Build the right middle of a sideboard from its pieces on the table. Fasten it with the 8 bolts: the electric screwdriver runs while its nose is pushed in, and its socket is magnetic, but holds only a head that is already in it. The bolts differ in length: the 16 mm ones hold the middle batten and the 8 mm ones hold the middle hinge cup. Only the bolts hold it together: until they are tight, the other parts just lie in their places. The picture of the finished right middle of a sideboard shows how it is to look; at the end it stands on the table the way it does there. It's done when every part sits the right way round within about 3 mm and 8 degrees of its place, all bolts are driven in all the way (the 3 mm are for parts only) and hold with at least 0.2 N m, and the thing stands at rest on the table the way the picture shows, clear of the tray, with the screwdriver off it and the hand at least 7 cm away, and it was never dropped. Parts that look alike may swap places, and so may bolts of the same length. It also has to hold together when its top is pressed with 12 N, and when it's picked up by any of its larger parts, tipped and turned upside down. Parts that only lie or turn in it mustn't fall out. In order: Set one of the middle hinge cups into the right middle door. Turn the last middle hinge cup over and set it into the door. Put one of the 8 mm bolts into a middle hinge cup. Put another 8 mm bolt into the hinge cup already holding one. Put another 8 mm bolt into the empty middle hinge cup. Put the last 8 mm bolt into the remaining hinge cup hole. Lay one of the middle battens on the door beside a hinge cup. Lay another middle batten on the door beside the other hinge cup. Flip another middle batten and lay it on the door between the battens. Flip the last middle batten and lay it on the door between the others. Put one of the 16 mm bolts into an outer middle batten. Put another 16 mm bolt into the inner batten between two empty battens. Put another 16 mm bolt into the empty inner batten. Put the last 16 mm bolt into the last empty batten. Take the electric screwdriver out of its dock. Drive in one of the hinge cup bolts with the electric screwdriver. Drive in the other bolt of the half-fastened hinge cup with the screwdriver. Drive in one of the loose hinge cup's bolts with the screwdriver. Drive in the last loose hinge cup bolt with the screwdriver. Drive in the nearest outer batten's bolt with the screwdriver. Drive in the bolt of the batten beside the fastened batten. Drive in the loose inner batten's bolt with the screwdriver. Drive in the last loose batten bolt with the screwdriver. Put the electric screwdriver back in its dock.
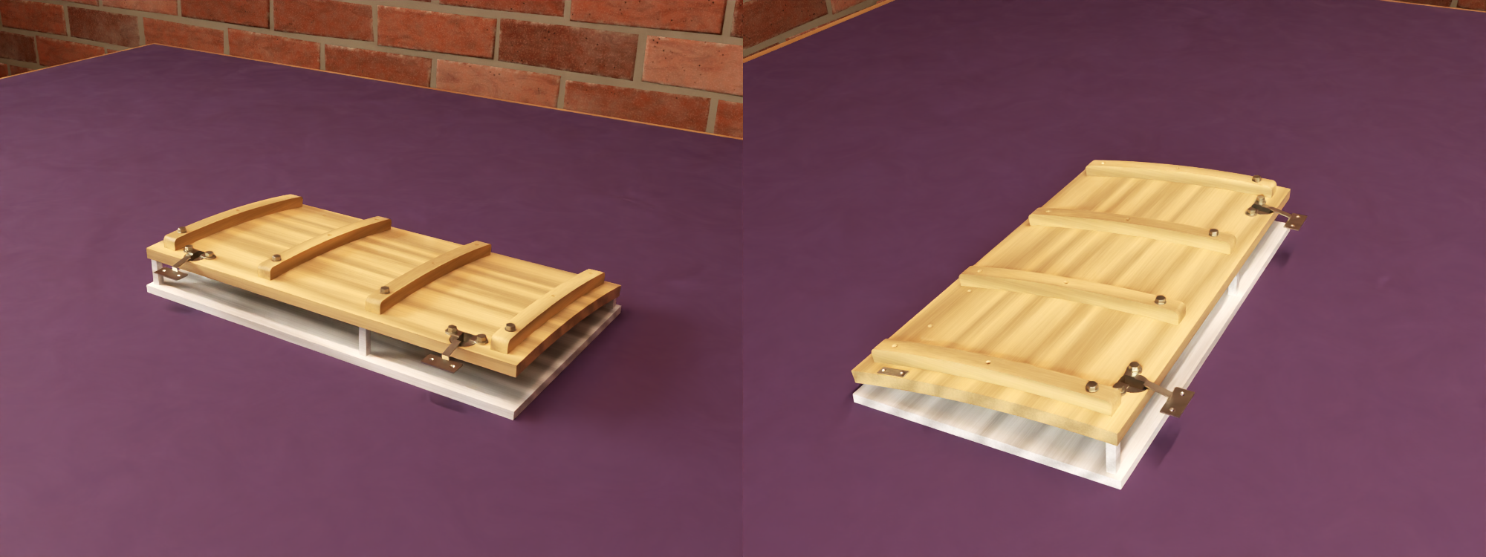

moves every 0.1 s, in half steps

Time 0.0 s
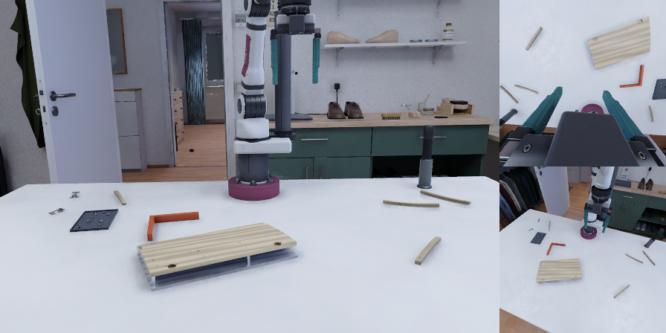C514 R526507486500600500400500500080

hold
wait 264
R494502501
R476508503502502500500
R454516506504506499500
R431526511506508499500
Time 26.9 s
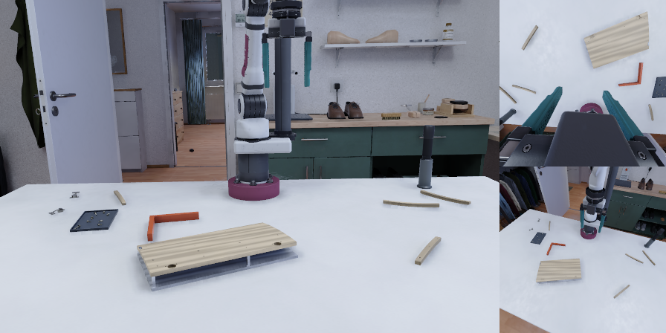C514 R520510486501600501400501503080

R417532514506510501500
R407536516506512501500
R403540517504512501493
R400540520504512501500
R396540520504512501484
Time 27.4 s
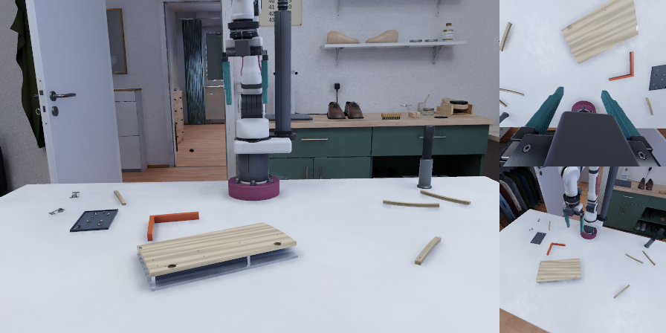C514 R496519490503600506401502513067

R394540521504512501500
R394540521502512502491
R396538520503512503500
R394538521501512504491
R395540525500510502500
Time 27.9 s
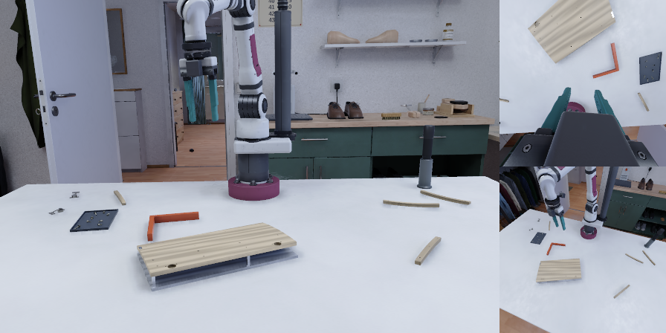C514 R469529495505600507403503523046

R397540526500510502490
R399540526498512502500
R399540526497512505491
R399538526497512505500
R399538524497510505491
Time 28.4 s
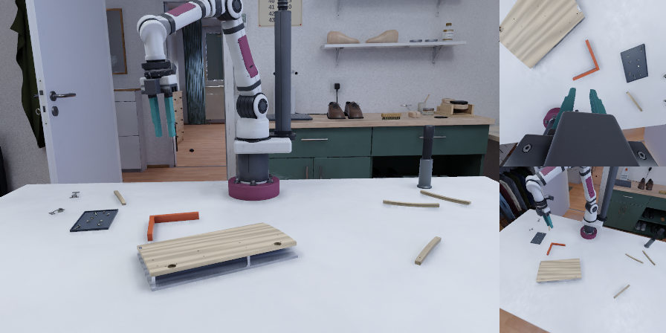C514 R444539502505600504406504533020

R399540524497510503500
R397544524495512503496
R397544524495512505500
R397544526493512506500
R398546530493510506500
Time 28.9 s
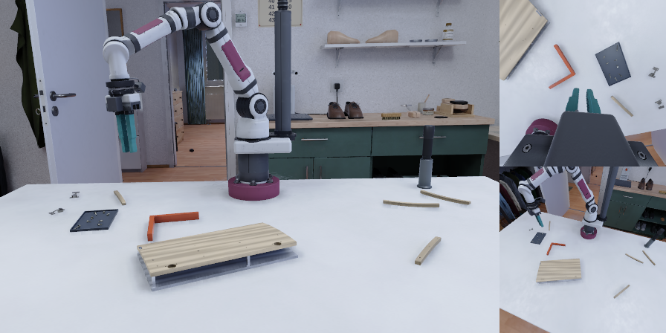C514 R418550508505600499409505542014

R398546530493510508500
R398546530493512508500
R398546528491512508500
R398546528492510510500
R398546528492510510500
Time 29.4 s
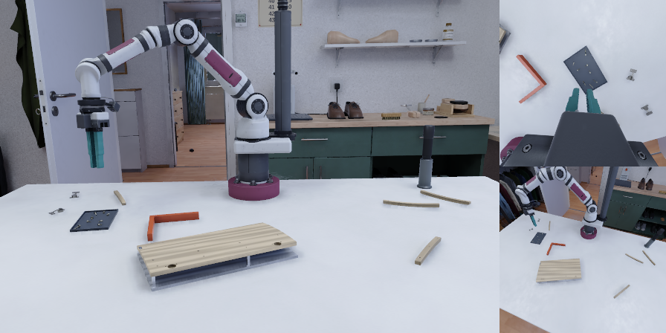C514 R392562515500600492413504550014

R398546528490512510500
R400548528488512513500
R400548528488512513500
R402548527487512515500
R404548529487512515500
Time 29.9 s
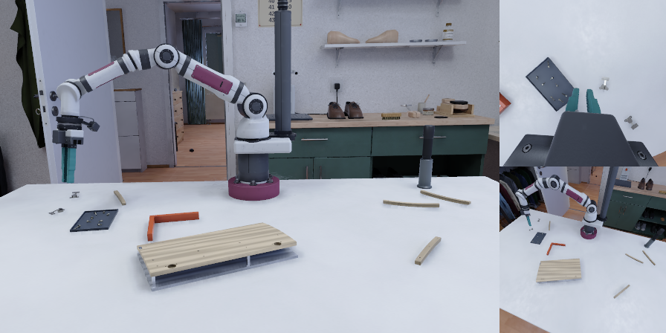C514 R370573522492598484418503557014

R411548532487510517500
R422544529489510515500
R439542521490508512500
R464538512
R483532506497502507500
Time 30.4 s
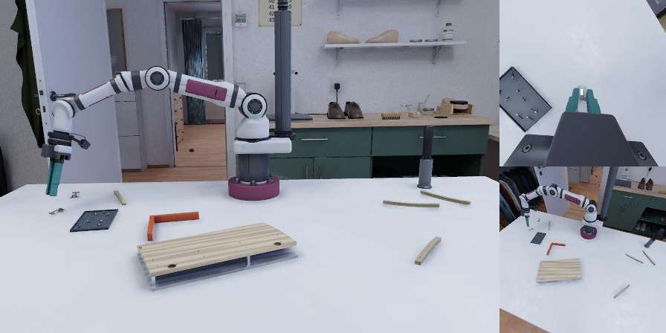C514 R353585528482595476422501563014

hold
R498506498
R500500498
hold
hold
hold
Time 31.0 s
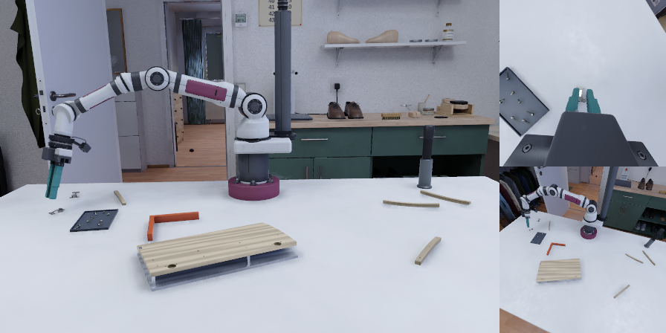C514 R352586528480595476422500563014

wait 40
R502508500
R503522497
R503534495
R503540497502500498500
R502538500
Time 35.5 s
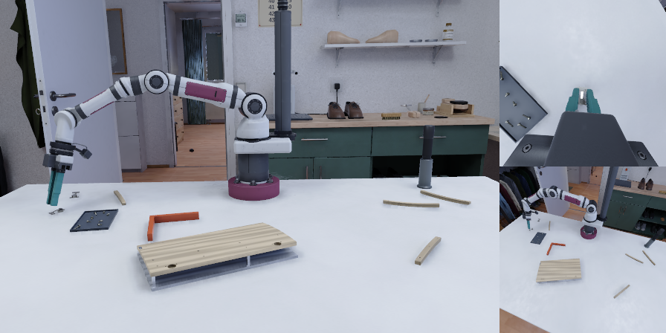C514 R353592527481595476422500563014

R500530500
R500520500
R500512500
R500506500500500502486
hold
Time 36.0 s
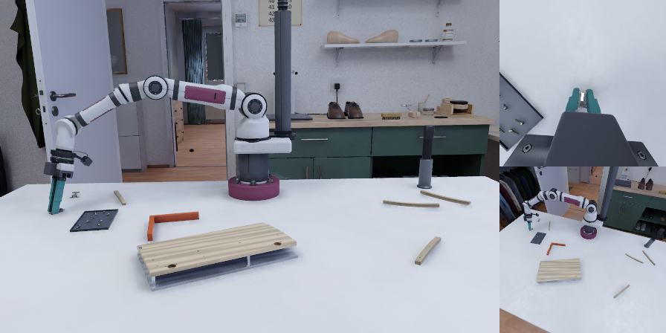C514 R353597527481595476422500563014

hold
hold
hold
hold
hold
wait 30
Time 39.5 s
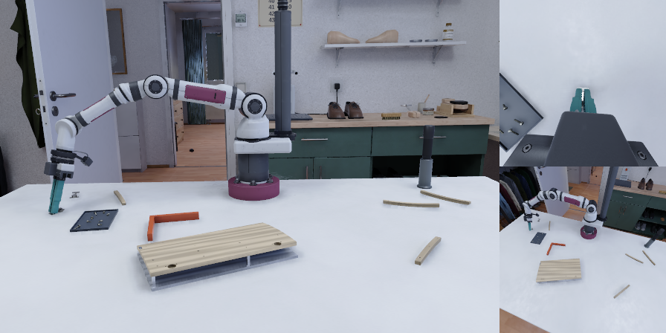C514 R353597527480595477422500563004

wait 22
R502486498500498498500
R506468490
R524462470497492497500
R548470447495484495500
R564480427494478493500
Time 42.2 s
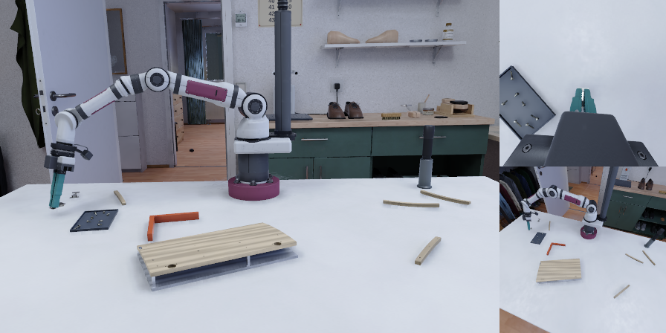C514 R358591522483595474419502559004

R571484419494476493500
R576488416494474493500
R578490416492474493500
R578492416492474493500
R576492416492474493500
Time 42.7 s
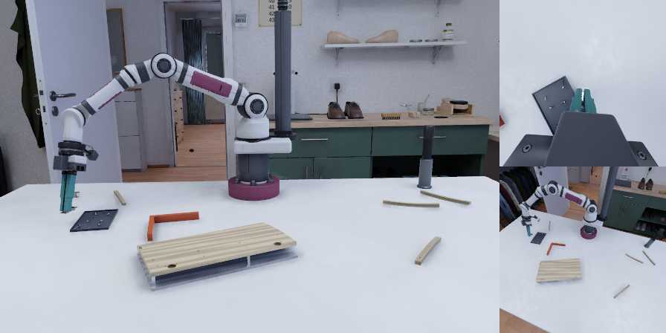C514 R377588501494594467409508540004

R576490418493476495500
R577488420491476496500
R579486421491476496500
R584488423491476498500
R584490423489476498500
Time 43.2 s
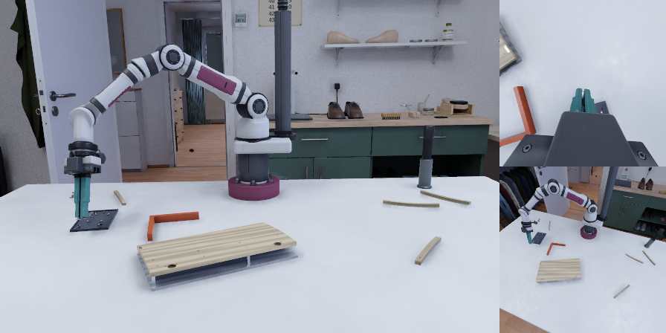C514 R397585481503592461403512520004

R582492423489476498500
R579492421489476498500
R577492420490478500500
R577492420490478500500
R579490420488478501500
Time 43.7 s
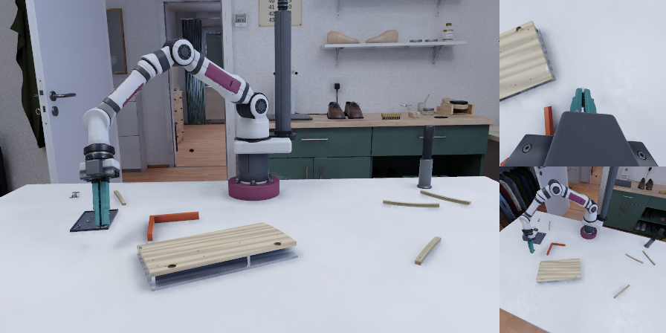C514 R417583461512589455401513499004

R581490421488478501500
R584492425486478501500
R584492426486478503500
R585490428486478503500
R586488426486478503500
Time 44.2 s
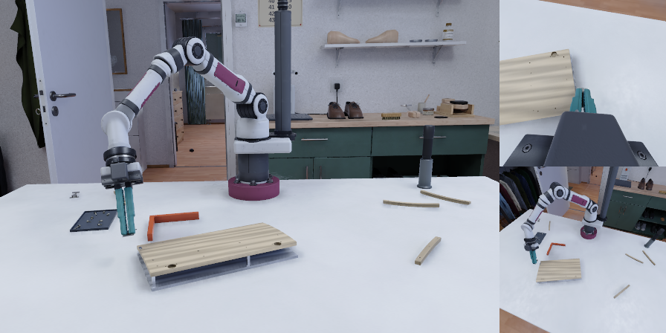C514 R436581444518585450402510481004

R586488424484480503500
R584492423484480503500
R580496425484480503500
R572502433486482503500
R560508446488486503500
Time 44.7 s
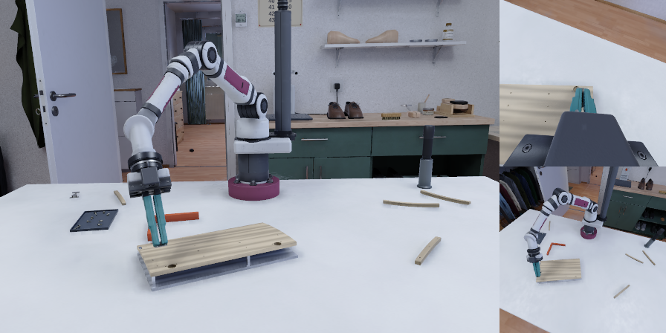C514 R459579425525579444408503462004

R539518465492492502500
R520526481494496501500
R509522492
hold
hold
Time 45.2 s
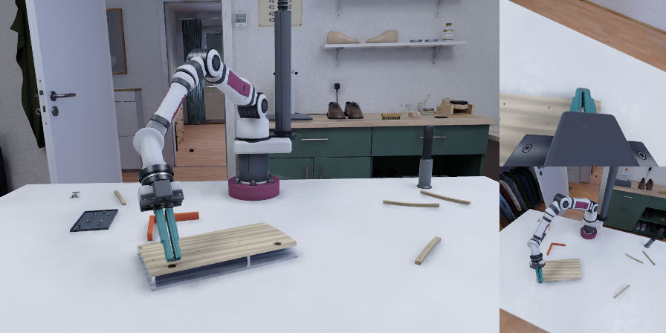C514 R465584420527577442409500458004

hold
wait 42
R500502498
R500506498500498498500
R500508498497498497500
R500508498
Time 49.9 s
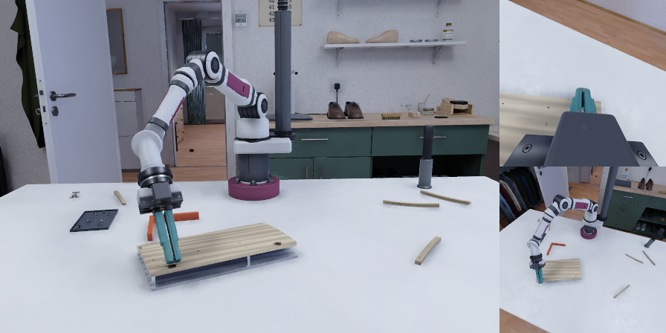C514 R465585419529576441410501457004

R500508498
R500508500
R498506502
hold
R498502502504500501500
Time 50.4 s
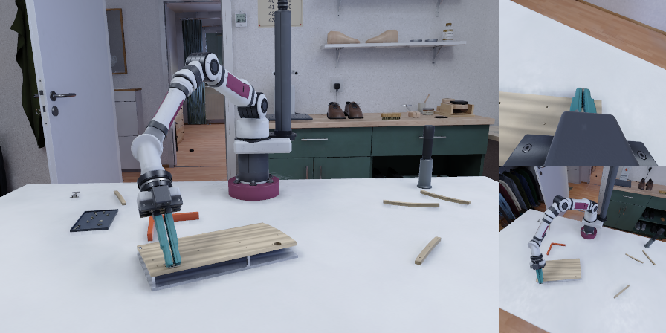C514 R464586419529576441410501457004

R498502502509500502500
R498504502513500505500
R500506500521500510500
R500506500525500511500
R500506500525500511500
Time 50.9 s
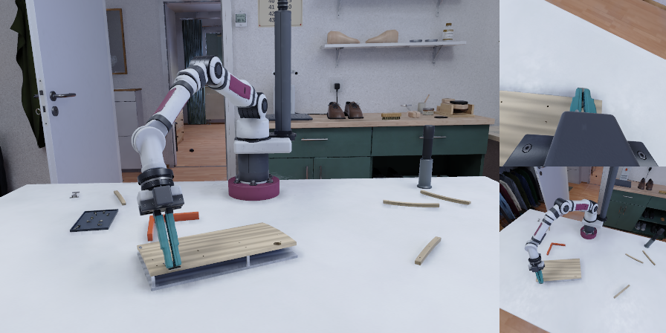C514 R464587420523586455410502457004

R500506498523500511500
R502508498523500511500
R502508498521500510500
R502508498516500509500
R502506498509502504500
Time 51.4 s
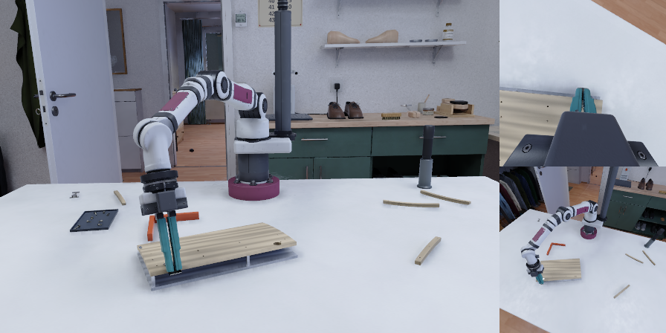C514 R465589419515594471409502458004

R500504498502500502515
R500504498500500500508
hold
hold
hold
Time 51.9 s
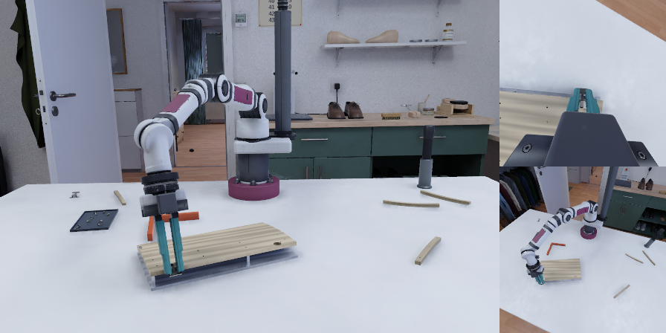C514 R464590419515595471409502458012

hold
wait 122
R500494500
R498478502
R490464512502500500500
R469464535508500498500
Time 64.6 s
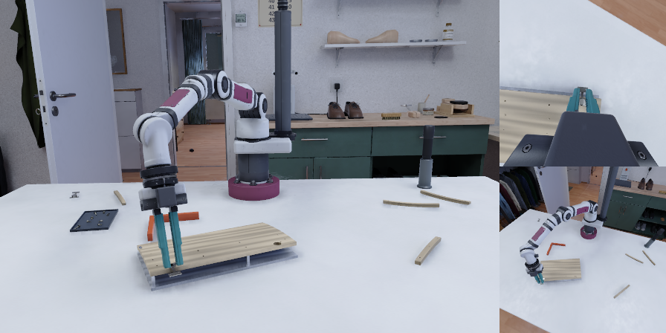C514 R464586420515595472409502458012

R447472558512502499505
R434484576516504499500
R430492585518504498500
R429496589518502498500
R428498591516502499508
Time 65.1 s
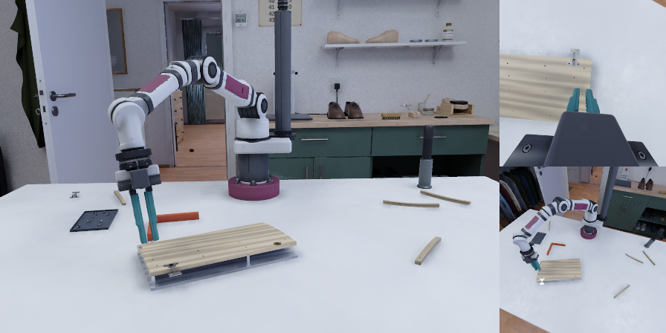C514 R448581438516597483408508461012

R428498591516502501500
R428498591516504501506
R430498591515504501500
R430498591515504501503
R430498591515502503500
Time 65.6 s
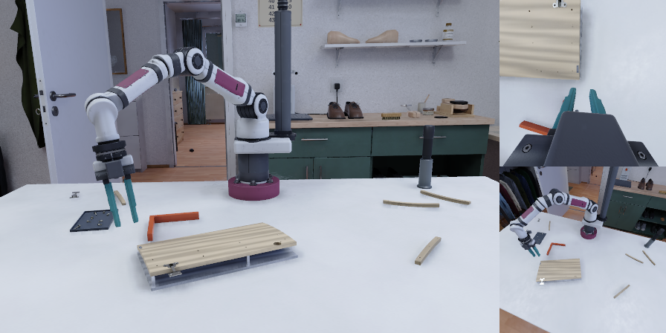C514 R429581461515599493407512465026

R429498589513502503503
R432498591513504503500
R432498592513504503504
R430500595511504504500
R430500595511504504503
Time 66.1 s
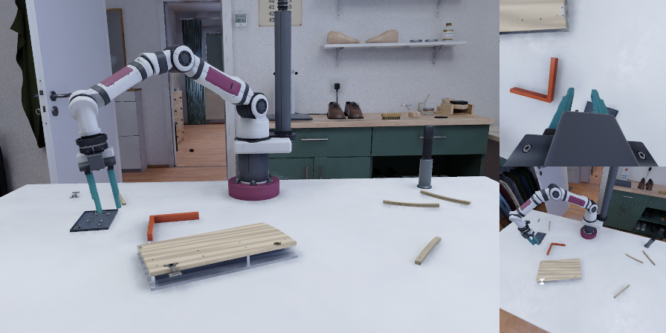C514 R411580484513599502406513469033

R432498592511504504500
R434498592509504504500
R434498592510502506500
R436498594510502506500
R434498592510504506500
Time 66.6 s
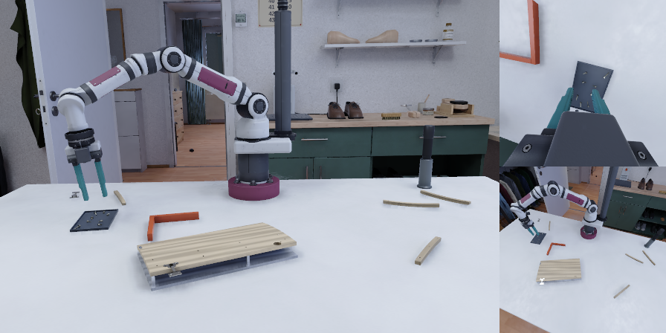C514 R394579507509599509405512472036

R430498593510504506500
R430500593508504509500
R434502592508504509500
R436502594508502510500
R437500597508502510500
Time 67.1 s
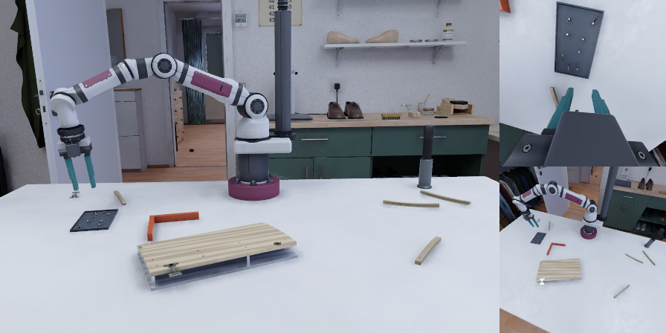C514 R377579530504599514403508477036

R437498597508502510500
R437500596508504510500
R434500594507504513500
R435502596507502513500
R437502596507502515500
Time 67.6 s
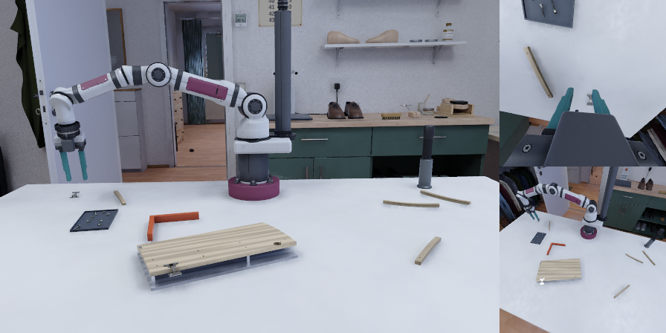C514 R361579555496598520402500479036

R442502590505502515500
R449508578505502513500
R462518559504500511500
R477526536
R487528517
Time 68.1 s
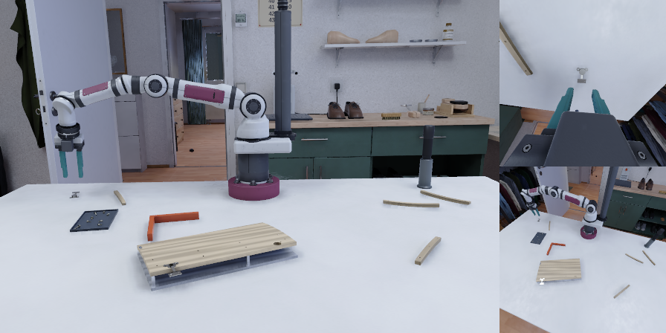C514 R351582572488597523402492480036

hold
R498506500
hold
hold
hold
hold
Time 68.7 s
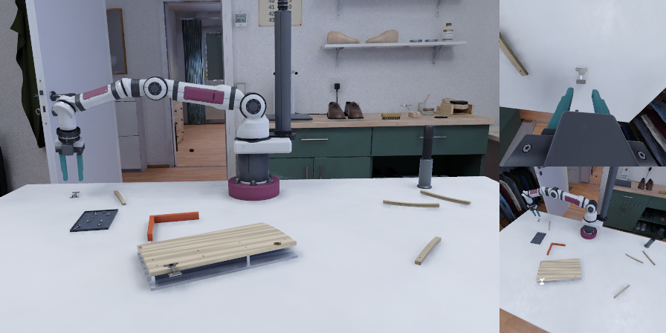C514 R350584572487596523402491480036

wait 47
R498510502500500500497
R499528506500500502508
R499542506
R499544504
R498538502
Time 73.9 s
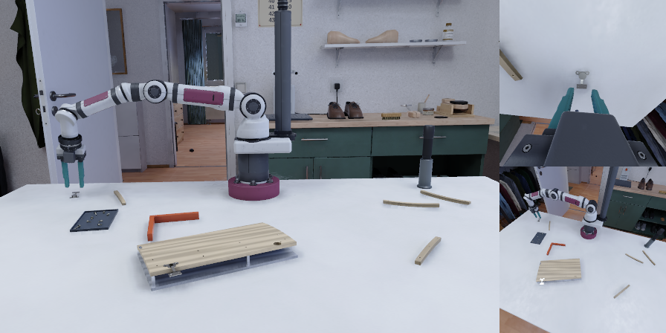C514 R350592573486596523402491480034

R500530502
R500520500
R500512500
R500506500500500500497
R500502500500500500508
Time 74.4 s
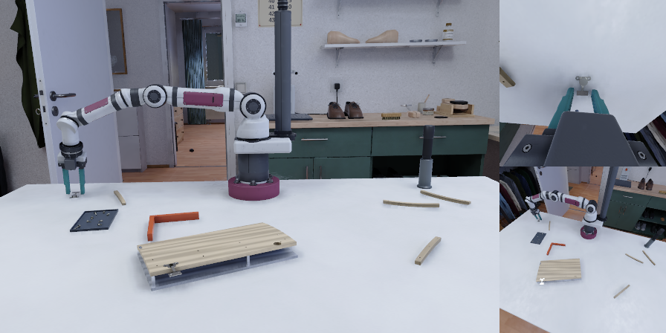C514 R350597574486596523402491480034

hold
R500500500500500500497
hold
hold
R500500500500500500497
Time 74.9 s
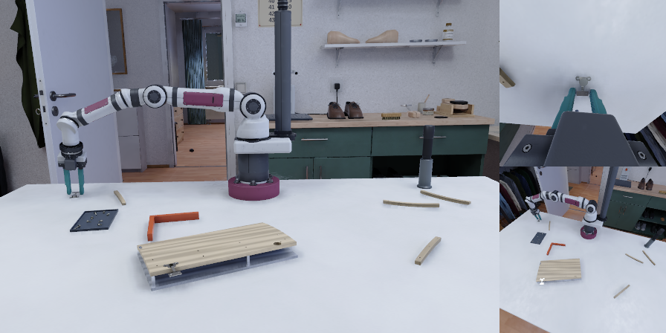C514 R350597574486596523402491480028

hold
R500500500500500500497
hold
R500500500500500500497
hold
hold
R500500500500500500496
R500500500500500500508
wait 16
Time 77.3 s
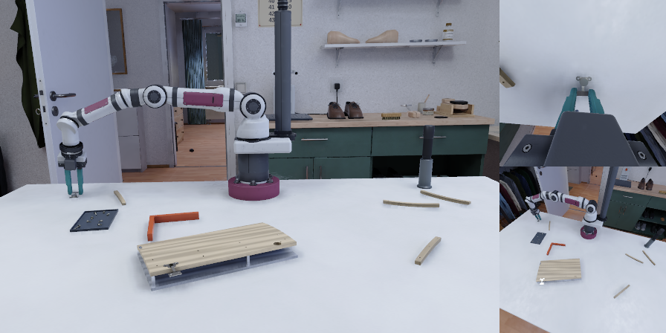C514 R350597574486596523402491480022

R500496500
R504478499
R513464495502504498500
R540466485501512494500
R569478477502520491500
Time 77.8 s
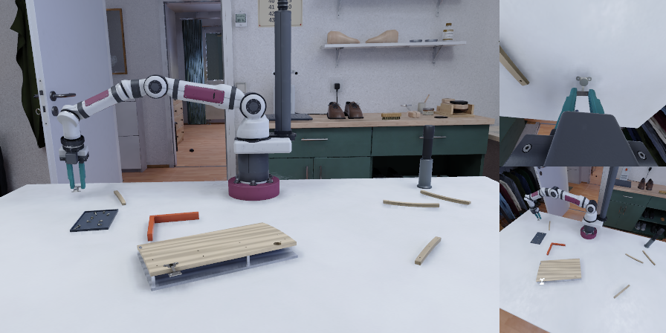C514 R355591572489596524401492485022

R592488470502524491500
R603494467500526492500
R609498466500528492500
R612500468501528494500
R612502468501528496500
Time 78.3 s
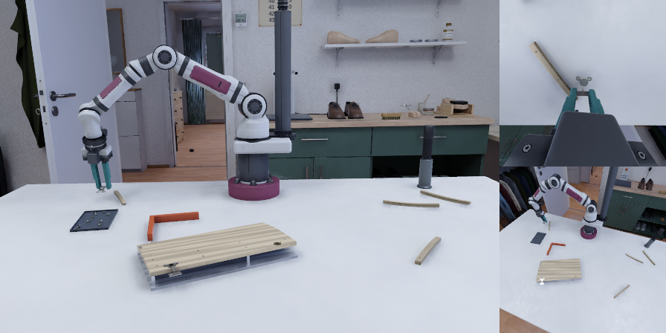C514 R381590564498596527400496508022

R613502465499528496500
R612502468499528496500
R612502468500526498500
R608502468500524500500
R602506472500524500500
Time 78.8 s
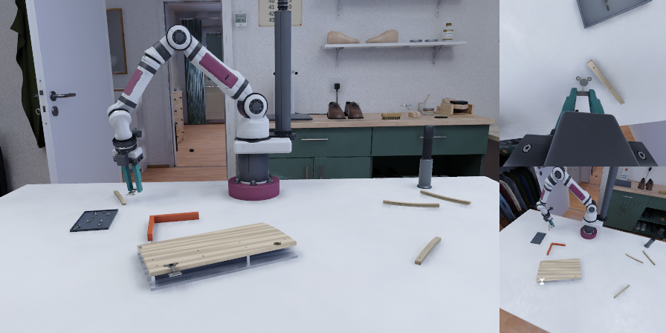C514 R409590556503596527405495529022

R585516477500520498500
R562524483500516498500
R533530491
R513528495498504500514
R504518499498500500511
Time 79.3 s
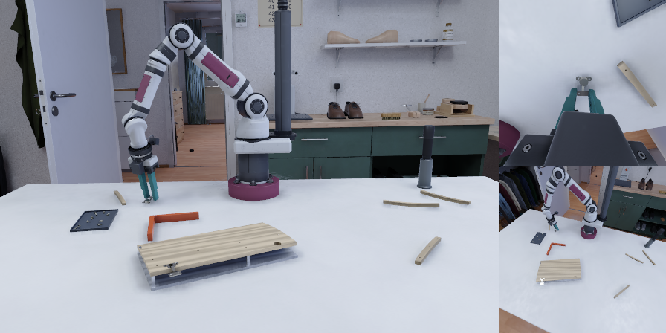C514 R420596553505596526408495538022

hold
hold
hold
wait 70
R500492500500502500500
R500474500500506498500
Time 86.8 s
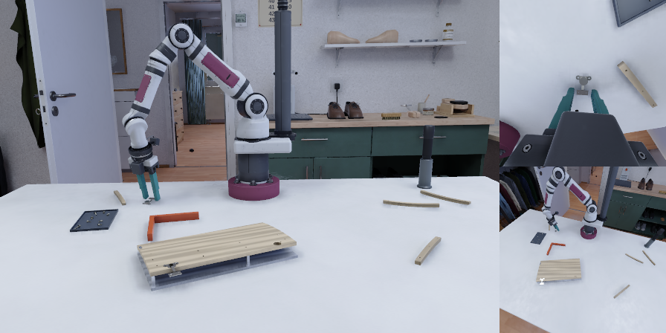C514 R420595553506596526408495539033

R500464500497518497500
R504470499492538493500
R506480501488556490500
R508486500485564487500
R508488498483566485500
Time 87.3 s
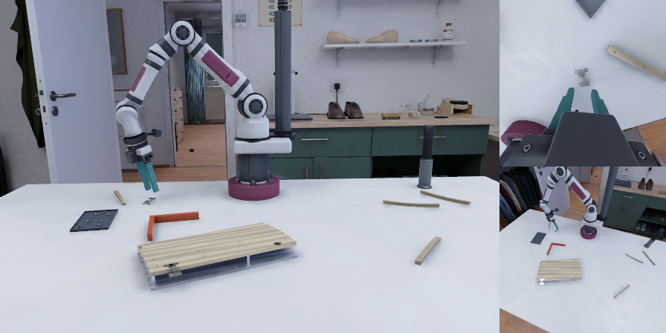C514 R421589553521597511431506572033

R506490499483566485500
R506492499484566483504
R506492499484566481500
R504490499482566481500
R503490497482566481497
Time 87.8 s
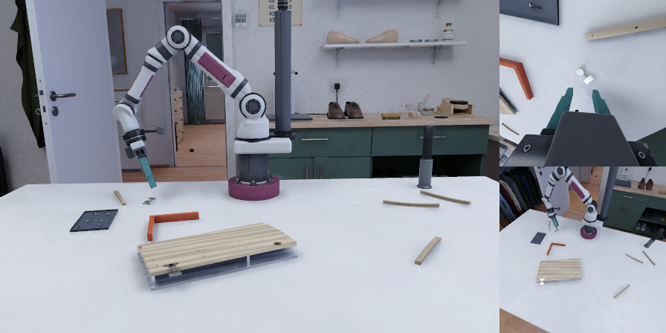C514 R422586553533592480485526595037

R503492497482564481500
R502492500481564480500
R500492500481564480500
R502490500481564478500
R502490500481562478500
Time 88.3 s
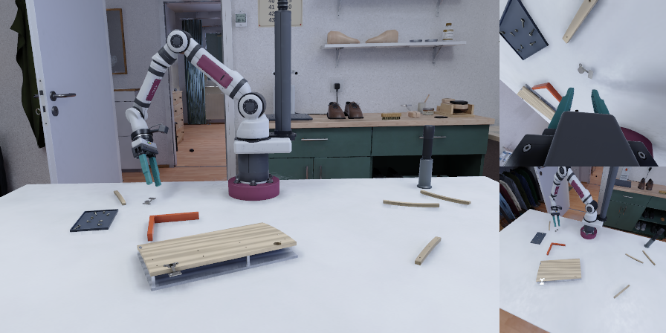C514 R423584552528580447544538581034

R500490498480562476500
R498490498480562476500
R496490501480562476505
R497492503480562476500
R497492503478562474497
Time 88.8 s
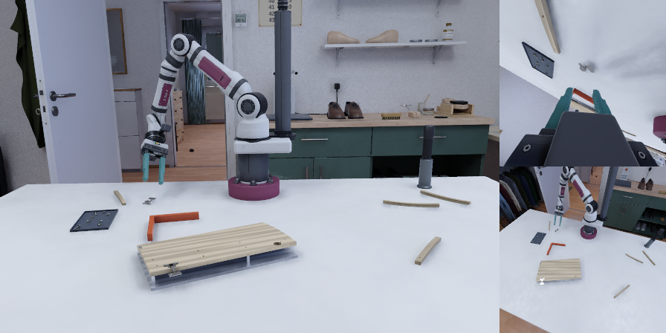C514 R422582553507564424586534537040

R497492503478560474500
R494492501478560472500
R494492501478560472500
R495494503480558472500
R497498505480554474500
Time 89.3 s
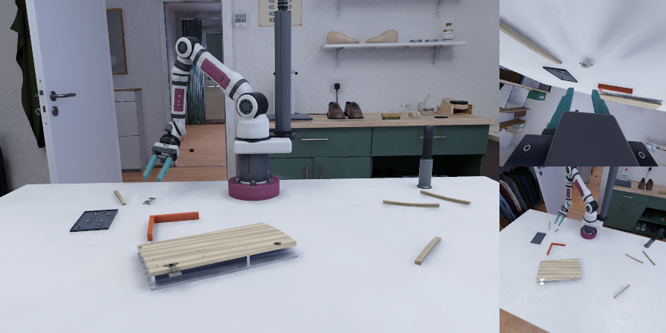C514 R421580553481552416598515487036

R497506505483548477500
R497514505486536483500
R499524504492520490500
R500524502
R500516500
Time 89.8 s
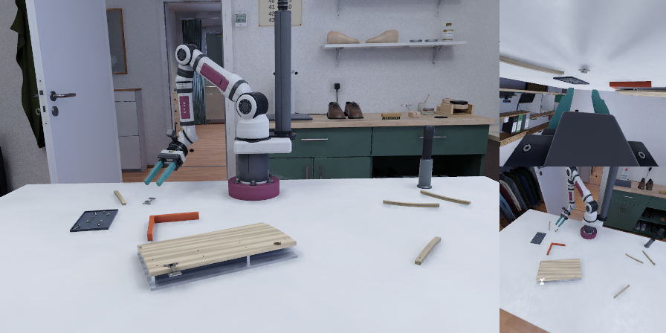C514 R420584554465546418592500461036

R500504500502500500500
R500500500
hold
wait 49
R500500500500500500503
R497512495
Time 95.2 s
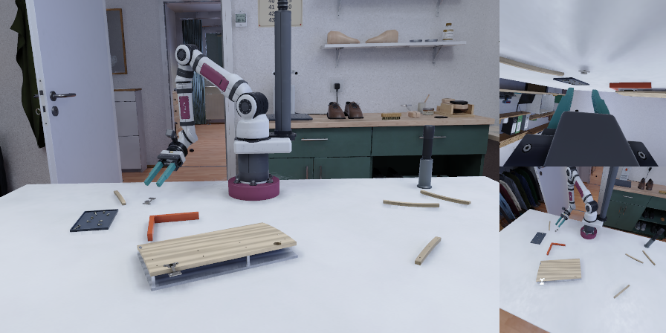C514 R420585554465547419592500460036

R496528489
R496538489500498500497
R498540492
R499534496
R500526500
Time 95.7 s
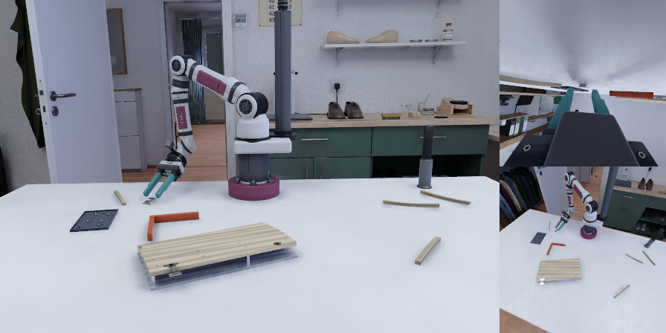C514 R420594552466547418592500461035

R500518500
R500512500502500500497
R500506500500500500496
hold
R500500500500500500497
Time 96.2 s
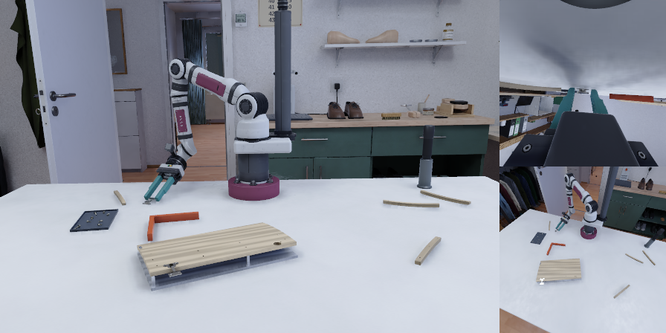C514 R419596552466547418592500462028

hold
R500500500500500500497
hold
R500500500500500500497
hold
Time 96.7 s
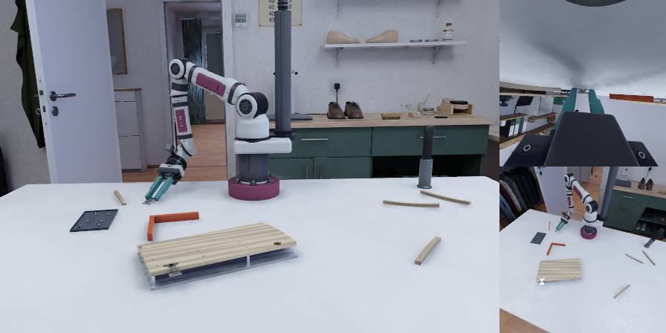C514 R420596552466547418592500462022

R500500500500500500497
hold
hold
R500500500500500500496
R500500500500500500508
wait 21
R502486498502498500500
R505468495503496497500
R520460477510482492500
R540466459519466486500
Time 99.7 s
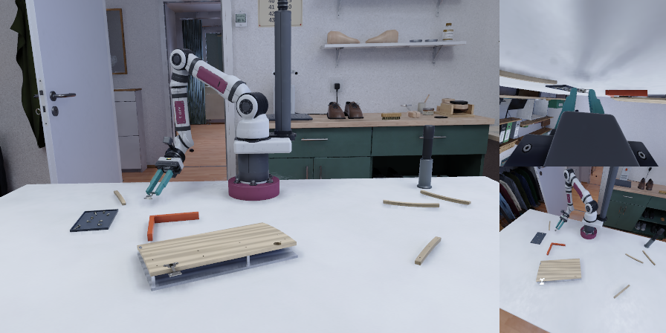C514 R422590549475553419595498469023

R556474445529454482500
R563478441532450479500
R563482441535452480500
R561486442533454483500
R561488444533456483500
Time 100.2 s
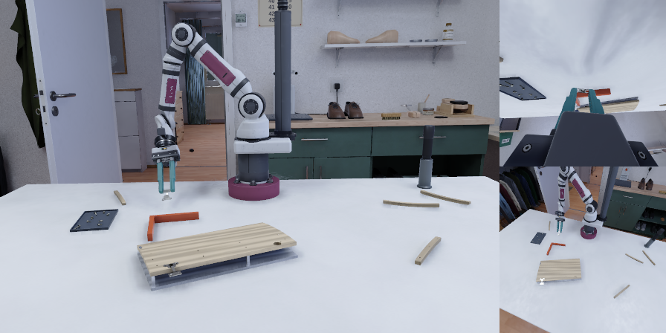C514 R438585535515576437599486507023

R564486447532458485500
R565484449532460487500
R567486449532460489500
R569488448533462491500
R569490448533462493500
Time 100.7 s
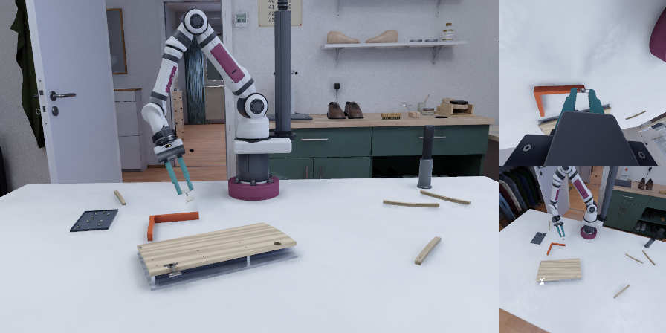C514 R455582521538588472590471533023

R571490448536462496500
R574492447539462500500
R580494446540462506500
R584496445541462508500
R587496446537464512500
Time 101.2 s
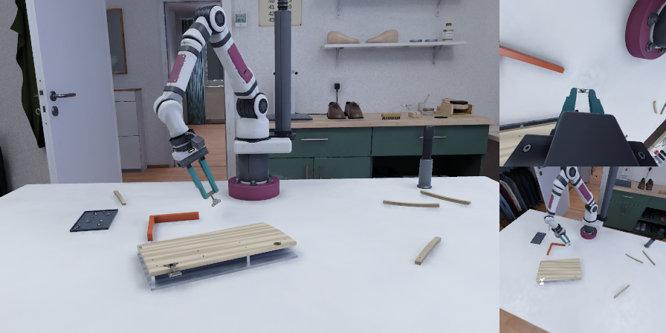C514 R475580508536592518578460549023

R587496450536466517500
R590496452533468521500
R588498454532470526500
R589502456529470529500
R589504458525470529500
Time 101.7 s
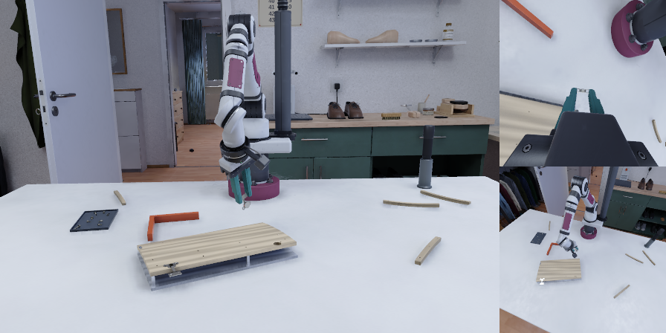C514 R495579497508588548572462558023

R592508460521470532500
R592512460516472535500
R592516460510472539500
R594514459507470540500
R592516460500468539500
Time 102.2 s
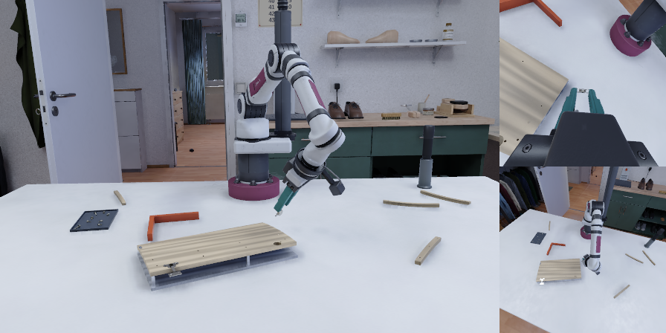C514 R520582486463575555564478574023

R588520463494468538500
R577526469489470535500
R564530476486476528500
R544534484487484517500
R521534493493492508500
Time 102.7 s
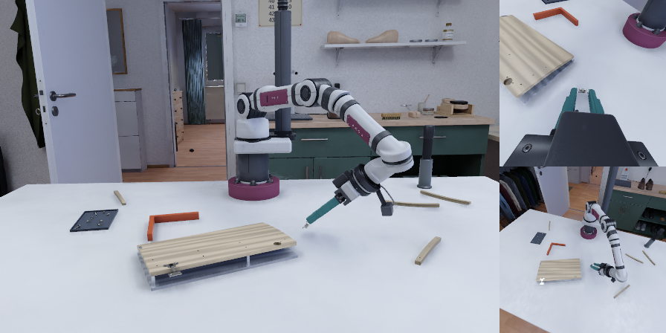C514 R536588480436567538550500586023

R506528499498496502500
R502516500
R502508500
R505506497
R507508494497500497500
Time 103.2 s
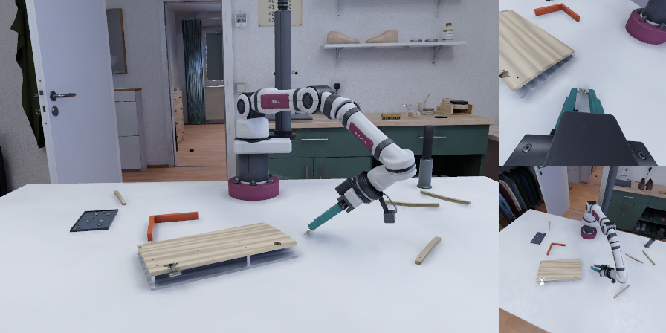C514 R537592480435567537550500587023

R509508494494500489500
R509510492487500478508
R509512494481500469500
R509512494477500462500
R511512496476500456500
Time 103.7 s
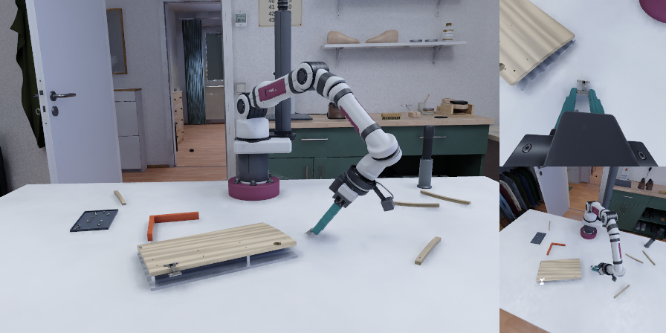C514 R539594478453584526549501587023

R511512496473500453500
R509512496473502453500
R505510497474502455500
R503510497477500458500
R502508498480498465500
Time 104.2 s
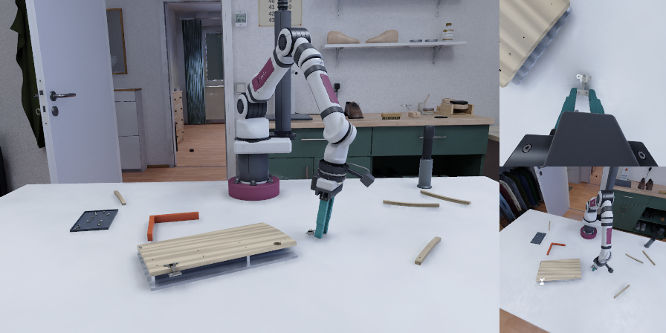C514 R541597478490599506550500586023

R500506498484498473514
R500504498490500484510
hold
hold
hold
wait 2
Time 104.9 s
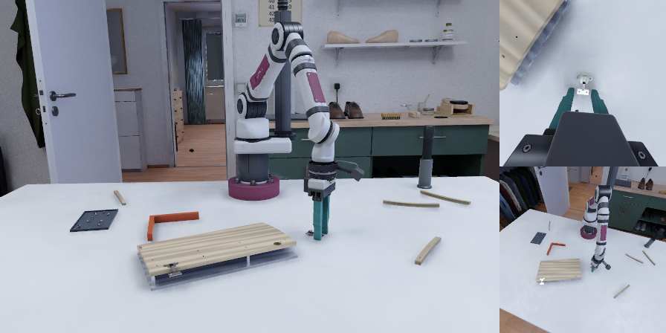C514 R541598477499600500550500586033

hold
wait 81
R498500500500500500481
R497498503503500505500
R495494503506500511500
R495494505509500514500
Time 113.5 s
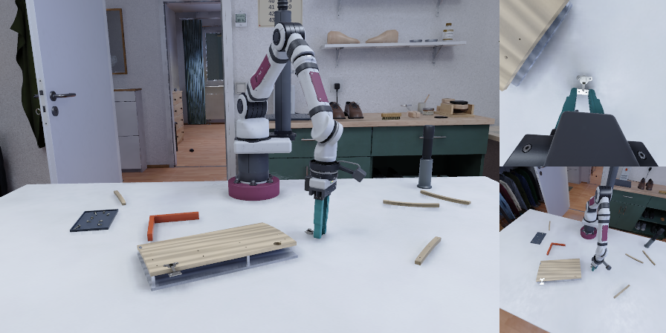C514 R541597478495600503550500587022

R493494506510502516500
R495492503509502514500
R496492501506500509490
R498498500
R500504500
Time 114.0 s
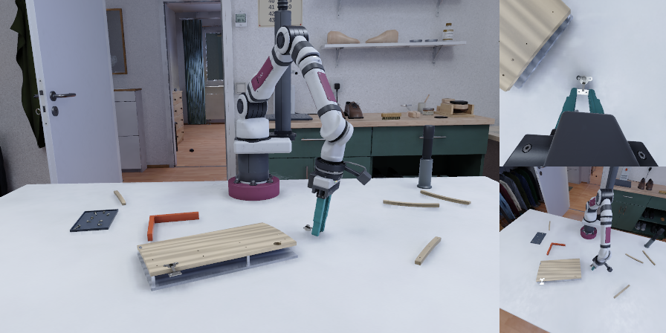C514 R540596478486599508551500586013

R500506500
R500506500500500500488
R500506500
hold
R500500500
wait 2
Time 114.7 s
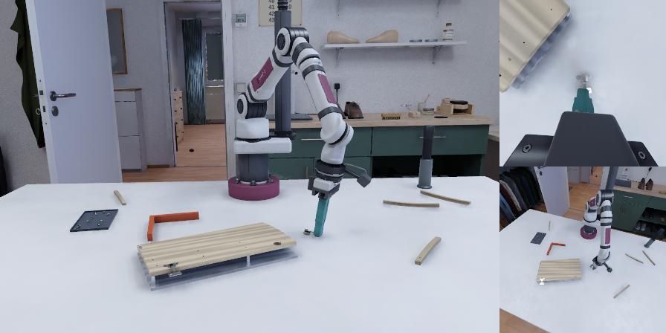C514 R540597478486599508551500586000

hold
hold
hold
hold
hold
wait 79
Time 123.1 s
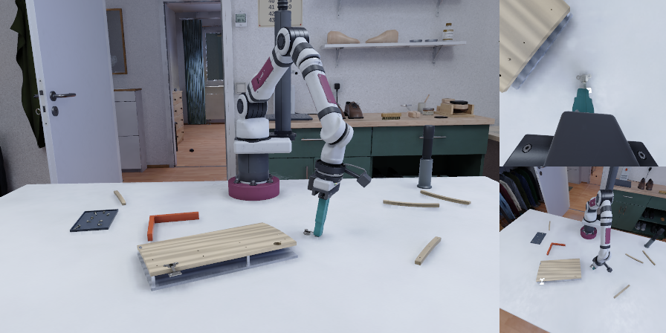C514 R540597478486599508551500586000

hold
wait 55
R500494500
R500480500
R497468503500494500514
R488460511500482500511
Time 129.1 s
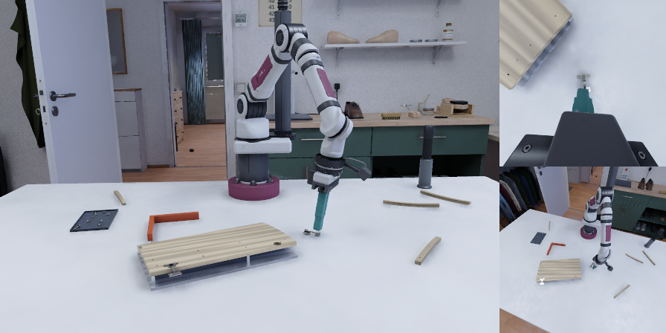C514 R539592479486599508548500588000

R483460514500472500514
R481468516500470500500
R483476516500472500500
R488482511500478500500
R491488506500486502500
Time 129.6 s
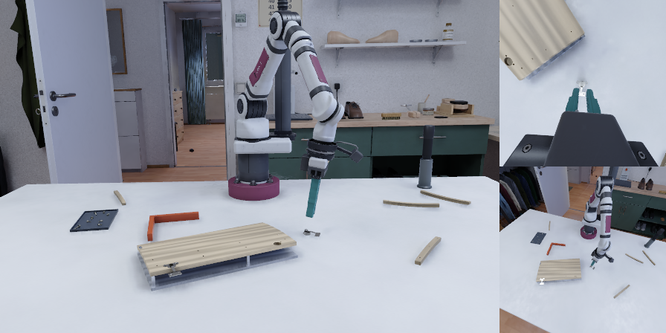C514 R535585482486599503526501596014

R495496503502494502500
hold
hold
hold
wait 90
R507510496500502500500
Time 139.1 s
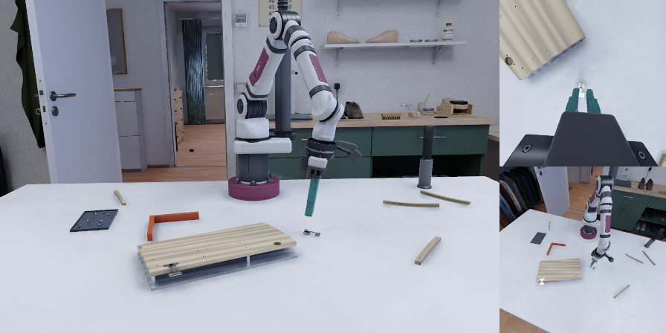C514 R535585482485599504525500597014

R516526490500508500500
R520540489500510500500
R515544493
R507540496
R502530498
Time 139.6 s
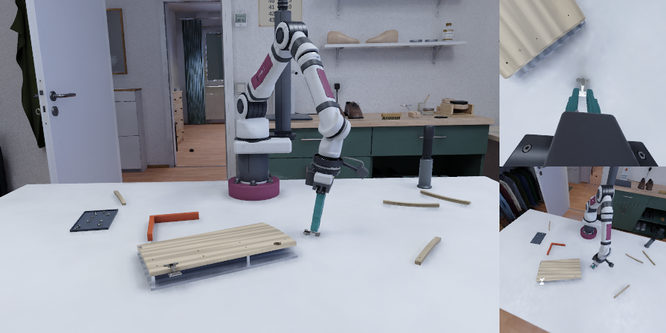C514 R538595481485599505530500595014

R502518498
R500510500
R500506500500502500486
hold
hold
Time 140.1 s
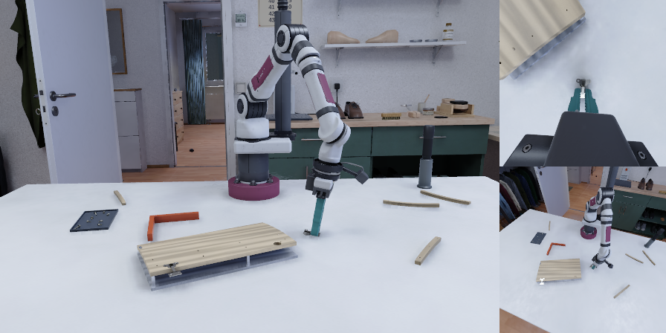C514 R538597480485599505531500595004

hold
hold
hold
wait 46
R500498500
R500484500
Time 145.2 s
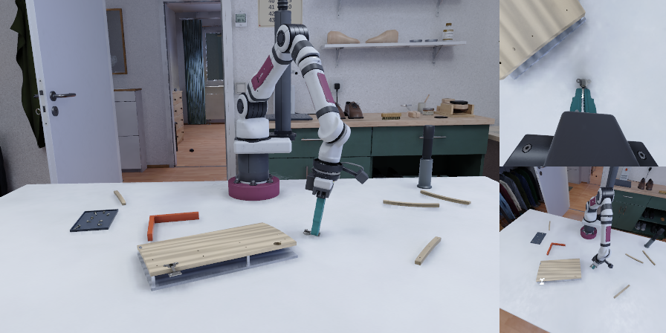C514 R538597480485599505531500595004

R499468496498502498500
R487458478495514495500
R472456457492530490500
R461458435487544486500
R454462422483552485500
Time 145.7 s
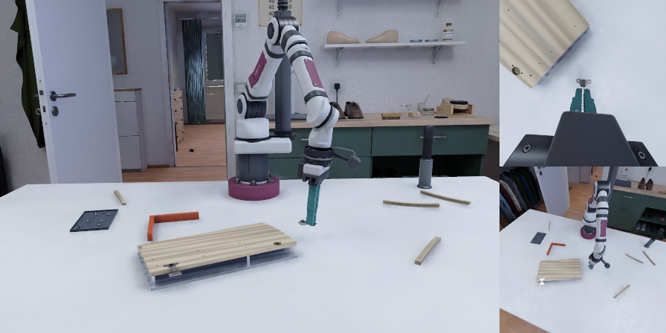C514 R535588474491600503544502590004

R449468417482556483500
R446472413482556481500
R447476415480552482500
R448480419480550484500
R455490432483542485500
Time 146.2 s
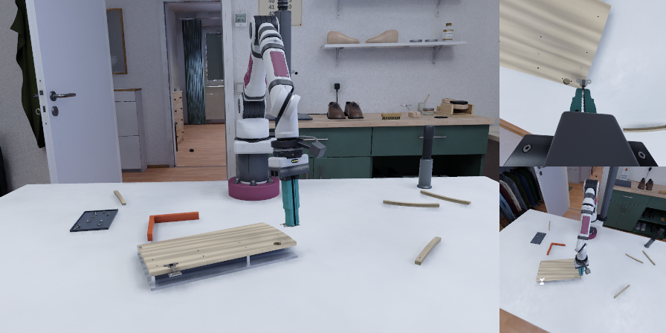C514 R521580451506599487583502556004

R464502446487534488500
R477516468492520493500
R489524486
R497520497498502500500
hold
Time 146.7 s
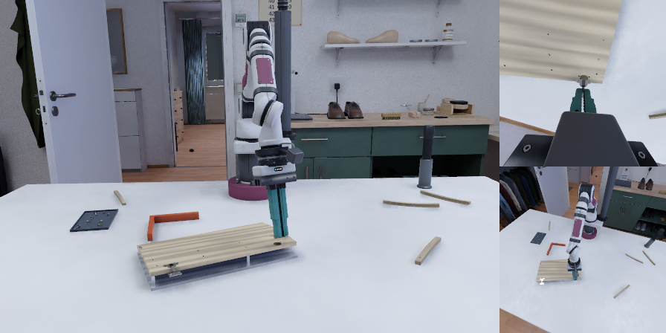C514 R515583444509598480591500541004

hold
hold
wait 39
R500502500
R500506500
R500510500
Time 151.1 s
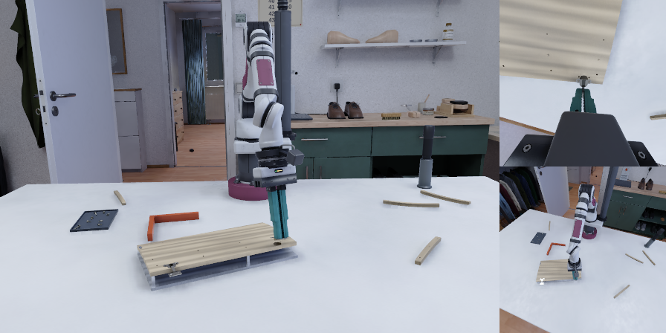C514 R515584444509597480591500541004

R502510500
R502510500
R500508500
R498506500
R498504502
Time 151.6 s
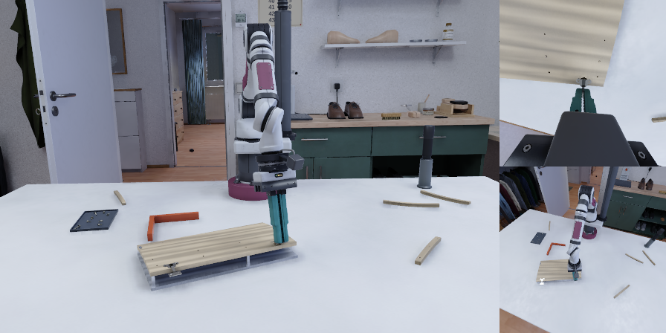C514 R515586444509598480591500541004

R498504502502500502500
R500502502507500503500
R500502502511500506500
R500504500516500507500
R500506500523500509500
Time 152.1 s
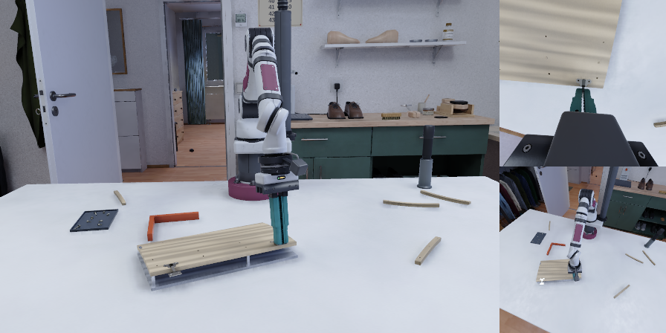C514 R515587444505599489591500541004

R500506500525500511500
R500506500525500513500
R500506498523500511500
R502508498523500509500
R501508496518500506500
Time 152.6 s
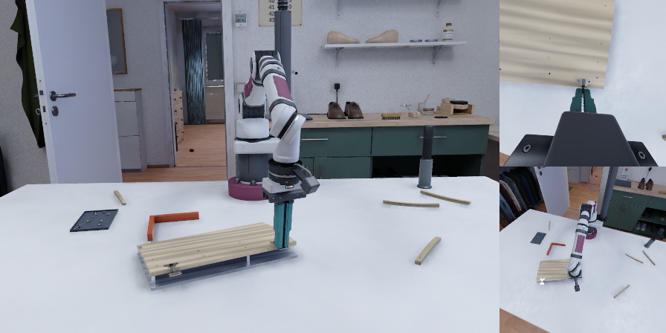C514 R515589444495599511591500541004

R502508498511500506500
R502506498505500503500
R502504498500500502514
R502502498500500498508
hold
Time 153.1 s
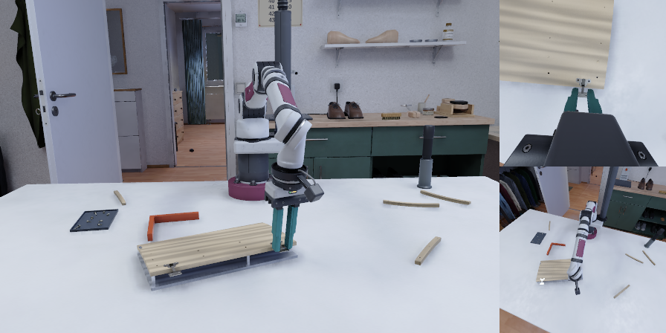C514 R516590444493599515591500541015

hold
hold
hold
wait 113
R498496500
R496478501
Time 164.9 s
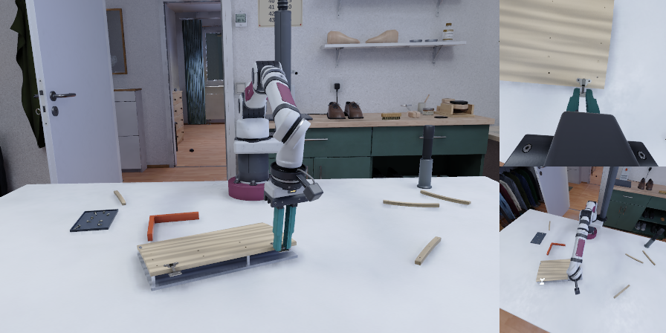C514 R515589444494599515591500541012

R485464505502496500500
R452466514505486495500
R422476527509478492500
R404486537510472490500
R397494543510470488500
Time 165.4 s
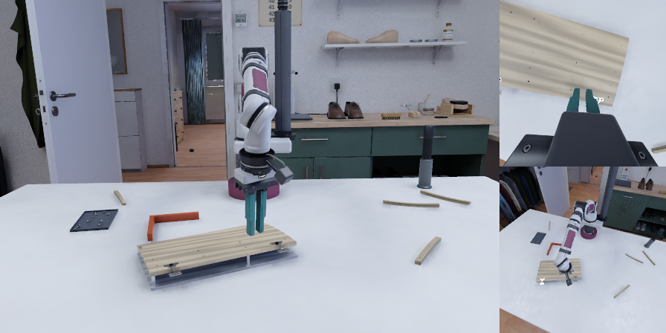C514 R499582449497598519583492555012

R393498546508470488500
R393500546506470489500
R391500546504470491500
R392502548504470491500
R392502550502470491500
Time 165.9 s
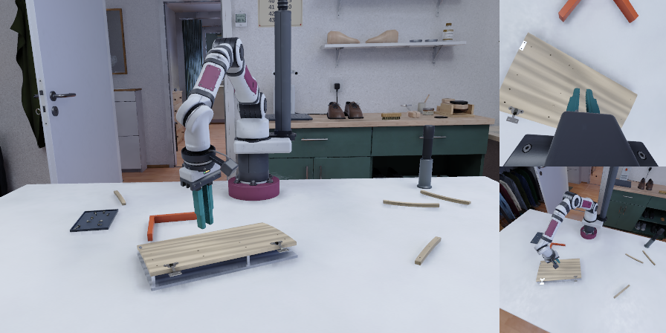C514 R472582461502598522564482574012

R392502550500470492500
R394502550500470492500
R396504549498470492500
R396504549498470492500
R396502549496470493500
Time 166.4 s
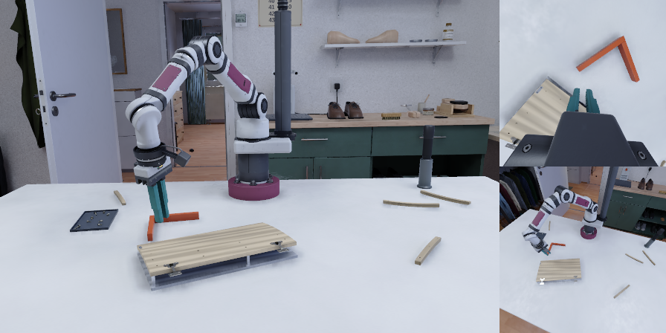C514 R445583473504598521541479589012

R396502549495470495500
R396504551493470495500
R397504553493470495500
R399504553493468495500
R401504552491468498500
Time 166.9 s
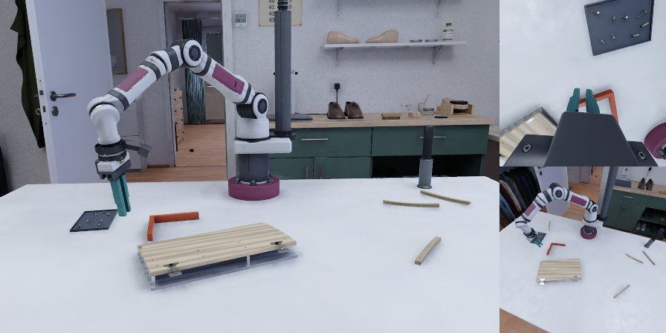C514 R419584485505599515515484598012

R401504554492470500500
R399502555490470500500
R399502555490470500500
R402502556488470503500
R407504555489472504500
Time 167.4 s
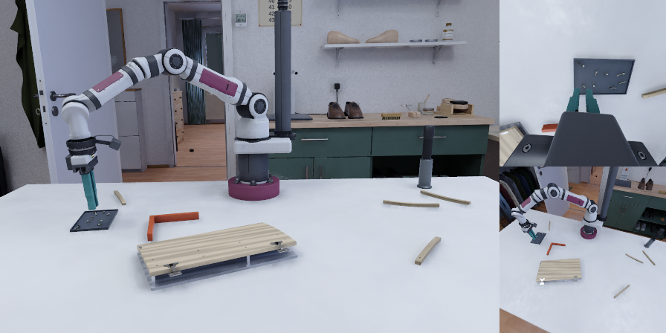C514 R396584498504600507492493599012

R416504549489474504500
R431504541491478504500
R448504532493484506500
R464504522495490505500
R482502510
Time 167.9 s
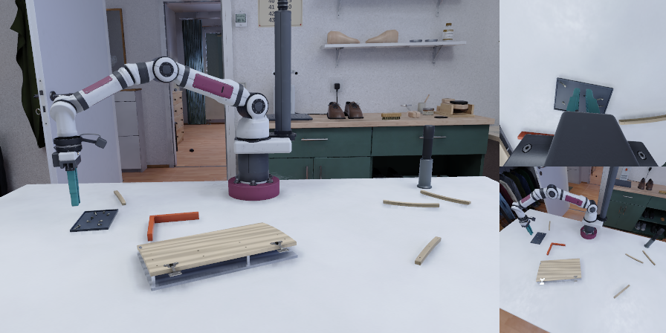C514 R380585508500600500475500597012

hold
hold
R500500500
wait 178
R502500500
R514500499
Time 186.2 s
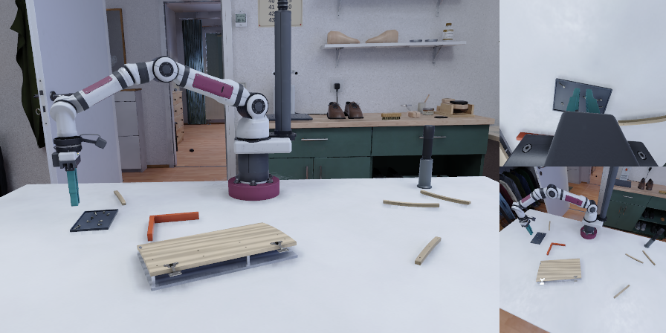C514 R380585508499600500475500597012

R528500496500504498500
R547500492500506498500
R561504491502508498500
R562508493502508500500
R552512495500506500500
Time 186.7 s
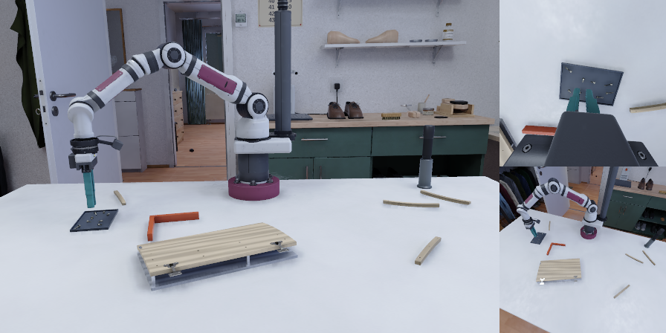C514 R393586506499600500480500598012

R532520495500504498500
R512524499
R502516500
hold
R500500500
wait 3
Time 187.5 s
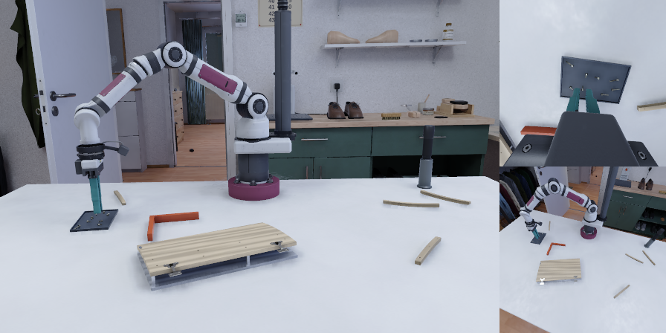C514 R396590506500600500481500598012

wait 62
R509510502
R517522504500500502500
R517530502
R511530502
R504524501
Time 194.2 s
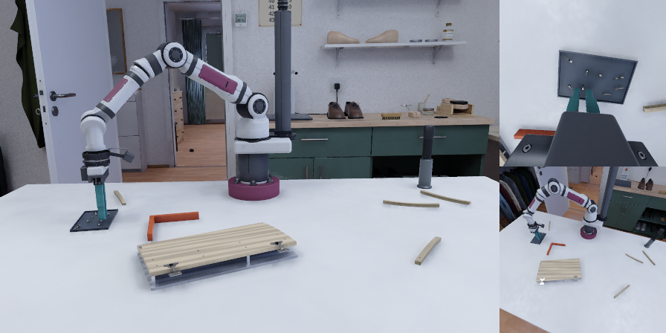C514 R399595506500600500481500598012

R502514500
R500508500
R500506500500502500488
hold
R500502500500500500500
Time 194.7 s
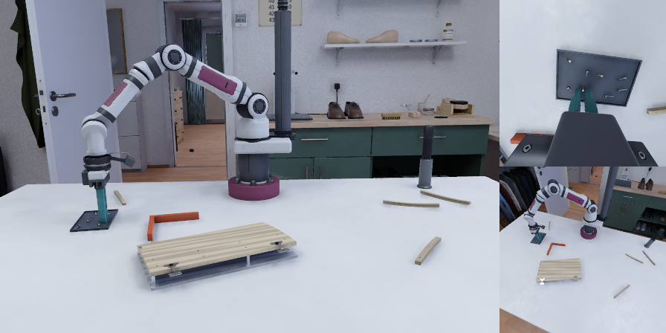C514 R399597506500600500482500598006

hold
hold
hold
hold
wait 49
R500500500
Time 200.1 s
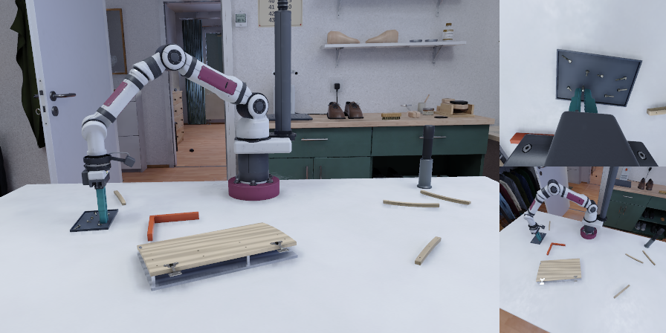C514 R399597506500600500482500598006

R504484499502498502500
R509466496504492501500
R530464485515476503500
R552474476528460504500
R565482470536448506500
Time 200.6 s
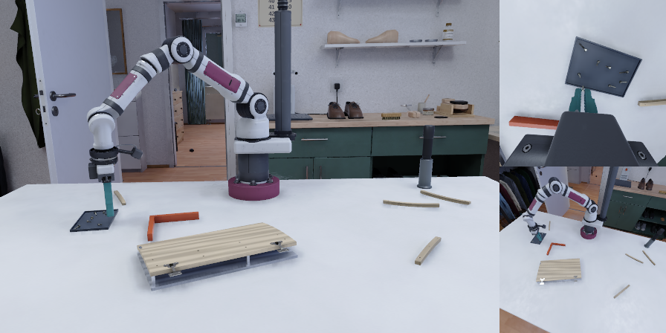C514 R406591503495599513463486592006

R567486467539444508500
R567490467537442510500
R567492467537442510500
R569494469537442510500
R571494468535442511500
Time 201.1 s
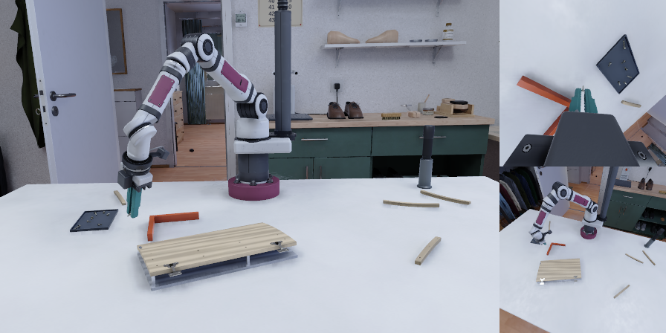C514 R422588496475590535430458557006

R572494466536442513500
R574494464536442513500
R574494464534442515500
R574490465534442515500
R573490468534442515500
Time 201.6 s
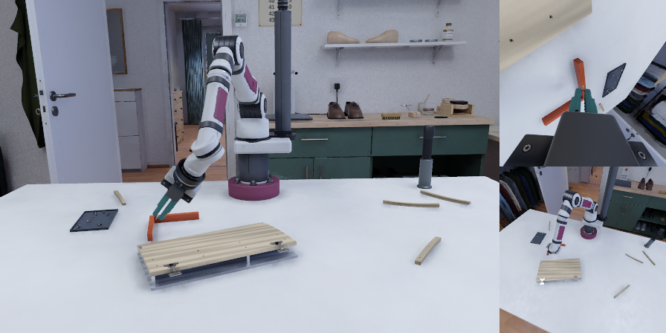C514 R443586486440571538422437494006

R573492468532442516500
R572492466530440516500
R574490464532440518500
R576490463532442518500
R576490465530442518500
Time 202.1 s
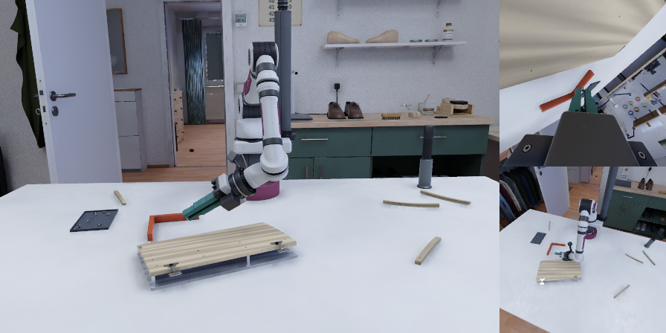C514 R462584477415551516450436441006

R574492465530440518500
R572492466531442520500
R574492465531442520500
R575492467529442520500
R577494467529440520500
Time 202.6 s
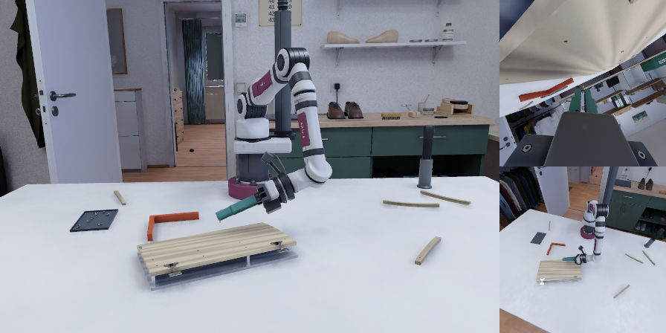C514 R482581469408535480501452412006

R577494467529440522500
R577494467531442522500
R577494467531442522500
R574494465529442522500
R572496464527444523500
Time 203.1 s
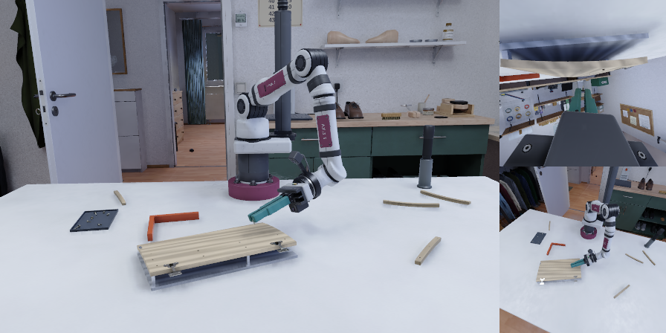C514 R502580461422527443554482418006

R564502466525450521500
R552508466520458518500
R531514471513472512500
R513518475508486507500
R502514483502496502500
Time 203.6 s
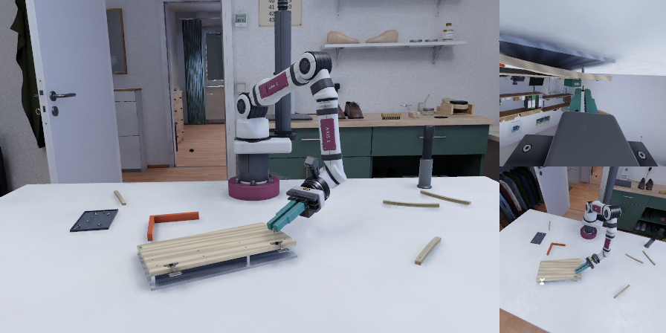C514 R511583453436527428574500433006

hold
hold
hold
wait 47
R500502498
R497504488498500498500
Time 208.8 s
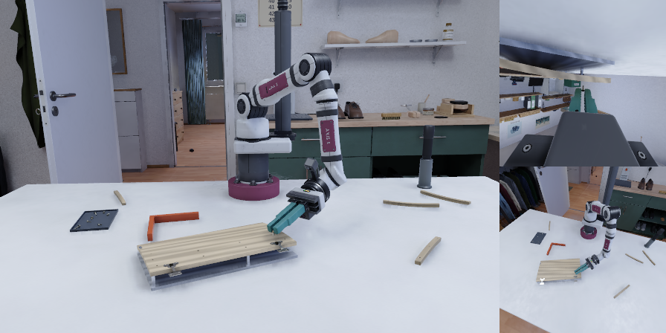C514 R511583453436527428574499433006

R496506480
R493508477497500497500
R493508479
R497506484498498498500
R500502492
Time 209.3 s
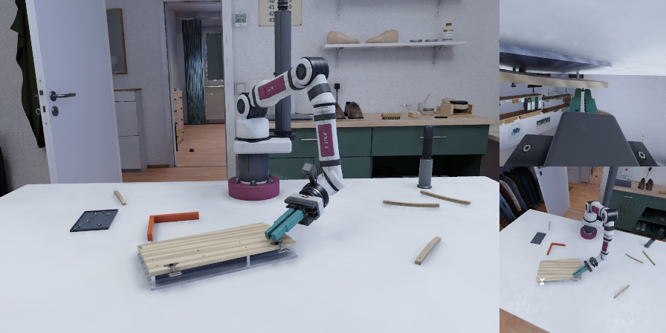C514 R510585448436527428574496433006

hold
R500500498
hold
hold
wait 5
R500500500499500496500
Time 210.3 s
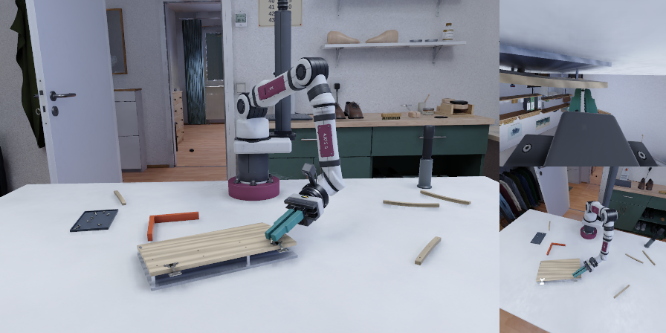C514 R510585447437527427575496434006

R500500500498502492500
hold
R498502500
R500504500
R500506500
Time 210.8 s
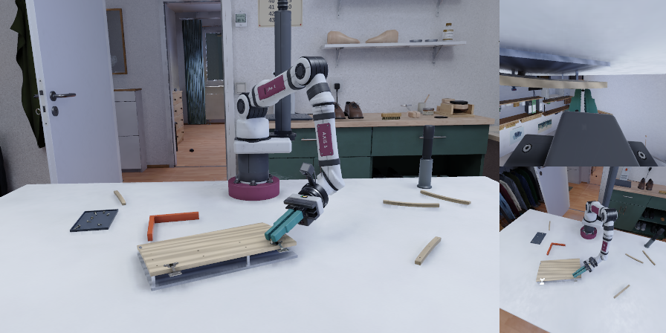C514 R510585447437528428574493433006

hold
R500504500
hold
hold
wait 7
R500502502
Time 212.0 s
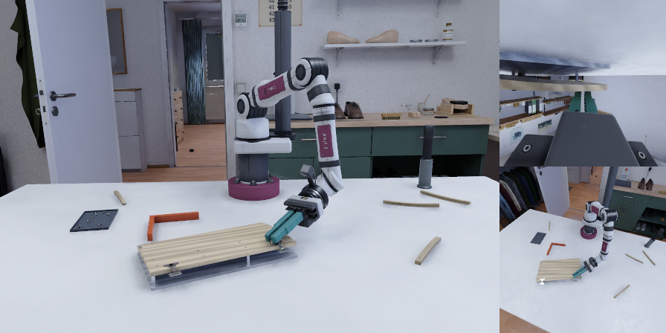C514 R510586447437528428574493433006

hold
R498502502
hold
R498502500502500500500
R500502498
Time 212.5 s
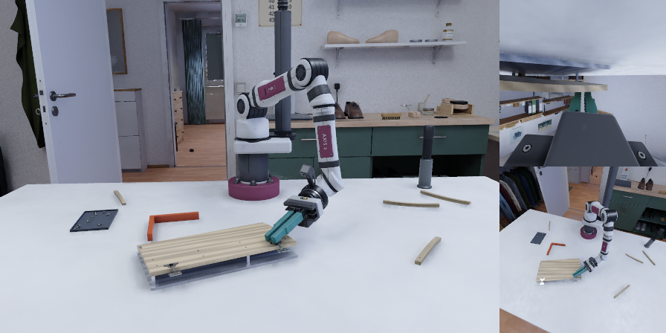C514 R510586448437528428574493433006

R501502496
R502502498
hold
R500500500
hold
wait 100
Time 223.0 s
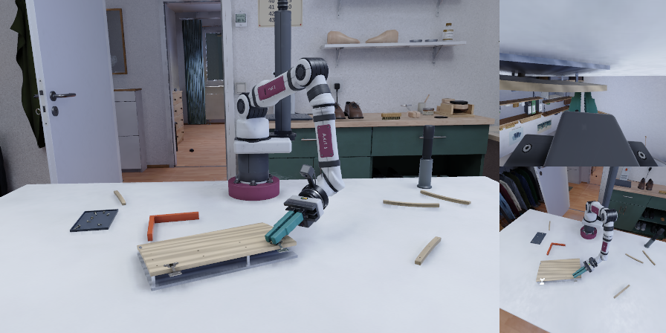C514 R510586447437529428574493433006

R500500500500500500514
R500500500500500500505
hold
hold
hold
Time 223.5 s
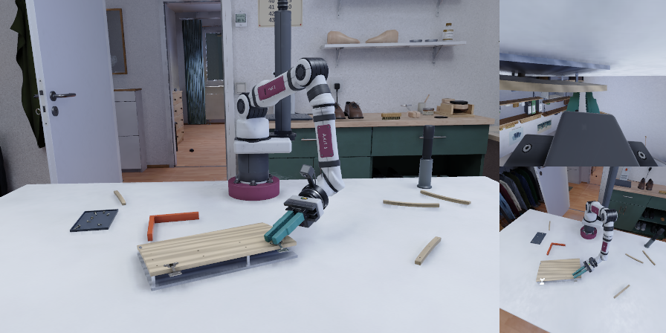C514 R510586447437529428574493433011

hold
R500496502
R500482510500504498500
R494470520499510494500
R466470530499528486500
R434478537499546476500
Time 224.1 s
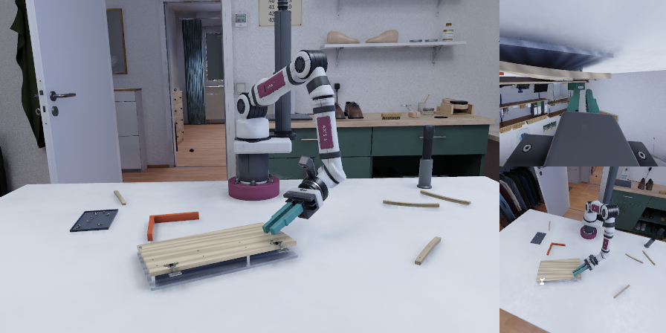C514 R509582450435530431571491430011

R411490542500556469500
R401502544501560469500
R397512545501560469500
R397516545501558469500
R397514545500556471500
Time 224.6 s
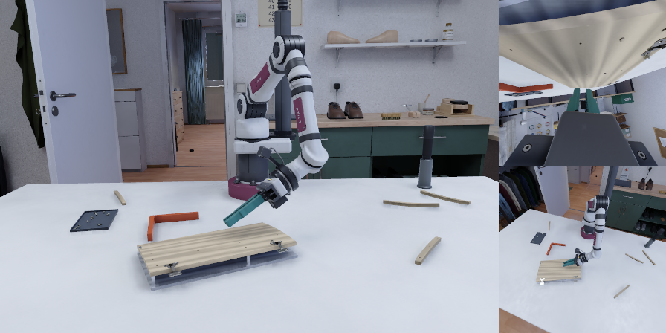C514 R483582461420553470521478405011

R397510545500556471500
R398508547498554472500
R400506548498554472500
R402502550496552472500
R402500548494552473500
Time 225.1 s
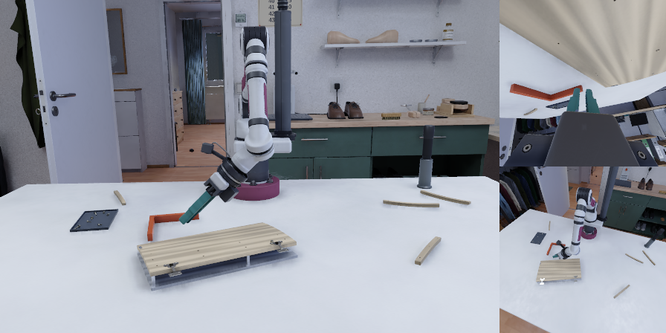C514 R460584472429570503474477406011

R402500550493550475500
R402500550491548475500
R402500550489546476500
R402500550487544476500
R405500551487544478500
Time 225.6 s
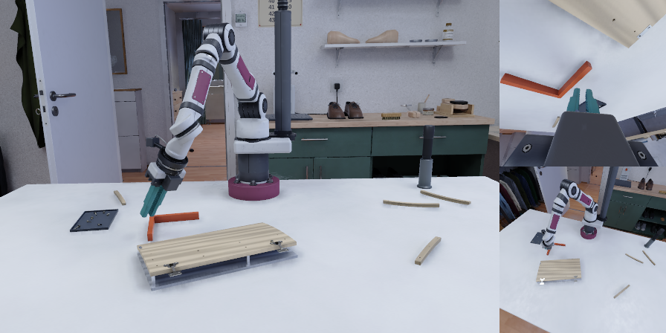C514 R433585485456587522430482431011

R409498552485542479500
R411498552483542479500
R413496554482542481500
R414500555480542482500
R414504557478540482500
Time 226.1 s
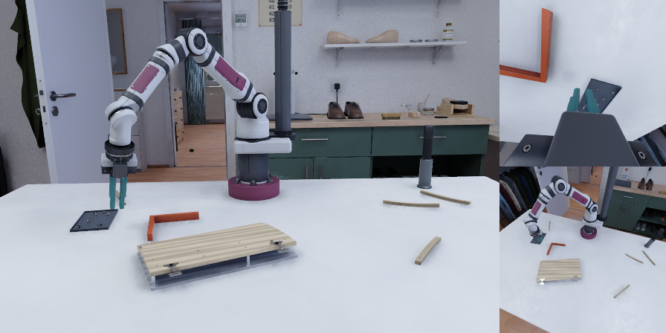C514 R410584498482596520407490464011

R413508554476540485500
R416508549477538487500
R428510544477532489500
R443514537480524492500
R464522524487514497500
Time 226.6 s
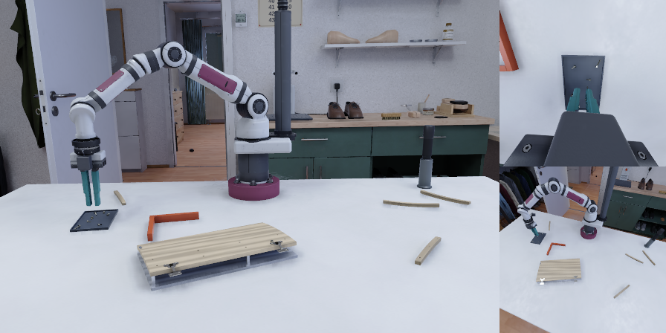C514 R391586510499600503400499494011

R482524510494508499500
R495516503
hold
hold
hold
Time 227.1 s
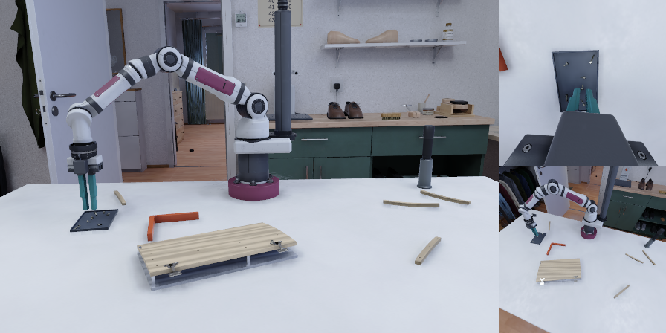C514 R388590512500600500400500498011

hold
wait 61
R500502500
R500512508500494498500
R499524516500490498500
R499530515500492500500
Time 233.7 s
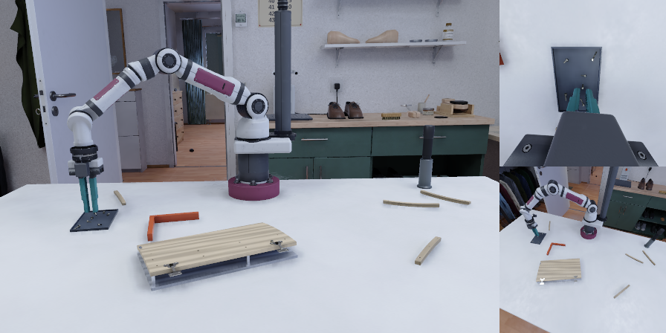C514 R388593514500600500400500494011

R500528508500494500500
R498522502
R500514500
R500508500
R500504500500500500489
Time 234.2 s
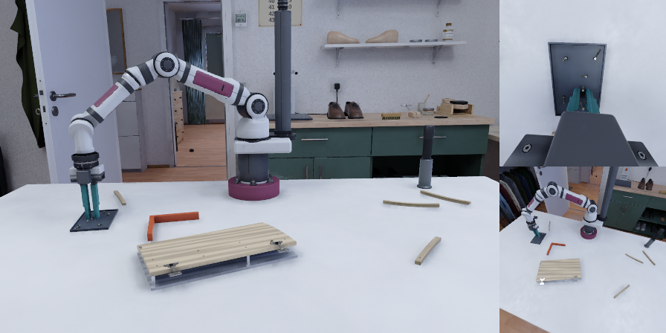C514 R388597514500600500400500492011

hold
R500502500
hold
hold
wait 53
R502490498502500502500
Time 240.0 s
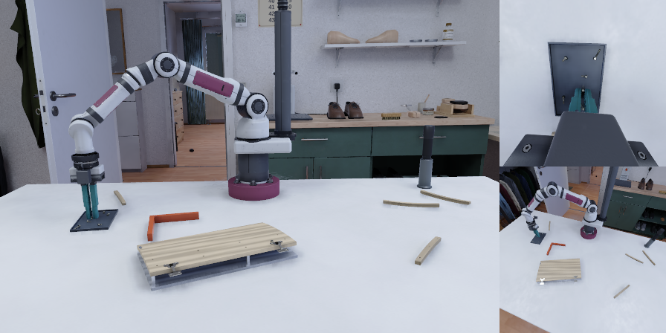C514 R388597514500600500400500492006

R507472494502498502500
R527464484511490502500
R553468470519482502500
R573476460528474506500
R584484455530470508500
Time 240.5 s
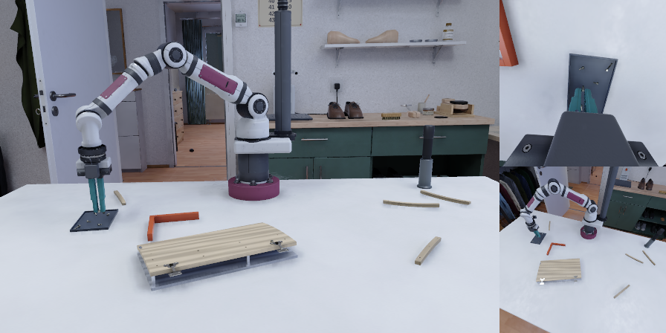C514 R395591510497600509401499483006

R588488452529468510500
R588488452527468511500
R590488452525466511500
R590488454525468511500
R590490454523468513500
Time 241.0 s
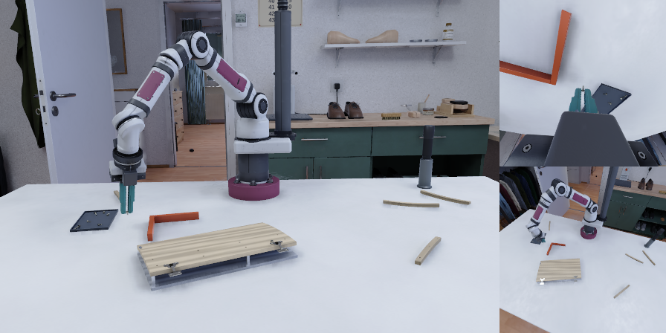C514 R420587497479593531412496452006

R591490456522468516500
R595490457520466516500
R595490457518466517500
R595492457516466519500
R593494457516466519500
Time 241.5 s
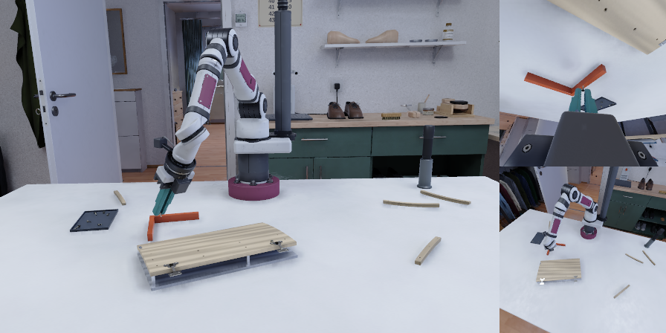C514 R442584487457583536429493430006

R593496457515464521500
R594496459513462522500
R596496463511462522500
R598494462511462522500
R598492462509460523500
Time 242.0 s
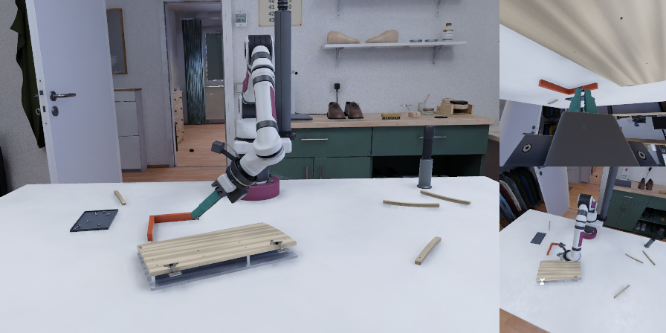C514 R468583476428565524461491409006

R596494463507458523500
R596494463507458523500
R598494462505458523500
R600494462505458523500
R600496462505456525500
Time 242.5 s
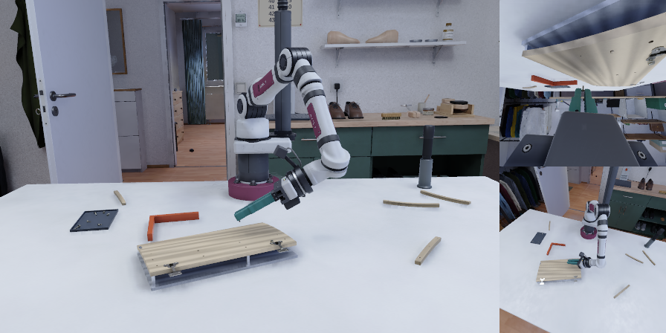C514 R494581467412547497498491400006

R600496462504454526500
R596496461501454524500
R582498462501458522500
R568504465502464518500
R541512471501476512500
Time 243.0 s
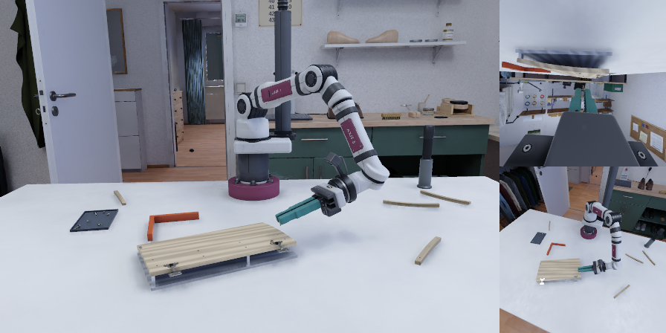C514 R516580458411529465535497407006

R513520475501486506500
R499516484
R496508493
R500502498500500500500
hold
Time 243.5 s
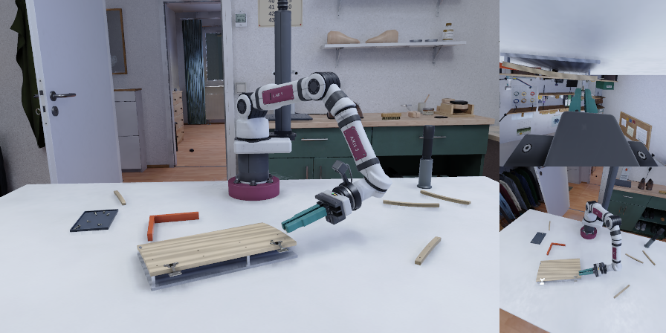C514 R518583454412527460541498409006

hold
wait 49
R498502498
R492504491
R486508485
R484508481
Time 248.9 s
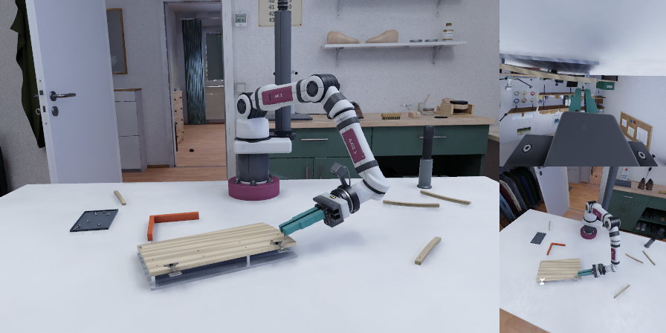C514 R516584452412527460541499409006

R486508483
R489506488
R494504493
hold
hold
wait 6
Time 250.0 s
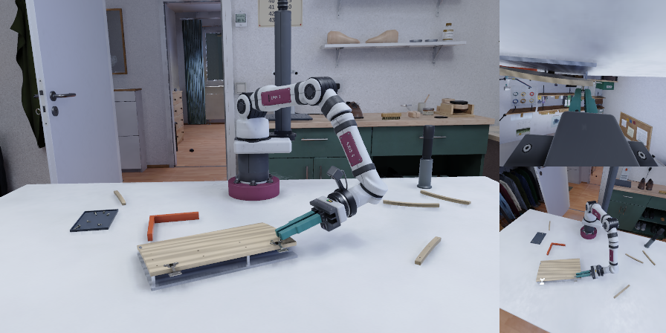C514 R514585450412527460541498409006

hold
R500500500497500497500
R500500500496502493500
R498502500496502493500
R498504500
R500504500
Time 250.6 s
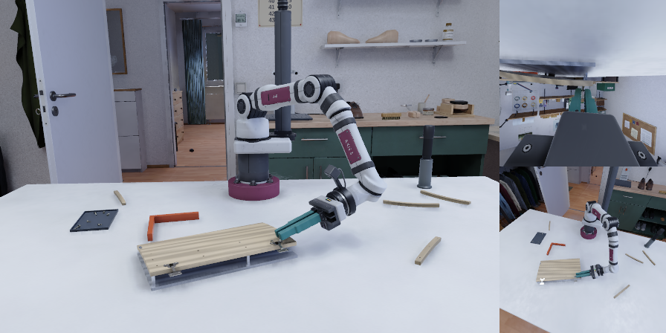C514 R514585450413529460540495409006

R502504500
R500504500
R500504500
hold
hold
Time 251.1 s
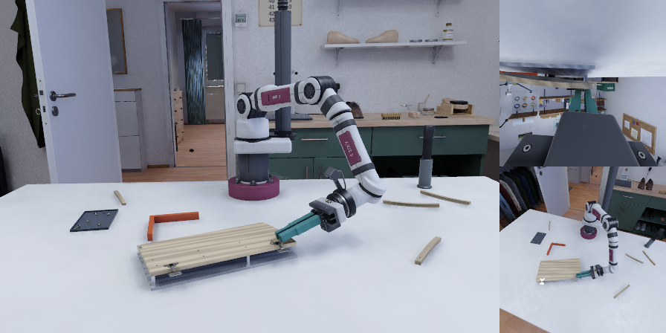C514 R514586450413529460540495409006

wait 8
R500502502
hold
R498502502
R498502500
R500502498
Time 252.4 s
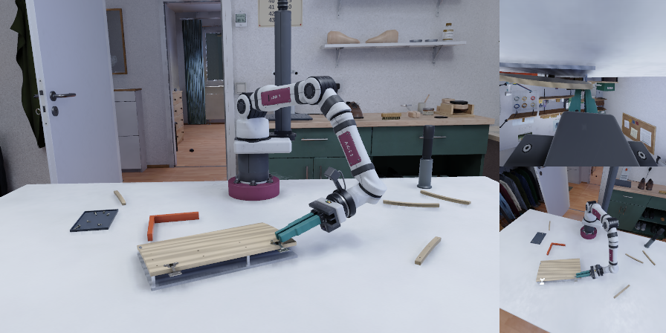C514 R514586450413529460540494409006

hold
R502502498
hold
R500500500
hold
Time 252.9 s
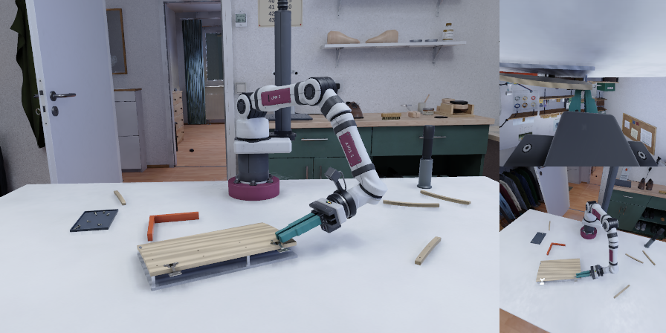C514 R514587450413529460540495409006

hold
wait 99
R500500500500500500514
R500500500500500500505
hold
hold
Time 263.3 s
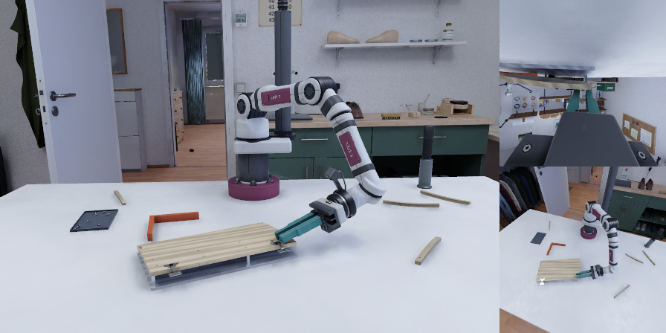C514 R514587450413529460540495409011

R500496502
R503482505502502498500
R498468511507504494500
R467466515515512486500
R430472519522520477500
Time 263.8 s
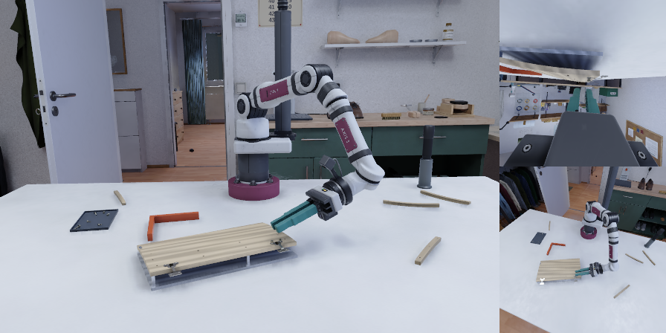C514 R510581452413538467535499406011

R405482527525524472500
R397488533527524472500
R393494535527522472500
R395498535524520470500
R395504537522520471500
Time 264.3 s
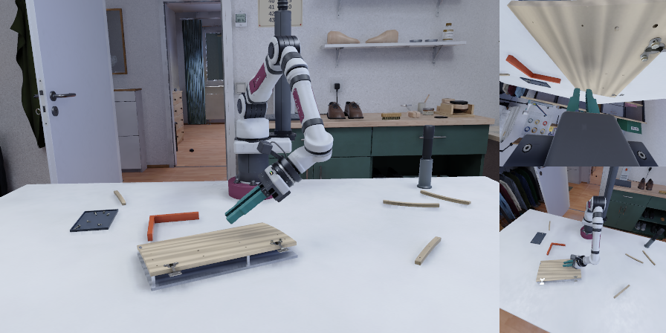C514 R484579460423564493519513403011

R396506539520518471500
R396504541518516471500
R397502545514514472500
R399502544513512473500
R401502542511512473500
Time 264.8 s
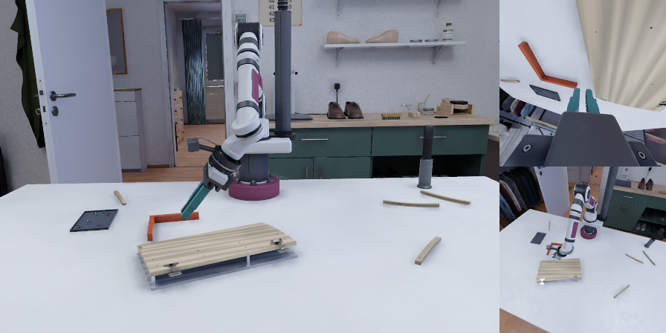C514 R458580470442580512512523403011

R401502542508512472500
R401504544506510472500
R401506546503508475500
R401508546501508477500
R402508548499506478500
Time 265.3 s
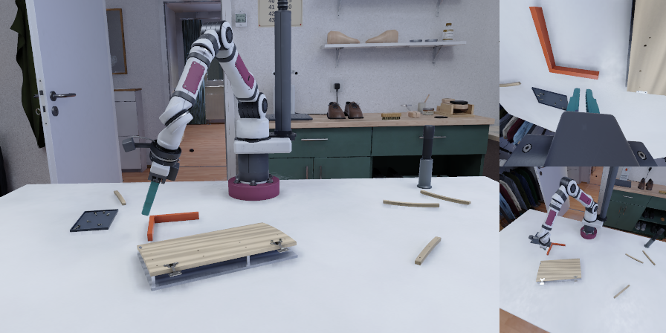C514 R433581481464591519509524403011

R402510550497506478500
R403508552495506478500
R403504554494504481500
R405506553492504481500
R407510553490504482500
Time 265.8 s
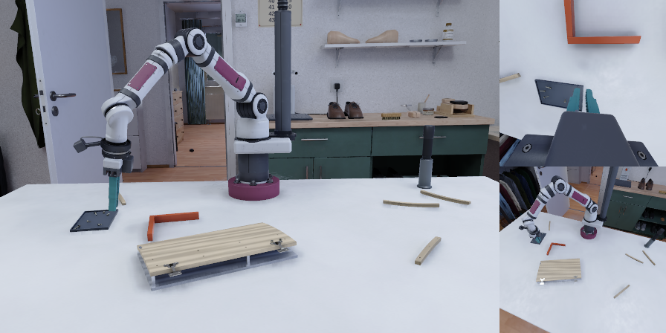C514 R411583493481597516509518402011

R409512554488504484500
R413510554487502486500
R425512549485502489500
R441516539488502492500
R462524525493500497500
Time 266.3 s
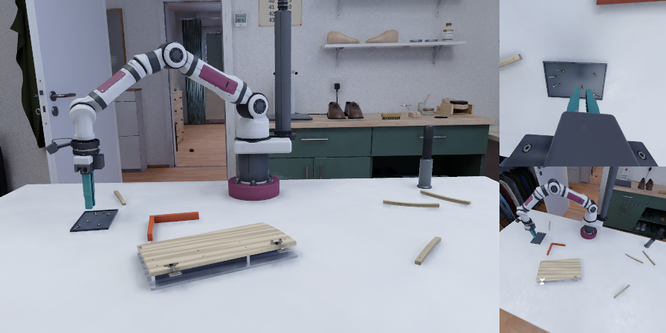C514 R390586506495600505509505400011

R482526510496500501500
R494518501498500500500
R498506500
hold
hold
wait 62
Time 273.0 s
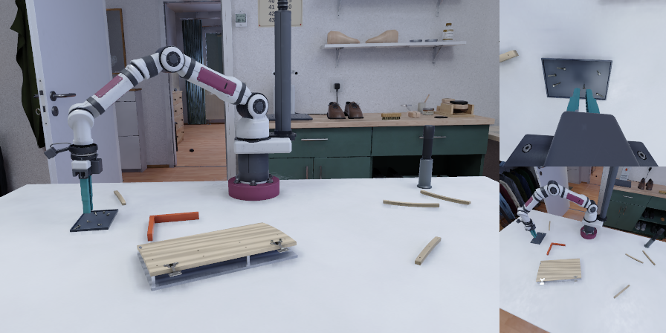C514 R389589506494600504509504400011

R498506498502498500500
R489516496506496501500
R485526495506494501500
R489530496504496501500
R494526499502498502500
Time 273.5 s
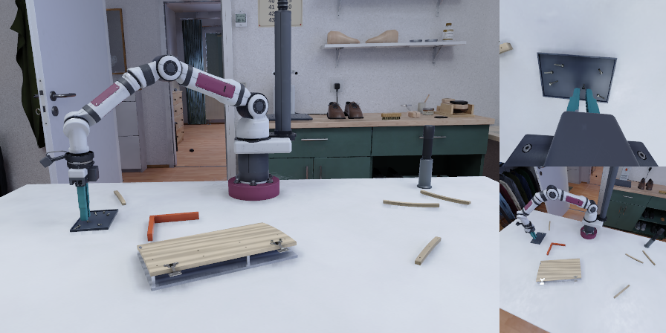C514 R387595506494600507512508401011

R498518498
R500512500
R500508500
R500504500500500500489
hold
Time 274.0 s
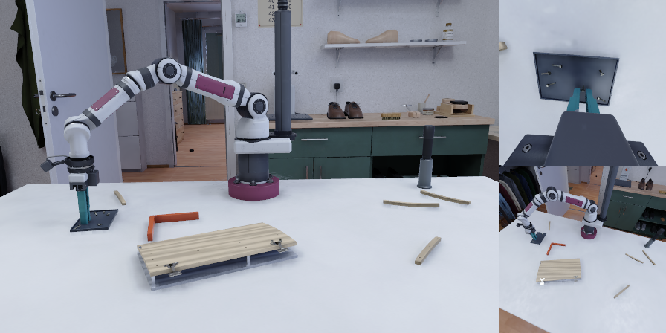C514 R387597506494600508512508401009

hold
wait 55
R500500500
R502488500500502500500
R506470499500508498500
R521468491501524494500
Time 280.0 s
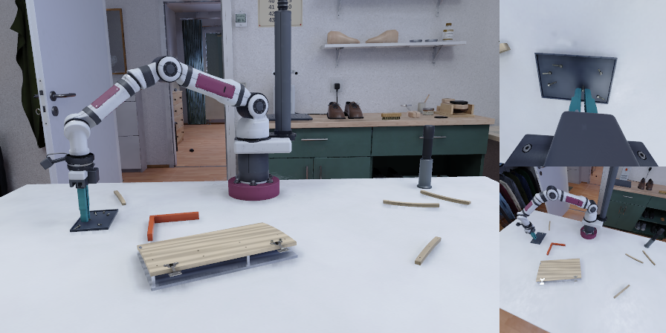C514 R387594506494600508510508401006

R539478481501544487500
R553492472502556483500
R557500471502562479500
R557502469504564479500
R557500469504564479500
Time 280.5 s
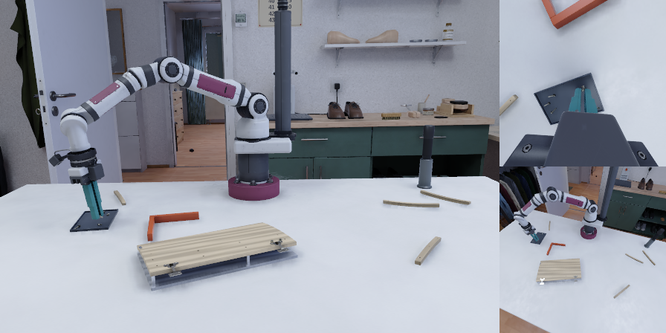C514 R399591499512599508465512407006

R557498469506564478500
R554496468507564476500
R554494468509564476500
R556492467509562476500
R554492466509562476500
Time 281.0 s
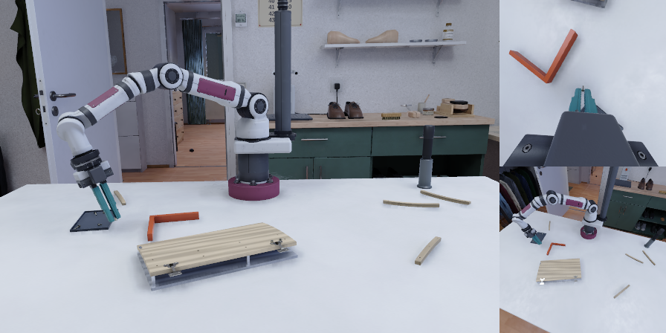C514 R414590491534594502424528441006

R552490464511560473500
R549490463512560471500
R549490461512560469500
R549492461514558468500
R549494461516558468500
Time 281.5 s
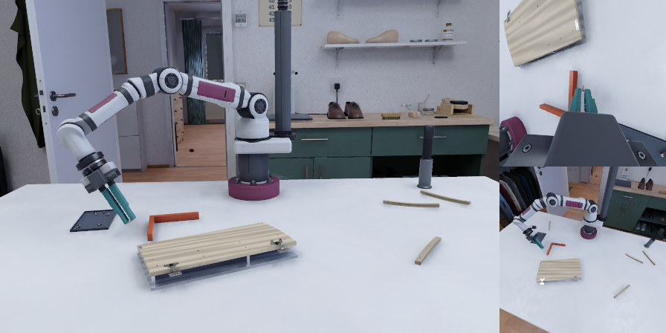C514 R427588482554584489416553490006

R545494462515556466500
R545492462517556466500
R543492460519554463500
R540490459519552463500
R540490459518552461500
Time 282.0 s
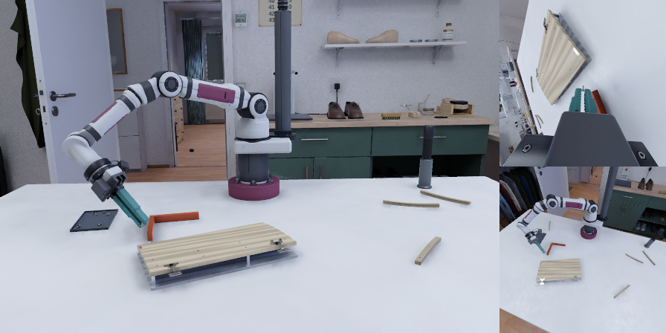C514 R438586471567568472442573537006

R538490457520552461500
R537490455522550458500
R537490455522548458500
R536490457521548457500
R532490458521548457500
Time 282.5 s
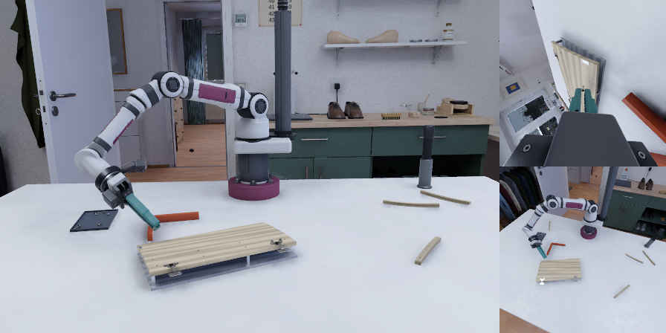C514 R448583460572550453492574567006

R531490456521546457500
R530492457523544456500
R529492455523544456500
R529492455523544454500
R531492452525544454500
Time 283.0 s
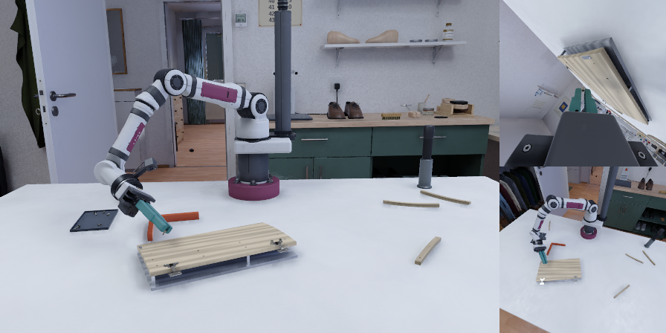C514 R456581449567534434546551573006

R529494453525542454500
R529494453525540456500
R525496456525538456500
R522502458522534460500
R518508459517530466500
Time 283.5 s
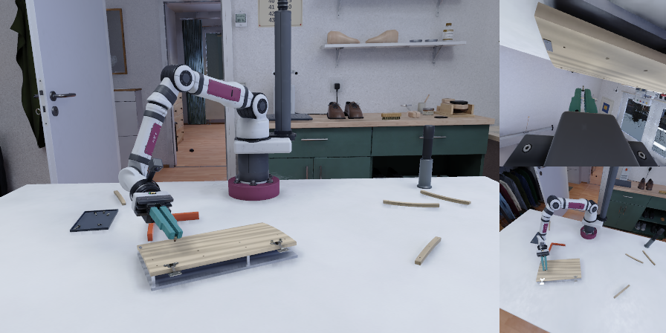C514 R463580437553527420581510558006

R513514464512520479500
R504518472506510490500
R501514485
hold
R500502500
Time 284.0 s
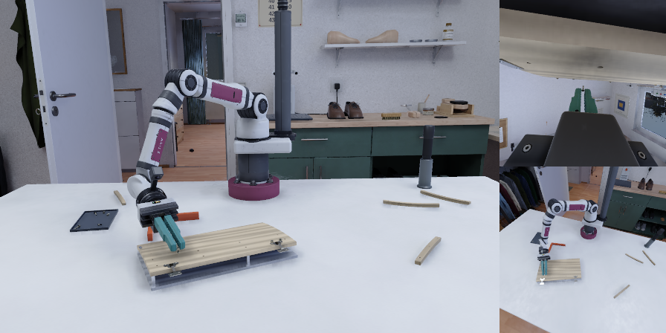C514 R464583431549526417587498550006

hold
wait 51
R500502492
R500506482502500498500
R501510477
R499508478
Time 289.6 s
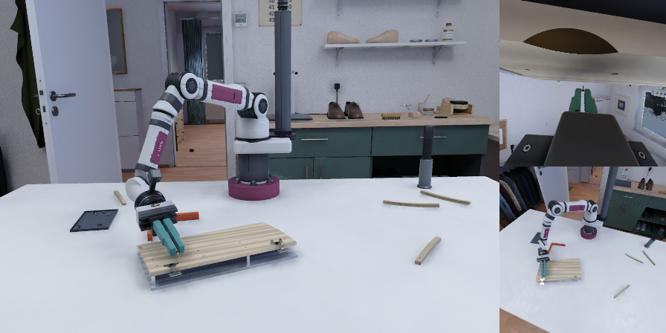C514 R464584428549527417586497550006

R498506482
R499504488
hold
R500500498
hold
hold
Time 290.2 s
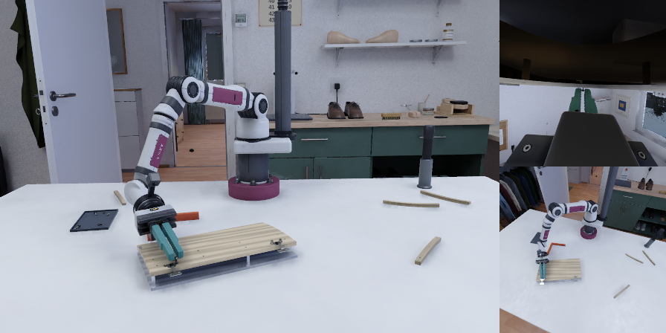C514 R464585426549527417587497550006

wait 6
R500502500502500500500
R500504500503500497500
hold
R500504500
R500504500
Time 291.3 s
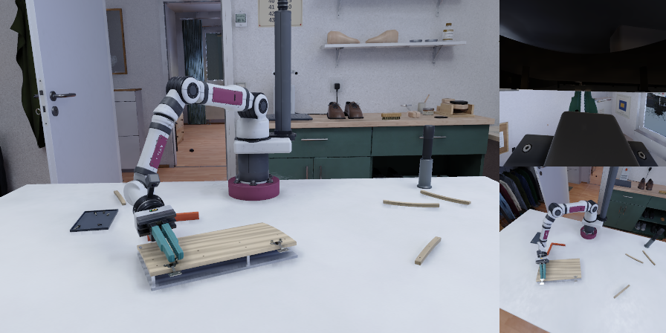C514 R464586426549527417587495550006

R500504500
R500504500
R500504500
hold
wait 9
R500502502
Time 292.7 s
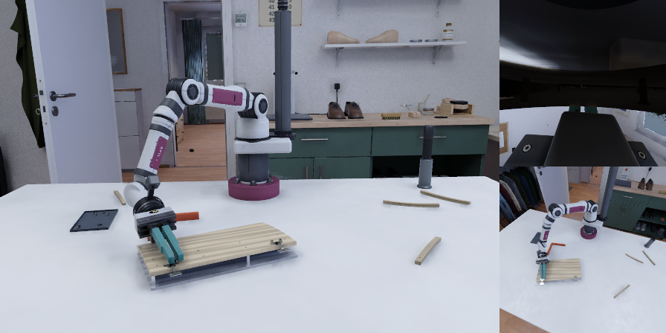C514 R464586426549527417587495550006

hold
R498502500
R500502498
R501502496
hold
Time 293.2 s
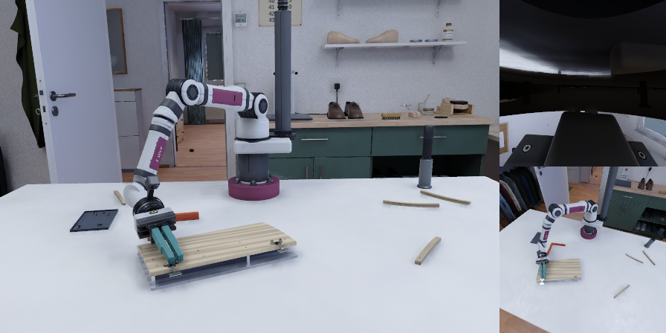C514 R464586426549527417586495550006

R503502497
R502500498
R502500500
hold
hold
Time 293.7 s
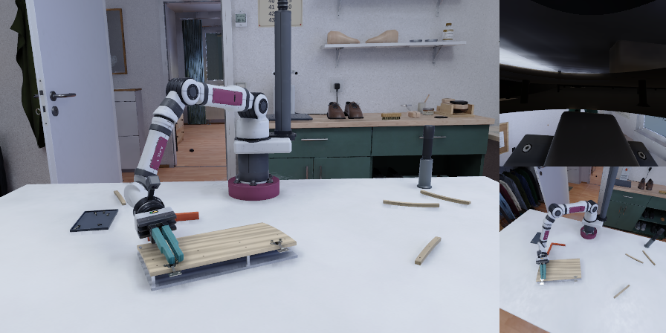C514 R464586426549527417587496550006

hold
hold
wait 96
R500500500500500500515
R500500500500500500505
hold
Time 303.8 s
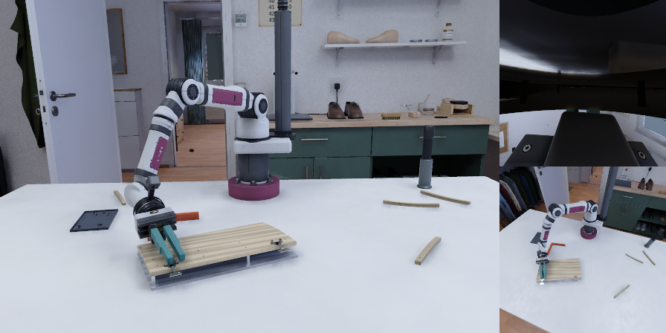C514 R464586426549527417587496550019

hold
hold
hold
R497494503
R488482513502500500500
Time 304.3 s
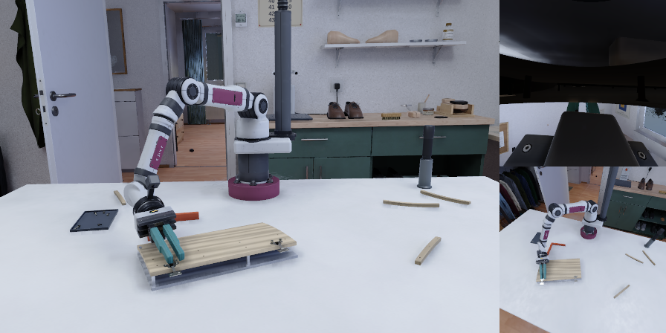C514 R464586426549527417587495550011

R476474530510502498500
R455478549525506495500
R442488562539512490500
R433494568545514488500
R431498570547516490500
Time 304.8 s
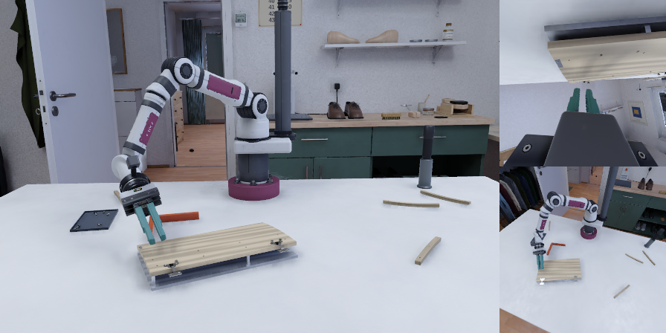C514 R451582440545546423590477538011

R429502571547516492500
R431504570546518494500
R433504570546520494500
R437504569544522497503
R439504568545524499500
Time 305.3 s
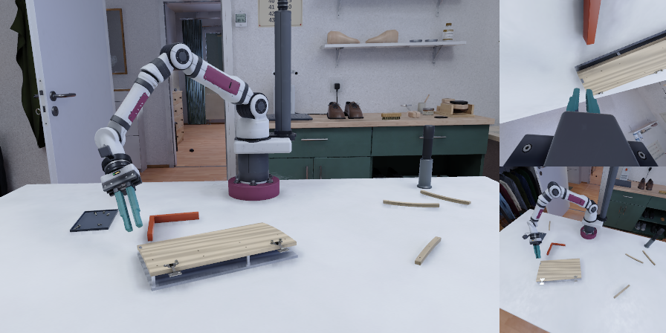C514 R434582457535570438592463510014

R439504568545526499500
R439504568543526499496
R440504570543528501500
R440504572544530503500
R438504575544532505500
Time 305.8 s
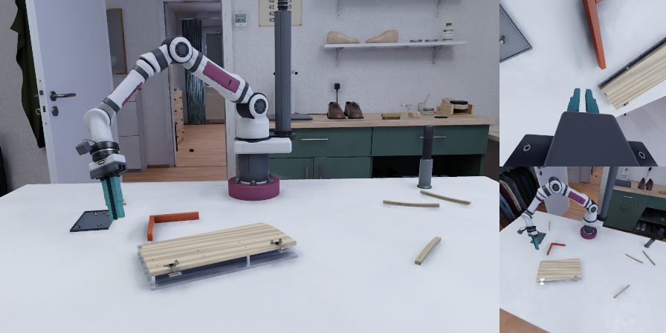C514 R419583475523589461590465474010

R437506579544534507500
R437506579547536508500
R437506577547536510500
R440508572546536513500
R447514567540534514500
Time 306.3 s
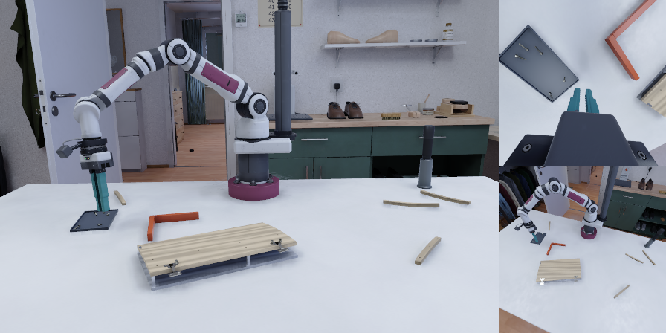C514 R404585494509599492578488439010

R459520556531528512500
R475526536520516508500
R489526517511506504500
R495516505505502503500
R498506500
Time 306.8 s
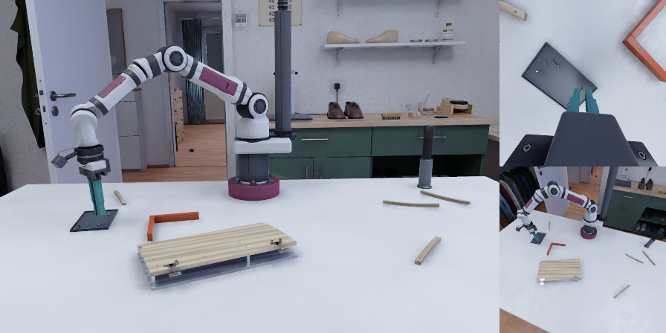C514 R399590500504600504571500430010

hold
hold
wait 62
R500502500
R495512497497500503500
R493524495493500506500
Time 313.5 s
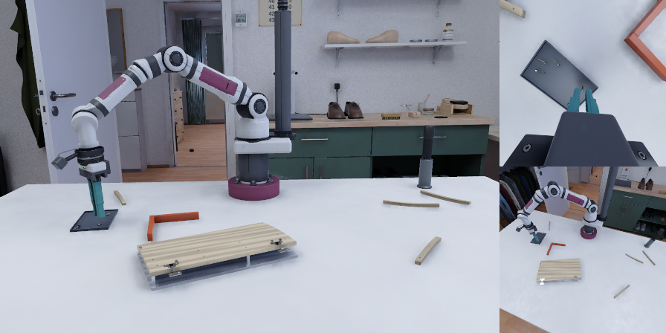C514 R399591500502600502571500430010

R495530495
R497528497497500503500
R500522498
R500514500
R500508500
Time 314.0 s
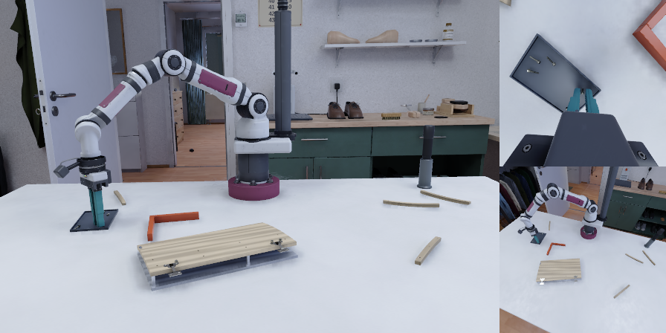C514 R398597499501600500571500430010

R500504500500500500490
hold
hold
hold
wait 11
R498494500
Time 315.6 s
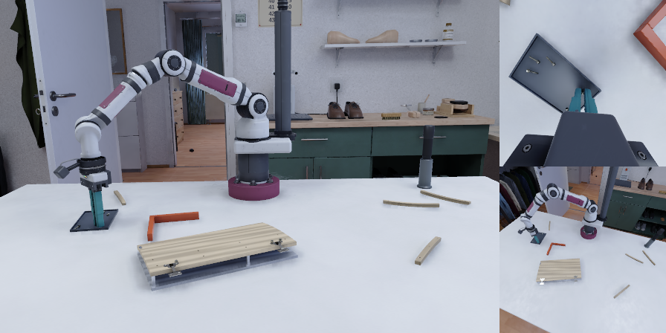C514 R398597499500600500571500430006

R493476504
R480472511
R461486521
R458508521
R472522514500500502500
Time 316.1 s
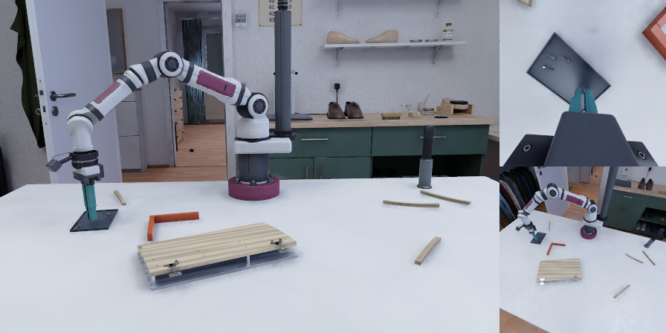C514 R393594502501600500571499430006

R491524504501500504515
R498514500500500502504
hold
hold
hold
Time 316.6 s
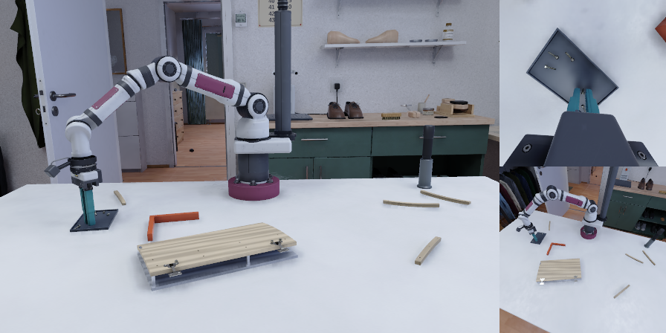C514 R390597503500600500571500430011

hold
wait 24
R502490500
R502478500500500500505
R502470502502500498500
R505470503505500495500
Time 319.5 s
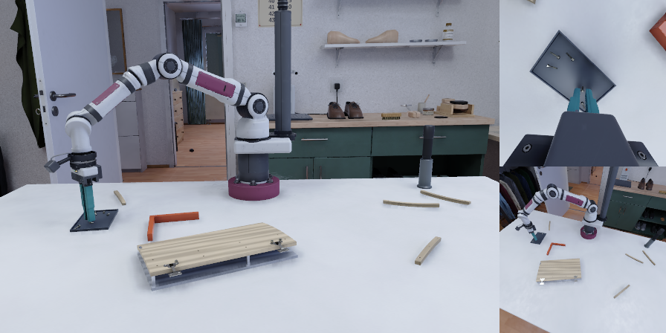C514 R391594503500600501571500430011

R505476505505502495500
R505482503503500495497
R502490502
R502496500502500498500
R500500500
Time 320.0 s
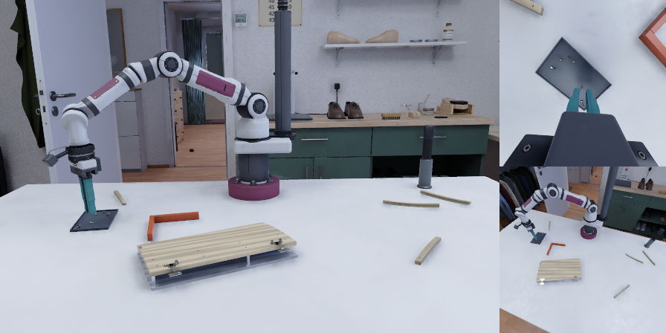C514 R392590504504600503571500430012

hold
hold
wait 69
R495508497500502500500
R488520490500506500500
R488530490500506502500
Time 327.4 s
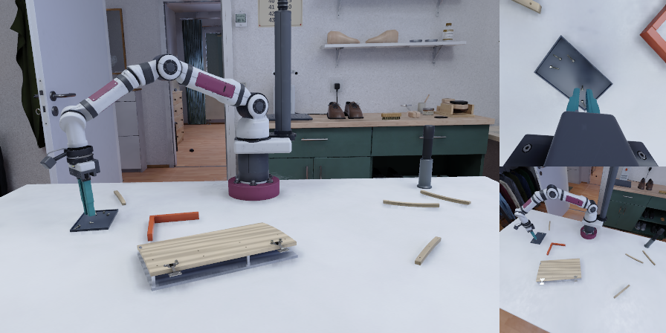C514 R391591503504600503570500428012

R492530493500504502500
R497524497
R498516498
R498510498
R500506500500500500488
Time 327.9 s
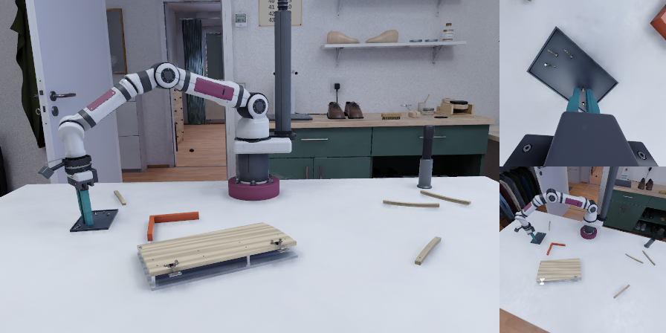C514 R389597502504600504569500427012

hold
hold
hold
hold
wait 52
R500492498
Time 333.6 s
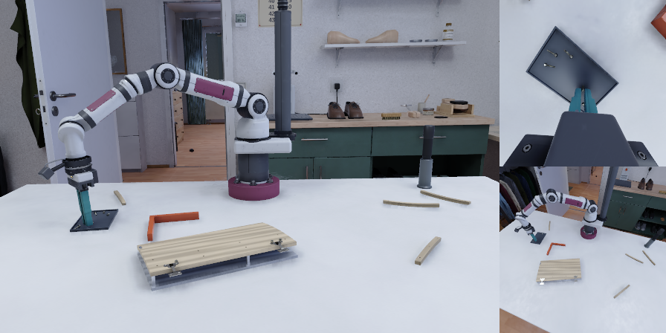C514 R390597502504600504569500427006

R501474496498498498500
R512462479491488496500
R532466448479472488500
R549474422468460484500
R558478408459454482500
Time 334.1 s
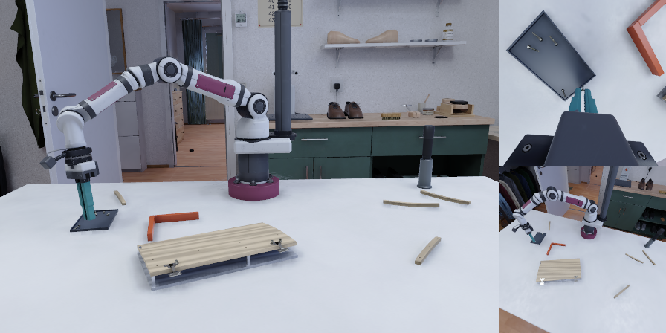C514 R397590491512599490582484444006

R561482403455452483500
R563486403453452483500
R563488403451452484500
R563486404450452486500
R566486408448452489500
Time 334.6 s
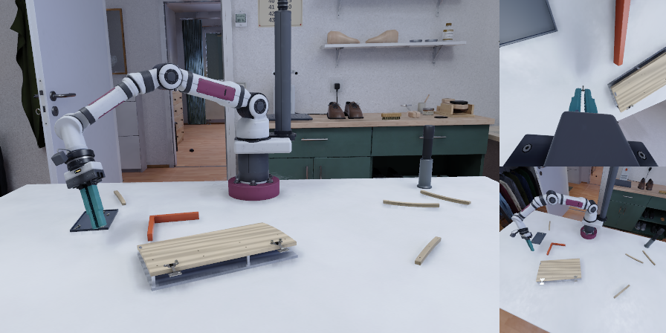C514 R413586467535586463592460494006

R570486407445454491500
R572486409443456494500
R571484413443460494500
R574484415442462496500
R578486416440462499500
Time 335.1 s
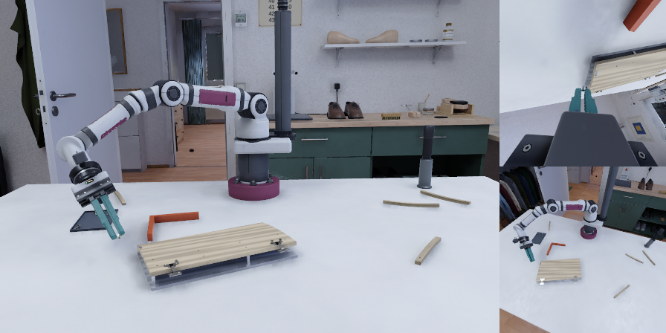C514 R430583446554564446584464541006

R578488418439466501500
R579490420439470501500
R575492429443474502500
R567498442453480502500
R554506458466488503500
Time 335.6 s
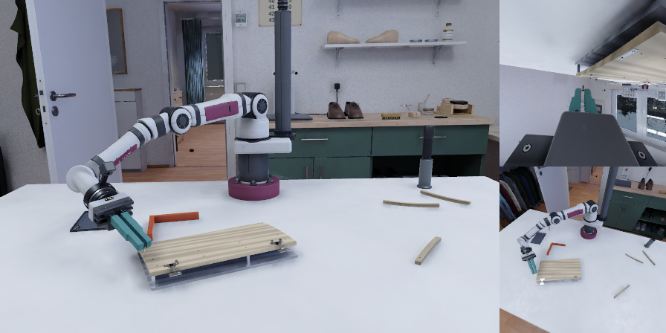C514 R451580427570535437568496573006

R537516474482494502500
R522518487
R509510496498500498500
hold
hold
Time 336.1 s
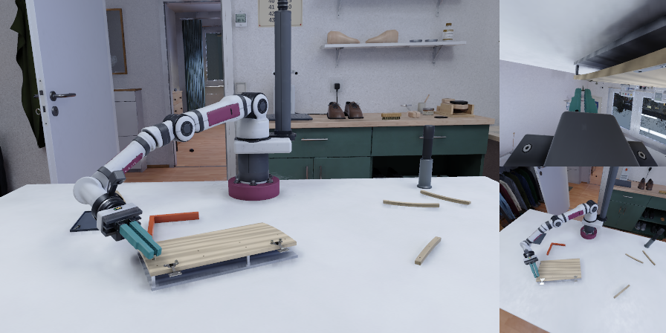C514 R455583424570531436567500574006

hold
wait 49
R504502499
R514506497502500500500
R520508498
R522508497
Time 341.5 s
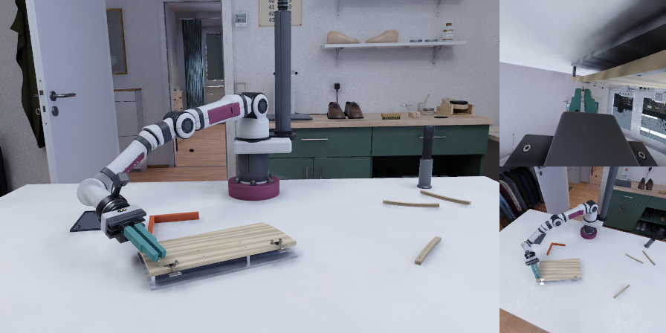C514 R457584424570532436567499574006

R520506498
R516506499502498500500
R508504498
hold
R500500500
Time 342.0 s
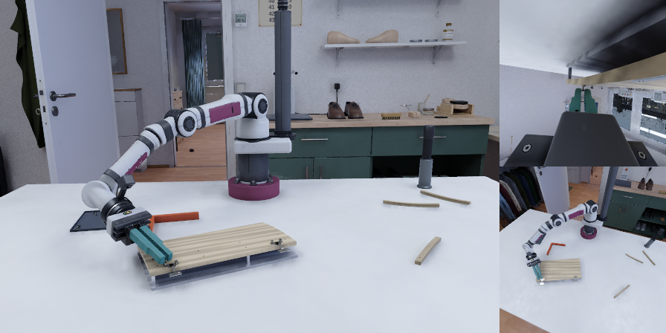C514 R460585424571532437567499575006

hold
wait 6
R500500500502500500500
hold
R500502500
R500504500
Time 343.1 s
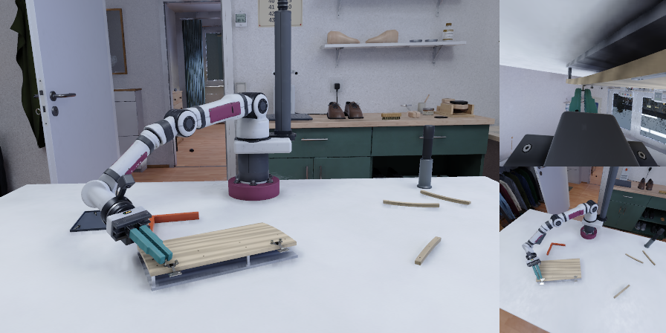C514 R460585424571533438567498575006

R500504500
R500504500
R500504500
R500504500
hold
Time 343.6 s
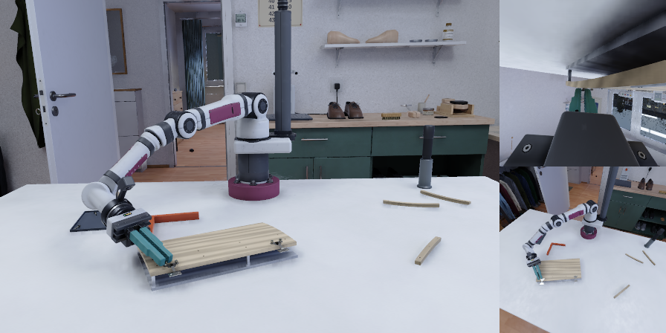C514 R460586424571533438567498575006

hold
R500500500
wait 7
R500502502
hold
R498502502
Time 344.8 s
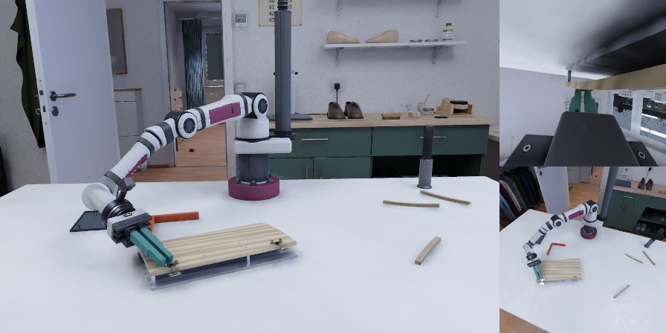C514 R460586424571532437567498575006

R498502500502500500500
R500502498
hold
R502502500
hold
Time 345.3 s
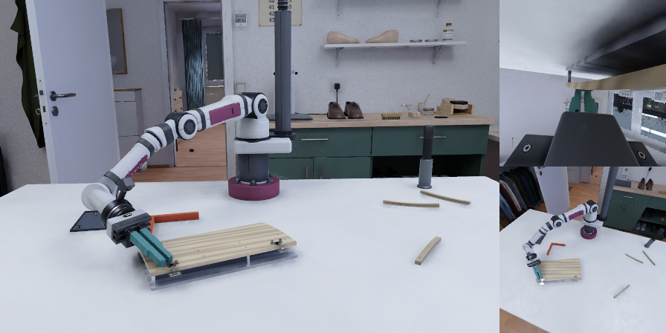C514 R460586424571533438567497575006

R500500500
hold
hold
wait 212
R500500500500500500514
R500500500500500500505
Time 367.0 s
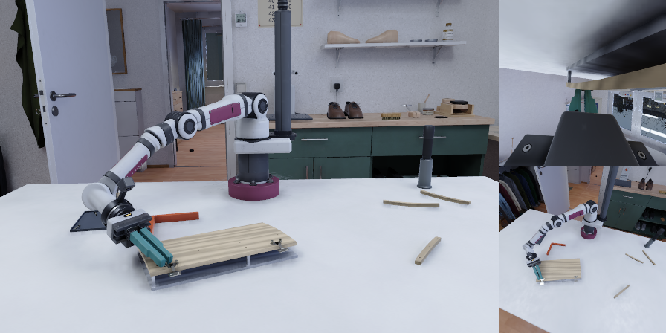C514 R460586424571533438567497574006

hold
hold
R500498502
R497484507497496503500
R499470513491492506500
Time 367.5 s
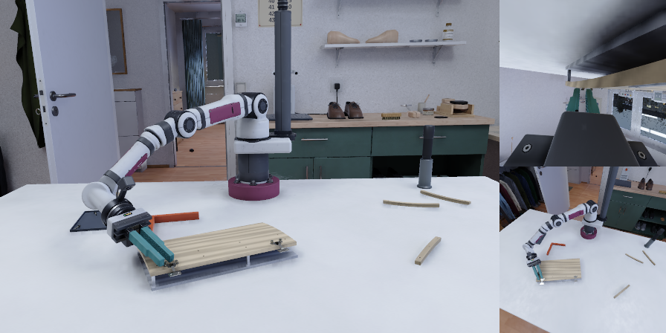C514 R460585424571533438566498575011

R521468514481478516500
R549474510471464525500
R569482508464454530500
R577488506460452533504
R579492505460452531500
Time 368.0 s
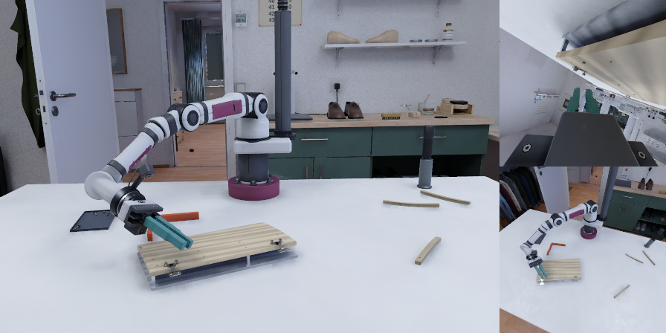C514 R472579426581535452538531587011

R583494505460450531507
R583500507459450529500
R583504507459450529503
R584506508461448529500
R586506510461448529500
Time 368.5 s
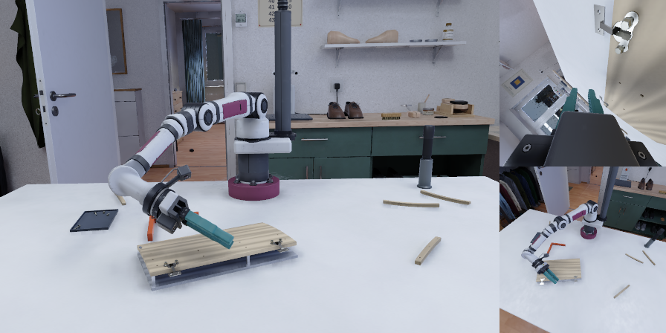C514 R493579428586544475488565575021

R585508512463448526500
R583506515463448526505
R581504515463446526500
R580504518465444526503
R576504518464444524500
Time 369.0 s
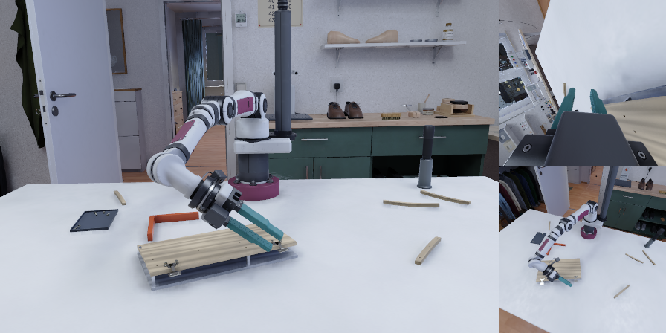C514 R514581432580560498444576533029

R573504517466444524503
R571502517466444524500
R571504517468442523500
R571502517468442521500
R569504518470442521500
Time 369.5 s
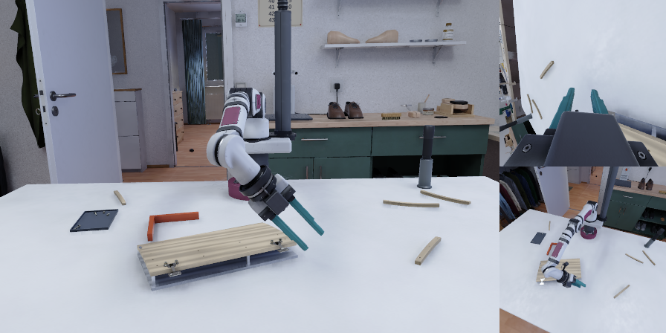C514 R533582436563577514427564477032

R570504520470442521500
R567504518470440523505
R568504520470440523500
R568502520472440520500
R568502520474440520500
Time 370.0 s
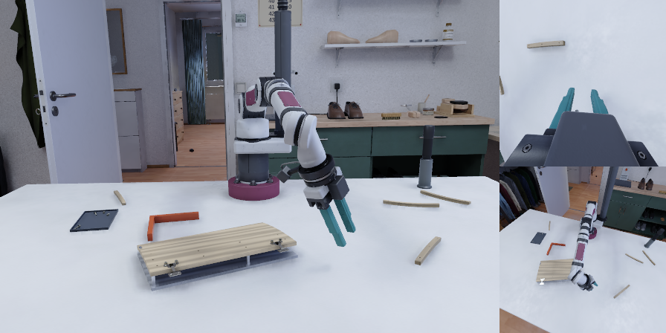C514 R550583442537591518443538427032

R565500519474440520505
R568500520474438520505
R570498520474438520505
R570498520474438520497
R566500521474438522500
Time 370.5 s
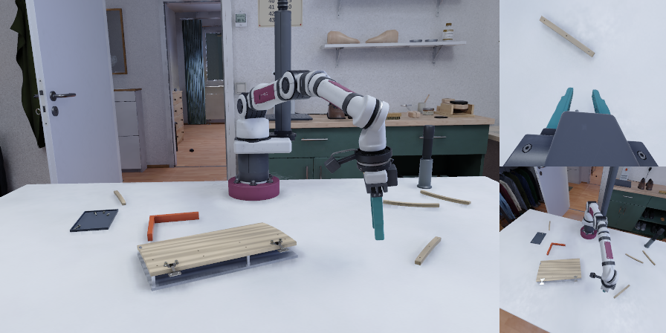C514 R568583447512599509488511401037

R566500521476438522500
R565498517476438522500
R563500515476438522500
R562500513476440522500
R562502513476440522500
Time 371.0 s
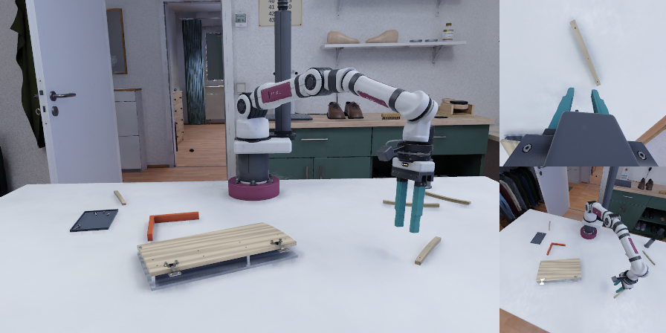C514 R584583452492599488542493410034

R560504514478442521500
R554506513481448518500
R545512511485458516500
R530520508488472511500
R517524502493484506500
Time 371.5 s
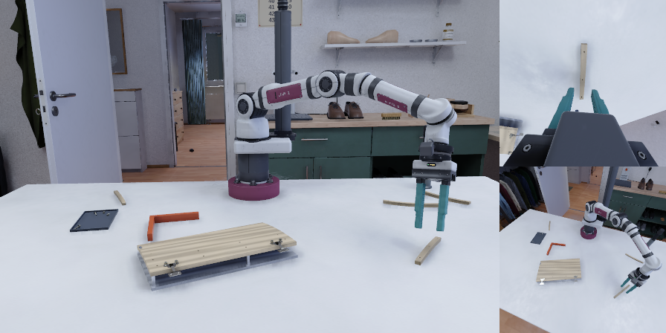C514 R596586455486594468576490436034

R506518501
hold
hold
hold
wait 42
R500502500500500500488
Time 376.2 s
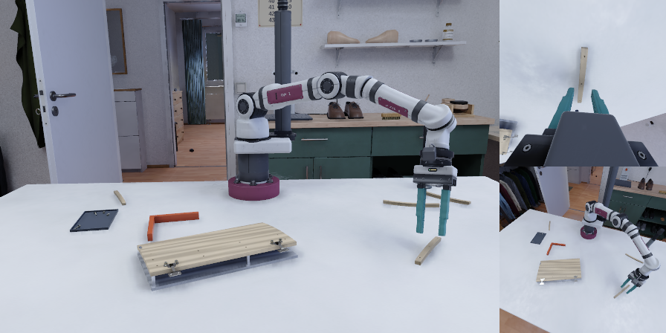C514 R597588455486593467578490438034

R500510498
R498518498
R498524500
R498524500
R500522500
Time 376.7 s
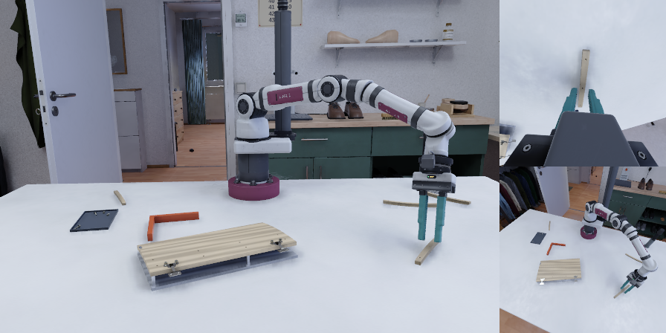C514 R597593455486593467578490438022

R500520500
R500516500
R500510500500498500478
hold
hold
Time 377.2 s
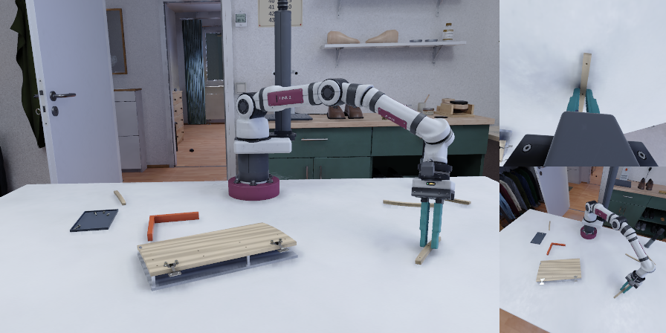C514 R597596455486593467578490439011

hold
hold
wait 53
R498488498500504498500
R496472499502508498500
R480466494501524494500
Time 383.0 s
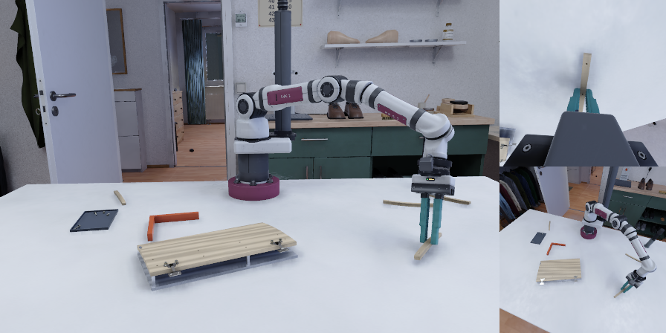C514 R596592455487594468576489436011

R461472488502544489500
R445482483503558485500
R441488482502566483500
R440492480501568484500
R440492480501568484500
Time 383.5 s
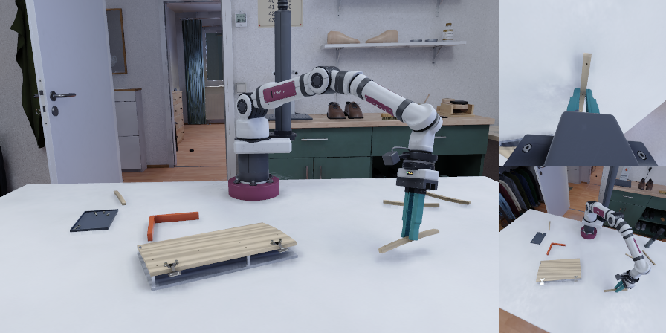C514 R582588450485596477530482406011

R438490479502568483500
R438488481502568483500
R438488481501568484500
R437492481499568484500
R435492481501568484500
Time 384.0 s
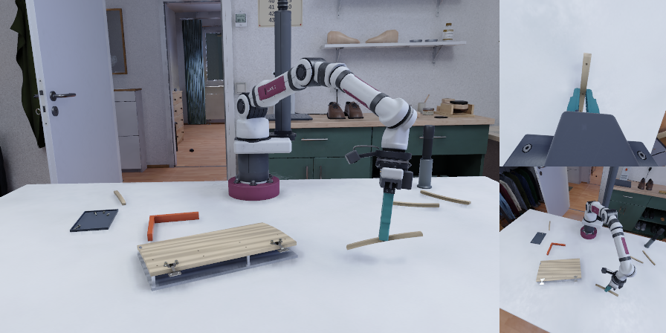C514 R567586444490598485468483407011

R436492479501568484500
R436494479501568485500
R438496479501566485500
R436496479501568484500
R436496477501568484500
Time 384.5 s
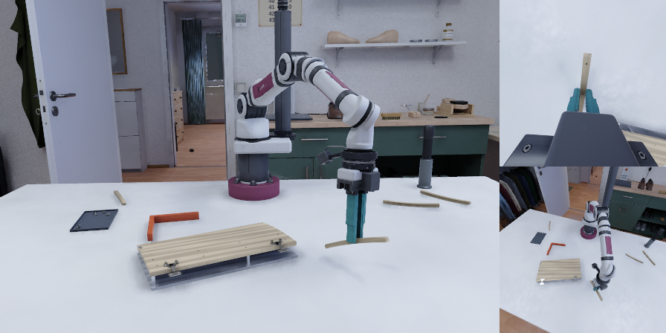C514 R550584439497599490418492443011

R438496477501568484500
R440498478501566485500
R438498479501566485500
R437498481501568484500
R435496481501568484500
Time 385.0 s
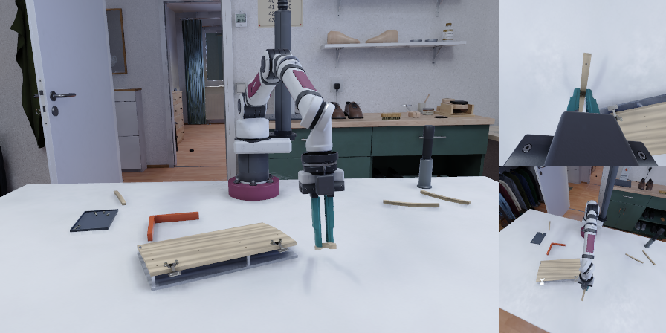C514 R534584433507599490400507499011

R435496483501566485500
R435498485503568485500
R434498490502568483500
R432498490502568483500
R430496491503568485500
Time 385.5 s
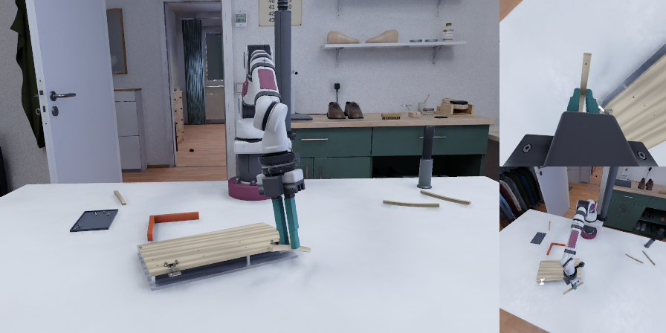C514 R517583430514598486420520556011

R427496493503566485500
R423496496505566485500
R422494498504568483500
R423494502506568482500
R422494507507566484500
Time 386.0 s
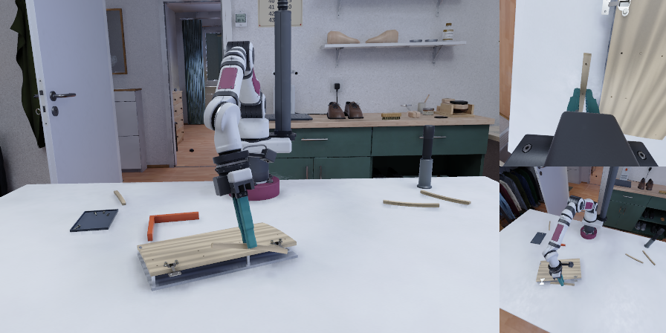C514 R498582429520596481469525592011

R421496511507566484500
R419496515507568484500
R418496520509568484500
R418498520508566482500
R418498520506566482500
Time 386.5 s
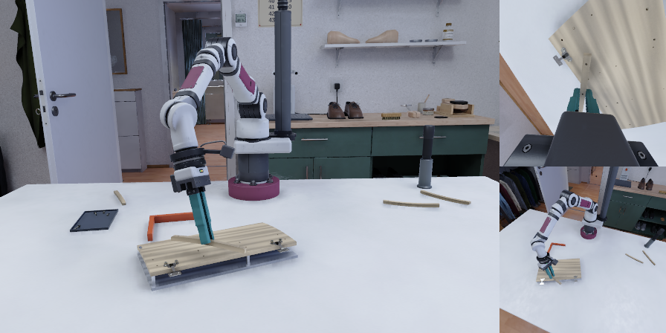C514 R479581433521595475524519595011

R418498520504566483500
R418498520504568483500
R420500519504566483500
R422500519504564483500
R432504517502560483500
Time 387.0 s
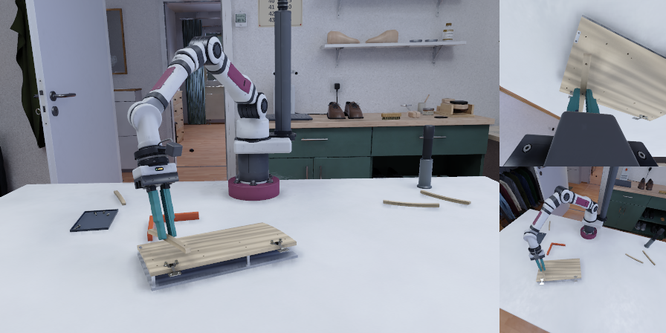C514 R456581438520592466579506561011

R441512513501552485500
R457520509500536492500
R475526505501520496500
R488522503
R496512501500502500500
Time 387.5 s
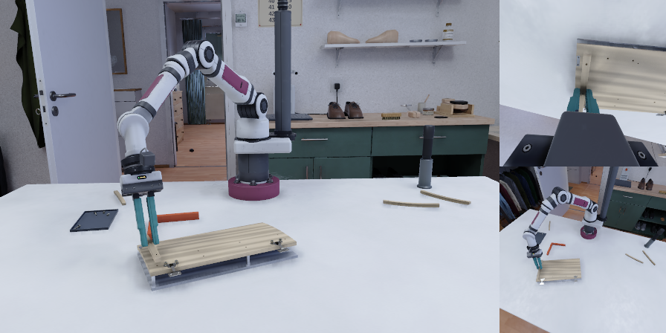C514 R448585440517591462591500541011

hold
hold
hold
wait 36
R502504498
R501506496
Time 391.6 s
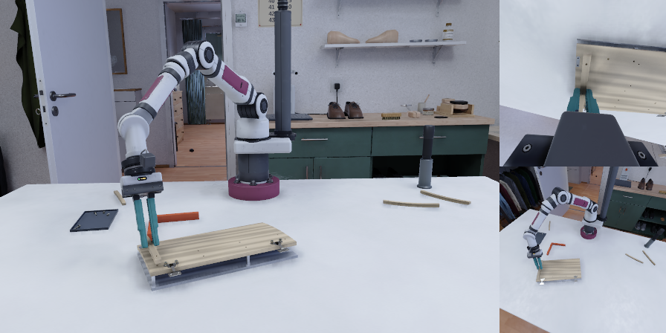C514 R448586439517591462591500541011

R501508496
R500508498
R500506500
R500506500
R500506500
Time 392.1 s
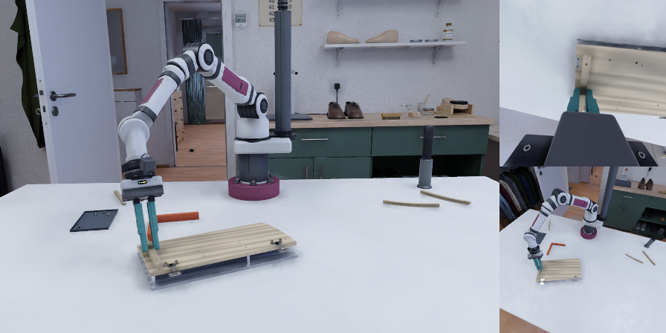C514 R449588439517591462591500541011

R500506500
hold
R500504500
hold
hold
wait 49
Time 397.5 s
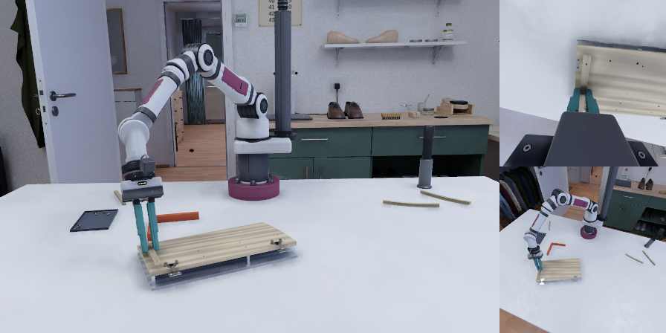C514 R448588439517591462591500541011

hold
hold
hold
hold
hold
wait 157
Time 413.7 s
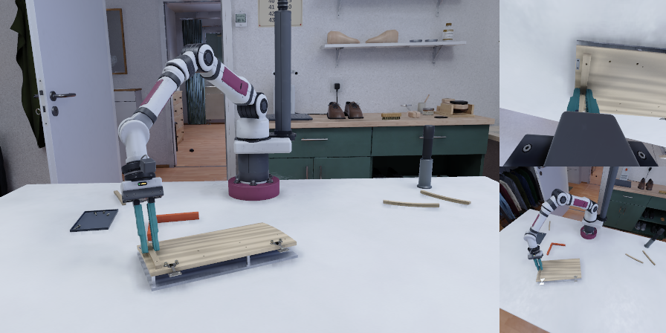C514 R448589439517591462591500541011

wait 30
R500500500500500500515
R500500500500500500509
hold
hold
hold
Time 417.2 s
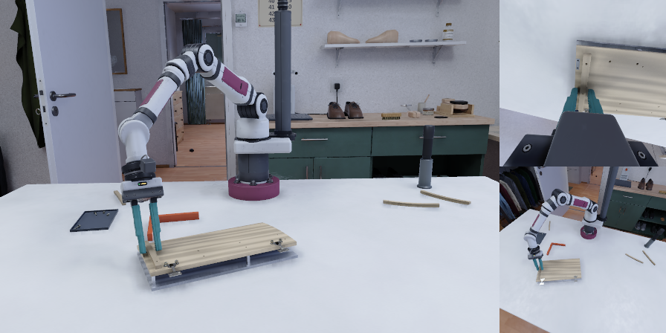C514 R448589439517591462591500541020

R498488500
R498470500
R486464521502498498500
R469470556505498497500
R457484583507496496505
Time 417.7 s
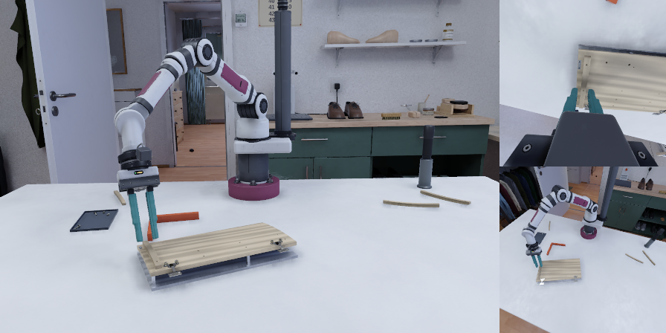C514 R445583444518591463591499542020

R453494596507496494500
R451498603507496494500
R447496604507496496503
R447498604508496498500
R449502603507496496503
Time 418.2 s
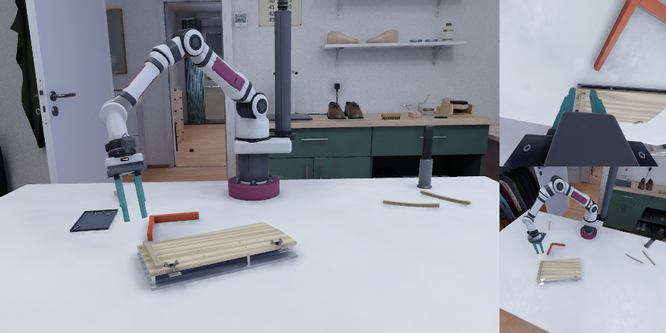C514 R432581469522592468589494545028

R449504605505496497500
R451504605
R453504604504496499500
R453504602504496501503
R453504604
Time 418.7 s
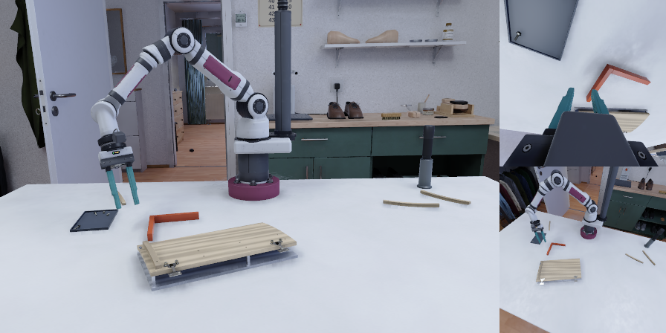C514 R420582495525592471588492547034

R451502605
R451502607
R454502608502498502500
R456502608503498503500
R458504607
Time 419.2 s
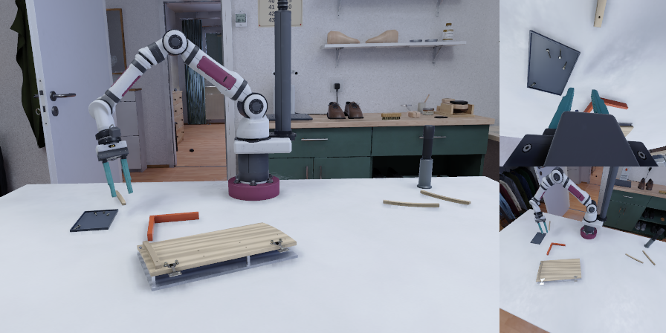C514 R408582522524593471588492548034

R455504606501500504500
R455506606501500506500
R455506606501498506500
R455506604501500506500
R459508595500500508500
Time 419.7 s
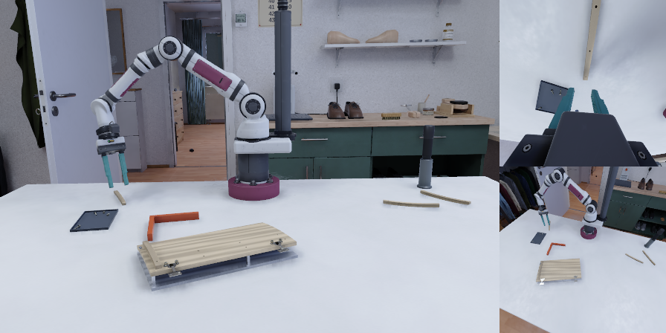C514 R396583548520593470588496548034

R467512583
R478520558501500504500
R487526534
R493524514
hold
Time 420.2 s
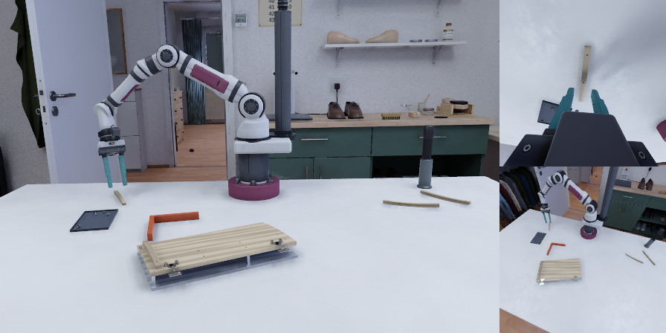C514 R391588561518594470588499548034

R498502500500500502500
R500500500
hold
hold
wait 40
R500500500502500502488
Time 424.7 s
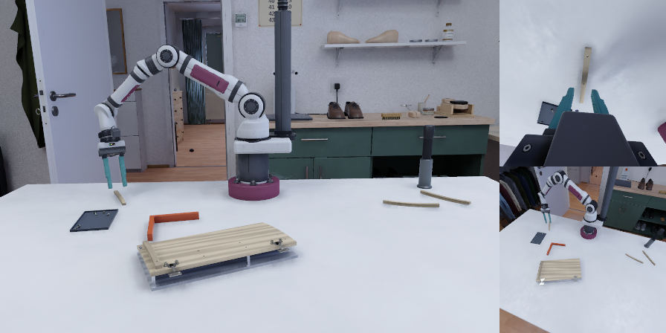C514 R391588561517594470588500548034

R498504502510500506500
R499510506519500510500
R497512507525500513500
R497512507528502514500
R497510507528502514500
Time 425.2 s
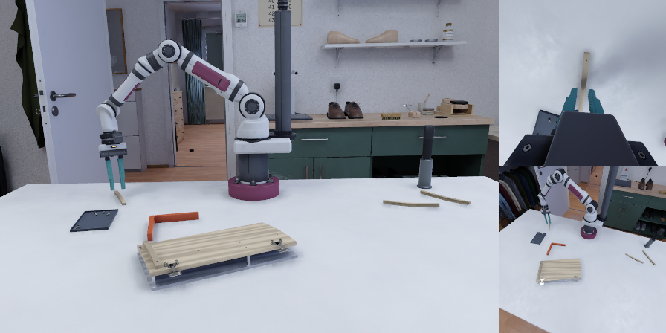C514 R390591562508599486588500547022

R499510506525500513500
R499510504519500510500
R498512502511500506500
R498514502
R500518500
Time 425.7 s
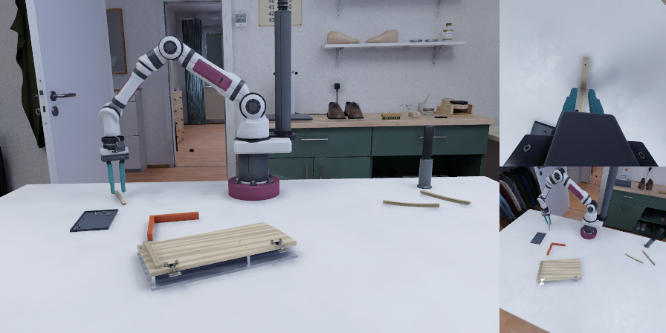C514 R390594563501600500588500547022

R500516500
R500512500500500500478
hold
hold
hold
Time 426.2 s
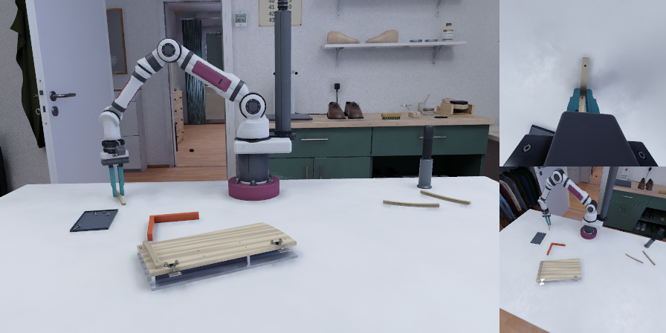C514 R390596563501600500588500547011

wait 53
R502498500
R503482497500498500500
R509466494500492500500
R531464471501476496500
R556472447502456491500
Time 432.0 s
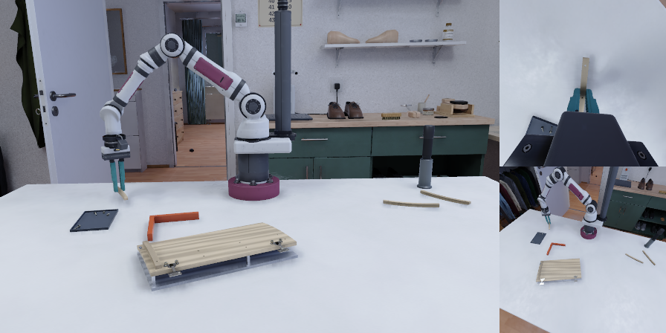C514 R391592562500600500586500551011

R575482431502444489500
R582486427500438490500
R586490426500436490500
R587490428498436490500
R584490426498436490500
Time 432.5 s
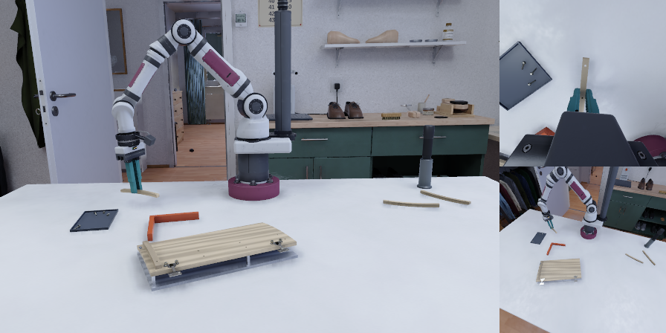C514 R413587543506600504546494589011

R582490425498436490500
R582494423498436492500
R584496425496436493500
R586494424494438493500
R588494424494438491500
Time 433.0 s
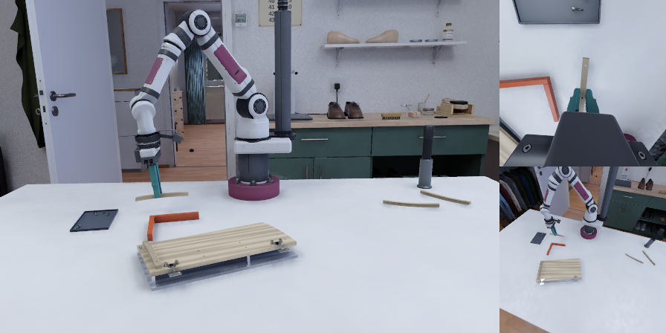C514 R434585524508599508491493599011

R591494427494438493500
R593496431494436493500
R591494431494436493500
R589494428492436493500
R587496428493436495500
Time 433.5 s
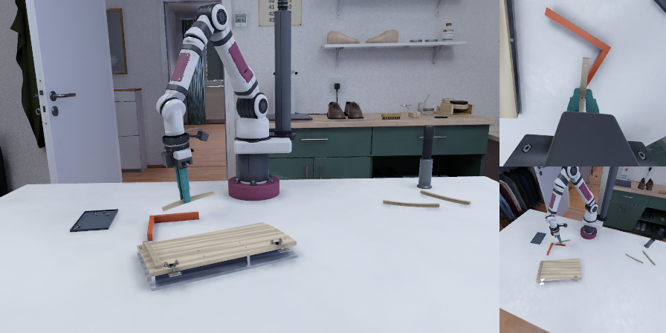C514 R457584506507599509439497579011

R587496430491436496500
R587494430491436496500
R589492430491438496500
R591494431491438496500
R591496431489436496500
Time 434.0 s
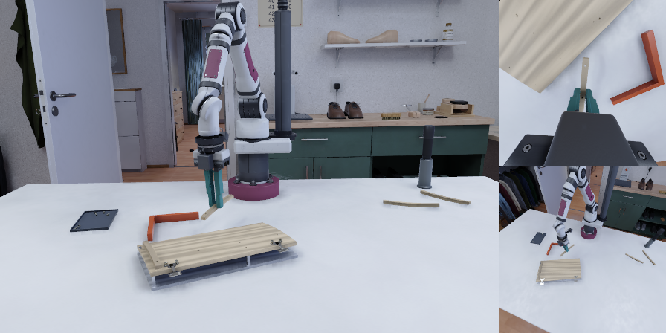C514 R480582489504600506406502535011

R593496431487436497500
R593494429487436499500
R591494431487438499500
R588498436487438499500
R578504444487446499500
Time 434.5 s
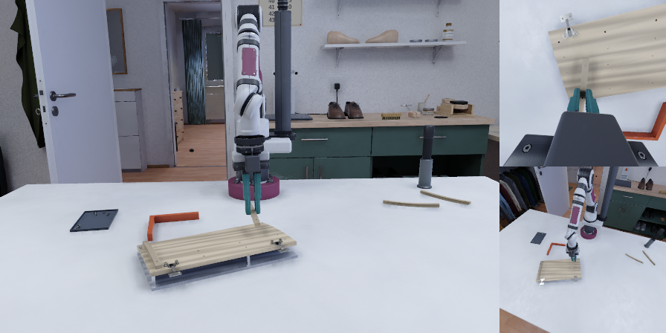C514 R503581472502600499402502480011

R564510453488456501500
R540518469492470500500
R521526483
R509520494498496498500
hold
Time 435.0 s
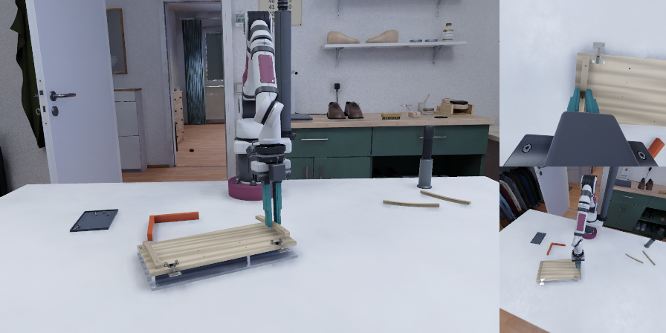C514 R513586466503600494409500459011

hold
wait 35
R500502500
R500504498
R500508498498498500500
R500510500
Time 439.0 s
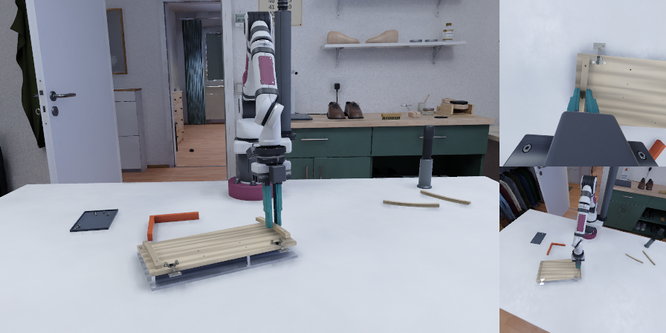C514 R513586465503600493409500458011

R500510502
R500508500
R500506500
R500506500
R500506500
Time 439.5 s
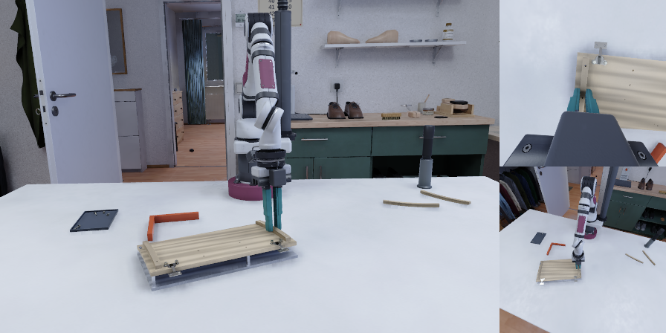C514 R513588466503600493409500458011

hold
hold
hold
hold
hold
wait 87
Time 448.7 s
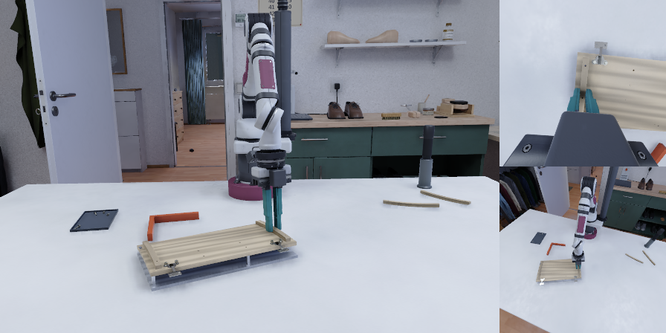C514 R513589466503600493409500458011

hold
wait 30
R500504500500500500514
R500504500500500500510
hold
hold
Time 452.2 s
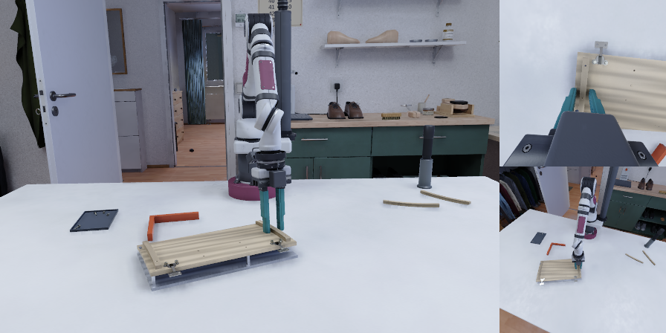C514 R513589466503600493409500458024

hold
hold
R500498500
R500486502
R505468503
R526460517502494502500
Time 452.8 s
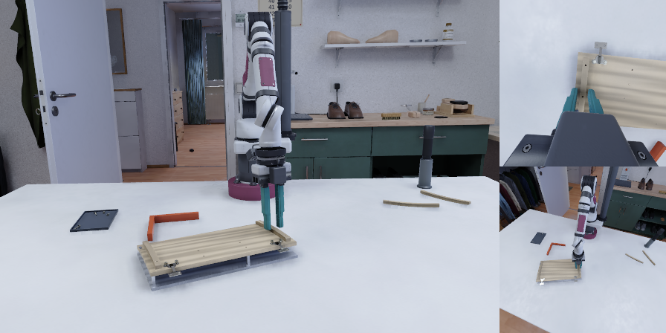C514 R513586466503600493409500458021

R555466535507486503503
R577480553509478504500
R587490563511476504506
R591498568511474504500
R593500570509474504503
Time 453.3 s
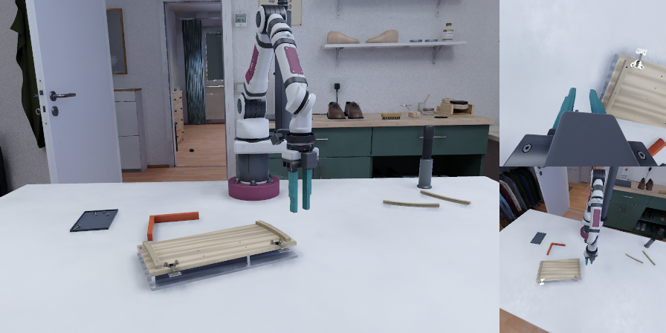C514 R529581477500600499417499445027

R591502572509474502500
R590502575509476502504
R588504575509476502500
R587506573507474503500
R587504573506474501500
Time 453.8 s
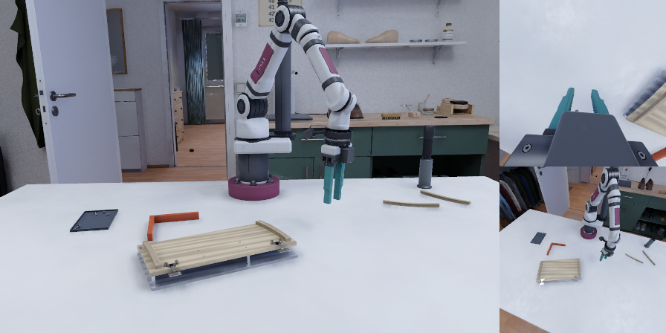C514 R554582498494600504433499426034

R591500572506474501500
R593500572504474501500
R594504574504476499500
R592506576504476499500
R592508576502476498500
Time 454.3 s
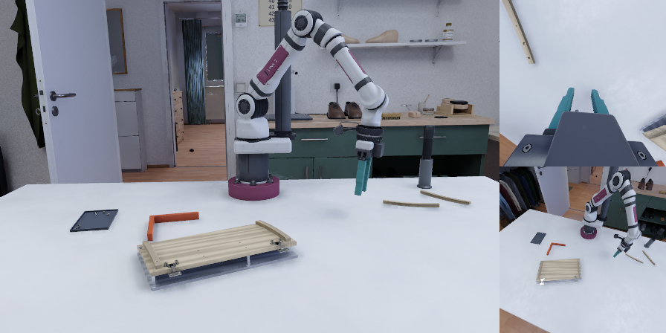C514 R577582516491599505450500413034

R588508575502476498500
R584510574502476498500
R574512568501478496500
R563516556499482496500
R545520537499488496500
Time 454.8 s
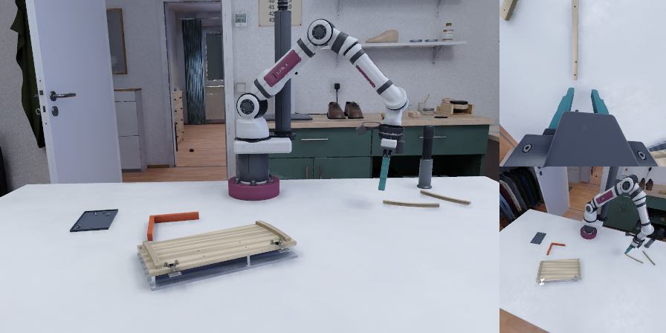C514 R596585534491600502468499405034

R525526519502494498500
R510522508
R504512501502498498500
hold
R500500500
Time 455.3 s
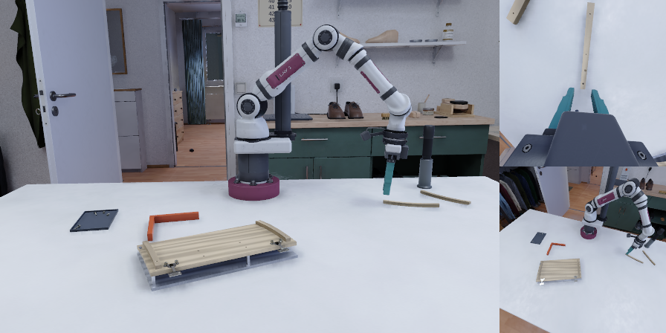C514 R599589537492600503471500404034

hold
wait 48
R500502500500500500489
R500510500
R502518500
R502520500498500500500
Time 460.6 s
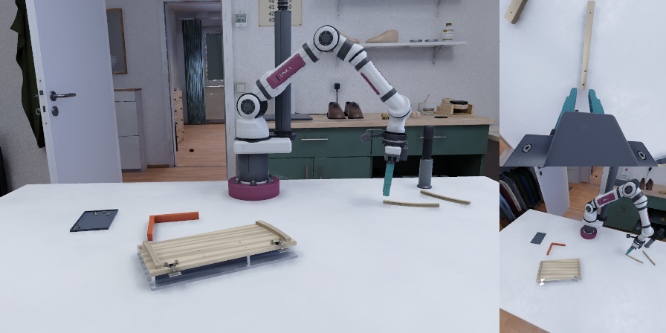C514 R599591537492600503471500404023

R502522500
R500522500
R500520500
R500516500
R500510500500500500478
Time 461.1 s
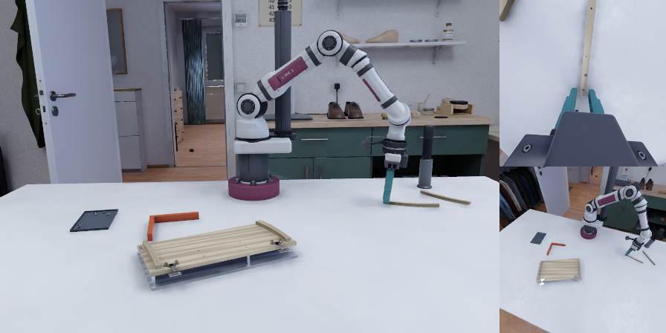C514 R599596537492600502471500404023

R500504500
hold
hold
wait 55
R500498498
R495482497502500502500
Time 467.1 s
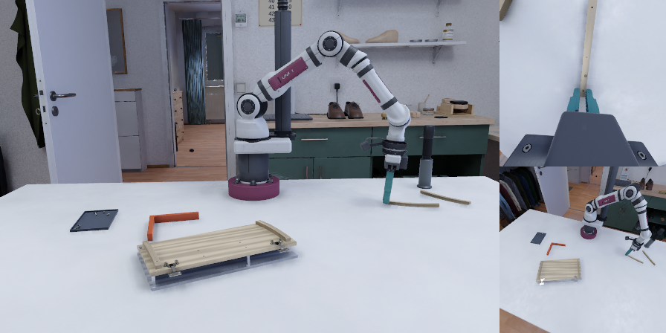C514 R599596537492600502471499404011

R486464493506502501500
R458464478516510499500
R434474461526518498500
R416488451534524497500
R409498448536526496500
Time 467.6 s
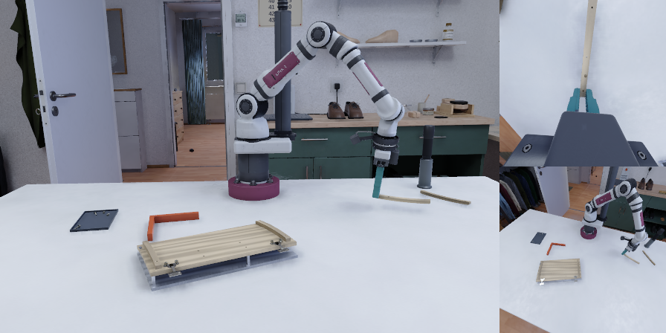C514 R587589529495598519461516409011

R405502447533526493500
R403500449531524491500
R405498449526524488500
R405496451525526484500
R404494453523528483500
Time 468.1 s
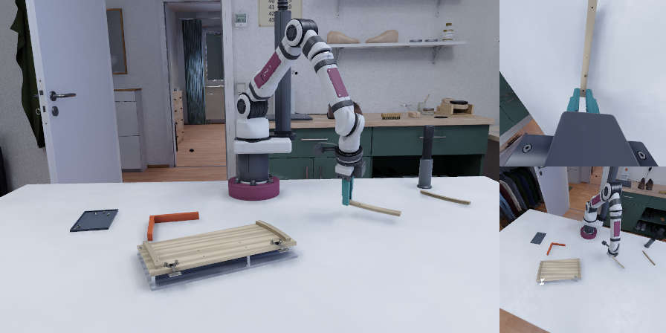C514 R564589516513589544446544428011

R404490455520528479500
R405490457518528478500
R405492457515530476500
R403490458513530475500
R404488462511532473500
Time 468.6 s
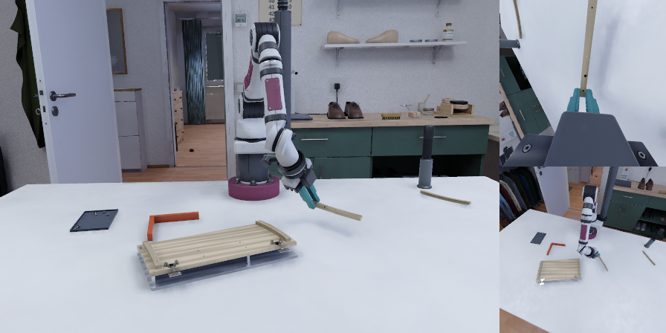C514 R539586504544575549442565451011

R402488464508534472500
R400490464506534472500
R398492465504536472500
R398496465504536471500
R396496463503540469500
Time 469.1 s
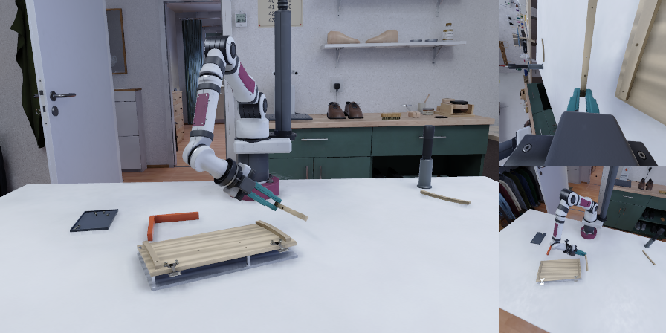C514 R514583495574557534450582472011

R395496461501542469500
R402502462502542471500
R412510464500538473500
R432524472499530478500
R455534479499522486500
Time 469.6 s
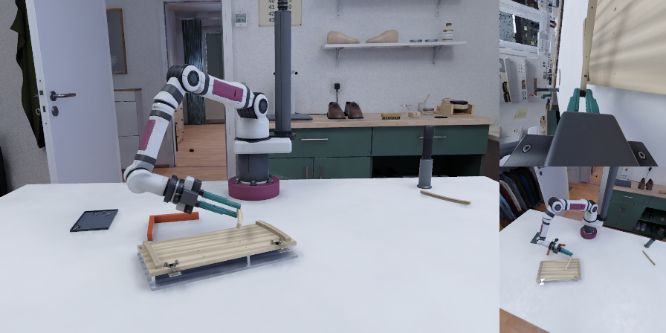C514 R491585485593535507466593488011

R477536489501512494500
R493530495502504498515
R500518498500502500507
hold
hold
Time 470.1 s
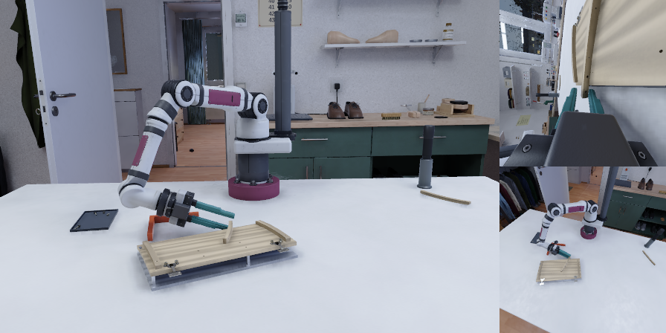C514 R488590484595532502468594490021

hold
hold
hold
hold
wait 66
R490496500
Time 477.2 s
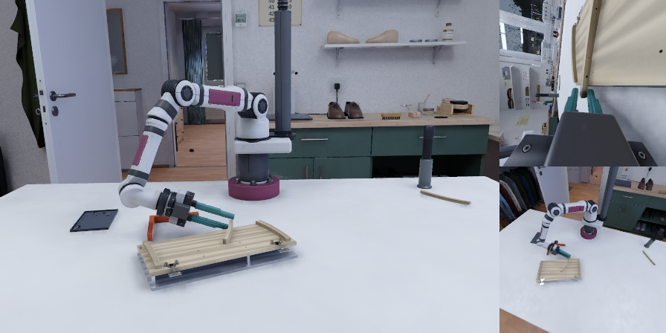C514 R488590484595532502468594490018

R476492501500500500504
R472482504502498510500
R479472507508494527508
R491468504511494543500
R500474500511494553506
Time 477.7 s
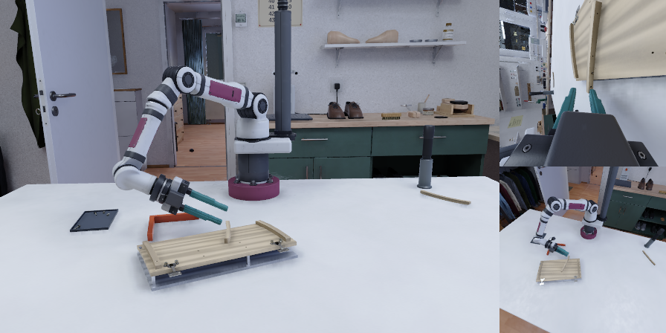C514 R483585485588548506453588493026

R507480496509494559500
R509482496505496562500
R512484497503498563500
R510484500503498561500
R510486500500500557500
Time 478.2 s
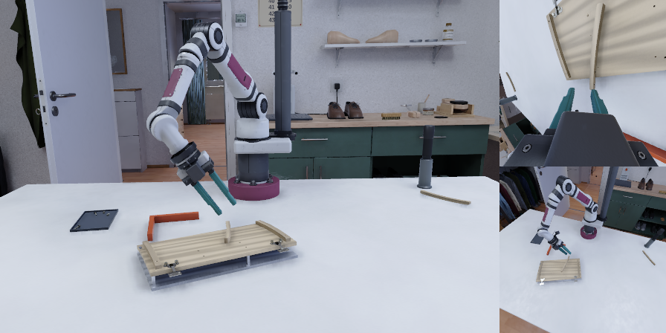C514 R485581484555583510417556495032

R508490500497500552505
R508494500496500548500
R509494502495502542500
R509498502493502534497
R506504501491500526500
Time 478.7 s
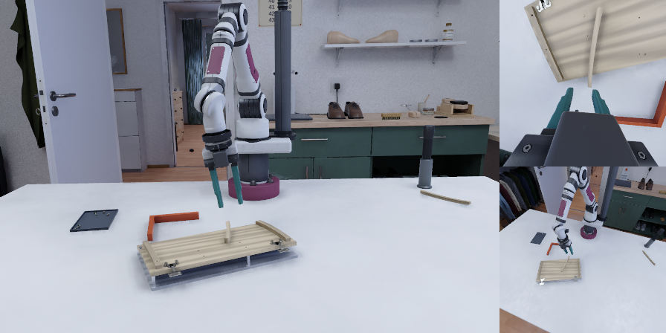C514 R488579485513599505401513494037

R504514499494500518500
R500522500498500509500
R500520502
hold
R500502500
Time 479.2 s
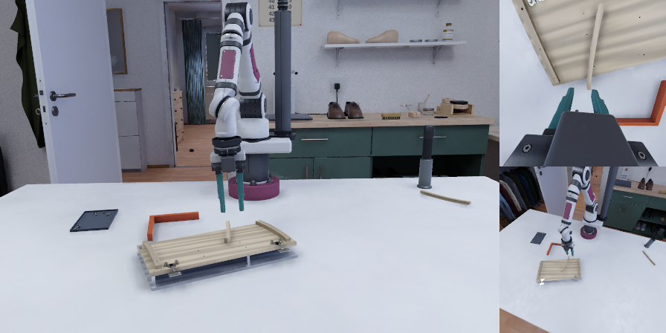C514 R488583485505600503400505494034

hold
hold
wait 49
R496504501498498500488
R487514499498490500500
R483522498498486502500
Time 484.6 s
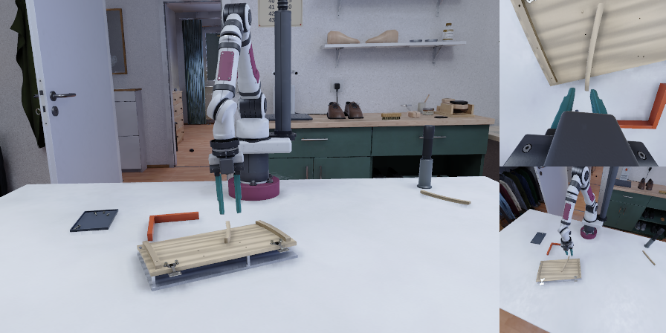C514 R486585484504600502401505489023

R487526499498490502500
R492524500
R496524501
R500520500
R500514500
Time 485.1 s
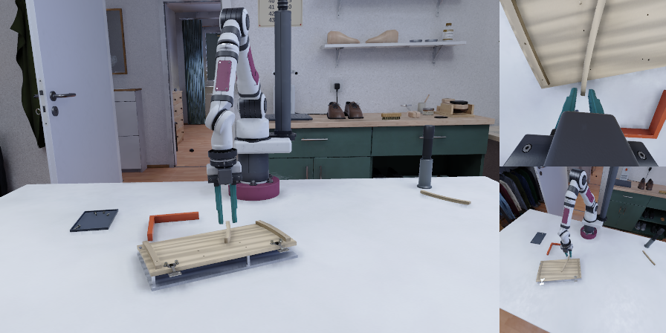C514 R485591484503600501401504486022

R500508500500498500478
hold
R500500500500500500500
hold
hold
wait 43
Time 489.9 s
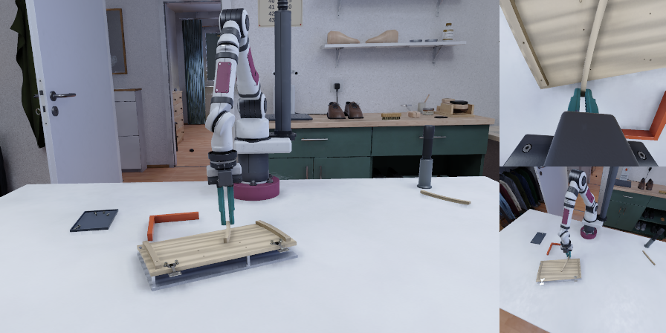C514 R485591484503600502401504486009

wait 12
R500496500
R500478498
R500464498501500496500
R500468500505500485500
R502478500508498472500
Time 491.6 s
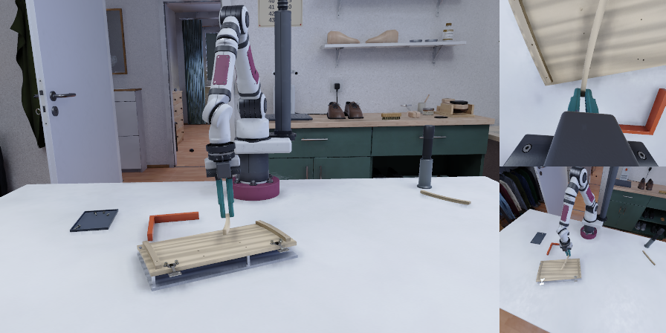C514 R485586484508600503401508486009

R504488499510498461500
R505494497509498455500
R505498497505498450500
R508500498503496446500
R508500498501498440500
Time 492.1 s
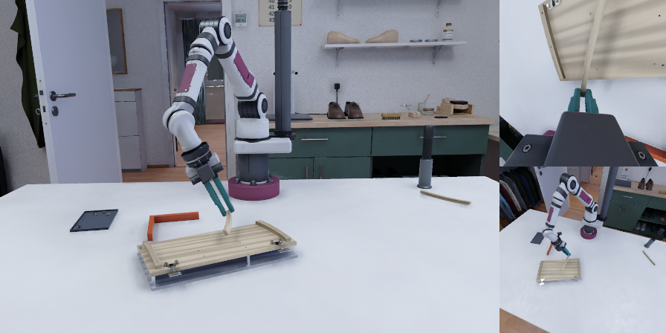C514 R486584484546588510413547485009

R506500501499498437500
R506500501496500435500
R508500500494500436500
R508502500493502440500
R507508503493502448500
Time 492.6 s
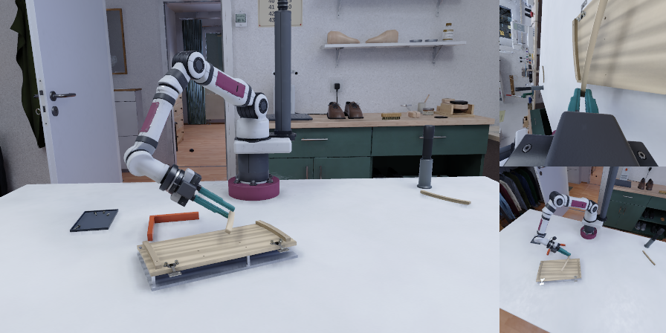C514 R488584484585551509450585483009

R505520503496502462500
R502530502497502478500
R502532502498502490500
R500528502500502498514
R500518500500500500509
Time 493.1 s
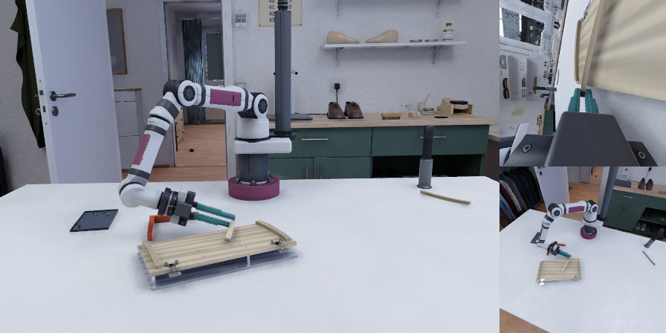C514 R489590484594534507468593481009

hold
hold
hold
hold
hold
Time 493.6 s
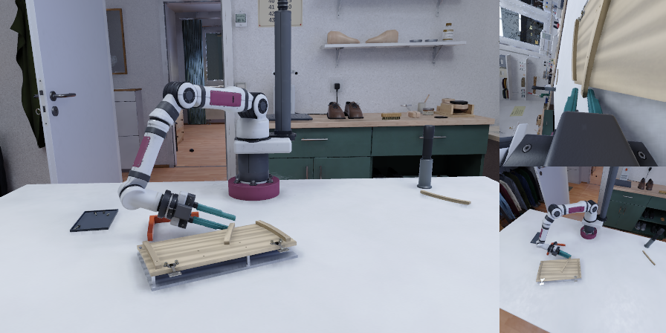C514 R488591484594534507468593481018

hold
hold
hold
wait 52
R488496501
R471488500500500502505
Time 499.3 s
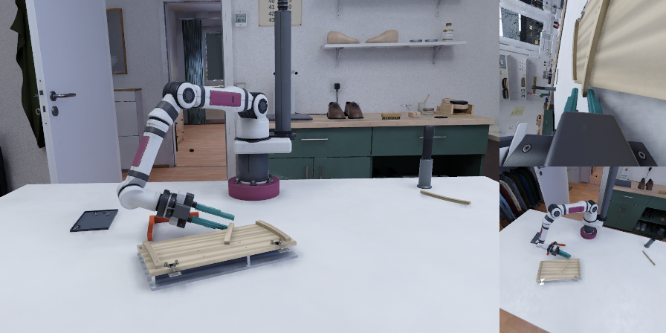C514 R487591484594534507468593481018

R470478504507500513500
R480470511514498528509
R492466502520498543500
R497468484518500553506
R502474471513502559500
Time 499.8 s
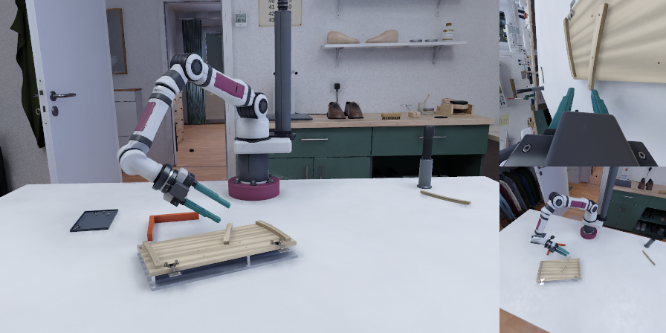C514 R483584483578562513439579492033

R505478468508504558500
R508480470506506556500
R508482472504508556500
R510486471502508555500
R512488471499508551504
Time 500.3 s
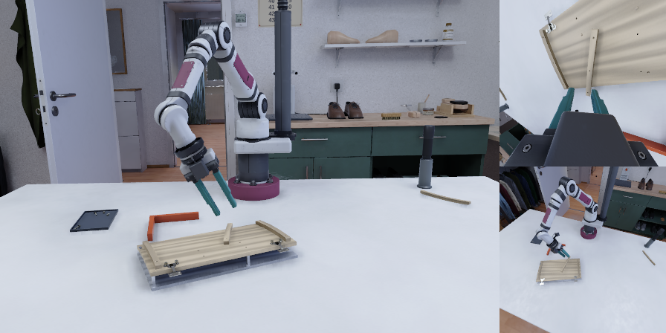C514 R485580476544589512410544498033

R511488475496506546500
R512490479493506544500
R510496481492506537500
R509504484492506528497
R506514489496504519500
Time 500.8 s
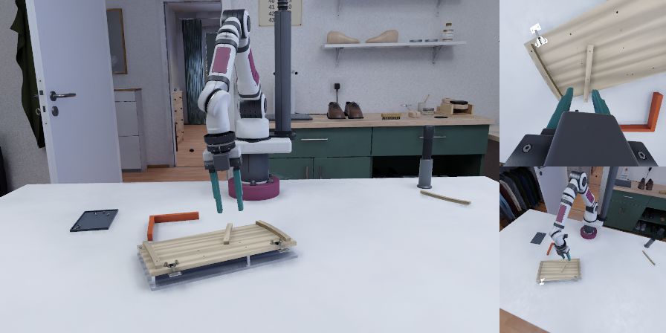C514 R488578470508600504400508502034

R505524495498502511500
R502522498
hold
hold
hold
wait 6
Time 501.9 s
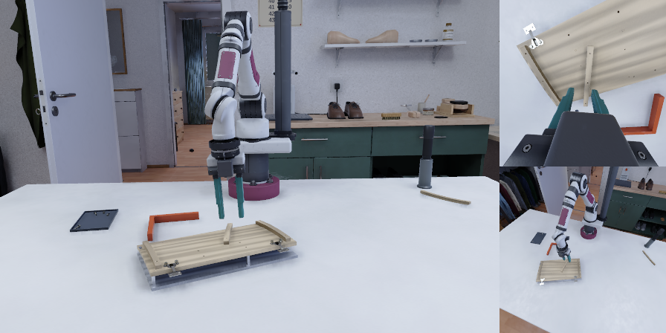C514 R488582470506600504400506503034

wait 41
R500500500500500500488
R496506499500498500500
R489516498500494500500
R487522499498494500500
R492524500498496500500
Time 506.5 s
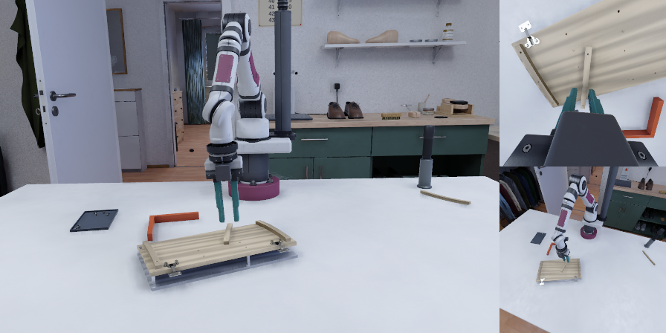C514 R487584470506600504400506500022

R496524499
R498524500
R500518500
R500512500500500500478
hold
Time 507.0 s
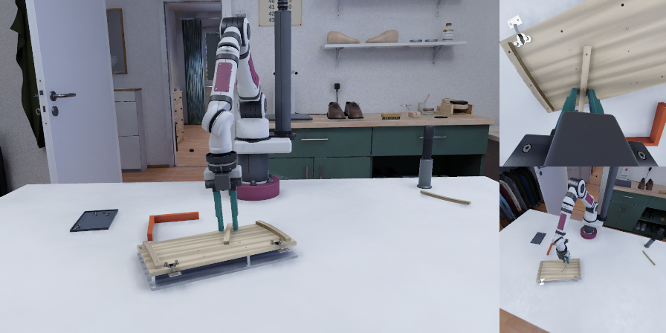C514 R486590470505600503400506499022

hold
R500500500
hold
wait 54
R500494500
R500478498500504500500
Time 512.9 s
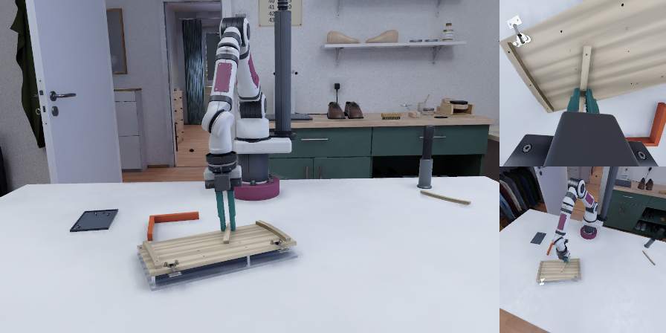C514 R486589469506600503400506500011

R499464494500516500500
R494468489500536498500
R490480484501556496500
R489490480501566496500
R489496478501570496500
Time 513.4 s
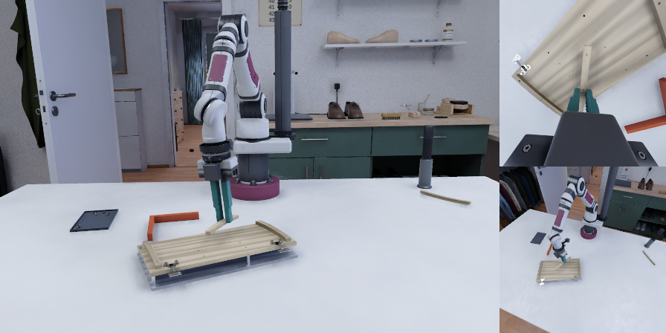C514 R485583466509600501409507540011

R488498480499570496500
R486496481499570496500
R485496479501570496500
R487496478501570494500
R485498479501570494500
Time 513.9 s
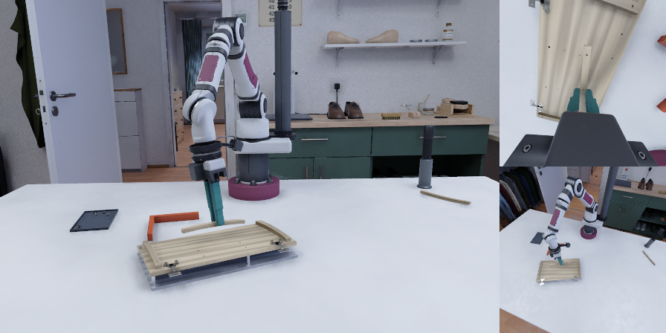C514 R481582460512599495450510586011

R485498479501570494500
R485500479501570496500
R485498479501570494500
R484496481501570494500
R484494481500570492500
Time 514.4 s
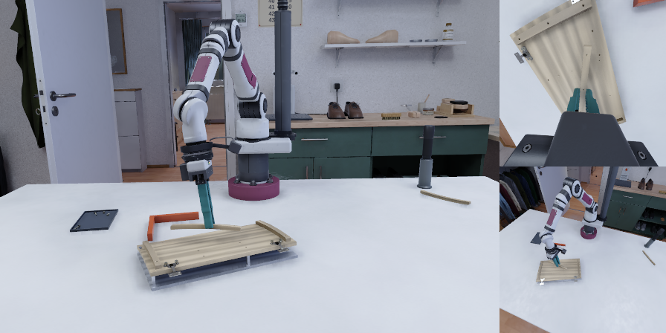C514 R477582455513599489511510599011

R486494481500570492500
R487494478502570491500
R485496479502570491500
R485498479500570492500
R485500479500568492500
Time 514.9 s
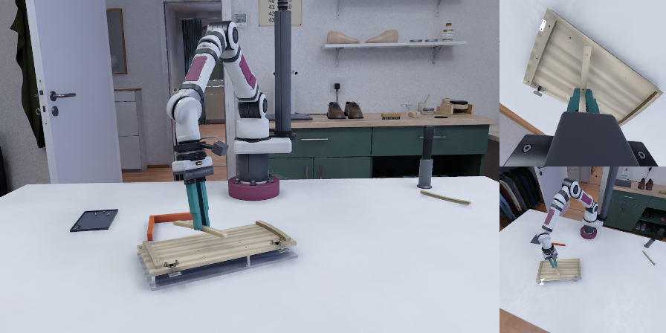C514 R473581450512598483567505574011

R485500479500566490500
R486506483500558490500
R489514488499546494500
R492524491499528496500
R497528495500512498500
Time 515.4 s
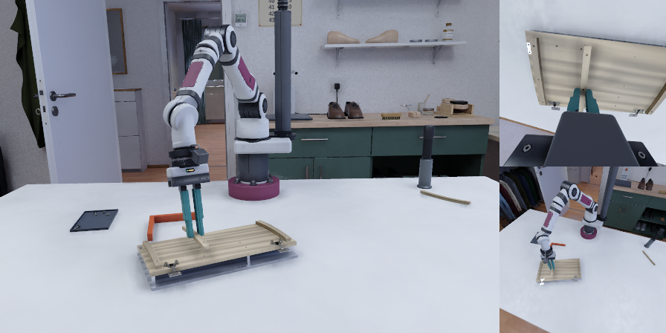C514 R470584446511597478591499542011

R500518498
R500506500
hold
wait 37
R500502500
R500506500
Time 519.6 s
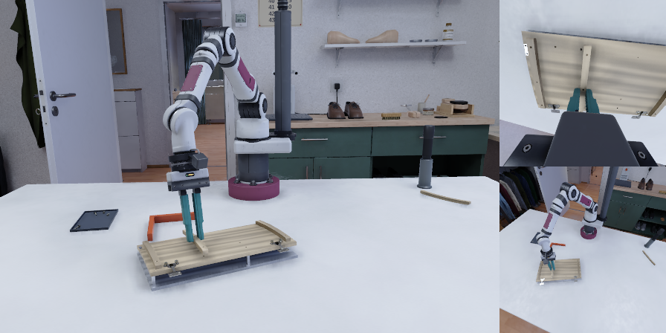C514 R470586446510597478591500542011

R500510500500502500500
R500510500
R500508500
R500506500
R500506500
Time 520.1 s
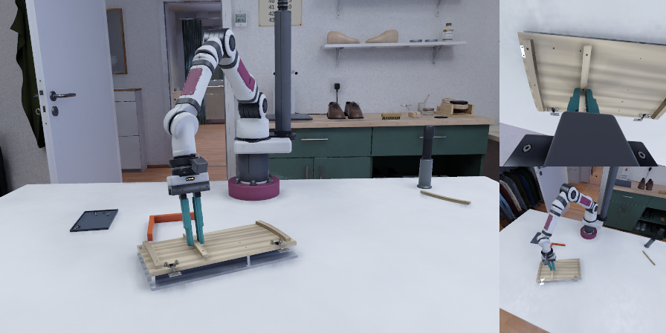C514 R470588446510597478591500541011

R500506500
hold
hold
R500504500500500502500
hold
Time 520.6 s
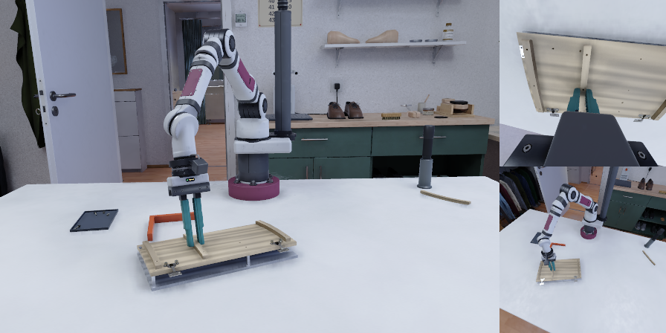C514 R470588446510597478591500541011

hold
hold
hold
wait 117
R500504500500500500514
R500504500500500500509
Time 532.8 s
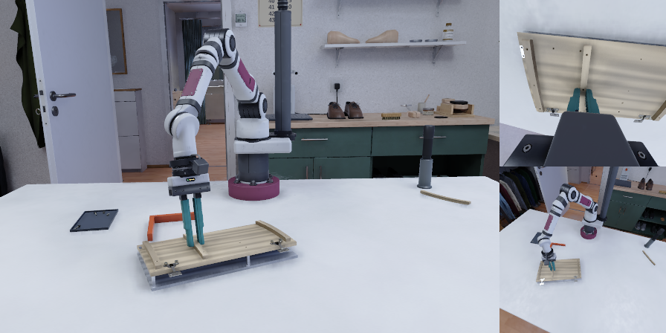C514 R470588446510597478591500541012

hold
hold
R500496500
R502478502
R511462506502494500500
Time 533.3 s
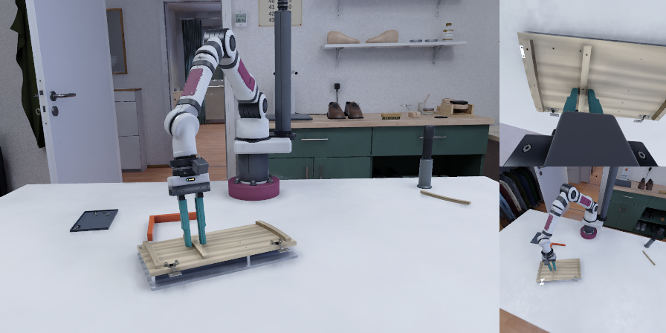C514 R471587446510597478591500541020

R537460521506478501500
R565468537511462502500
R586478547513450503500
R597488553513444503506
R601496558513444501500
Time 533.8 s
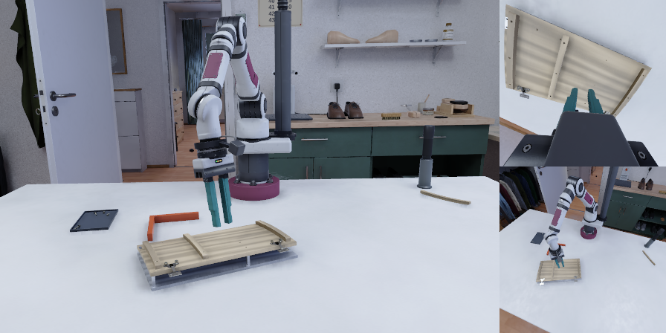C514 R487580455512599489573498569020

R601500560514444499504
R599502558514444499500
R600504556514444499500
R598506555512444499500
R598506557512446497504
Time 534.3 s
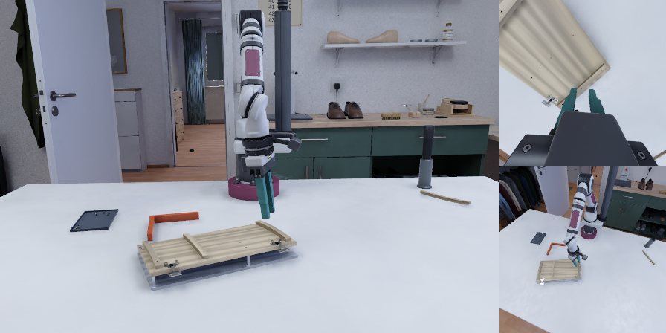C514 R512581470512599506532491594024

R599504558512446497500
R601502560511446496500
R599502560511446496500
R595502561511446496504
R591502562509446496500
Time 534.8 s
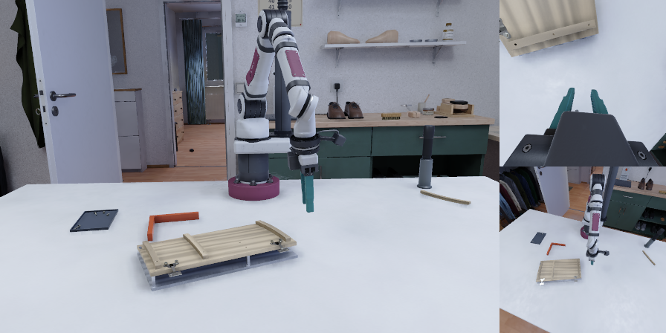C514 R537581485507598519486482597032

R591502562509446496500
R594502564507446496500
R596502563507446496500
R597502561507446494500
R595502561507448494505
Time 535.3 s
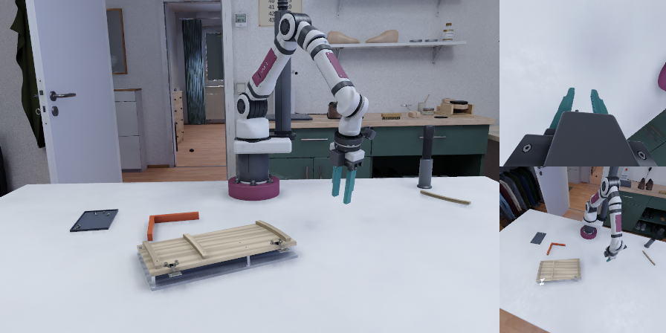C514 R560582501497597526443477579032

R594502564505448493500
R594502566505448493500
R594502564505448493500
R594502564502448491497
R594502564502448491500
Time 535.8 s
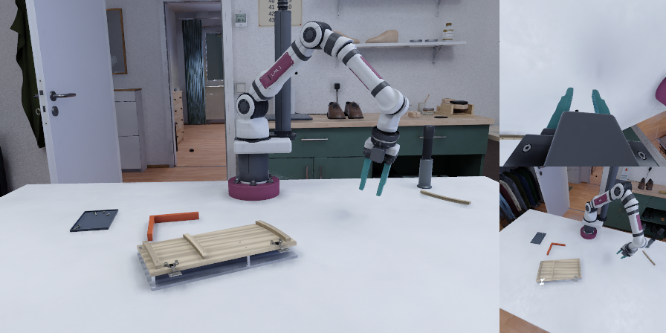C514 R584582518489596525413478544037

R592502566502448491507
R590502566502448491500
R590504566502448489500
R592504566499448488500
R594506566499448488500
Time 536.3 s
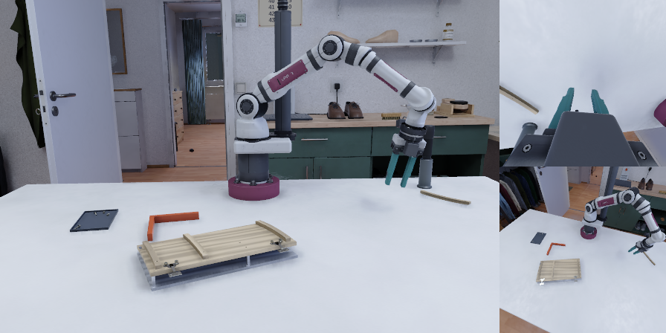C514 R606582534484597519401484500034

R594506568499448486500
R591508570499448484500
R587508569496448482500
R582510566496448482500
R571512556494454483500
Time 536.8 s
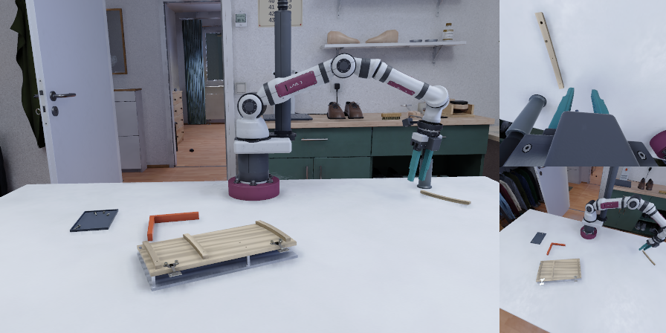C514 R628584552489599510410494456034

R557516547497464484500
R537522529498478490500
R519526514499488494500
R510520506
hold
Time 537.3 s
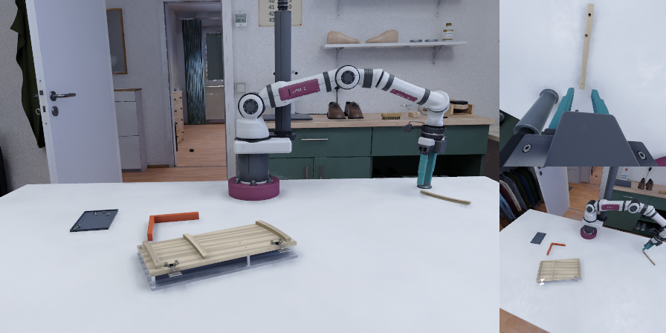C514 R636589559494600506420499440034

hold
hold
hold
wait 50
R500502500500500500488
R500508500502502500500
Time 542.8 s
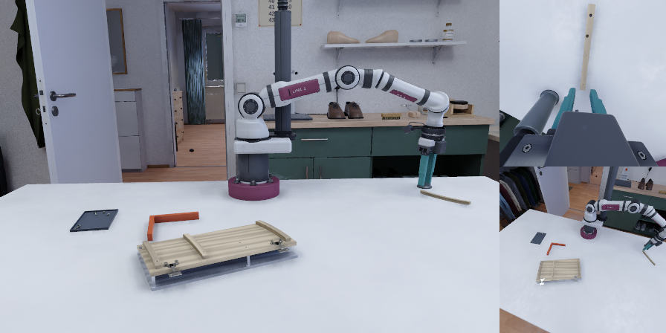C514 R637589559495600506420499440022

R500516500
R500522500
R500522500
R500522500
R500520500
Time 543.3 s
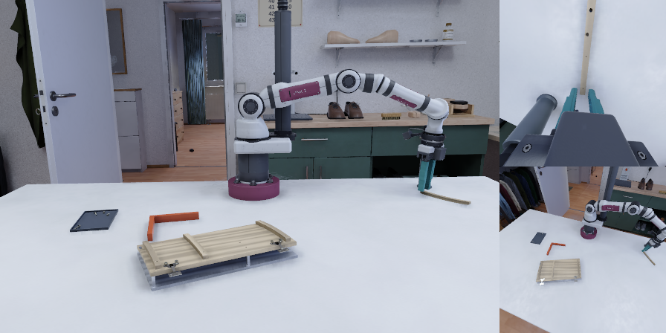C514 R637595559495600507419500441022

R500516500
R500510500500500500478
hold
R500500500
hold
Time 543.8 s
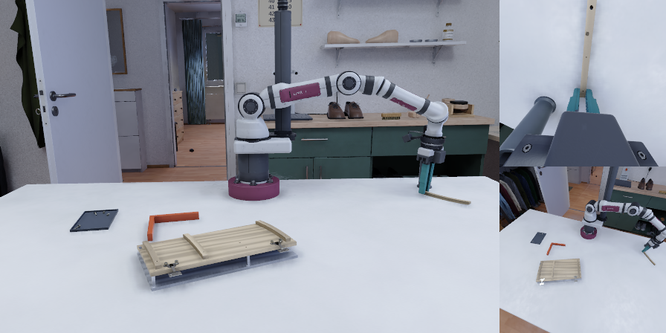C514 R637596559495600507420500441011

hold
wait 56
R498490498
R495472497502500500500
R480462482508500500500
R455466461519498502500
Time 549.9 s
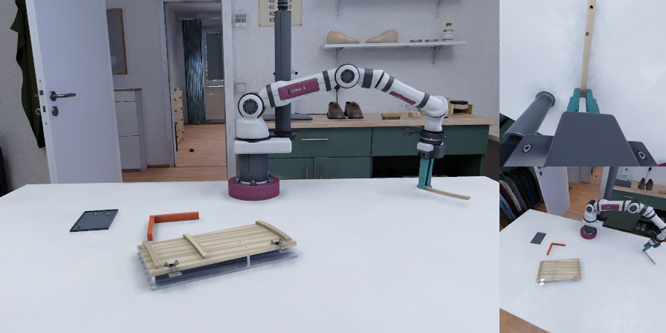C514 R634591556495599511420503441011

R433474445527498500500
R420480442530498498500
R412484441528500496500
R408488442525502495500
R406490443525504493500
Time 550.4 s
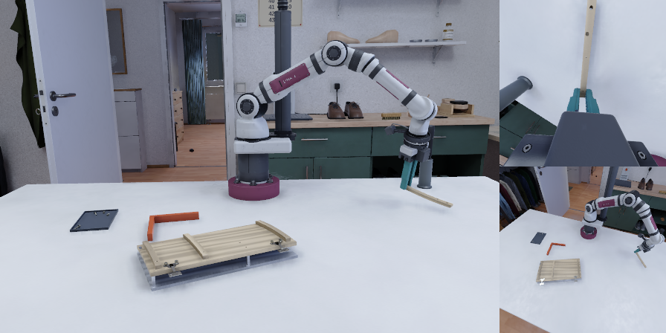C514 R613587541500594534420521444011

R406492445523504491500
R404492445520504488500
R404494445517506486500
R404496443517506486500
R406496445515508486500
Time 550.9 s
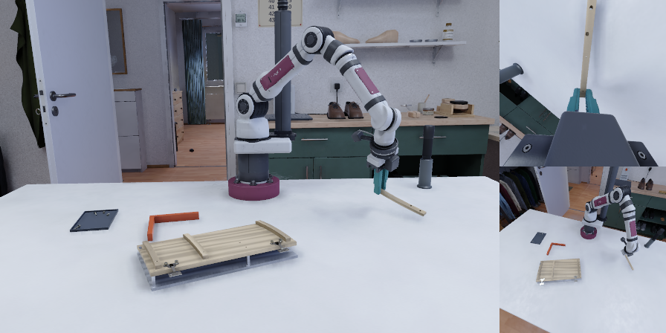C514 R589585527515586549421540453011

R405496447515510484500
R404496453513510483500
R402496456510512479500
R403496458510514479500
R402496456507514478500
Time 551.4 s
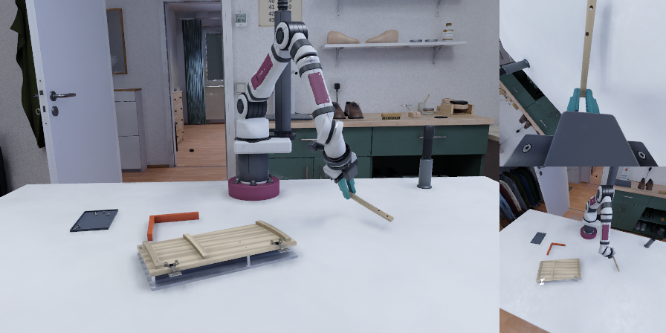C514 R565583514536576555426559467011

R402496456506514478500
R402496456503516477500
R401496460501518477500
R399496460499520476500
R397496461499520476500
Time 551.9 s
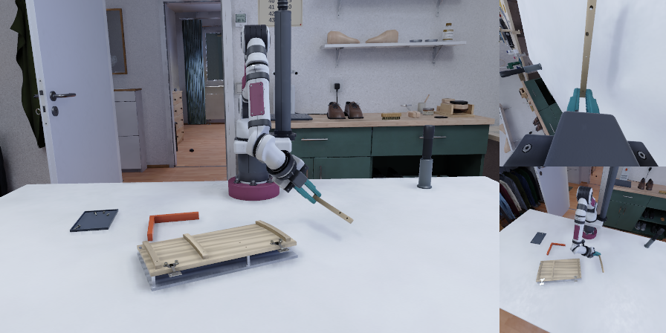C514 R540582503560564548437574479011

R395496461496520474500
R396496465495522475500
R398498465493524475500
R396500465493524475500
R396502463491526475500
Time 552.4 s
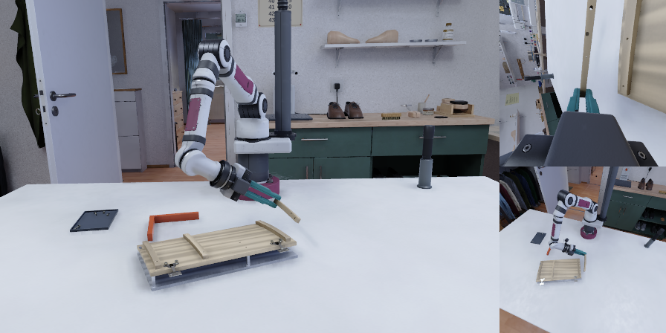C514 R514581494581550530452587487011

R397506461491530475500
R402510462491530477500
R404514463491530479500
R418522473492526483500
R441530484493518487500
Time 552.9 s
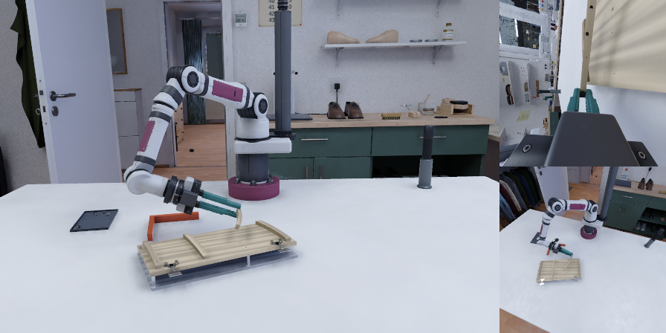C514 R492584486593536508465593490011

R467534491496512493500
R487534495
R497526497500502500514
R500514498500500500507
hold
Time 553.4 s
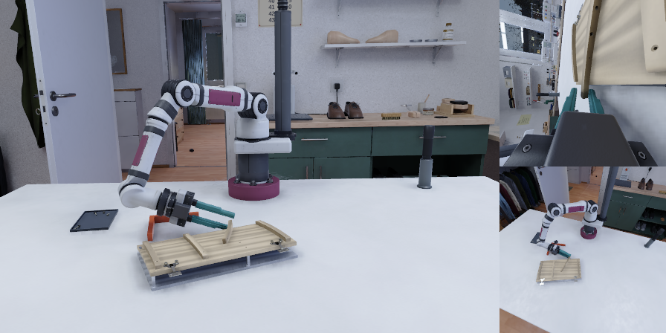C514 R488590484595532503468594490025

R500500500
hold
hold
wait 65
R496498501
R482494500
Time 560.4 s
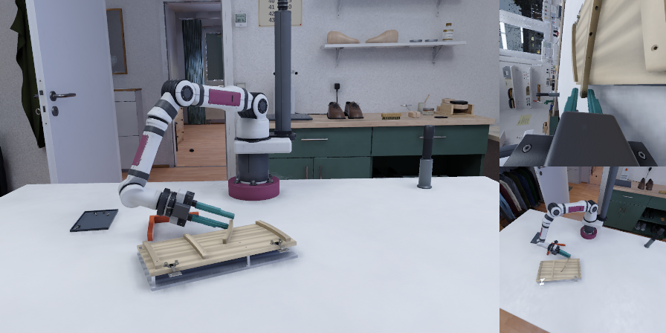C514 R488590484595532503468594490018

R471486498501500504504
R475476497504498520500
R485468497506496536508
R498472498509494549500
R503478497508494556506
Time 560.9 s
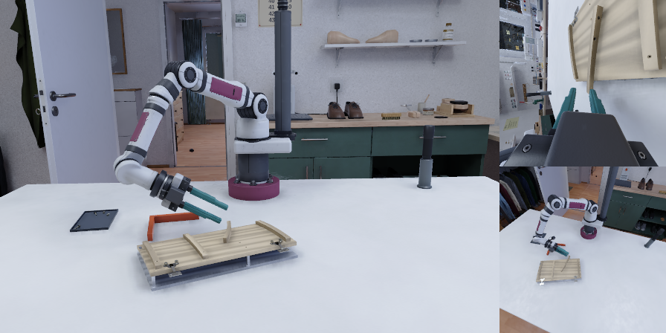C514 R483585484585552506448585493026

R507484496509496559500
R510484498507498562500
R510486500503498563500
R510486500501498559500
R508488500498500556500
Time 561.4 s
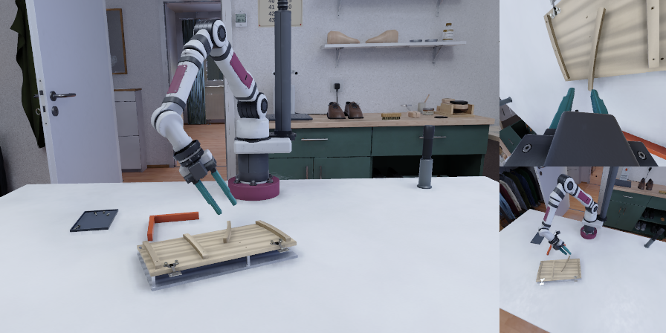C514 R485581483551586510414551494032

R510490500496502550505
R509492502495502544500
R509496502494500538500
R507502503492500530497
R504510501493500522500
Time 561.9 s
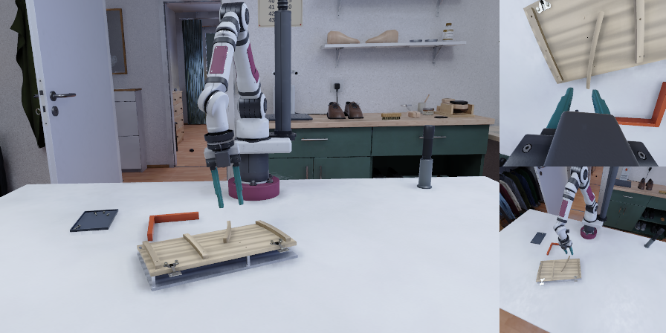C514 R488579484510599504401511494037

R502520500497500513500
R502524500499500506500
R500518500
hold
hold
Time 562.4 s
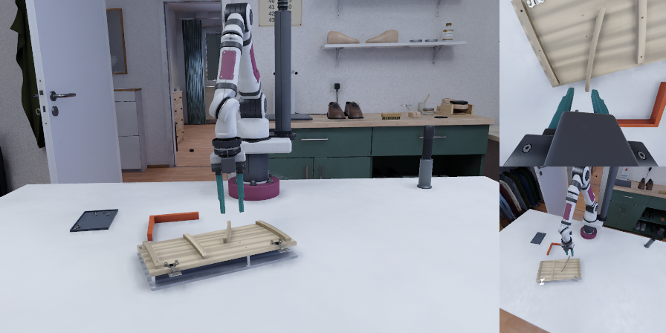C514 R488584484504600502400504494034

hold
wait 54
R500502502500500500488
R493510504498496500500
R487518505498494500500
R489522504500494500500
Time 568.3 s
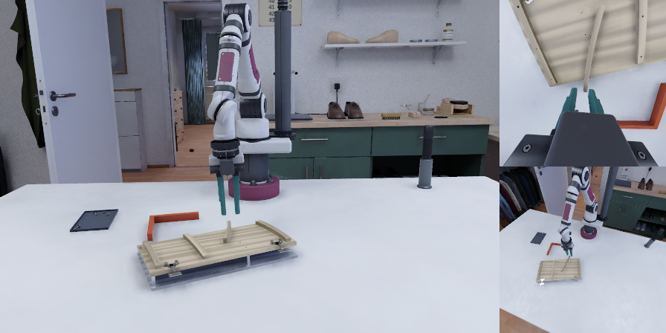C514 R487585484504600501400504491022

R495524503500496500500
R498524500
R500522500
R500514500
R500510500500500500478
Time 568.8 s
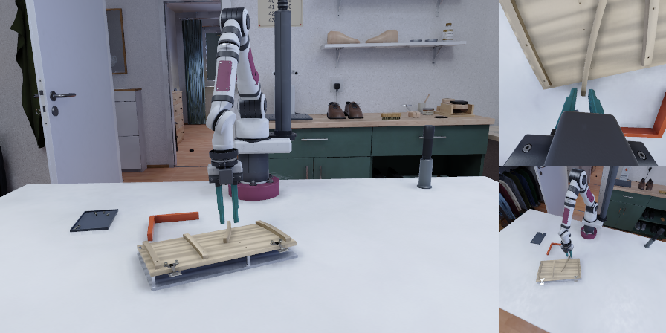C514 R486591485504600501401504490022

hold
hold
hold
hold
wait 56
R498486500
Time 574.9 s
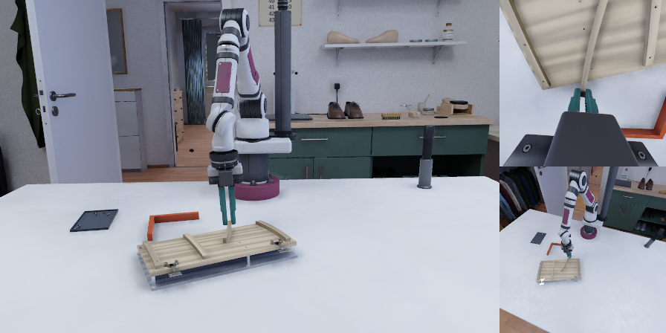C514 R486592485504600502401504490009

R498468500500500498500
R500464500504500489500
R502474498507498478500
R503486497509496467500
R503492497510496459500
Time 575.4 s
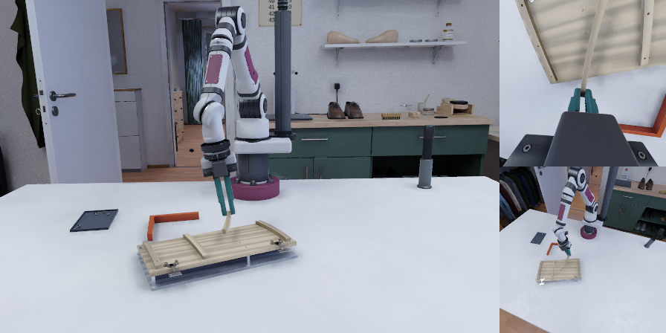C514 R486585484518598506402518489009

R503494497506496452500
R503496497503496446500
R503498497500498443500
R506500499499498439500
R506500499496498435500
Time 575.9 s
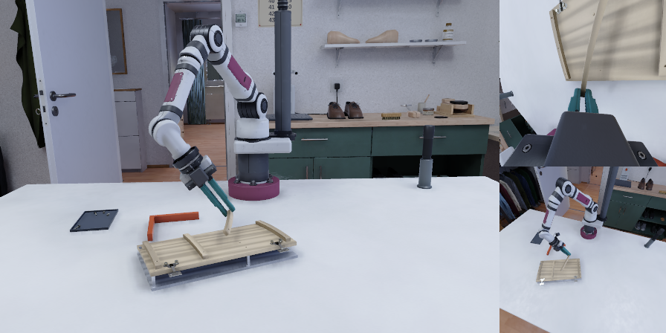C514 R487584484560579510422561487009

R506500501492498436500
R504502501491500441500
R505504503492500444500
R504514501495500456500
R504528501496502470500
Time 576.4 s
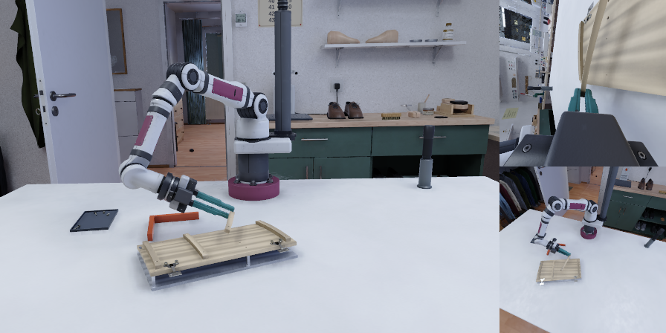C514 R488585484591541508461590482009

R502534500497502484500
R500530502499502494514
R498520502500500500509
R500510500
hold
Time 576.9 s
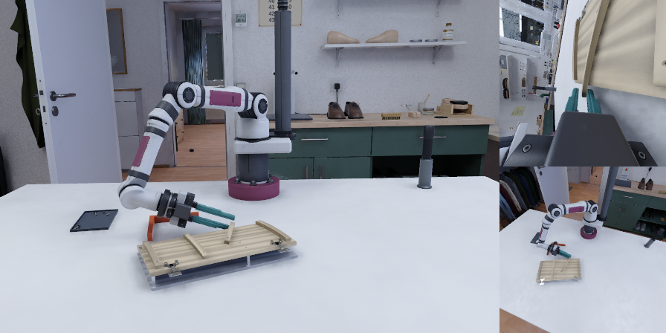C514 R488591484594534507468593481018

R500500500
hold
hold
hold
hold
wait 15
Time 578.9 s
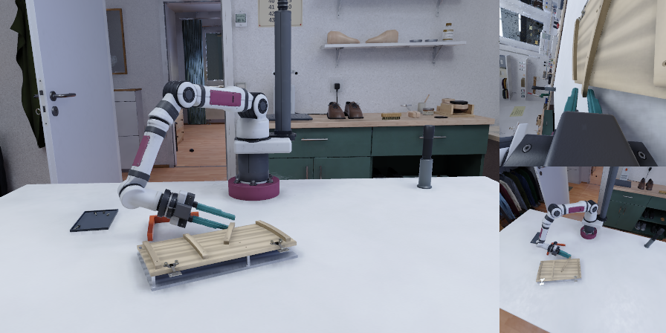C514 R488591484594534507468593481018

hold
hold
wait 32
R492496500
R475490497
R467478499504500509505
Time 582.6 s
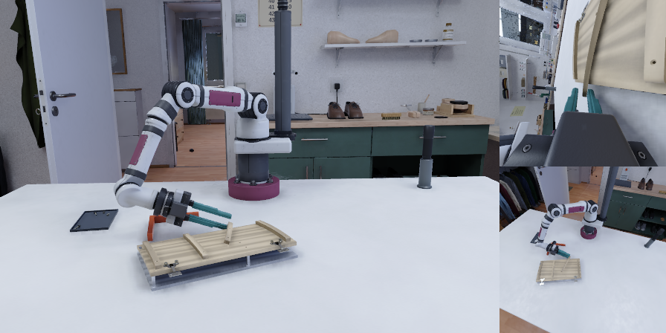C514 R485590484594535507467593481018

R472466502510500527500
R485460495512502545509
R497466478510506555500
R505472464507508560506
R508478459505508560500
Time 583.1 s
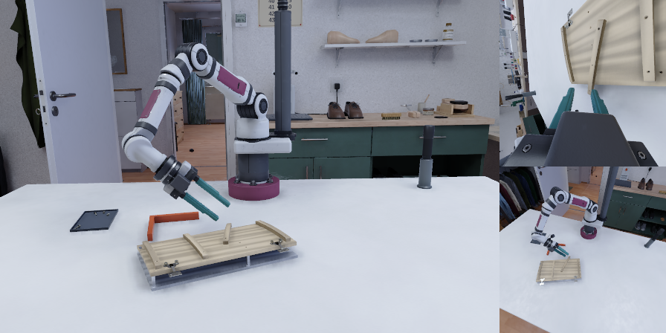C514 R483582479571570507431571491033

R510482461502510559500
R510484463500510557500
R511486465497512554500
R511488465493512551500
R511490467489512545504
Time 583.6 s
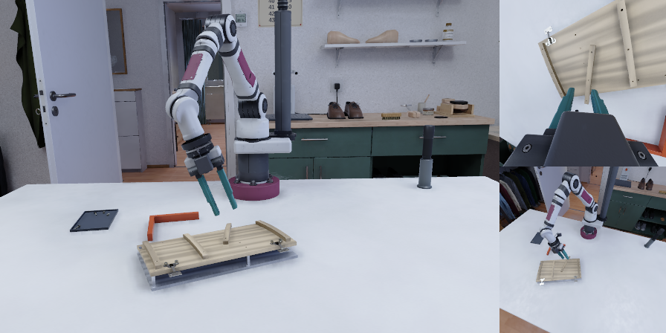C514 R486578470531595499405531498033

R510492471488510541500
R509496476489510535500
R508502480490508529500
R507512484492504518500
R505522493496502509500
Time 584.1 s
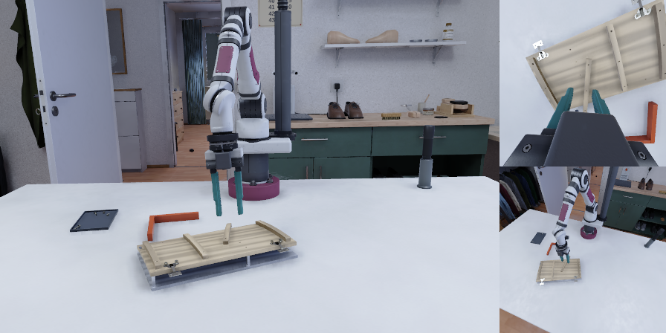C514 R488579465506599490400506502037

R502522498
R500514500498500500503
hold
R500500500500500500500
R500500500500500500494
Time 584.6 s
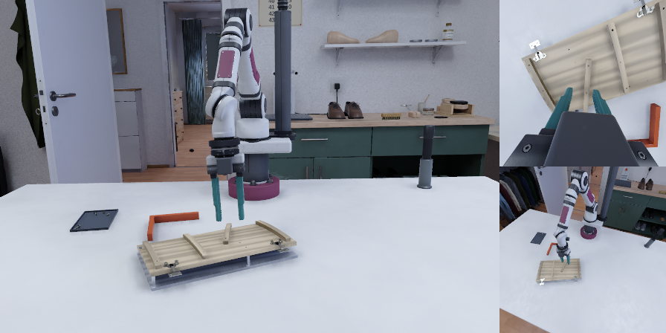C514 R488581465505599489400505502040

R500500500
hold
hold
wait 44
R500502500502500500488
R503508495502498500500
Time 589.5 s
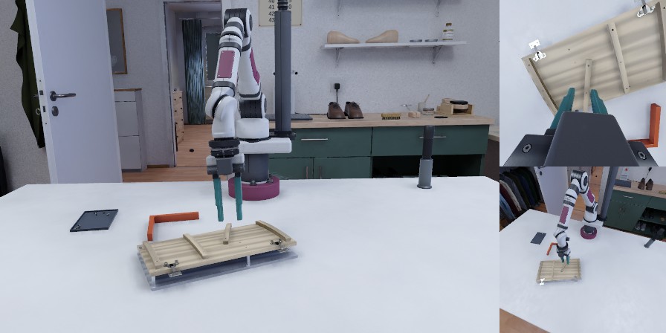C514 R488582465505599490400506502024

R504516491502494502500
R504522491
R503524493500496500500
R502522498500498500500
R500520500
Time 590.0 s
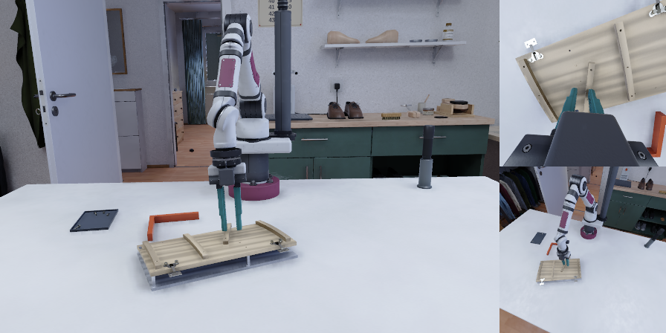C514 R489587463505599491400505499022

R500516500
R500512500500500500479
hold
hold
hold
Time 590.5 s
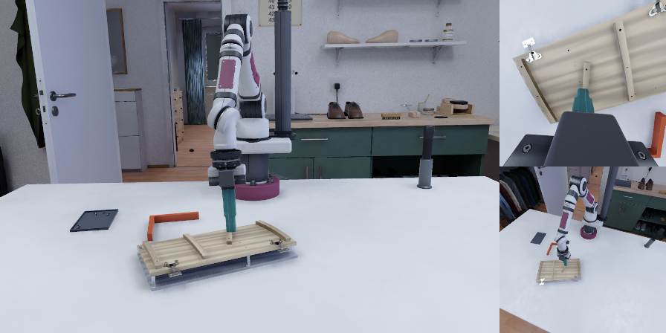C514 R488588463504599491400504499000

hold
hold
hold
hold
hold
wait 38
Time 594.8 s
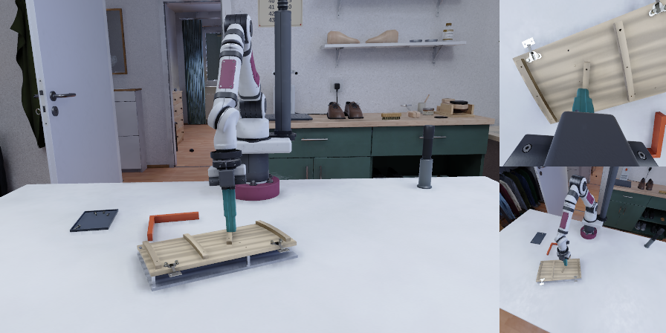C514 R489588463504599491400504499000

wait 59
R502510502
R502496502
R502478502500500498530
R497470505498498498500
R492474512497494497500
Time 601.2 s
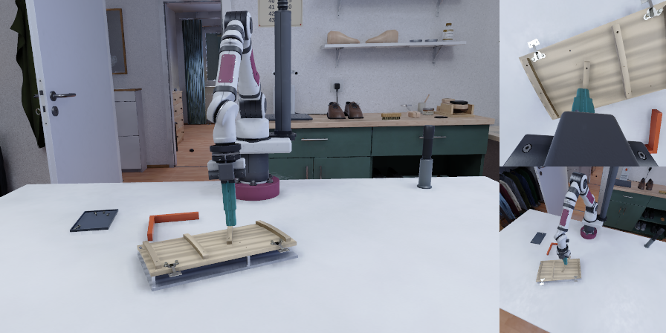C514 R488584464505599490400505498006

R492486512
hold
hold
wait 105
R500500500500500500492
R500508500
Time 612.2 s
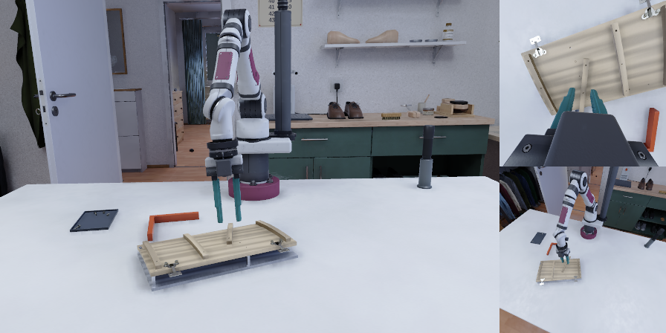C514 R488583465506599489400506496030

R500516500498500502500
R500520500
R500518500
R500520498
R500520498
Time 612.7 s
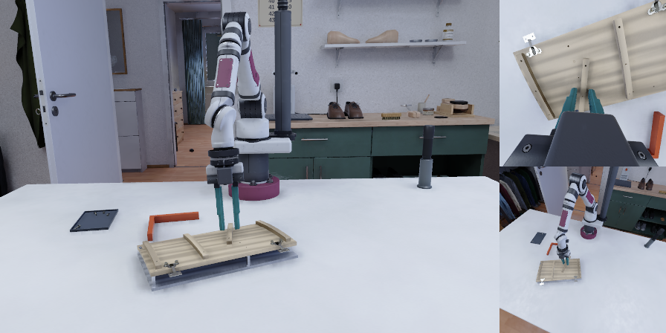C514 R488588465505599489400505496022

R500516500
R500510500500500500478
hold
hold
hold
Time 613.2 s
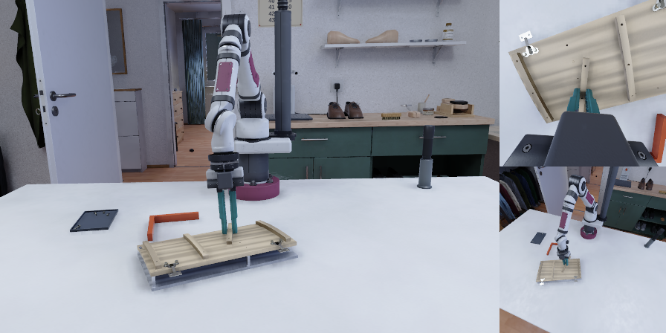C514 R488590465505599489400505496011

hold
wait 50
R500496500
R500480500500498500500
R502464498500492502500
R506466482503474503500
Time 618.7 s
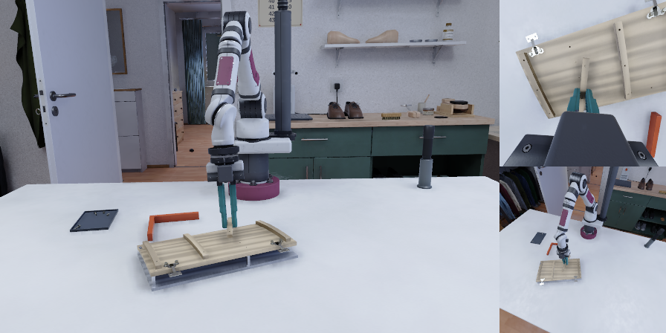C514 R488585464505599489400504492011

R515476464506454507500
R519488457504450507500
R519498463502456508500
R511514477501472504500
R506524489
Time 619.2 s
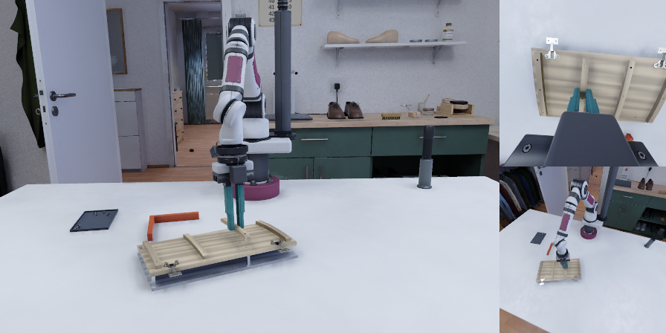C514 R492584456503600494409500459011

R502520498
hold
R500500500
hold
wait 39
R500504500500498500500
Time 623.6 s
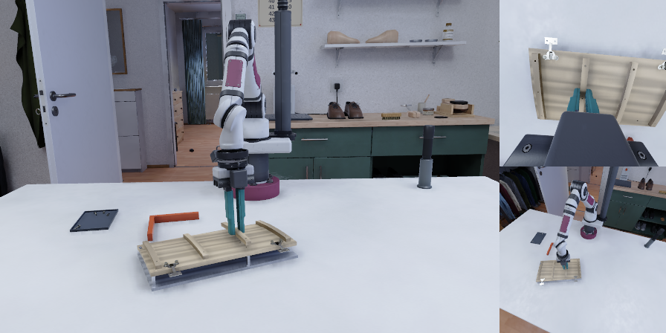C514 R492586456503600494409500459011

R500508500
R500510500502498502500
R500508500
R500506500
R500506498
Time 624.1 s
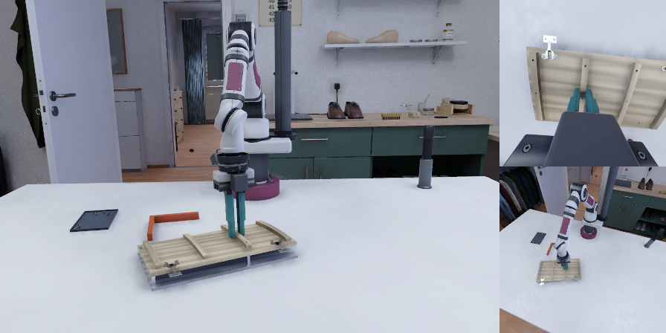C514 R492588456502600495409500458011

R500506500
R500506500
hold
hold
hold
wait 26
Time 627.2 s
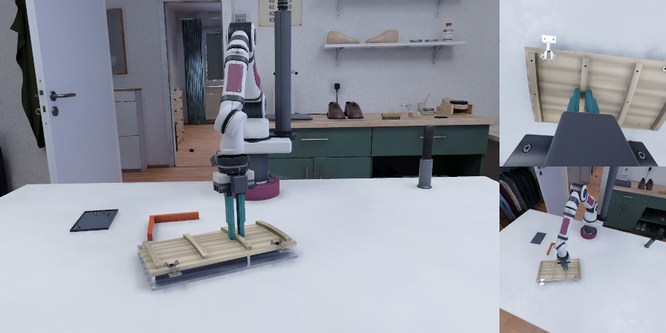C514 R492589456502600495409500458011

hold
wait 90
R500504500500500500514
R500504500500500500510
hold
hold
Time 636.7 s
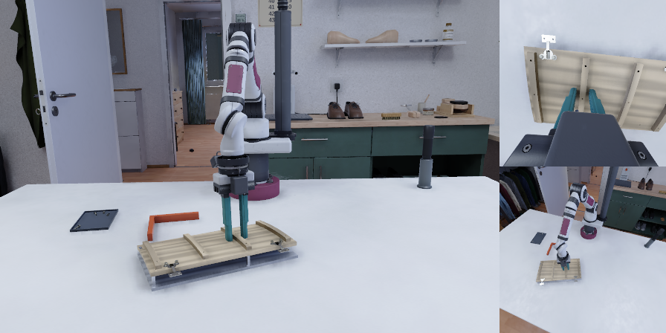C514 R492589456502600495409500458021

hold
hold
R500494500
R500478500
R493464506502508500500
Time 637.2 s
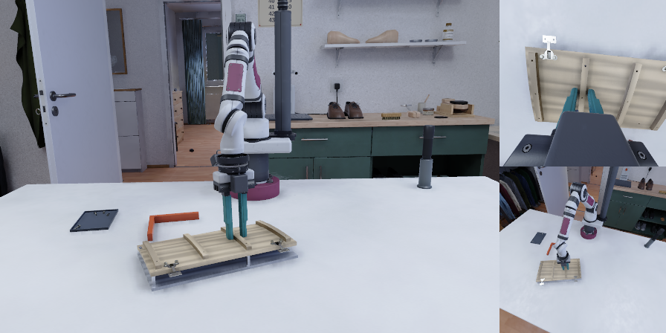C514 R492588456502600495409500458021

R473466516503528497500
R455478528505548497503
R443490537506560499500
R439496540506566499497
R439498540506568499500
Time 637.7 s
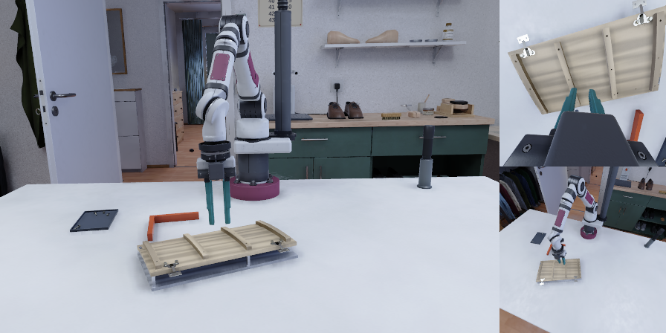C514 R481582463503600497400503497024

R437500540508568498493
R433502541508566500500
R432502543506566501500
R434500543506568501500
R435500541506568501497
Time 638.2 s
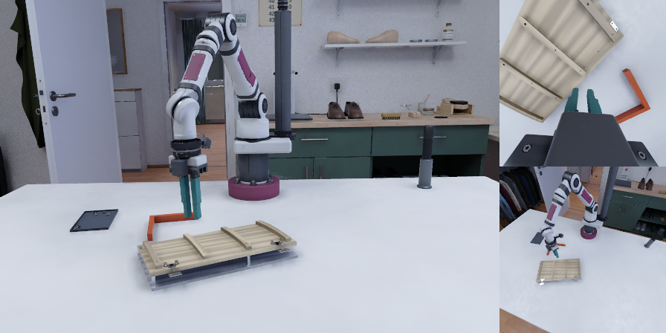C514 R464582473503600500416503554017

R438504542506566501507
R438504544505566503500
R436504547505568503500
R436504545505568503496
R436502545505566503500
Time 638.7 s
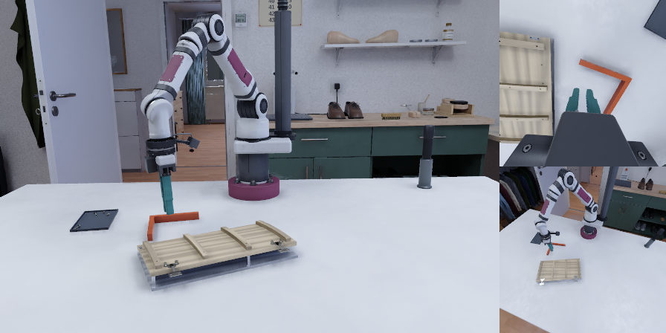C514 R447583484504600502461500592013

R436500543503566503500
R434500545503566503500
R434502547503566503500
R436502547503566503500
R438502544503566503500
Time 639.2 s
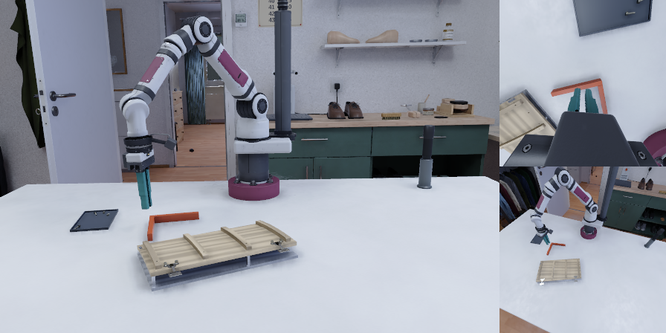C514 R431583496504600502519497598009

R438502544503568503500
R438502544503566503500
R436504545501566504500
R436504545501566504500
R438502544501568504500
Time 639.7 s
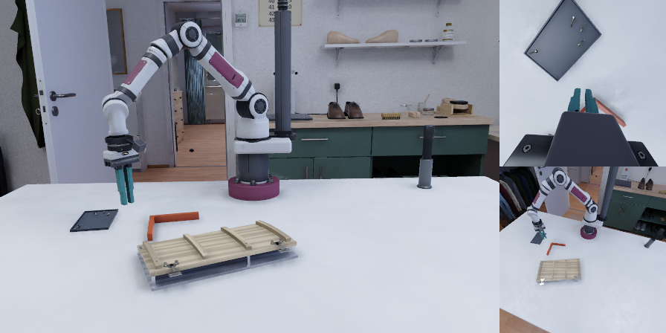C514 R415584507503600501571497570009

R438502544501566504500
R440504544501564504500
R445506540501560506500
R452512535501554506500
R463518528499542504500
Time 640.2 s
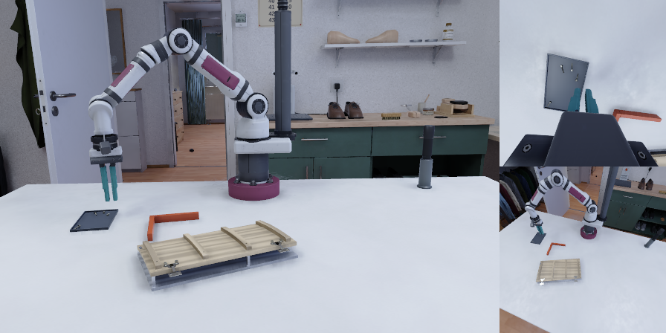C514 R400586518501600500598499522009

R477524517498526502500
R489524506500512502500
R494514501
hold
hold
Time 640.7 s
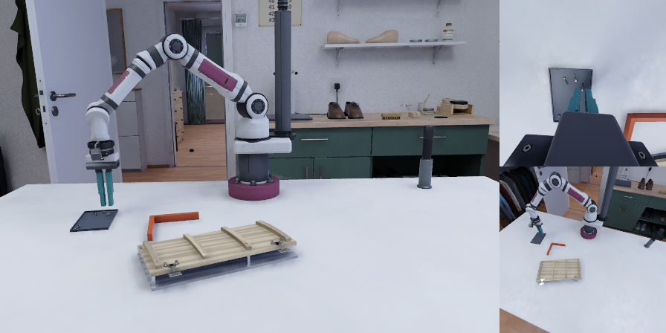C514 R397590520500600500600500510009

hold
hold
R500500500500502500500
hold
R500500500500500500500
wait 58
R500502500
R500512492
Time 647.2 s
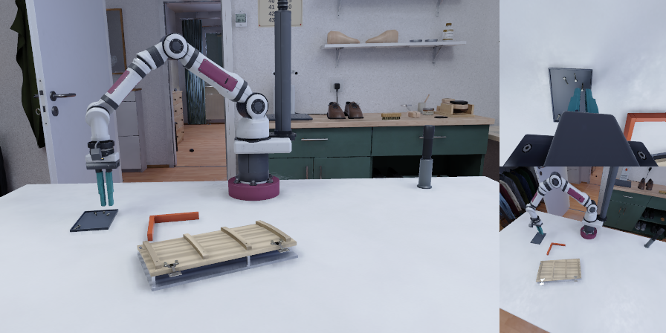C514 R397590520500600500600500509009

R501524484
R501530484
R500528490
R501522496500502500500
R502514500
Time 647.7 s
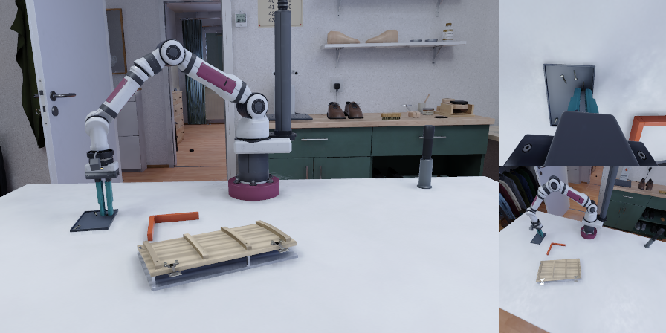C514 R397596517500600500600500509009

R500508500
R500504500500500500491
R500502500
R500502500
hold
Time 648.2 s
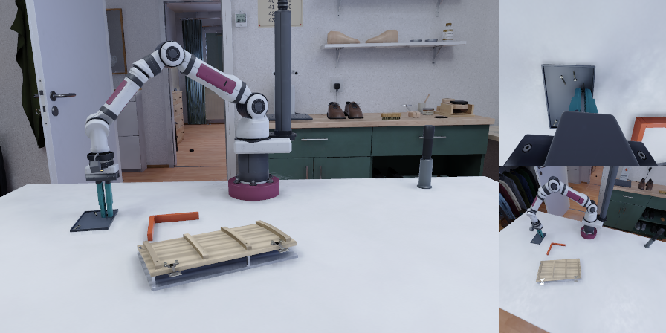C514 R397597517500600500600500509006

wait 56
R502494500500498500500
R503478497502494500500
R515466493510484498500
R534466487522468495500
R549474481533454491500
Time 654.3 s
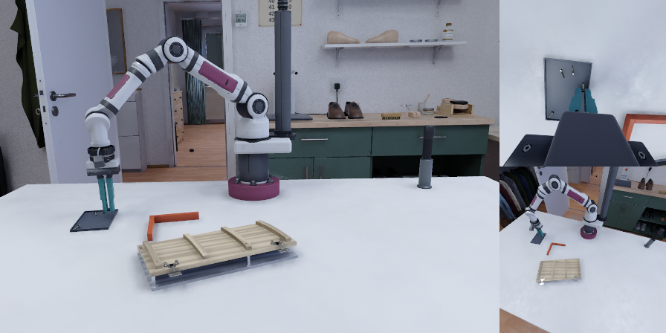C514 R401592516501600507598498520006

R553480480539446492500
R553482482541444491500
R556482484543444493500
R555482482543446493500
R555482482544446495500
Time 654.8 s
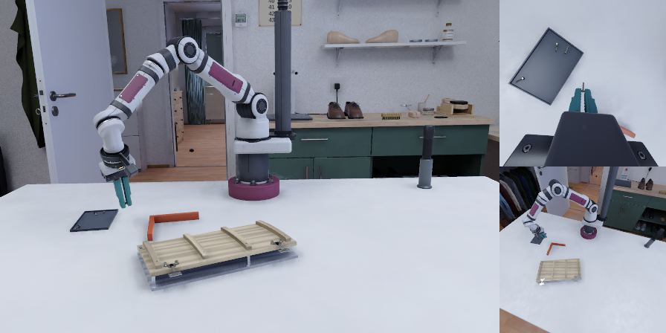C514 R414587511494591541577478560006

R553484480544448495500
R555486480544448495500
R557488478544446495500
R557488479546446494500
R557486479546448494500
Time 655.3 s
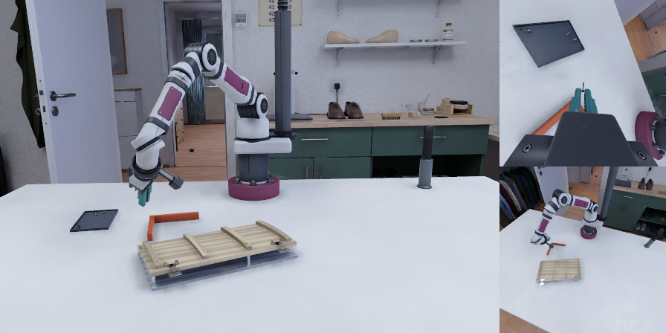C514 R429583506471570565542448575006

R558486477546450494500
R558486475546450496500
R556486476546450496500
R554486476547450498500
R554486476547450498500
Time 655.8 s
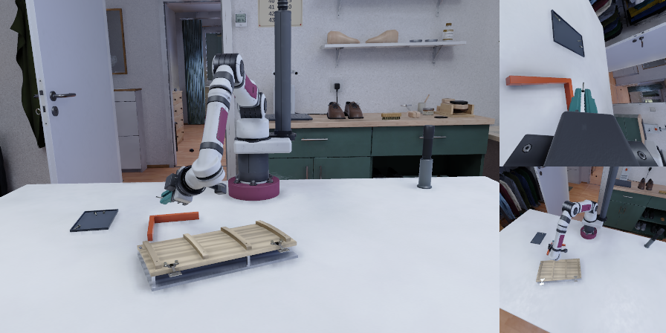C514 R443579500441543568509419558006

R554484476547450498500
R554484476549450498500
R556484474549452500500
R557486471549452502500
R557486469549452502500
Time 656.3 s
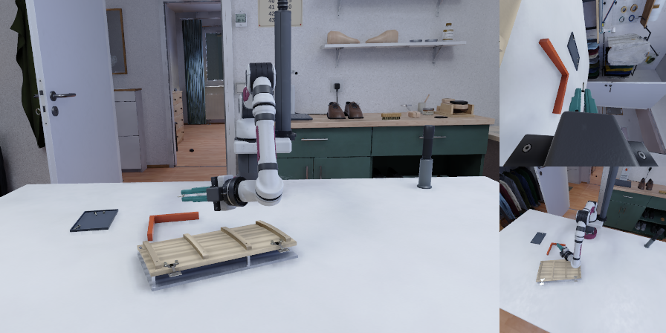C514 R458575493414517548491402519006

R556488467549454502500
R556488467550454504500
R557488469550454505500
R557488469553454507500
R557490469551456507500
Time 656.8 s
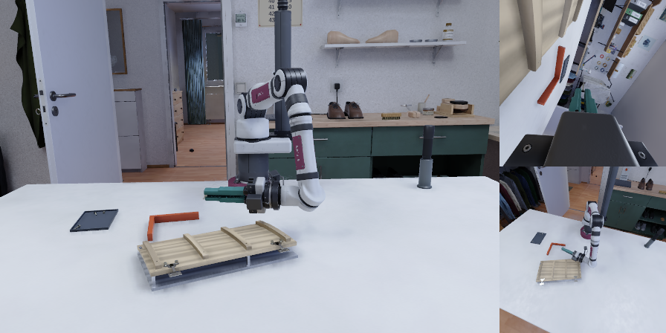C514 R473572485401500512497405470006

R559494469551456509500
R559496469552456511500
R559498469552456513500
R558500467552456513500
R560502466552456513500
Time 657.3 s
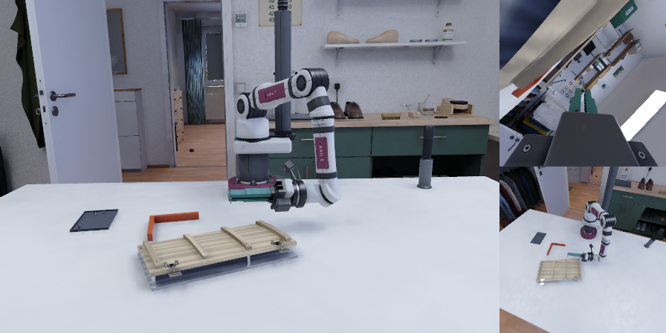C514 R488571477405493471525429435006

R560502465550458516500
R561504462551458518500
R561506460551458520500
R561508460551458520500
R561508462549458520500
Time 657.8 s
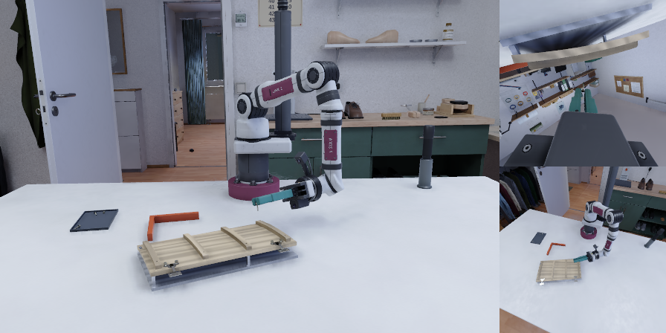C514 R504573468423501436560469427006

R558510465545460519500
R552514468539464518500
R541518471528474514500
R525522474516484507500
R510520481
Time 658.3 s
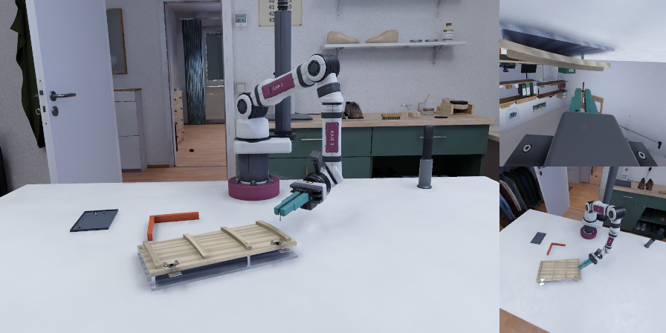C514 R516576460441512420580499440006

R504512489
hold
hold
hold
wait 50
R501502494
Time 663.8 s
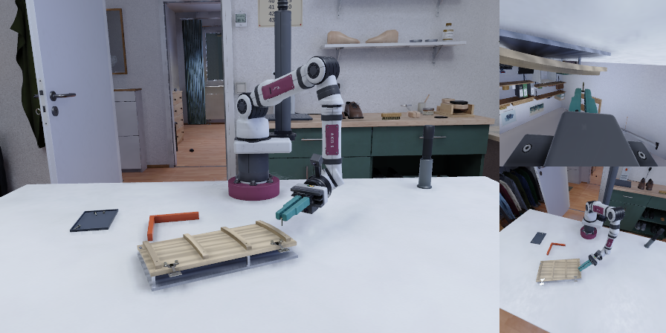C514 R516578458442513420581499441006

R503508485
R506512478
R507514476
R506510480
R503506487
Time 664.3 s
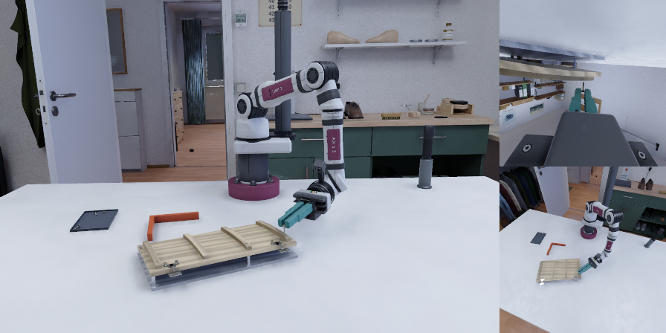C514 R517580454441513420581499441006

R501502496502498500500
R500502498
R500500500
hold
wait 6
R502500500
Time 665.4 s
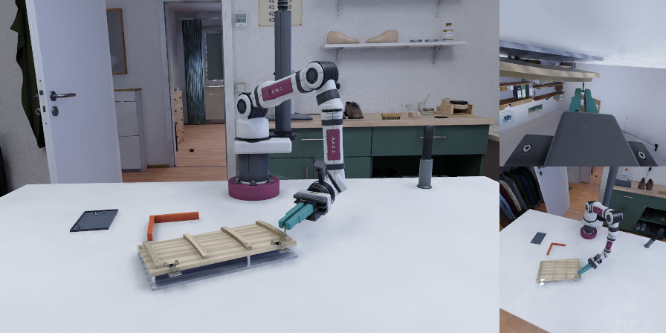C514 R517581453442514420581499441006

R502500498
hold
hold
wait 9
R500502500
hold
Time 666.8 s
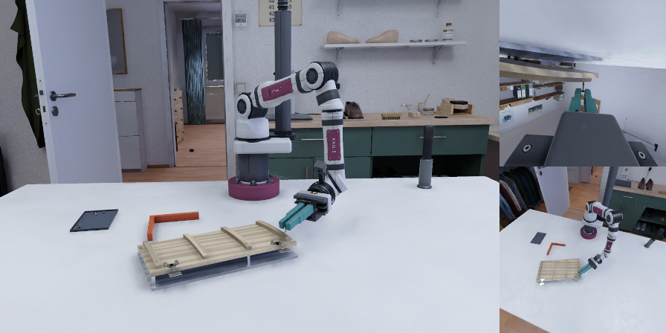C514 R517581453442514420581499441006

R500504500
R500504500
R500504500
R500506500
R500506500
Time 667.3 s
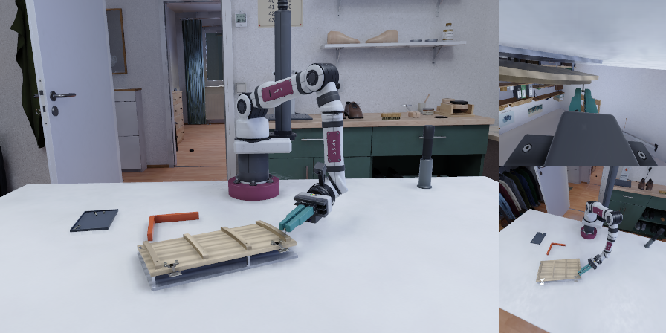C514 R517582453442514420581499441006

R500506500
R500506500
R500506500
R500504500
hold
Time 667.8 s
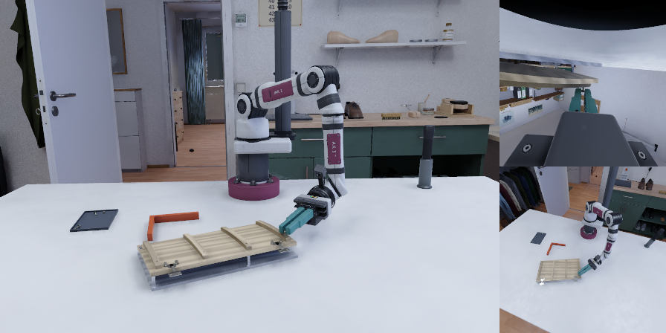C514 R517583453442514420581499441006

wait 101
R500502500500500500514
R500502500500500500505
R500500500
hold
hold
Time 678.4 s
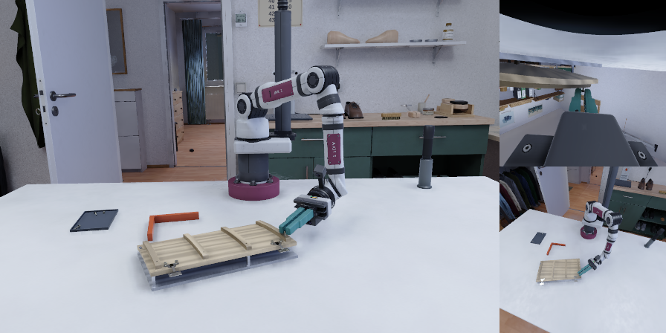C514 R517584453442514420581499441006

hold
hold
hold
R501494504500502500500
R501480514496504499500
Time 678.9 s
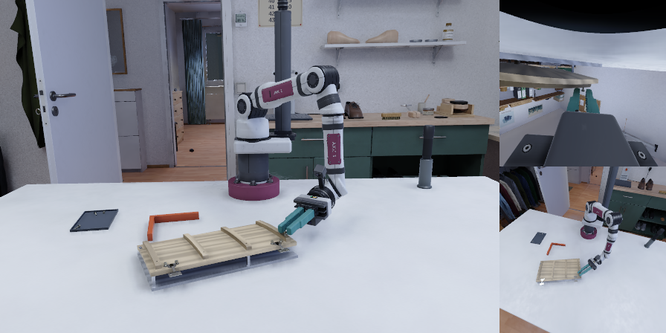C514 R517583453442514420581499441011

R493466524488512492500
R472464533474526485500
R451468539461536480500
R440476546453544480500
R437480548451546480500
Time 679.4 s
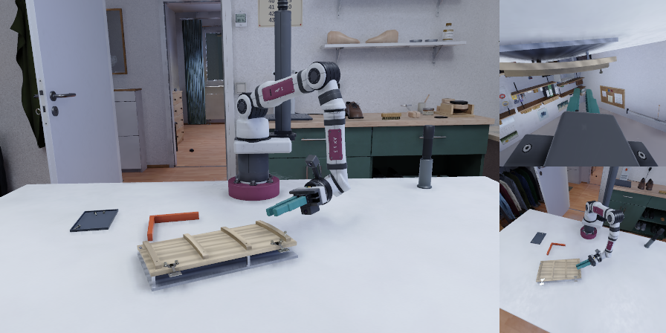C514 R509575461426504433564473428011

R435486549451548480500
R433488549449548480500
R431492548449548482500
R428494546450546484500
R428494544450546484500
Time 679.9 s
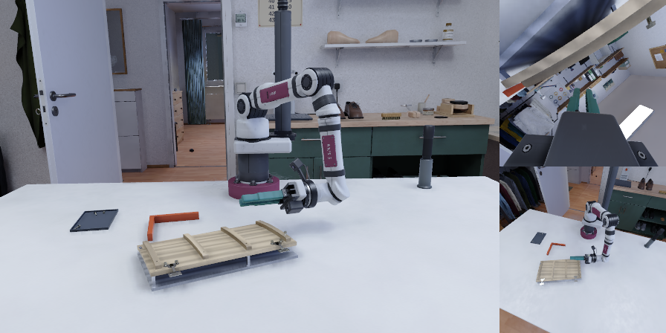C514 R492573473405497468526433431011

R427496542450548486500
R427498540450548488500
R429500540450548488500
R431502540449548491500
R433506541451550492500
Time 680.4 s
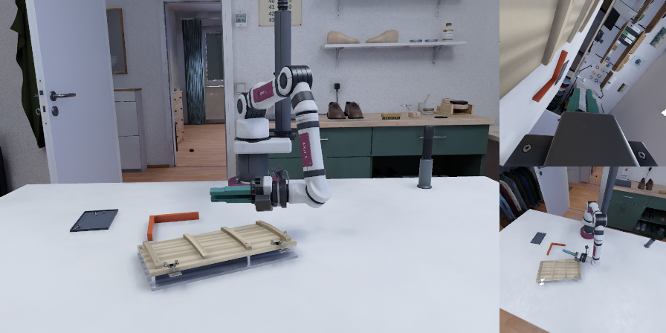C514 R473572484401503510493407464011

R435506541452550494500
R437506540452550496500
R437508538453550498500
R436510536453550498500
R436510534453550498500
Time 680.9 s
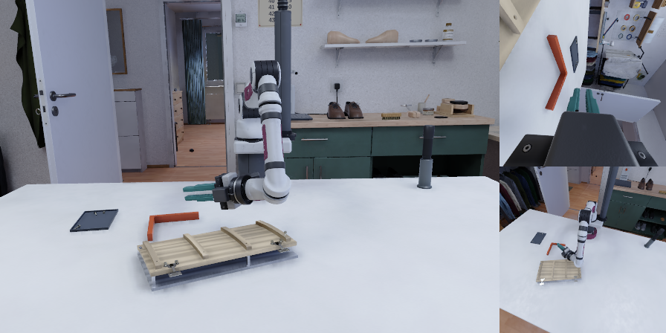C514 R456574494415520548484402512011

R435510532453550500500
R436510534453552500500
R436510534453552500500
R436510536453550502500
R438512534454550504500
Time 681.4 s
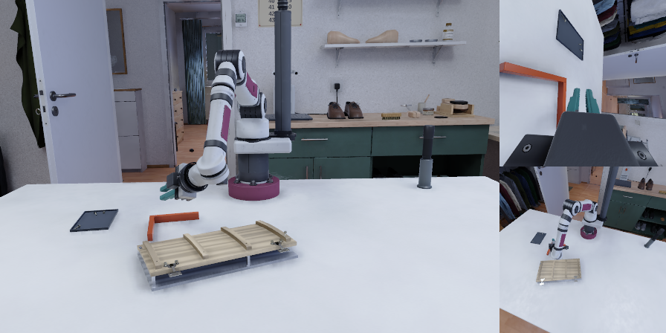C514 R440577502442545568500416555011

R437512532454552504500
R437510530453552502500
R435510528456550503500
R436510528456550503500
R435510530456552505500
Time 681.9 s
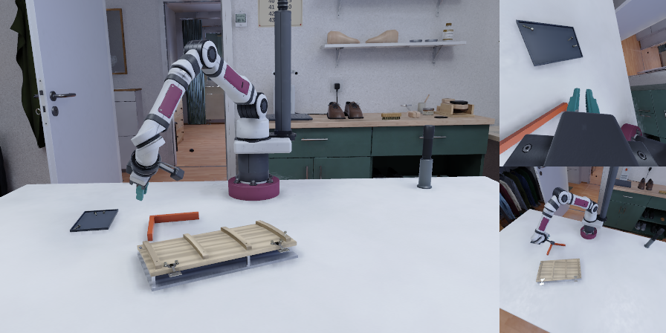C514 R423580510473572564533444576011

R435512532454552506500
R439512532454552506500
R443512529454552506500
R443512529457554507500
R440512527457554507500
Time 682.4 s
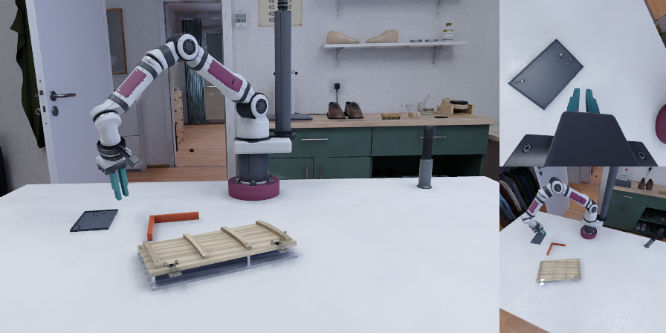C514 R408583518495592539571476566011

R442512527459552507500
R444514526461548508500
R450514523467542509500
R459518519473534508500
R476522511483522506500
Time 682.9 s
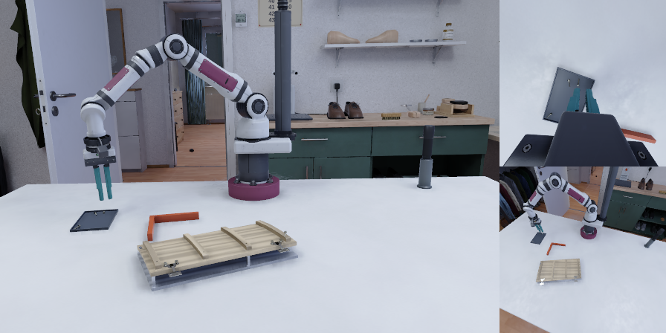C514 R394587524499600509593497536011

R487522507493512504500
hold
R498504500
hold
hold
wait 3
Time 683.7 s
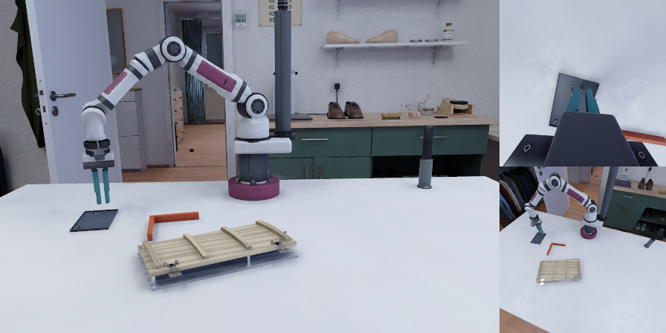C514 R392590525498600505595500532011

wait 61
R503510493
R503522485498500500500
R502528483
R502528489
R501524496
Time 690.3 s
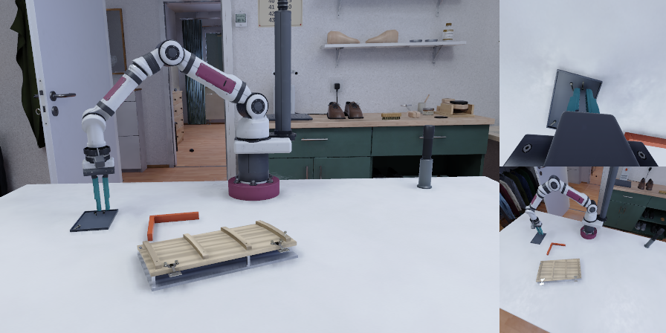C514 R393595522498600505595500532011

R500518498
R500510500
R500506500500500500489
hold
hold
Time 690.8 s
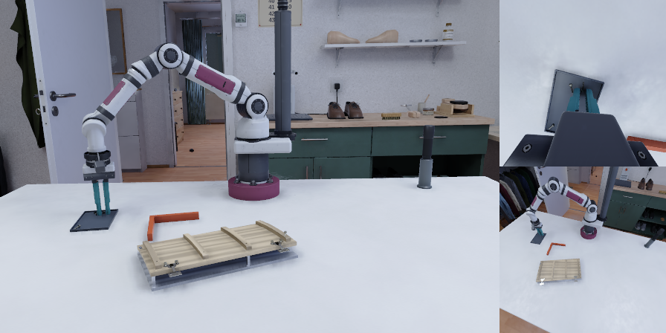C514 R393597522498600505595500532010

hold
hold
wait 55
R502488498
R507470492498498498500
R525460472490496492500
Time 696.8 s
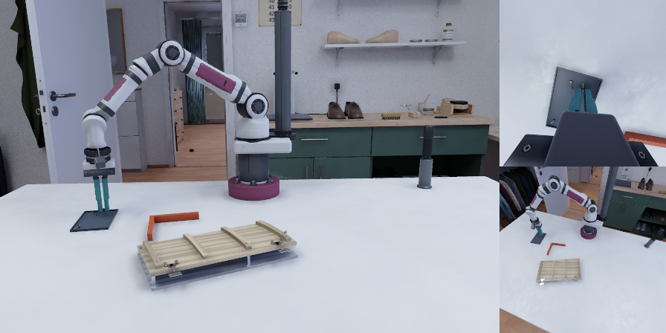C514 R394593521499600503595500532006

R548462447482492483500
R564470427477490478500
R574474416472488475500
R576478416470488474500
R576478418467488472500
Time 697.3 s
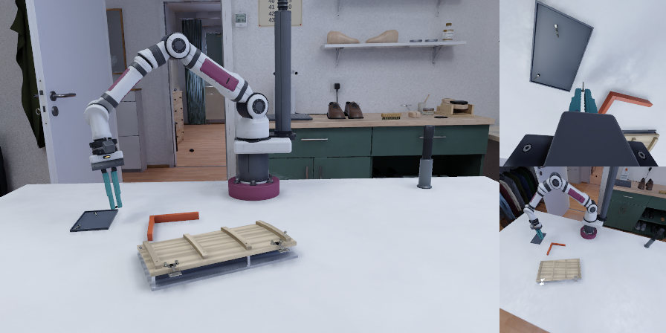C514 R409587504515598486591492541006

R576480418467488472500
R578482416467488472500
R576484416468488474500
R574484416466490475500
R574482416466490475500
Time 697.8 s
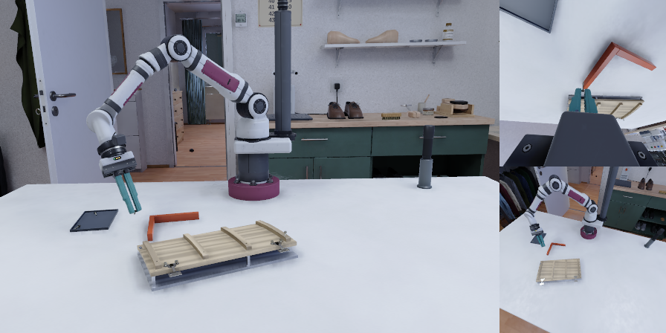C514 R430582481541583462583484554006

R574478416466490475500
R574476416464490475500
R574476416464490477500
R574476418464490477500
R575476420464492477500
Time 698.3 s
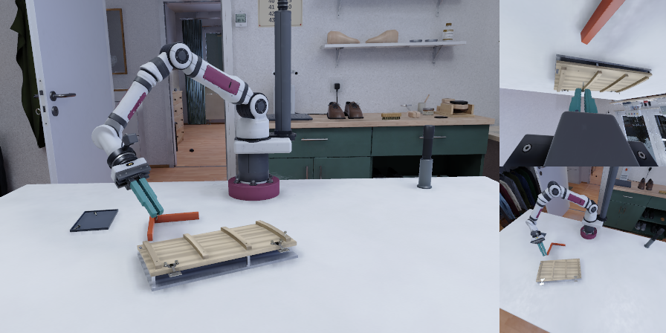C514 R449576461559560446574486566006

R575478420464492477500
R575478420462494477500
R577478422463494479500
R578482424465496481500
R569492432470496484500
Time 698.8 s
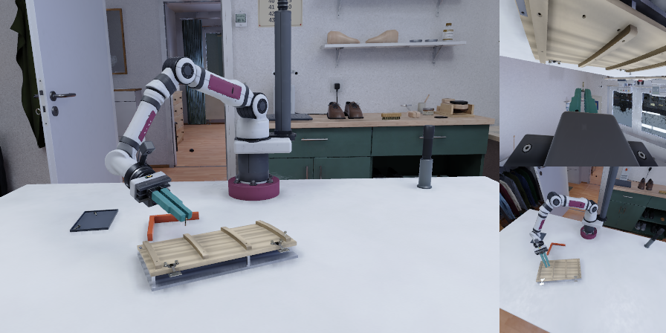C514 R469571441571531437568494573006

R556504445475498487500
R535514464484500491500
R518522480490500494500
R507520492
hold
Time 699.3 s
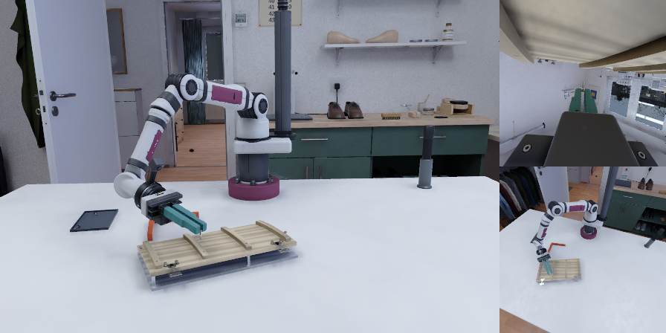C514 R476575435574520435566498575006

hold
hold
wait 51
R502506498
R503516495502500500500
R505524495
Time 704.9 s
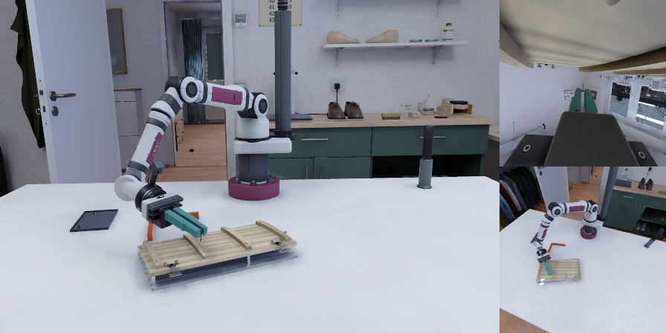C514 R476577434574520435566497575006

R505524495502502500500
R503520495
R502512498
R502508500
hold
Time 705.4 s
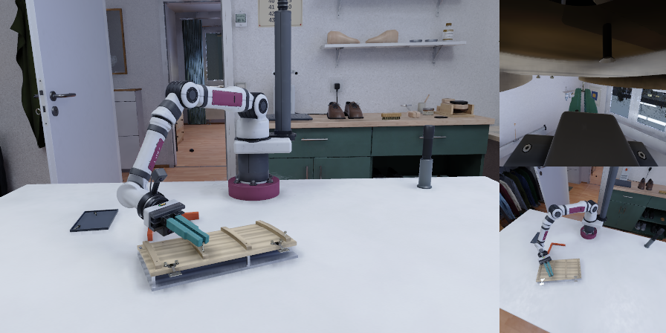C514 R477581433573520435567497574006

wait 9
R500500500502500498500
hold
R500502500502500498500
R500504500
hold
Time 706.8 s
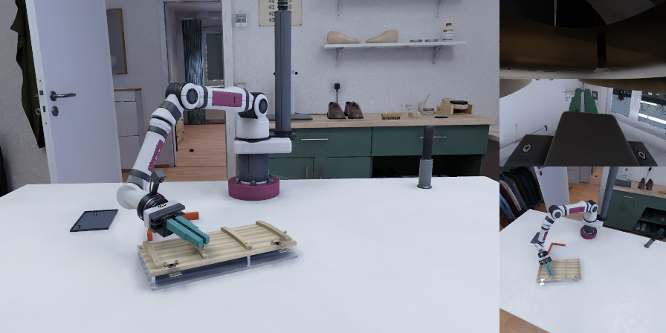C514 R477581433573520435567495574006

R500504498
R500504498
R500506500
R500506500
R500506500
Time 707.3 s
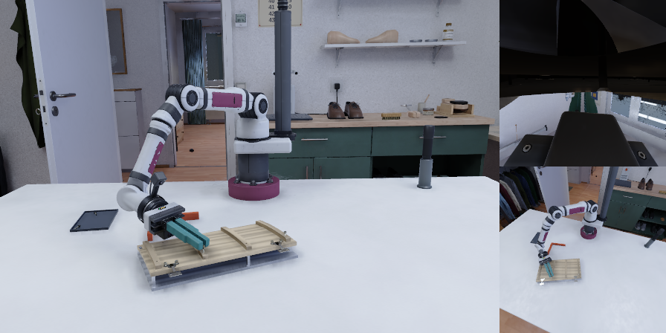C514 R477583433573520435567495574006

R500506500
hold
hold
R500500500
hold
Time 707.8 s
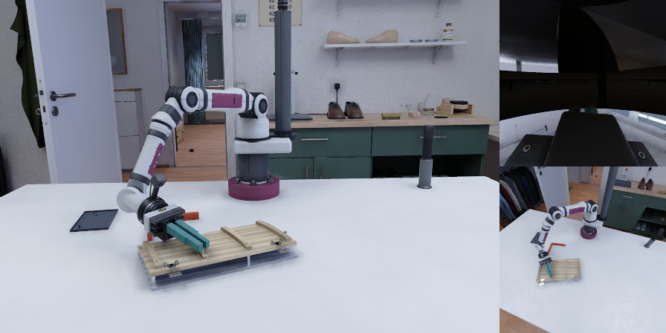C514 R477583433573520435567495574006

hold
hold
hold
hold
hold
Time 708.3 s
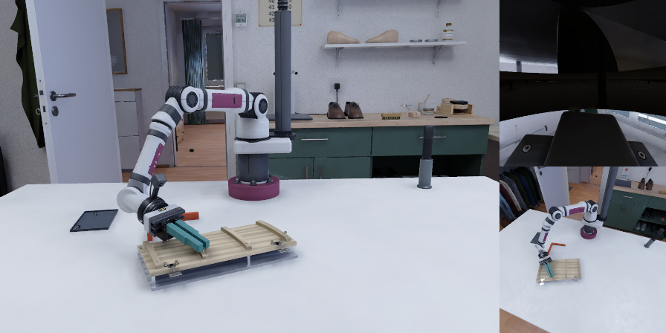C514 R477583433573520435567495574006

hold
hold
hold
hold
hold
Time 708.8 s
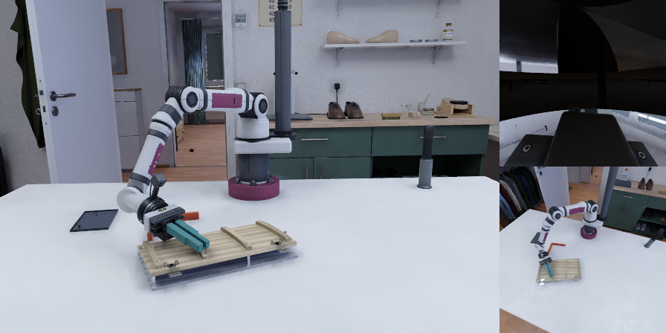C514 R477583433573520435567495574006

hold
hold
hold
hold
hold
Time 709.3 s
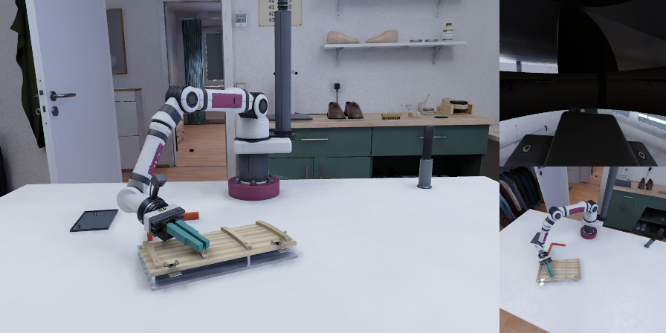C514 R477583433573520435567495574006

hold
hold
hold
hold
hold
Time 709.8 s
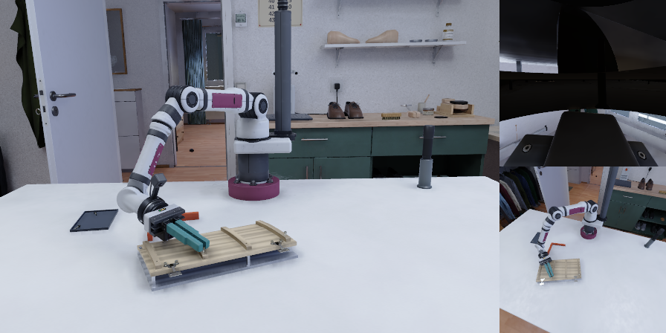C514 R477583433573520435567495574006

hold
hold
hold
hold
hold
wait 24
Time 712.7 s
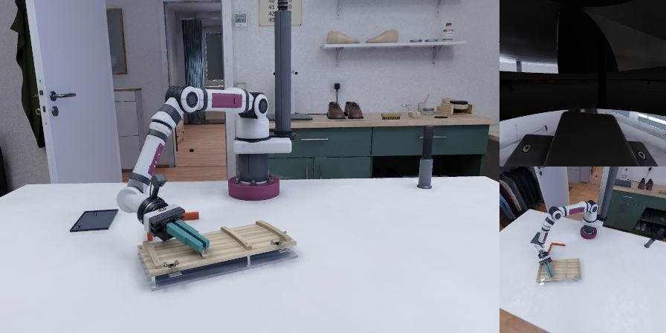C514 R477583433573520435567495574006

hold
hold
hold
hold
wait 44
R500500500500500500514
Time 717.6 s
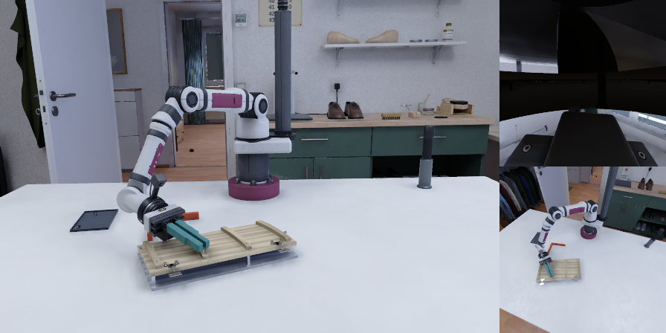C514 R477583433573520435567495574006

R500500500500500500505
hold
hold
hold
hold
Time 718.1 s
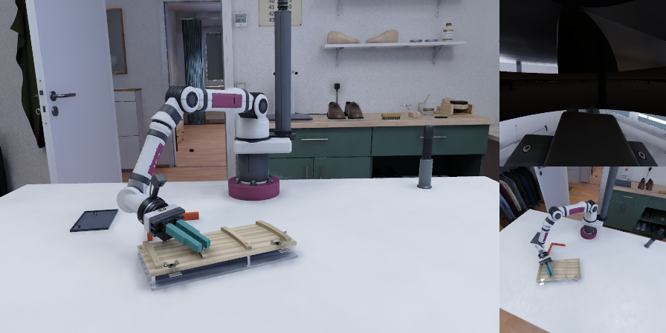C514 R477583433573520435567495574011

R498498502
R492486510498498502500
R482474520497496505500
R467474538490488519500
R457482554481476535500
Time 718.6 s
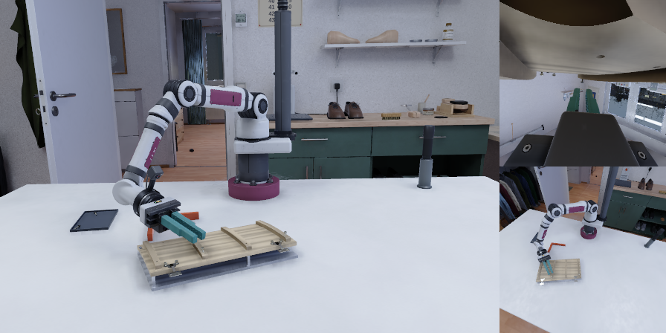C514 R473580437574522437565501576011

R449494566475466546500
R445504569474462549500
R443508570474460551500
R443508570476460550500
R443508570478458550500
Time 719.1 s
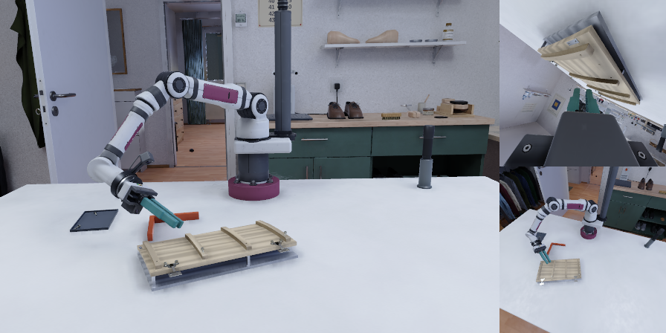C514 R459580455578542453530541586011

R443508568478456548500
R441508568478454548500
R437508569478454548500
R436508571479454545500
R434506572479452545503
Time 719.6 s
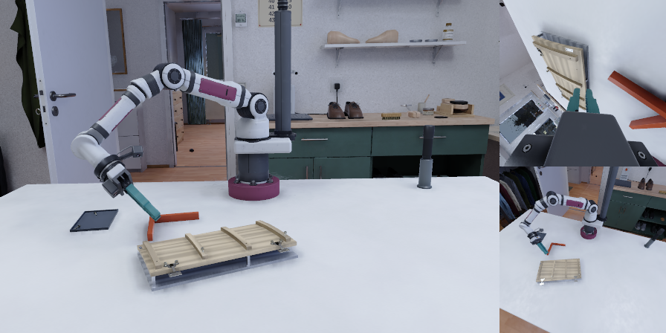C514 R444581472570565471477560577011

R434506572481448543500
R433506570483448543500
R431506568482446541497
R429504569484446540500
R428504567486444540500
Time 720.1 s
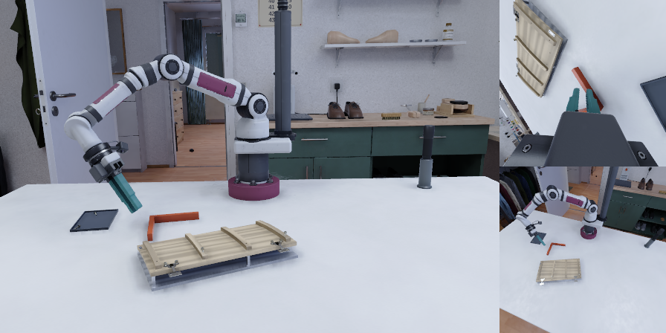C514 R426583489553584486428553544010

R428506565486444538500
R424506564488442537500
R422506566487442536500
R420502566489442535500
R418502565489442535500
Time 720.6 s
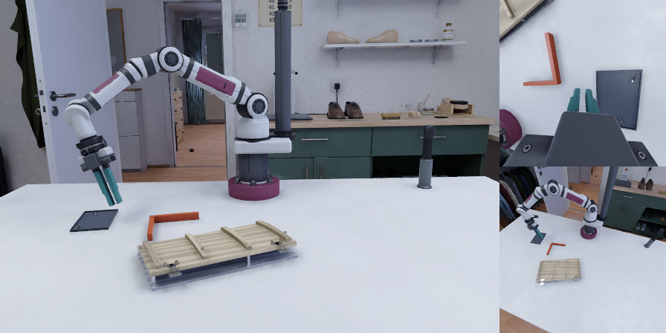C514 R407584506529595494404529496010

R419504562491442535500
R425506561493442532500
R436510553496448529500
R446514544497458525500
R466522530498472517500
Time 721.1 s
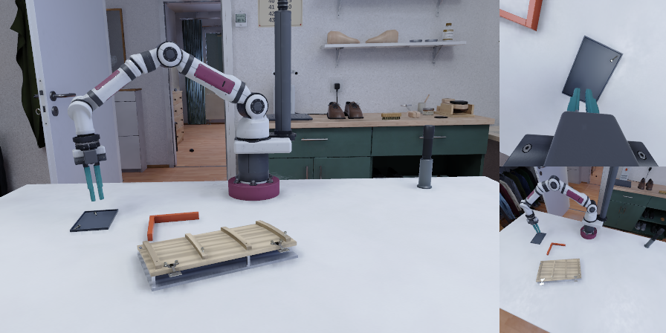C514 R390586520507600496412504452010

R481526516500484508500
R491518506501494504500
R496506501
hold
hold
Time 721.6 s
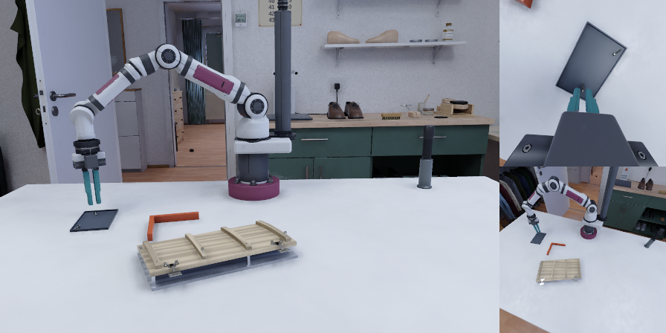C514 R387589522503600496416500446010

hold
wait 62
R497508505
R492522512498500500500
R490530512
R494532510
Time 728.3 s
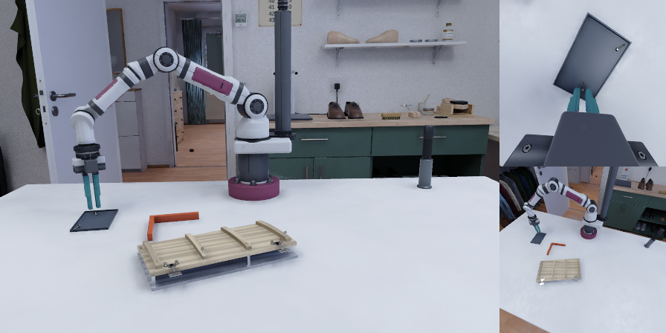C514 R386594524503600495416500446010

R497526505
R500520502
R500510500
R500506500500500500490
hold
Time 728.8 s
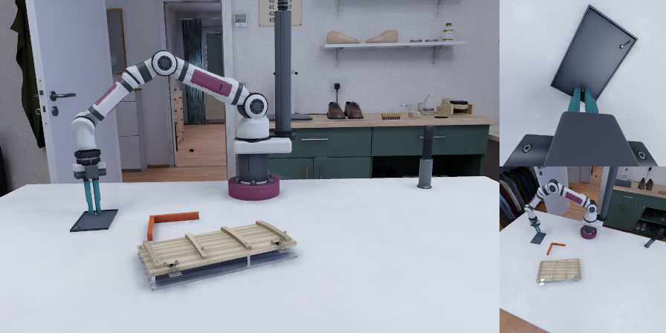C514 R386597524503600495416500446008

hold
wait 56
R502492498500502500500
R507474496500504498500
R527462484502516491500
R554464468504532481500
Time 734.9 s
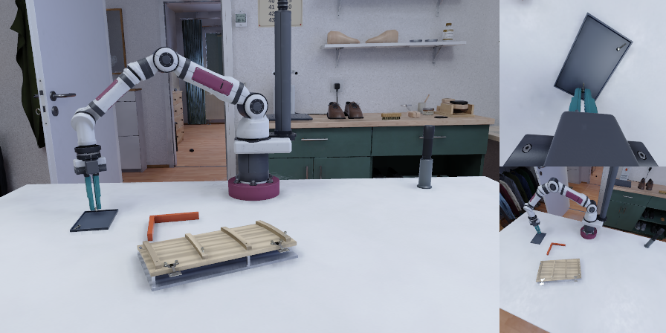C514 R388593523504600495413502450006

R578472452506546472500
R589480446509552467500
R592482443511554465500
R594482443510556463500
R596482440510556463500
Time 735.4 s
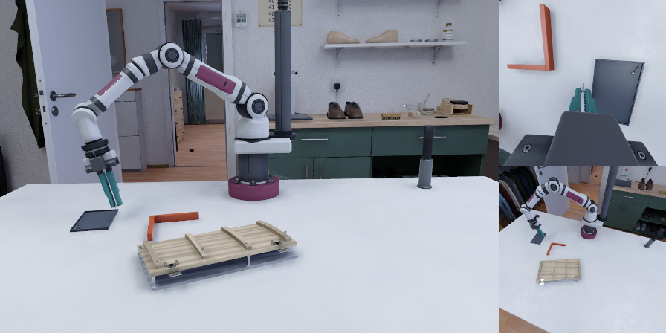C514 R410587510528596496404528493006

R597482438512554463500
R596482434512554463500
R593484431514554460500
R590486433516554460500
R591486437517552457500
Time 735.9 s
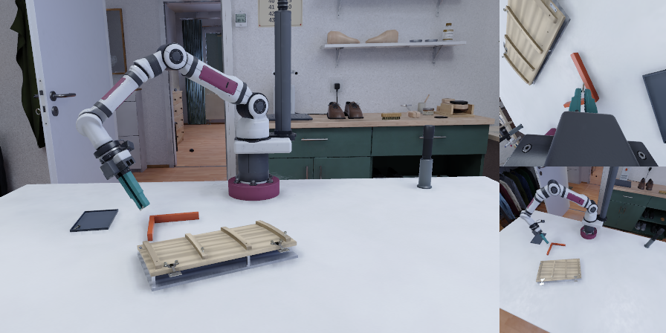C514 R433583494553584488425553540006

R591486439517552457500
R589484440519552455500
R589482438519550455500
R586480436521548455500
R582478433521546455500
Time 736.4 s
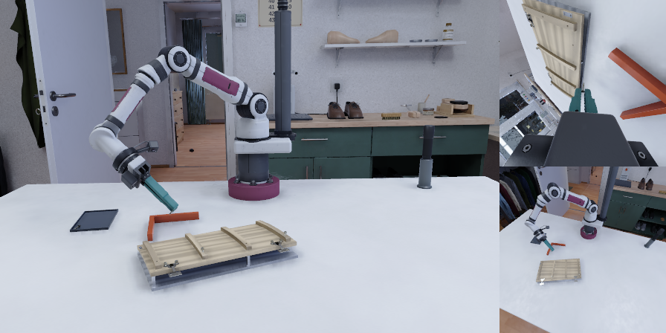C514 R454579480571566475468562572006

R579478432522546452500
R579480432522546452500
R580482434522546452500
R578484436524544452500
R577482438526542451500
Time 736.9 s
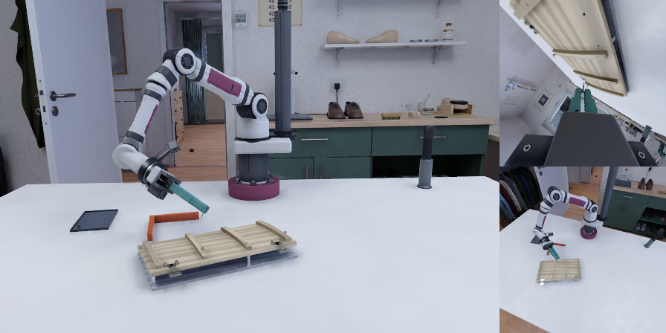C514 R475575463580542456522547586006

R575484439526540451500
R573486439527540453500
R565492443526534458500
R555500449521528465500
R537512463515520474500
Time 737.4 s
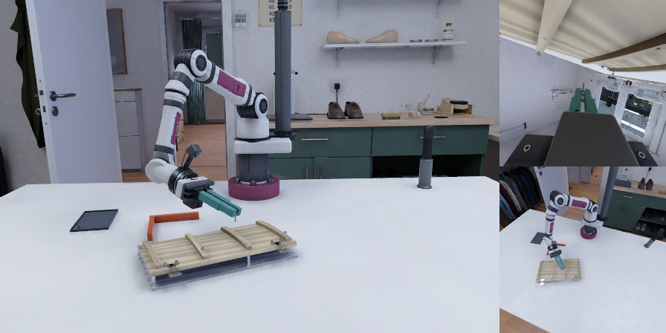C514 R494572447575523438562507578006

R520522479507512486500
R509522492
hold
R500504500
hold
hold
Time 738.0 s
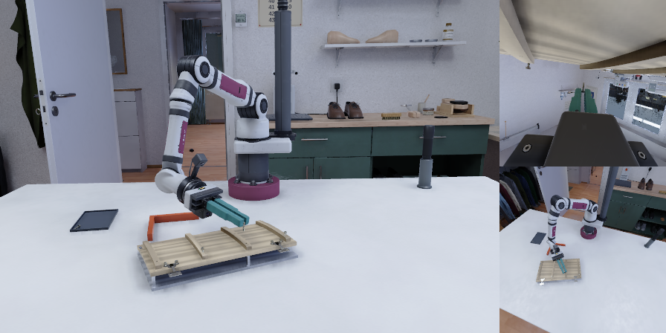C514 R497575445573521435567501575006

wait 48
R502508498
R505518495
R507524492
R505524495502502500500
R503518497
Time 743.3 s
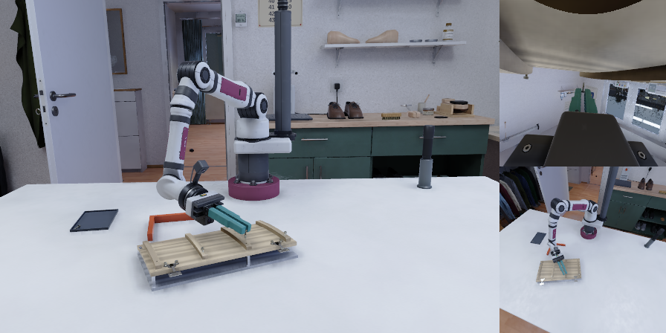C514 R498579443573520435567501575006

R502512498
R500506498
R500502500
hold
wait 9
R500502500
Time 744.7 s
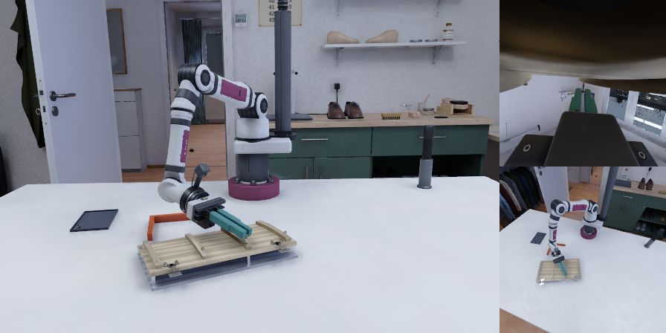C514 R498581443573521434567500574006

R500504500
R500504500
R500504500
R500506500
R500506500
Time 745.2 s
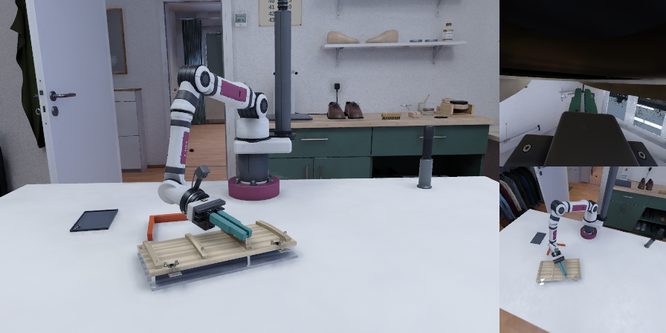C514 R498582443573521434567500574006

R500506500
R500506500
R500506500
R500504500
hold
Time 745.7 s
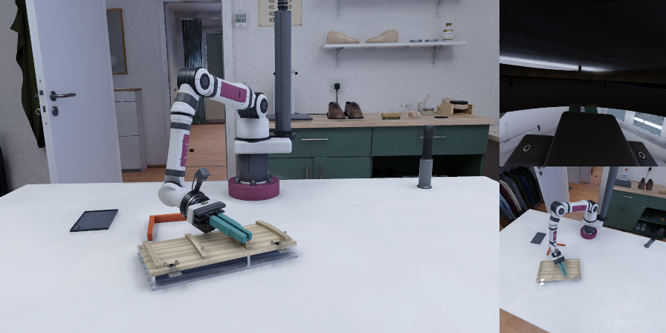C514 R498584443573521434567500574006

hold
hold
hold
hold
hold
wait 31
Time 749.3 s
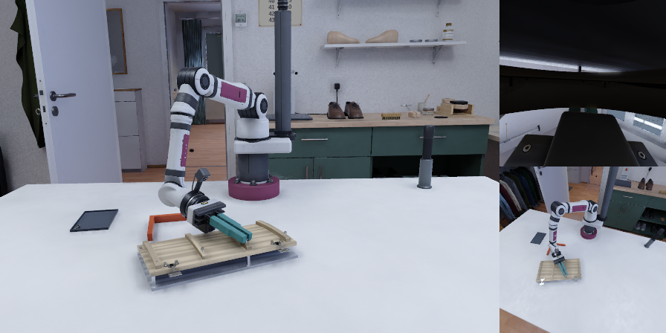C514 R498584443573521434567500574006

hold
hold
hold
hold
hold
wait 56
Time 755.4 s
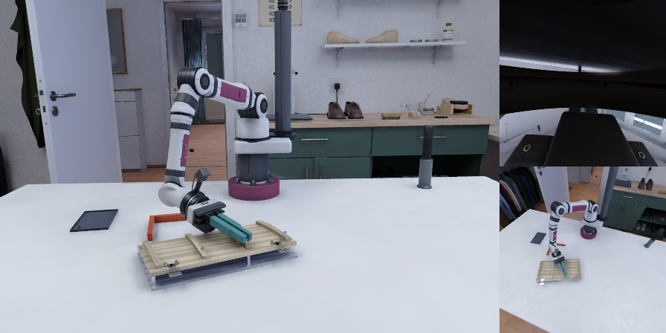C514 R498584443573521434567500574006

hold
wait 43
R500500500498500500515
R500500500498500500505
R500500500500500500500
hold
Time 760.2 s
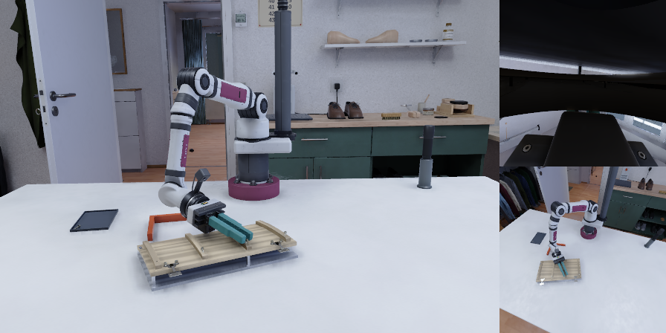C514 R498584443572521434567501574011

hold
R493492504500500502500
R482478512498498502500
R459472527496492511500
R435480541493482524500
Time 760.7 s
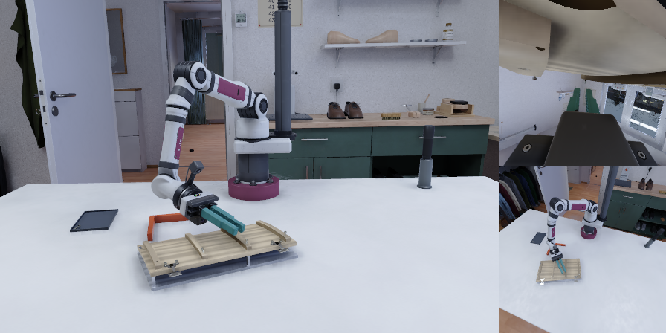C514 R492580447573524436564506576011

R416492549492474537500
R407502551489468543500
R401506552489466545500
R398506551492466547500
R398508551494466548500
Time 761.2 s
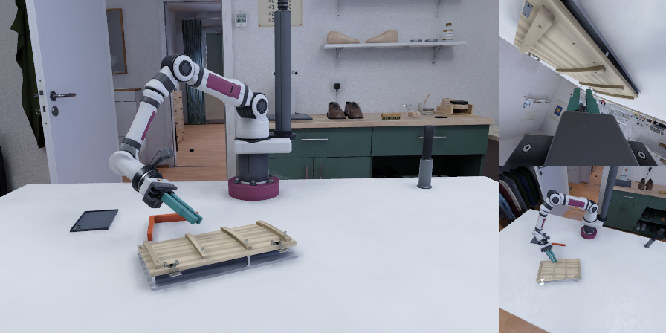C514 R468580460575547454534532588011

R398508551494466548503
R400508550494466548500
R398506549496464548500
R398506547498464547496
R398508547498464547500
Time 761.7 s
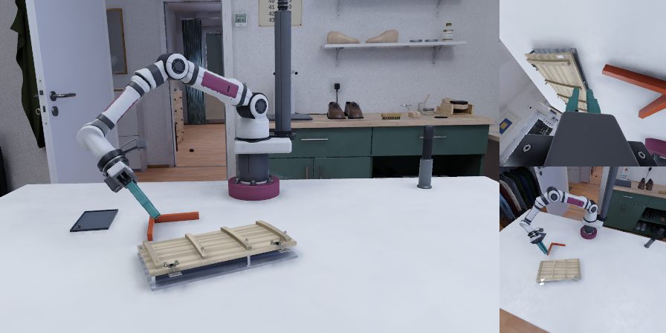C514 R442581472562573472491542590014

R398508547498464547500
R400506546500464547500
R398506547501464545500
R395508545501462545500
R393510546503462544500
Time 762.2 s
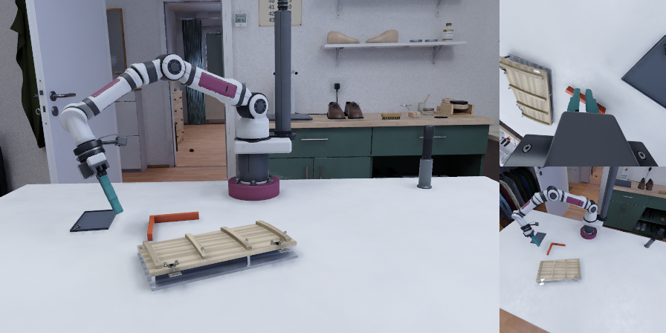C514 R419583482539591485453534582010

R391510544505462542500
R392508542507462540500
R396508541507462540500
R407508534506464536500
R420512529506470529500
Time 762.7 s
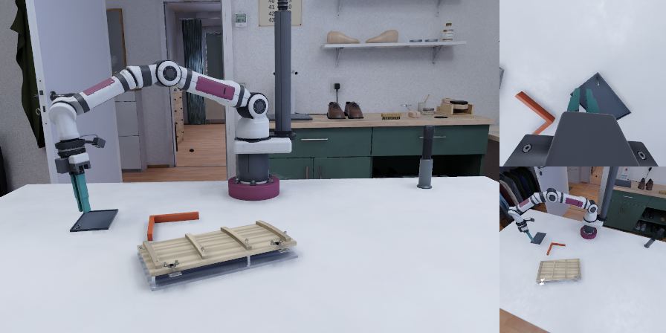C514 R391585493508600498420508560010

R443520522505478522500
R466526513503488514500
R484524503
hold
hold
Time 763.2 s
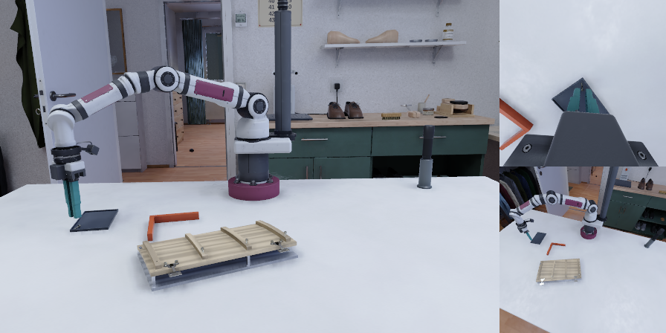C514 R385589496501600500416501554010

R500500500500500502500
hold
hold
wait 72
R506512507500502500500
R510524516500506500500
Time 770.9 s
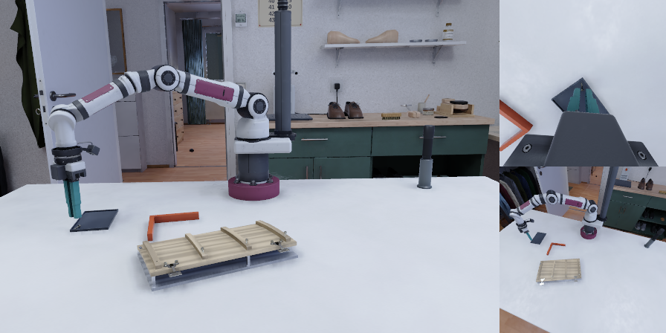C514 R385590496500600500416500554010

R510530516500506500500
R506530509500504500500
R505524503
R502516502
R500508500
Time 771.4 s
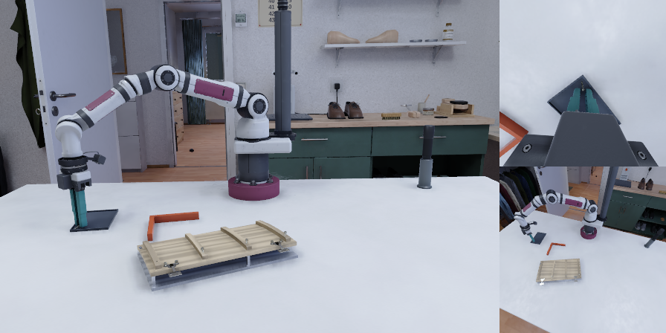C514 R387597498500600500418500557010

R500506500500500500490
hold
hold
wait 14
R500500500
R502486502
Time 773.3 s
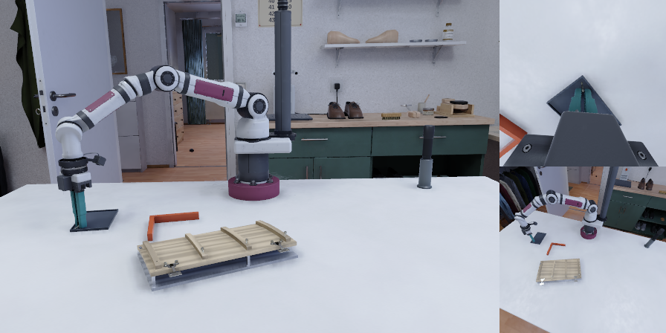C514 R387597498500600500418500557006

R505472503
R515478511
R524498517
R519516514
R510524506502500500515
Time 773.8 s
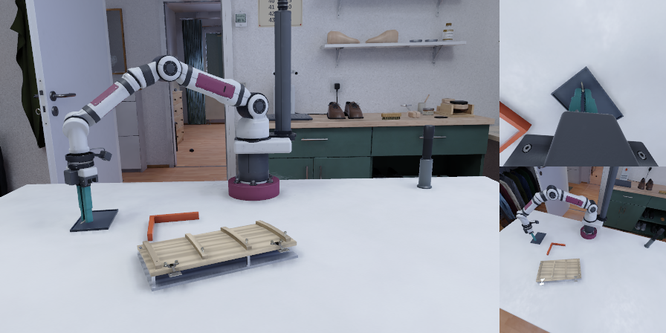C514 R390595501500600500418500557006

R502518502500500500504
hold
hold
hold
hold
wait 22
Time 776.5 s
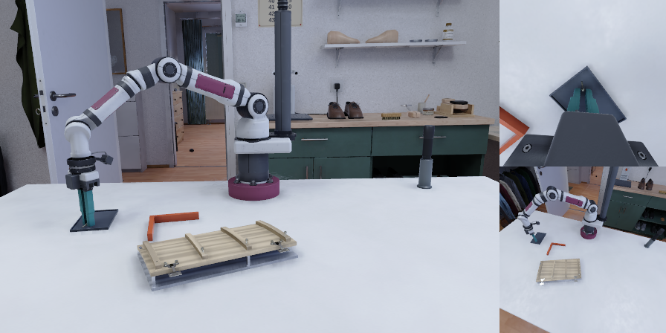C514 R391597501500600500418500557010

R500496498
R498480498500496500500
R497466497498488500505
R494466493496474501500
R493476487495466503500
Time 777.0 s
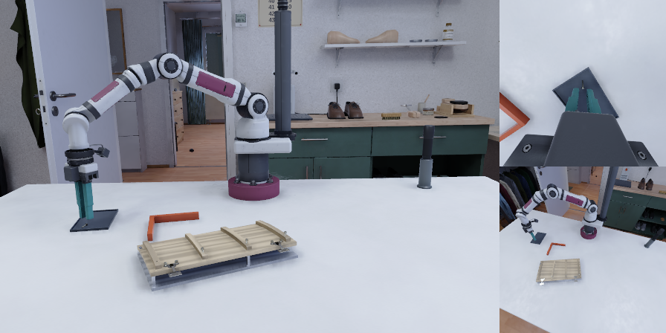C514 R390591500499600498411500546015

R493484487495468503497
R496490491496478501500
R497494497498488500500
hold
R500500500
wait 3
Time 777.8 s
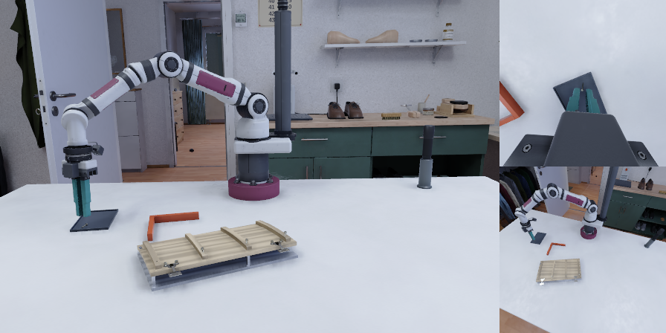C514 R389590498499600495406500533012

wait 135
R503510505498500500500
R505522513495500503500
R505528515
R504528509
R503524503
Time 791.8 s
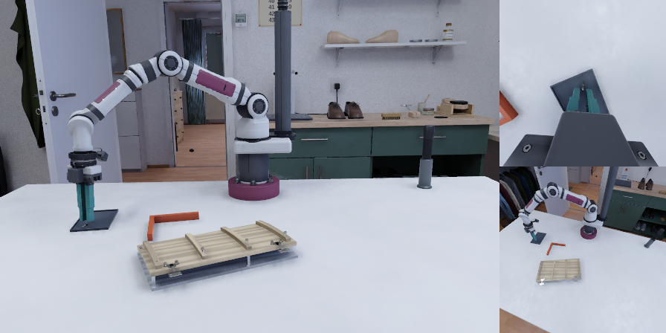C514 R390595501497600493406500533012

R500516502
R500510500
R500506500498502500488
hold
R500502500500500500500
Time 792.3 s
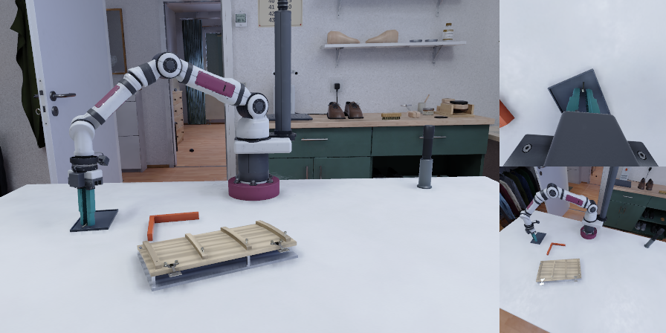C514 R390597501497600492406500534007

hold
hold
hold
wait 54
R502492498
R505472495502498500500
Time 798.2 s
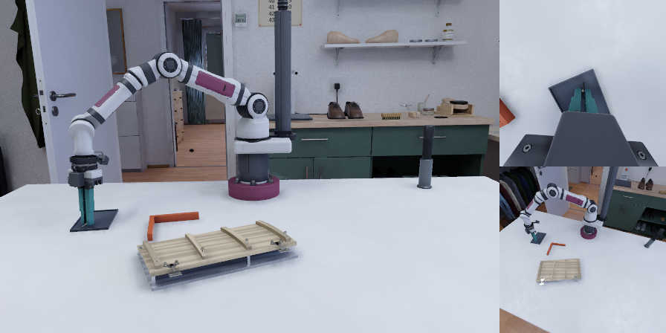C514 R390596501497600493406500534006

R518458480511486504500
R536458457523468509500
R552464436532456516500
R558472426537450519500
R561476421537448521500
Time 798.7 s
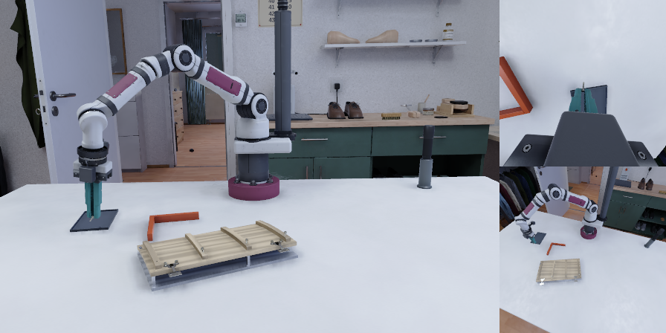C514 R401587487484598513401484500006

R563476421536446523500
R565478421534446525500
R567478420535446527500
R567478420535446529500
R567478422533448530500
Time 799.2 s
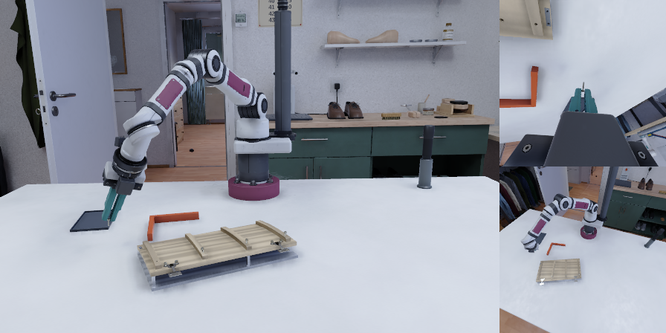C514 R417581469455585527417471453006

R566478424531448530500
R565480422531446532500
R567480424530446534500
R570478426530446534500
R570478426530446534500
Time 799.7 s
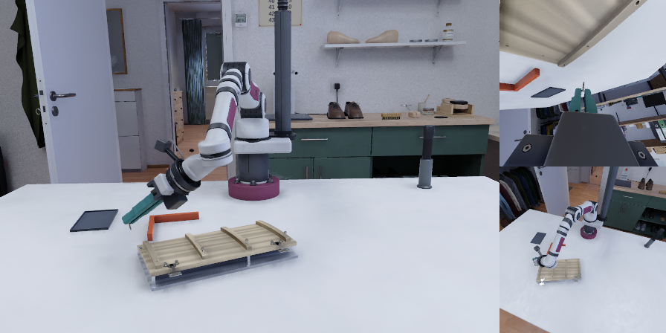C514 R436575448420558516463472411006

R571478421530448534500
R569480420528448535500
R567484422528450535500
R560490430526452533500
R550500440523460530500
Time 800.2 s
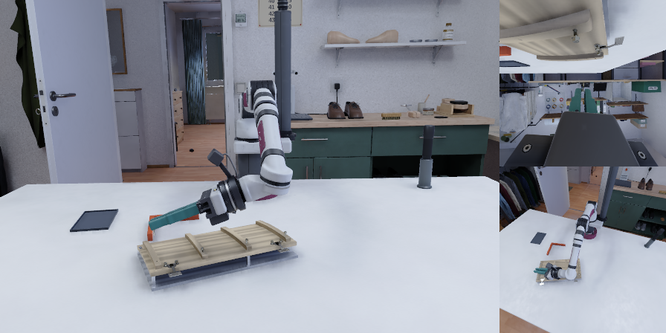C514 R453571429405530488510492401006

R533512456517470523500
R513526475509484512500
R500526490
hold
R498504500
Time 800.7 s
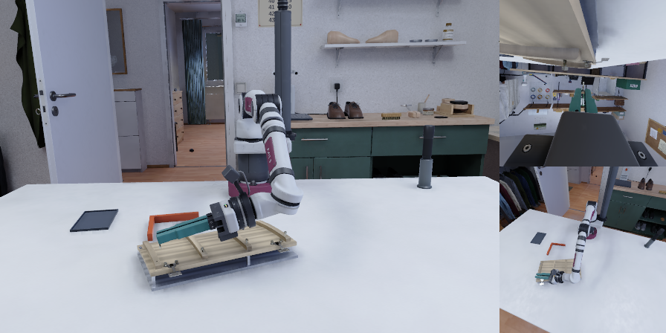C514 R456575425405523480520499402006

hold
hold
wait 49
R498504498
R496514499502498500500
R494522499
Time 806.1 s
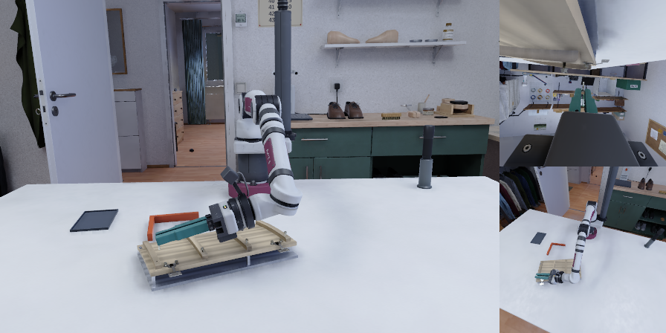C514 R456576425405523480520499402006

R492526500
R492522500
R494516499
R498508498
hold
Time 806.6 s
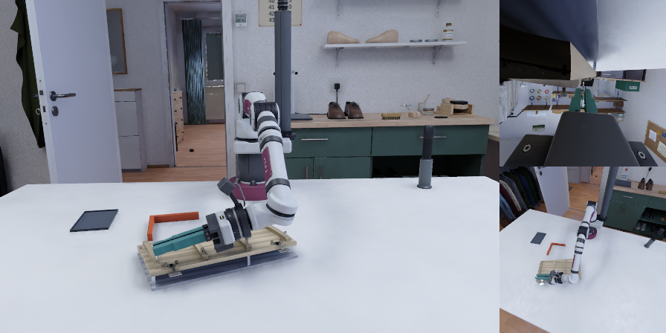C514 R454581424405523479521499402006

hold
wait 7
R500502500502500502500
hold
R500502500502500502500
R500504500
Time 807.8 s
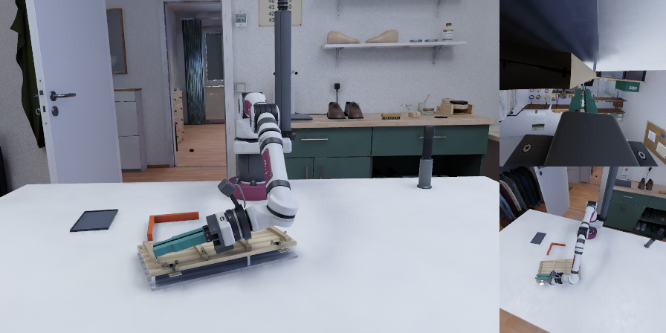C514 R454581424405523480521501402006

hold
R500504500
R500504500
R500506500
R500506500
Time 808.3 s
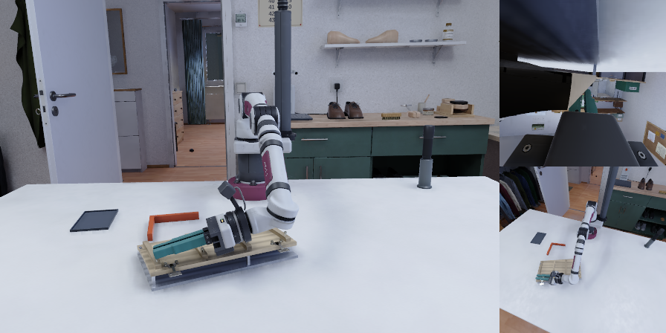C514 R454582424405523480521501402006

R500506500
R500506500
R500506500
hold
hold
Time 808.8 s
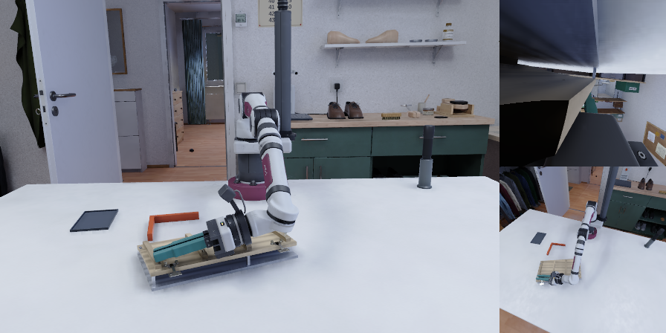C514 R454584424405523480521501402006

hold
hold
hold
hold
hold
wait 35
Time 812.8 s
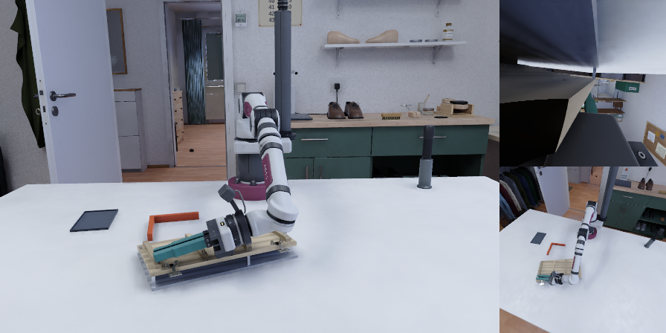C514 R454584424405523480521501402006

hold
hold
hold
hold
hold
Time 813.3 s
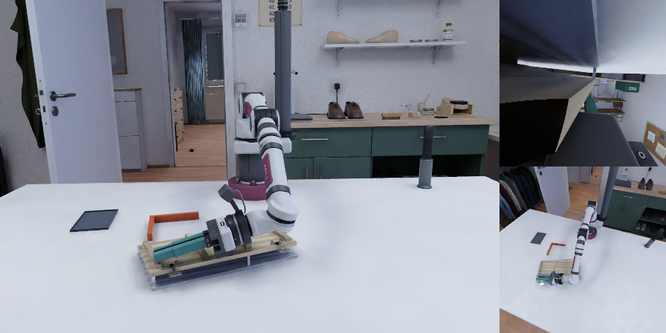C514 R454584424405523480521501402006

hold
hold
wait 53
R500500500500500500514
R500500500500500500505
hold
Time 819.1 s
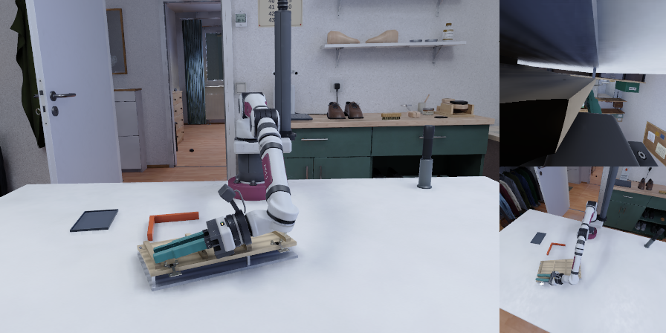C514 R454584424405523480521501402020

hold
hold
hold
R500498500
R504484501
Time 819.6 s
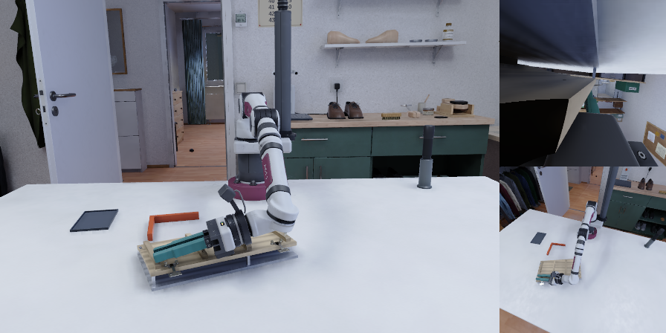C514 R454583424405523480521501402011

R511468504
R532464516497502497500
R555468529494506491500
R574478547489510486500
R583488564486512485506
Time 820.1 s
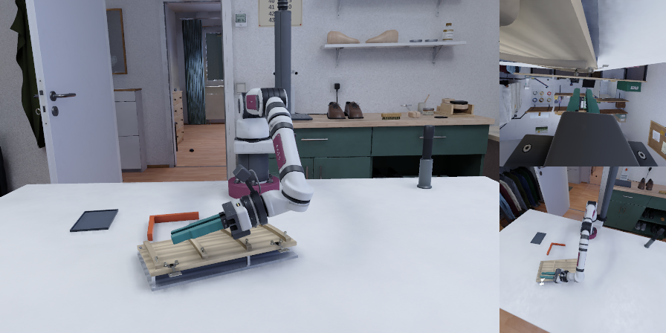C514 R464576430406527481518496402011

R587492571486514483500
R585492572486514483506
R587492569486514483500
R589492571486514483505
R589492573486512483500
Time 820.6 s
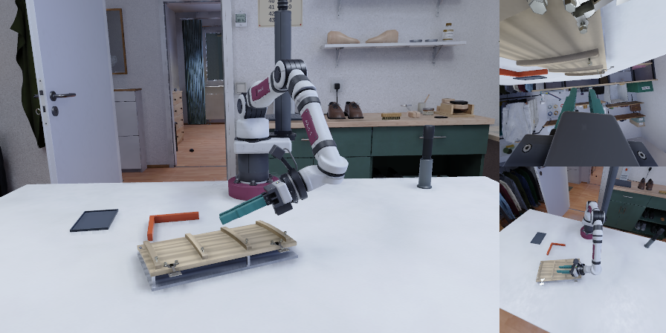C514 R487574448409539485508481402023

R588492575486510481505
R588492575486510481500
R587492573486510481504
R588494575485510479500
R588496577485510479505
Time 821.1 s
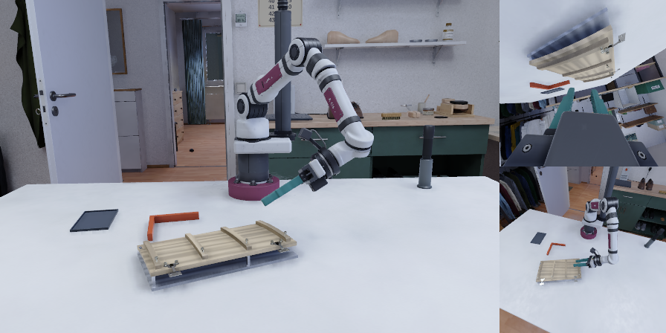C514 R509572467416551484497467406032

R588496577487508478500
R587496573487508478504
R585496574485508479500
R584496576485508479505
R584494576485508477500
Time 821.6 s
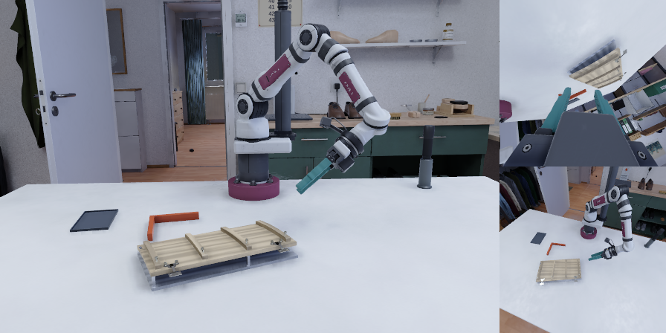C514 R530570486425563480486456411046

R586492576485506477504
R586492577487506476500
R585494580487506476505
R585494580487506476500
R587494579486506474500
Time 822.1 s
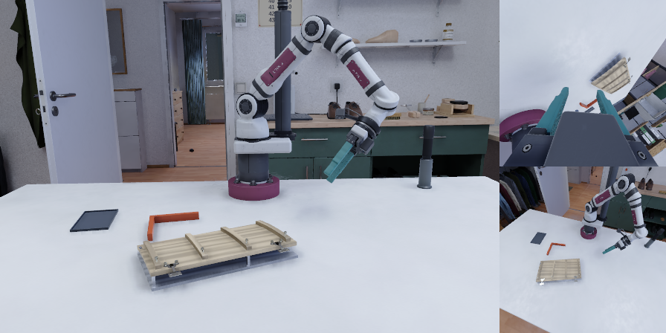C514 R552568506438574473473448419055

R586494577486506474500
R584492574486506472500
R582492576488504472500
R585492580488504472504
R585492580487504470500
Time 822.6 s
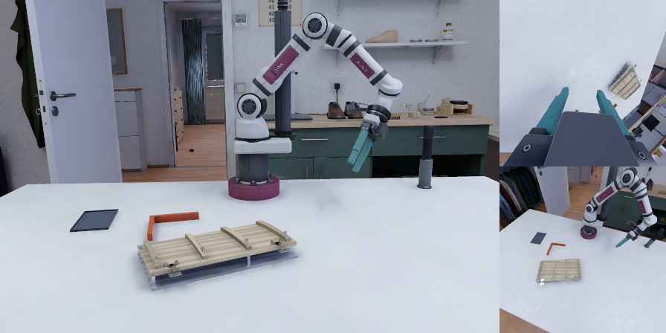C514 R573566525455582465458446427055

R585492580489504470500
R583492580489502468497
R581492583489500468500
R579492583490498465500
R579490583492498463500
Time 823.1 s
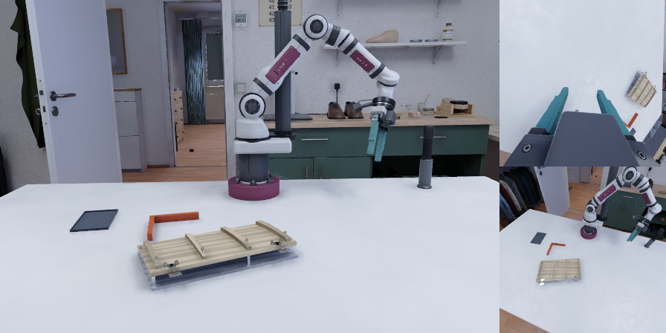C514 R593563546478587456443451433056

R579486583492498463500
R580484585492498461500
R580484585493498460500
R581484583495498458500
R585482580495498458500
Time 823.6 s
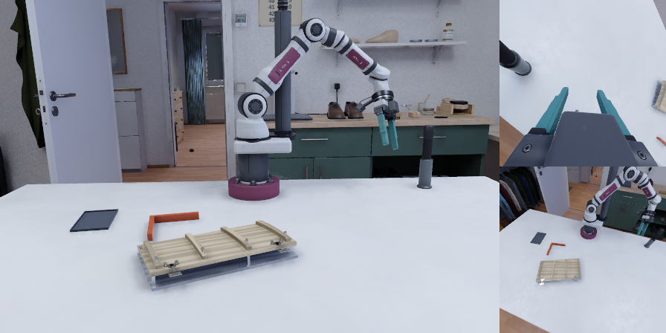C514 R610560565504586449432465436056

R586480576495498456500
R585482572496498454500
R587484569496498454500
R584490556497498460500
R576498541499498466500
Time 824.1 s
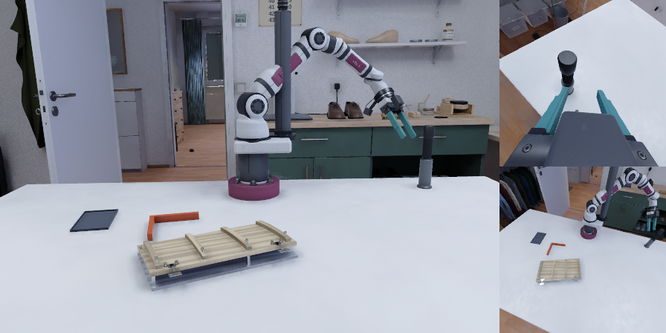C514 R633555584537575445423491437056

R557508516499498476500
R534516499
R517514494
R505506497502498498500
hold
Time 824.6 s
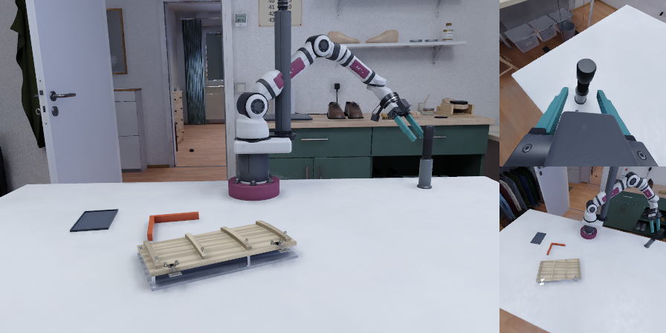C514 R641558586545571446423499436056

hold
hold
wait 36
R505506495500500500494
R512516487
R518526478
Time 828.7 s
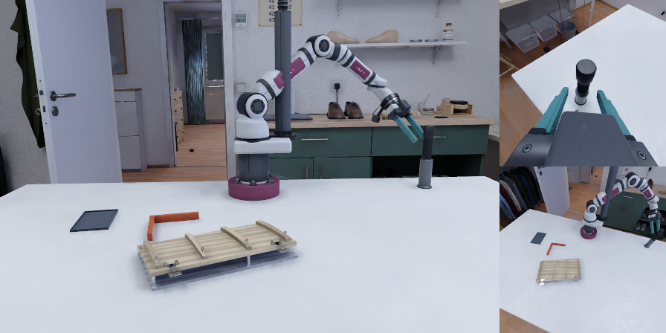C514 R642559585545571446423500436056

R519528475500500500504
R519528475
R519530475
R520528477500500498500
R516526480
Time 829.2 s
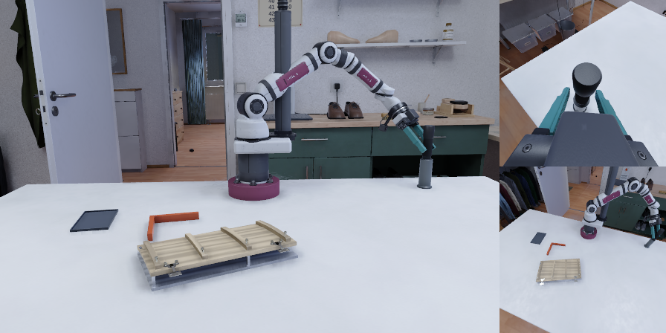C514 R648566578545571446423500436050

R511518485
R508512490
R505506495500498500460
R502504498500500500460
R500502500500500500460
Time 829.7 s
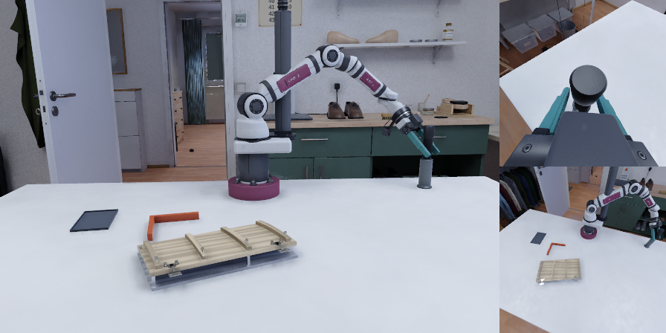C514 R649569576545571446423500436050

R500500500500500500460
R500500500500500500466
hold
hold
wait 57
R500492500
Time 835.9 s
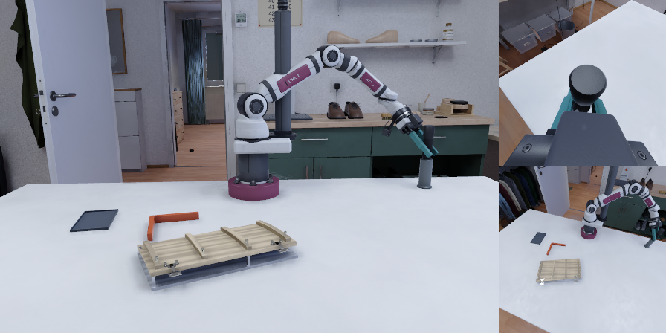C514 R649569576545571446423500436029

R500474500
R500458502
R500446502
R500444500
R502444500
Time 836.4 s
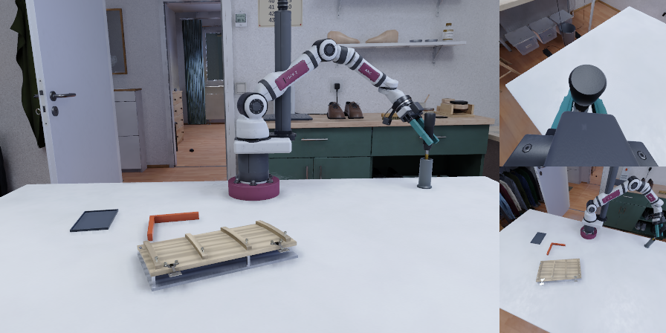C514 R649558576545571446423500436029

R502446500
R502446500
R500446498
R497446497
R487452486500506502500
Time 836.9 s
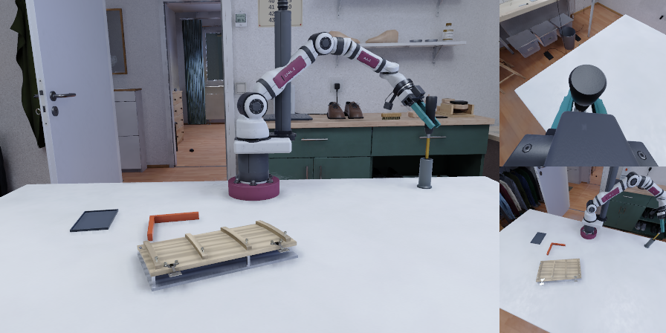C514 R649545576545571446423500436029

R465466462499516504500
R446482440499526506500
R431496425498534509500
R421504419498536511500
R417508418498538511500
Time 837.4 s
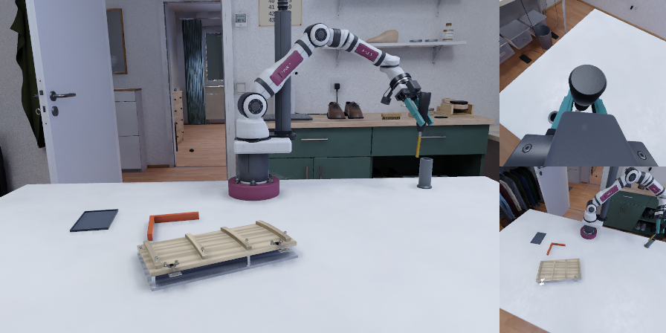C514 R634542559527573437410495456029

R417510418498538509500
R419512417498538509500
R419512417498536509500
R419514417498536509500
R419512419497536507500
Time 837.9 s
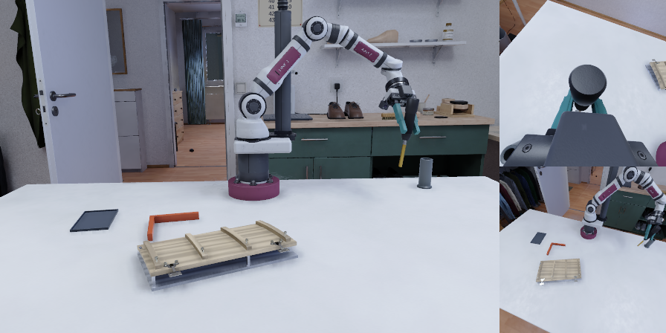C514 R614545537501573432402488486029

R421510421495536507500
R422510423496536509500
R420510423496536509500
R420512421495536507500
R420510421495536505500
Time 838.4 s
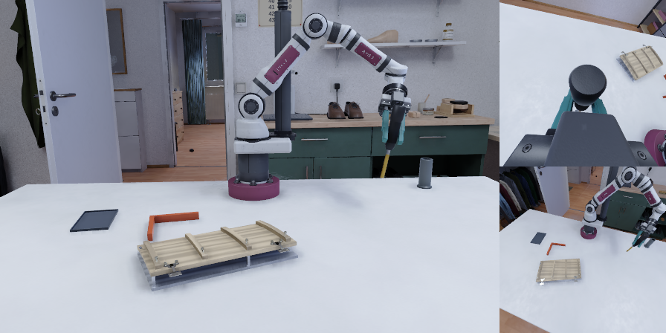C514 R594548517476570433403483517029

R417508420497534505500
R416506422497532503500
R414506424497532503500
R417504428497532503500
R417504428496530501500
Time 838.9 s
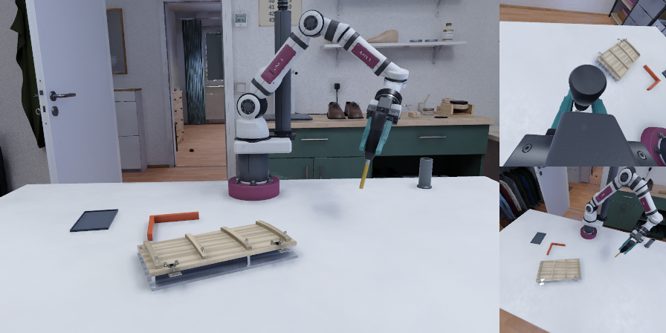C514 R573550497456569442412481544029

R415500426496528499500
R412500425496528499500
R411500427496526499500
R411502427495526497500
R411502427493524497500
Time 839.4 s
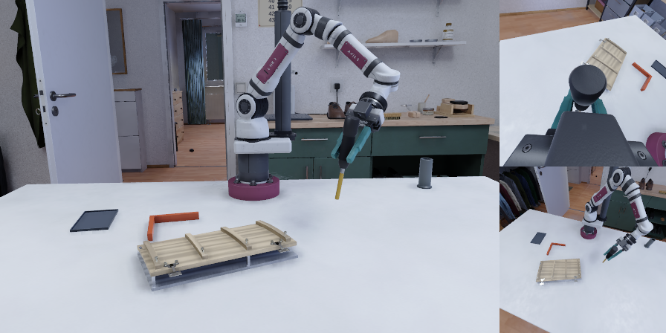C514 R553550480446569451423484562029

R411502429493524495500
R410500434493524495500
R410500434492522493500
R409500432492522493500
R411502431492522493500
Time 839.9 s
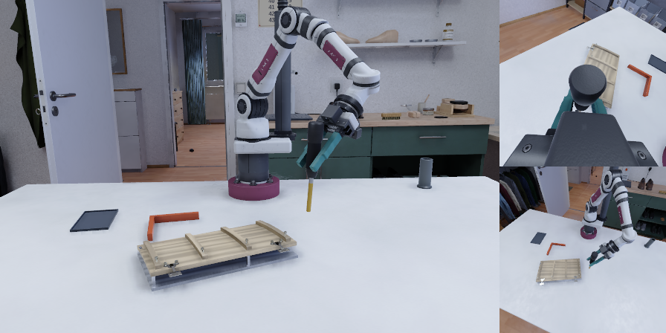C514 R528551461440570460439492579029

R412504433492520493500
R417508438492518493500
R429514448493516495500
R449520464493510497500
R473526481496504499500
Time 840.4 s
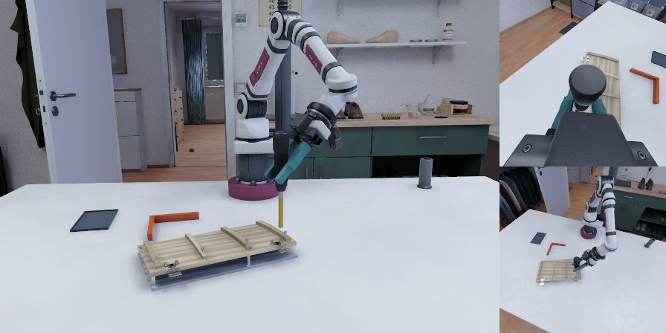C514 R511555448438570465449499586029

R492524493498502498500
R498514498
R500504500
hold
hold
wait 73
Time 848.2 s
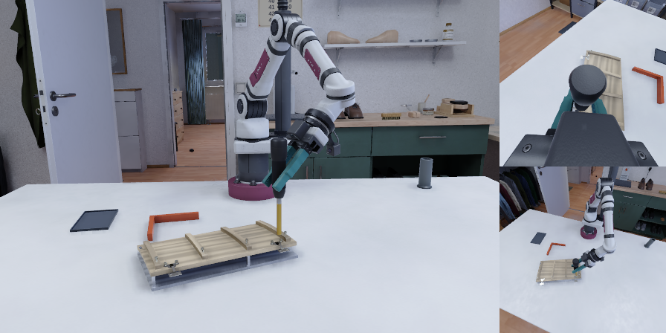C514 R510557447439571465450500587029

R497506503497500495500
R495512503496500489500
R497510503
hold
R500500502
hold
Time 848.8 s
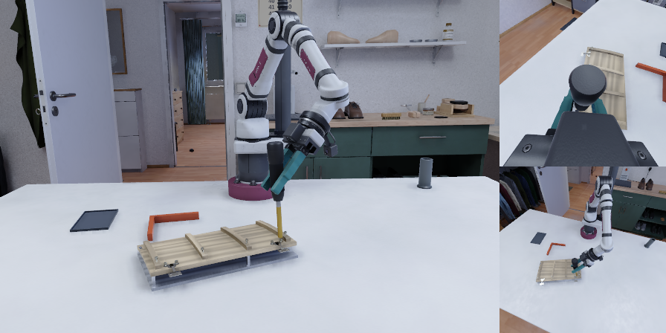C514 R509559448442573463450504587029

hold
R500498500
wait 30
R500500500
R502502500
R502504500
R502504500
R500504500
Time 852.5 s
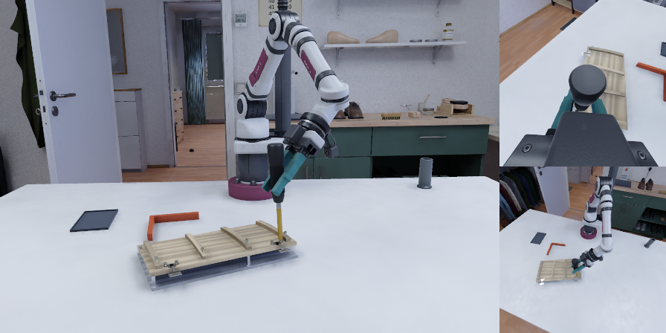C514 R510560448442573463450504587029

R500504500
R500504500
R500506500
R500508500
R500508500
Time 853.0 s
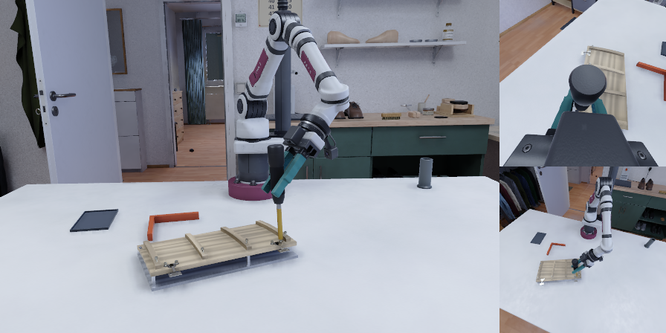C514 R510561448442573463450504587029

hold
hold
R500500500
R500498500
R500498500
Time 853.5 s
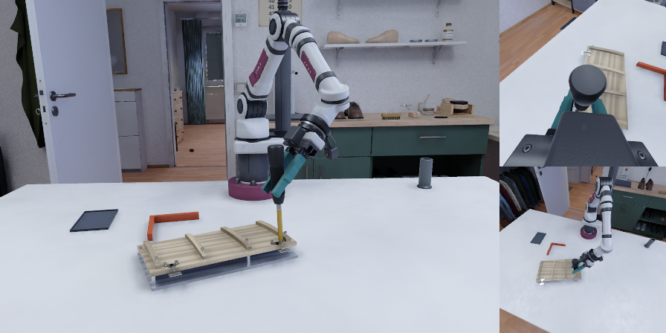C514 R510561448442573463450504587029

hold
hold
hold
hold
hold
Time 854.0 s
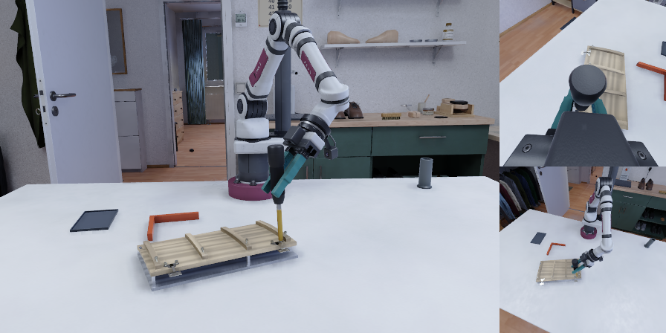C514 R510561448442573463450504587029

hold
hold
hold
hold
hold
hold
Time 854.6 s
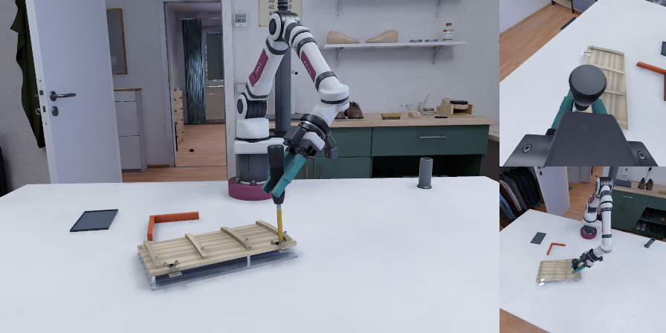C514 R510561448442573463450504587029

hold
hold
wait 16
R503498497501500506500
R509498496502500510500
R507498496502500508500
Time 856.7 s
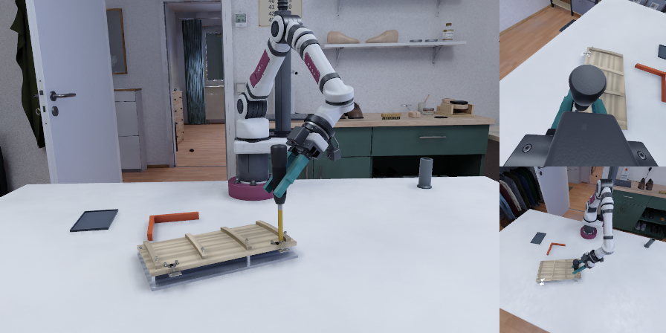C514 R511561447439571464450501587029

hold
hold
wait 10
R500502500
R500506500
R500508500
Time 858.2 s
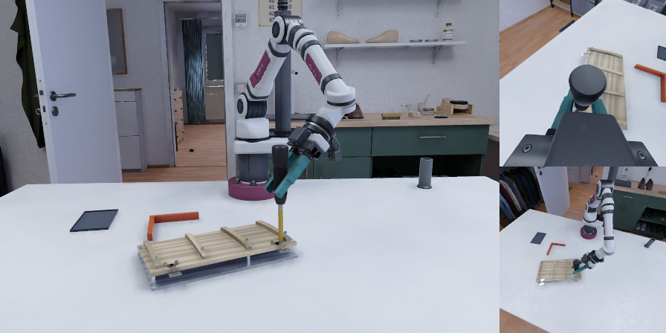C514 R511561447439571464450500587029

R500508498
hold
R500508498
hold
R500508500
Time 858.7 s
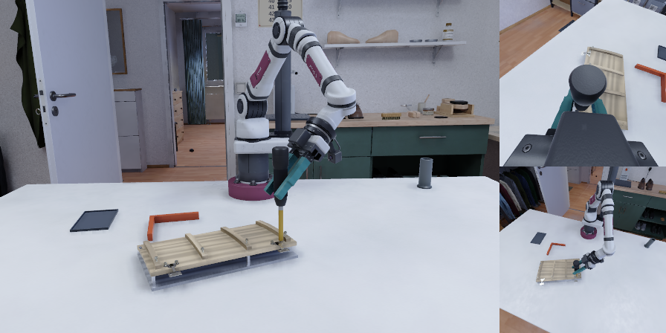C514 R511562447439571465450500587029

hold
R500508500
R500508498
hold
R498510498
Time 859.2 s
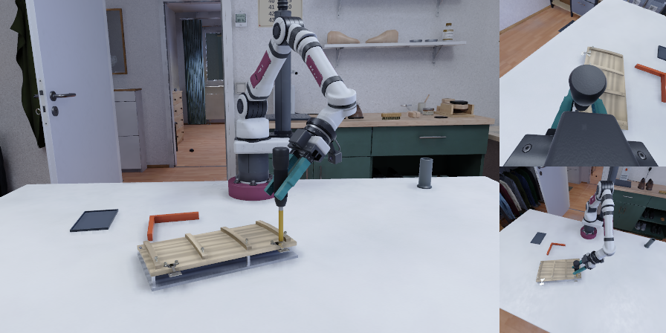C514 R511562447439571465450500587029

hold
hold
R500508500
hold
hold
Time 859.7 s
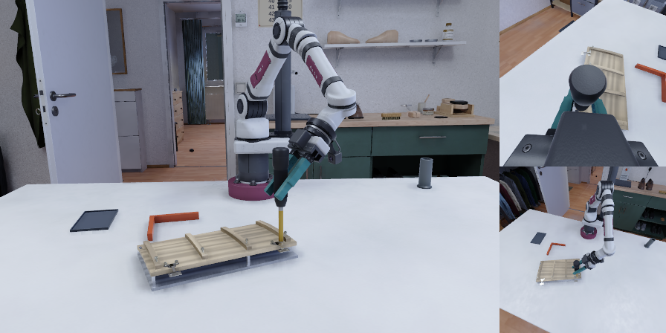C514 R511562447439571464450500587029

R498510498
hold
hold
hold
hold
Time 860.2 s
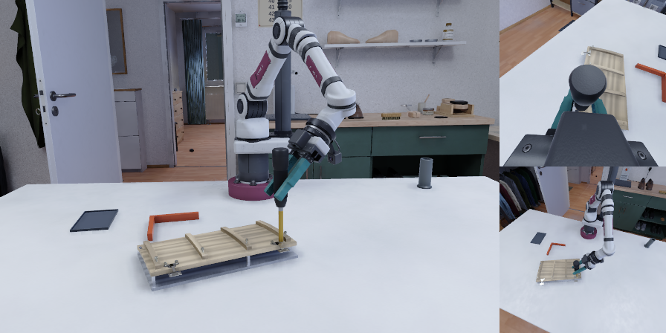C514 R511562447439571465450500587029

hold
hold
R500510500
hold
hold
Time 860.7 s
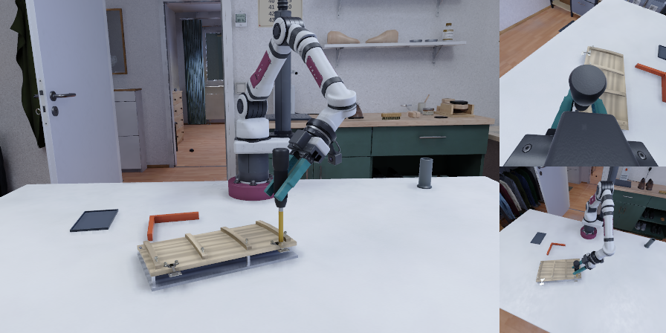C514 R511562447439571464450500587029

hold
hold
hold
hold
hold
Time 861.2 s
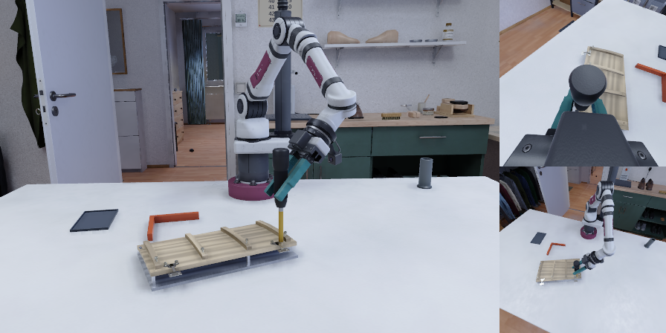C514 R511563447439571464450500587029

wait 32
R500506500
R500498500500500500500
R500496498502500498500
R498500498501500496500
R493504497503500493500
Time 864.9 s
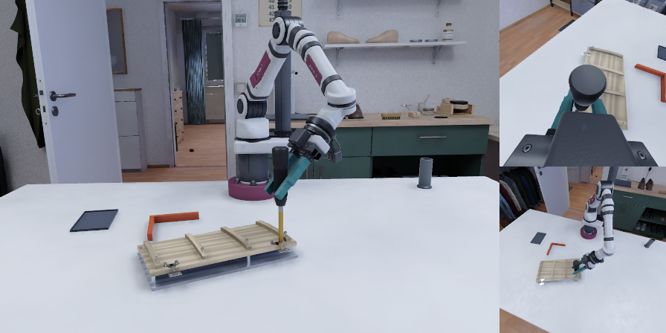C514 R511562447439571465450500587029

R490504494506500489500
R488504492507500486500
R489506494507500486500
R489506494507500486500
R488508492507500486500
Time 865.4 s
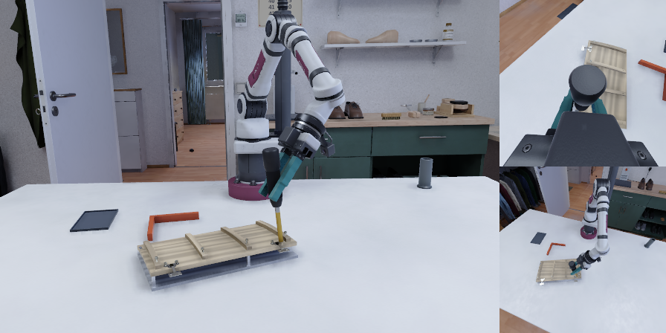C514 R508562445448580470450500587029

R488508492507500486500
R488508492507500484500
R487508495507500484500
R489508494507500486500
R488510492507500486500
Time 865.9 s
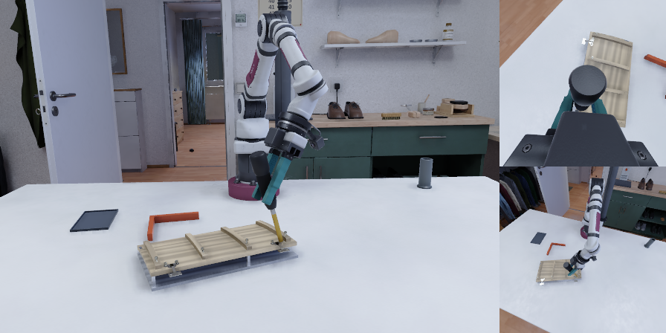C514 R505564444459588476450500586029

R488510492507502486500
R489508494507500486500
R489508494505500487500
R491504496504500491500
R495494497501500496500
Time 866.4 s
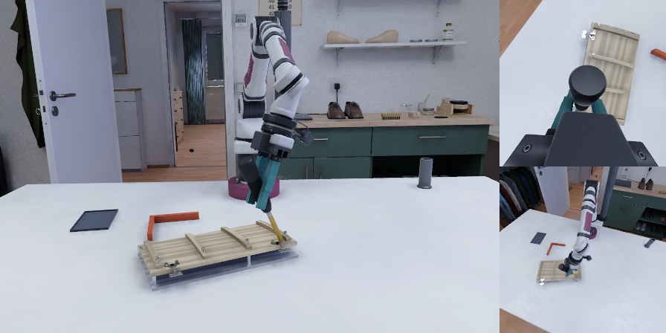C514 R502566442471594483450500587029

R498490498
R500492498
hold
R500498500
hold
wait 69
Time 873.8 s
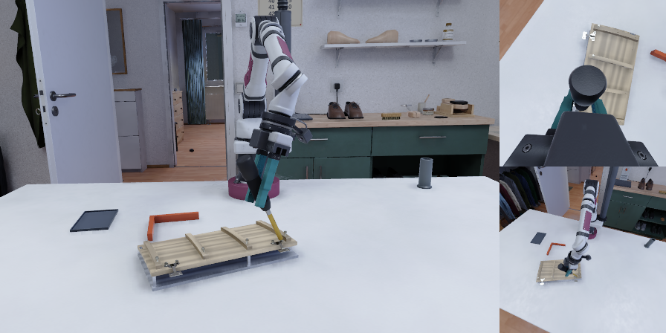C514 R502565442471594483450501587029

R502488502500500502500
R502474502497500507500
R507472505493502516500
R510478506489502525500
R512484508484502532500
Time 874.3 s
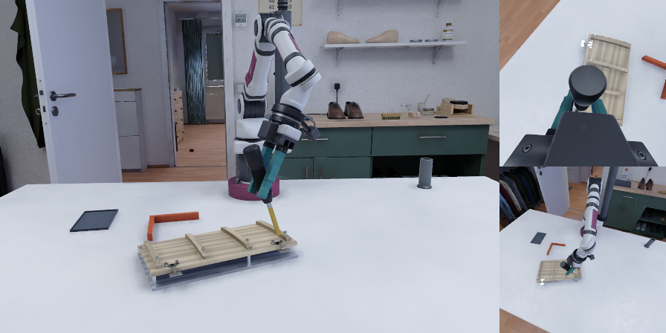C514 R503560443461590479451499587029

R512486510482500532500
R512490510484500530500
R512492508487500525500
R510494506490500519500
R505494505490498512500
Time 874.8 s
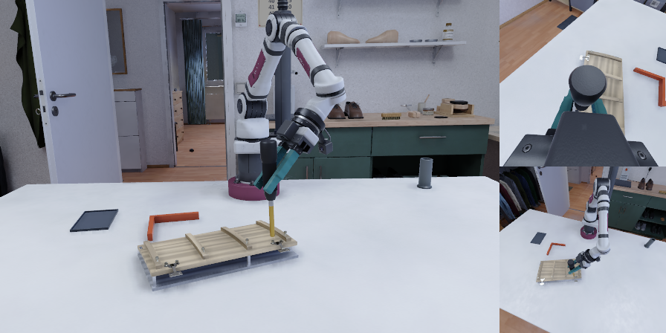C514 R506558445441573467451500587029

R503496503495500507500
hold
R500498500500500502500
hold
hold
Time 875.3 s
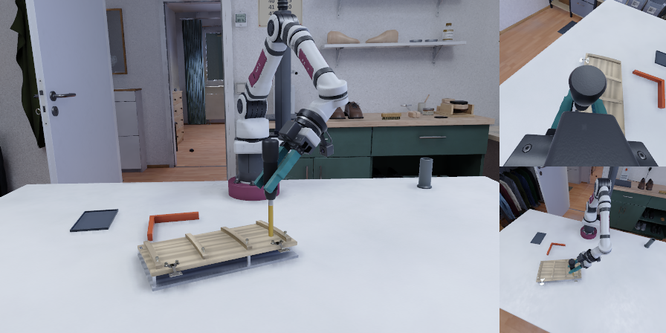C514 R506557445439571465450500587029

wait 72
R502500500
R504504501
R507508503
R505510503
R502510502
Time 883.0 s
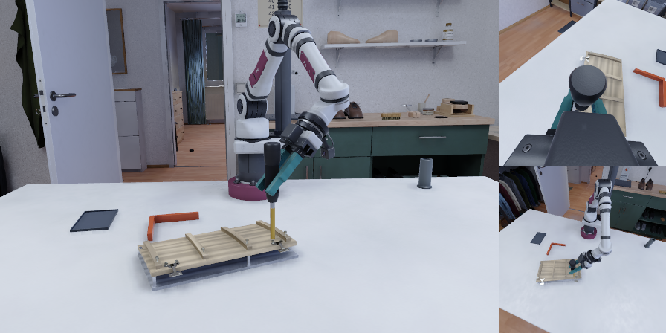C514 R507559445439571465450500587029

R500506500
R500504500
R500502500
R500504500
R500506500
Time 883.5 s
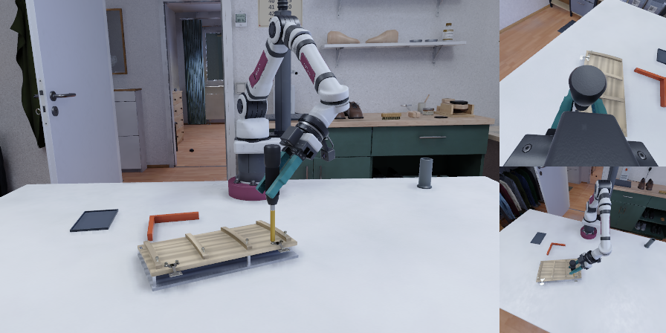C514 R507560445439571465450499587029

R500508500
hold
R500508500
hold
hold
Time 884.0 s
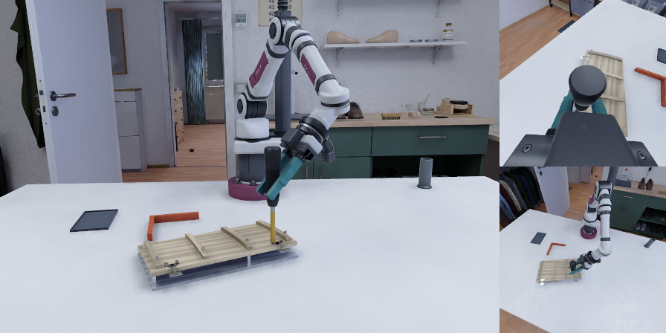C514 R507561445439571466450499587029

R500500500500500498500
R500498500
hold
R500500500
hold
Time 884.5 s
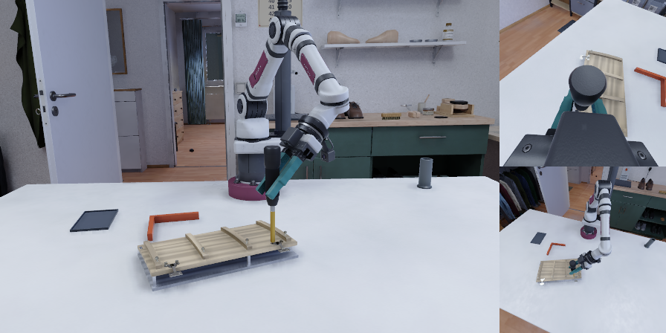C514 R507561445439571465450500587029

hold
hold
hold
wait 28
R500504500
R500508500
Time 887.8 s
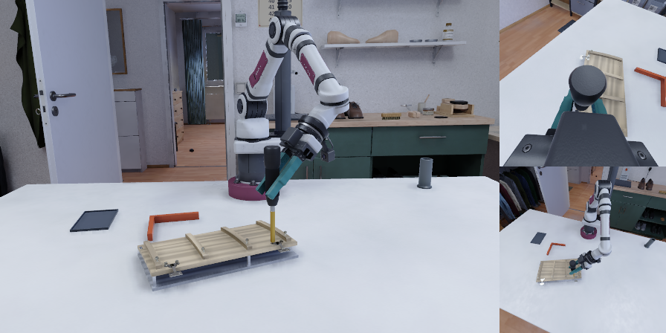C514 R507561445439571465450500587029

R500510500
R500508500
R500508500
R500508500
R500508500
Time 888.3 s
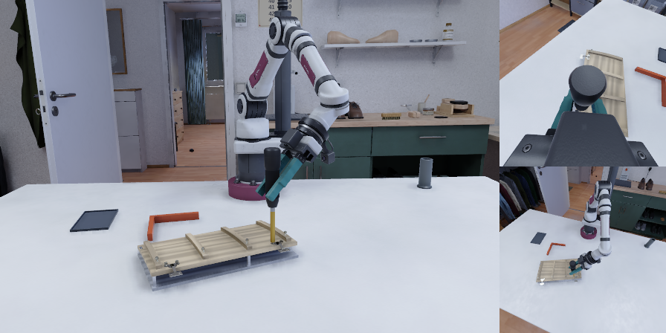C514 R507562445439571465450500587029

R500508500
R500510500
hold
hold
R500510500
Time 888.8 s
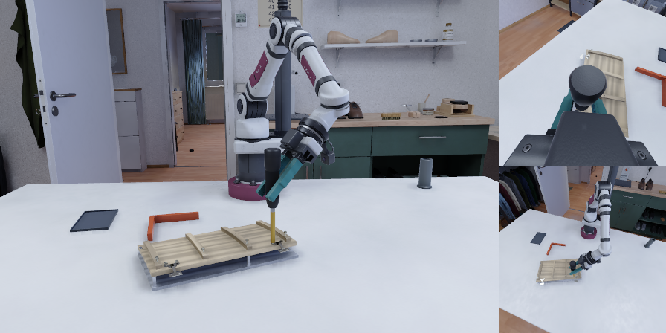C514 R507562445439571465450499587029

hold
R500510500
hold
hold
R500510500
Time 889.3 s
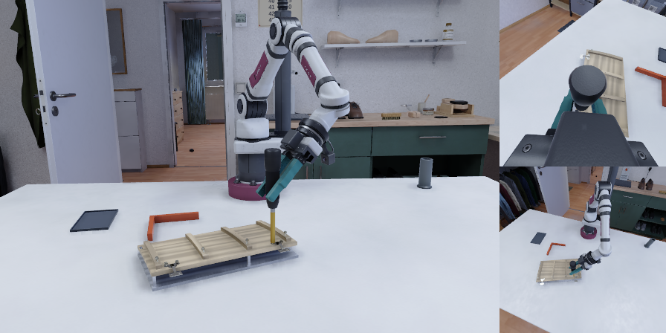C514 R507562445439571465450499587029

hold
R500510500
hold
hold
R500510500
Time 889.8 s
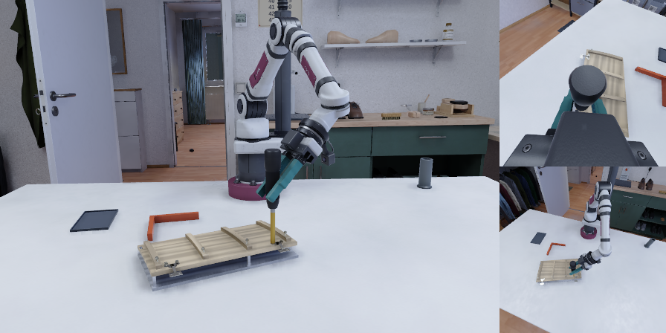C514 R507562445439571465450499587029

hold
R500510500
hold
hold
R500510500
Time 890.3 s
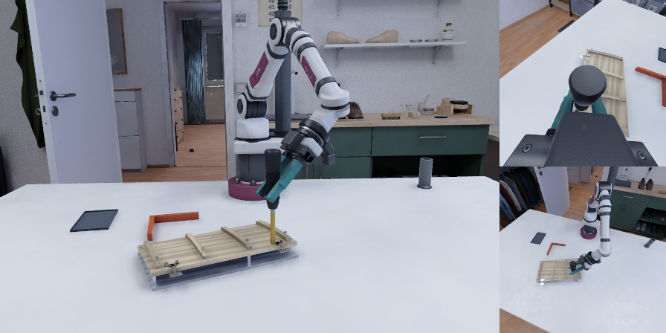C514 R507563445439571465450499587029

hold
hold
hold
R500510500
hold
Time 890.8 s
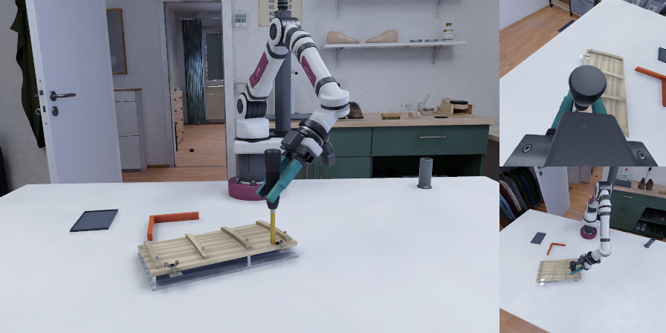C514 R507563445439571465450499587029

hold
hold
hold
hold
hold
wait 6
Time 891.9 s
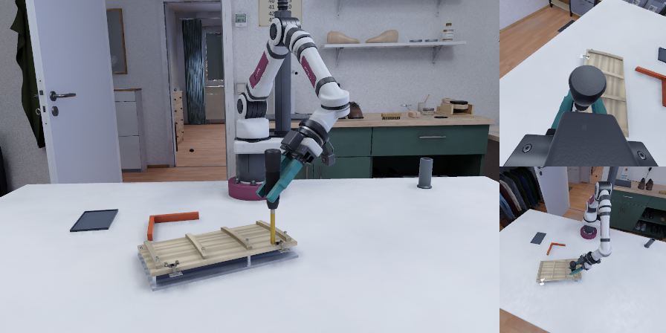C514 R507563445439571465450499587029

hold
hold
hold
hold
hold
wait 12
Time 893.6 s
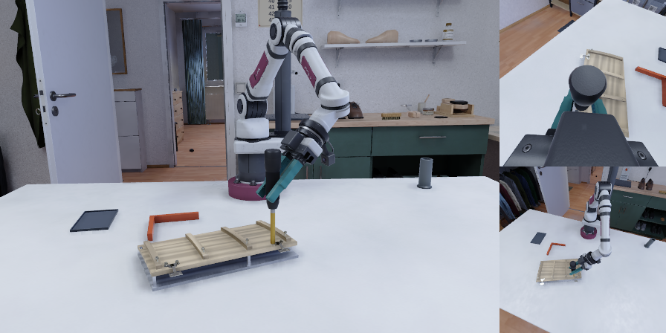C514 R507563445439571465450499587029

hold
hold
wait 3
R500508500
R500502500
R500496500498498498500
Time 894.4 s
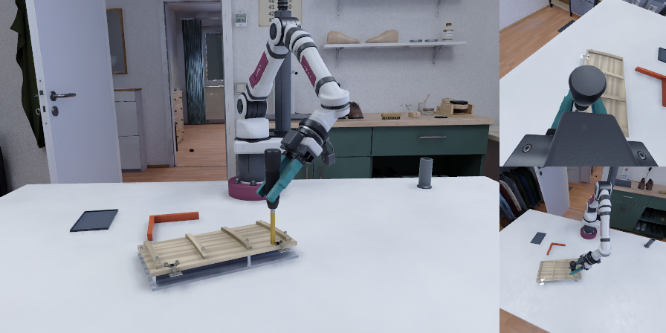C514 R507562445439571465450500587029

R502498502497498503500
R507500503495500505500
R509500504494500510500
R511500506492500512500
R513500505492500512500
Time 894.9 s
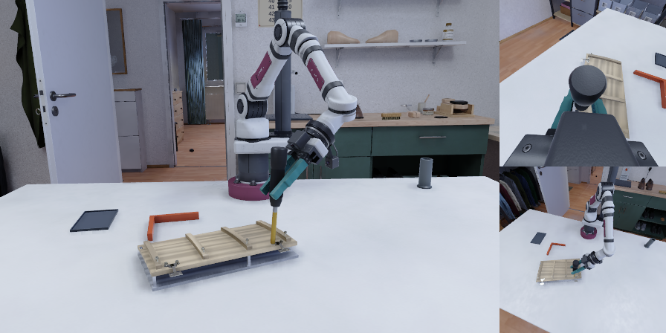C514 R509561447433564461450500586029

R511500506492500512500
R514502507492500512500
R514502507491500514500
R514502507491500514500
R514502507493500514500
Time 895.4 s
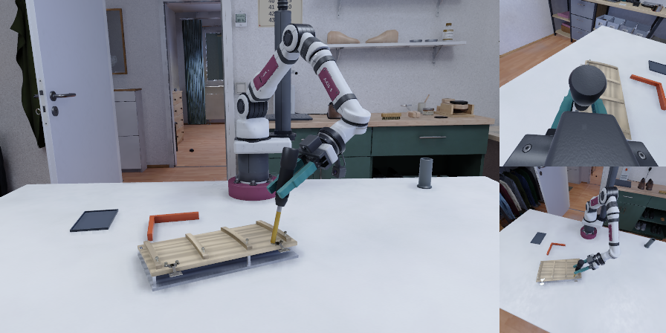C514 R512561449426552457450500587029

R514502507493500514500
R514504507493500514500
R514504507492498512500
R513504505492498512500
R511504506492500512500
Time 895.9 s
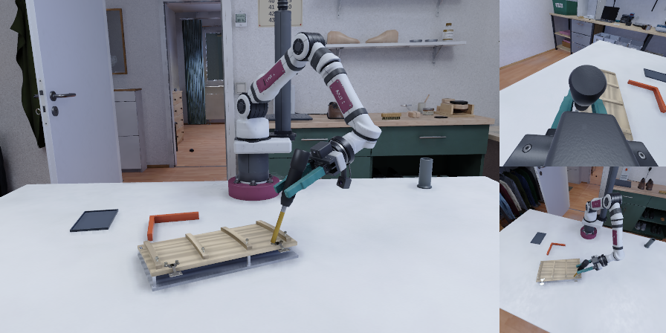C514 R516561451420538454450500586029

R509500504494500510500
R505494503
R502490502498500502500
R502492500
hold
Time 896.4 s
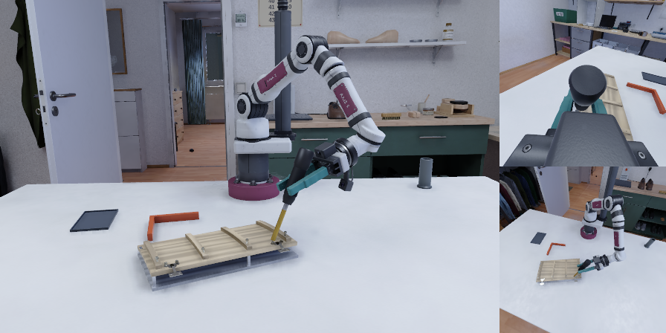C514 R517560451419534453450500587029

hold
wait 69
R495492497502502498500
R486480493501504496500
R468478482505510493500
R442488468508516488500
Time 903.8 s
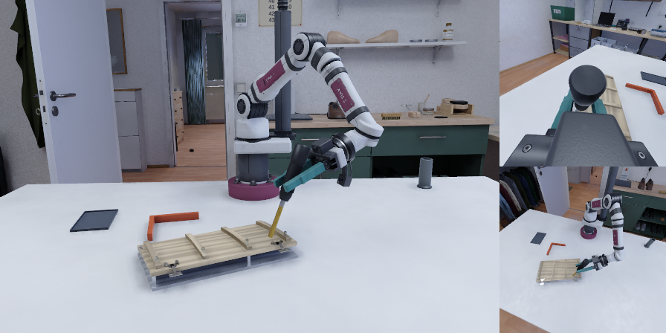C514 R514557449418537456453500588029

R423500457508520482500
R413502455508522480500
R409500456508520480500
R407500457508516480500
R407498457506514480500
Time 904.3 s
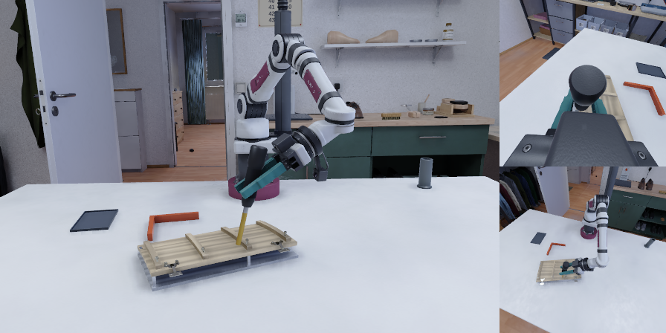C514 R492558438420554475470499595029

R405498459504514483500
R406498461504512483500
R406498463502510483500
R413498468501508484500
R425498473499506488500
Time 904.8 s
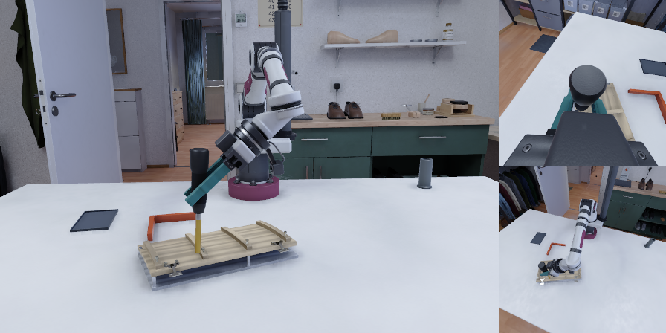C514 R468558429427567486480499598029

R442498480498504490500
R458498487499502494500
R474498491499502496500
hold
hold
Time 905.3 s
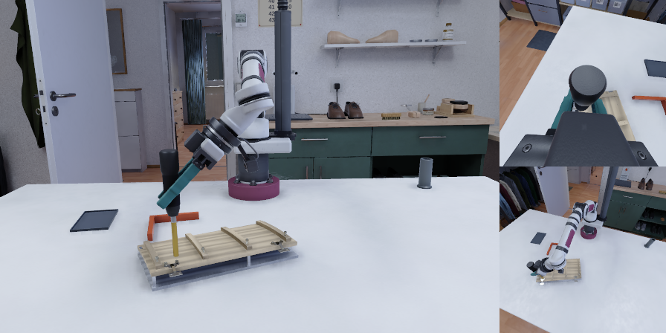C514 R459558425431571488483500599029

R500498500
hold
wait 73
R502500498502498502500
R509504492508498509500
R514506489511500512500
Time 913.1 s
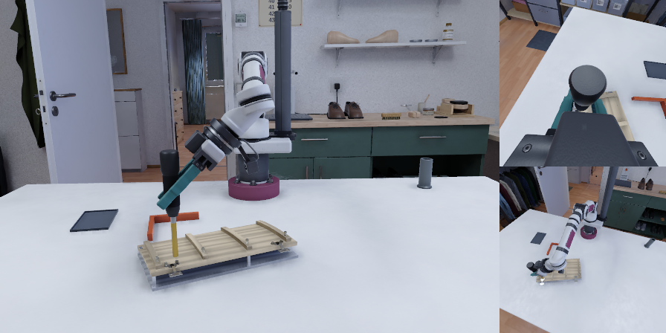C514 R459558425429570489482498598028

R511506494
R503502497
hold
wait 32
R500500500
R500502500
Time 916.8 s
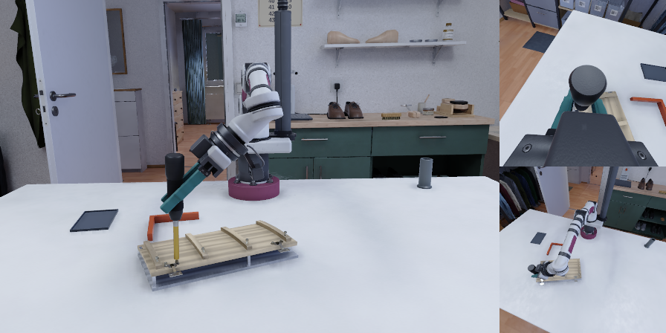C514 R460559424427568491483494598029

R500504500
R500504502
R500504502
R500504500502500500500
R500504500
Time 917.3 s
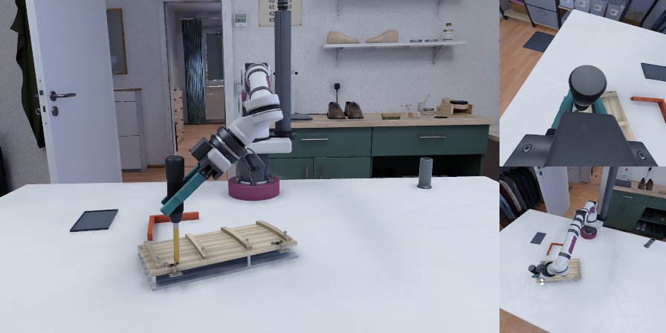C514 R460560424427568491483494598029

R500504500
R500504500
hold
hold
hold
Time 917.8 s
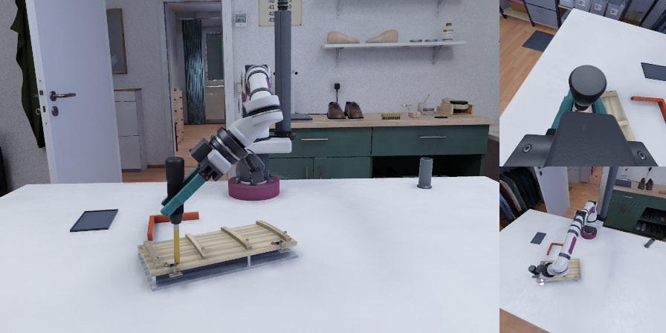C514 R461561424427568492483494598029

R498500500
R498498500
hold
hold
hold
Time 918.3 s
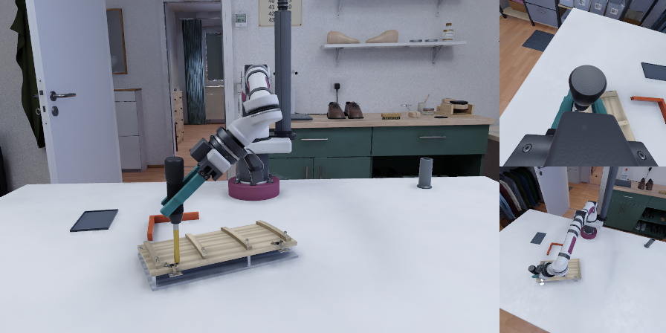C514 R460561424427568492483494598029

hold
hold
hold
hold
hold
hold
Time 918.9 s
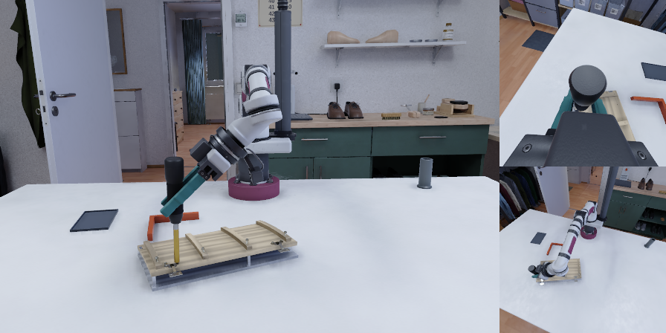C514 R460561424427568492483494598029

hold
hold
hold
hold
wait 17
R497500505496500499500
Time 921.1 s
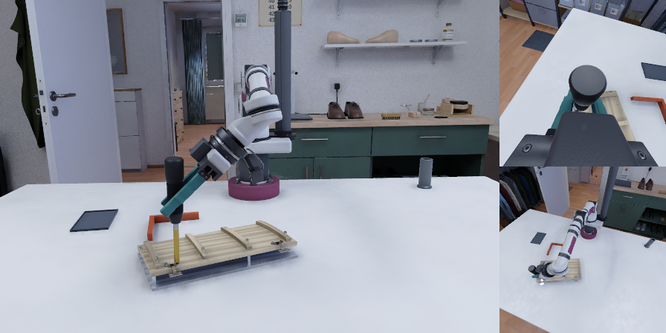C514 R460561424427568492483494598029

R492500510490500494500
R490500512490500492500
hold
hold
hold
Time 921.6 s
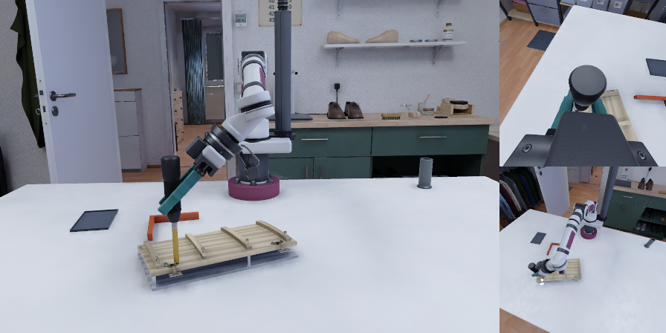C514 R459561425430571488483500598029

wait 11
R500502502
R500506502
R500510500
R498510500
R498508502500500500500
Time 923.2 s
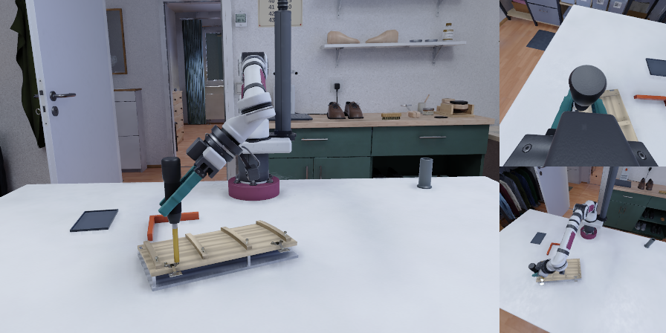C514 R459561425430571488483500598029

R498508500
R500510500
hold
hold
R498510500
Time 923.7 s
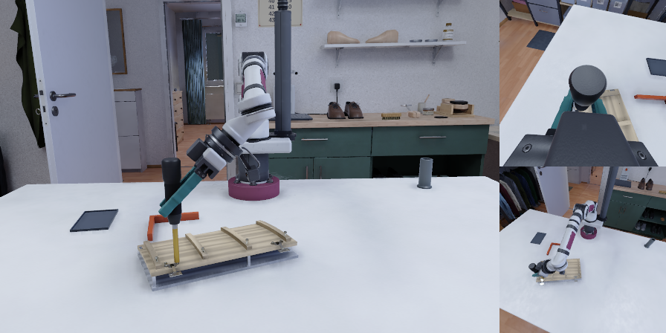C514 R459562425430571488483500598029

hold
R498510500
hold
R498510500
R498512500
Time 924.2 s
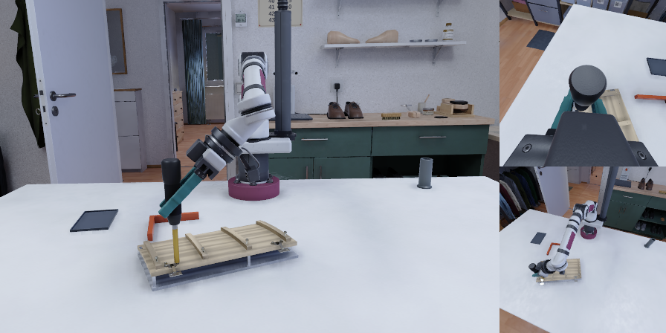C514 R459562425430571488483500598029

hold
hold
hold
hold
hold
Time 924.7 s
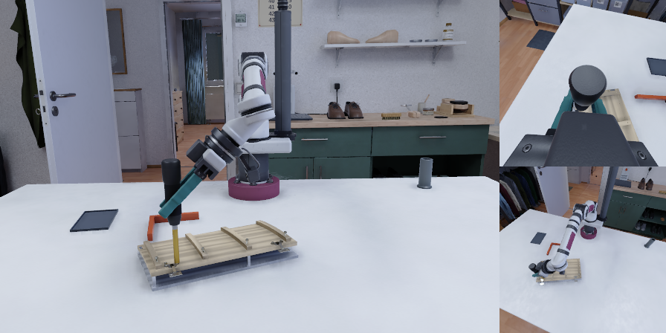C514 R459562425430571488483500598029

hold
hold
R498512500
hold
hold
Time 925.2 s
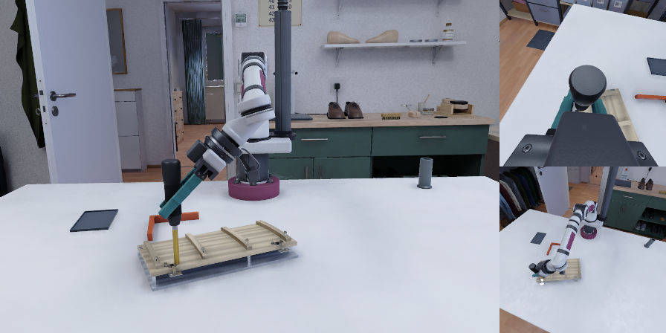C514 R459562425430571488483500598029

hold
hold
hold
hold
hold
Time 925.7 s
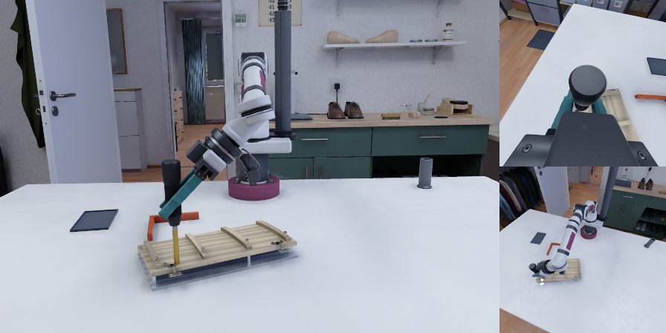C514 R459562425430571488483500598029

hold
hold
hold
hold
hold
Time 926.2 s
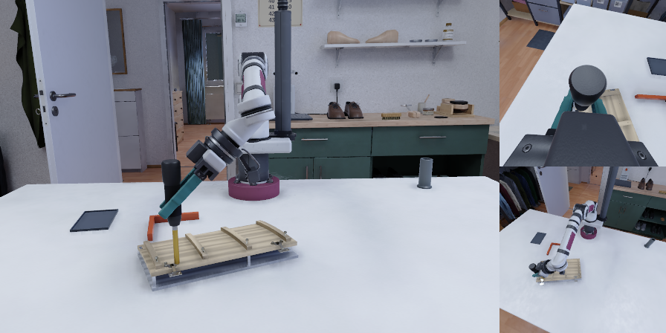C514 R459563425430571488483500598029

hold
hold
hold
hold
hold
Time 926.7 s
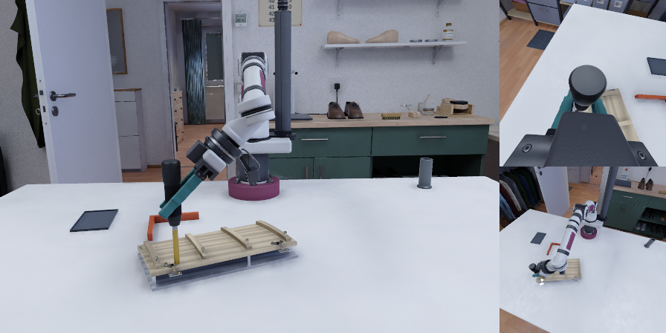C514 R459563425430571488483500598029

hold
hold
hold
hold
hold
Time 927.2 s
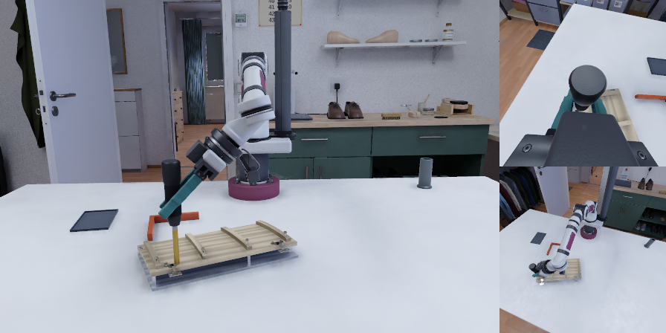C514 R459563425430571488483500598029

hold
hold
hold
hold
hold
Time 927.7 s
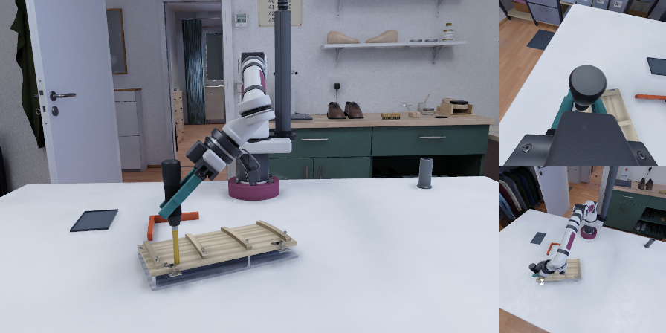C514 R459563425430571488483500598029

hold
hold
hold
hold
hold
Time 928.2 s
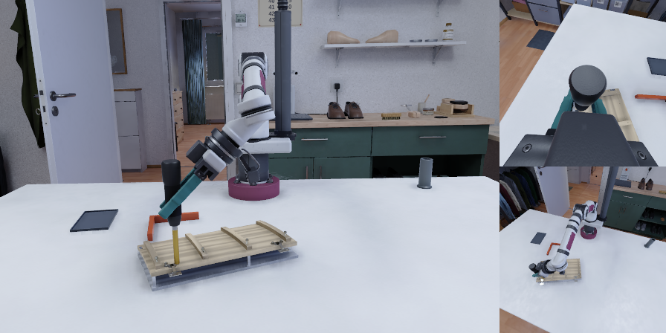C514 R459563425430571488483500598029

hold
hold
hold
hold
hold
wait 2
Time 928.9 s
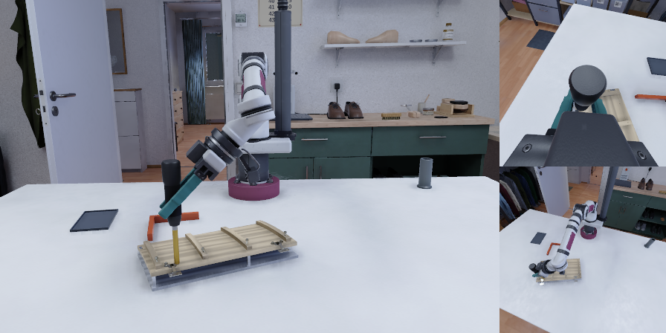C514 R459563425430571488483500598029

hold
hold
R498508500
R498502500
R500498500
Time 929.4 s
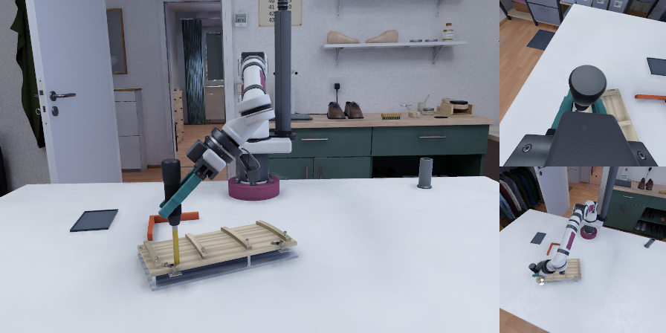C514 R459562425430571488483500598029

R502498502501500504500
R506500501500500508500
R511502502499500513500
R513502503497500515500
R513500503497500515500
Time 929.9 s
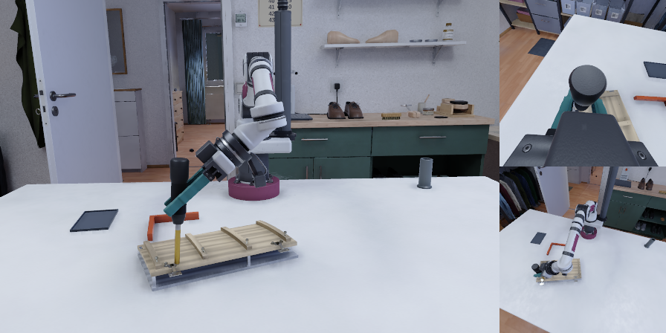C514 R462561426424564486482500598029

R513500503497500515500
R515502503498500517500
R515502503498500517500
R515502503499500516500
R515502501499500516500
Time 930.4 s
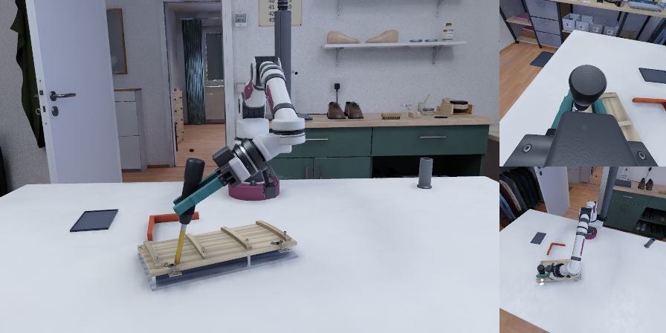C514 R466561427416551485483500598029

R515504503498500517500
R515504503497500515500
R515504503498500517500
R515504503497500515500
R513504501499500515500
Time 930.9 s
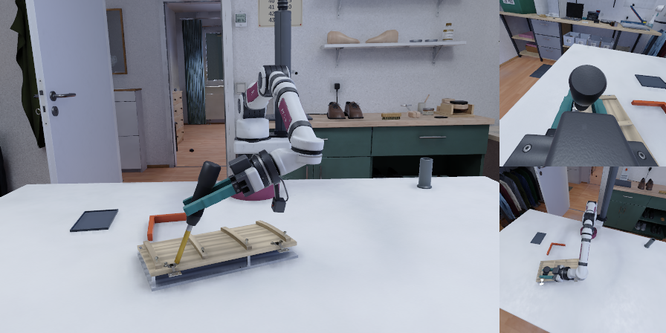C514 R470561427409538484482500598029

R511502502498500511500
R506494501499500506500
R502490502
hold
hold
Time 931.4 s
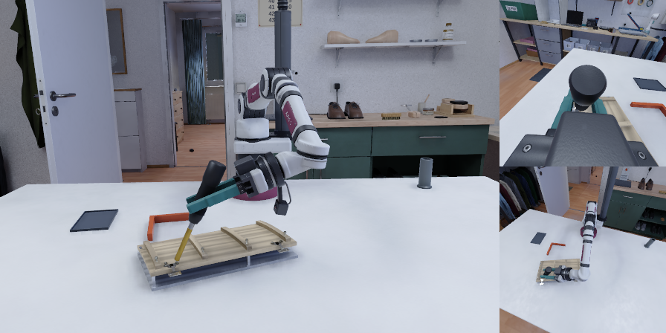C514 R471560428407534484482500598029

hold
hold
hold
hold
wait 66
R500494498
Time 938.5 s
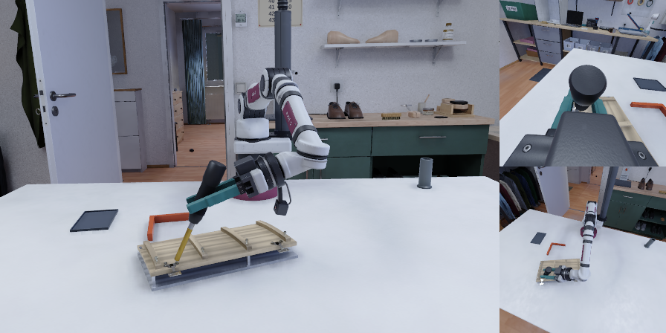C514 R471560428407534484482500598029

R493480497501502496500
R485472495502502489500
R470480492504502479500
R456492487506502470500
R452500486506502464500
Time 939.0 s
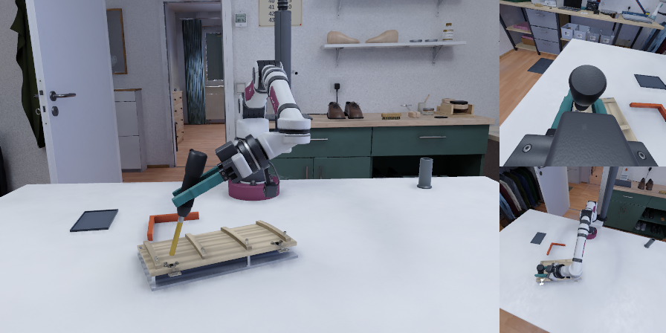C514 R464557425414550487484499599029

R452502486506500462500
R457502489503498467500
R463502492500498473500
R474500493500498482500
R483500496501498487500
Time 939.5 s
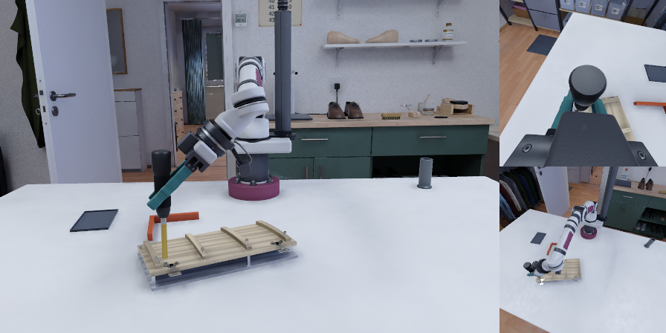C514 R454557423429569488483500599029

R491500498
hold
hold
hold
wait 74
R501500504496500499500
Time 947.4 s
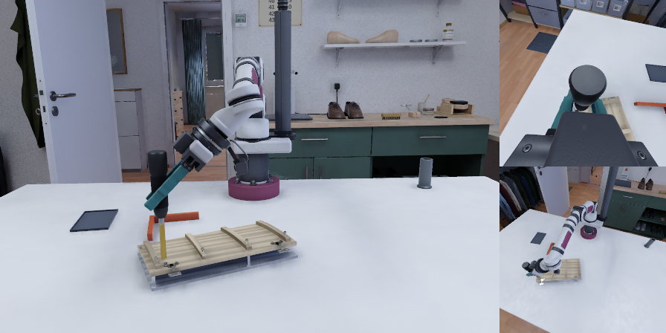C514 R454558423430570488483500599029

R499504515485500499500
R499506525479500498500
R500508529477500497500
R501506524481500496500
R501502514
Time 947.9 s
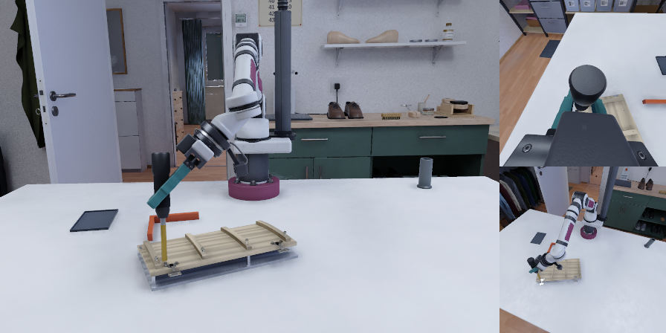C514 R454559428431568475482518597029

hold
hold
hold
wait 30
R500500500
R500502500
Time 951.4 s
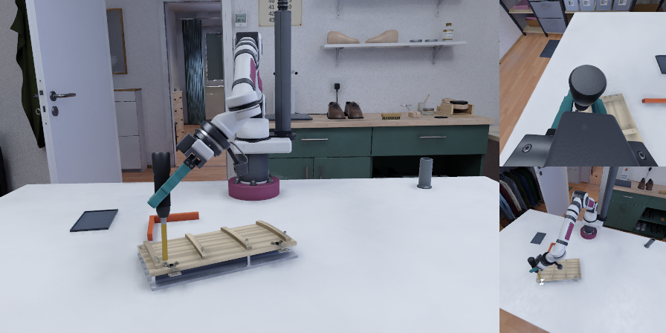C514 R454559428431569476483517597029

R500504500
R500504500
hold
R500502498
R502504498
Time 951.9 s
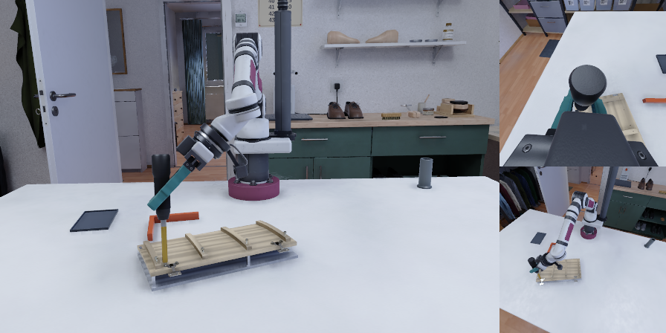C514 R453560428431569476483517597029

R502506500
R502508500
R500508500
hold
hold
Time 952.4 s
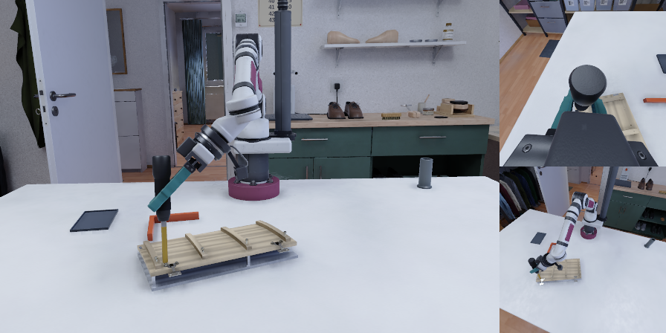C514 R454561428431568476483517597029

hold
R498502500
R498498500
hold
hold
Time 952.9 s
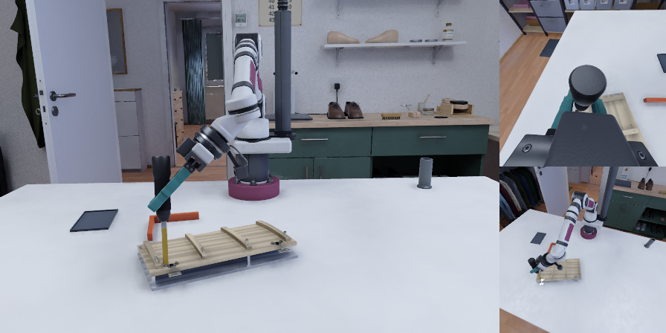C514 R454561428432569476483517597029

hold
hold
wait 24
R501498494504500501500
R501496485513500503500
R501496477521500504500
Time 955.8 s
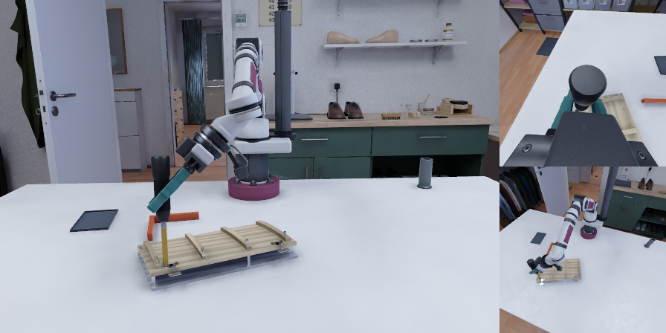C514 R454561427431569479483513598029

R501498475523500503500
R502500479517500502500
hold
hold
hold
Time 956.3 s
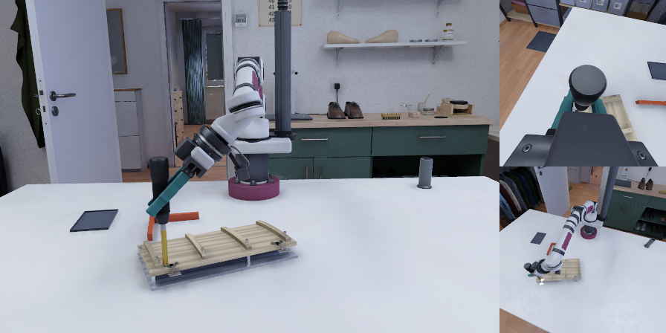C514 R454561423430571488483500599029

R498500498500500502500
hold
hold
hold
hold
hold
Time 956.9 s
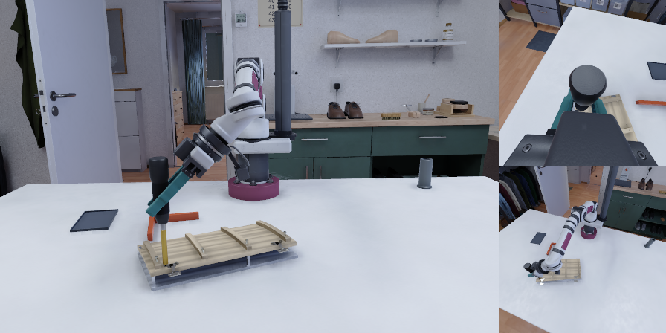C514 R454561423430571488483500599029

hold
hold
hold
hold
hold
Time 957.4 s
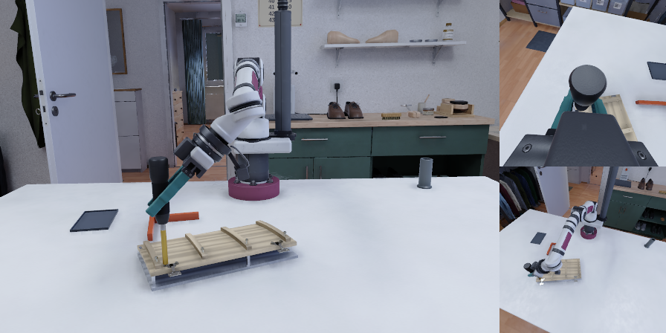C514 R454561423430571488483500599029

hold
hold
hold
R498504498
R498508498
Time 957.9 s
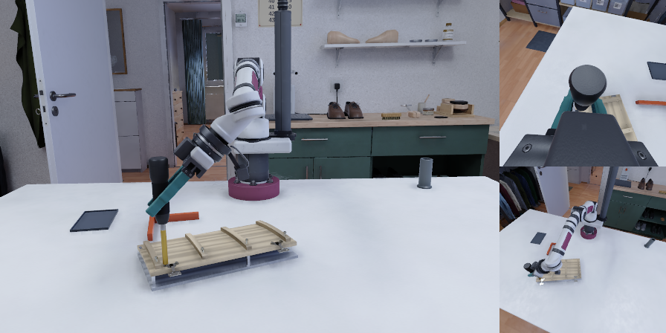C514 R454561423430571488483500599029

R498510498
R498508498
R498508498
R498510498
hold
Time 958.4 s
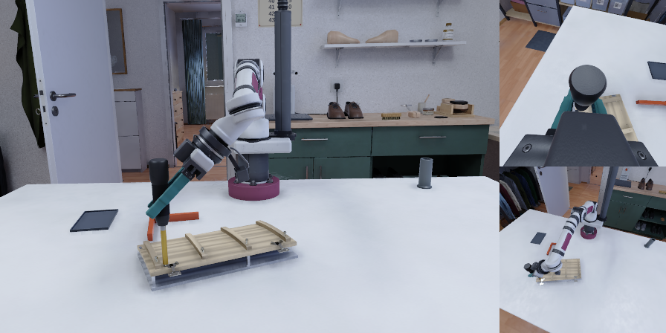C514 R454562423430571488483500599029

R498510498
hold
R498510498
R498512498
hold
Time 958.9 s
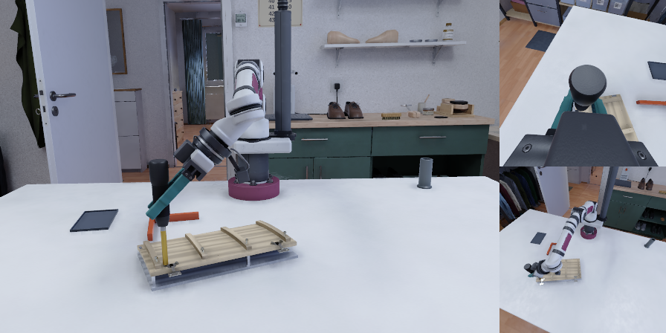C514 R454562423430571488483499599029

hold
R498512500
hold
R498512498
R498514498
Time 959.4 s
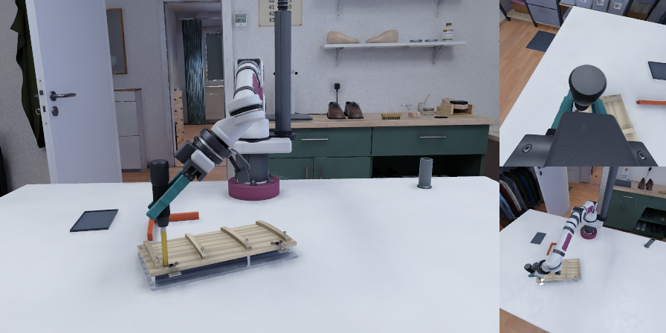C514 R454562423430570488483500599029

hold
hold
hold
hold
hold
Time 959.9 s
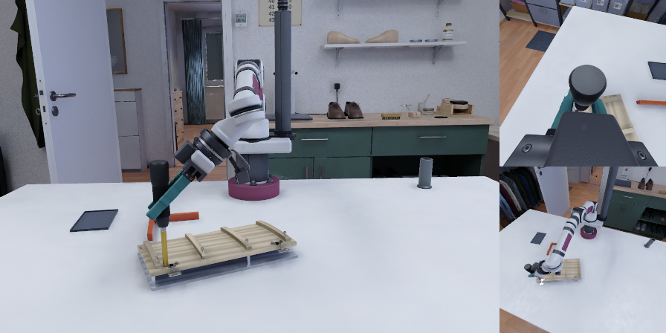C514 R454562423430570488483499599029

hold
hold
hold
hold
hold
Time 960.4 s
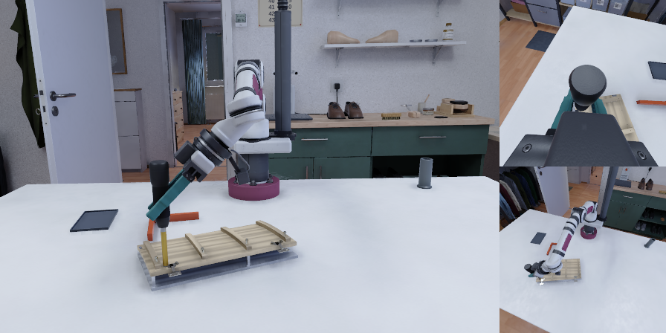C514 R454562423430570488483499599029

hold
R498512498
hold
R498512500
hold
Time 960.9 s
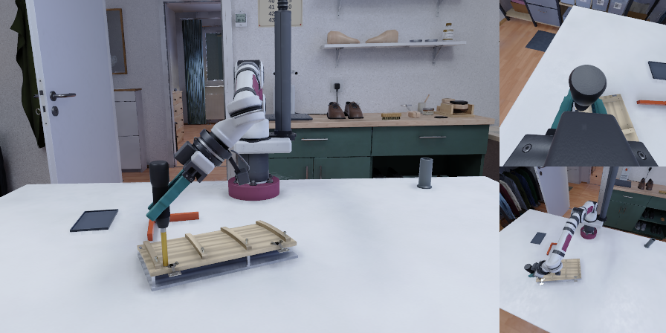C514 R454562423430570488483499599029

hold
R498512498
hold
hold
hold
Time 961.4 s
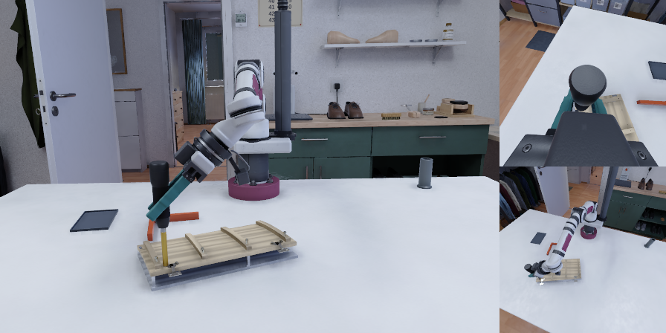C514 R454562423430570488483499599029

hold
hold
hold
hold
hold
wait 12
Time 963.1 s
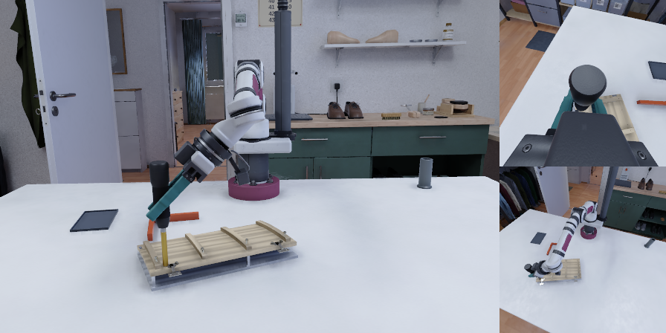C514 R454562423430570488483499599029

hold
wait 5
R498512500498500500500
R498508500
R500500500
R504496501499500504500
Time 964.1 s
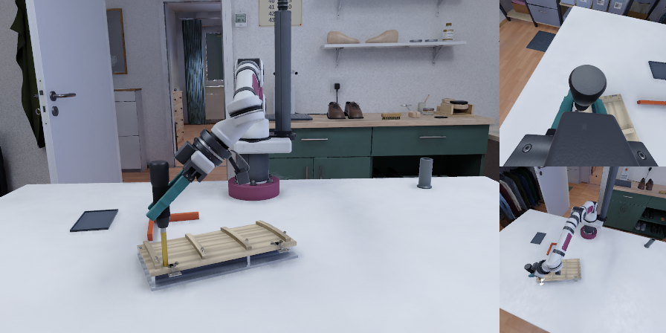C514 R454562423430570488483500599029

R511498502498500511500
R517500502498500517500
R521500504496500521500
R526502505495500526500
R528502504495500526500
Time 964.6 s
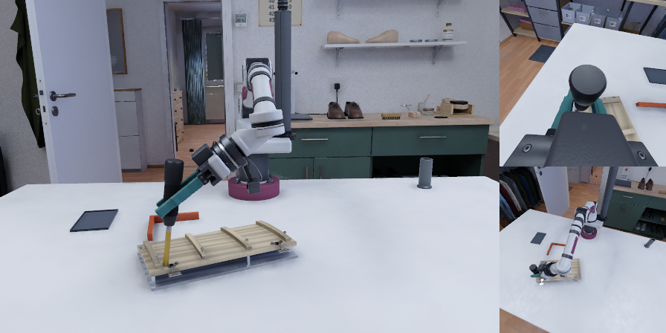C514 R459561424419557486483500598029

R528504504495500526500
R528506504495500526500
R525506503495500524500
R523504503496500519500
R515500501498500511500
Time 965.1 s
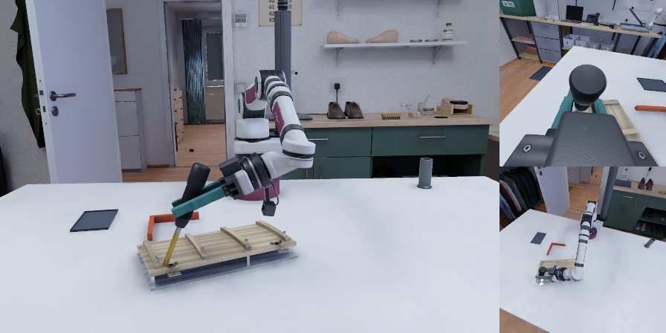C514 R465561425408535484483500599029

R508494500499500504500
R504492501
hold
hold
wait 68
R500496498
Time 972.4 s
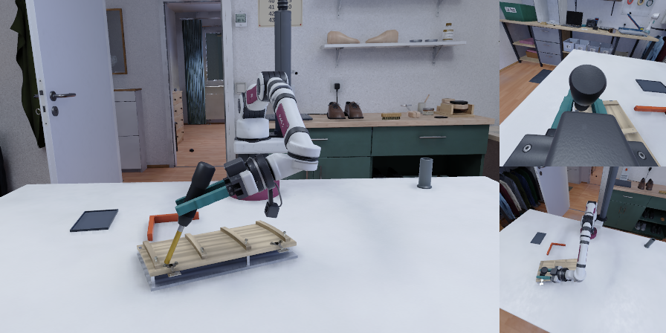C514 R466560425407534484483501599029

R496482499502500498500
R487470499502500491500
R472472496504502481500
R460484494506504472500
R454490494507502466500
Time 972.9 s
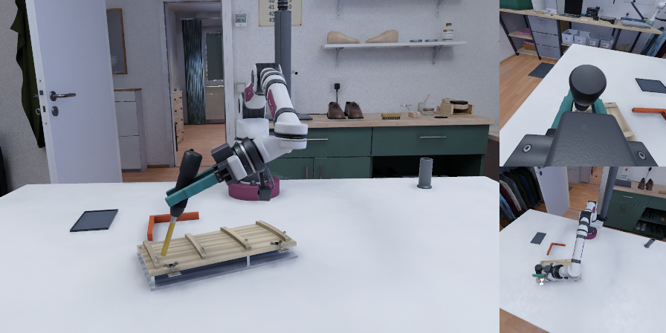C514 R461556425412545486484499599029

R452492494506498464500
R456492495503498469500
R463494498503498475500
R471498498502498479500
R479496498501498485500
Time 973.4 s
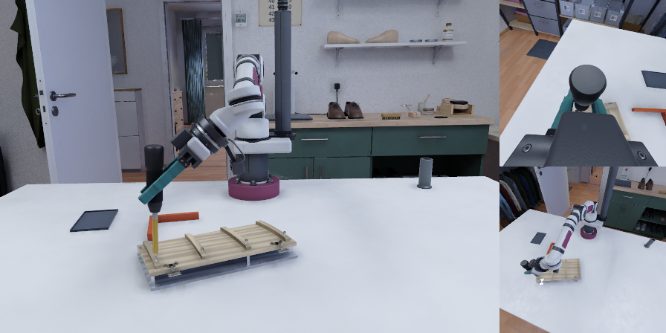C514 R451555424425566488483499599029

hold
hold
hold
hold
R500500500
hold
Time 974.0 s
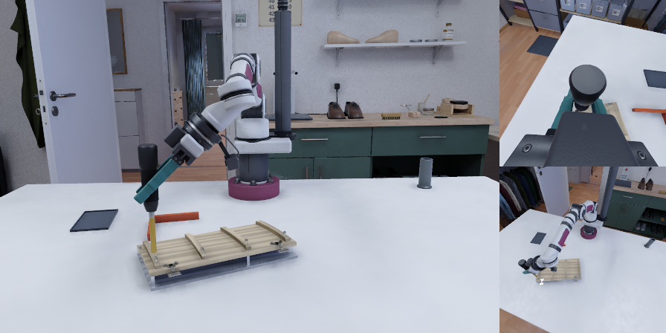C514 R449555423429569488483500598029

hold
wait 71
R504502501
R506506501
R504508501
R502508500
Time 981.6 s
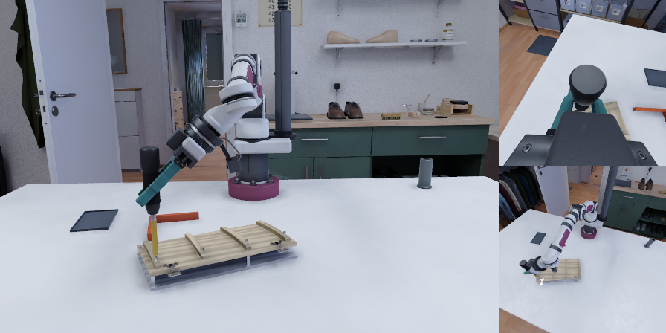C514 R450556424428569488483500598029

R500506500
R500504500
R500504500
R500504500
R500504500
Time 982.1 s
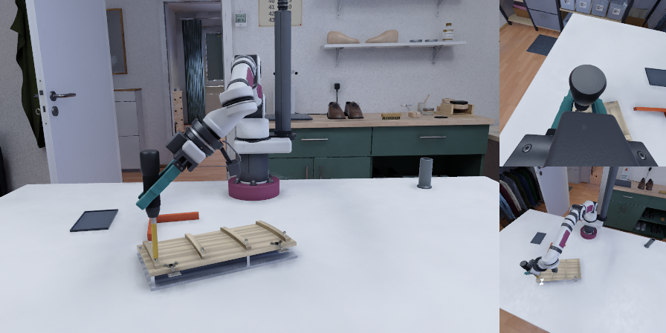C514 R450557423428569488483500598029

R500506500
hold
R500508500
hold
hold
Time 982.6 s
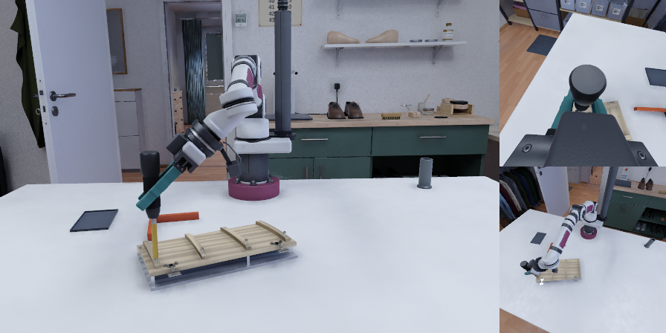C514 R450558423428569488483500598029

R500502500
R500498500
hold
hold
hold
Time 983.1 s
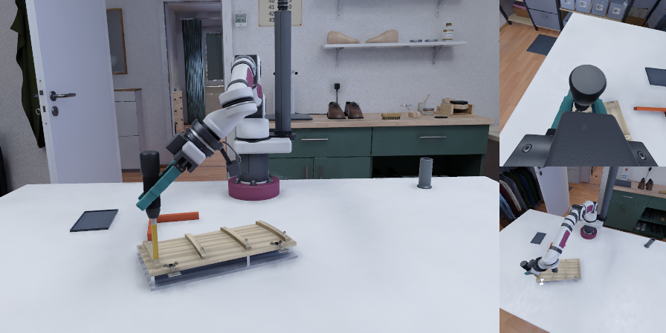C514 R450558424429569488483500598029

hold
hold
hold
hold
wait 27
R500500500
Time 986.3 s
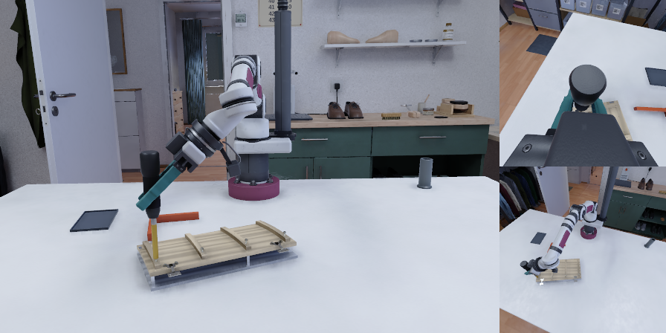C514 R450558424429569488483500598029

R500506500
R500512500
R500516500
hold
R500510500
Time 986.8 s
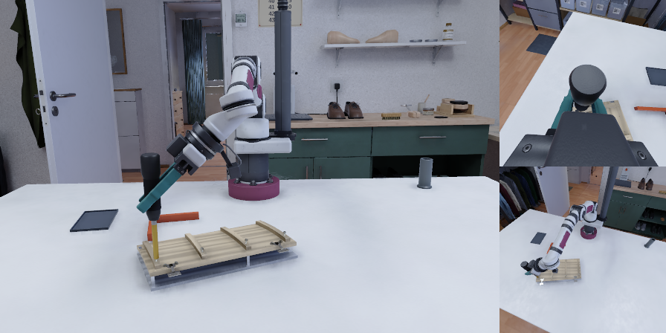C514 R450559424429569488483500598029

R500510500
R500512500
hold
R498514500
hold
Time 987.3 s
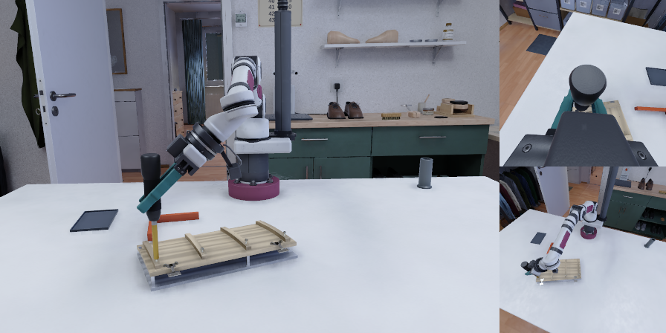C514 R450559423428569488482499598029

hold
R500512500
hold
hold
R498512500
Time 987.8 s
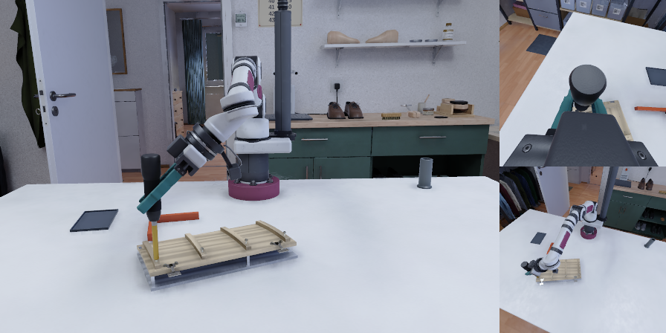C514 R450559423428569488482499598029

R498514500
hold
hold
hold
hold
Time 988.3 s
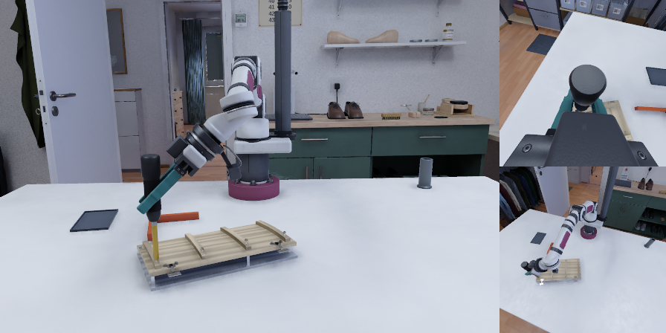C514 R450559423428569488482499598029

hold
hold
hold
hold
hold
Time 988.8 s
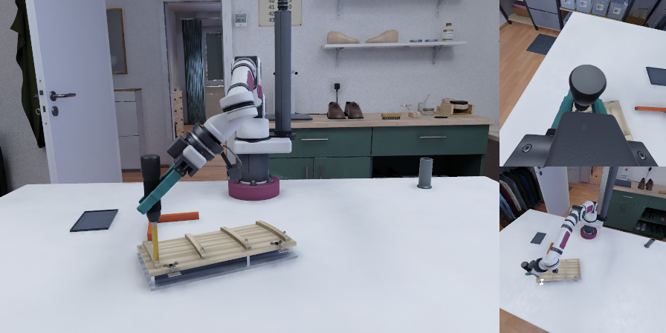C514 R450559423428569488482499598029

R500512500
hold
R500514500
hold
R498512500
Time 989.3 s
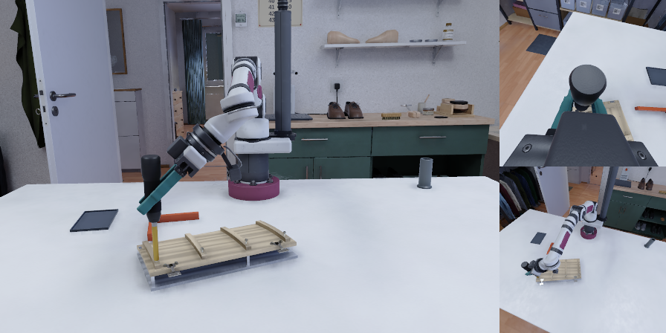C514 R450560423428569488482499598029

hold
hold
R500512500
hold
hold
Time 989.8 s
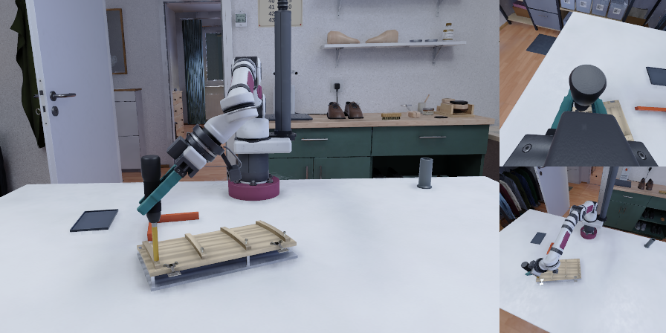C514 R450560423428569488482499598029

R498512500
hold
hold
R500512500
hold
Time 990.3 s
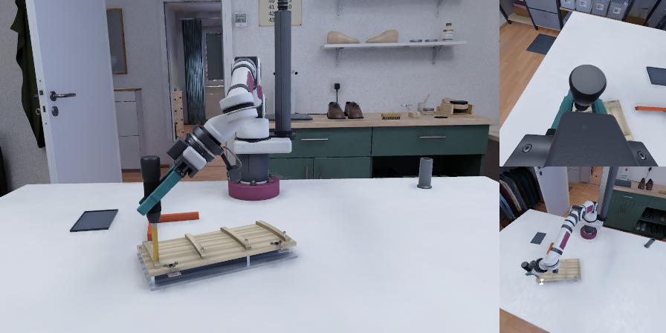C514 R450560423428569488482499598029

R500512500
hold
hold
R498512500
hold
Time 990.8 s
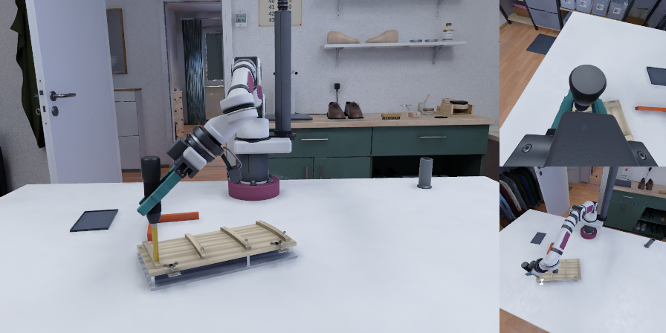C514 R450560423428569488482499598029

hold
R500512500
hold
hold
hold
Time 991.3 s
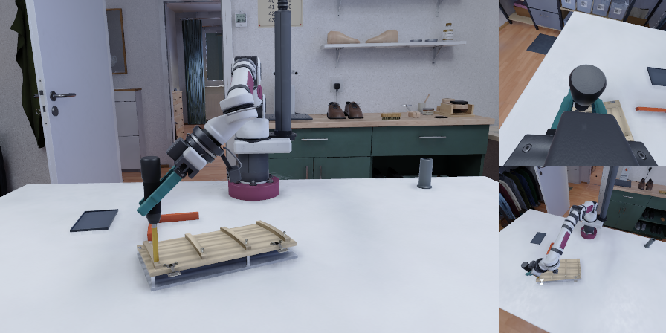C514 R450560423428569487482499598029

hold
hold
hold
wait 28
R498508500500500498500
R496502501499500496500
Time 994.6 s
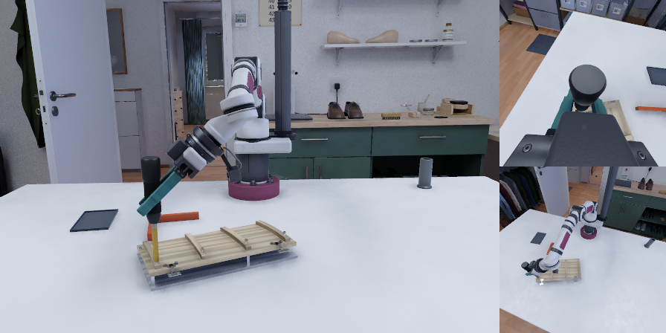C514 R450560423428569487482500598029

R500498502498500500500
R509500502498502509500
R517500502498502519500
R521502504495500524500
R526502505495500526500
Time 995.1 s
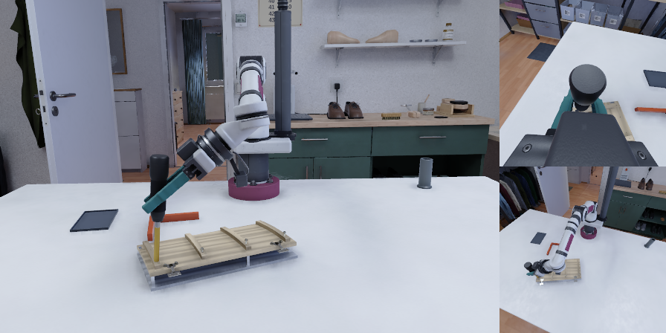C514 R453559424421560486483500598029

R526502505495500526500
R528506504495500526500
R528506504495500526500
R526506505494500522500
R521506504496500517500
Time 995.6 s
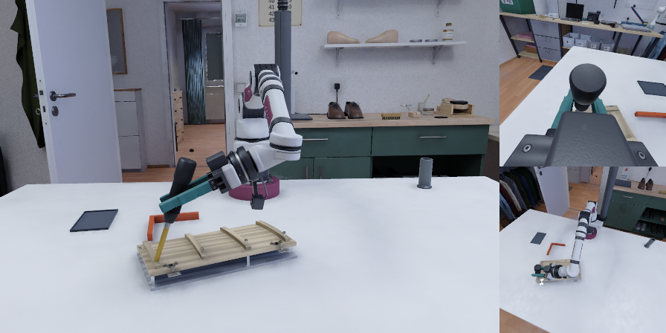C514 R459559425409537484482500598029

R515502501498500511500
R508496500
R502492502500500498500
hold
R500498500
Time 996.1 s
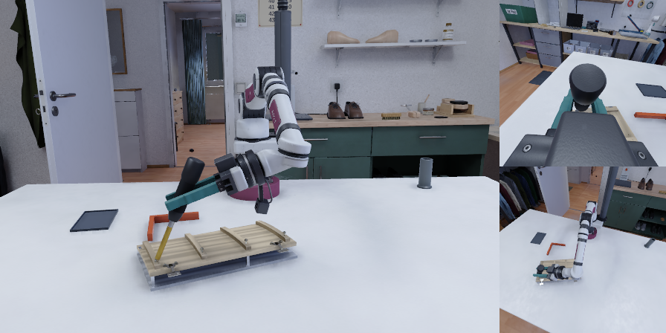C514 R461558426407532483482500598029

hold
hold
hold
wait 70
R502494502500502498500
R505484505501504494500
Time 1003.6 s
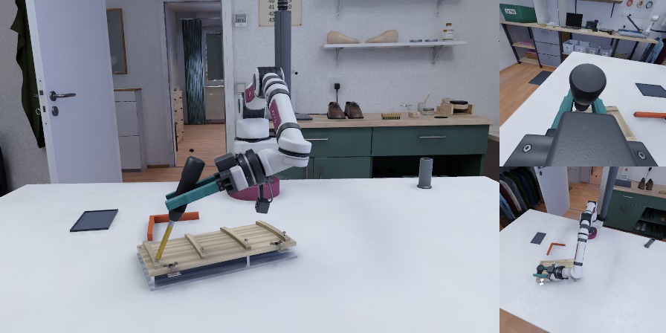C514 R462558426407533484483500599029

R510478510501506487500
R516482515501510477500
R521492522501514469500
R524496524503514465500
R524498524503514467500
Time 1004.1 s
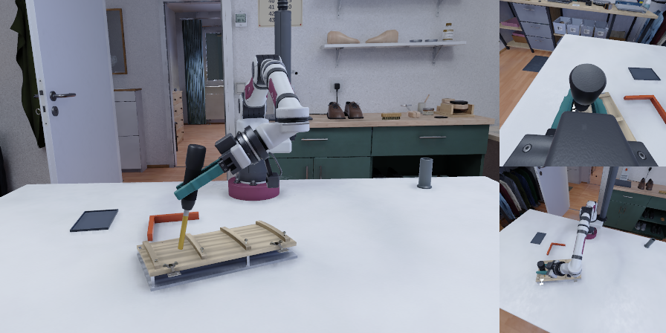C514 R466555430416554493493501600029

R521498522503514469500
R516498517503510475500
R511498514502508481500
R508498509499506488500
hold
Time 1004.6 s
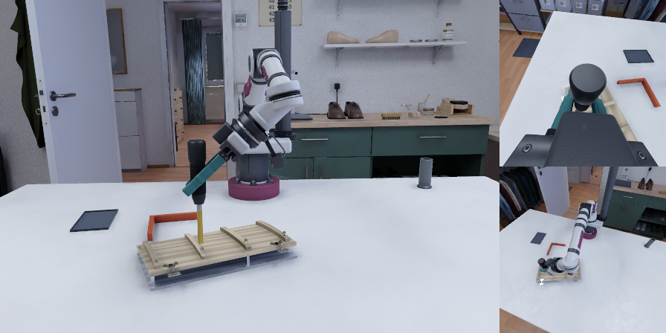C514 R470554434427568500501501600029

hold
hold
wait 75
R498502498503500495500
R493506495506500490500
R490508492508498488500
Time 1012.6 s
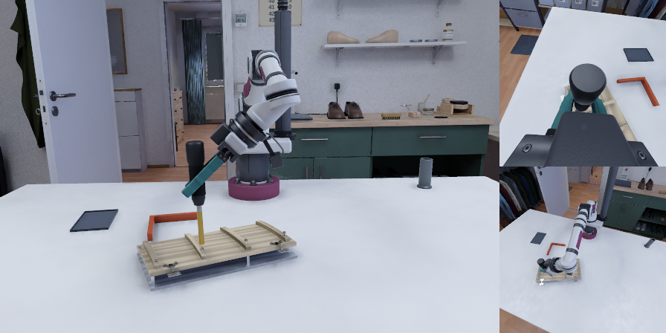C514 R469555434429571502501498600029

R490508492508498488500
R492506493
R495502497502500498500
hold
hold
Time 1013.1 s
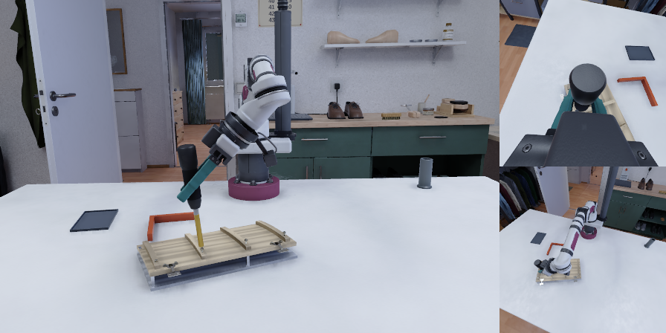C514 R467557432433574504500495600029

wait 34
R502502500
hold
R500504500
R500504500
R500504500
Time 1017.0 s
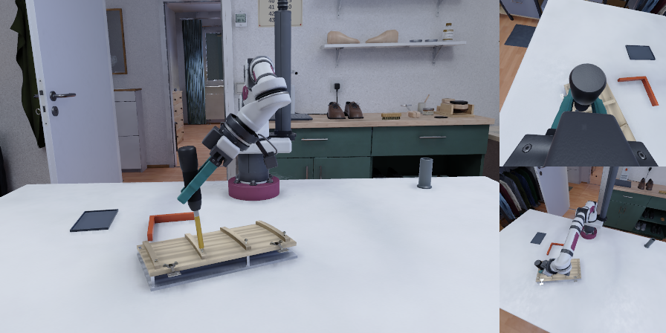C514 R468558432433574504500495600029

R502504500
hold
R502508502
R500508502
hold
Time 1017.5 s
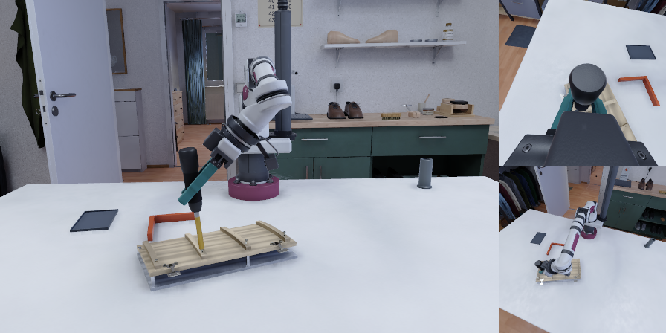C514 R468558432433574504500495600029

hold
hold
R500502500
R500498500
hold
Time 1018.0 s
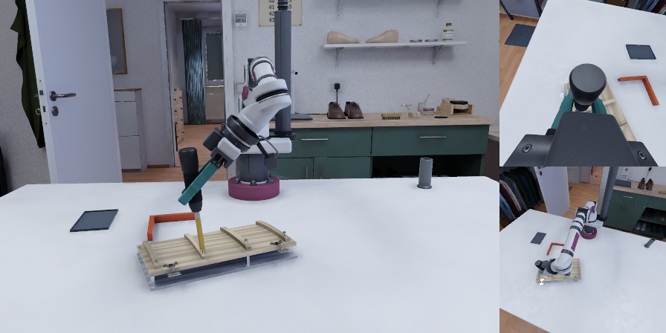C514 R468558432433574504500495600029

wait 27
R502498502497500505500
R512496508491500514500
R515496511489500517500
R510498506
R502500502498502502500
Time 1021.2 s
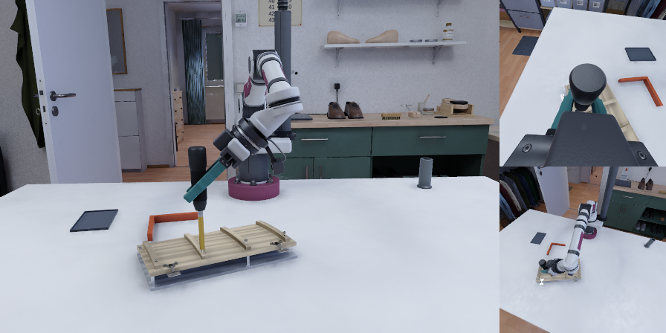C514 R470558434427569500500500600029

hold
hold
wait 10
R500504500
R500508500
R500510500
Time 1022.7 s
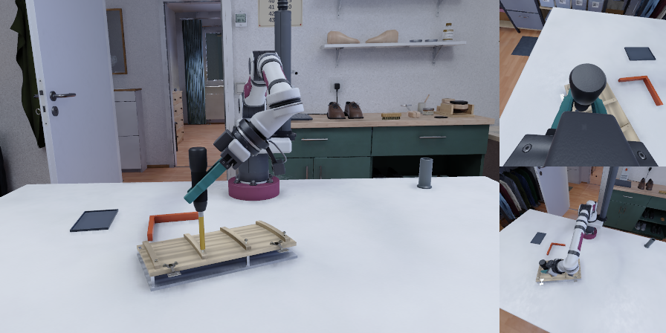C514 R470558434427569500500500600029

hold
R498508500
R498510500
hold
R500508500
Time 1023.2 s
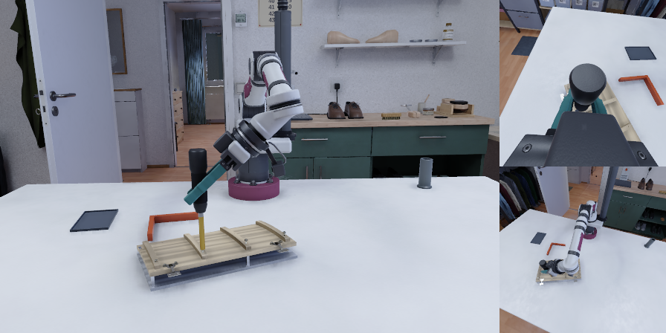C514 R470559434427569500500500600029

R500510500
hold
hold
R498512500
hold
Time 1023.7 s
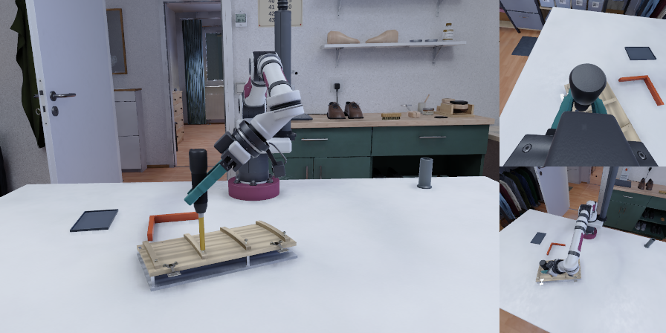C514 R470559434427568500500500600029

hold
hold
hold
hold
R500512500
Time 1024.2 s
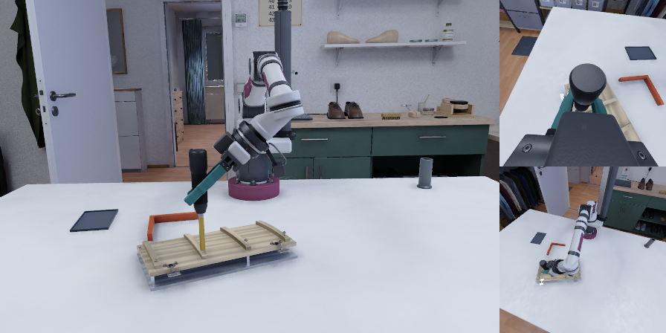C514 R470559434427568500500500600029

hold
hold
R498512500
hold
hold
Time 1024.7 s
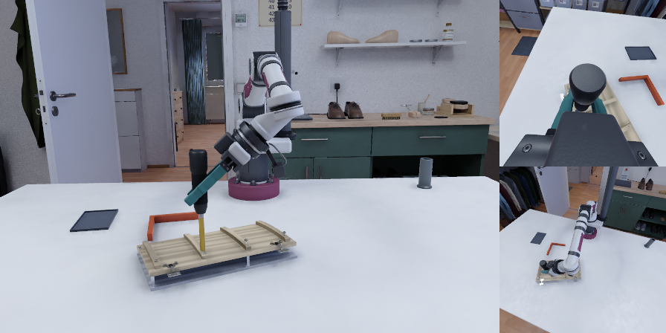C514 R470559434427568500500500600029

hold
hold
R498512500
hold
hold
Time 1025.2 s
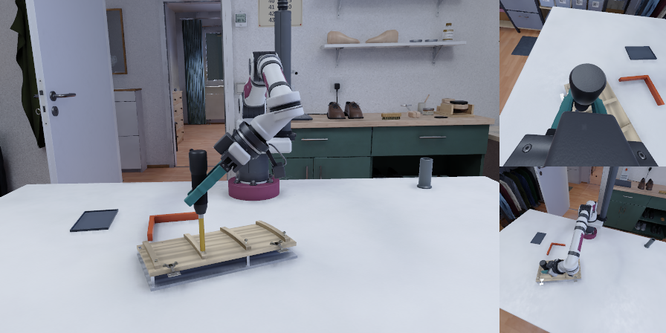C514 R470559434427568500500500600029

R500512500
hold
hold
R498512500
hold
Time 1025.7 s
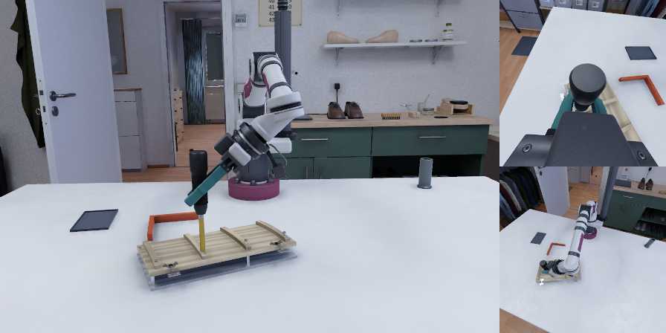C514 R470560434427568500500500600029

hold
R498512500
hold
hold
hold
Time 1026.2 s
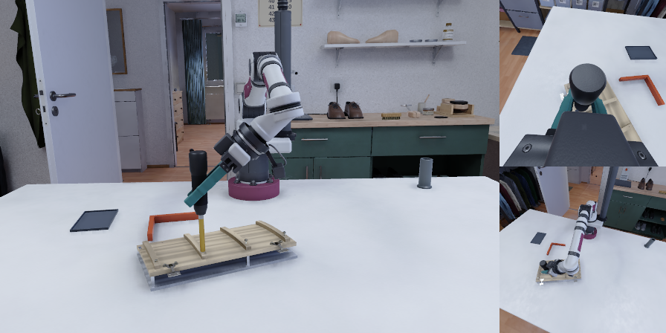C514 R470560434427568500500500600029

R500512500
hold
hold
R498512500
hold
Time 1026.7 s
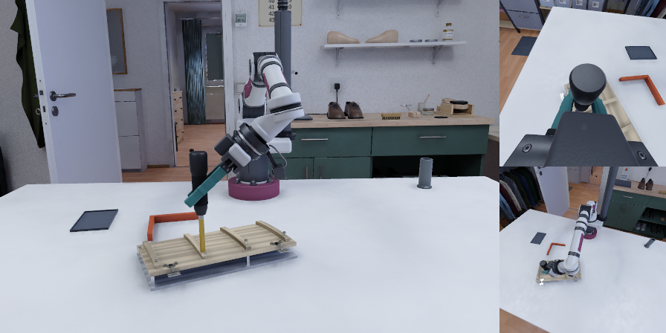C514 R470560434427568500500500600029

hold
hold
R498512500
hold
hold
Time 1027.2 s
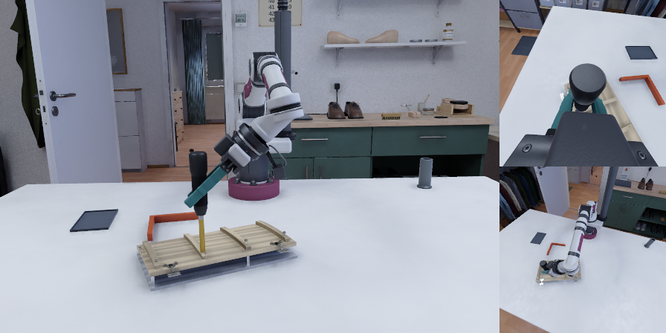C514 R470560434427568500500500600029

hold
R500512500
hold
hold
R498512500
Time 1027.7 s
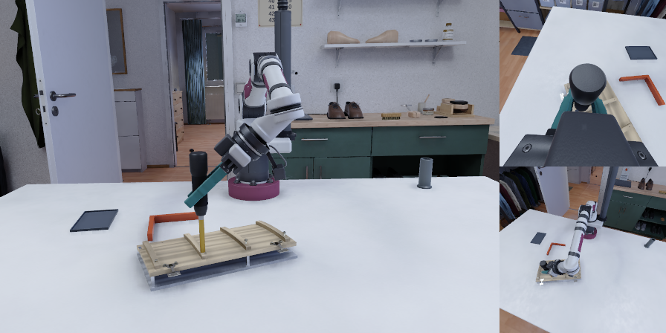C514 R470560434427568500500500600029

hold
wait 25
R500506500
R500500500
R496498501501500496500
R490502500501500487500
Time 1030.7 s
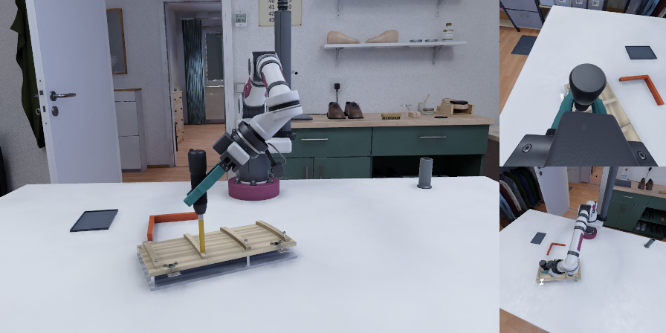C514 R470559434428570500500500600029

R482508502500500480500
R478510503499500476500
R476510501500500473500
R476512501500500473500
R476514501500500473500
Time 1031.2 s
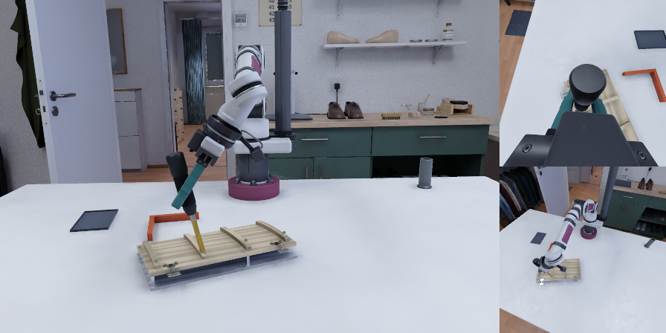C514 R464561434447585500500500600029

R476514501500498473500
R478516501501500475500
R482512500500500480500
R488504501501500487500
R494496501
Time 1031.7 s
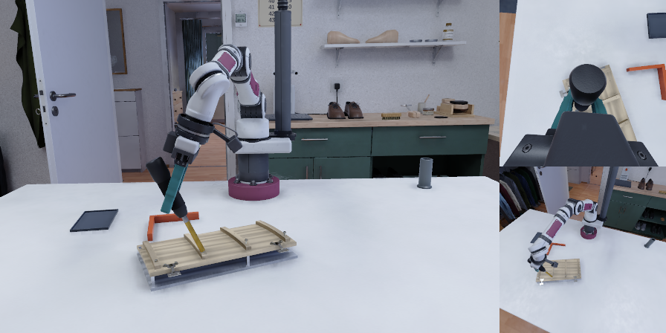C514 R459563434464593501500500600029

R498492500500498500500
hold
hold
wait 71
R502496500
R506484501500502502500
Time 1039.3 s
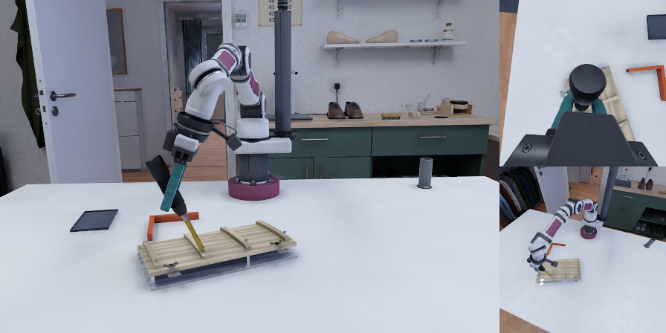C514 R459562434463593500500500600029

R513472503501502506500
R533470509505506513500
R555478517509510521500
R572484521508514527500
R579488524504514530500
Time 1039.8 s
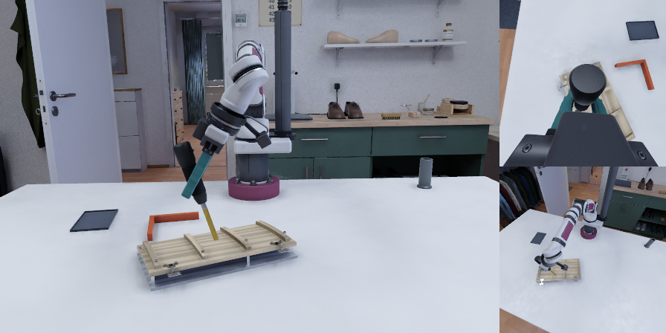C514 R471557438449586507508496600029

R579490526502512530500
R577490524502512530500
R566492522502510526500
R556496521501508522500
R543496517499506516500
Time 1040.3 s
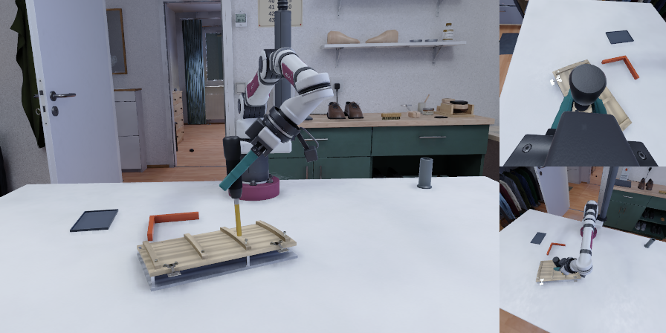C514 R488555443431572512516499599029

R529496512499504513500
R516496507
hold
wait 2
R500500500
hold
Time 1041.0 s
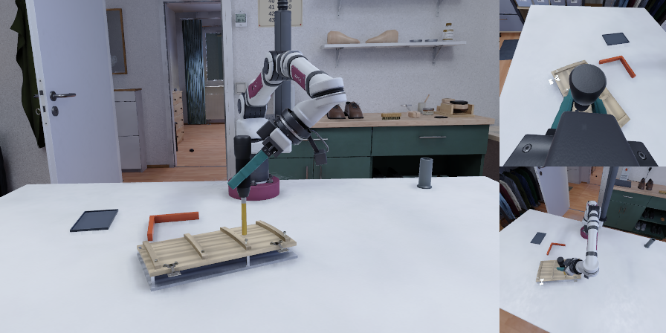C514 R491554445429569513518500598029

hold
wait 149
R507502503499500504500
R515508505496500511500
R515508505496500511500
R509504502
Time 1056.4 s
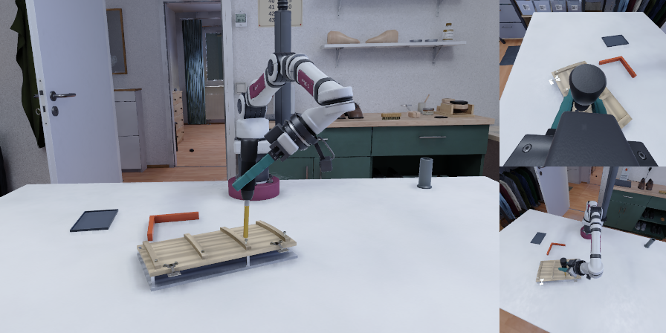C514 R493556445425565511518503598029

hold
hold
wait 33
R500502500
hold
R500504500
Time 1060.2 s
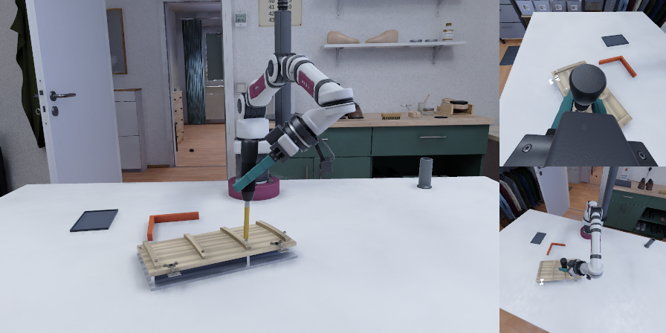C514 R493556445425565511518503598029

hold
R500504500
R500504500
R500506500
R500506500
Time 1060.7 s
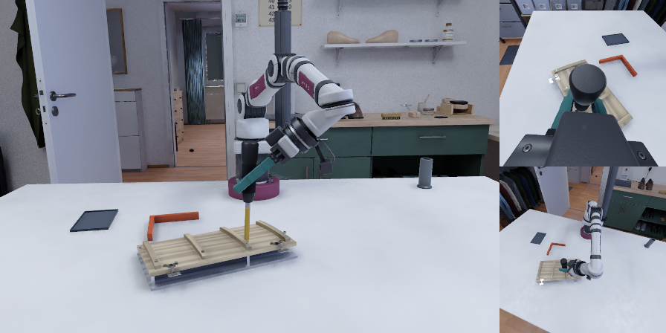C514 R494557445425566511518503598029

R498508500
hold
hold
R498502500
R498500500
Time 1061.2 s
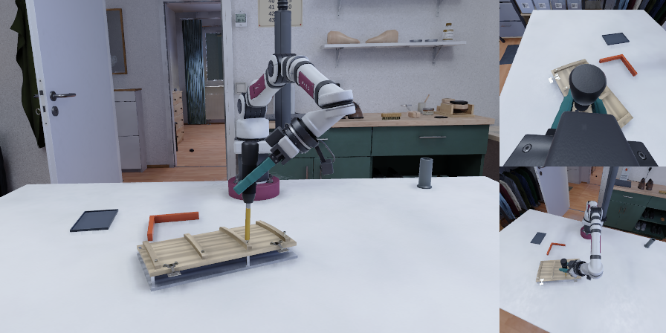C514 R494557445426566511518503598029

R498500500
hold
hold
hold
hold
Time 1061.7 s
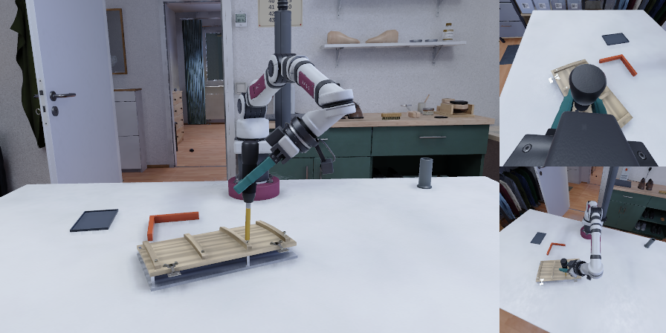C514 R494557445426566511518503598029

hold
hold
hold
hold
hold
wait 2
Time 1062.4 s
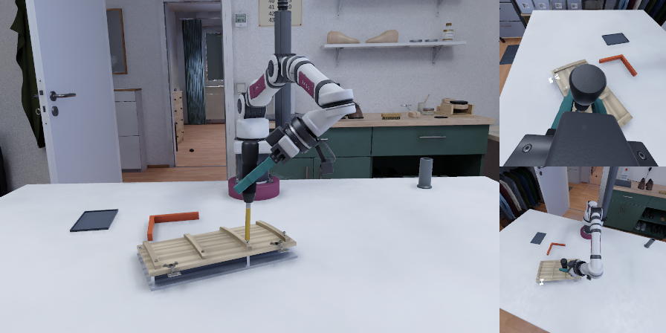C514 R494557445426566511518503598029

hold
hold
hold
hold
hold
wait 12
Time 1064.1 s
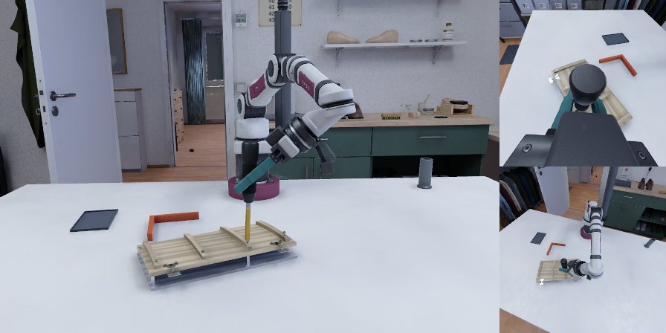C514 R494557445426566511518503598029

hold
R498498500
R498496500
R498492500
R500488500
R491488498501500496500
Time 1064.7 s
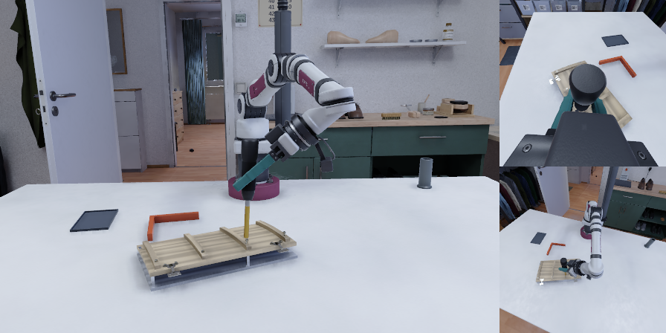C514 R493556445425565511518503598029

R481492496504500491500
R483494498504500491500
hold
hold
hold
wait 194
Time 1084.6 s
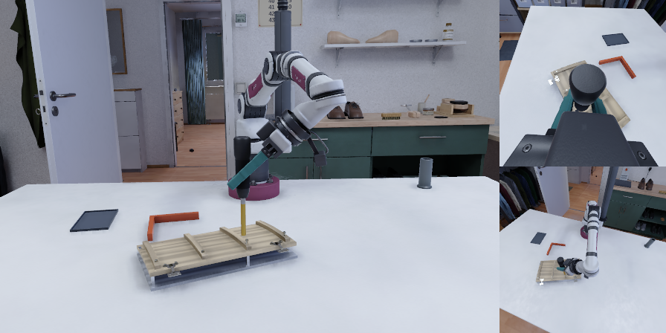C514 R491555445428569513518500598029

R504500499499500504500
R514502499498500511500
R525504501499500516500
R529502500500500520500
R524502499499500516500
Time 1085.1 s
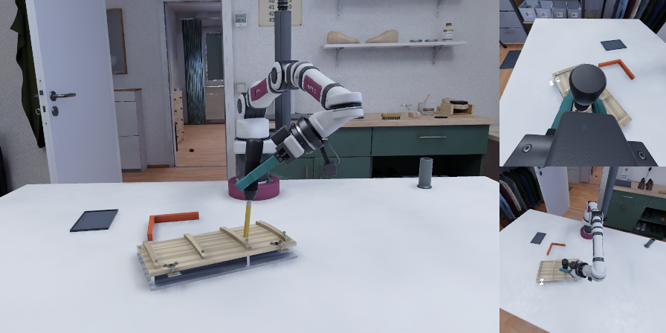C514 R495555445421560512518503598029

R514502499
hold
hold
hold
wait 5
R500498500500500502500
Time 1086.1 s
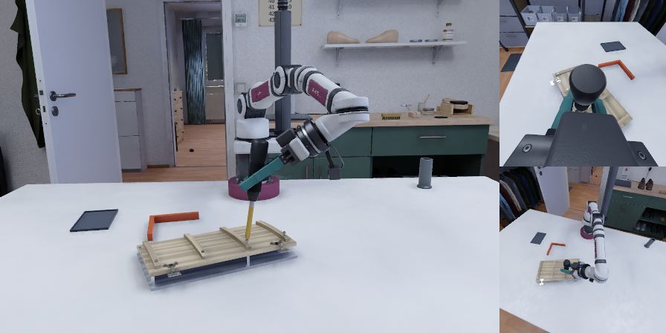C514 R496556445420558512517504598029

hold
hold
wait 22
R500500502
R500502502
R500504500
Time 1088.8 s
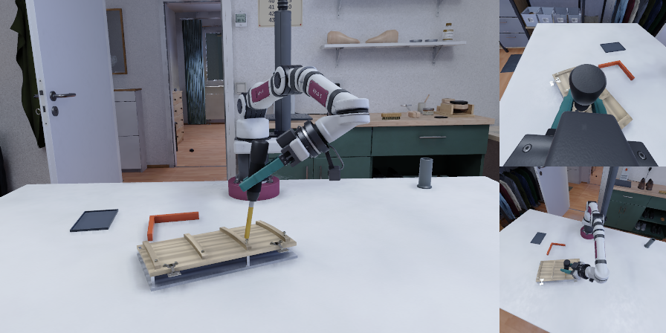C514 R496556445419557512517503598029

R500504500
hold
R500502500
R500504500
R500506500
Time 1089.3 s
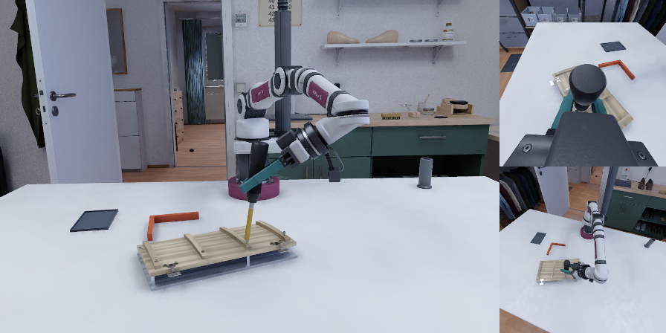C514 R496557445419558512517504598029

R498508500
R498508500
hold
hold
R496502501
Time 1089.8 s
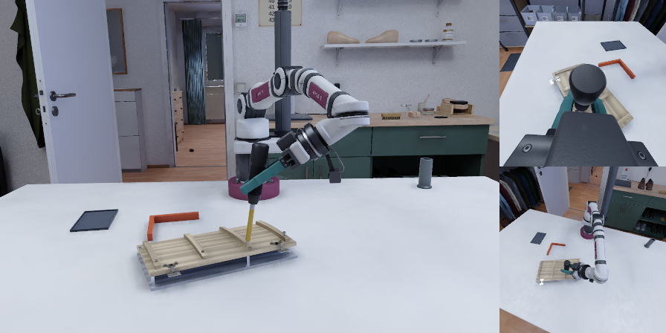C514 R497557445419558512517504598029

R498500500500500500500
R500498500
hold
hold
hold
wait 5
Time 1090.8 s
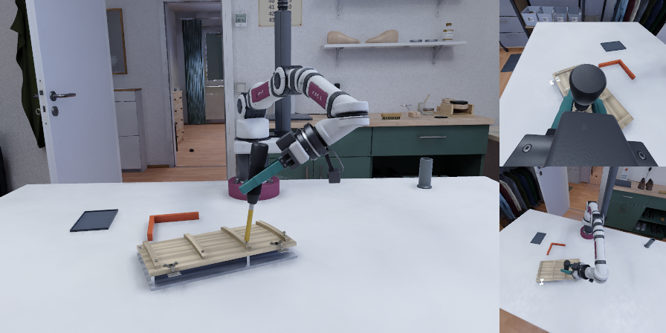C514 R496557445419558512517504598029

hold
hold
hold
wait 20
R492500500500500492500
R484500499501500484500
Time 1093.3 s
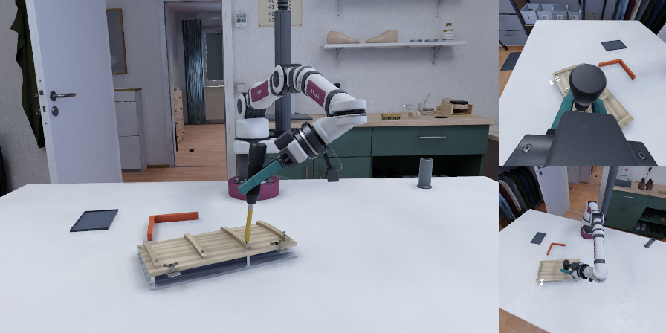C514 R495557445421561512517503598029

R478502501500500480500
R478502501500500482500
R485502499501500485500
R494502499
hold
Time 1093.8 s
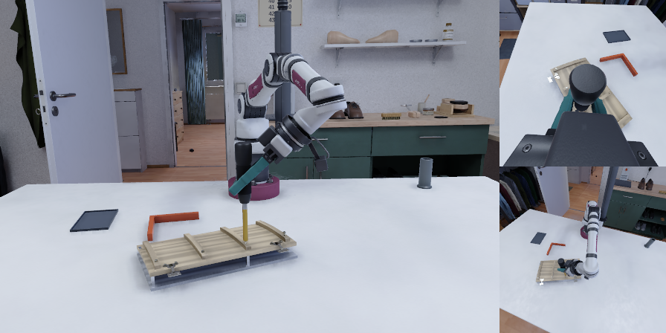C514 R491558445429569512518500598029

hold
hold
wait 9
R500504500
R500508500
hold
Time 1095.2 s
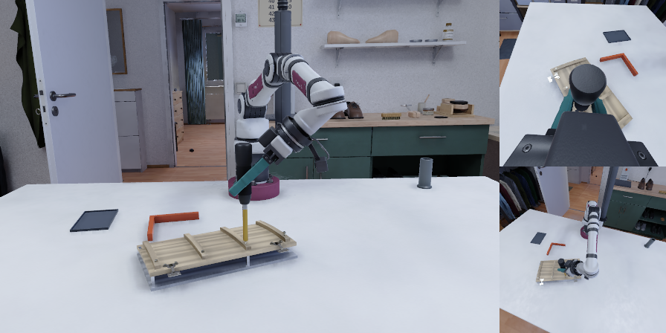C514 R492558445429569512517500598029

R500506500
R500506500
R500508500
R500508500
R500508500
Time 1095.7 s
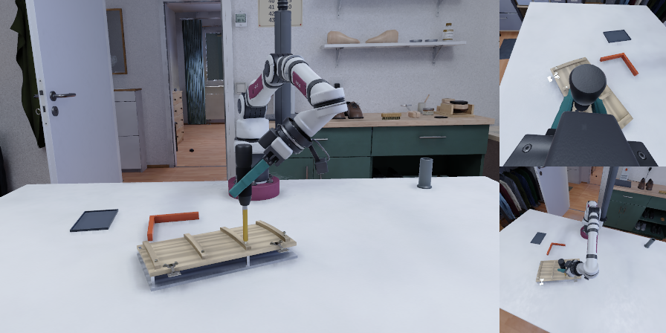C514 R492559445429569512517500598029

R500508500
hold
R500510500
hold
hold
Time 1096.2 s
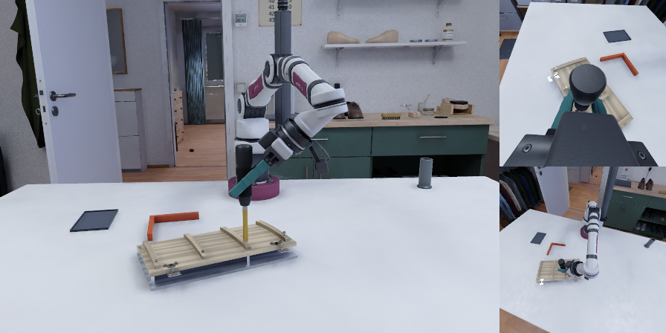C514 R492559445429569512517500598029

hold
hold
hold
hold
R498510500
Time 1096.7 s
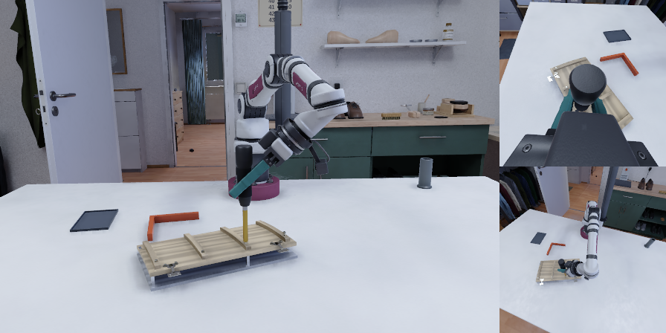C514 R492559445429569512517500598029

hold
hold
hold
hold
hold
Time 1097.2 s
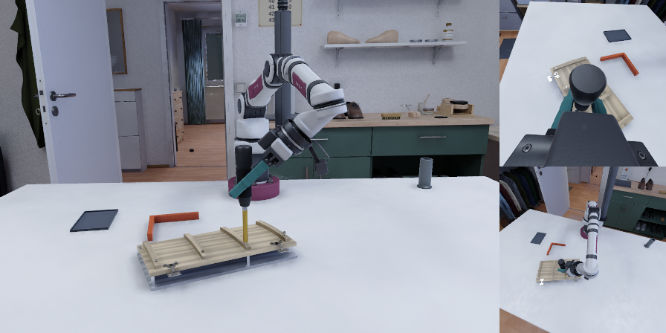C514 R492559445429569512517500598029

hold
hold
hold
R500508500
hold
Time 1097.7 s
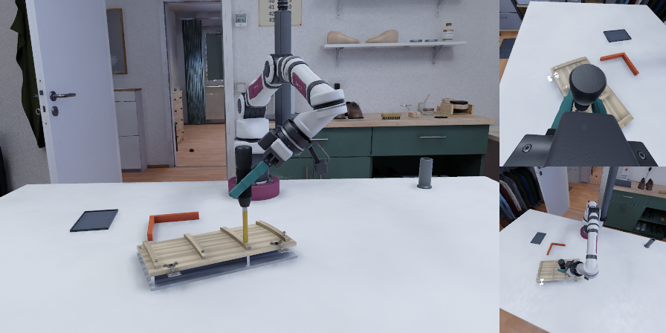C514 R492559445429569512517500598029

R500510500
hold
hold
hold
hold
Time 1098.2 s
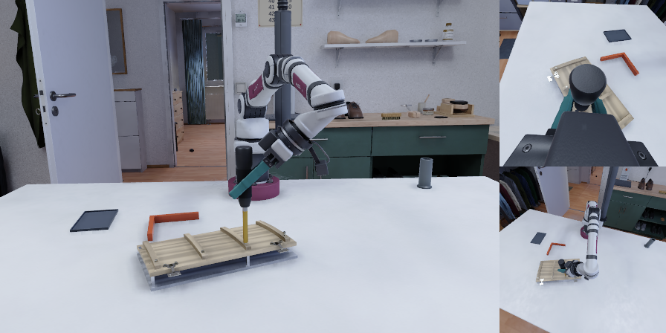C514 R492560445429569512517500598029

hold
hold
hold
hold
R500510500
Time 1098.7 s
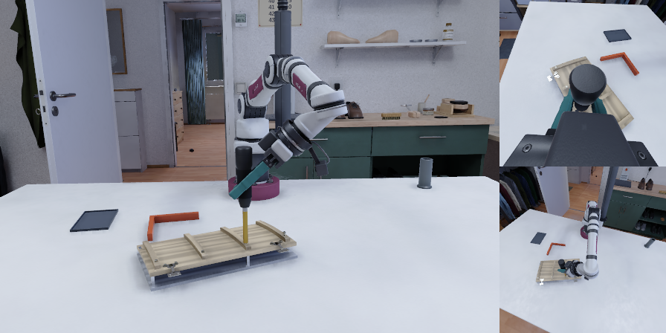C514 R492560445429569512517500598029

hold
hold
hold
hold
hold
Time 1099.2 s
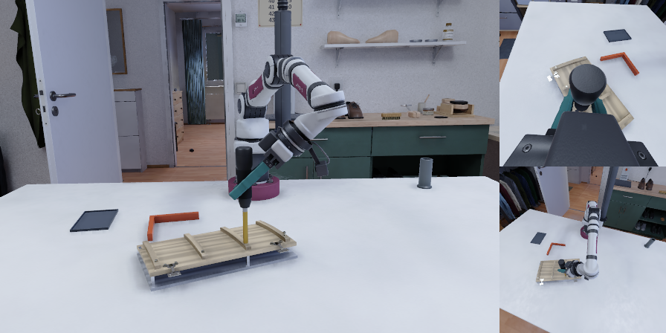C514 R492560445429569512517500598029

hold
hold
R498510500
hold
hold
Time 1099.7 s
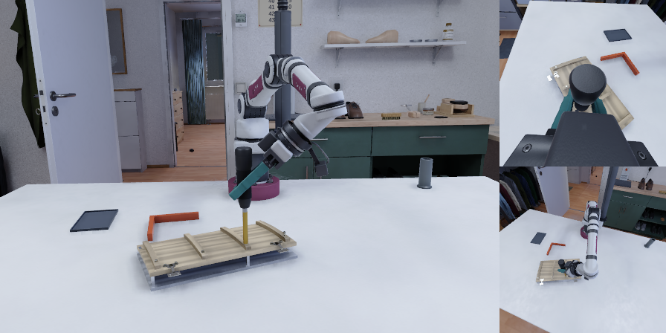C514 R491560445429569512517500598029

hold
hold
hold
hold
R500508502
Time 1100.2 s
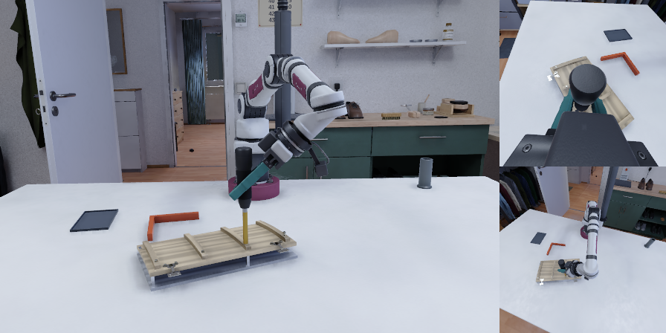C514 R492560445429569512517500599029

hold
hold
hold
hold
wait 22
R500502500
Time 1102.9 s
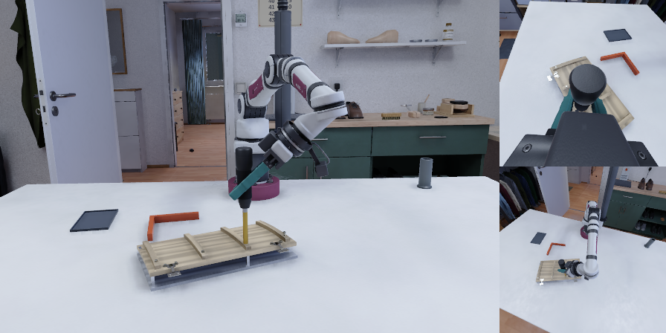C514 R492560445429569512517500598029

R500496500
R504494501499500504500
R511498504496500511500
R518500506494500518500
R520498508493502522500
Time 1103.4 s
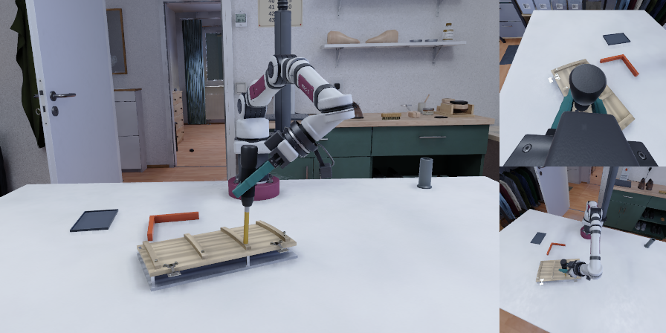C514 R494559445424564510517504598029

R523500509491502524500
R524500509491500524500
R526502509489500527500
R526504509489500527500
R522504507491500523500
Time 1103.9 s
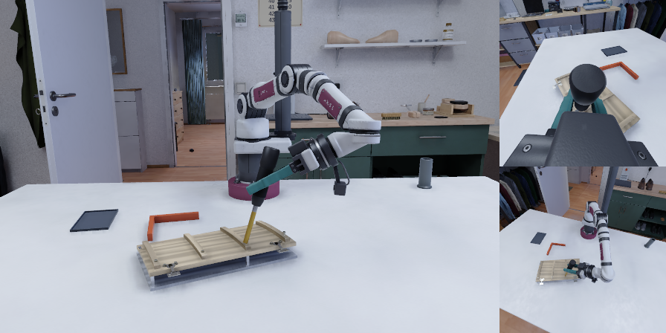C514 R500559448411544506515517597029

R520502506494500518500
R513496503496502511500
R506490501497500505500
R502490500
hold
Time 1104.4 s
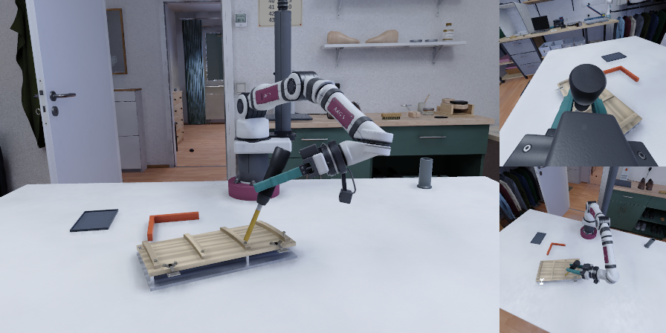C514 R503558449407536504513522597029

hold
R500498500
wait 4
R500500500500500502500
hold
hold
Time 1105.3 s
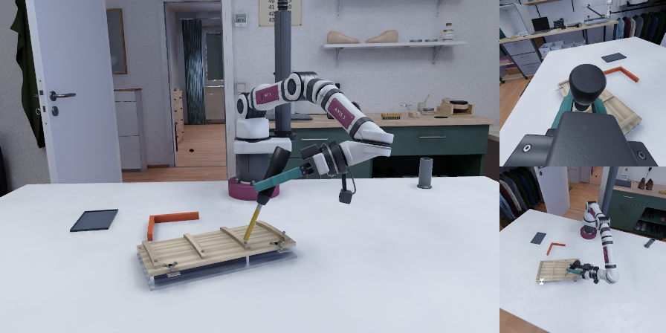C514 R503558449407535504513522597029

hold
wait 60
R502494502502500498500
R507484503503500493500
R511478506505502487500
R517484511507502478500
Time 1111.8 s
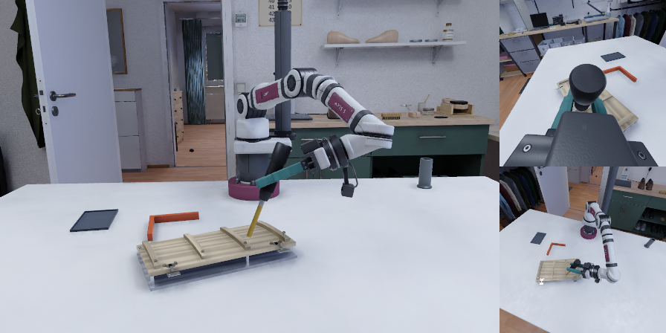C514 R504555449408540505514519597029

R523492513512502469500
R526496517513500466500
R526496515511500467500
R523498513510500469500
R519498512509500476500
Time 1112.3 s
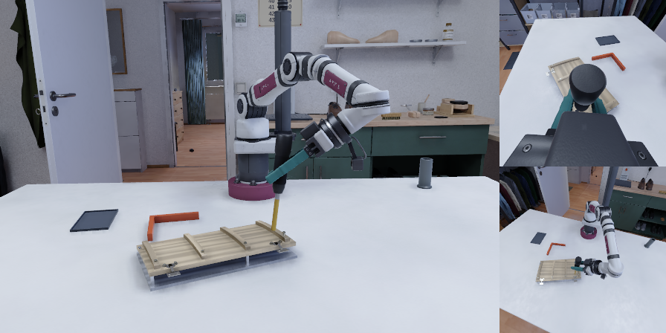C514 R510555453422562511517505598029

R514498509506500482500
R510498506504500489500
hold
hold
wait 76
R500500500
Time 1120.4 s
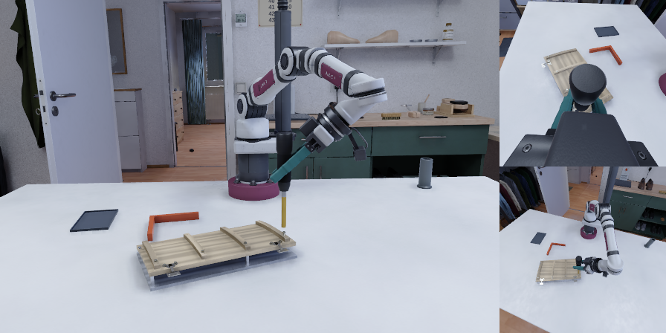C514 R512554454428568513517500598029

R500504500
R500508500
R502510500
R502508500
R500506500
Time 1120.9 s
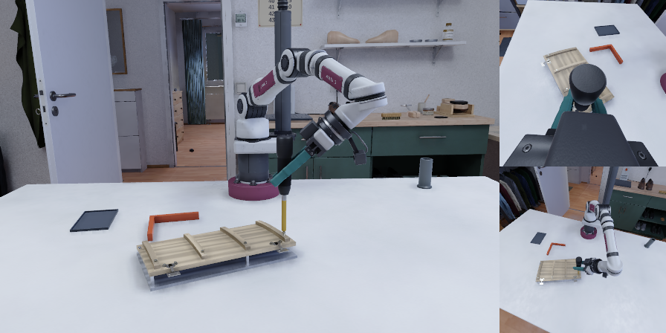C514 R512557454428568513517500598029

R500504500
R500504500
R500504500
R500504500
R500504500
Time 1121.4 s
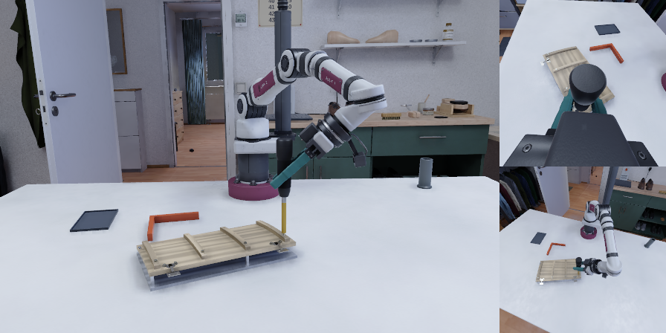C514 R512558454428568513517500598029

hold
R500506500
hold
R500502500
R500498500
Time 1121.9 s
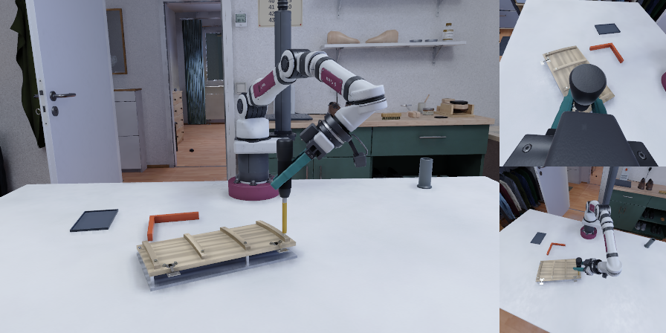C514 R512558454428569513517500598029

R498498500500500500500
R498498500
hold
hold
hold
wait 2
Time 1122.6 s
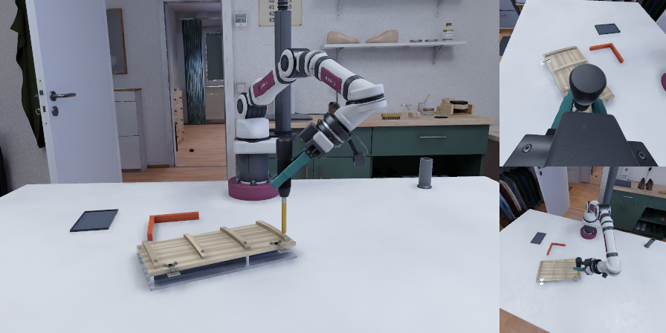C514 R512558454429569513517500598029

hold
hold
hold
hold
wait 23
R500502500
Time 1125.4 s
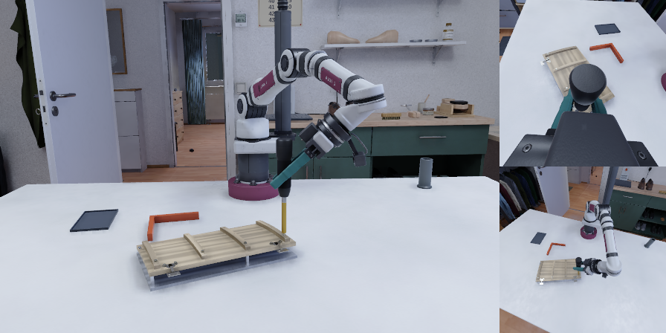C514 R512558454429569513517500598029

R500506500
R500508500
hold
R500506500
R500506500
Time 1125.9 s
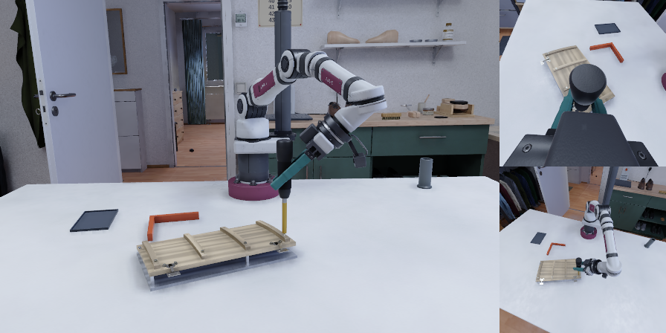C514 R512558454429569513517500598029

R498508500
hold
hold
R500506500
hold
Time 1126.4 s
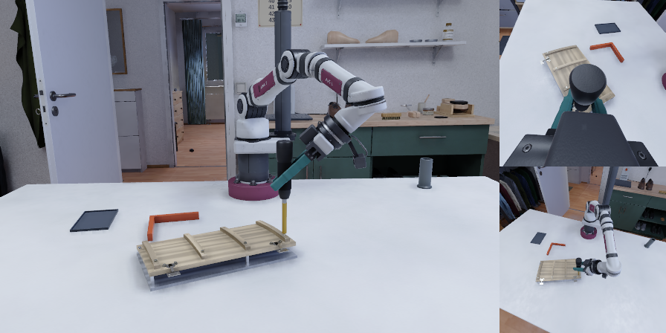C514 R512559454429569513517500598029

R500508500
hold
hold
hold
hold
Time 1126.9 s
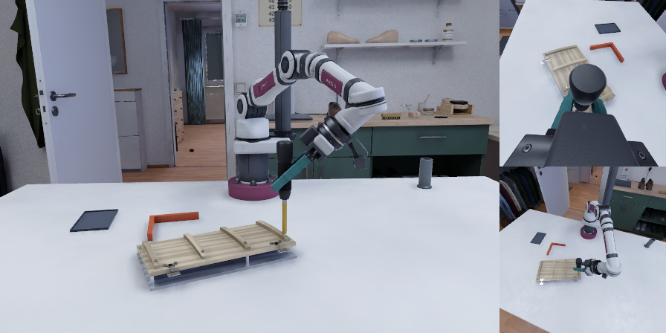C514 R512559454428569513517500598029

R498508500
hold
hold
hold
hold
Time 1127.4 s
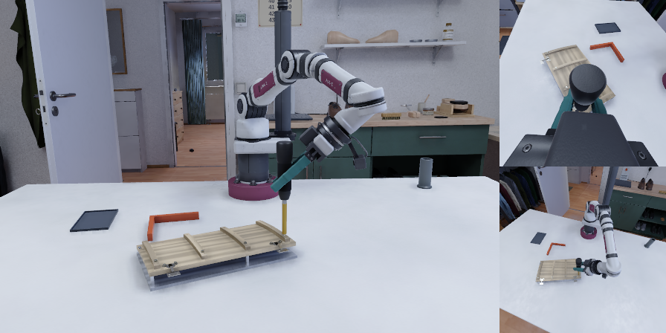C514 R512559454429569513517500598029

hold
hold
R500508500
hold
hold
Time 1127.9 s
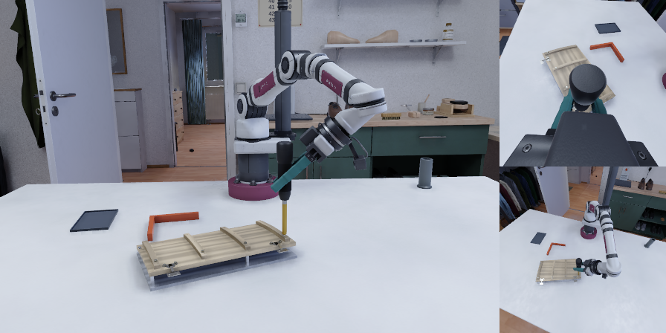C514 R512559454428569513517500598029

hold
hold
R498508500
hold
hold
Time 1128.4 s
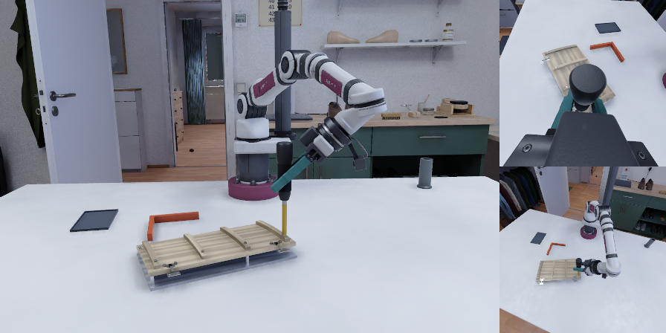C514 R512560454429569513517500598029

hold
hold
hold
R500508500
hold
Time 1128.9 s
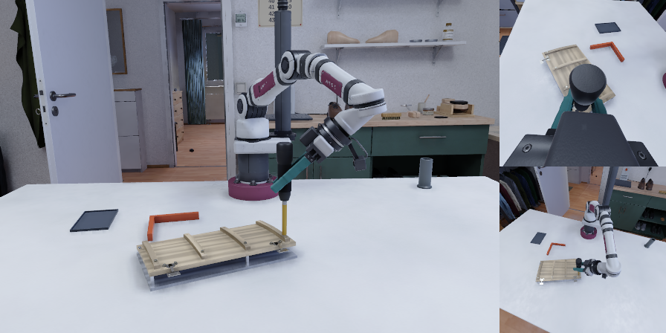C514 R512560454428569513517500598029

hold
R498508500
hold
hold
hold
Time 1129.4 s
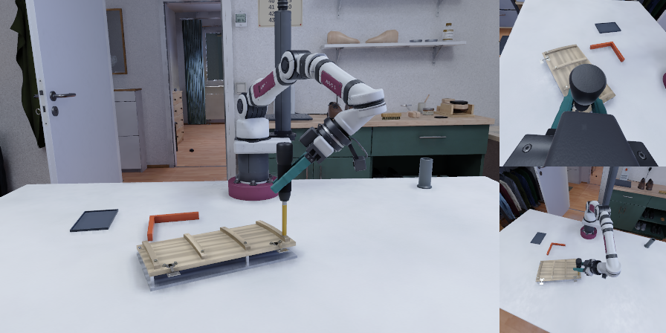C514 R512560454429569513517500598029

R500508500
hold
hold
R498508500
hold
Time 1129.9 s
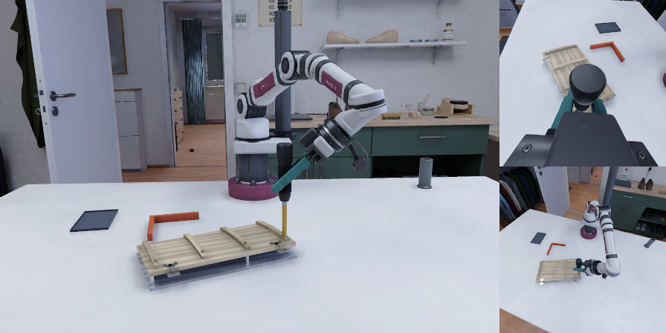C514 R512560454429569513517500598029

hold
hold
R500508500
hold
hold
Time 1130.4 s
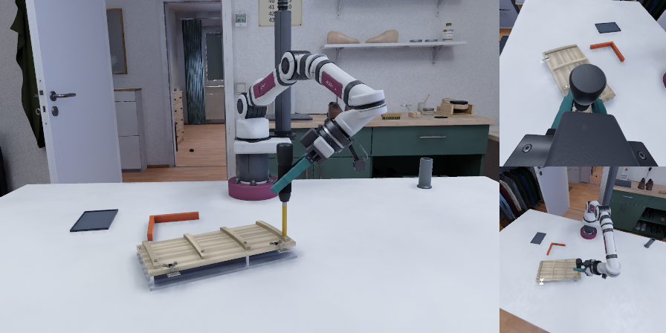C514 R512560454428569513517500598029

R498508500
hold
hold
hold
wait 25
R500506500
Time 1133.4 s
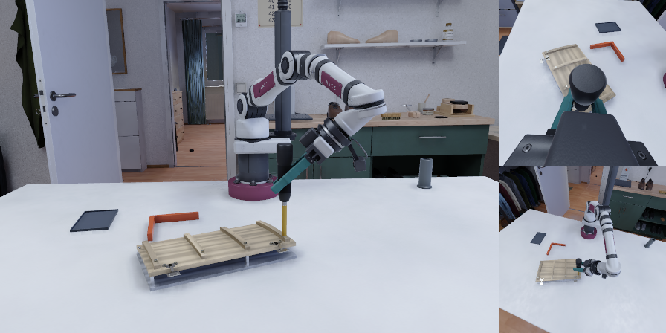C514 R512560454429569513517500598029

R500498500
R498496498502500498500
R491498498502500491500
R485504495505502485500
R480506494507500478500
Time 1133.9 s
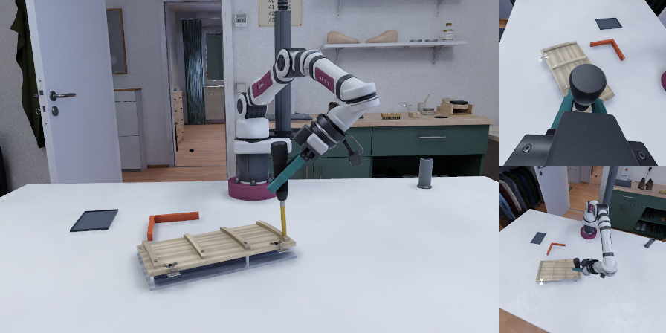C514 R511560453433573514518497598029

R478508493509500476500
R478510493509500476500
R477510491509500474500
R476512491509498474500
R478512493509500476500
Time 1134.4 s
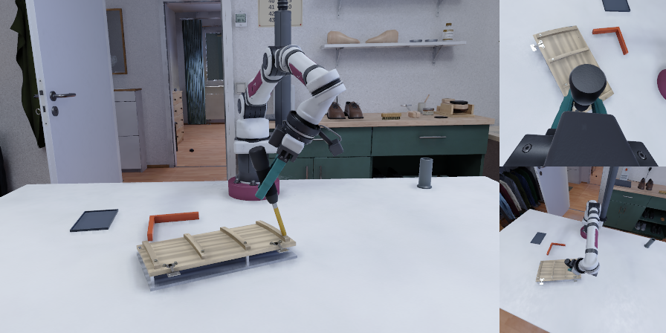C514 R504562451454586522515483597029

R482510494507500478500
R487504495505500485500
R493494497502498491500
R498490498
hold
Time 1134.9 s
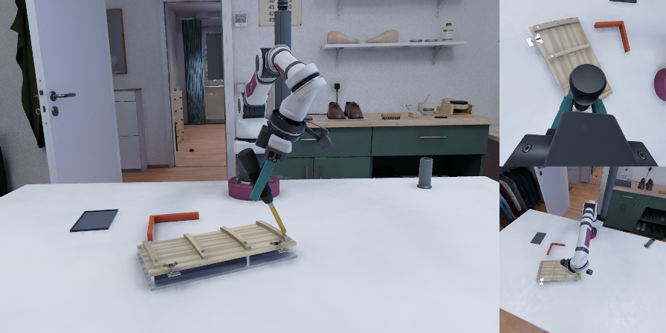C514 R502562450462589525513478597029

hold
R500498500
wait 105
R504494501
R514480507502496502500
R533470519505490503500
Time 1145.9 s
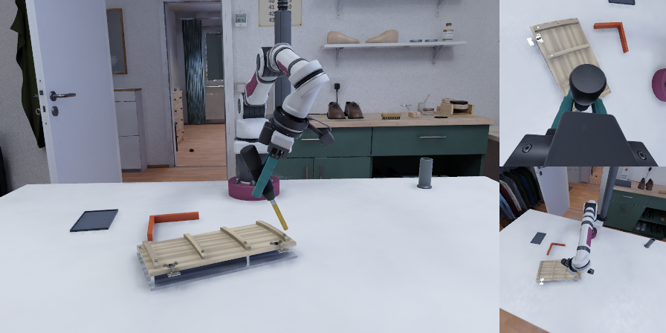C514 R504560451461589525511478597029

R559470536508484507500
R578474549510478508500
R588476557510474508500
R591478560508474507500
R592482564508472507500
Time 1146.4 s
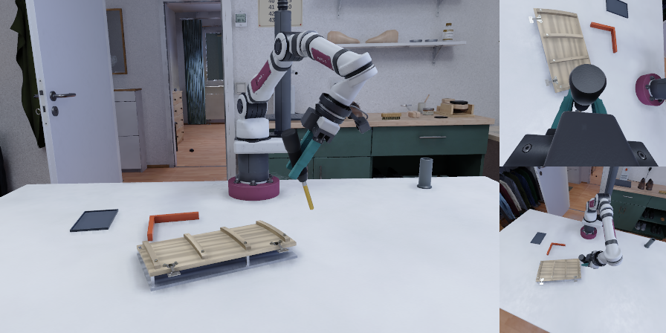C514 R524554464450584520492472596029

R590484566508472507500
R592484566505472505500
R594486564503470503500
R592486564503470503500
R588484565501470504500
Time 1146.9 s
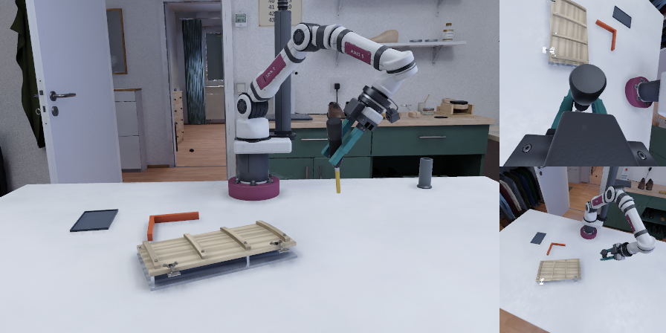C514 R547550481442581508469469590029

R586486565500470502500
R584486566500468500500
R582488568498468500500
R583488572498468500500
R584488574498466498500
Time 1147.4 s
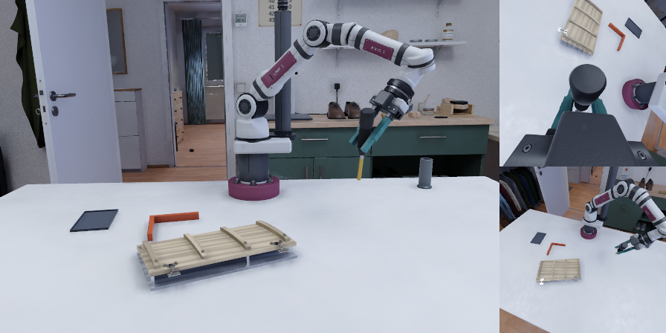C514 R568547498441580489445470578029

R585488574496466499500
R587488573495466497500
R588490575495464497500
R588490577495462495500
R586490577493462495500
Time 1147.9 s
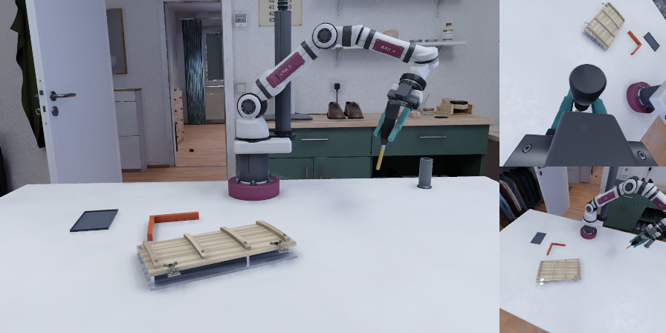C514 R590544518450580467422475558029

R586492576492462493500
R584492574492462491500
R584490576494462491500
R582490576494462491500
R582490578492460491500
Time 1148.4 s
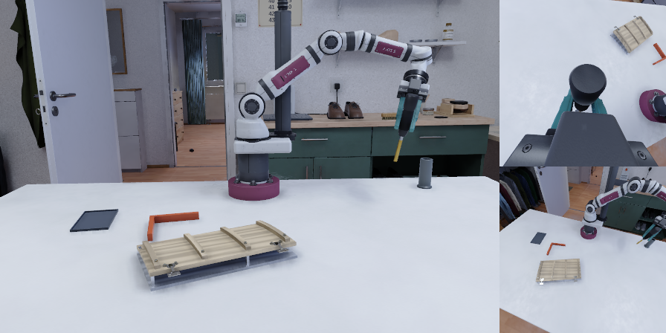C514 R611542537469579448406483530029

R583490580492460491500
R583492580492460490500
R581492581491460488500
R581492583489458488500
R581492581489456488500
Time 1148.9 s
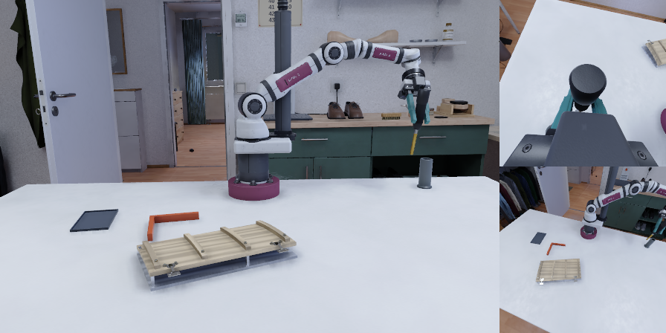C514 R629540556493576436400492501029

R581494581489456488500
R578496577491458488500
R570502569492464490500
R554510552492472491500
R531522528496484493500
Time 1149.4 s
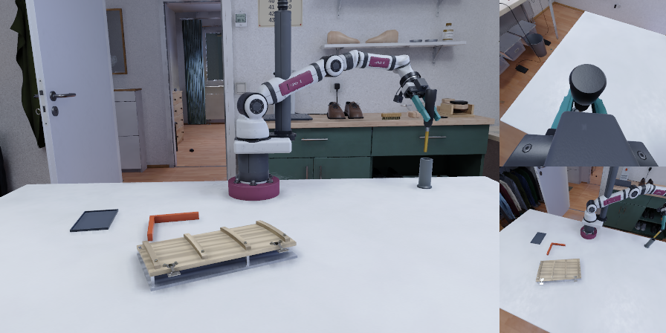C514 R647541575522569431405499468029

R513524512499492496500
R505514503
hold
hold
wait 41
R500500500
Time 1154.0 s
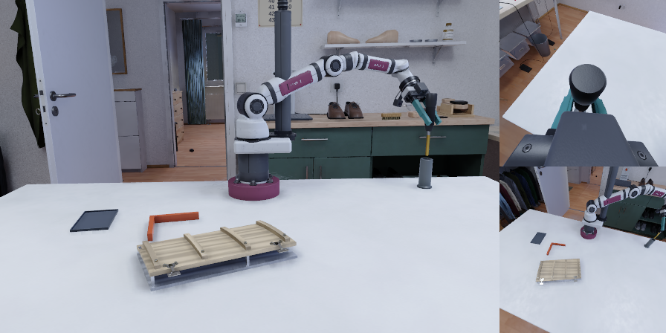C514 R648543575524569432406500466029

R500506500
R500514498
R500518498
R498518500
R500528502
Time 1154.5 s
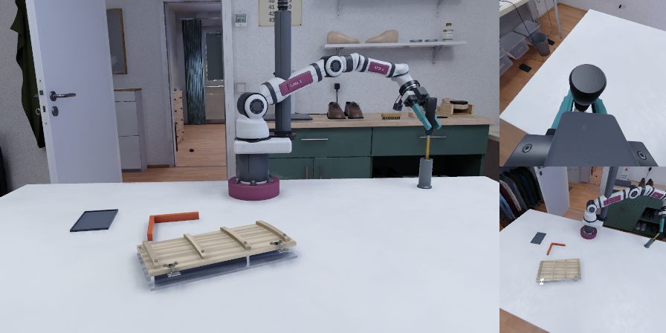C514 R648547575524569432406500466029

R500542500
R500552500
R498556500
R500554502
R500554500
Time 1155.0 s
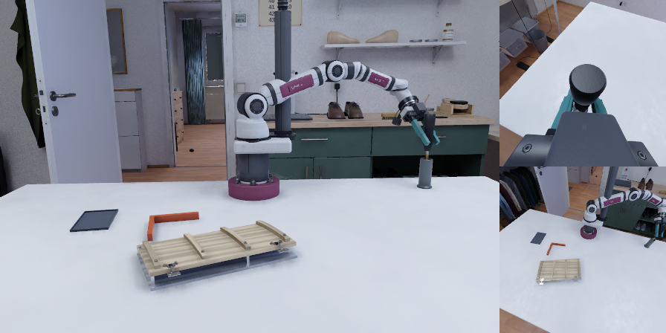C514 R648561575524569432406500466029

R500546500
R498538500
R500526502
R500516502
R500508500
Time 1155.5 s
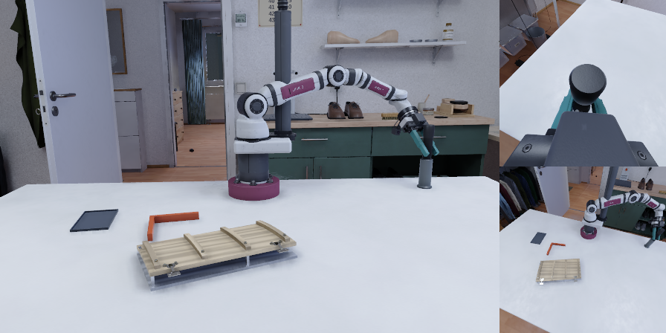C514 R648569575524569432406500466029

R500506500500498500523
hold
hold
hold
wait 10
R500498500
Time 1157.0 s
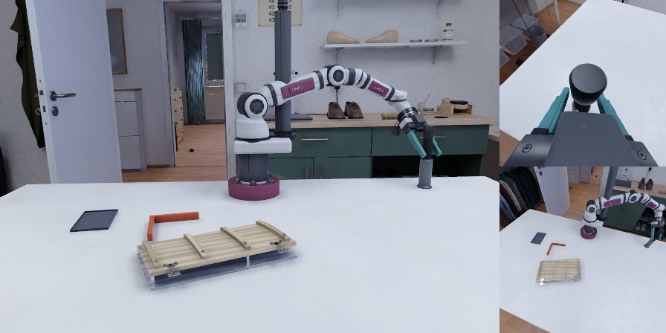C514 R648570575525569432406500466052

R499492506
R497486513500502500500
R491476523
R487468527
R486458532
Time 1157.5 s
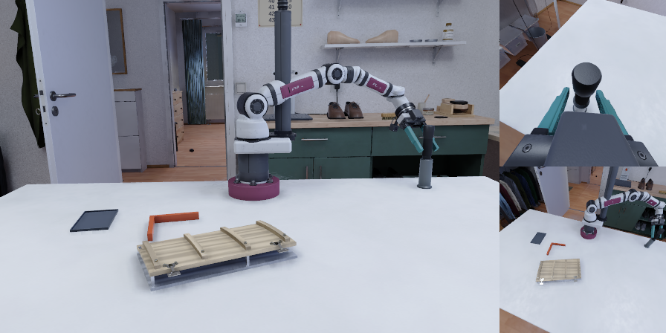C514 R646565579524569432406500466052

R488452531
R489452525
R492456520
R494468511
R497480505
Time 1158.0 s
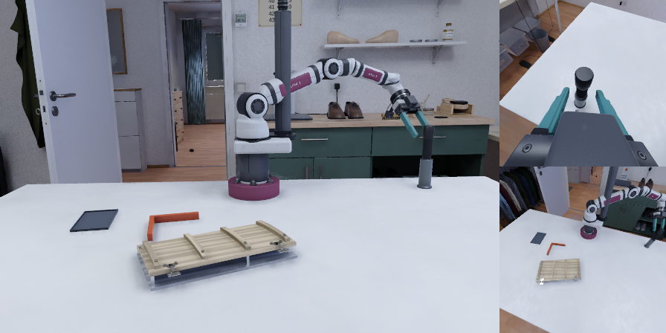C514 R644554585525569432406500466052

R498490502
hold
hold
hold
hold
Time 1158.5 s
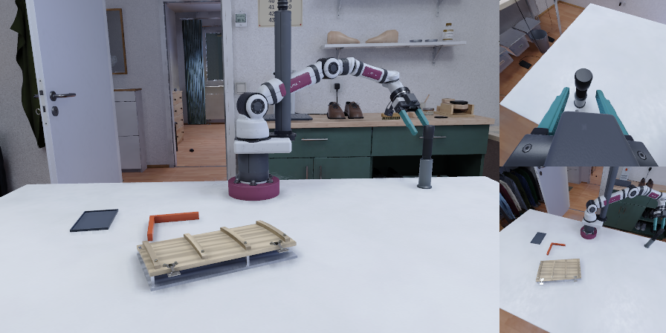C514 R644553585524569432406500466052

hold
hold
hold
hold
hold
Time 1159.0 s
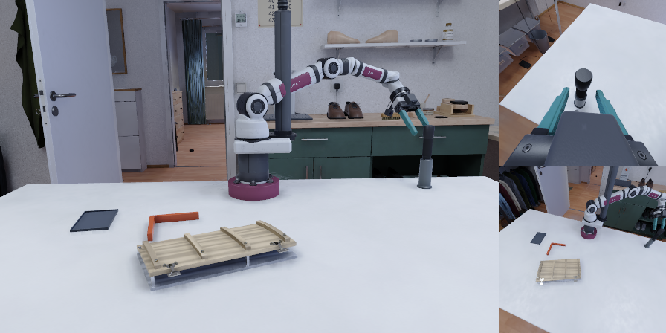C514 R644553585524569432406500466052

done
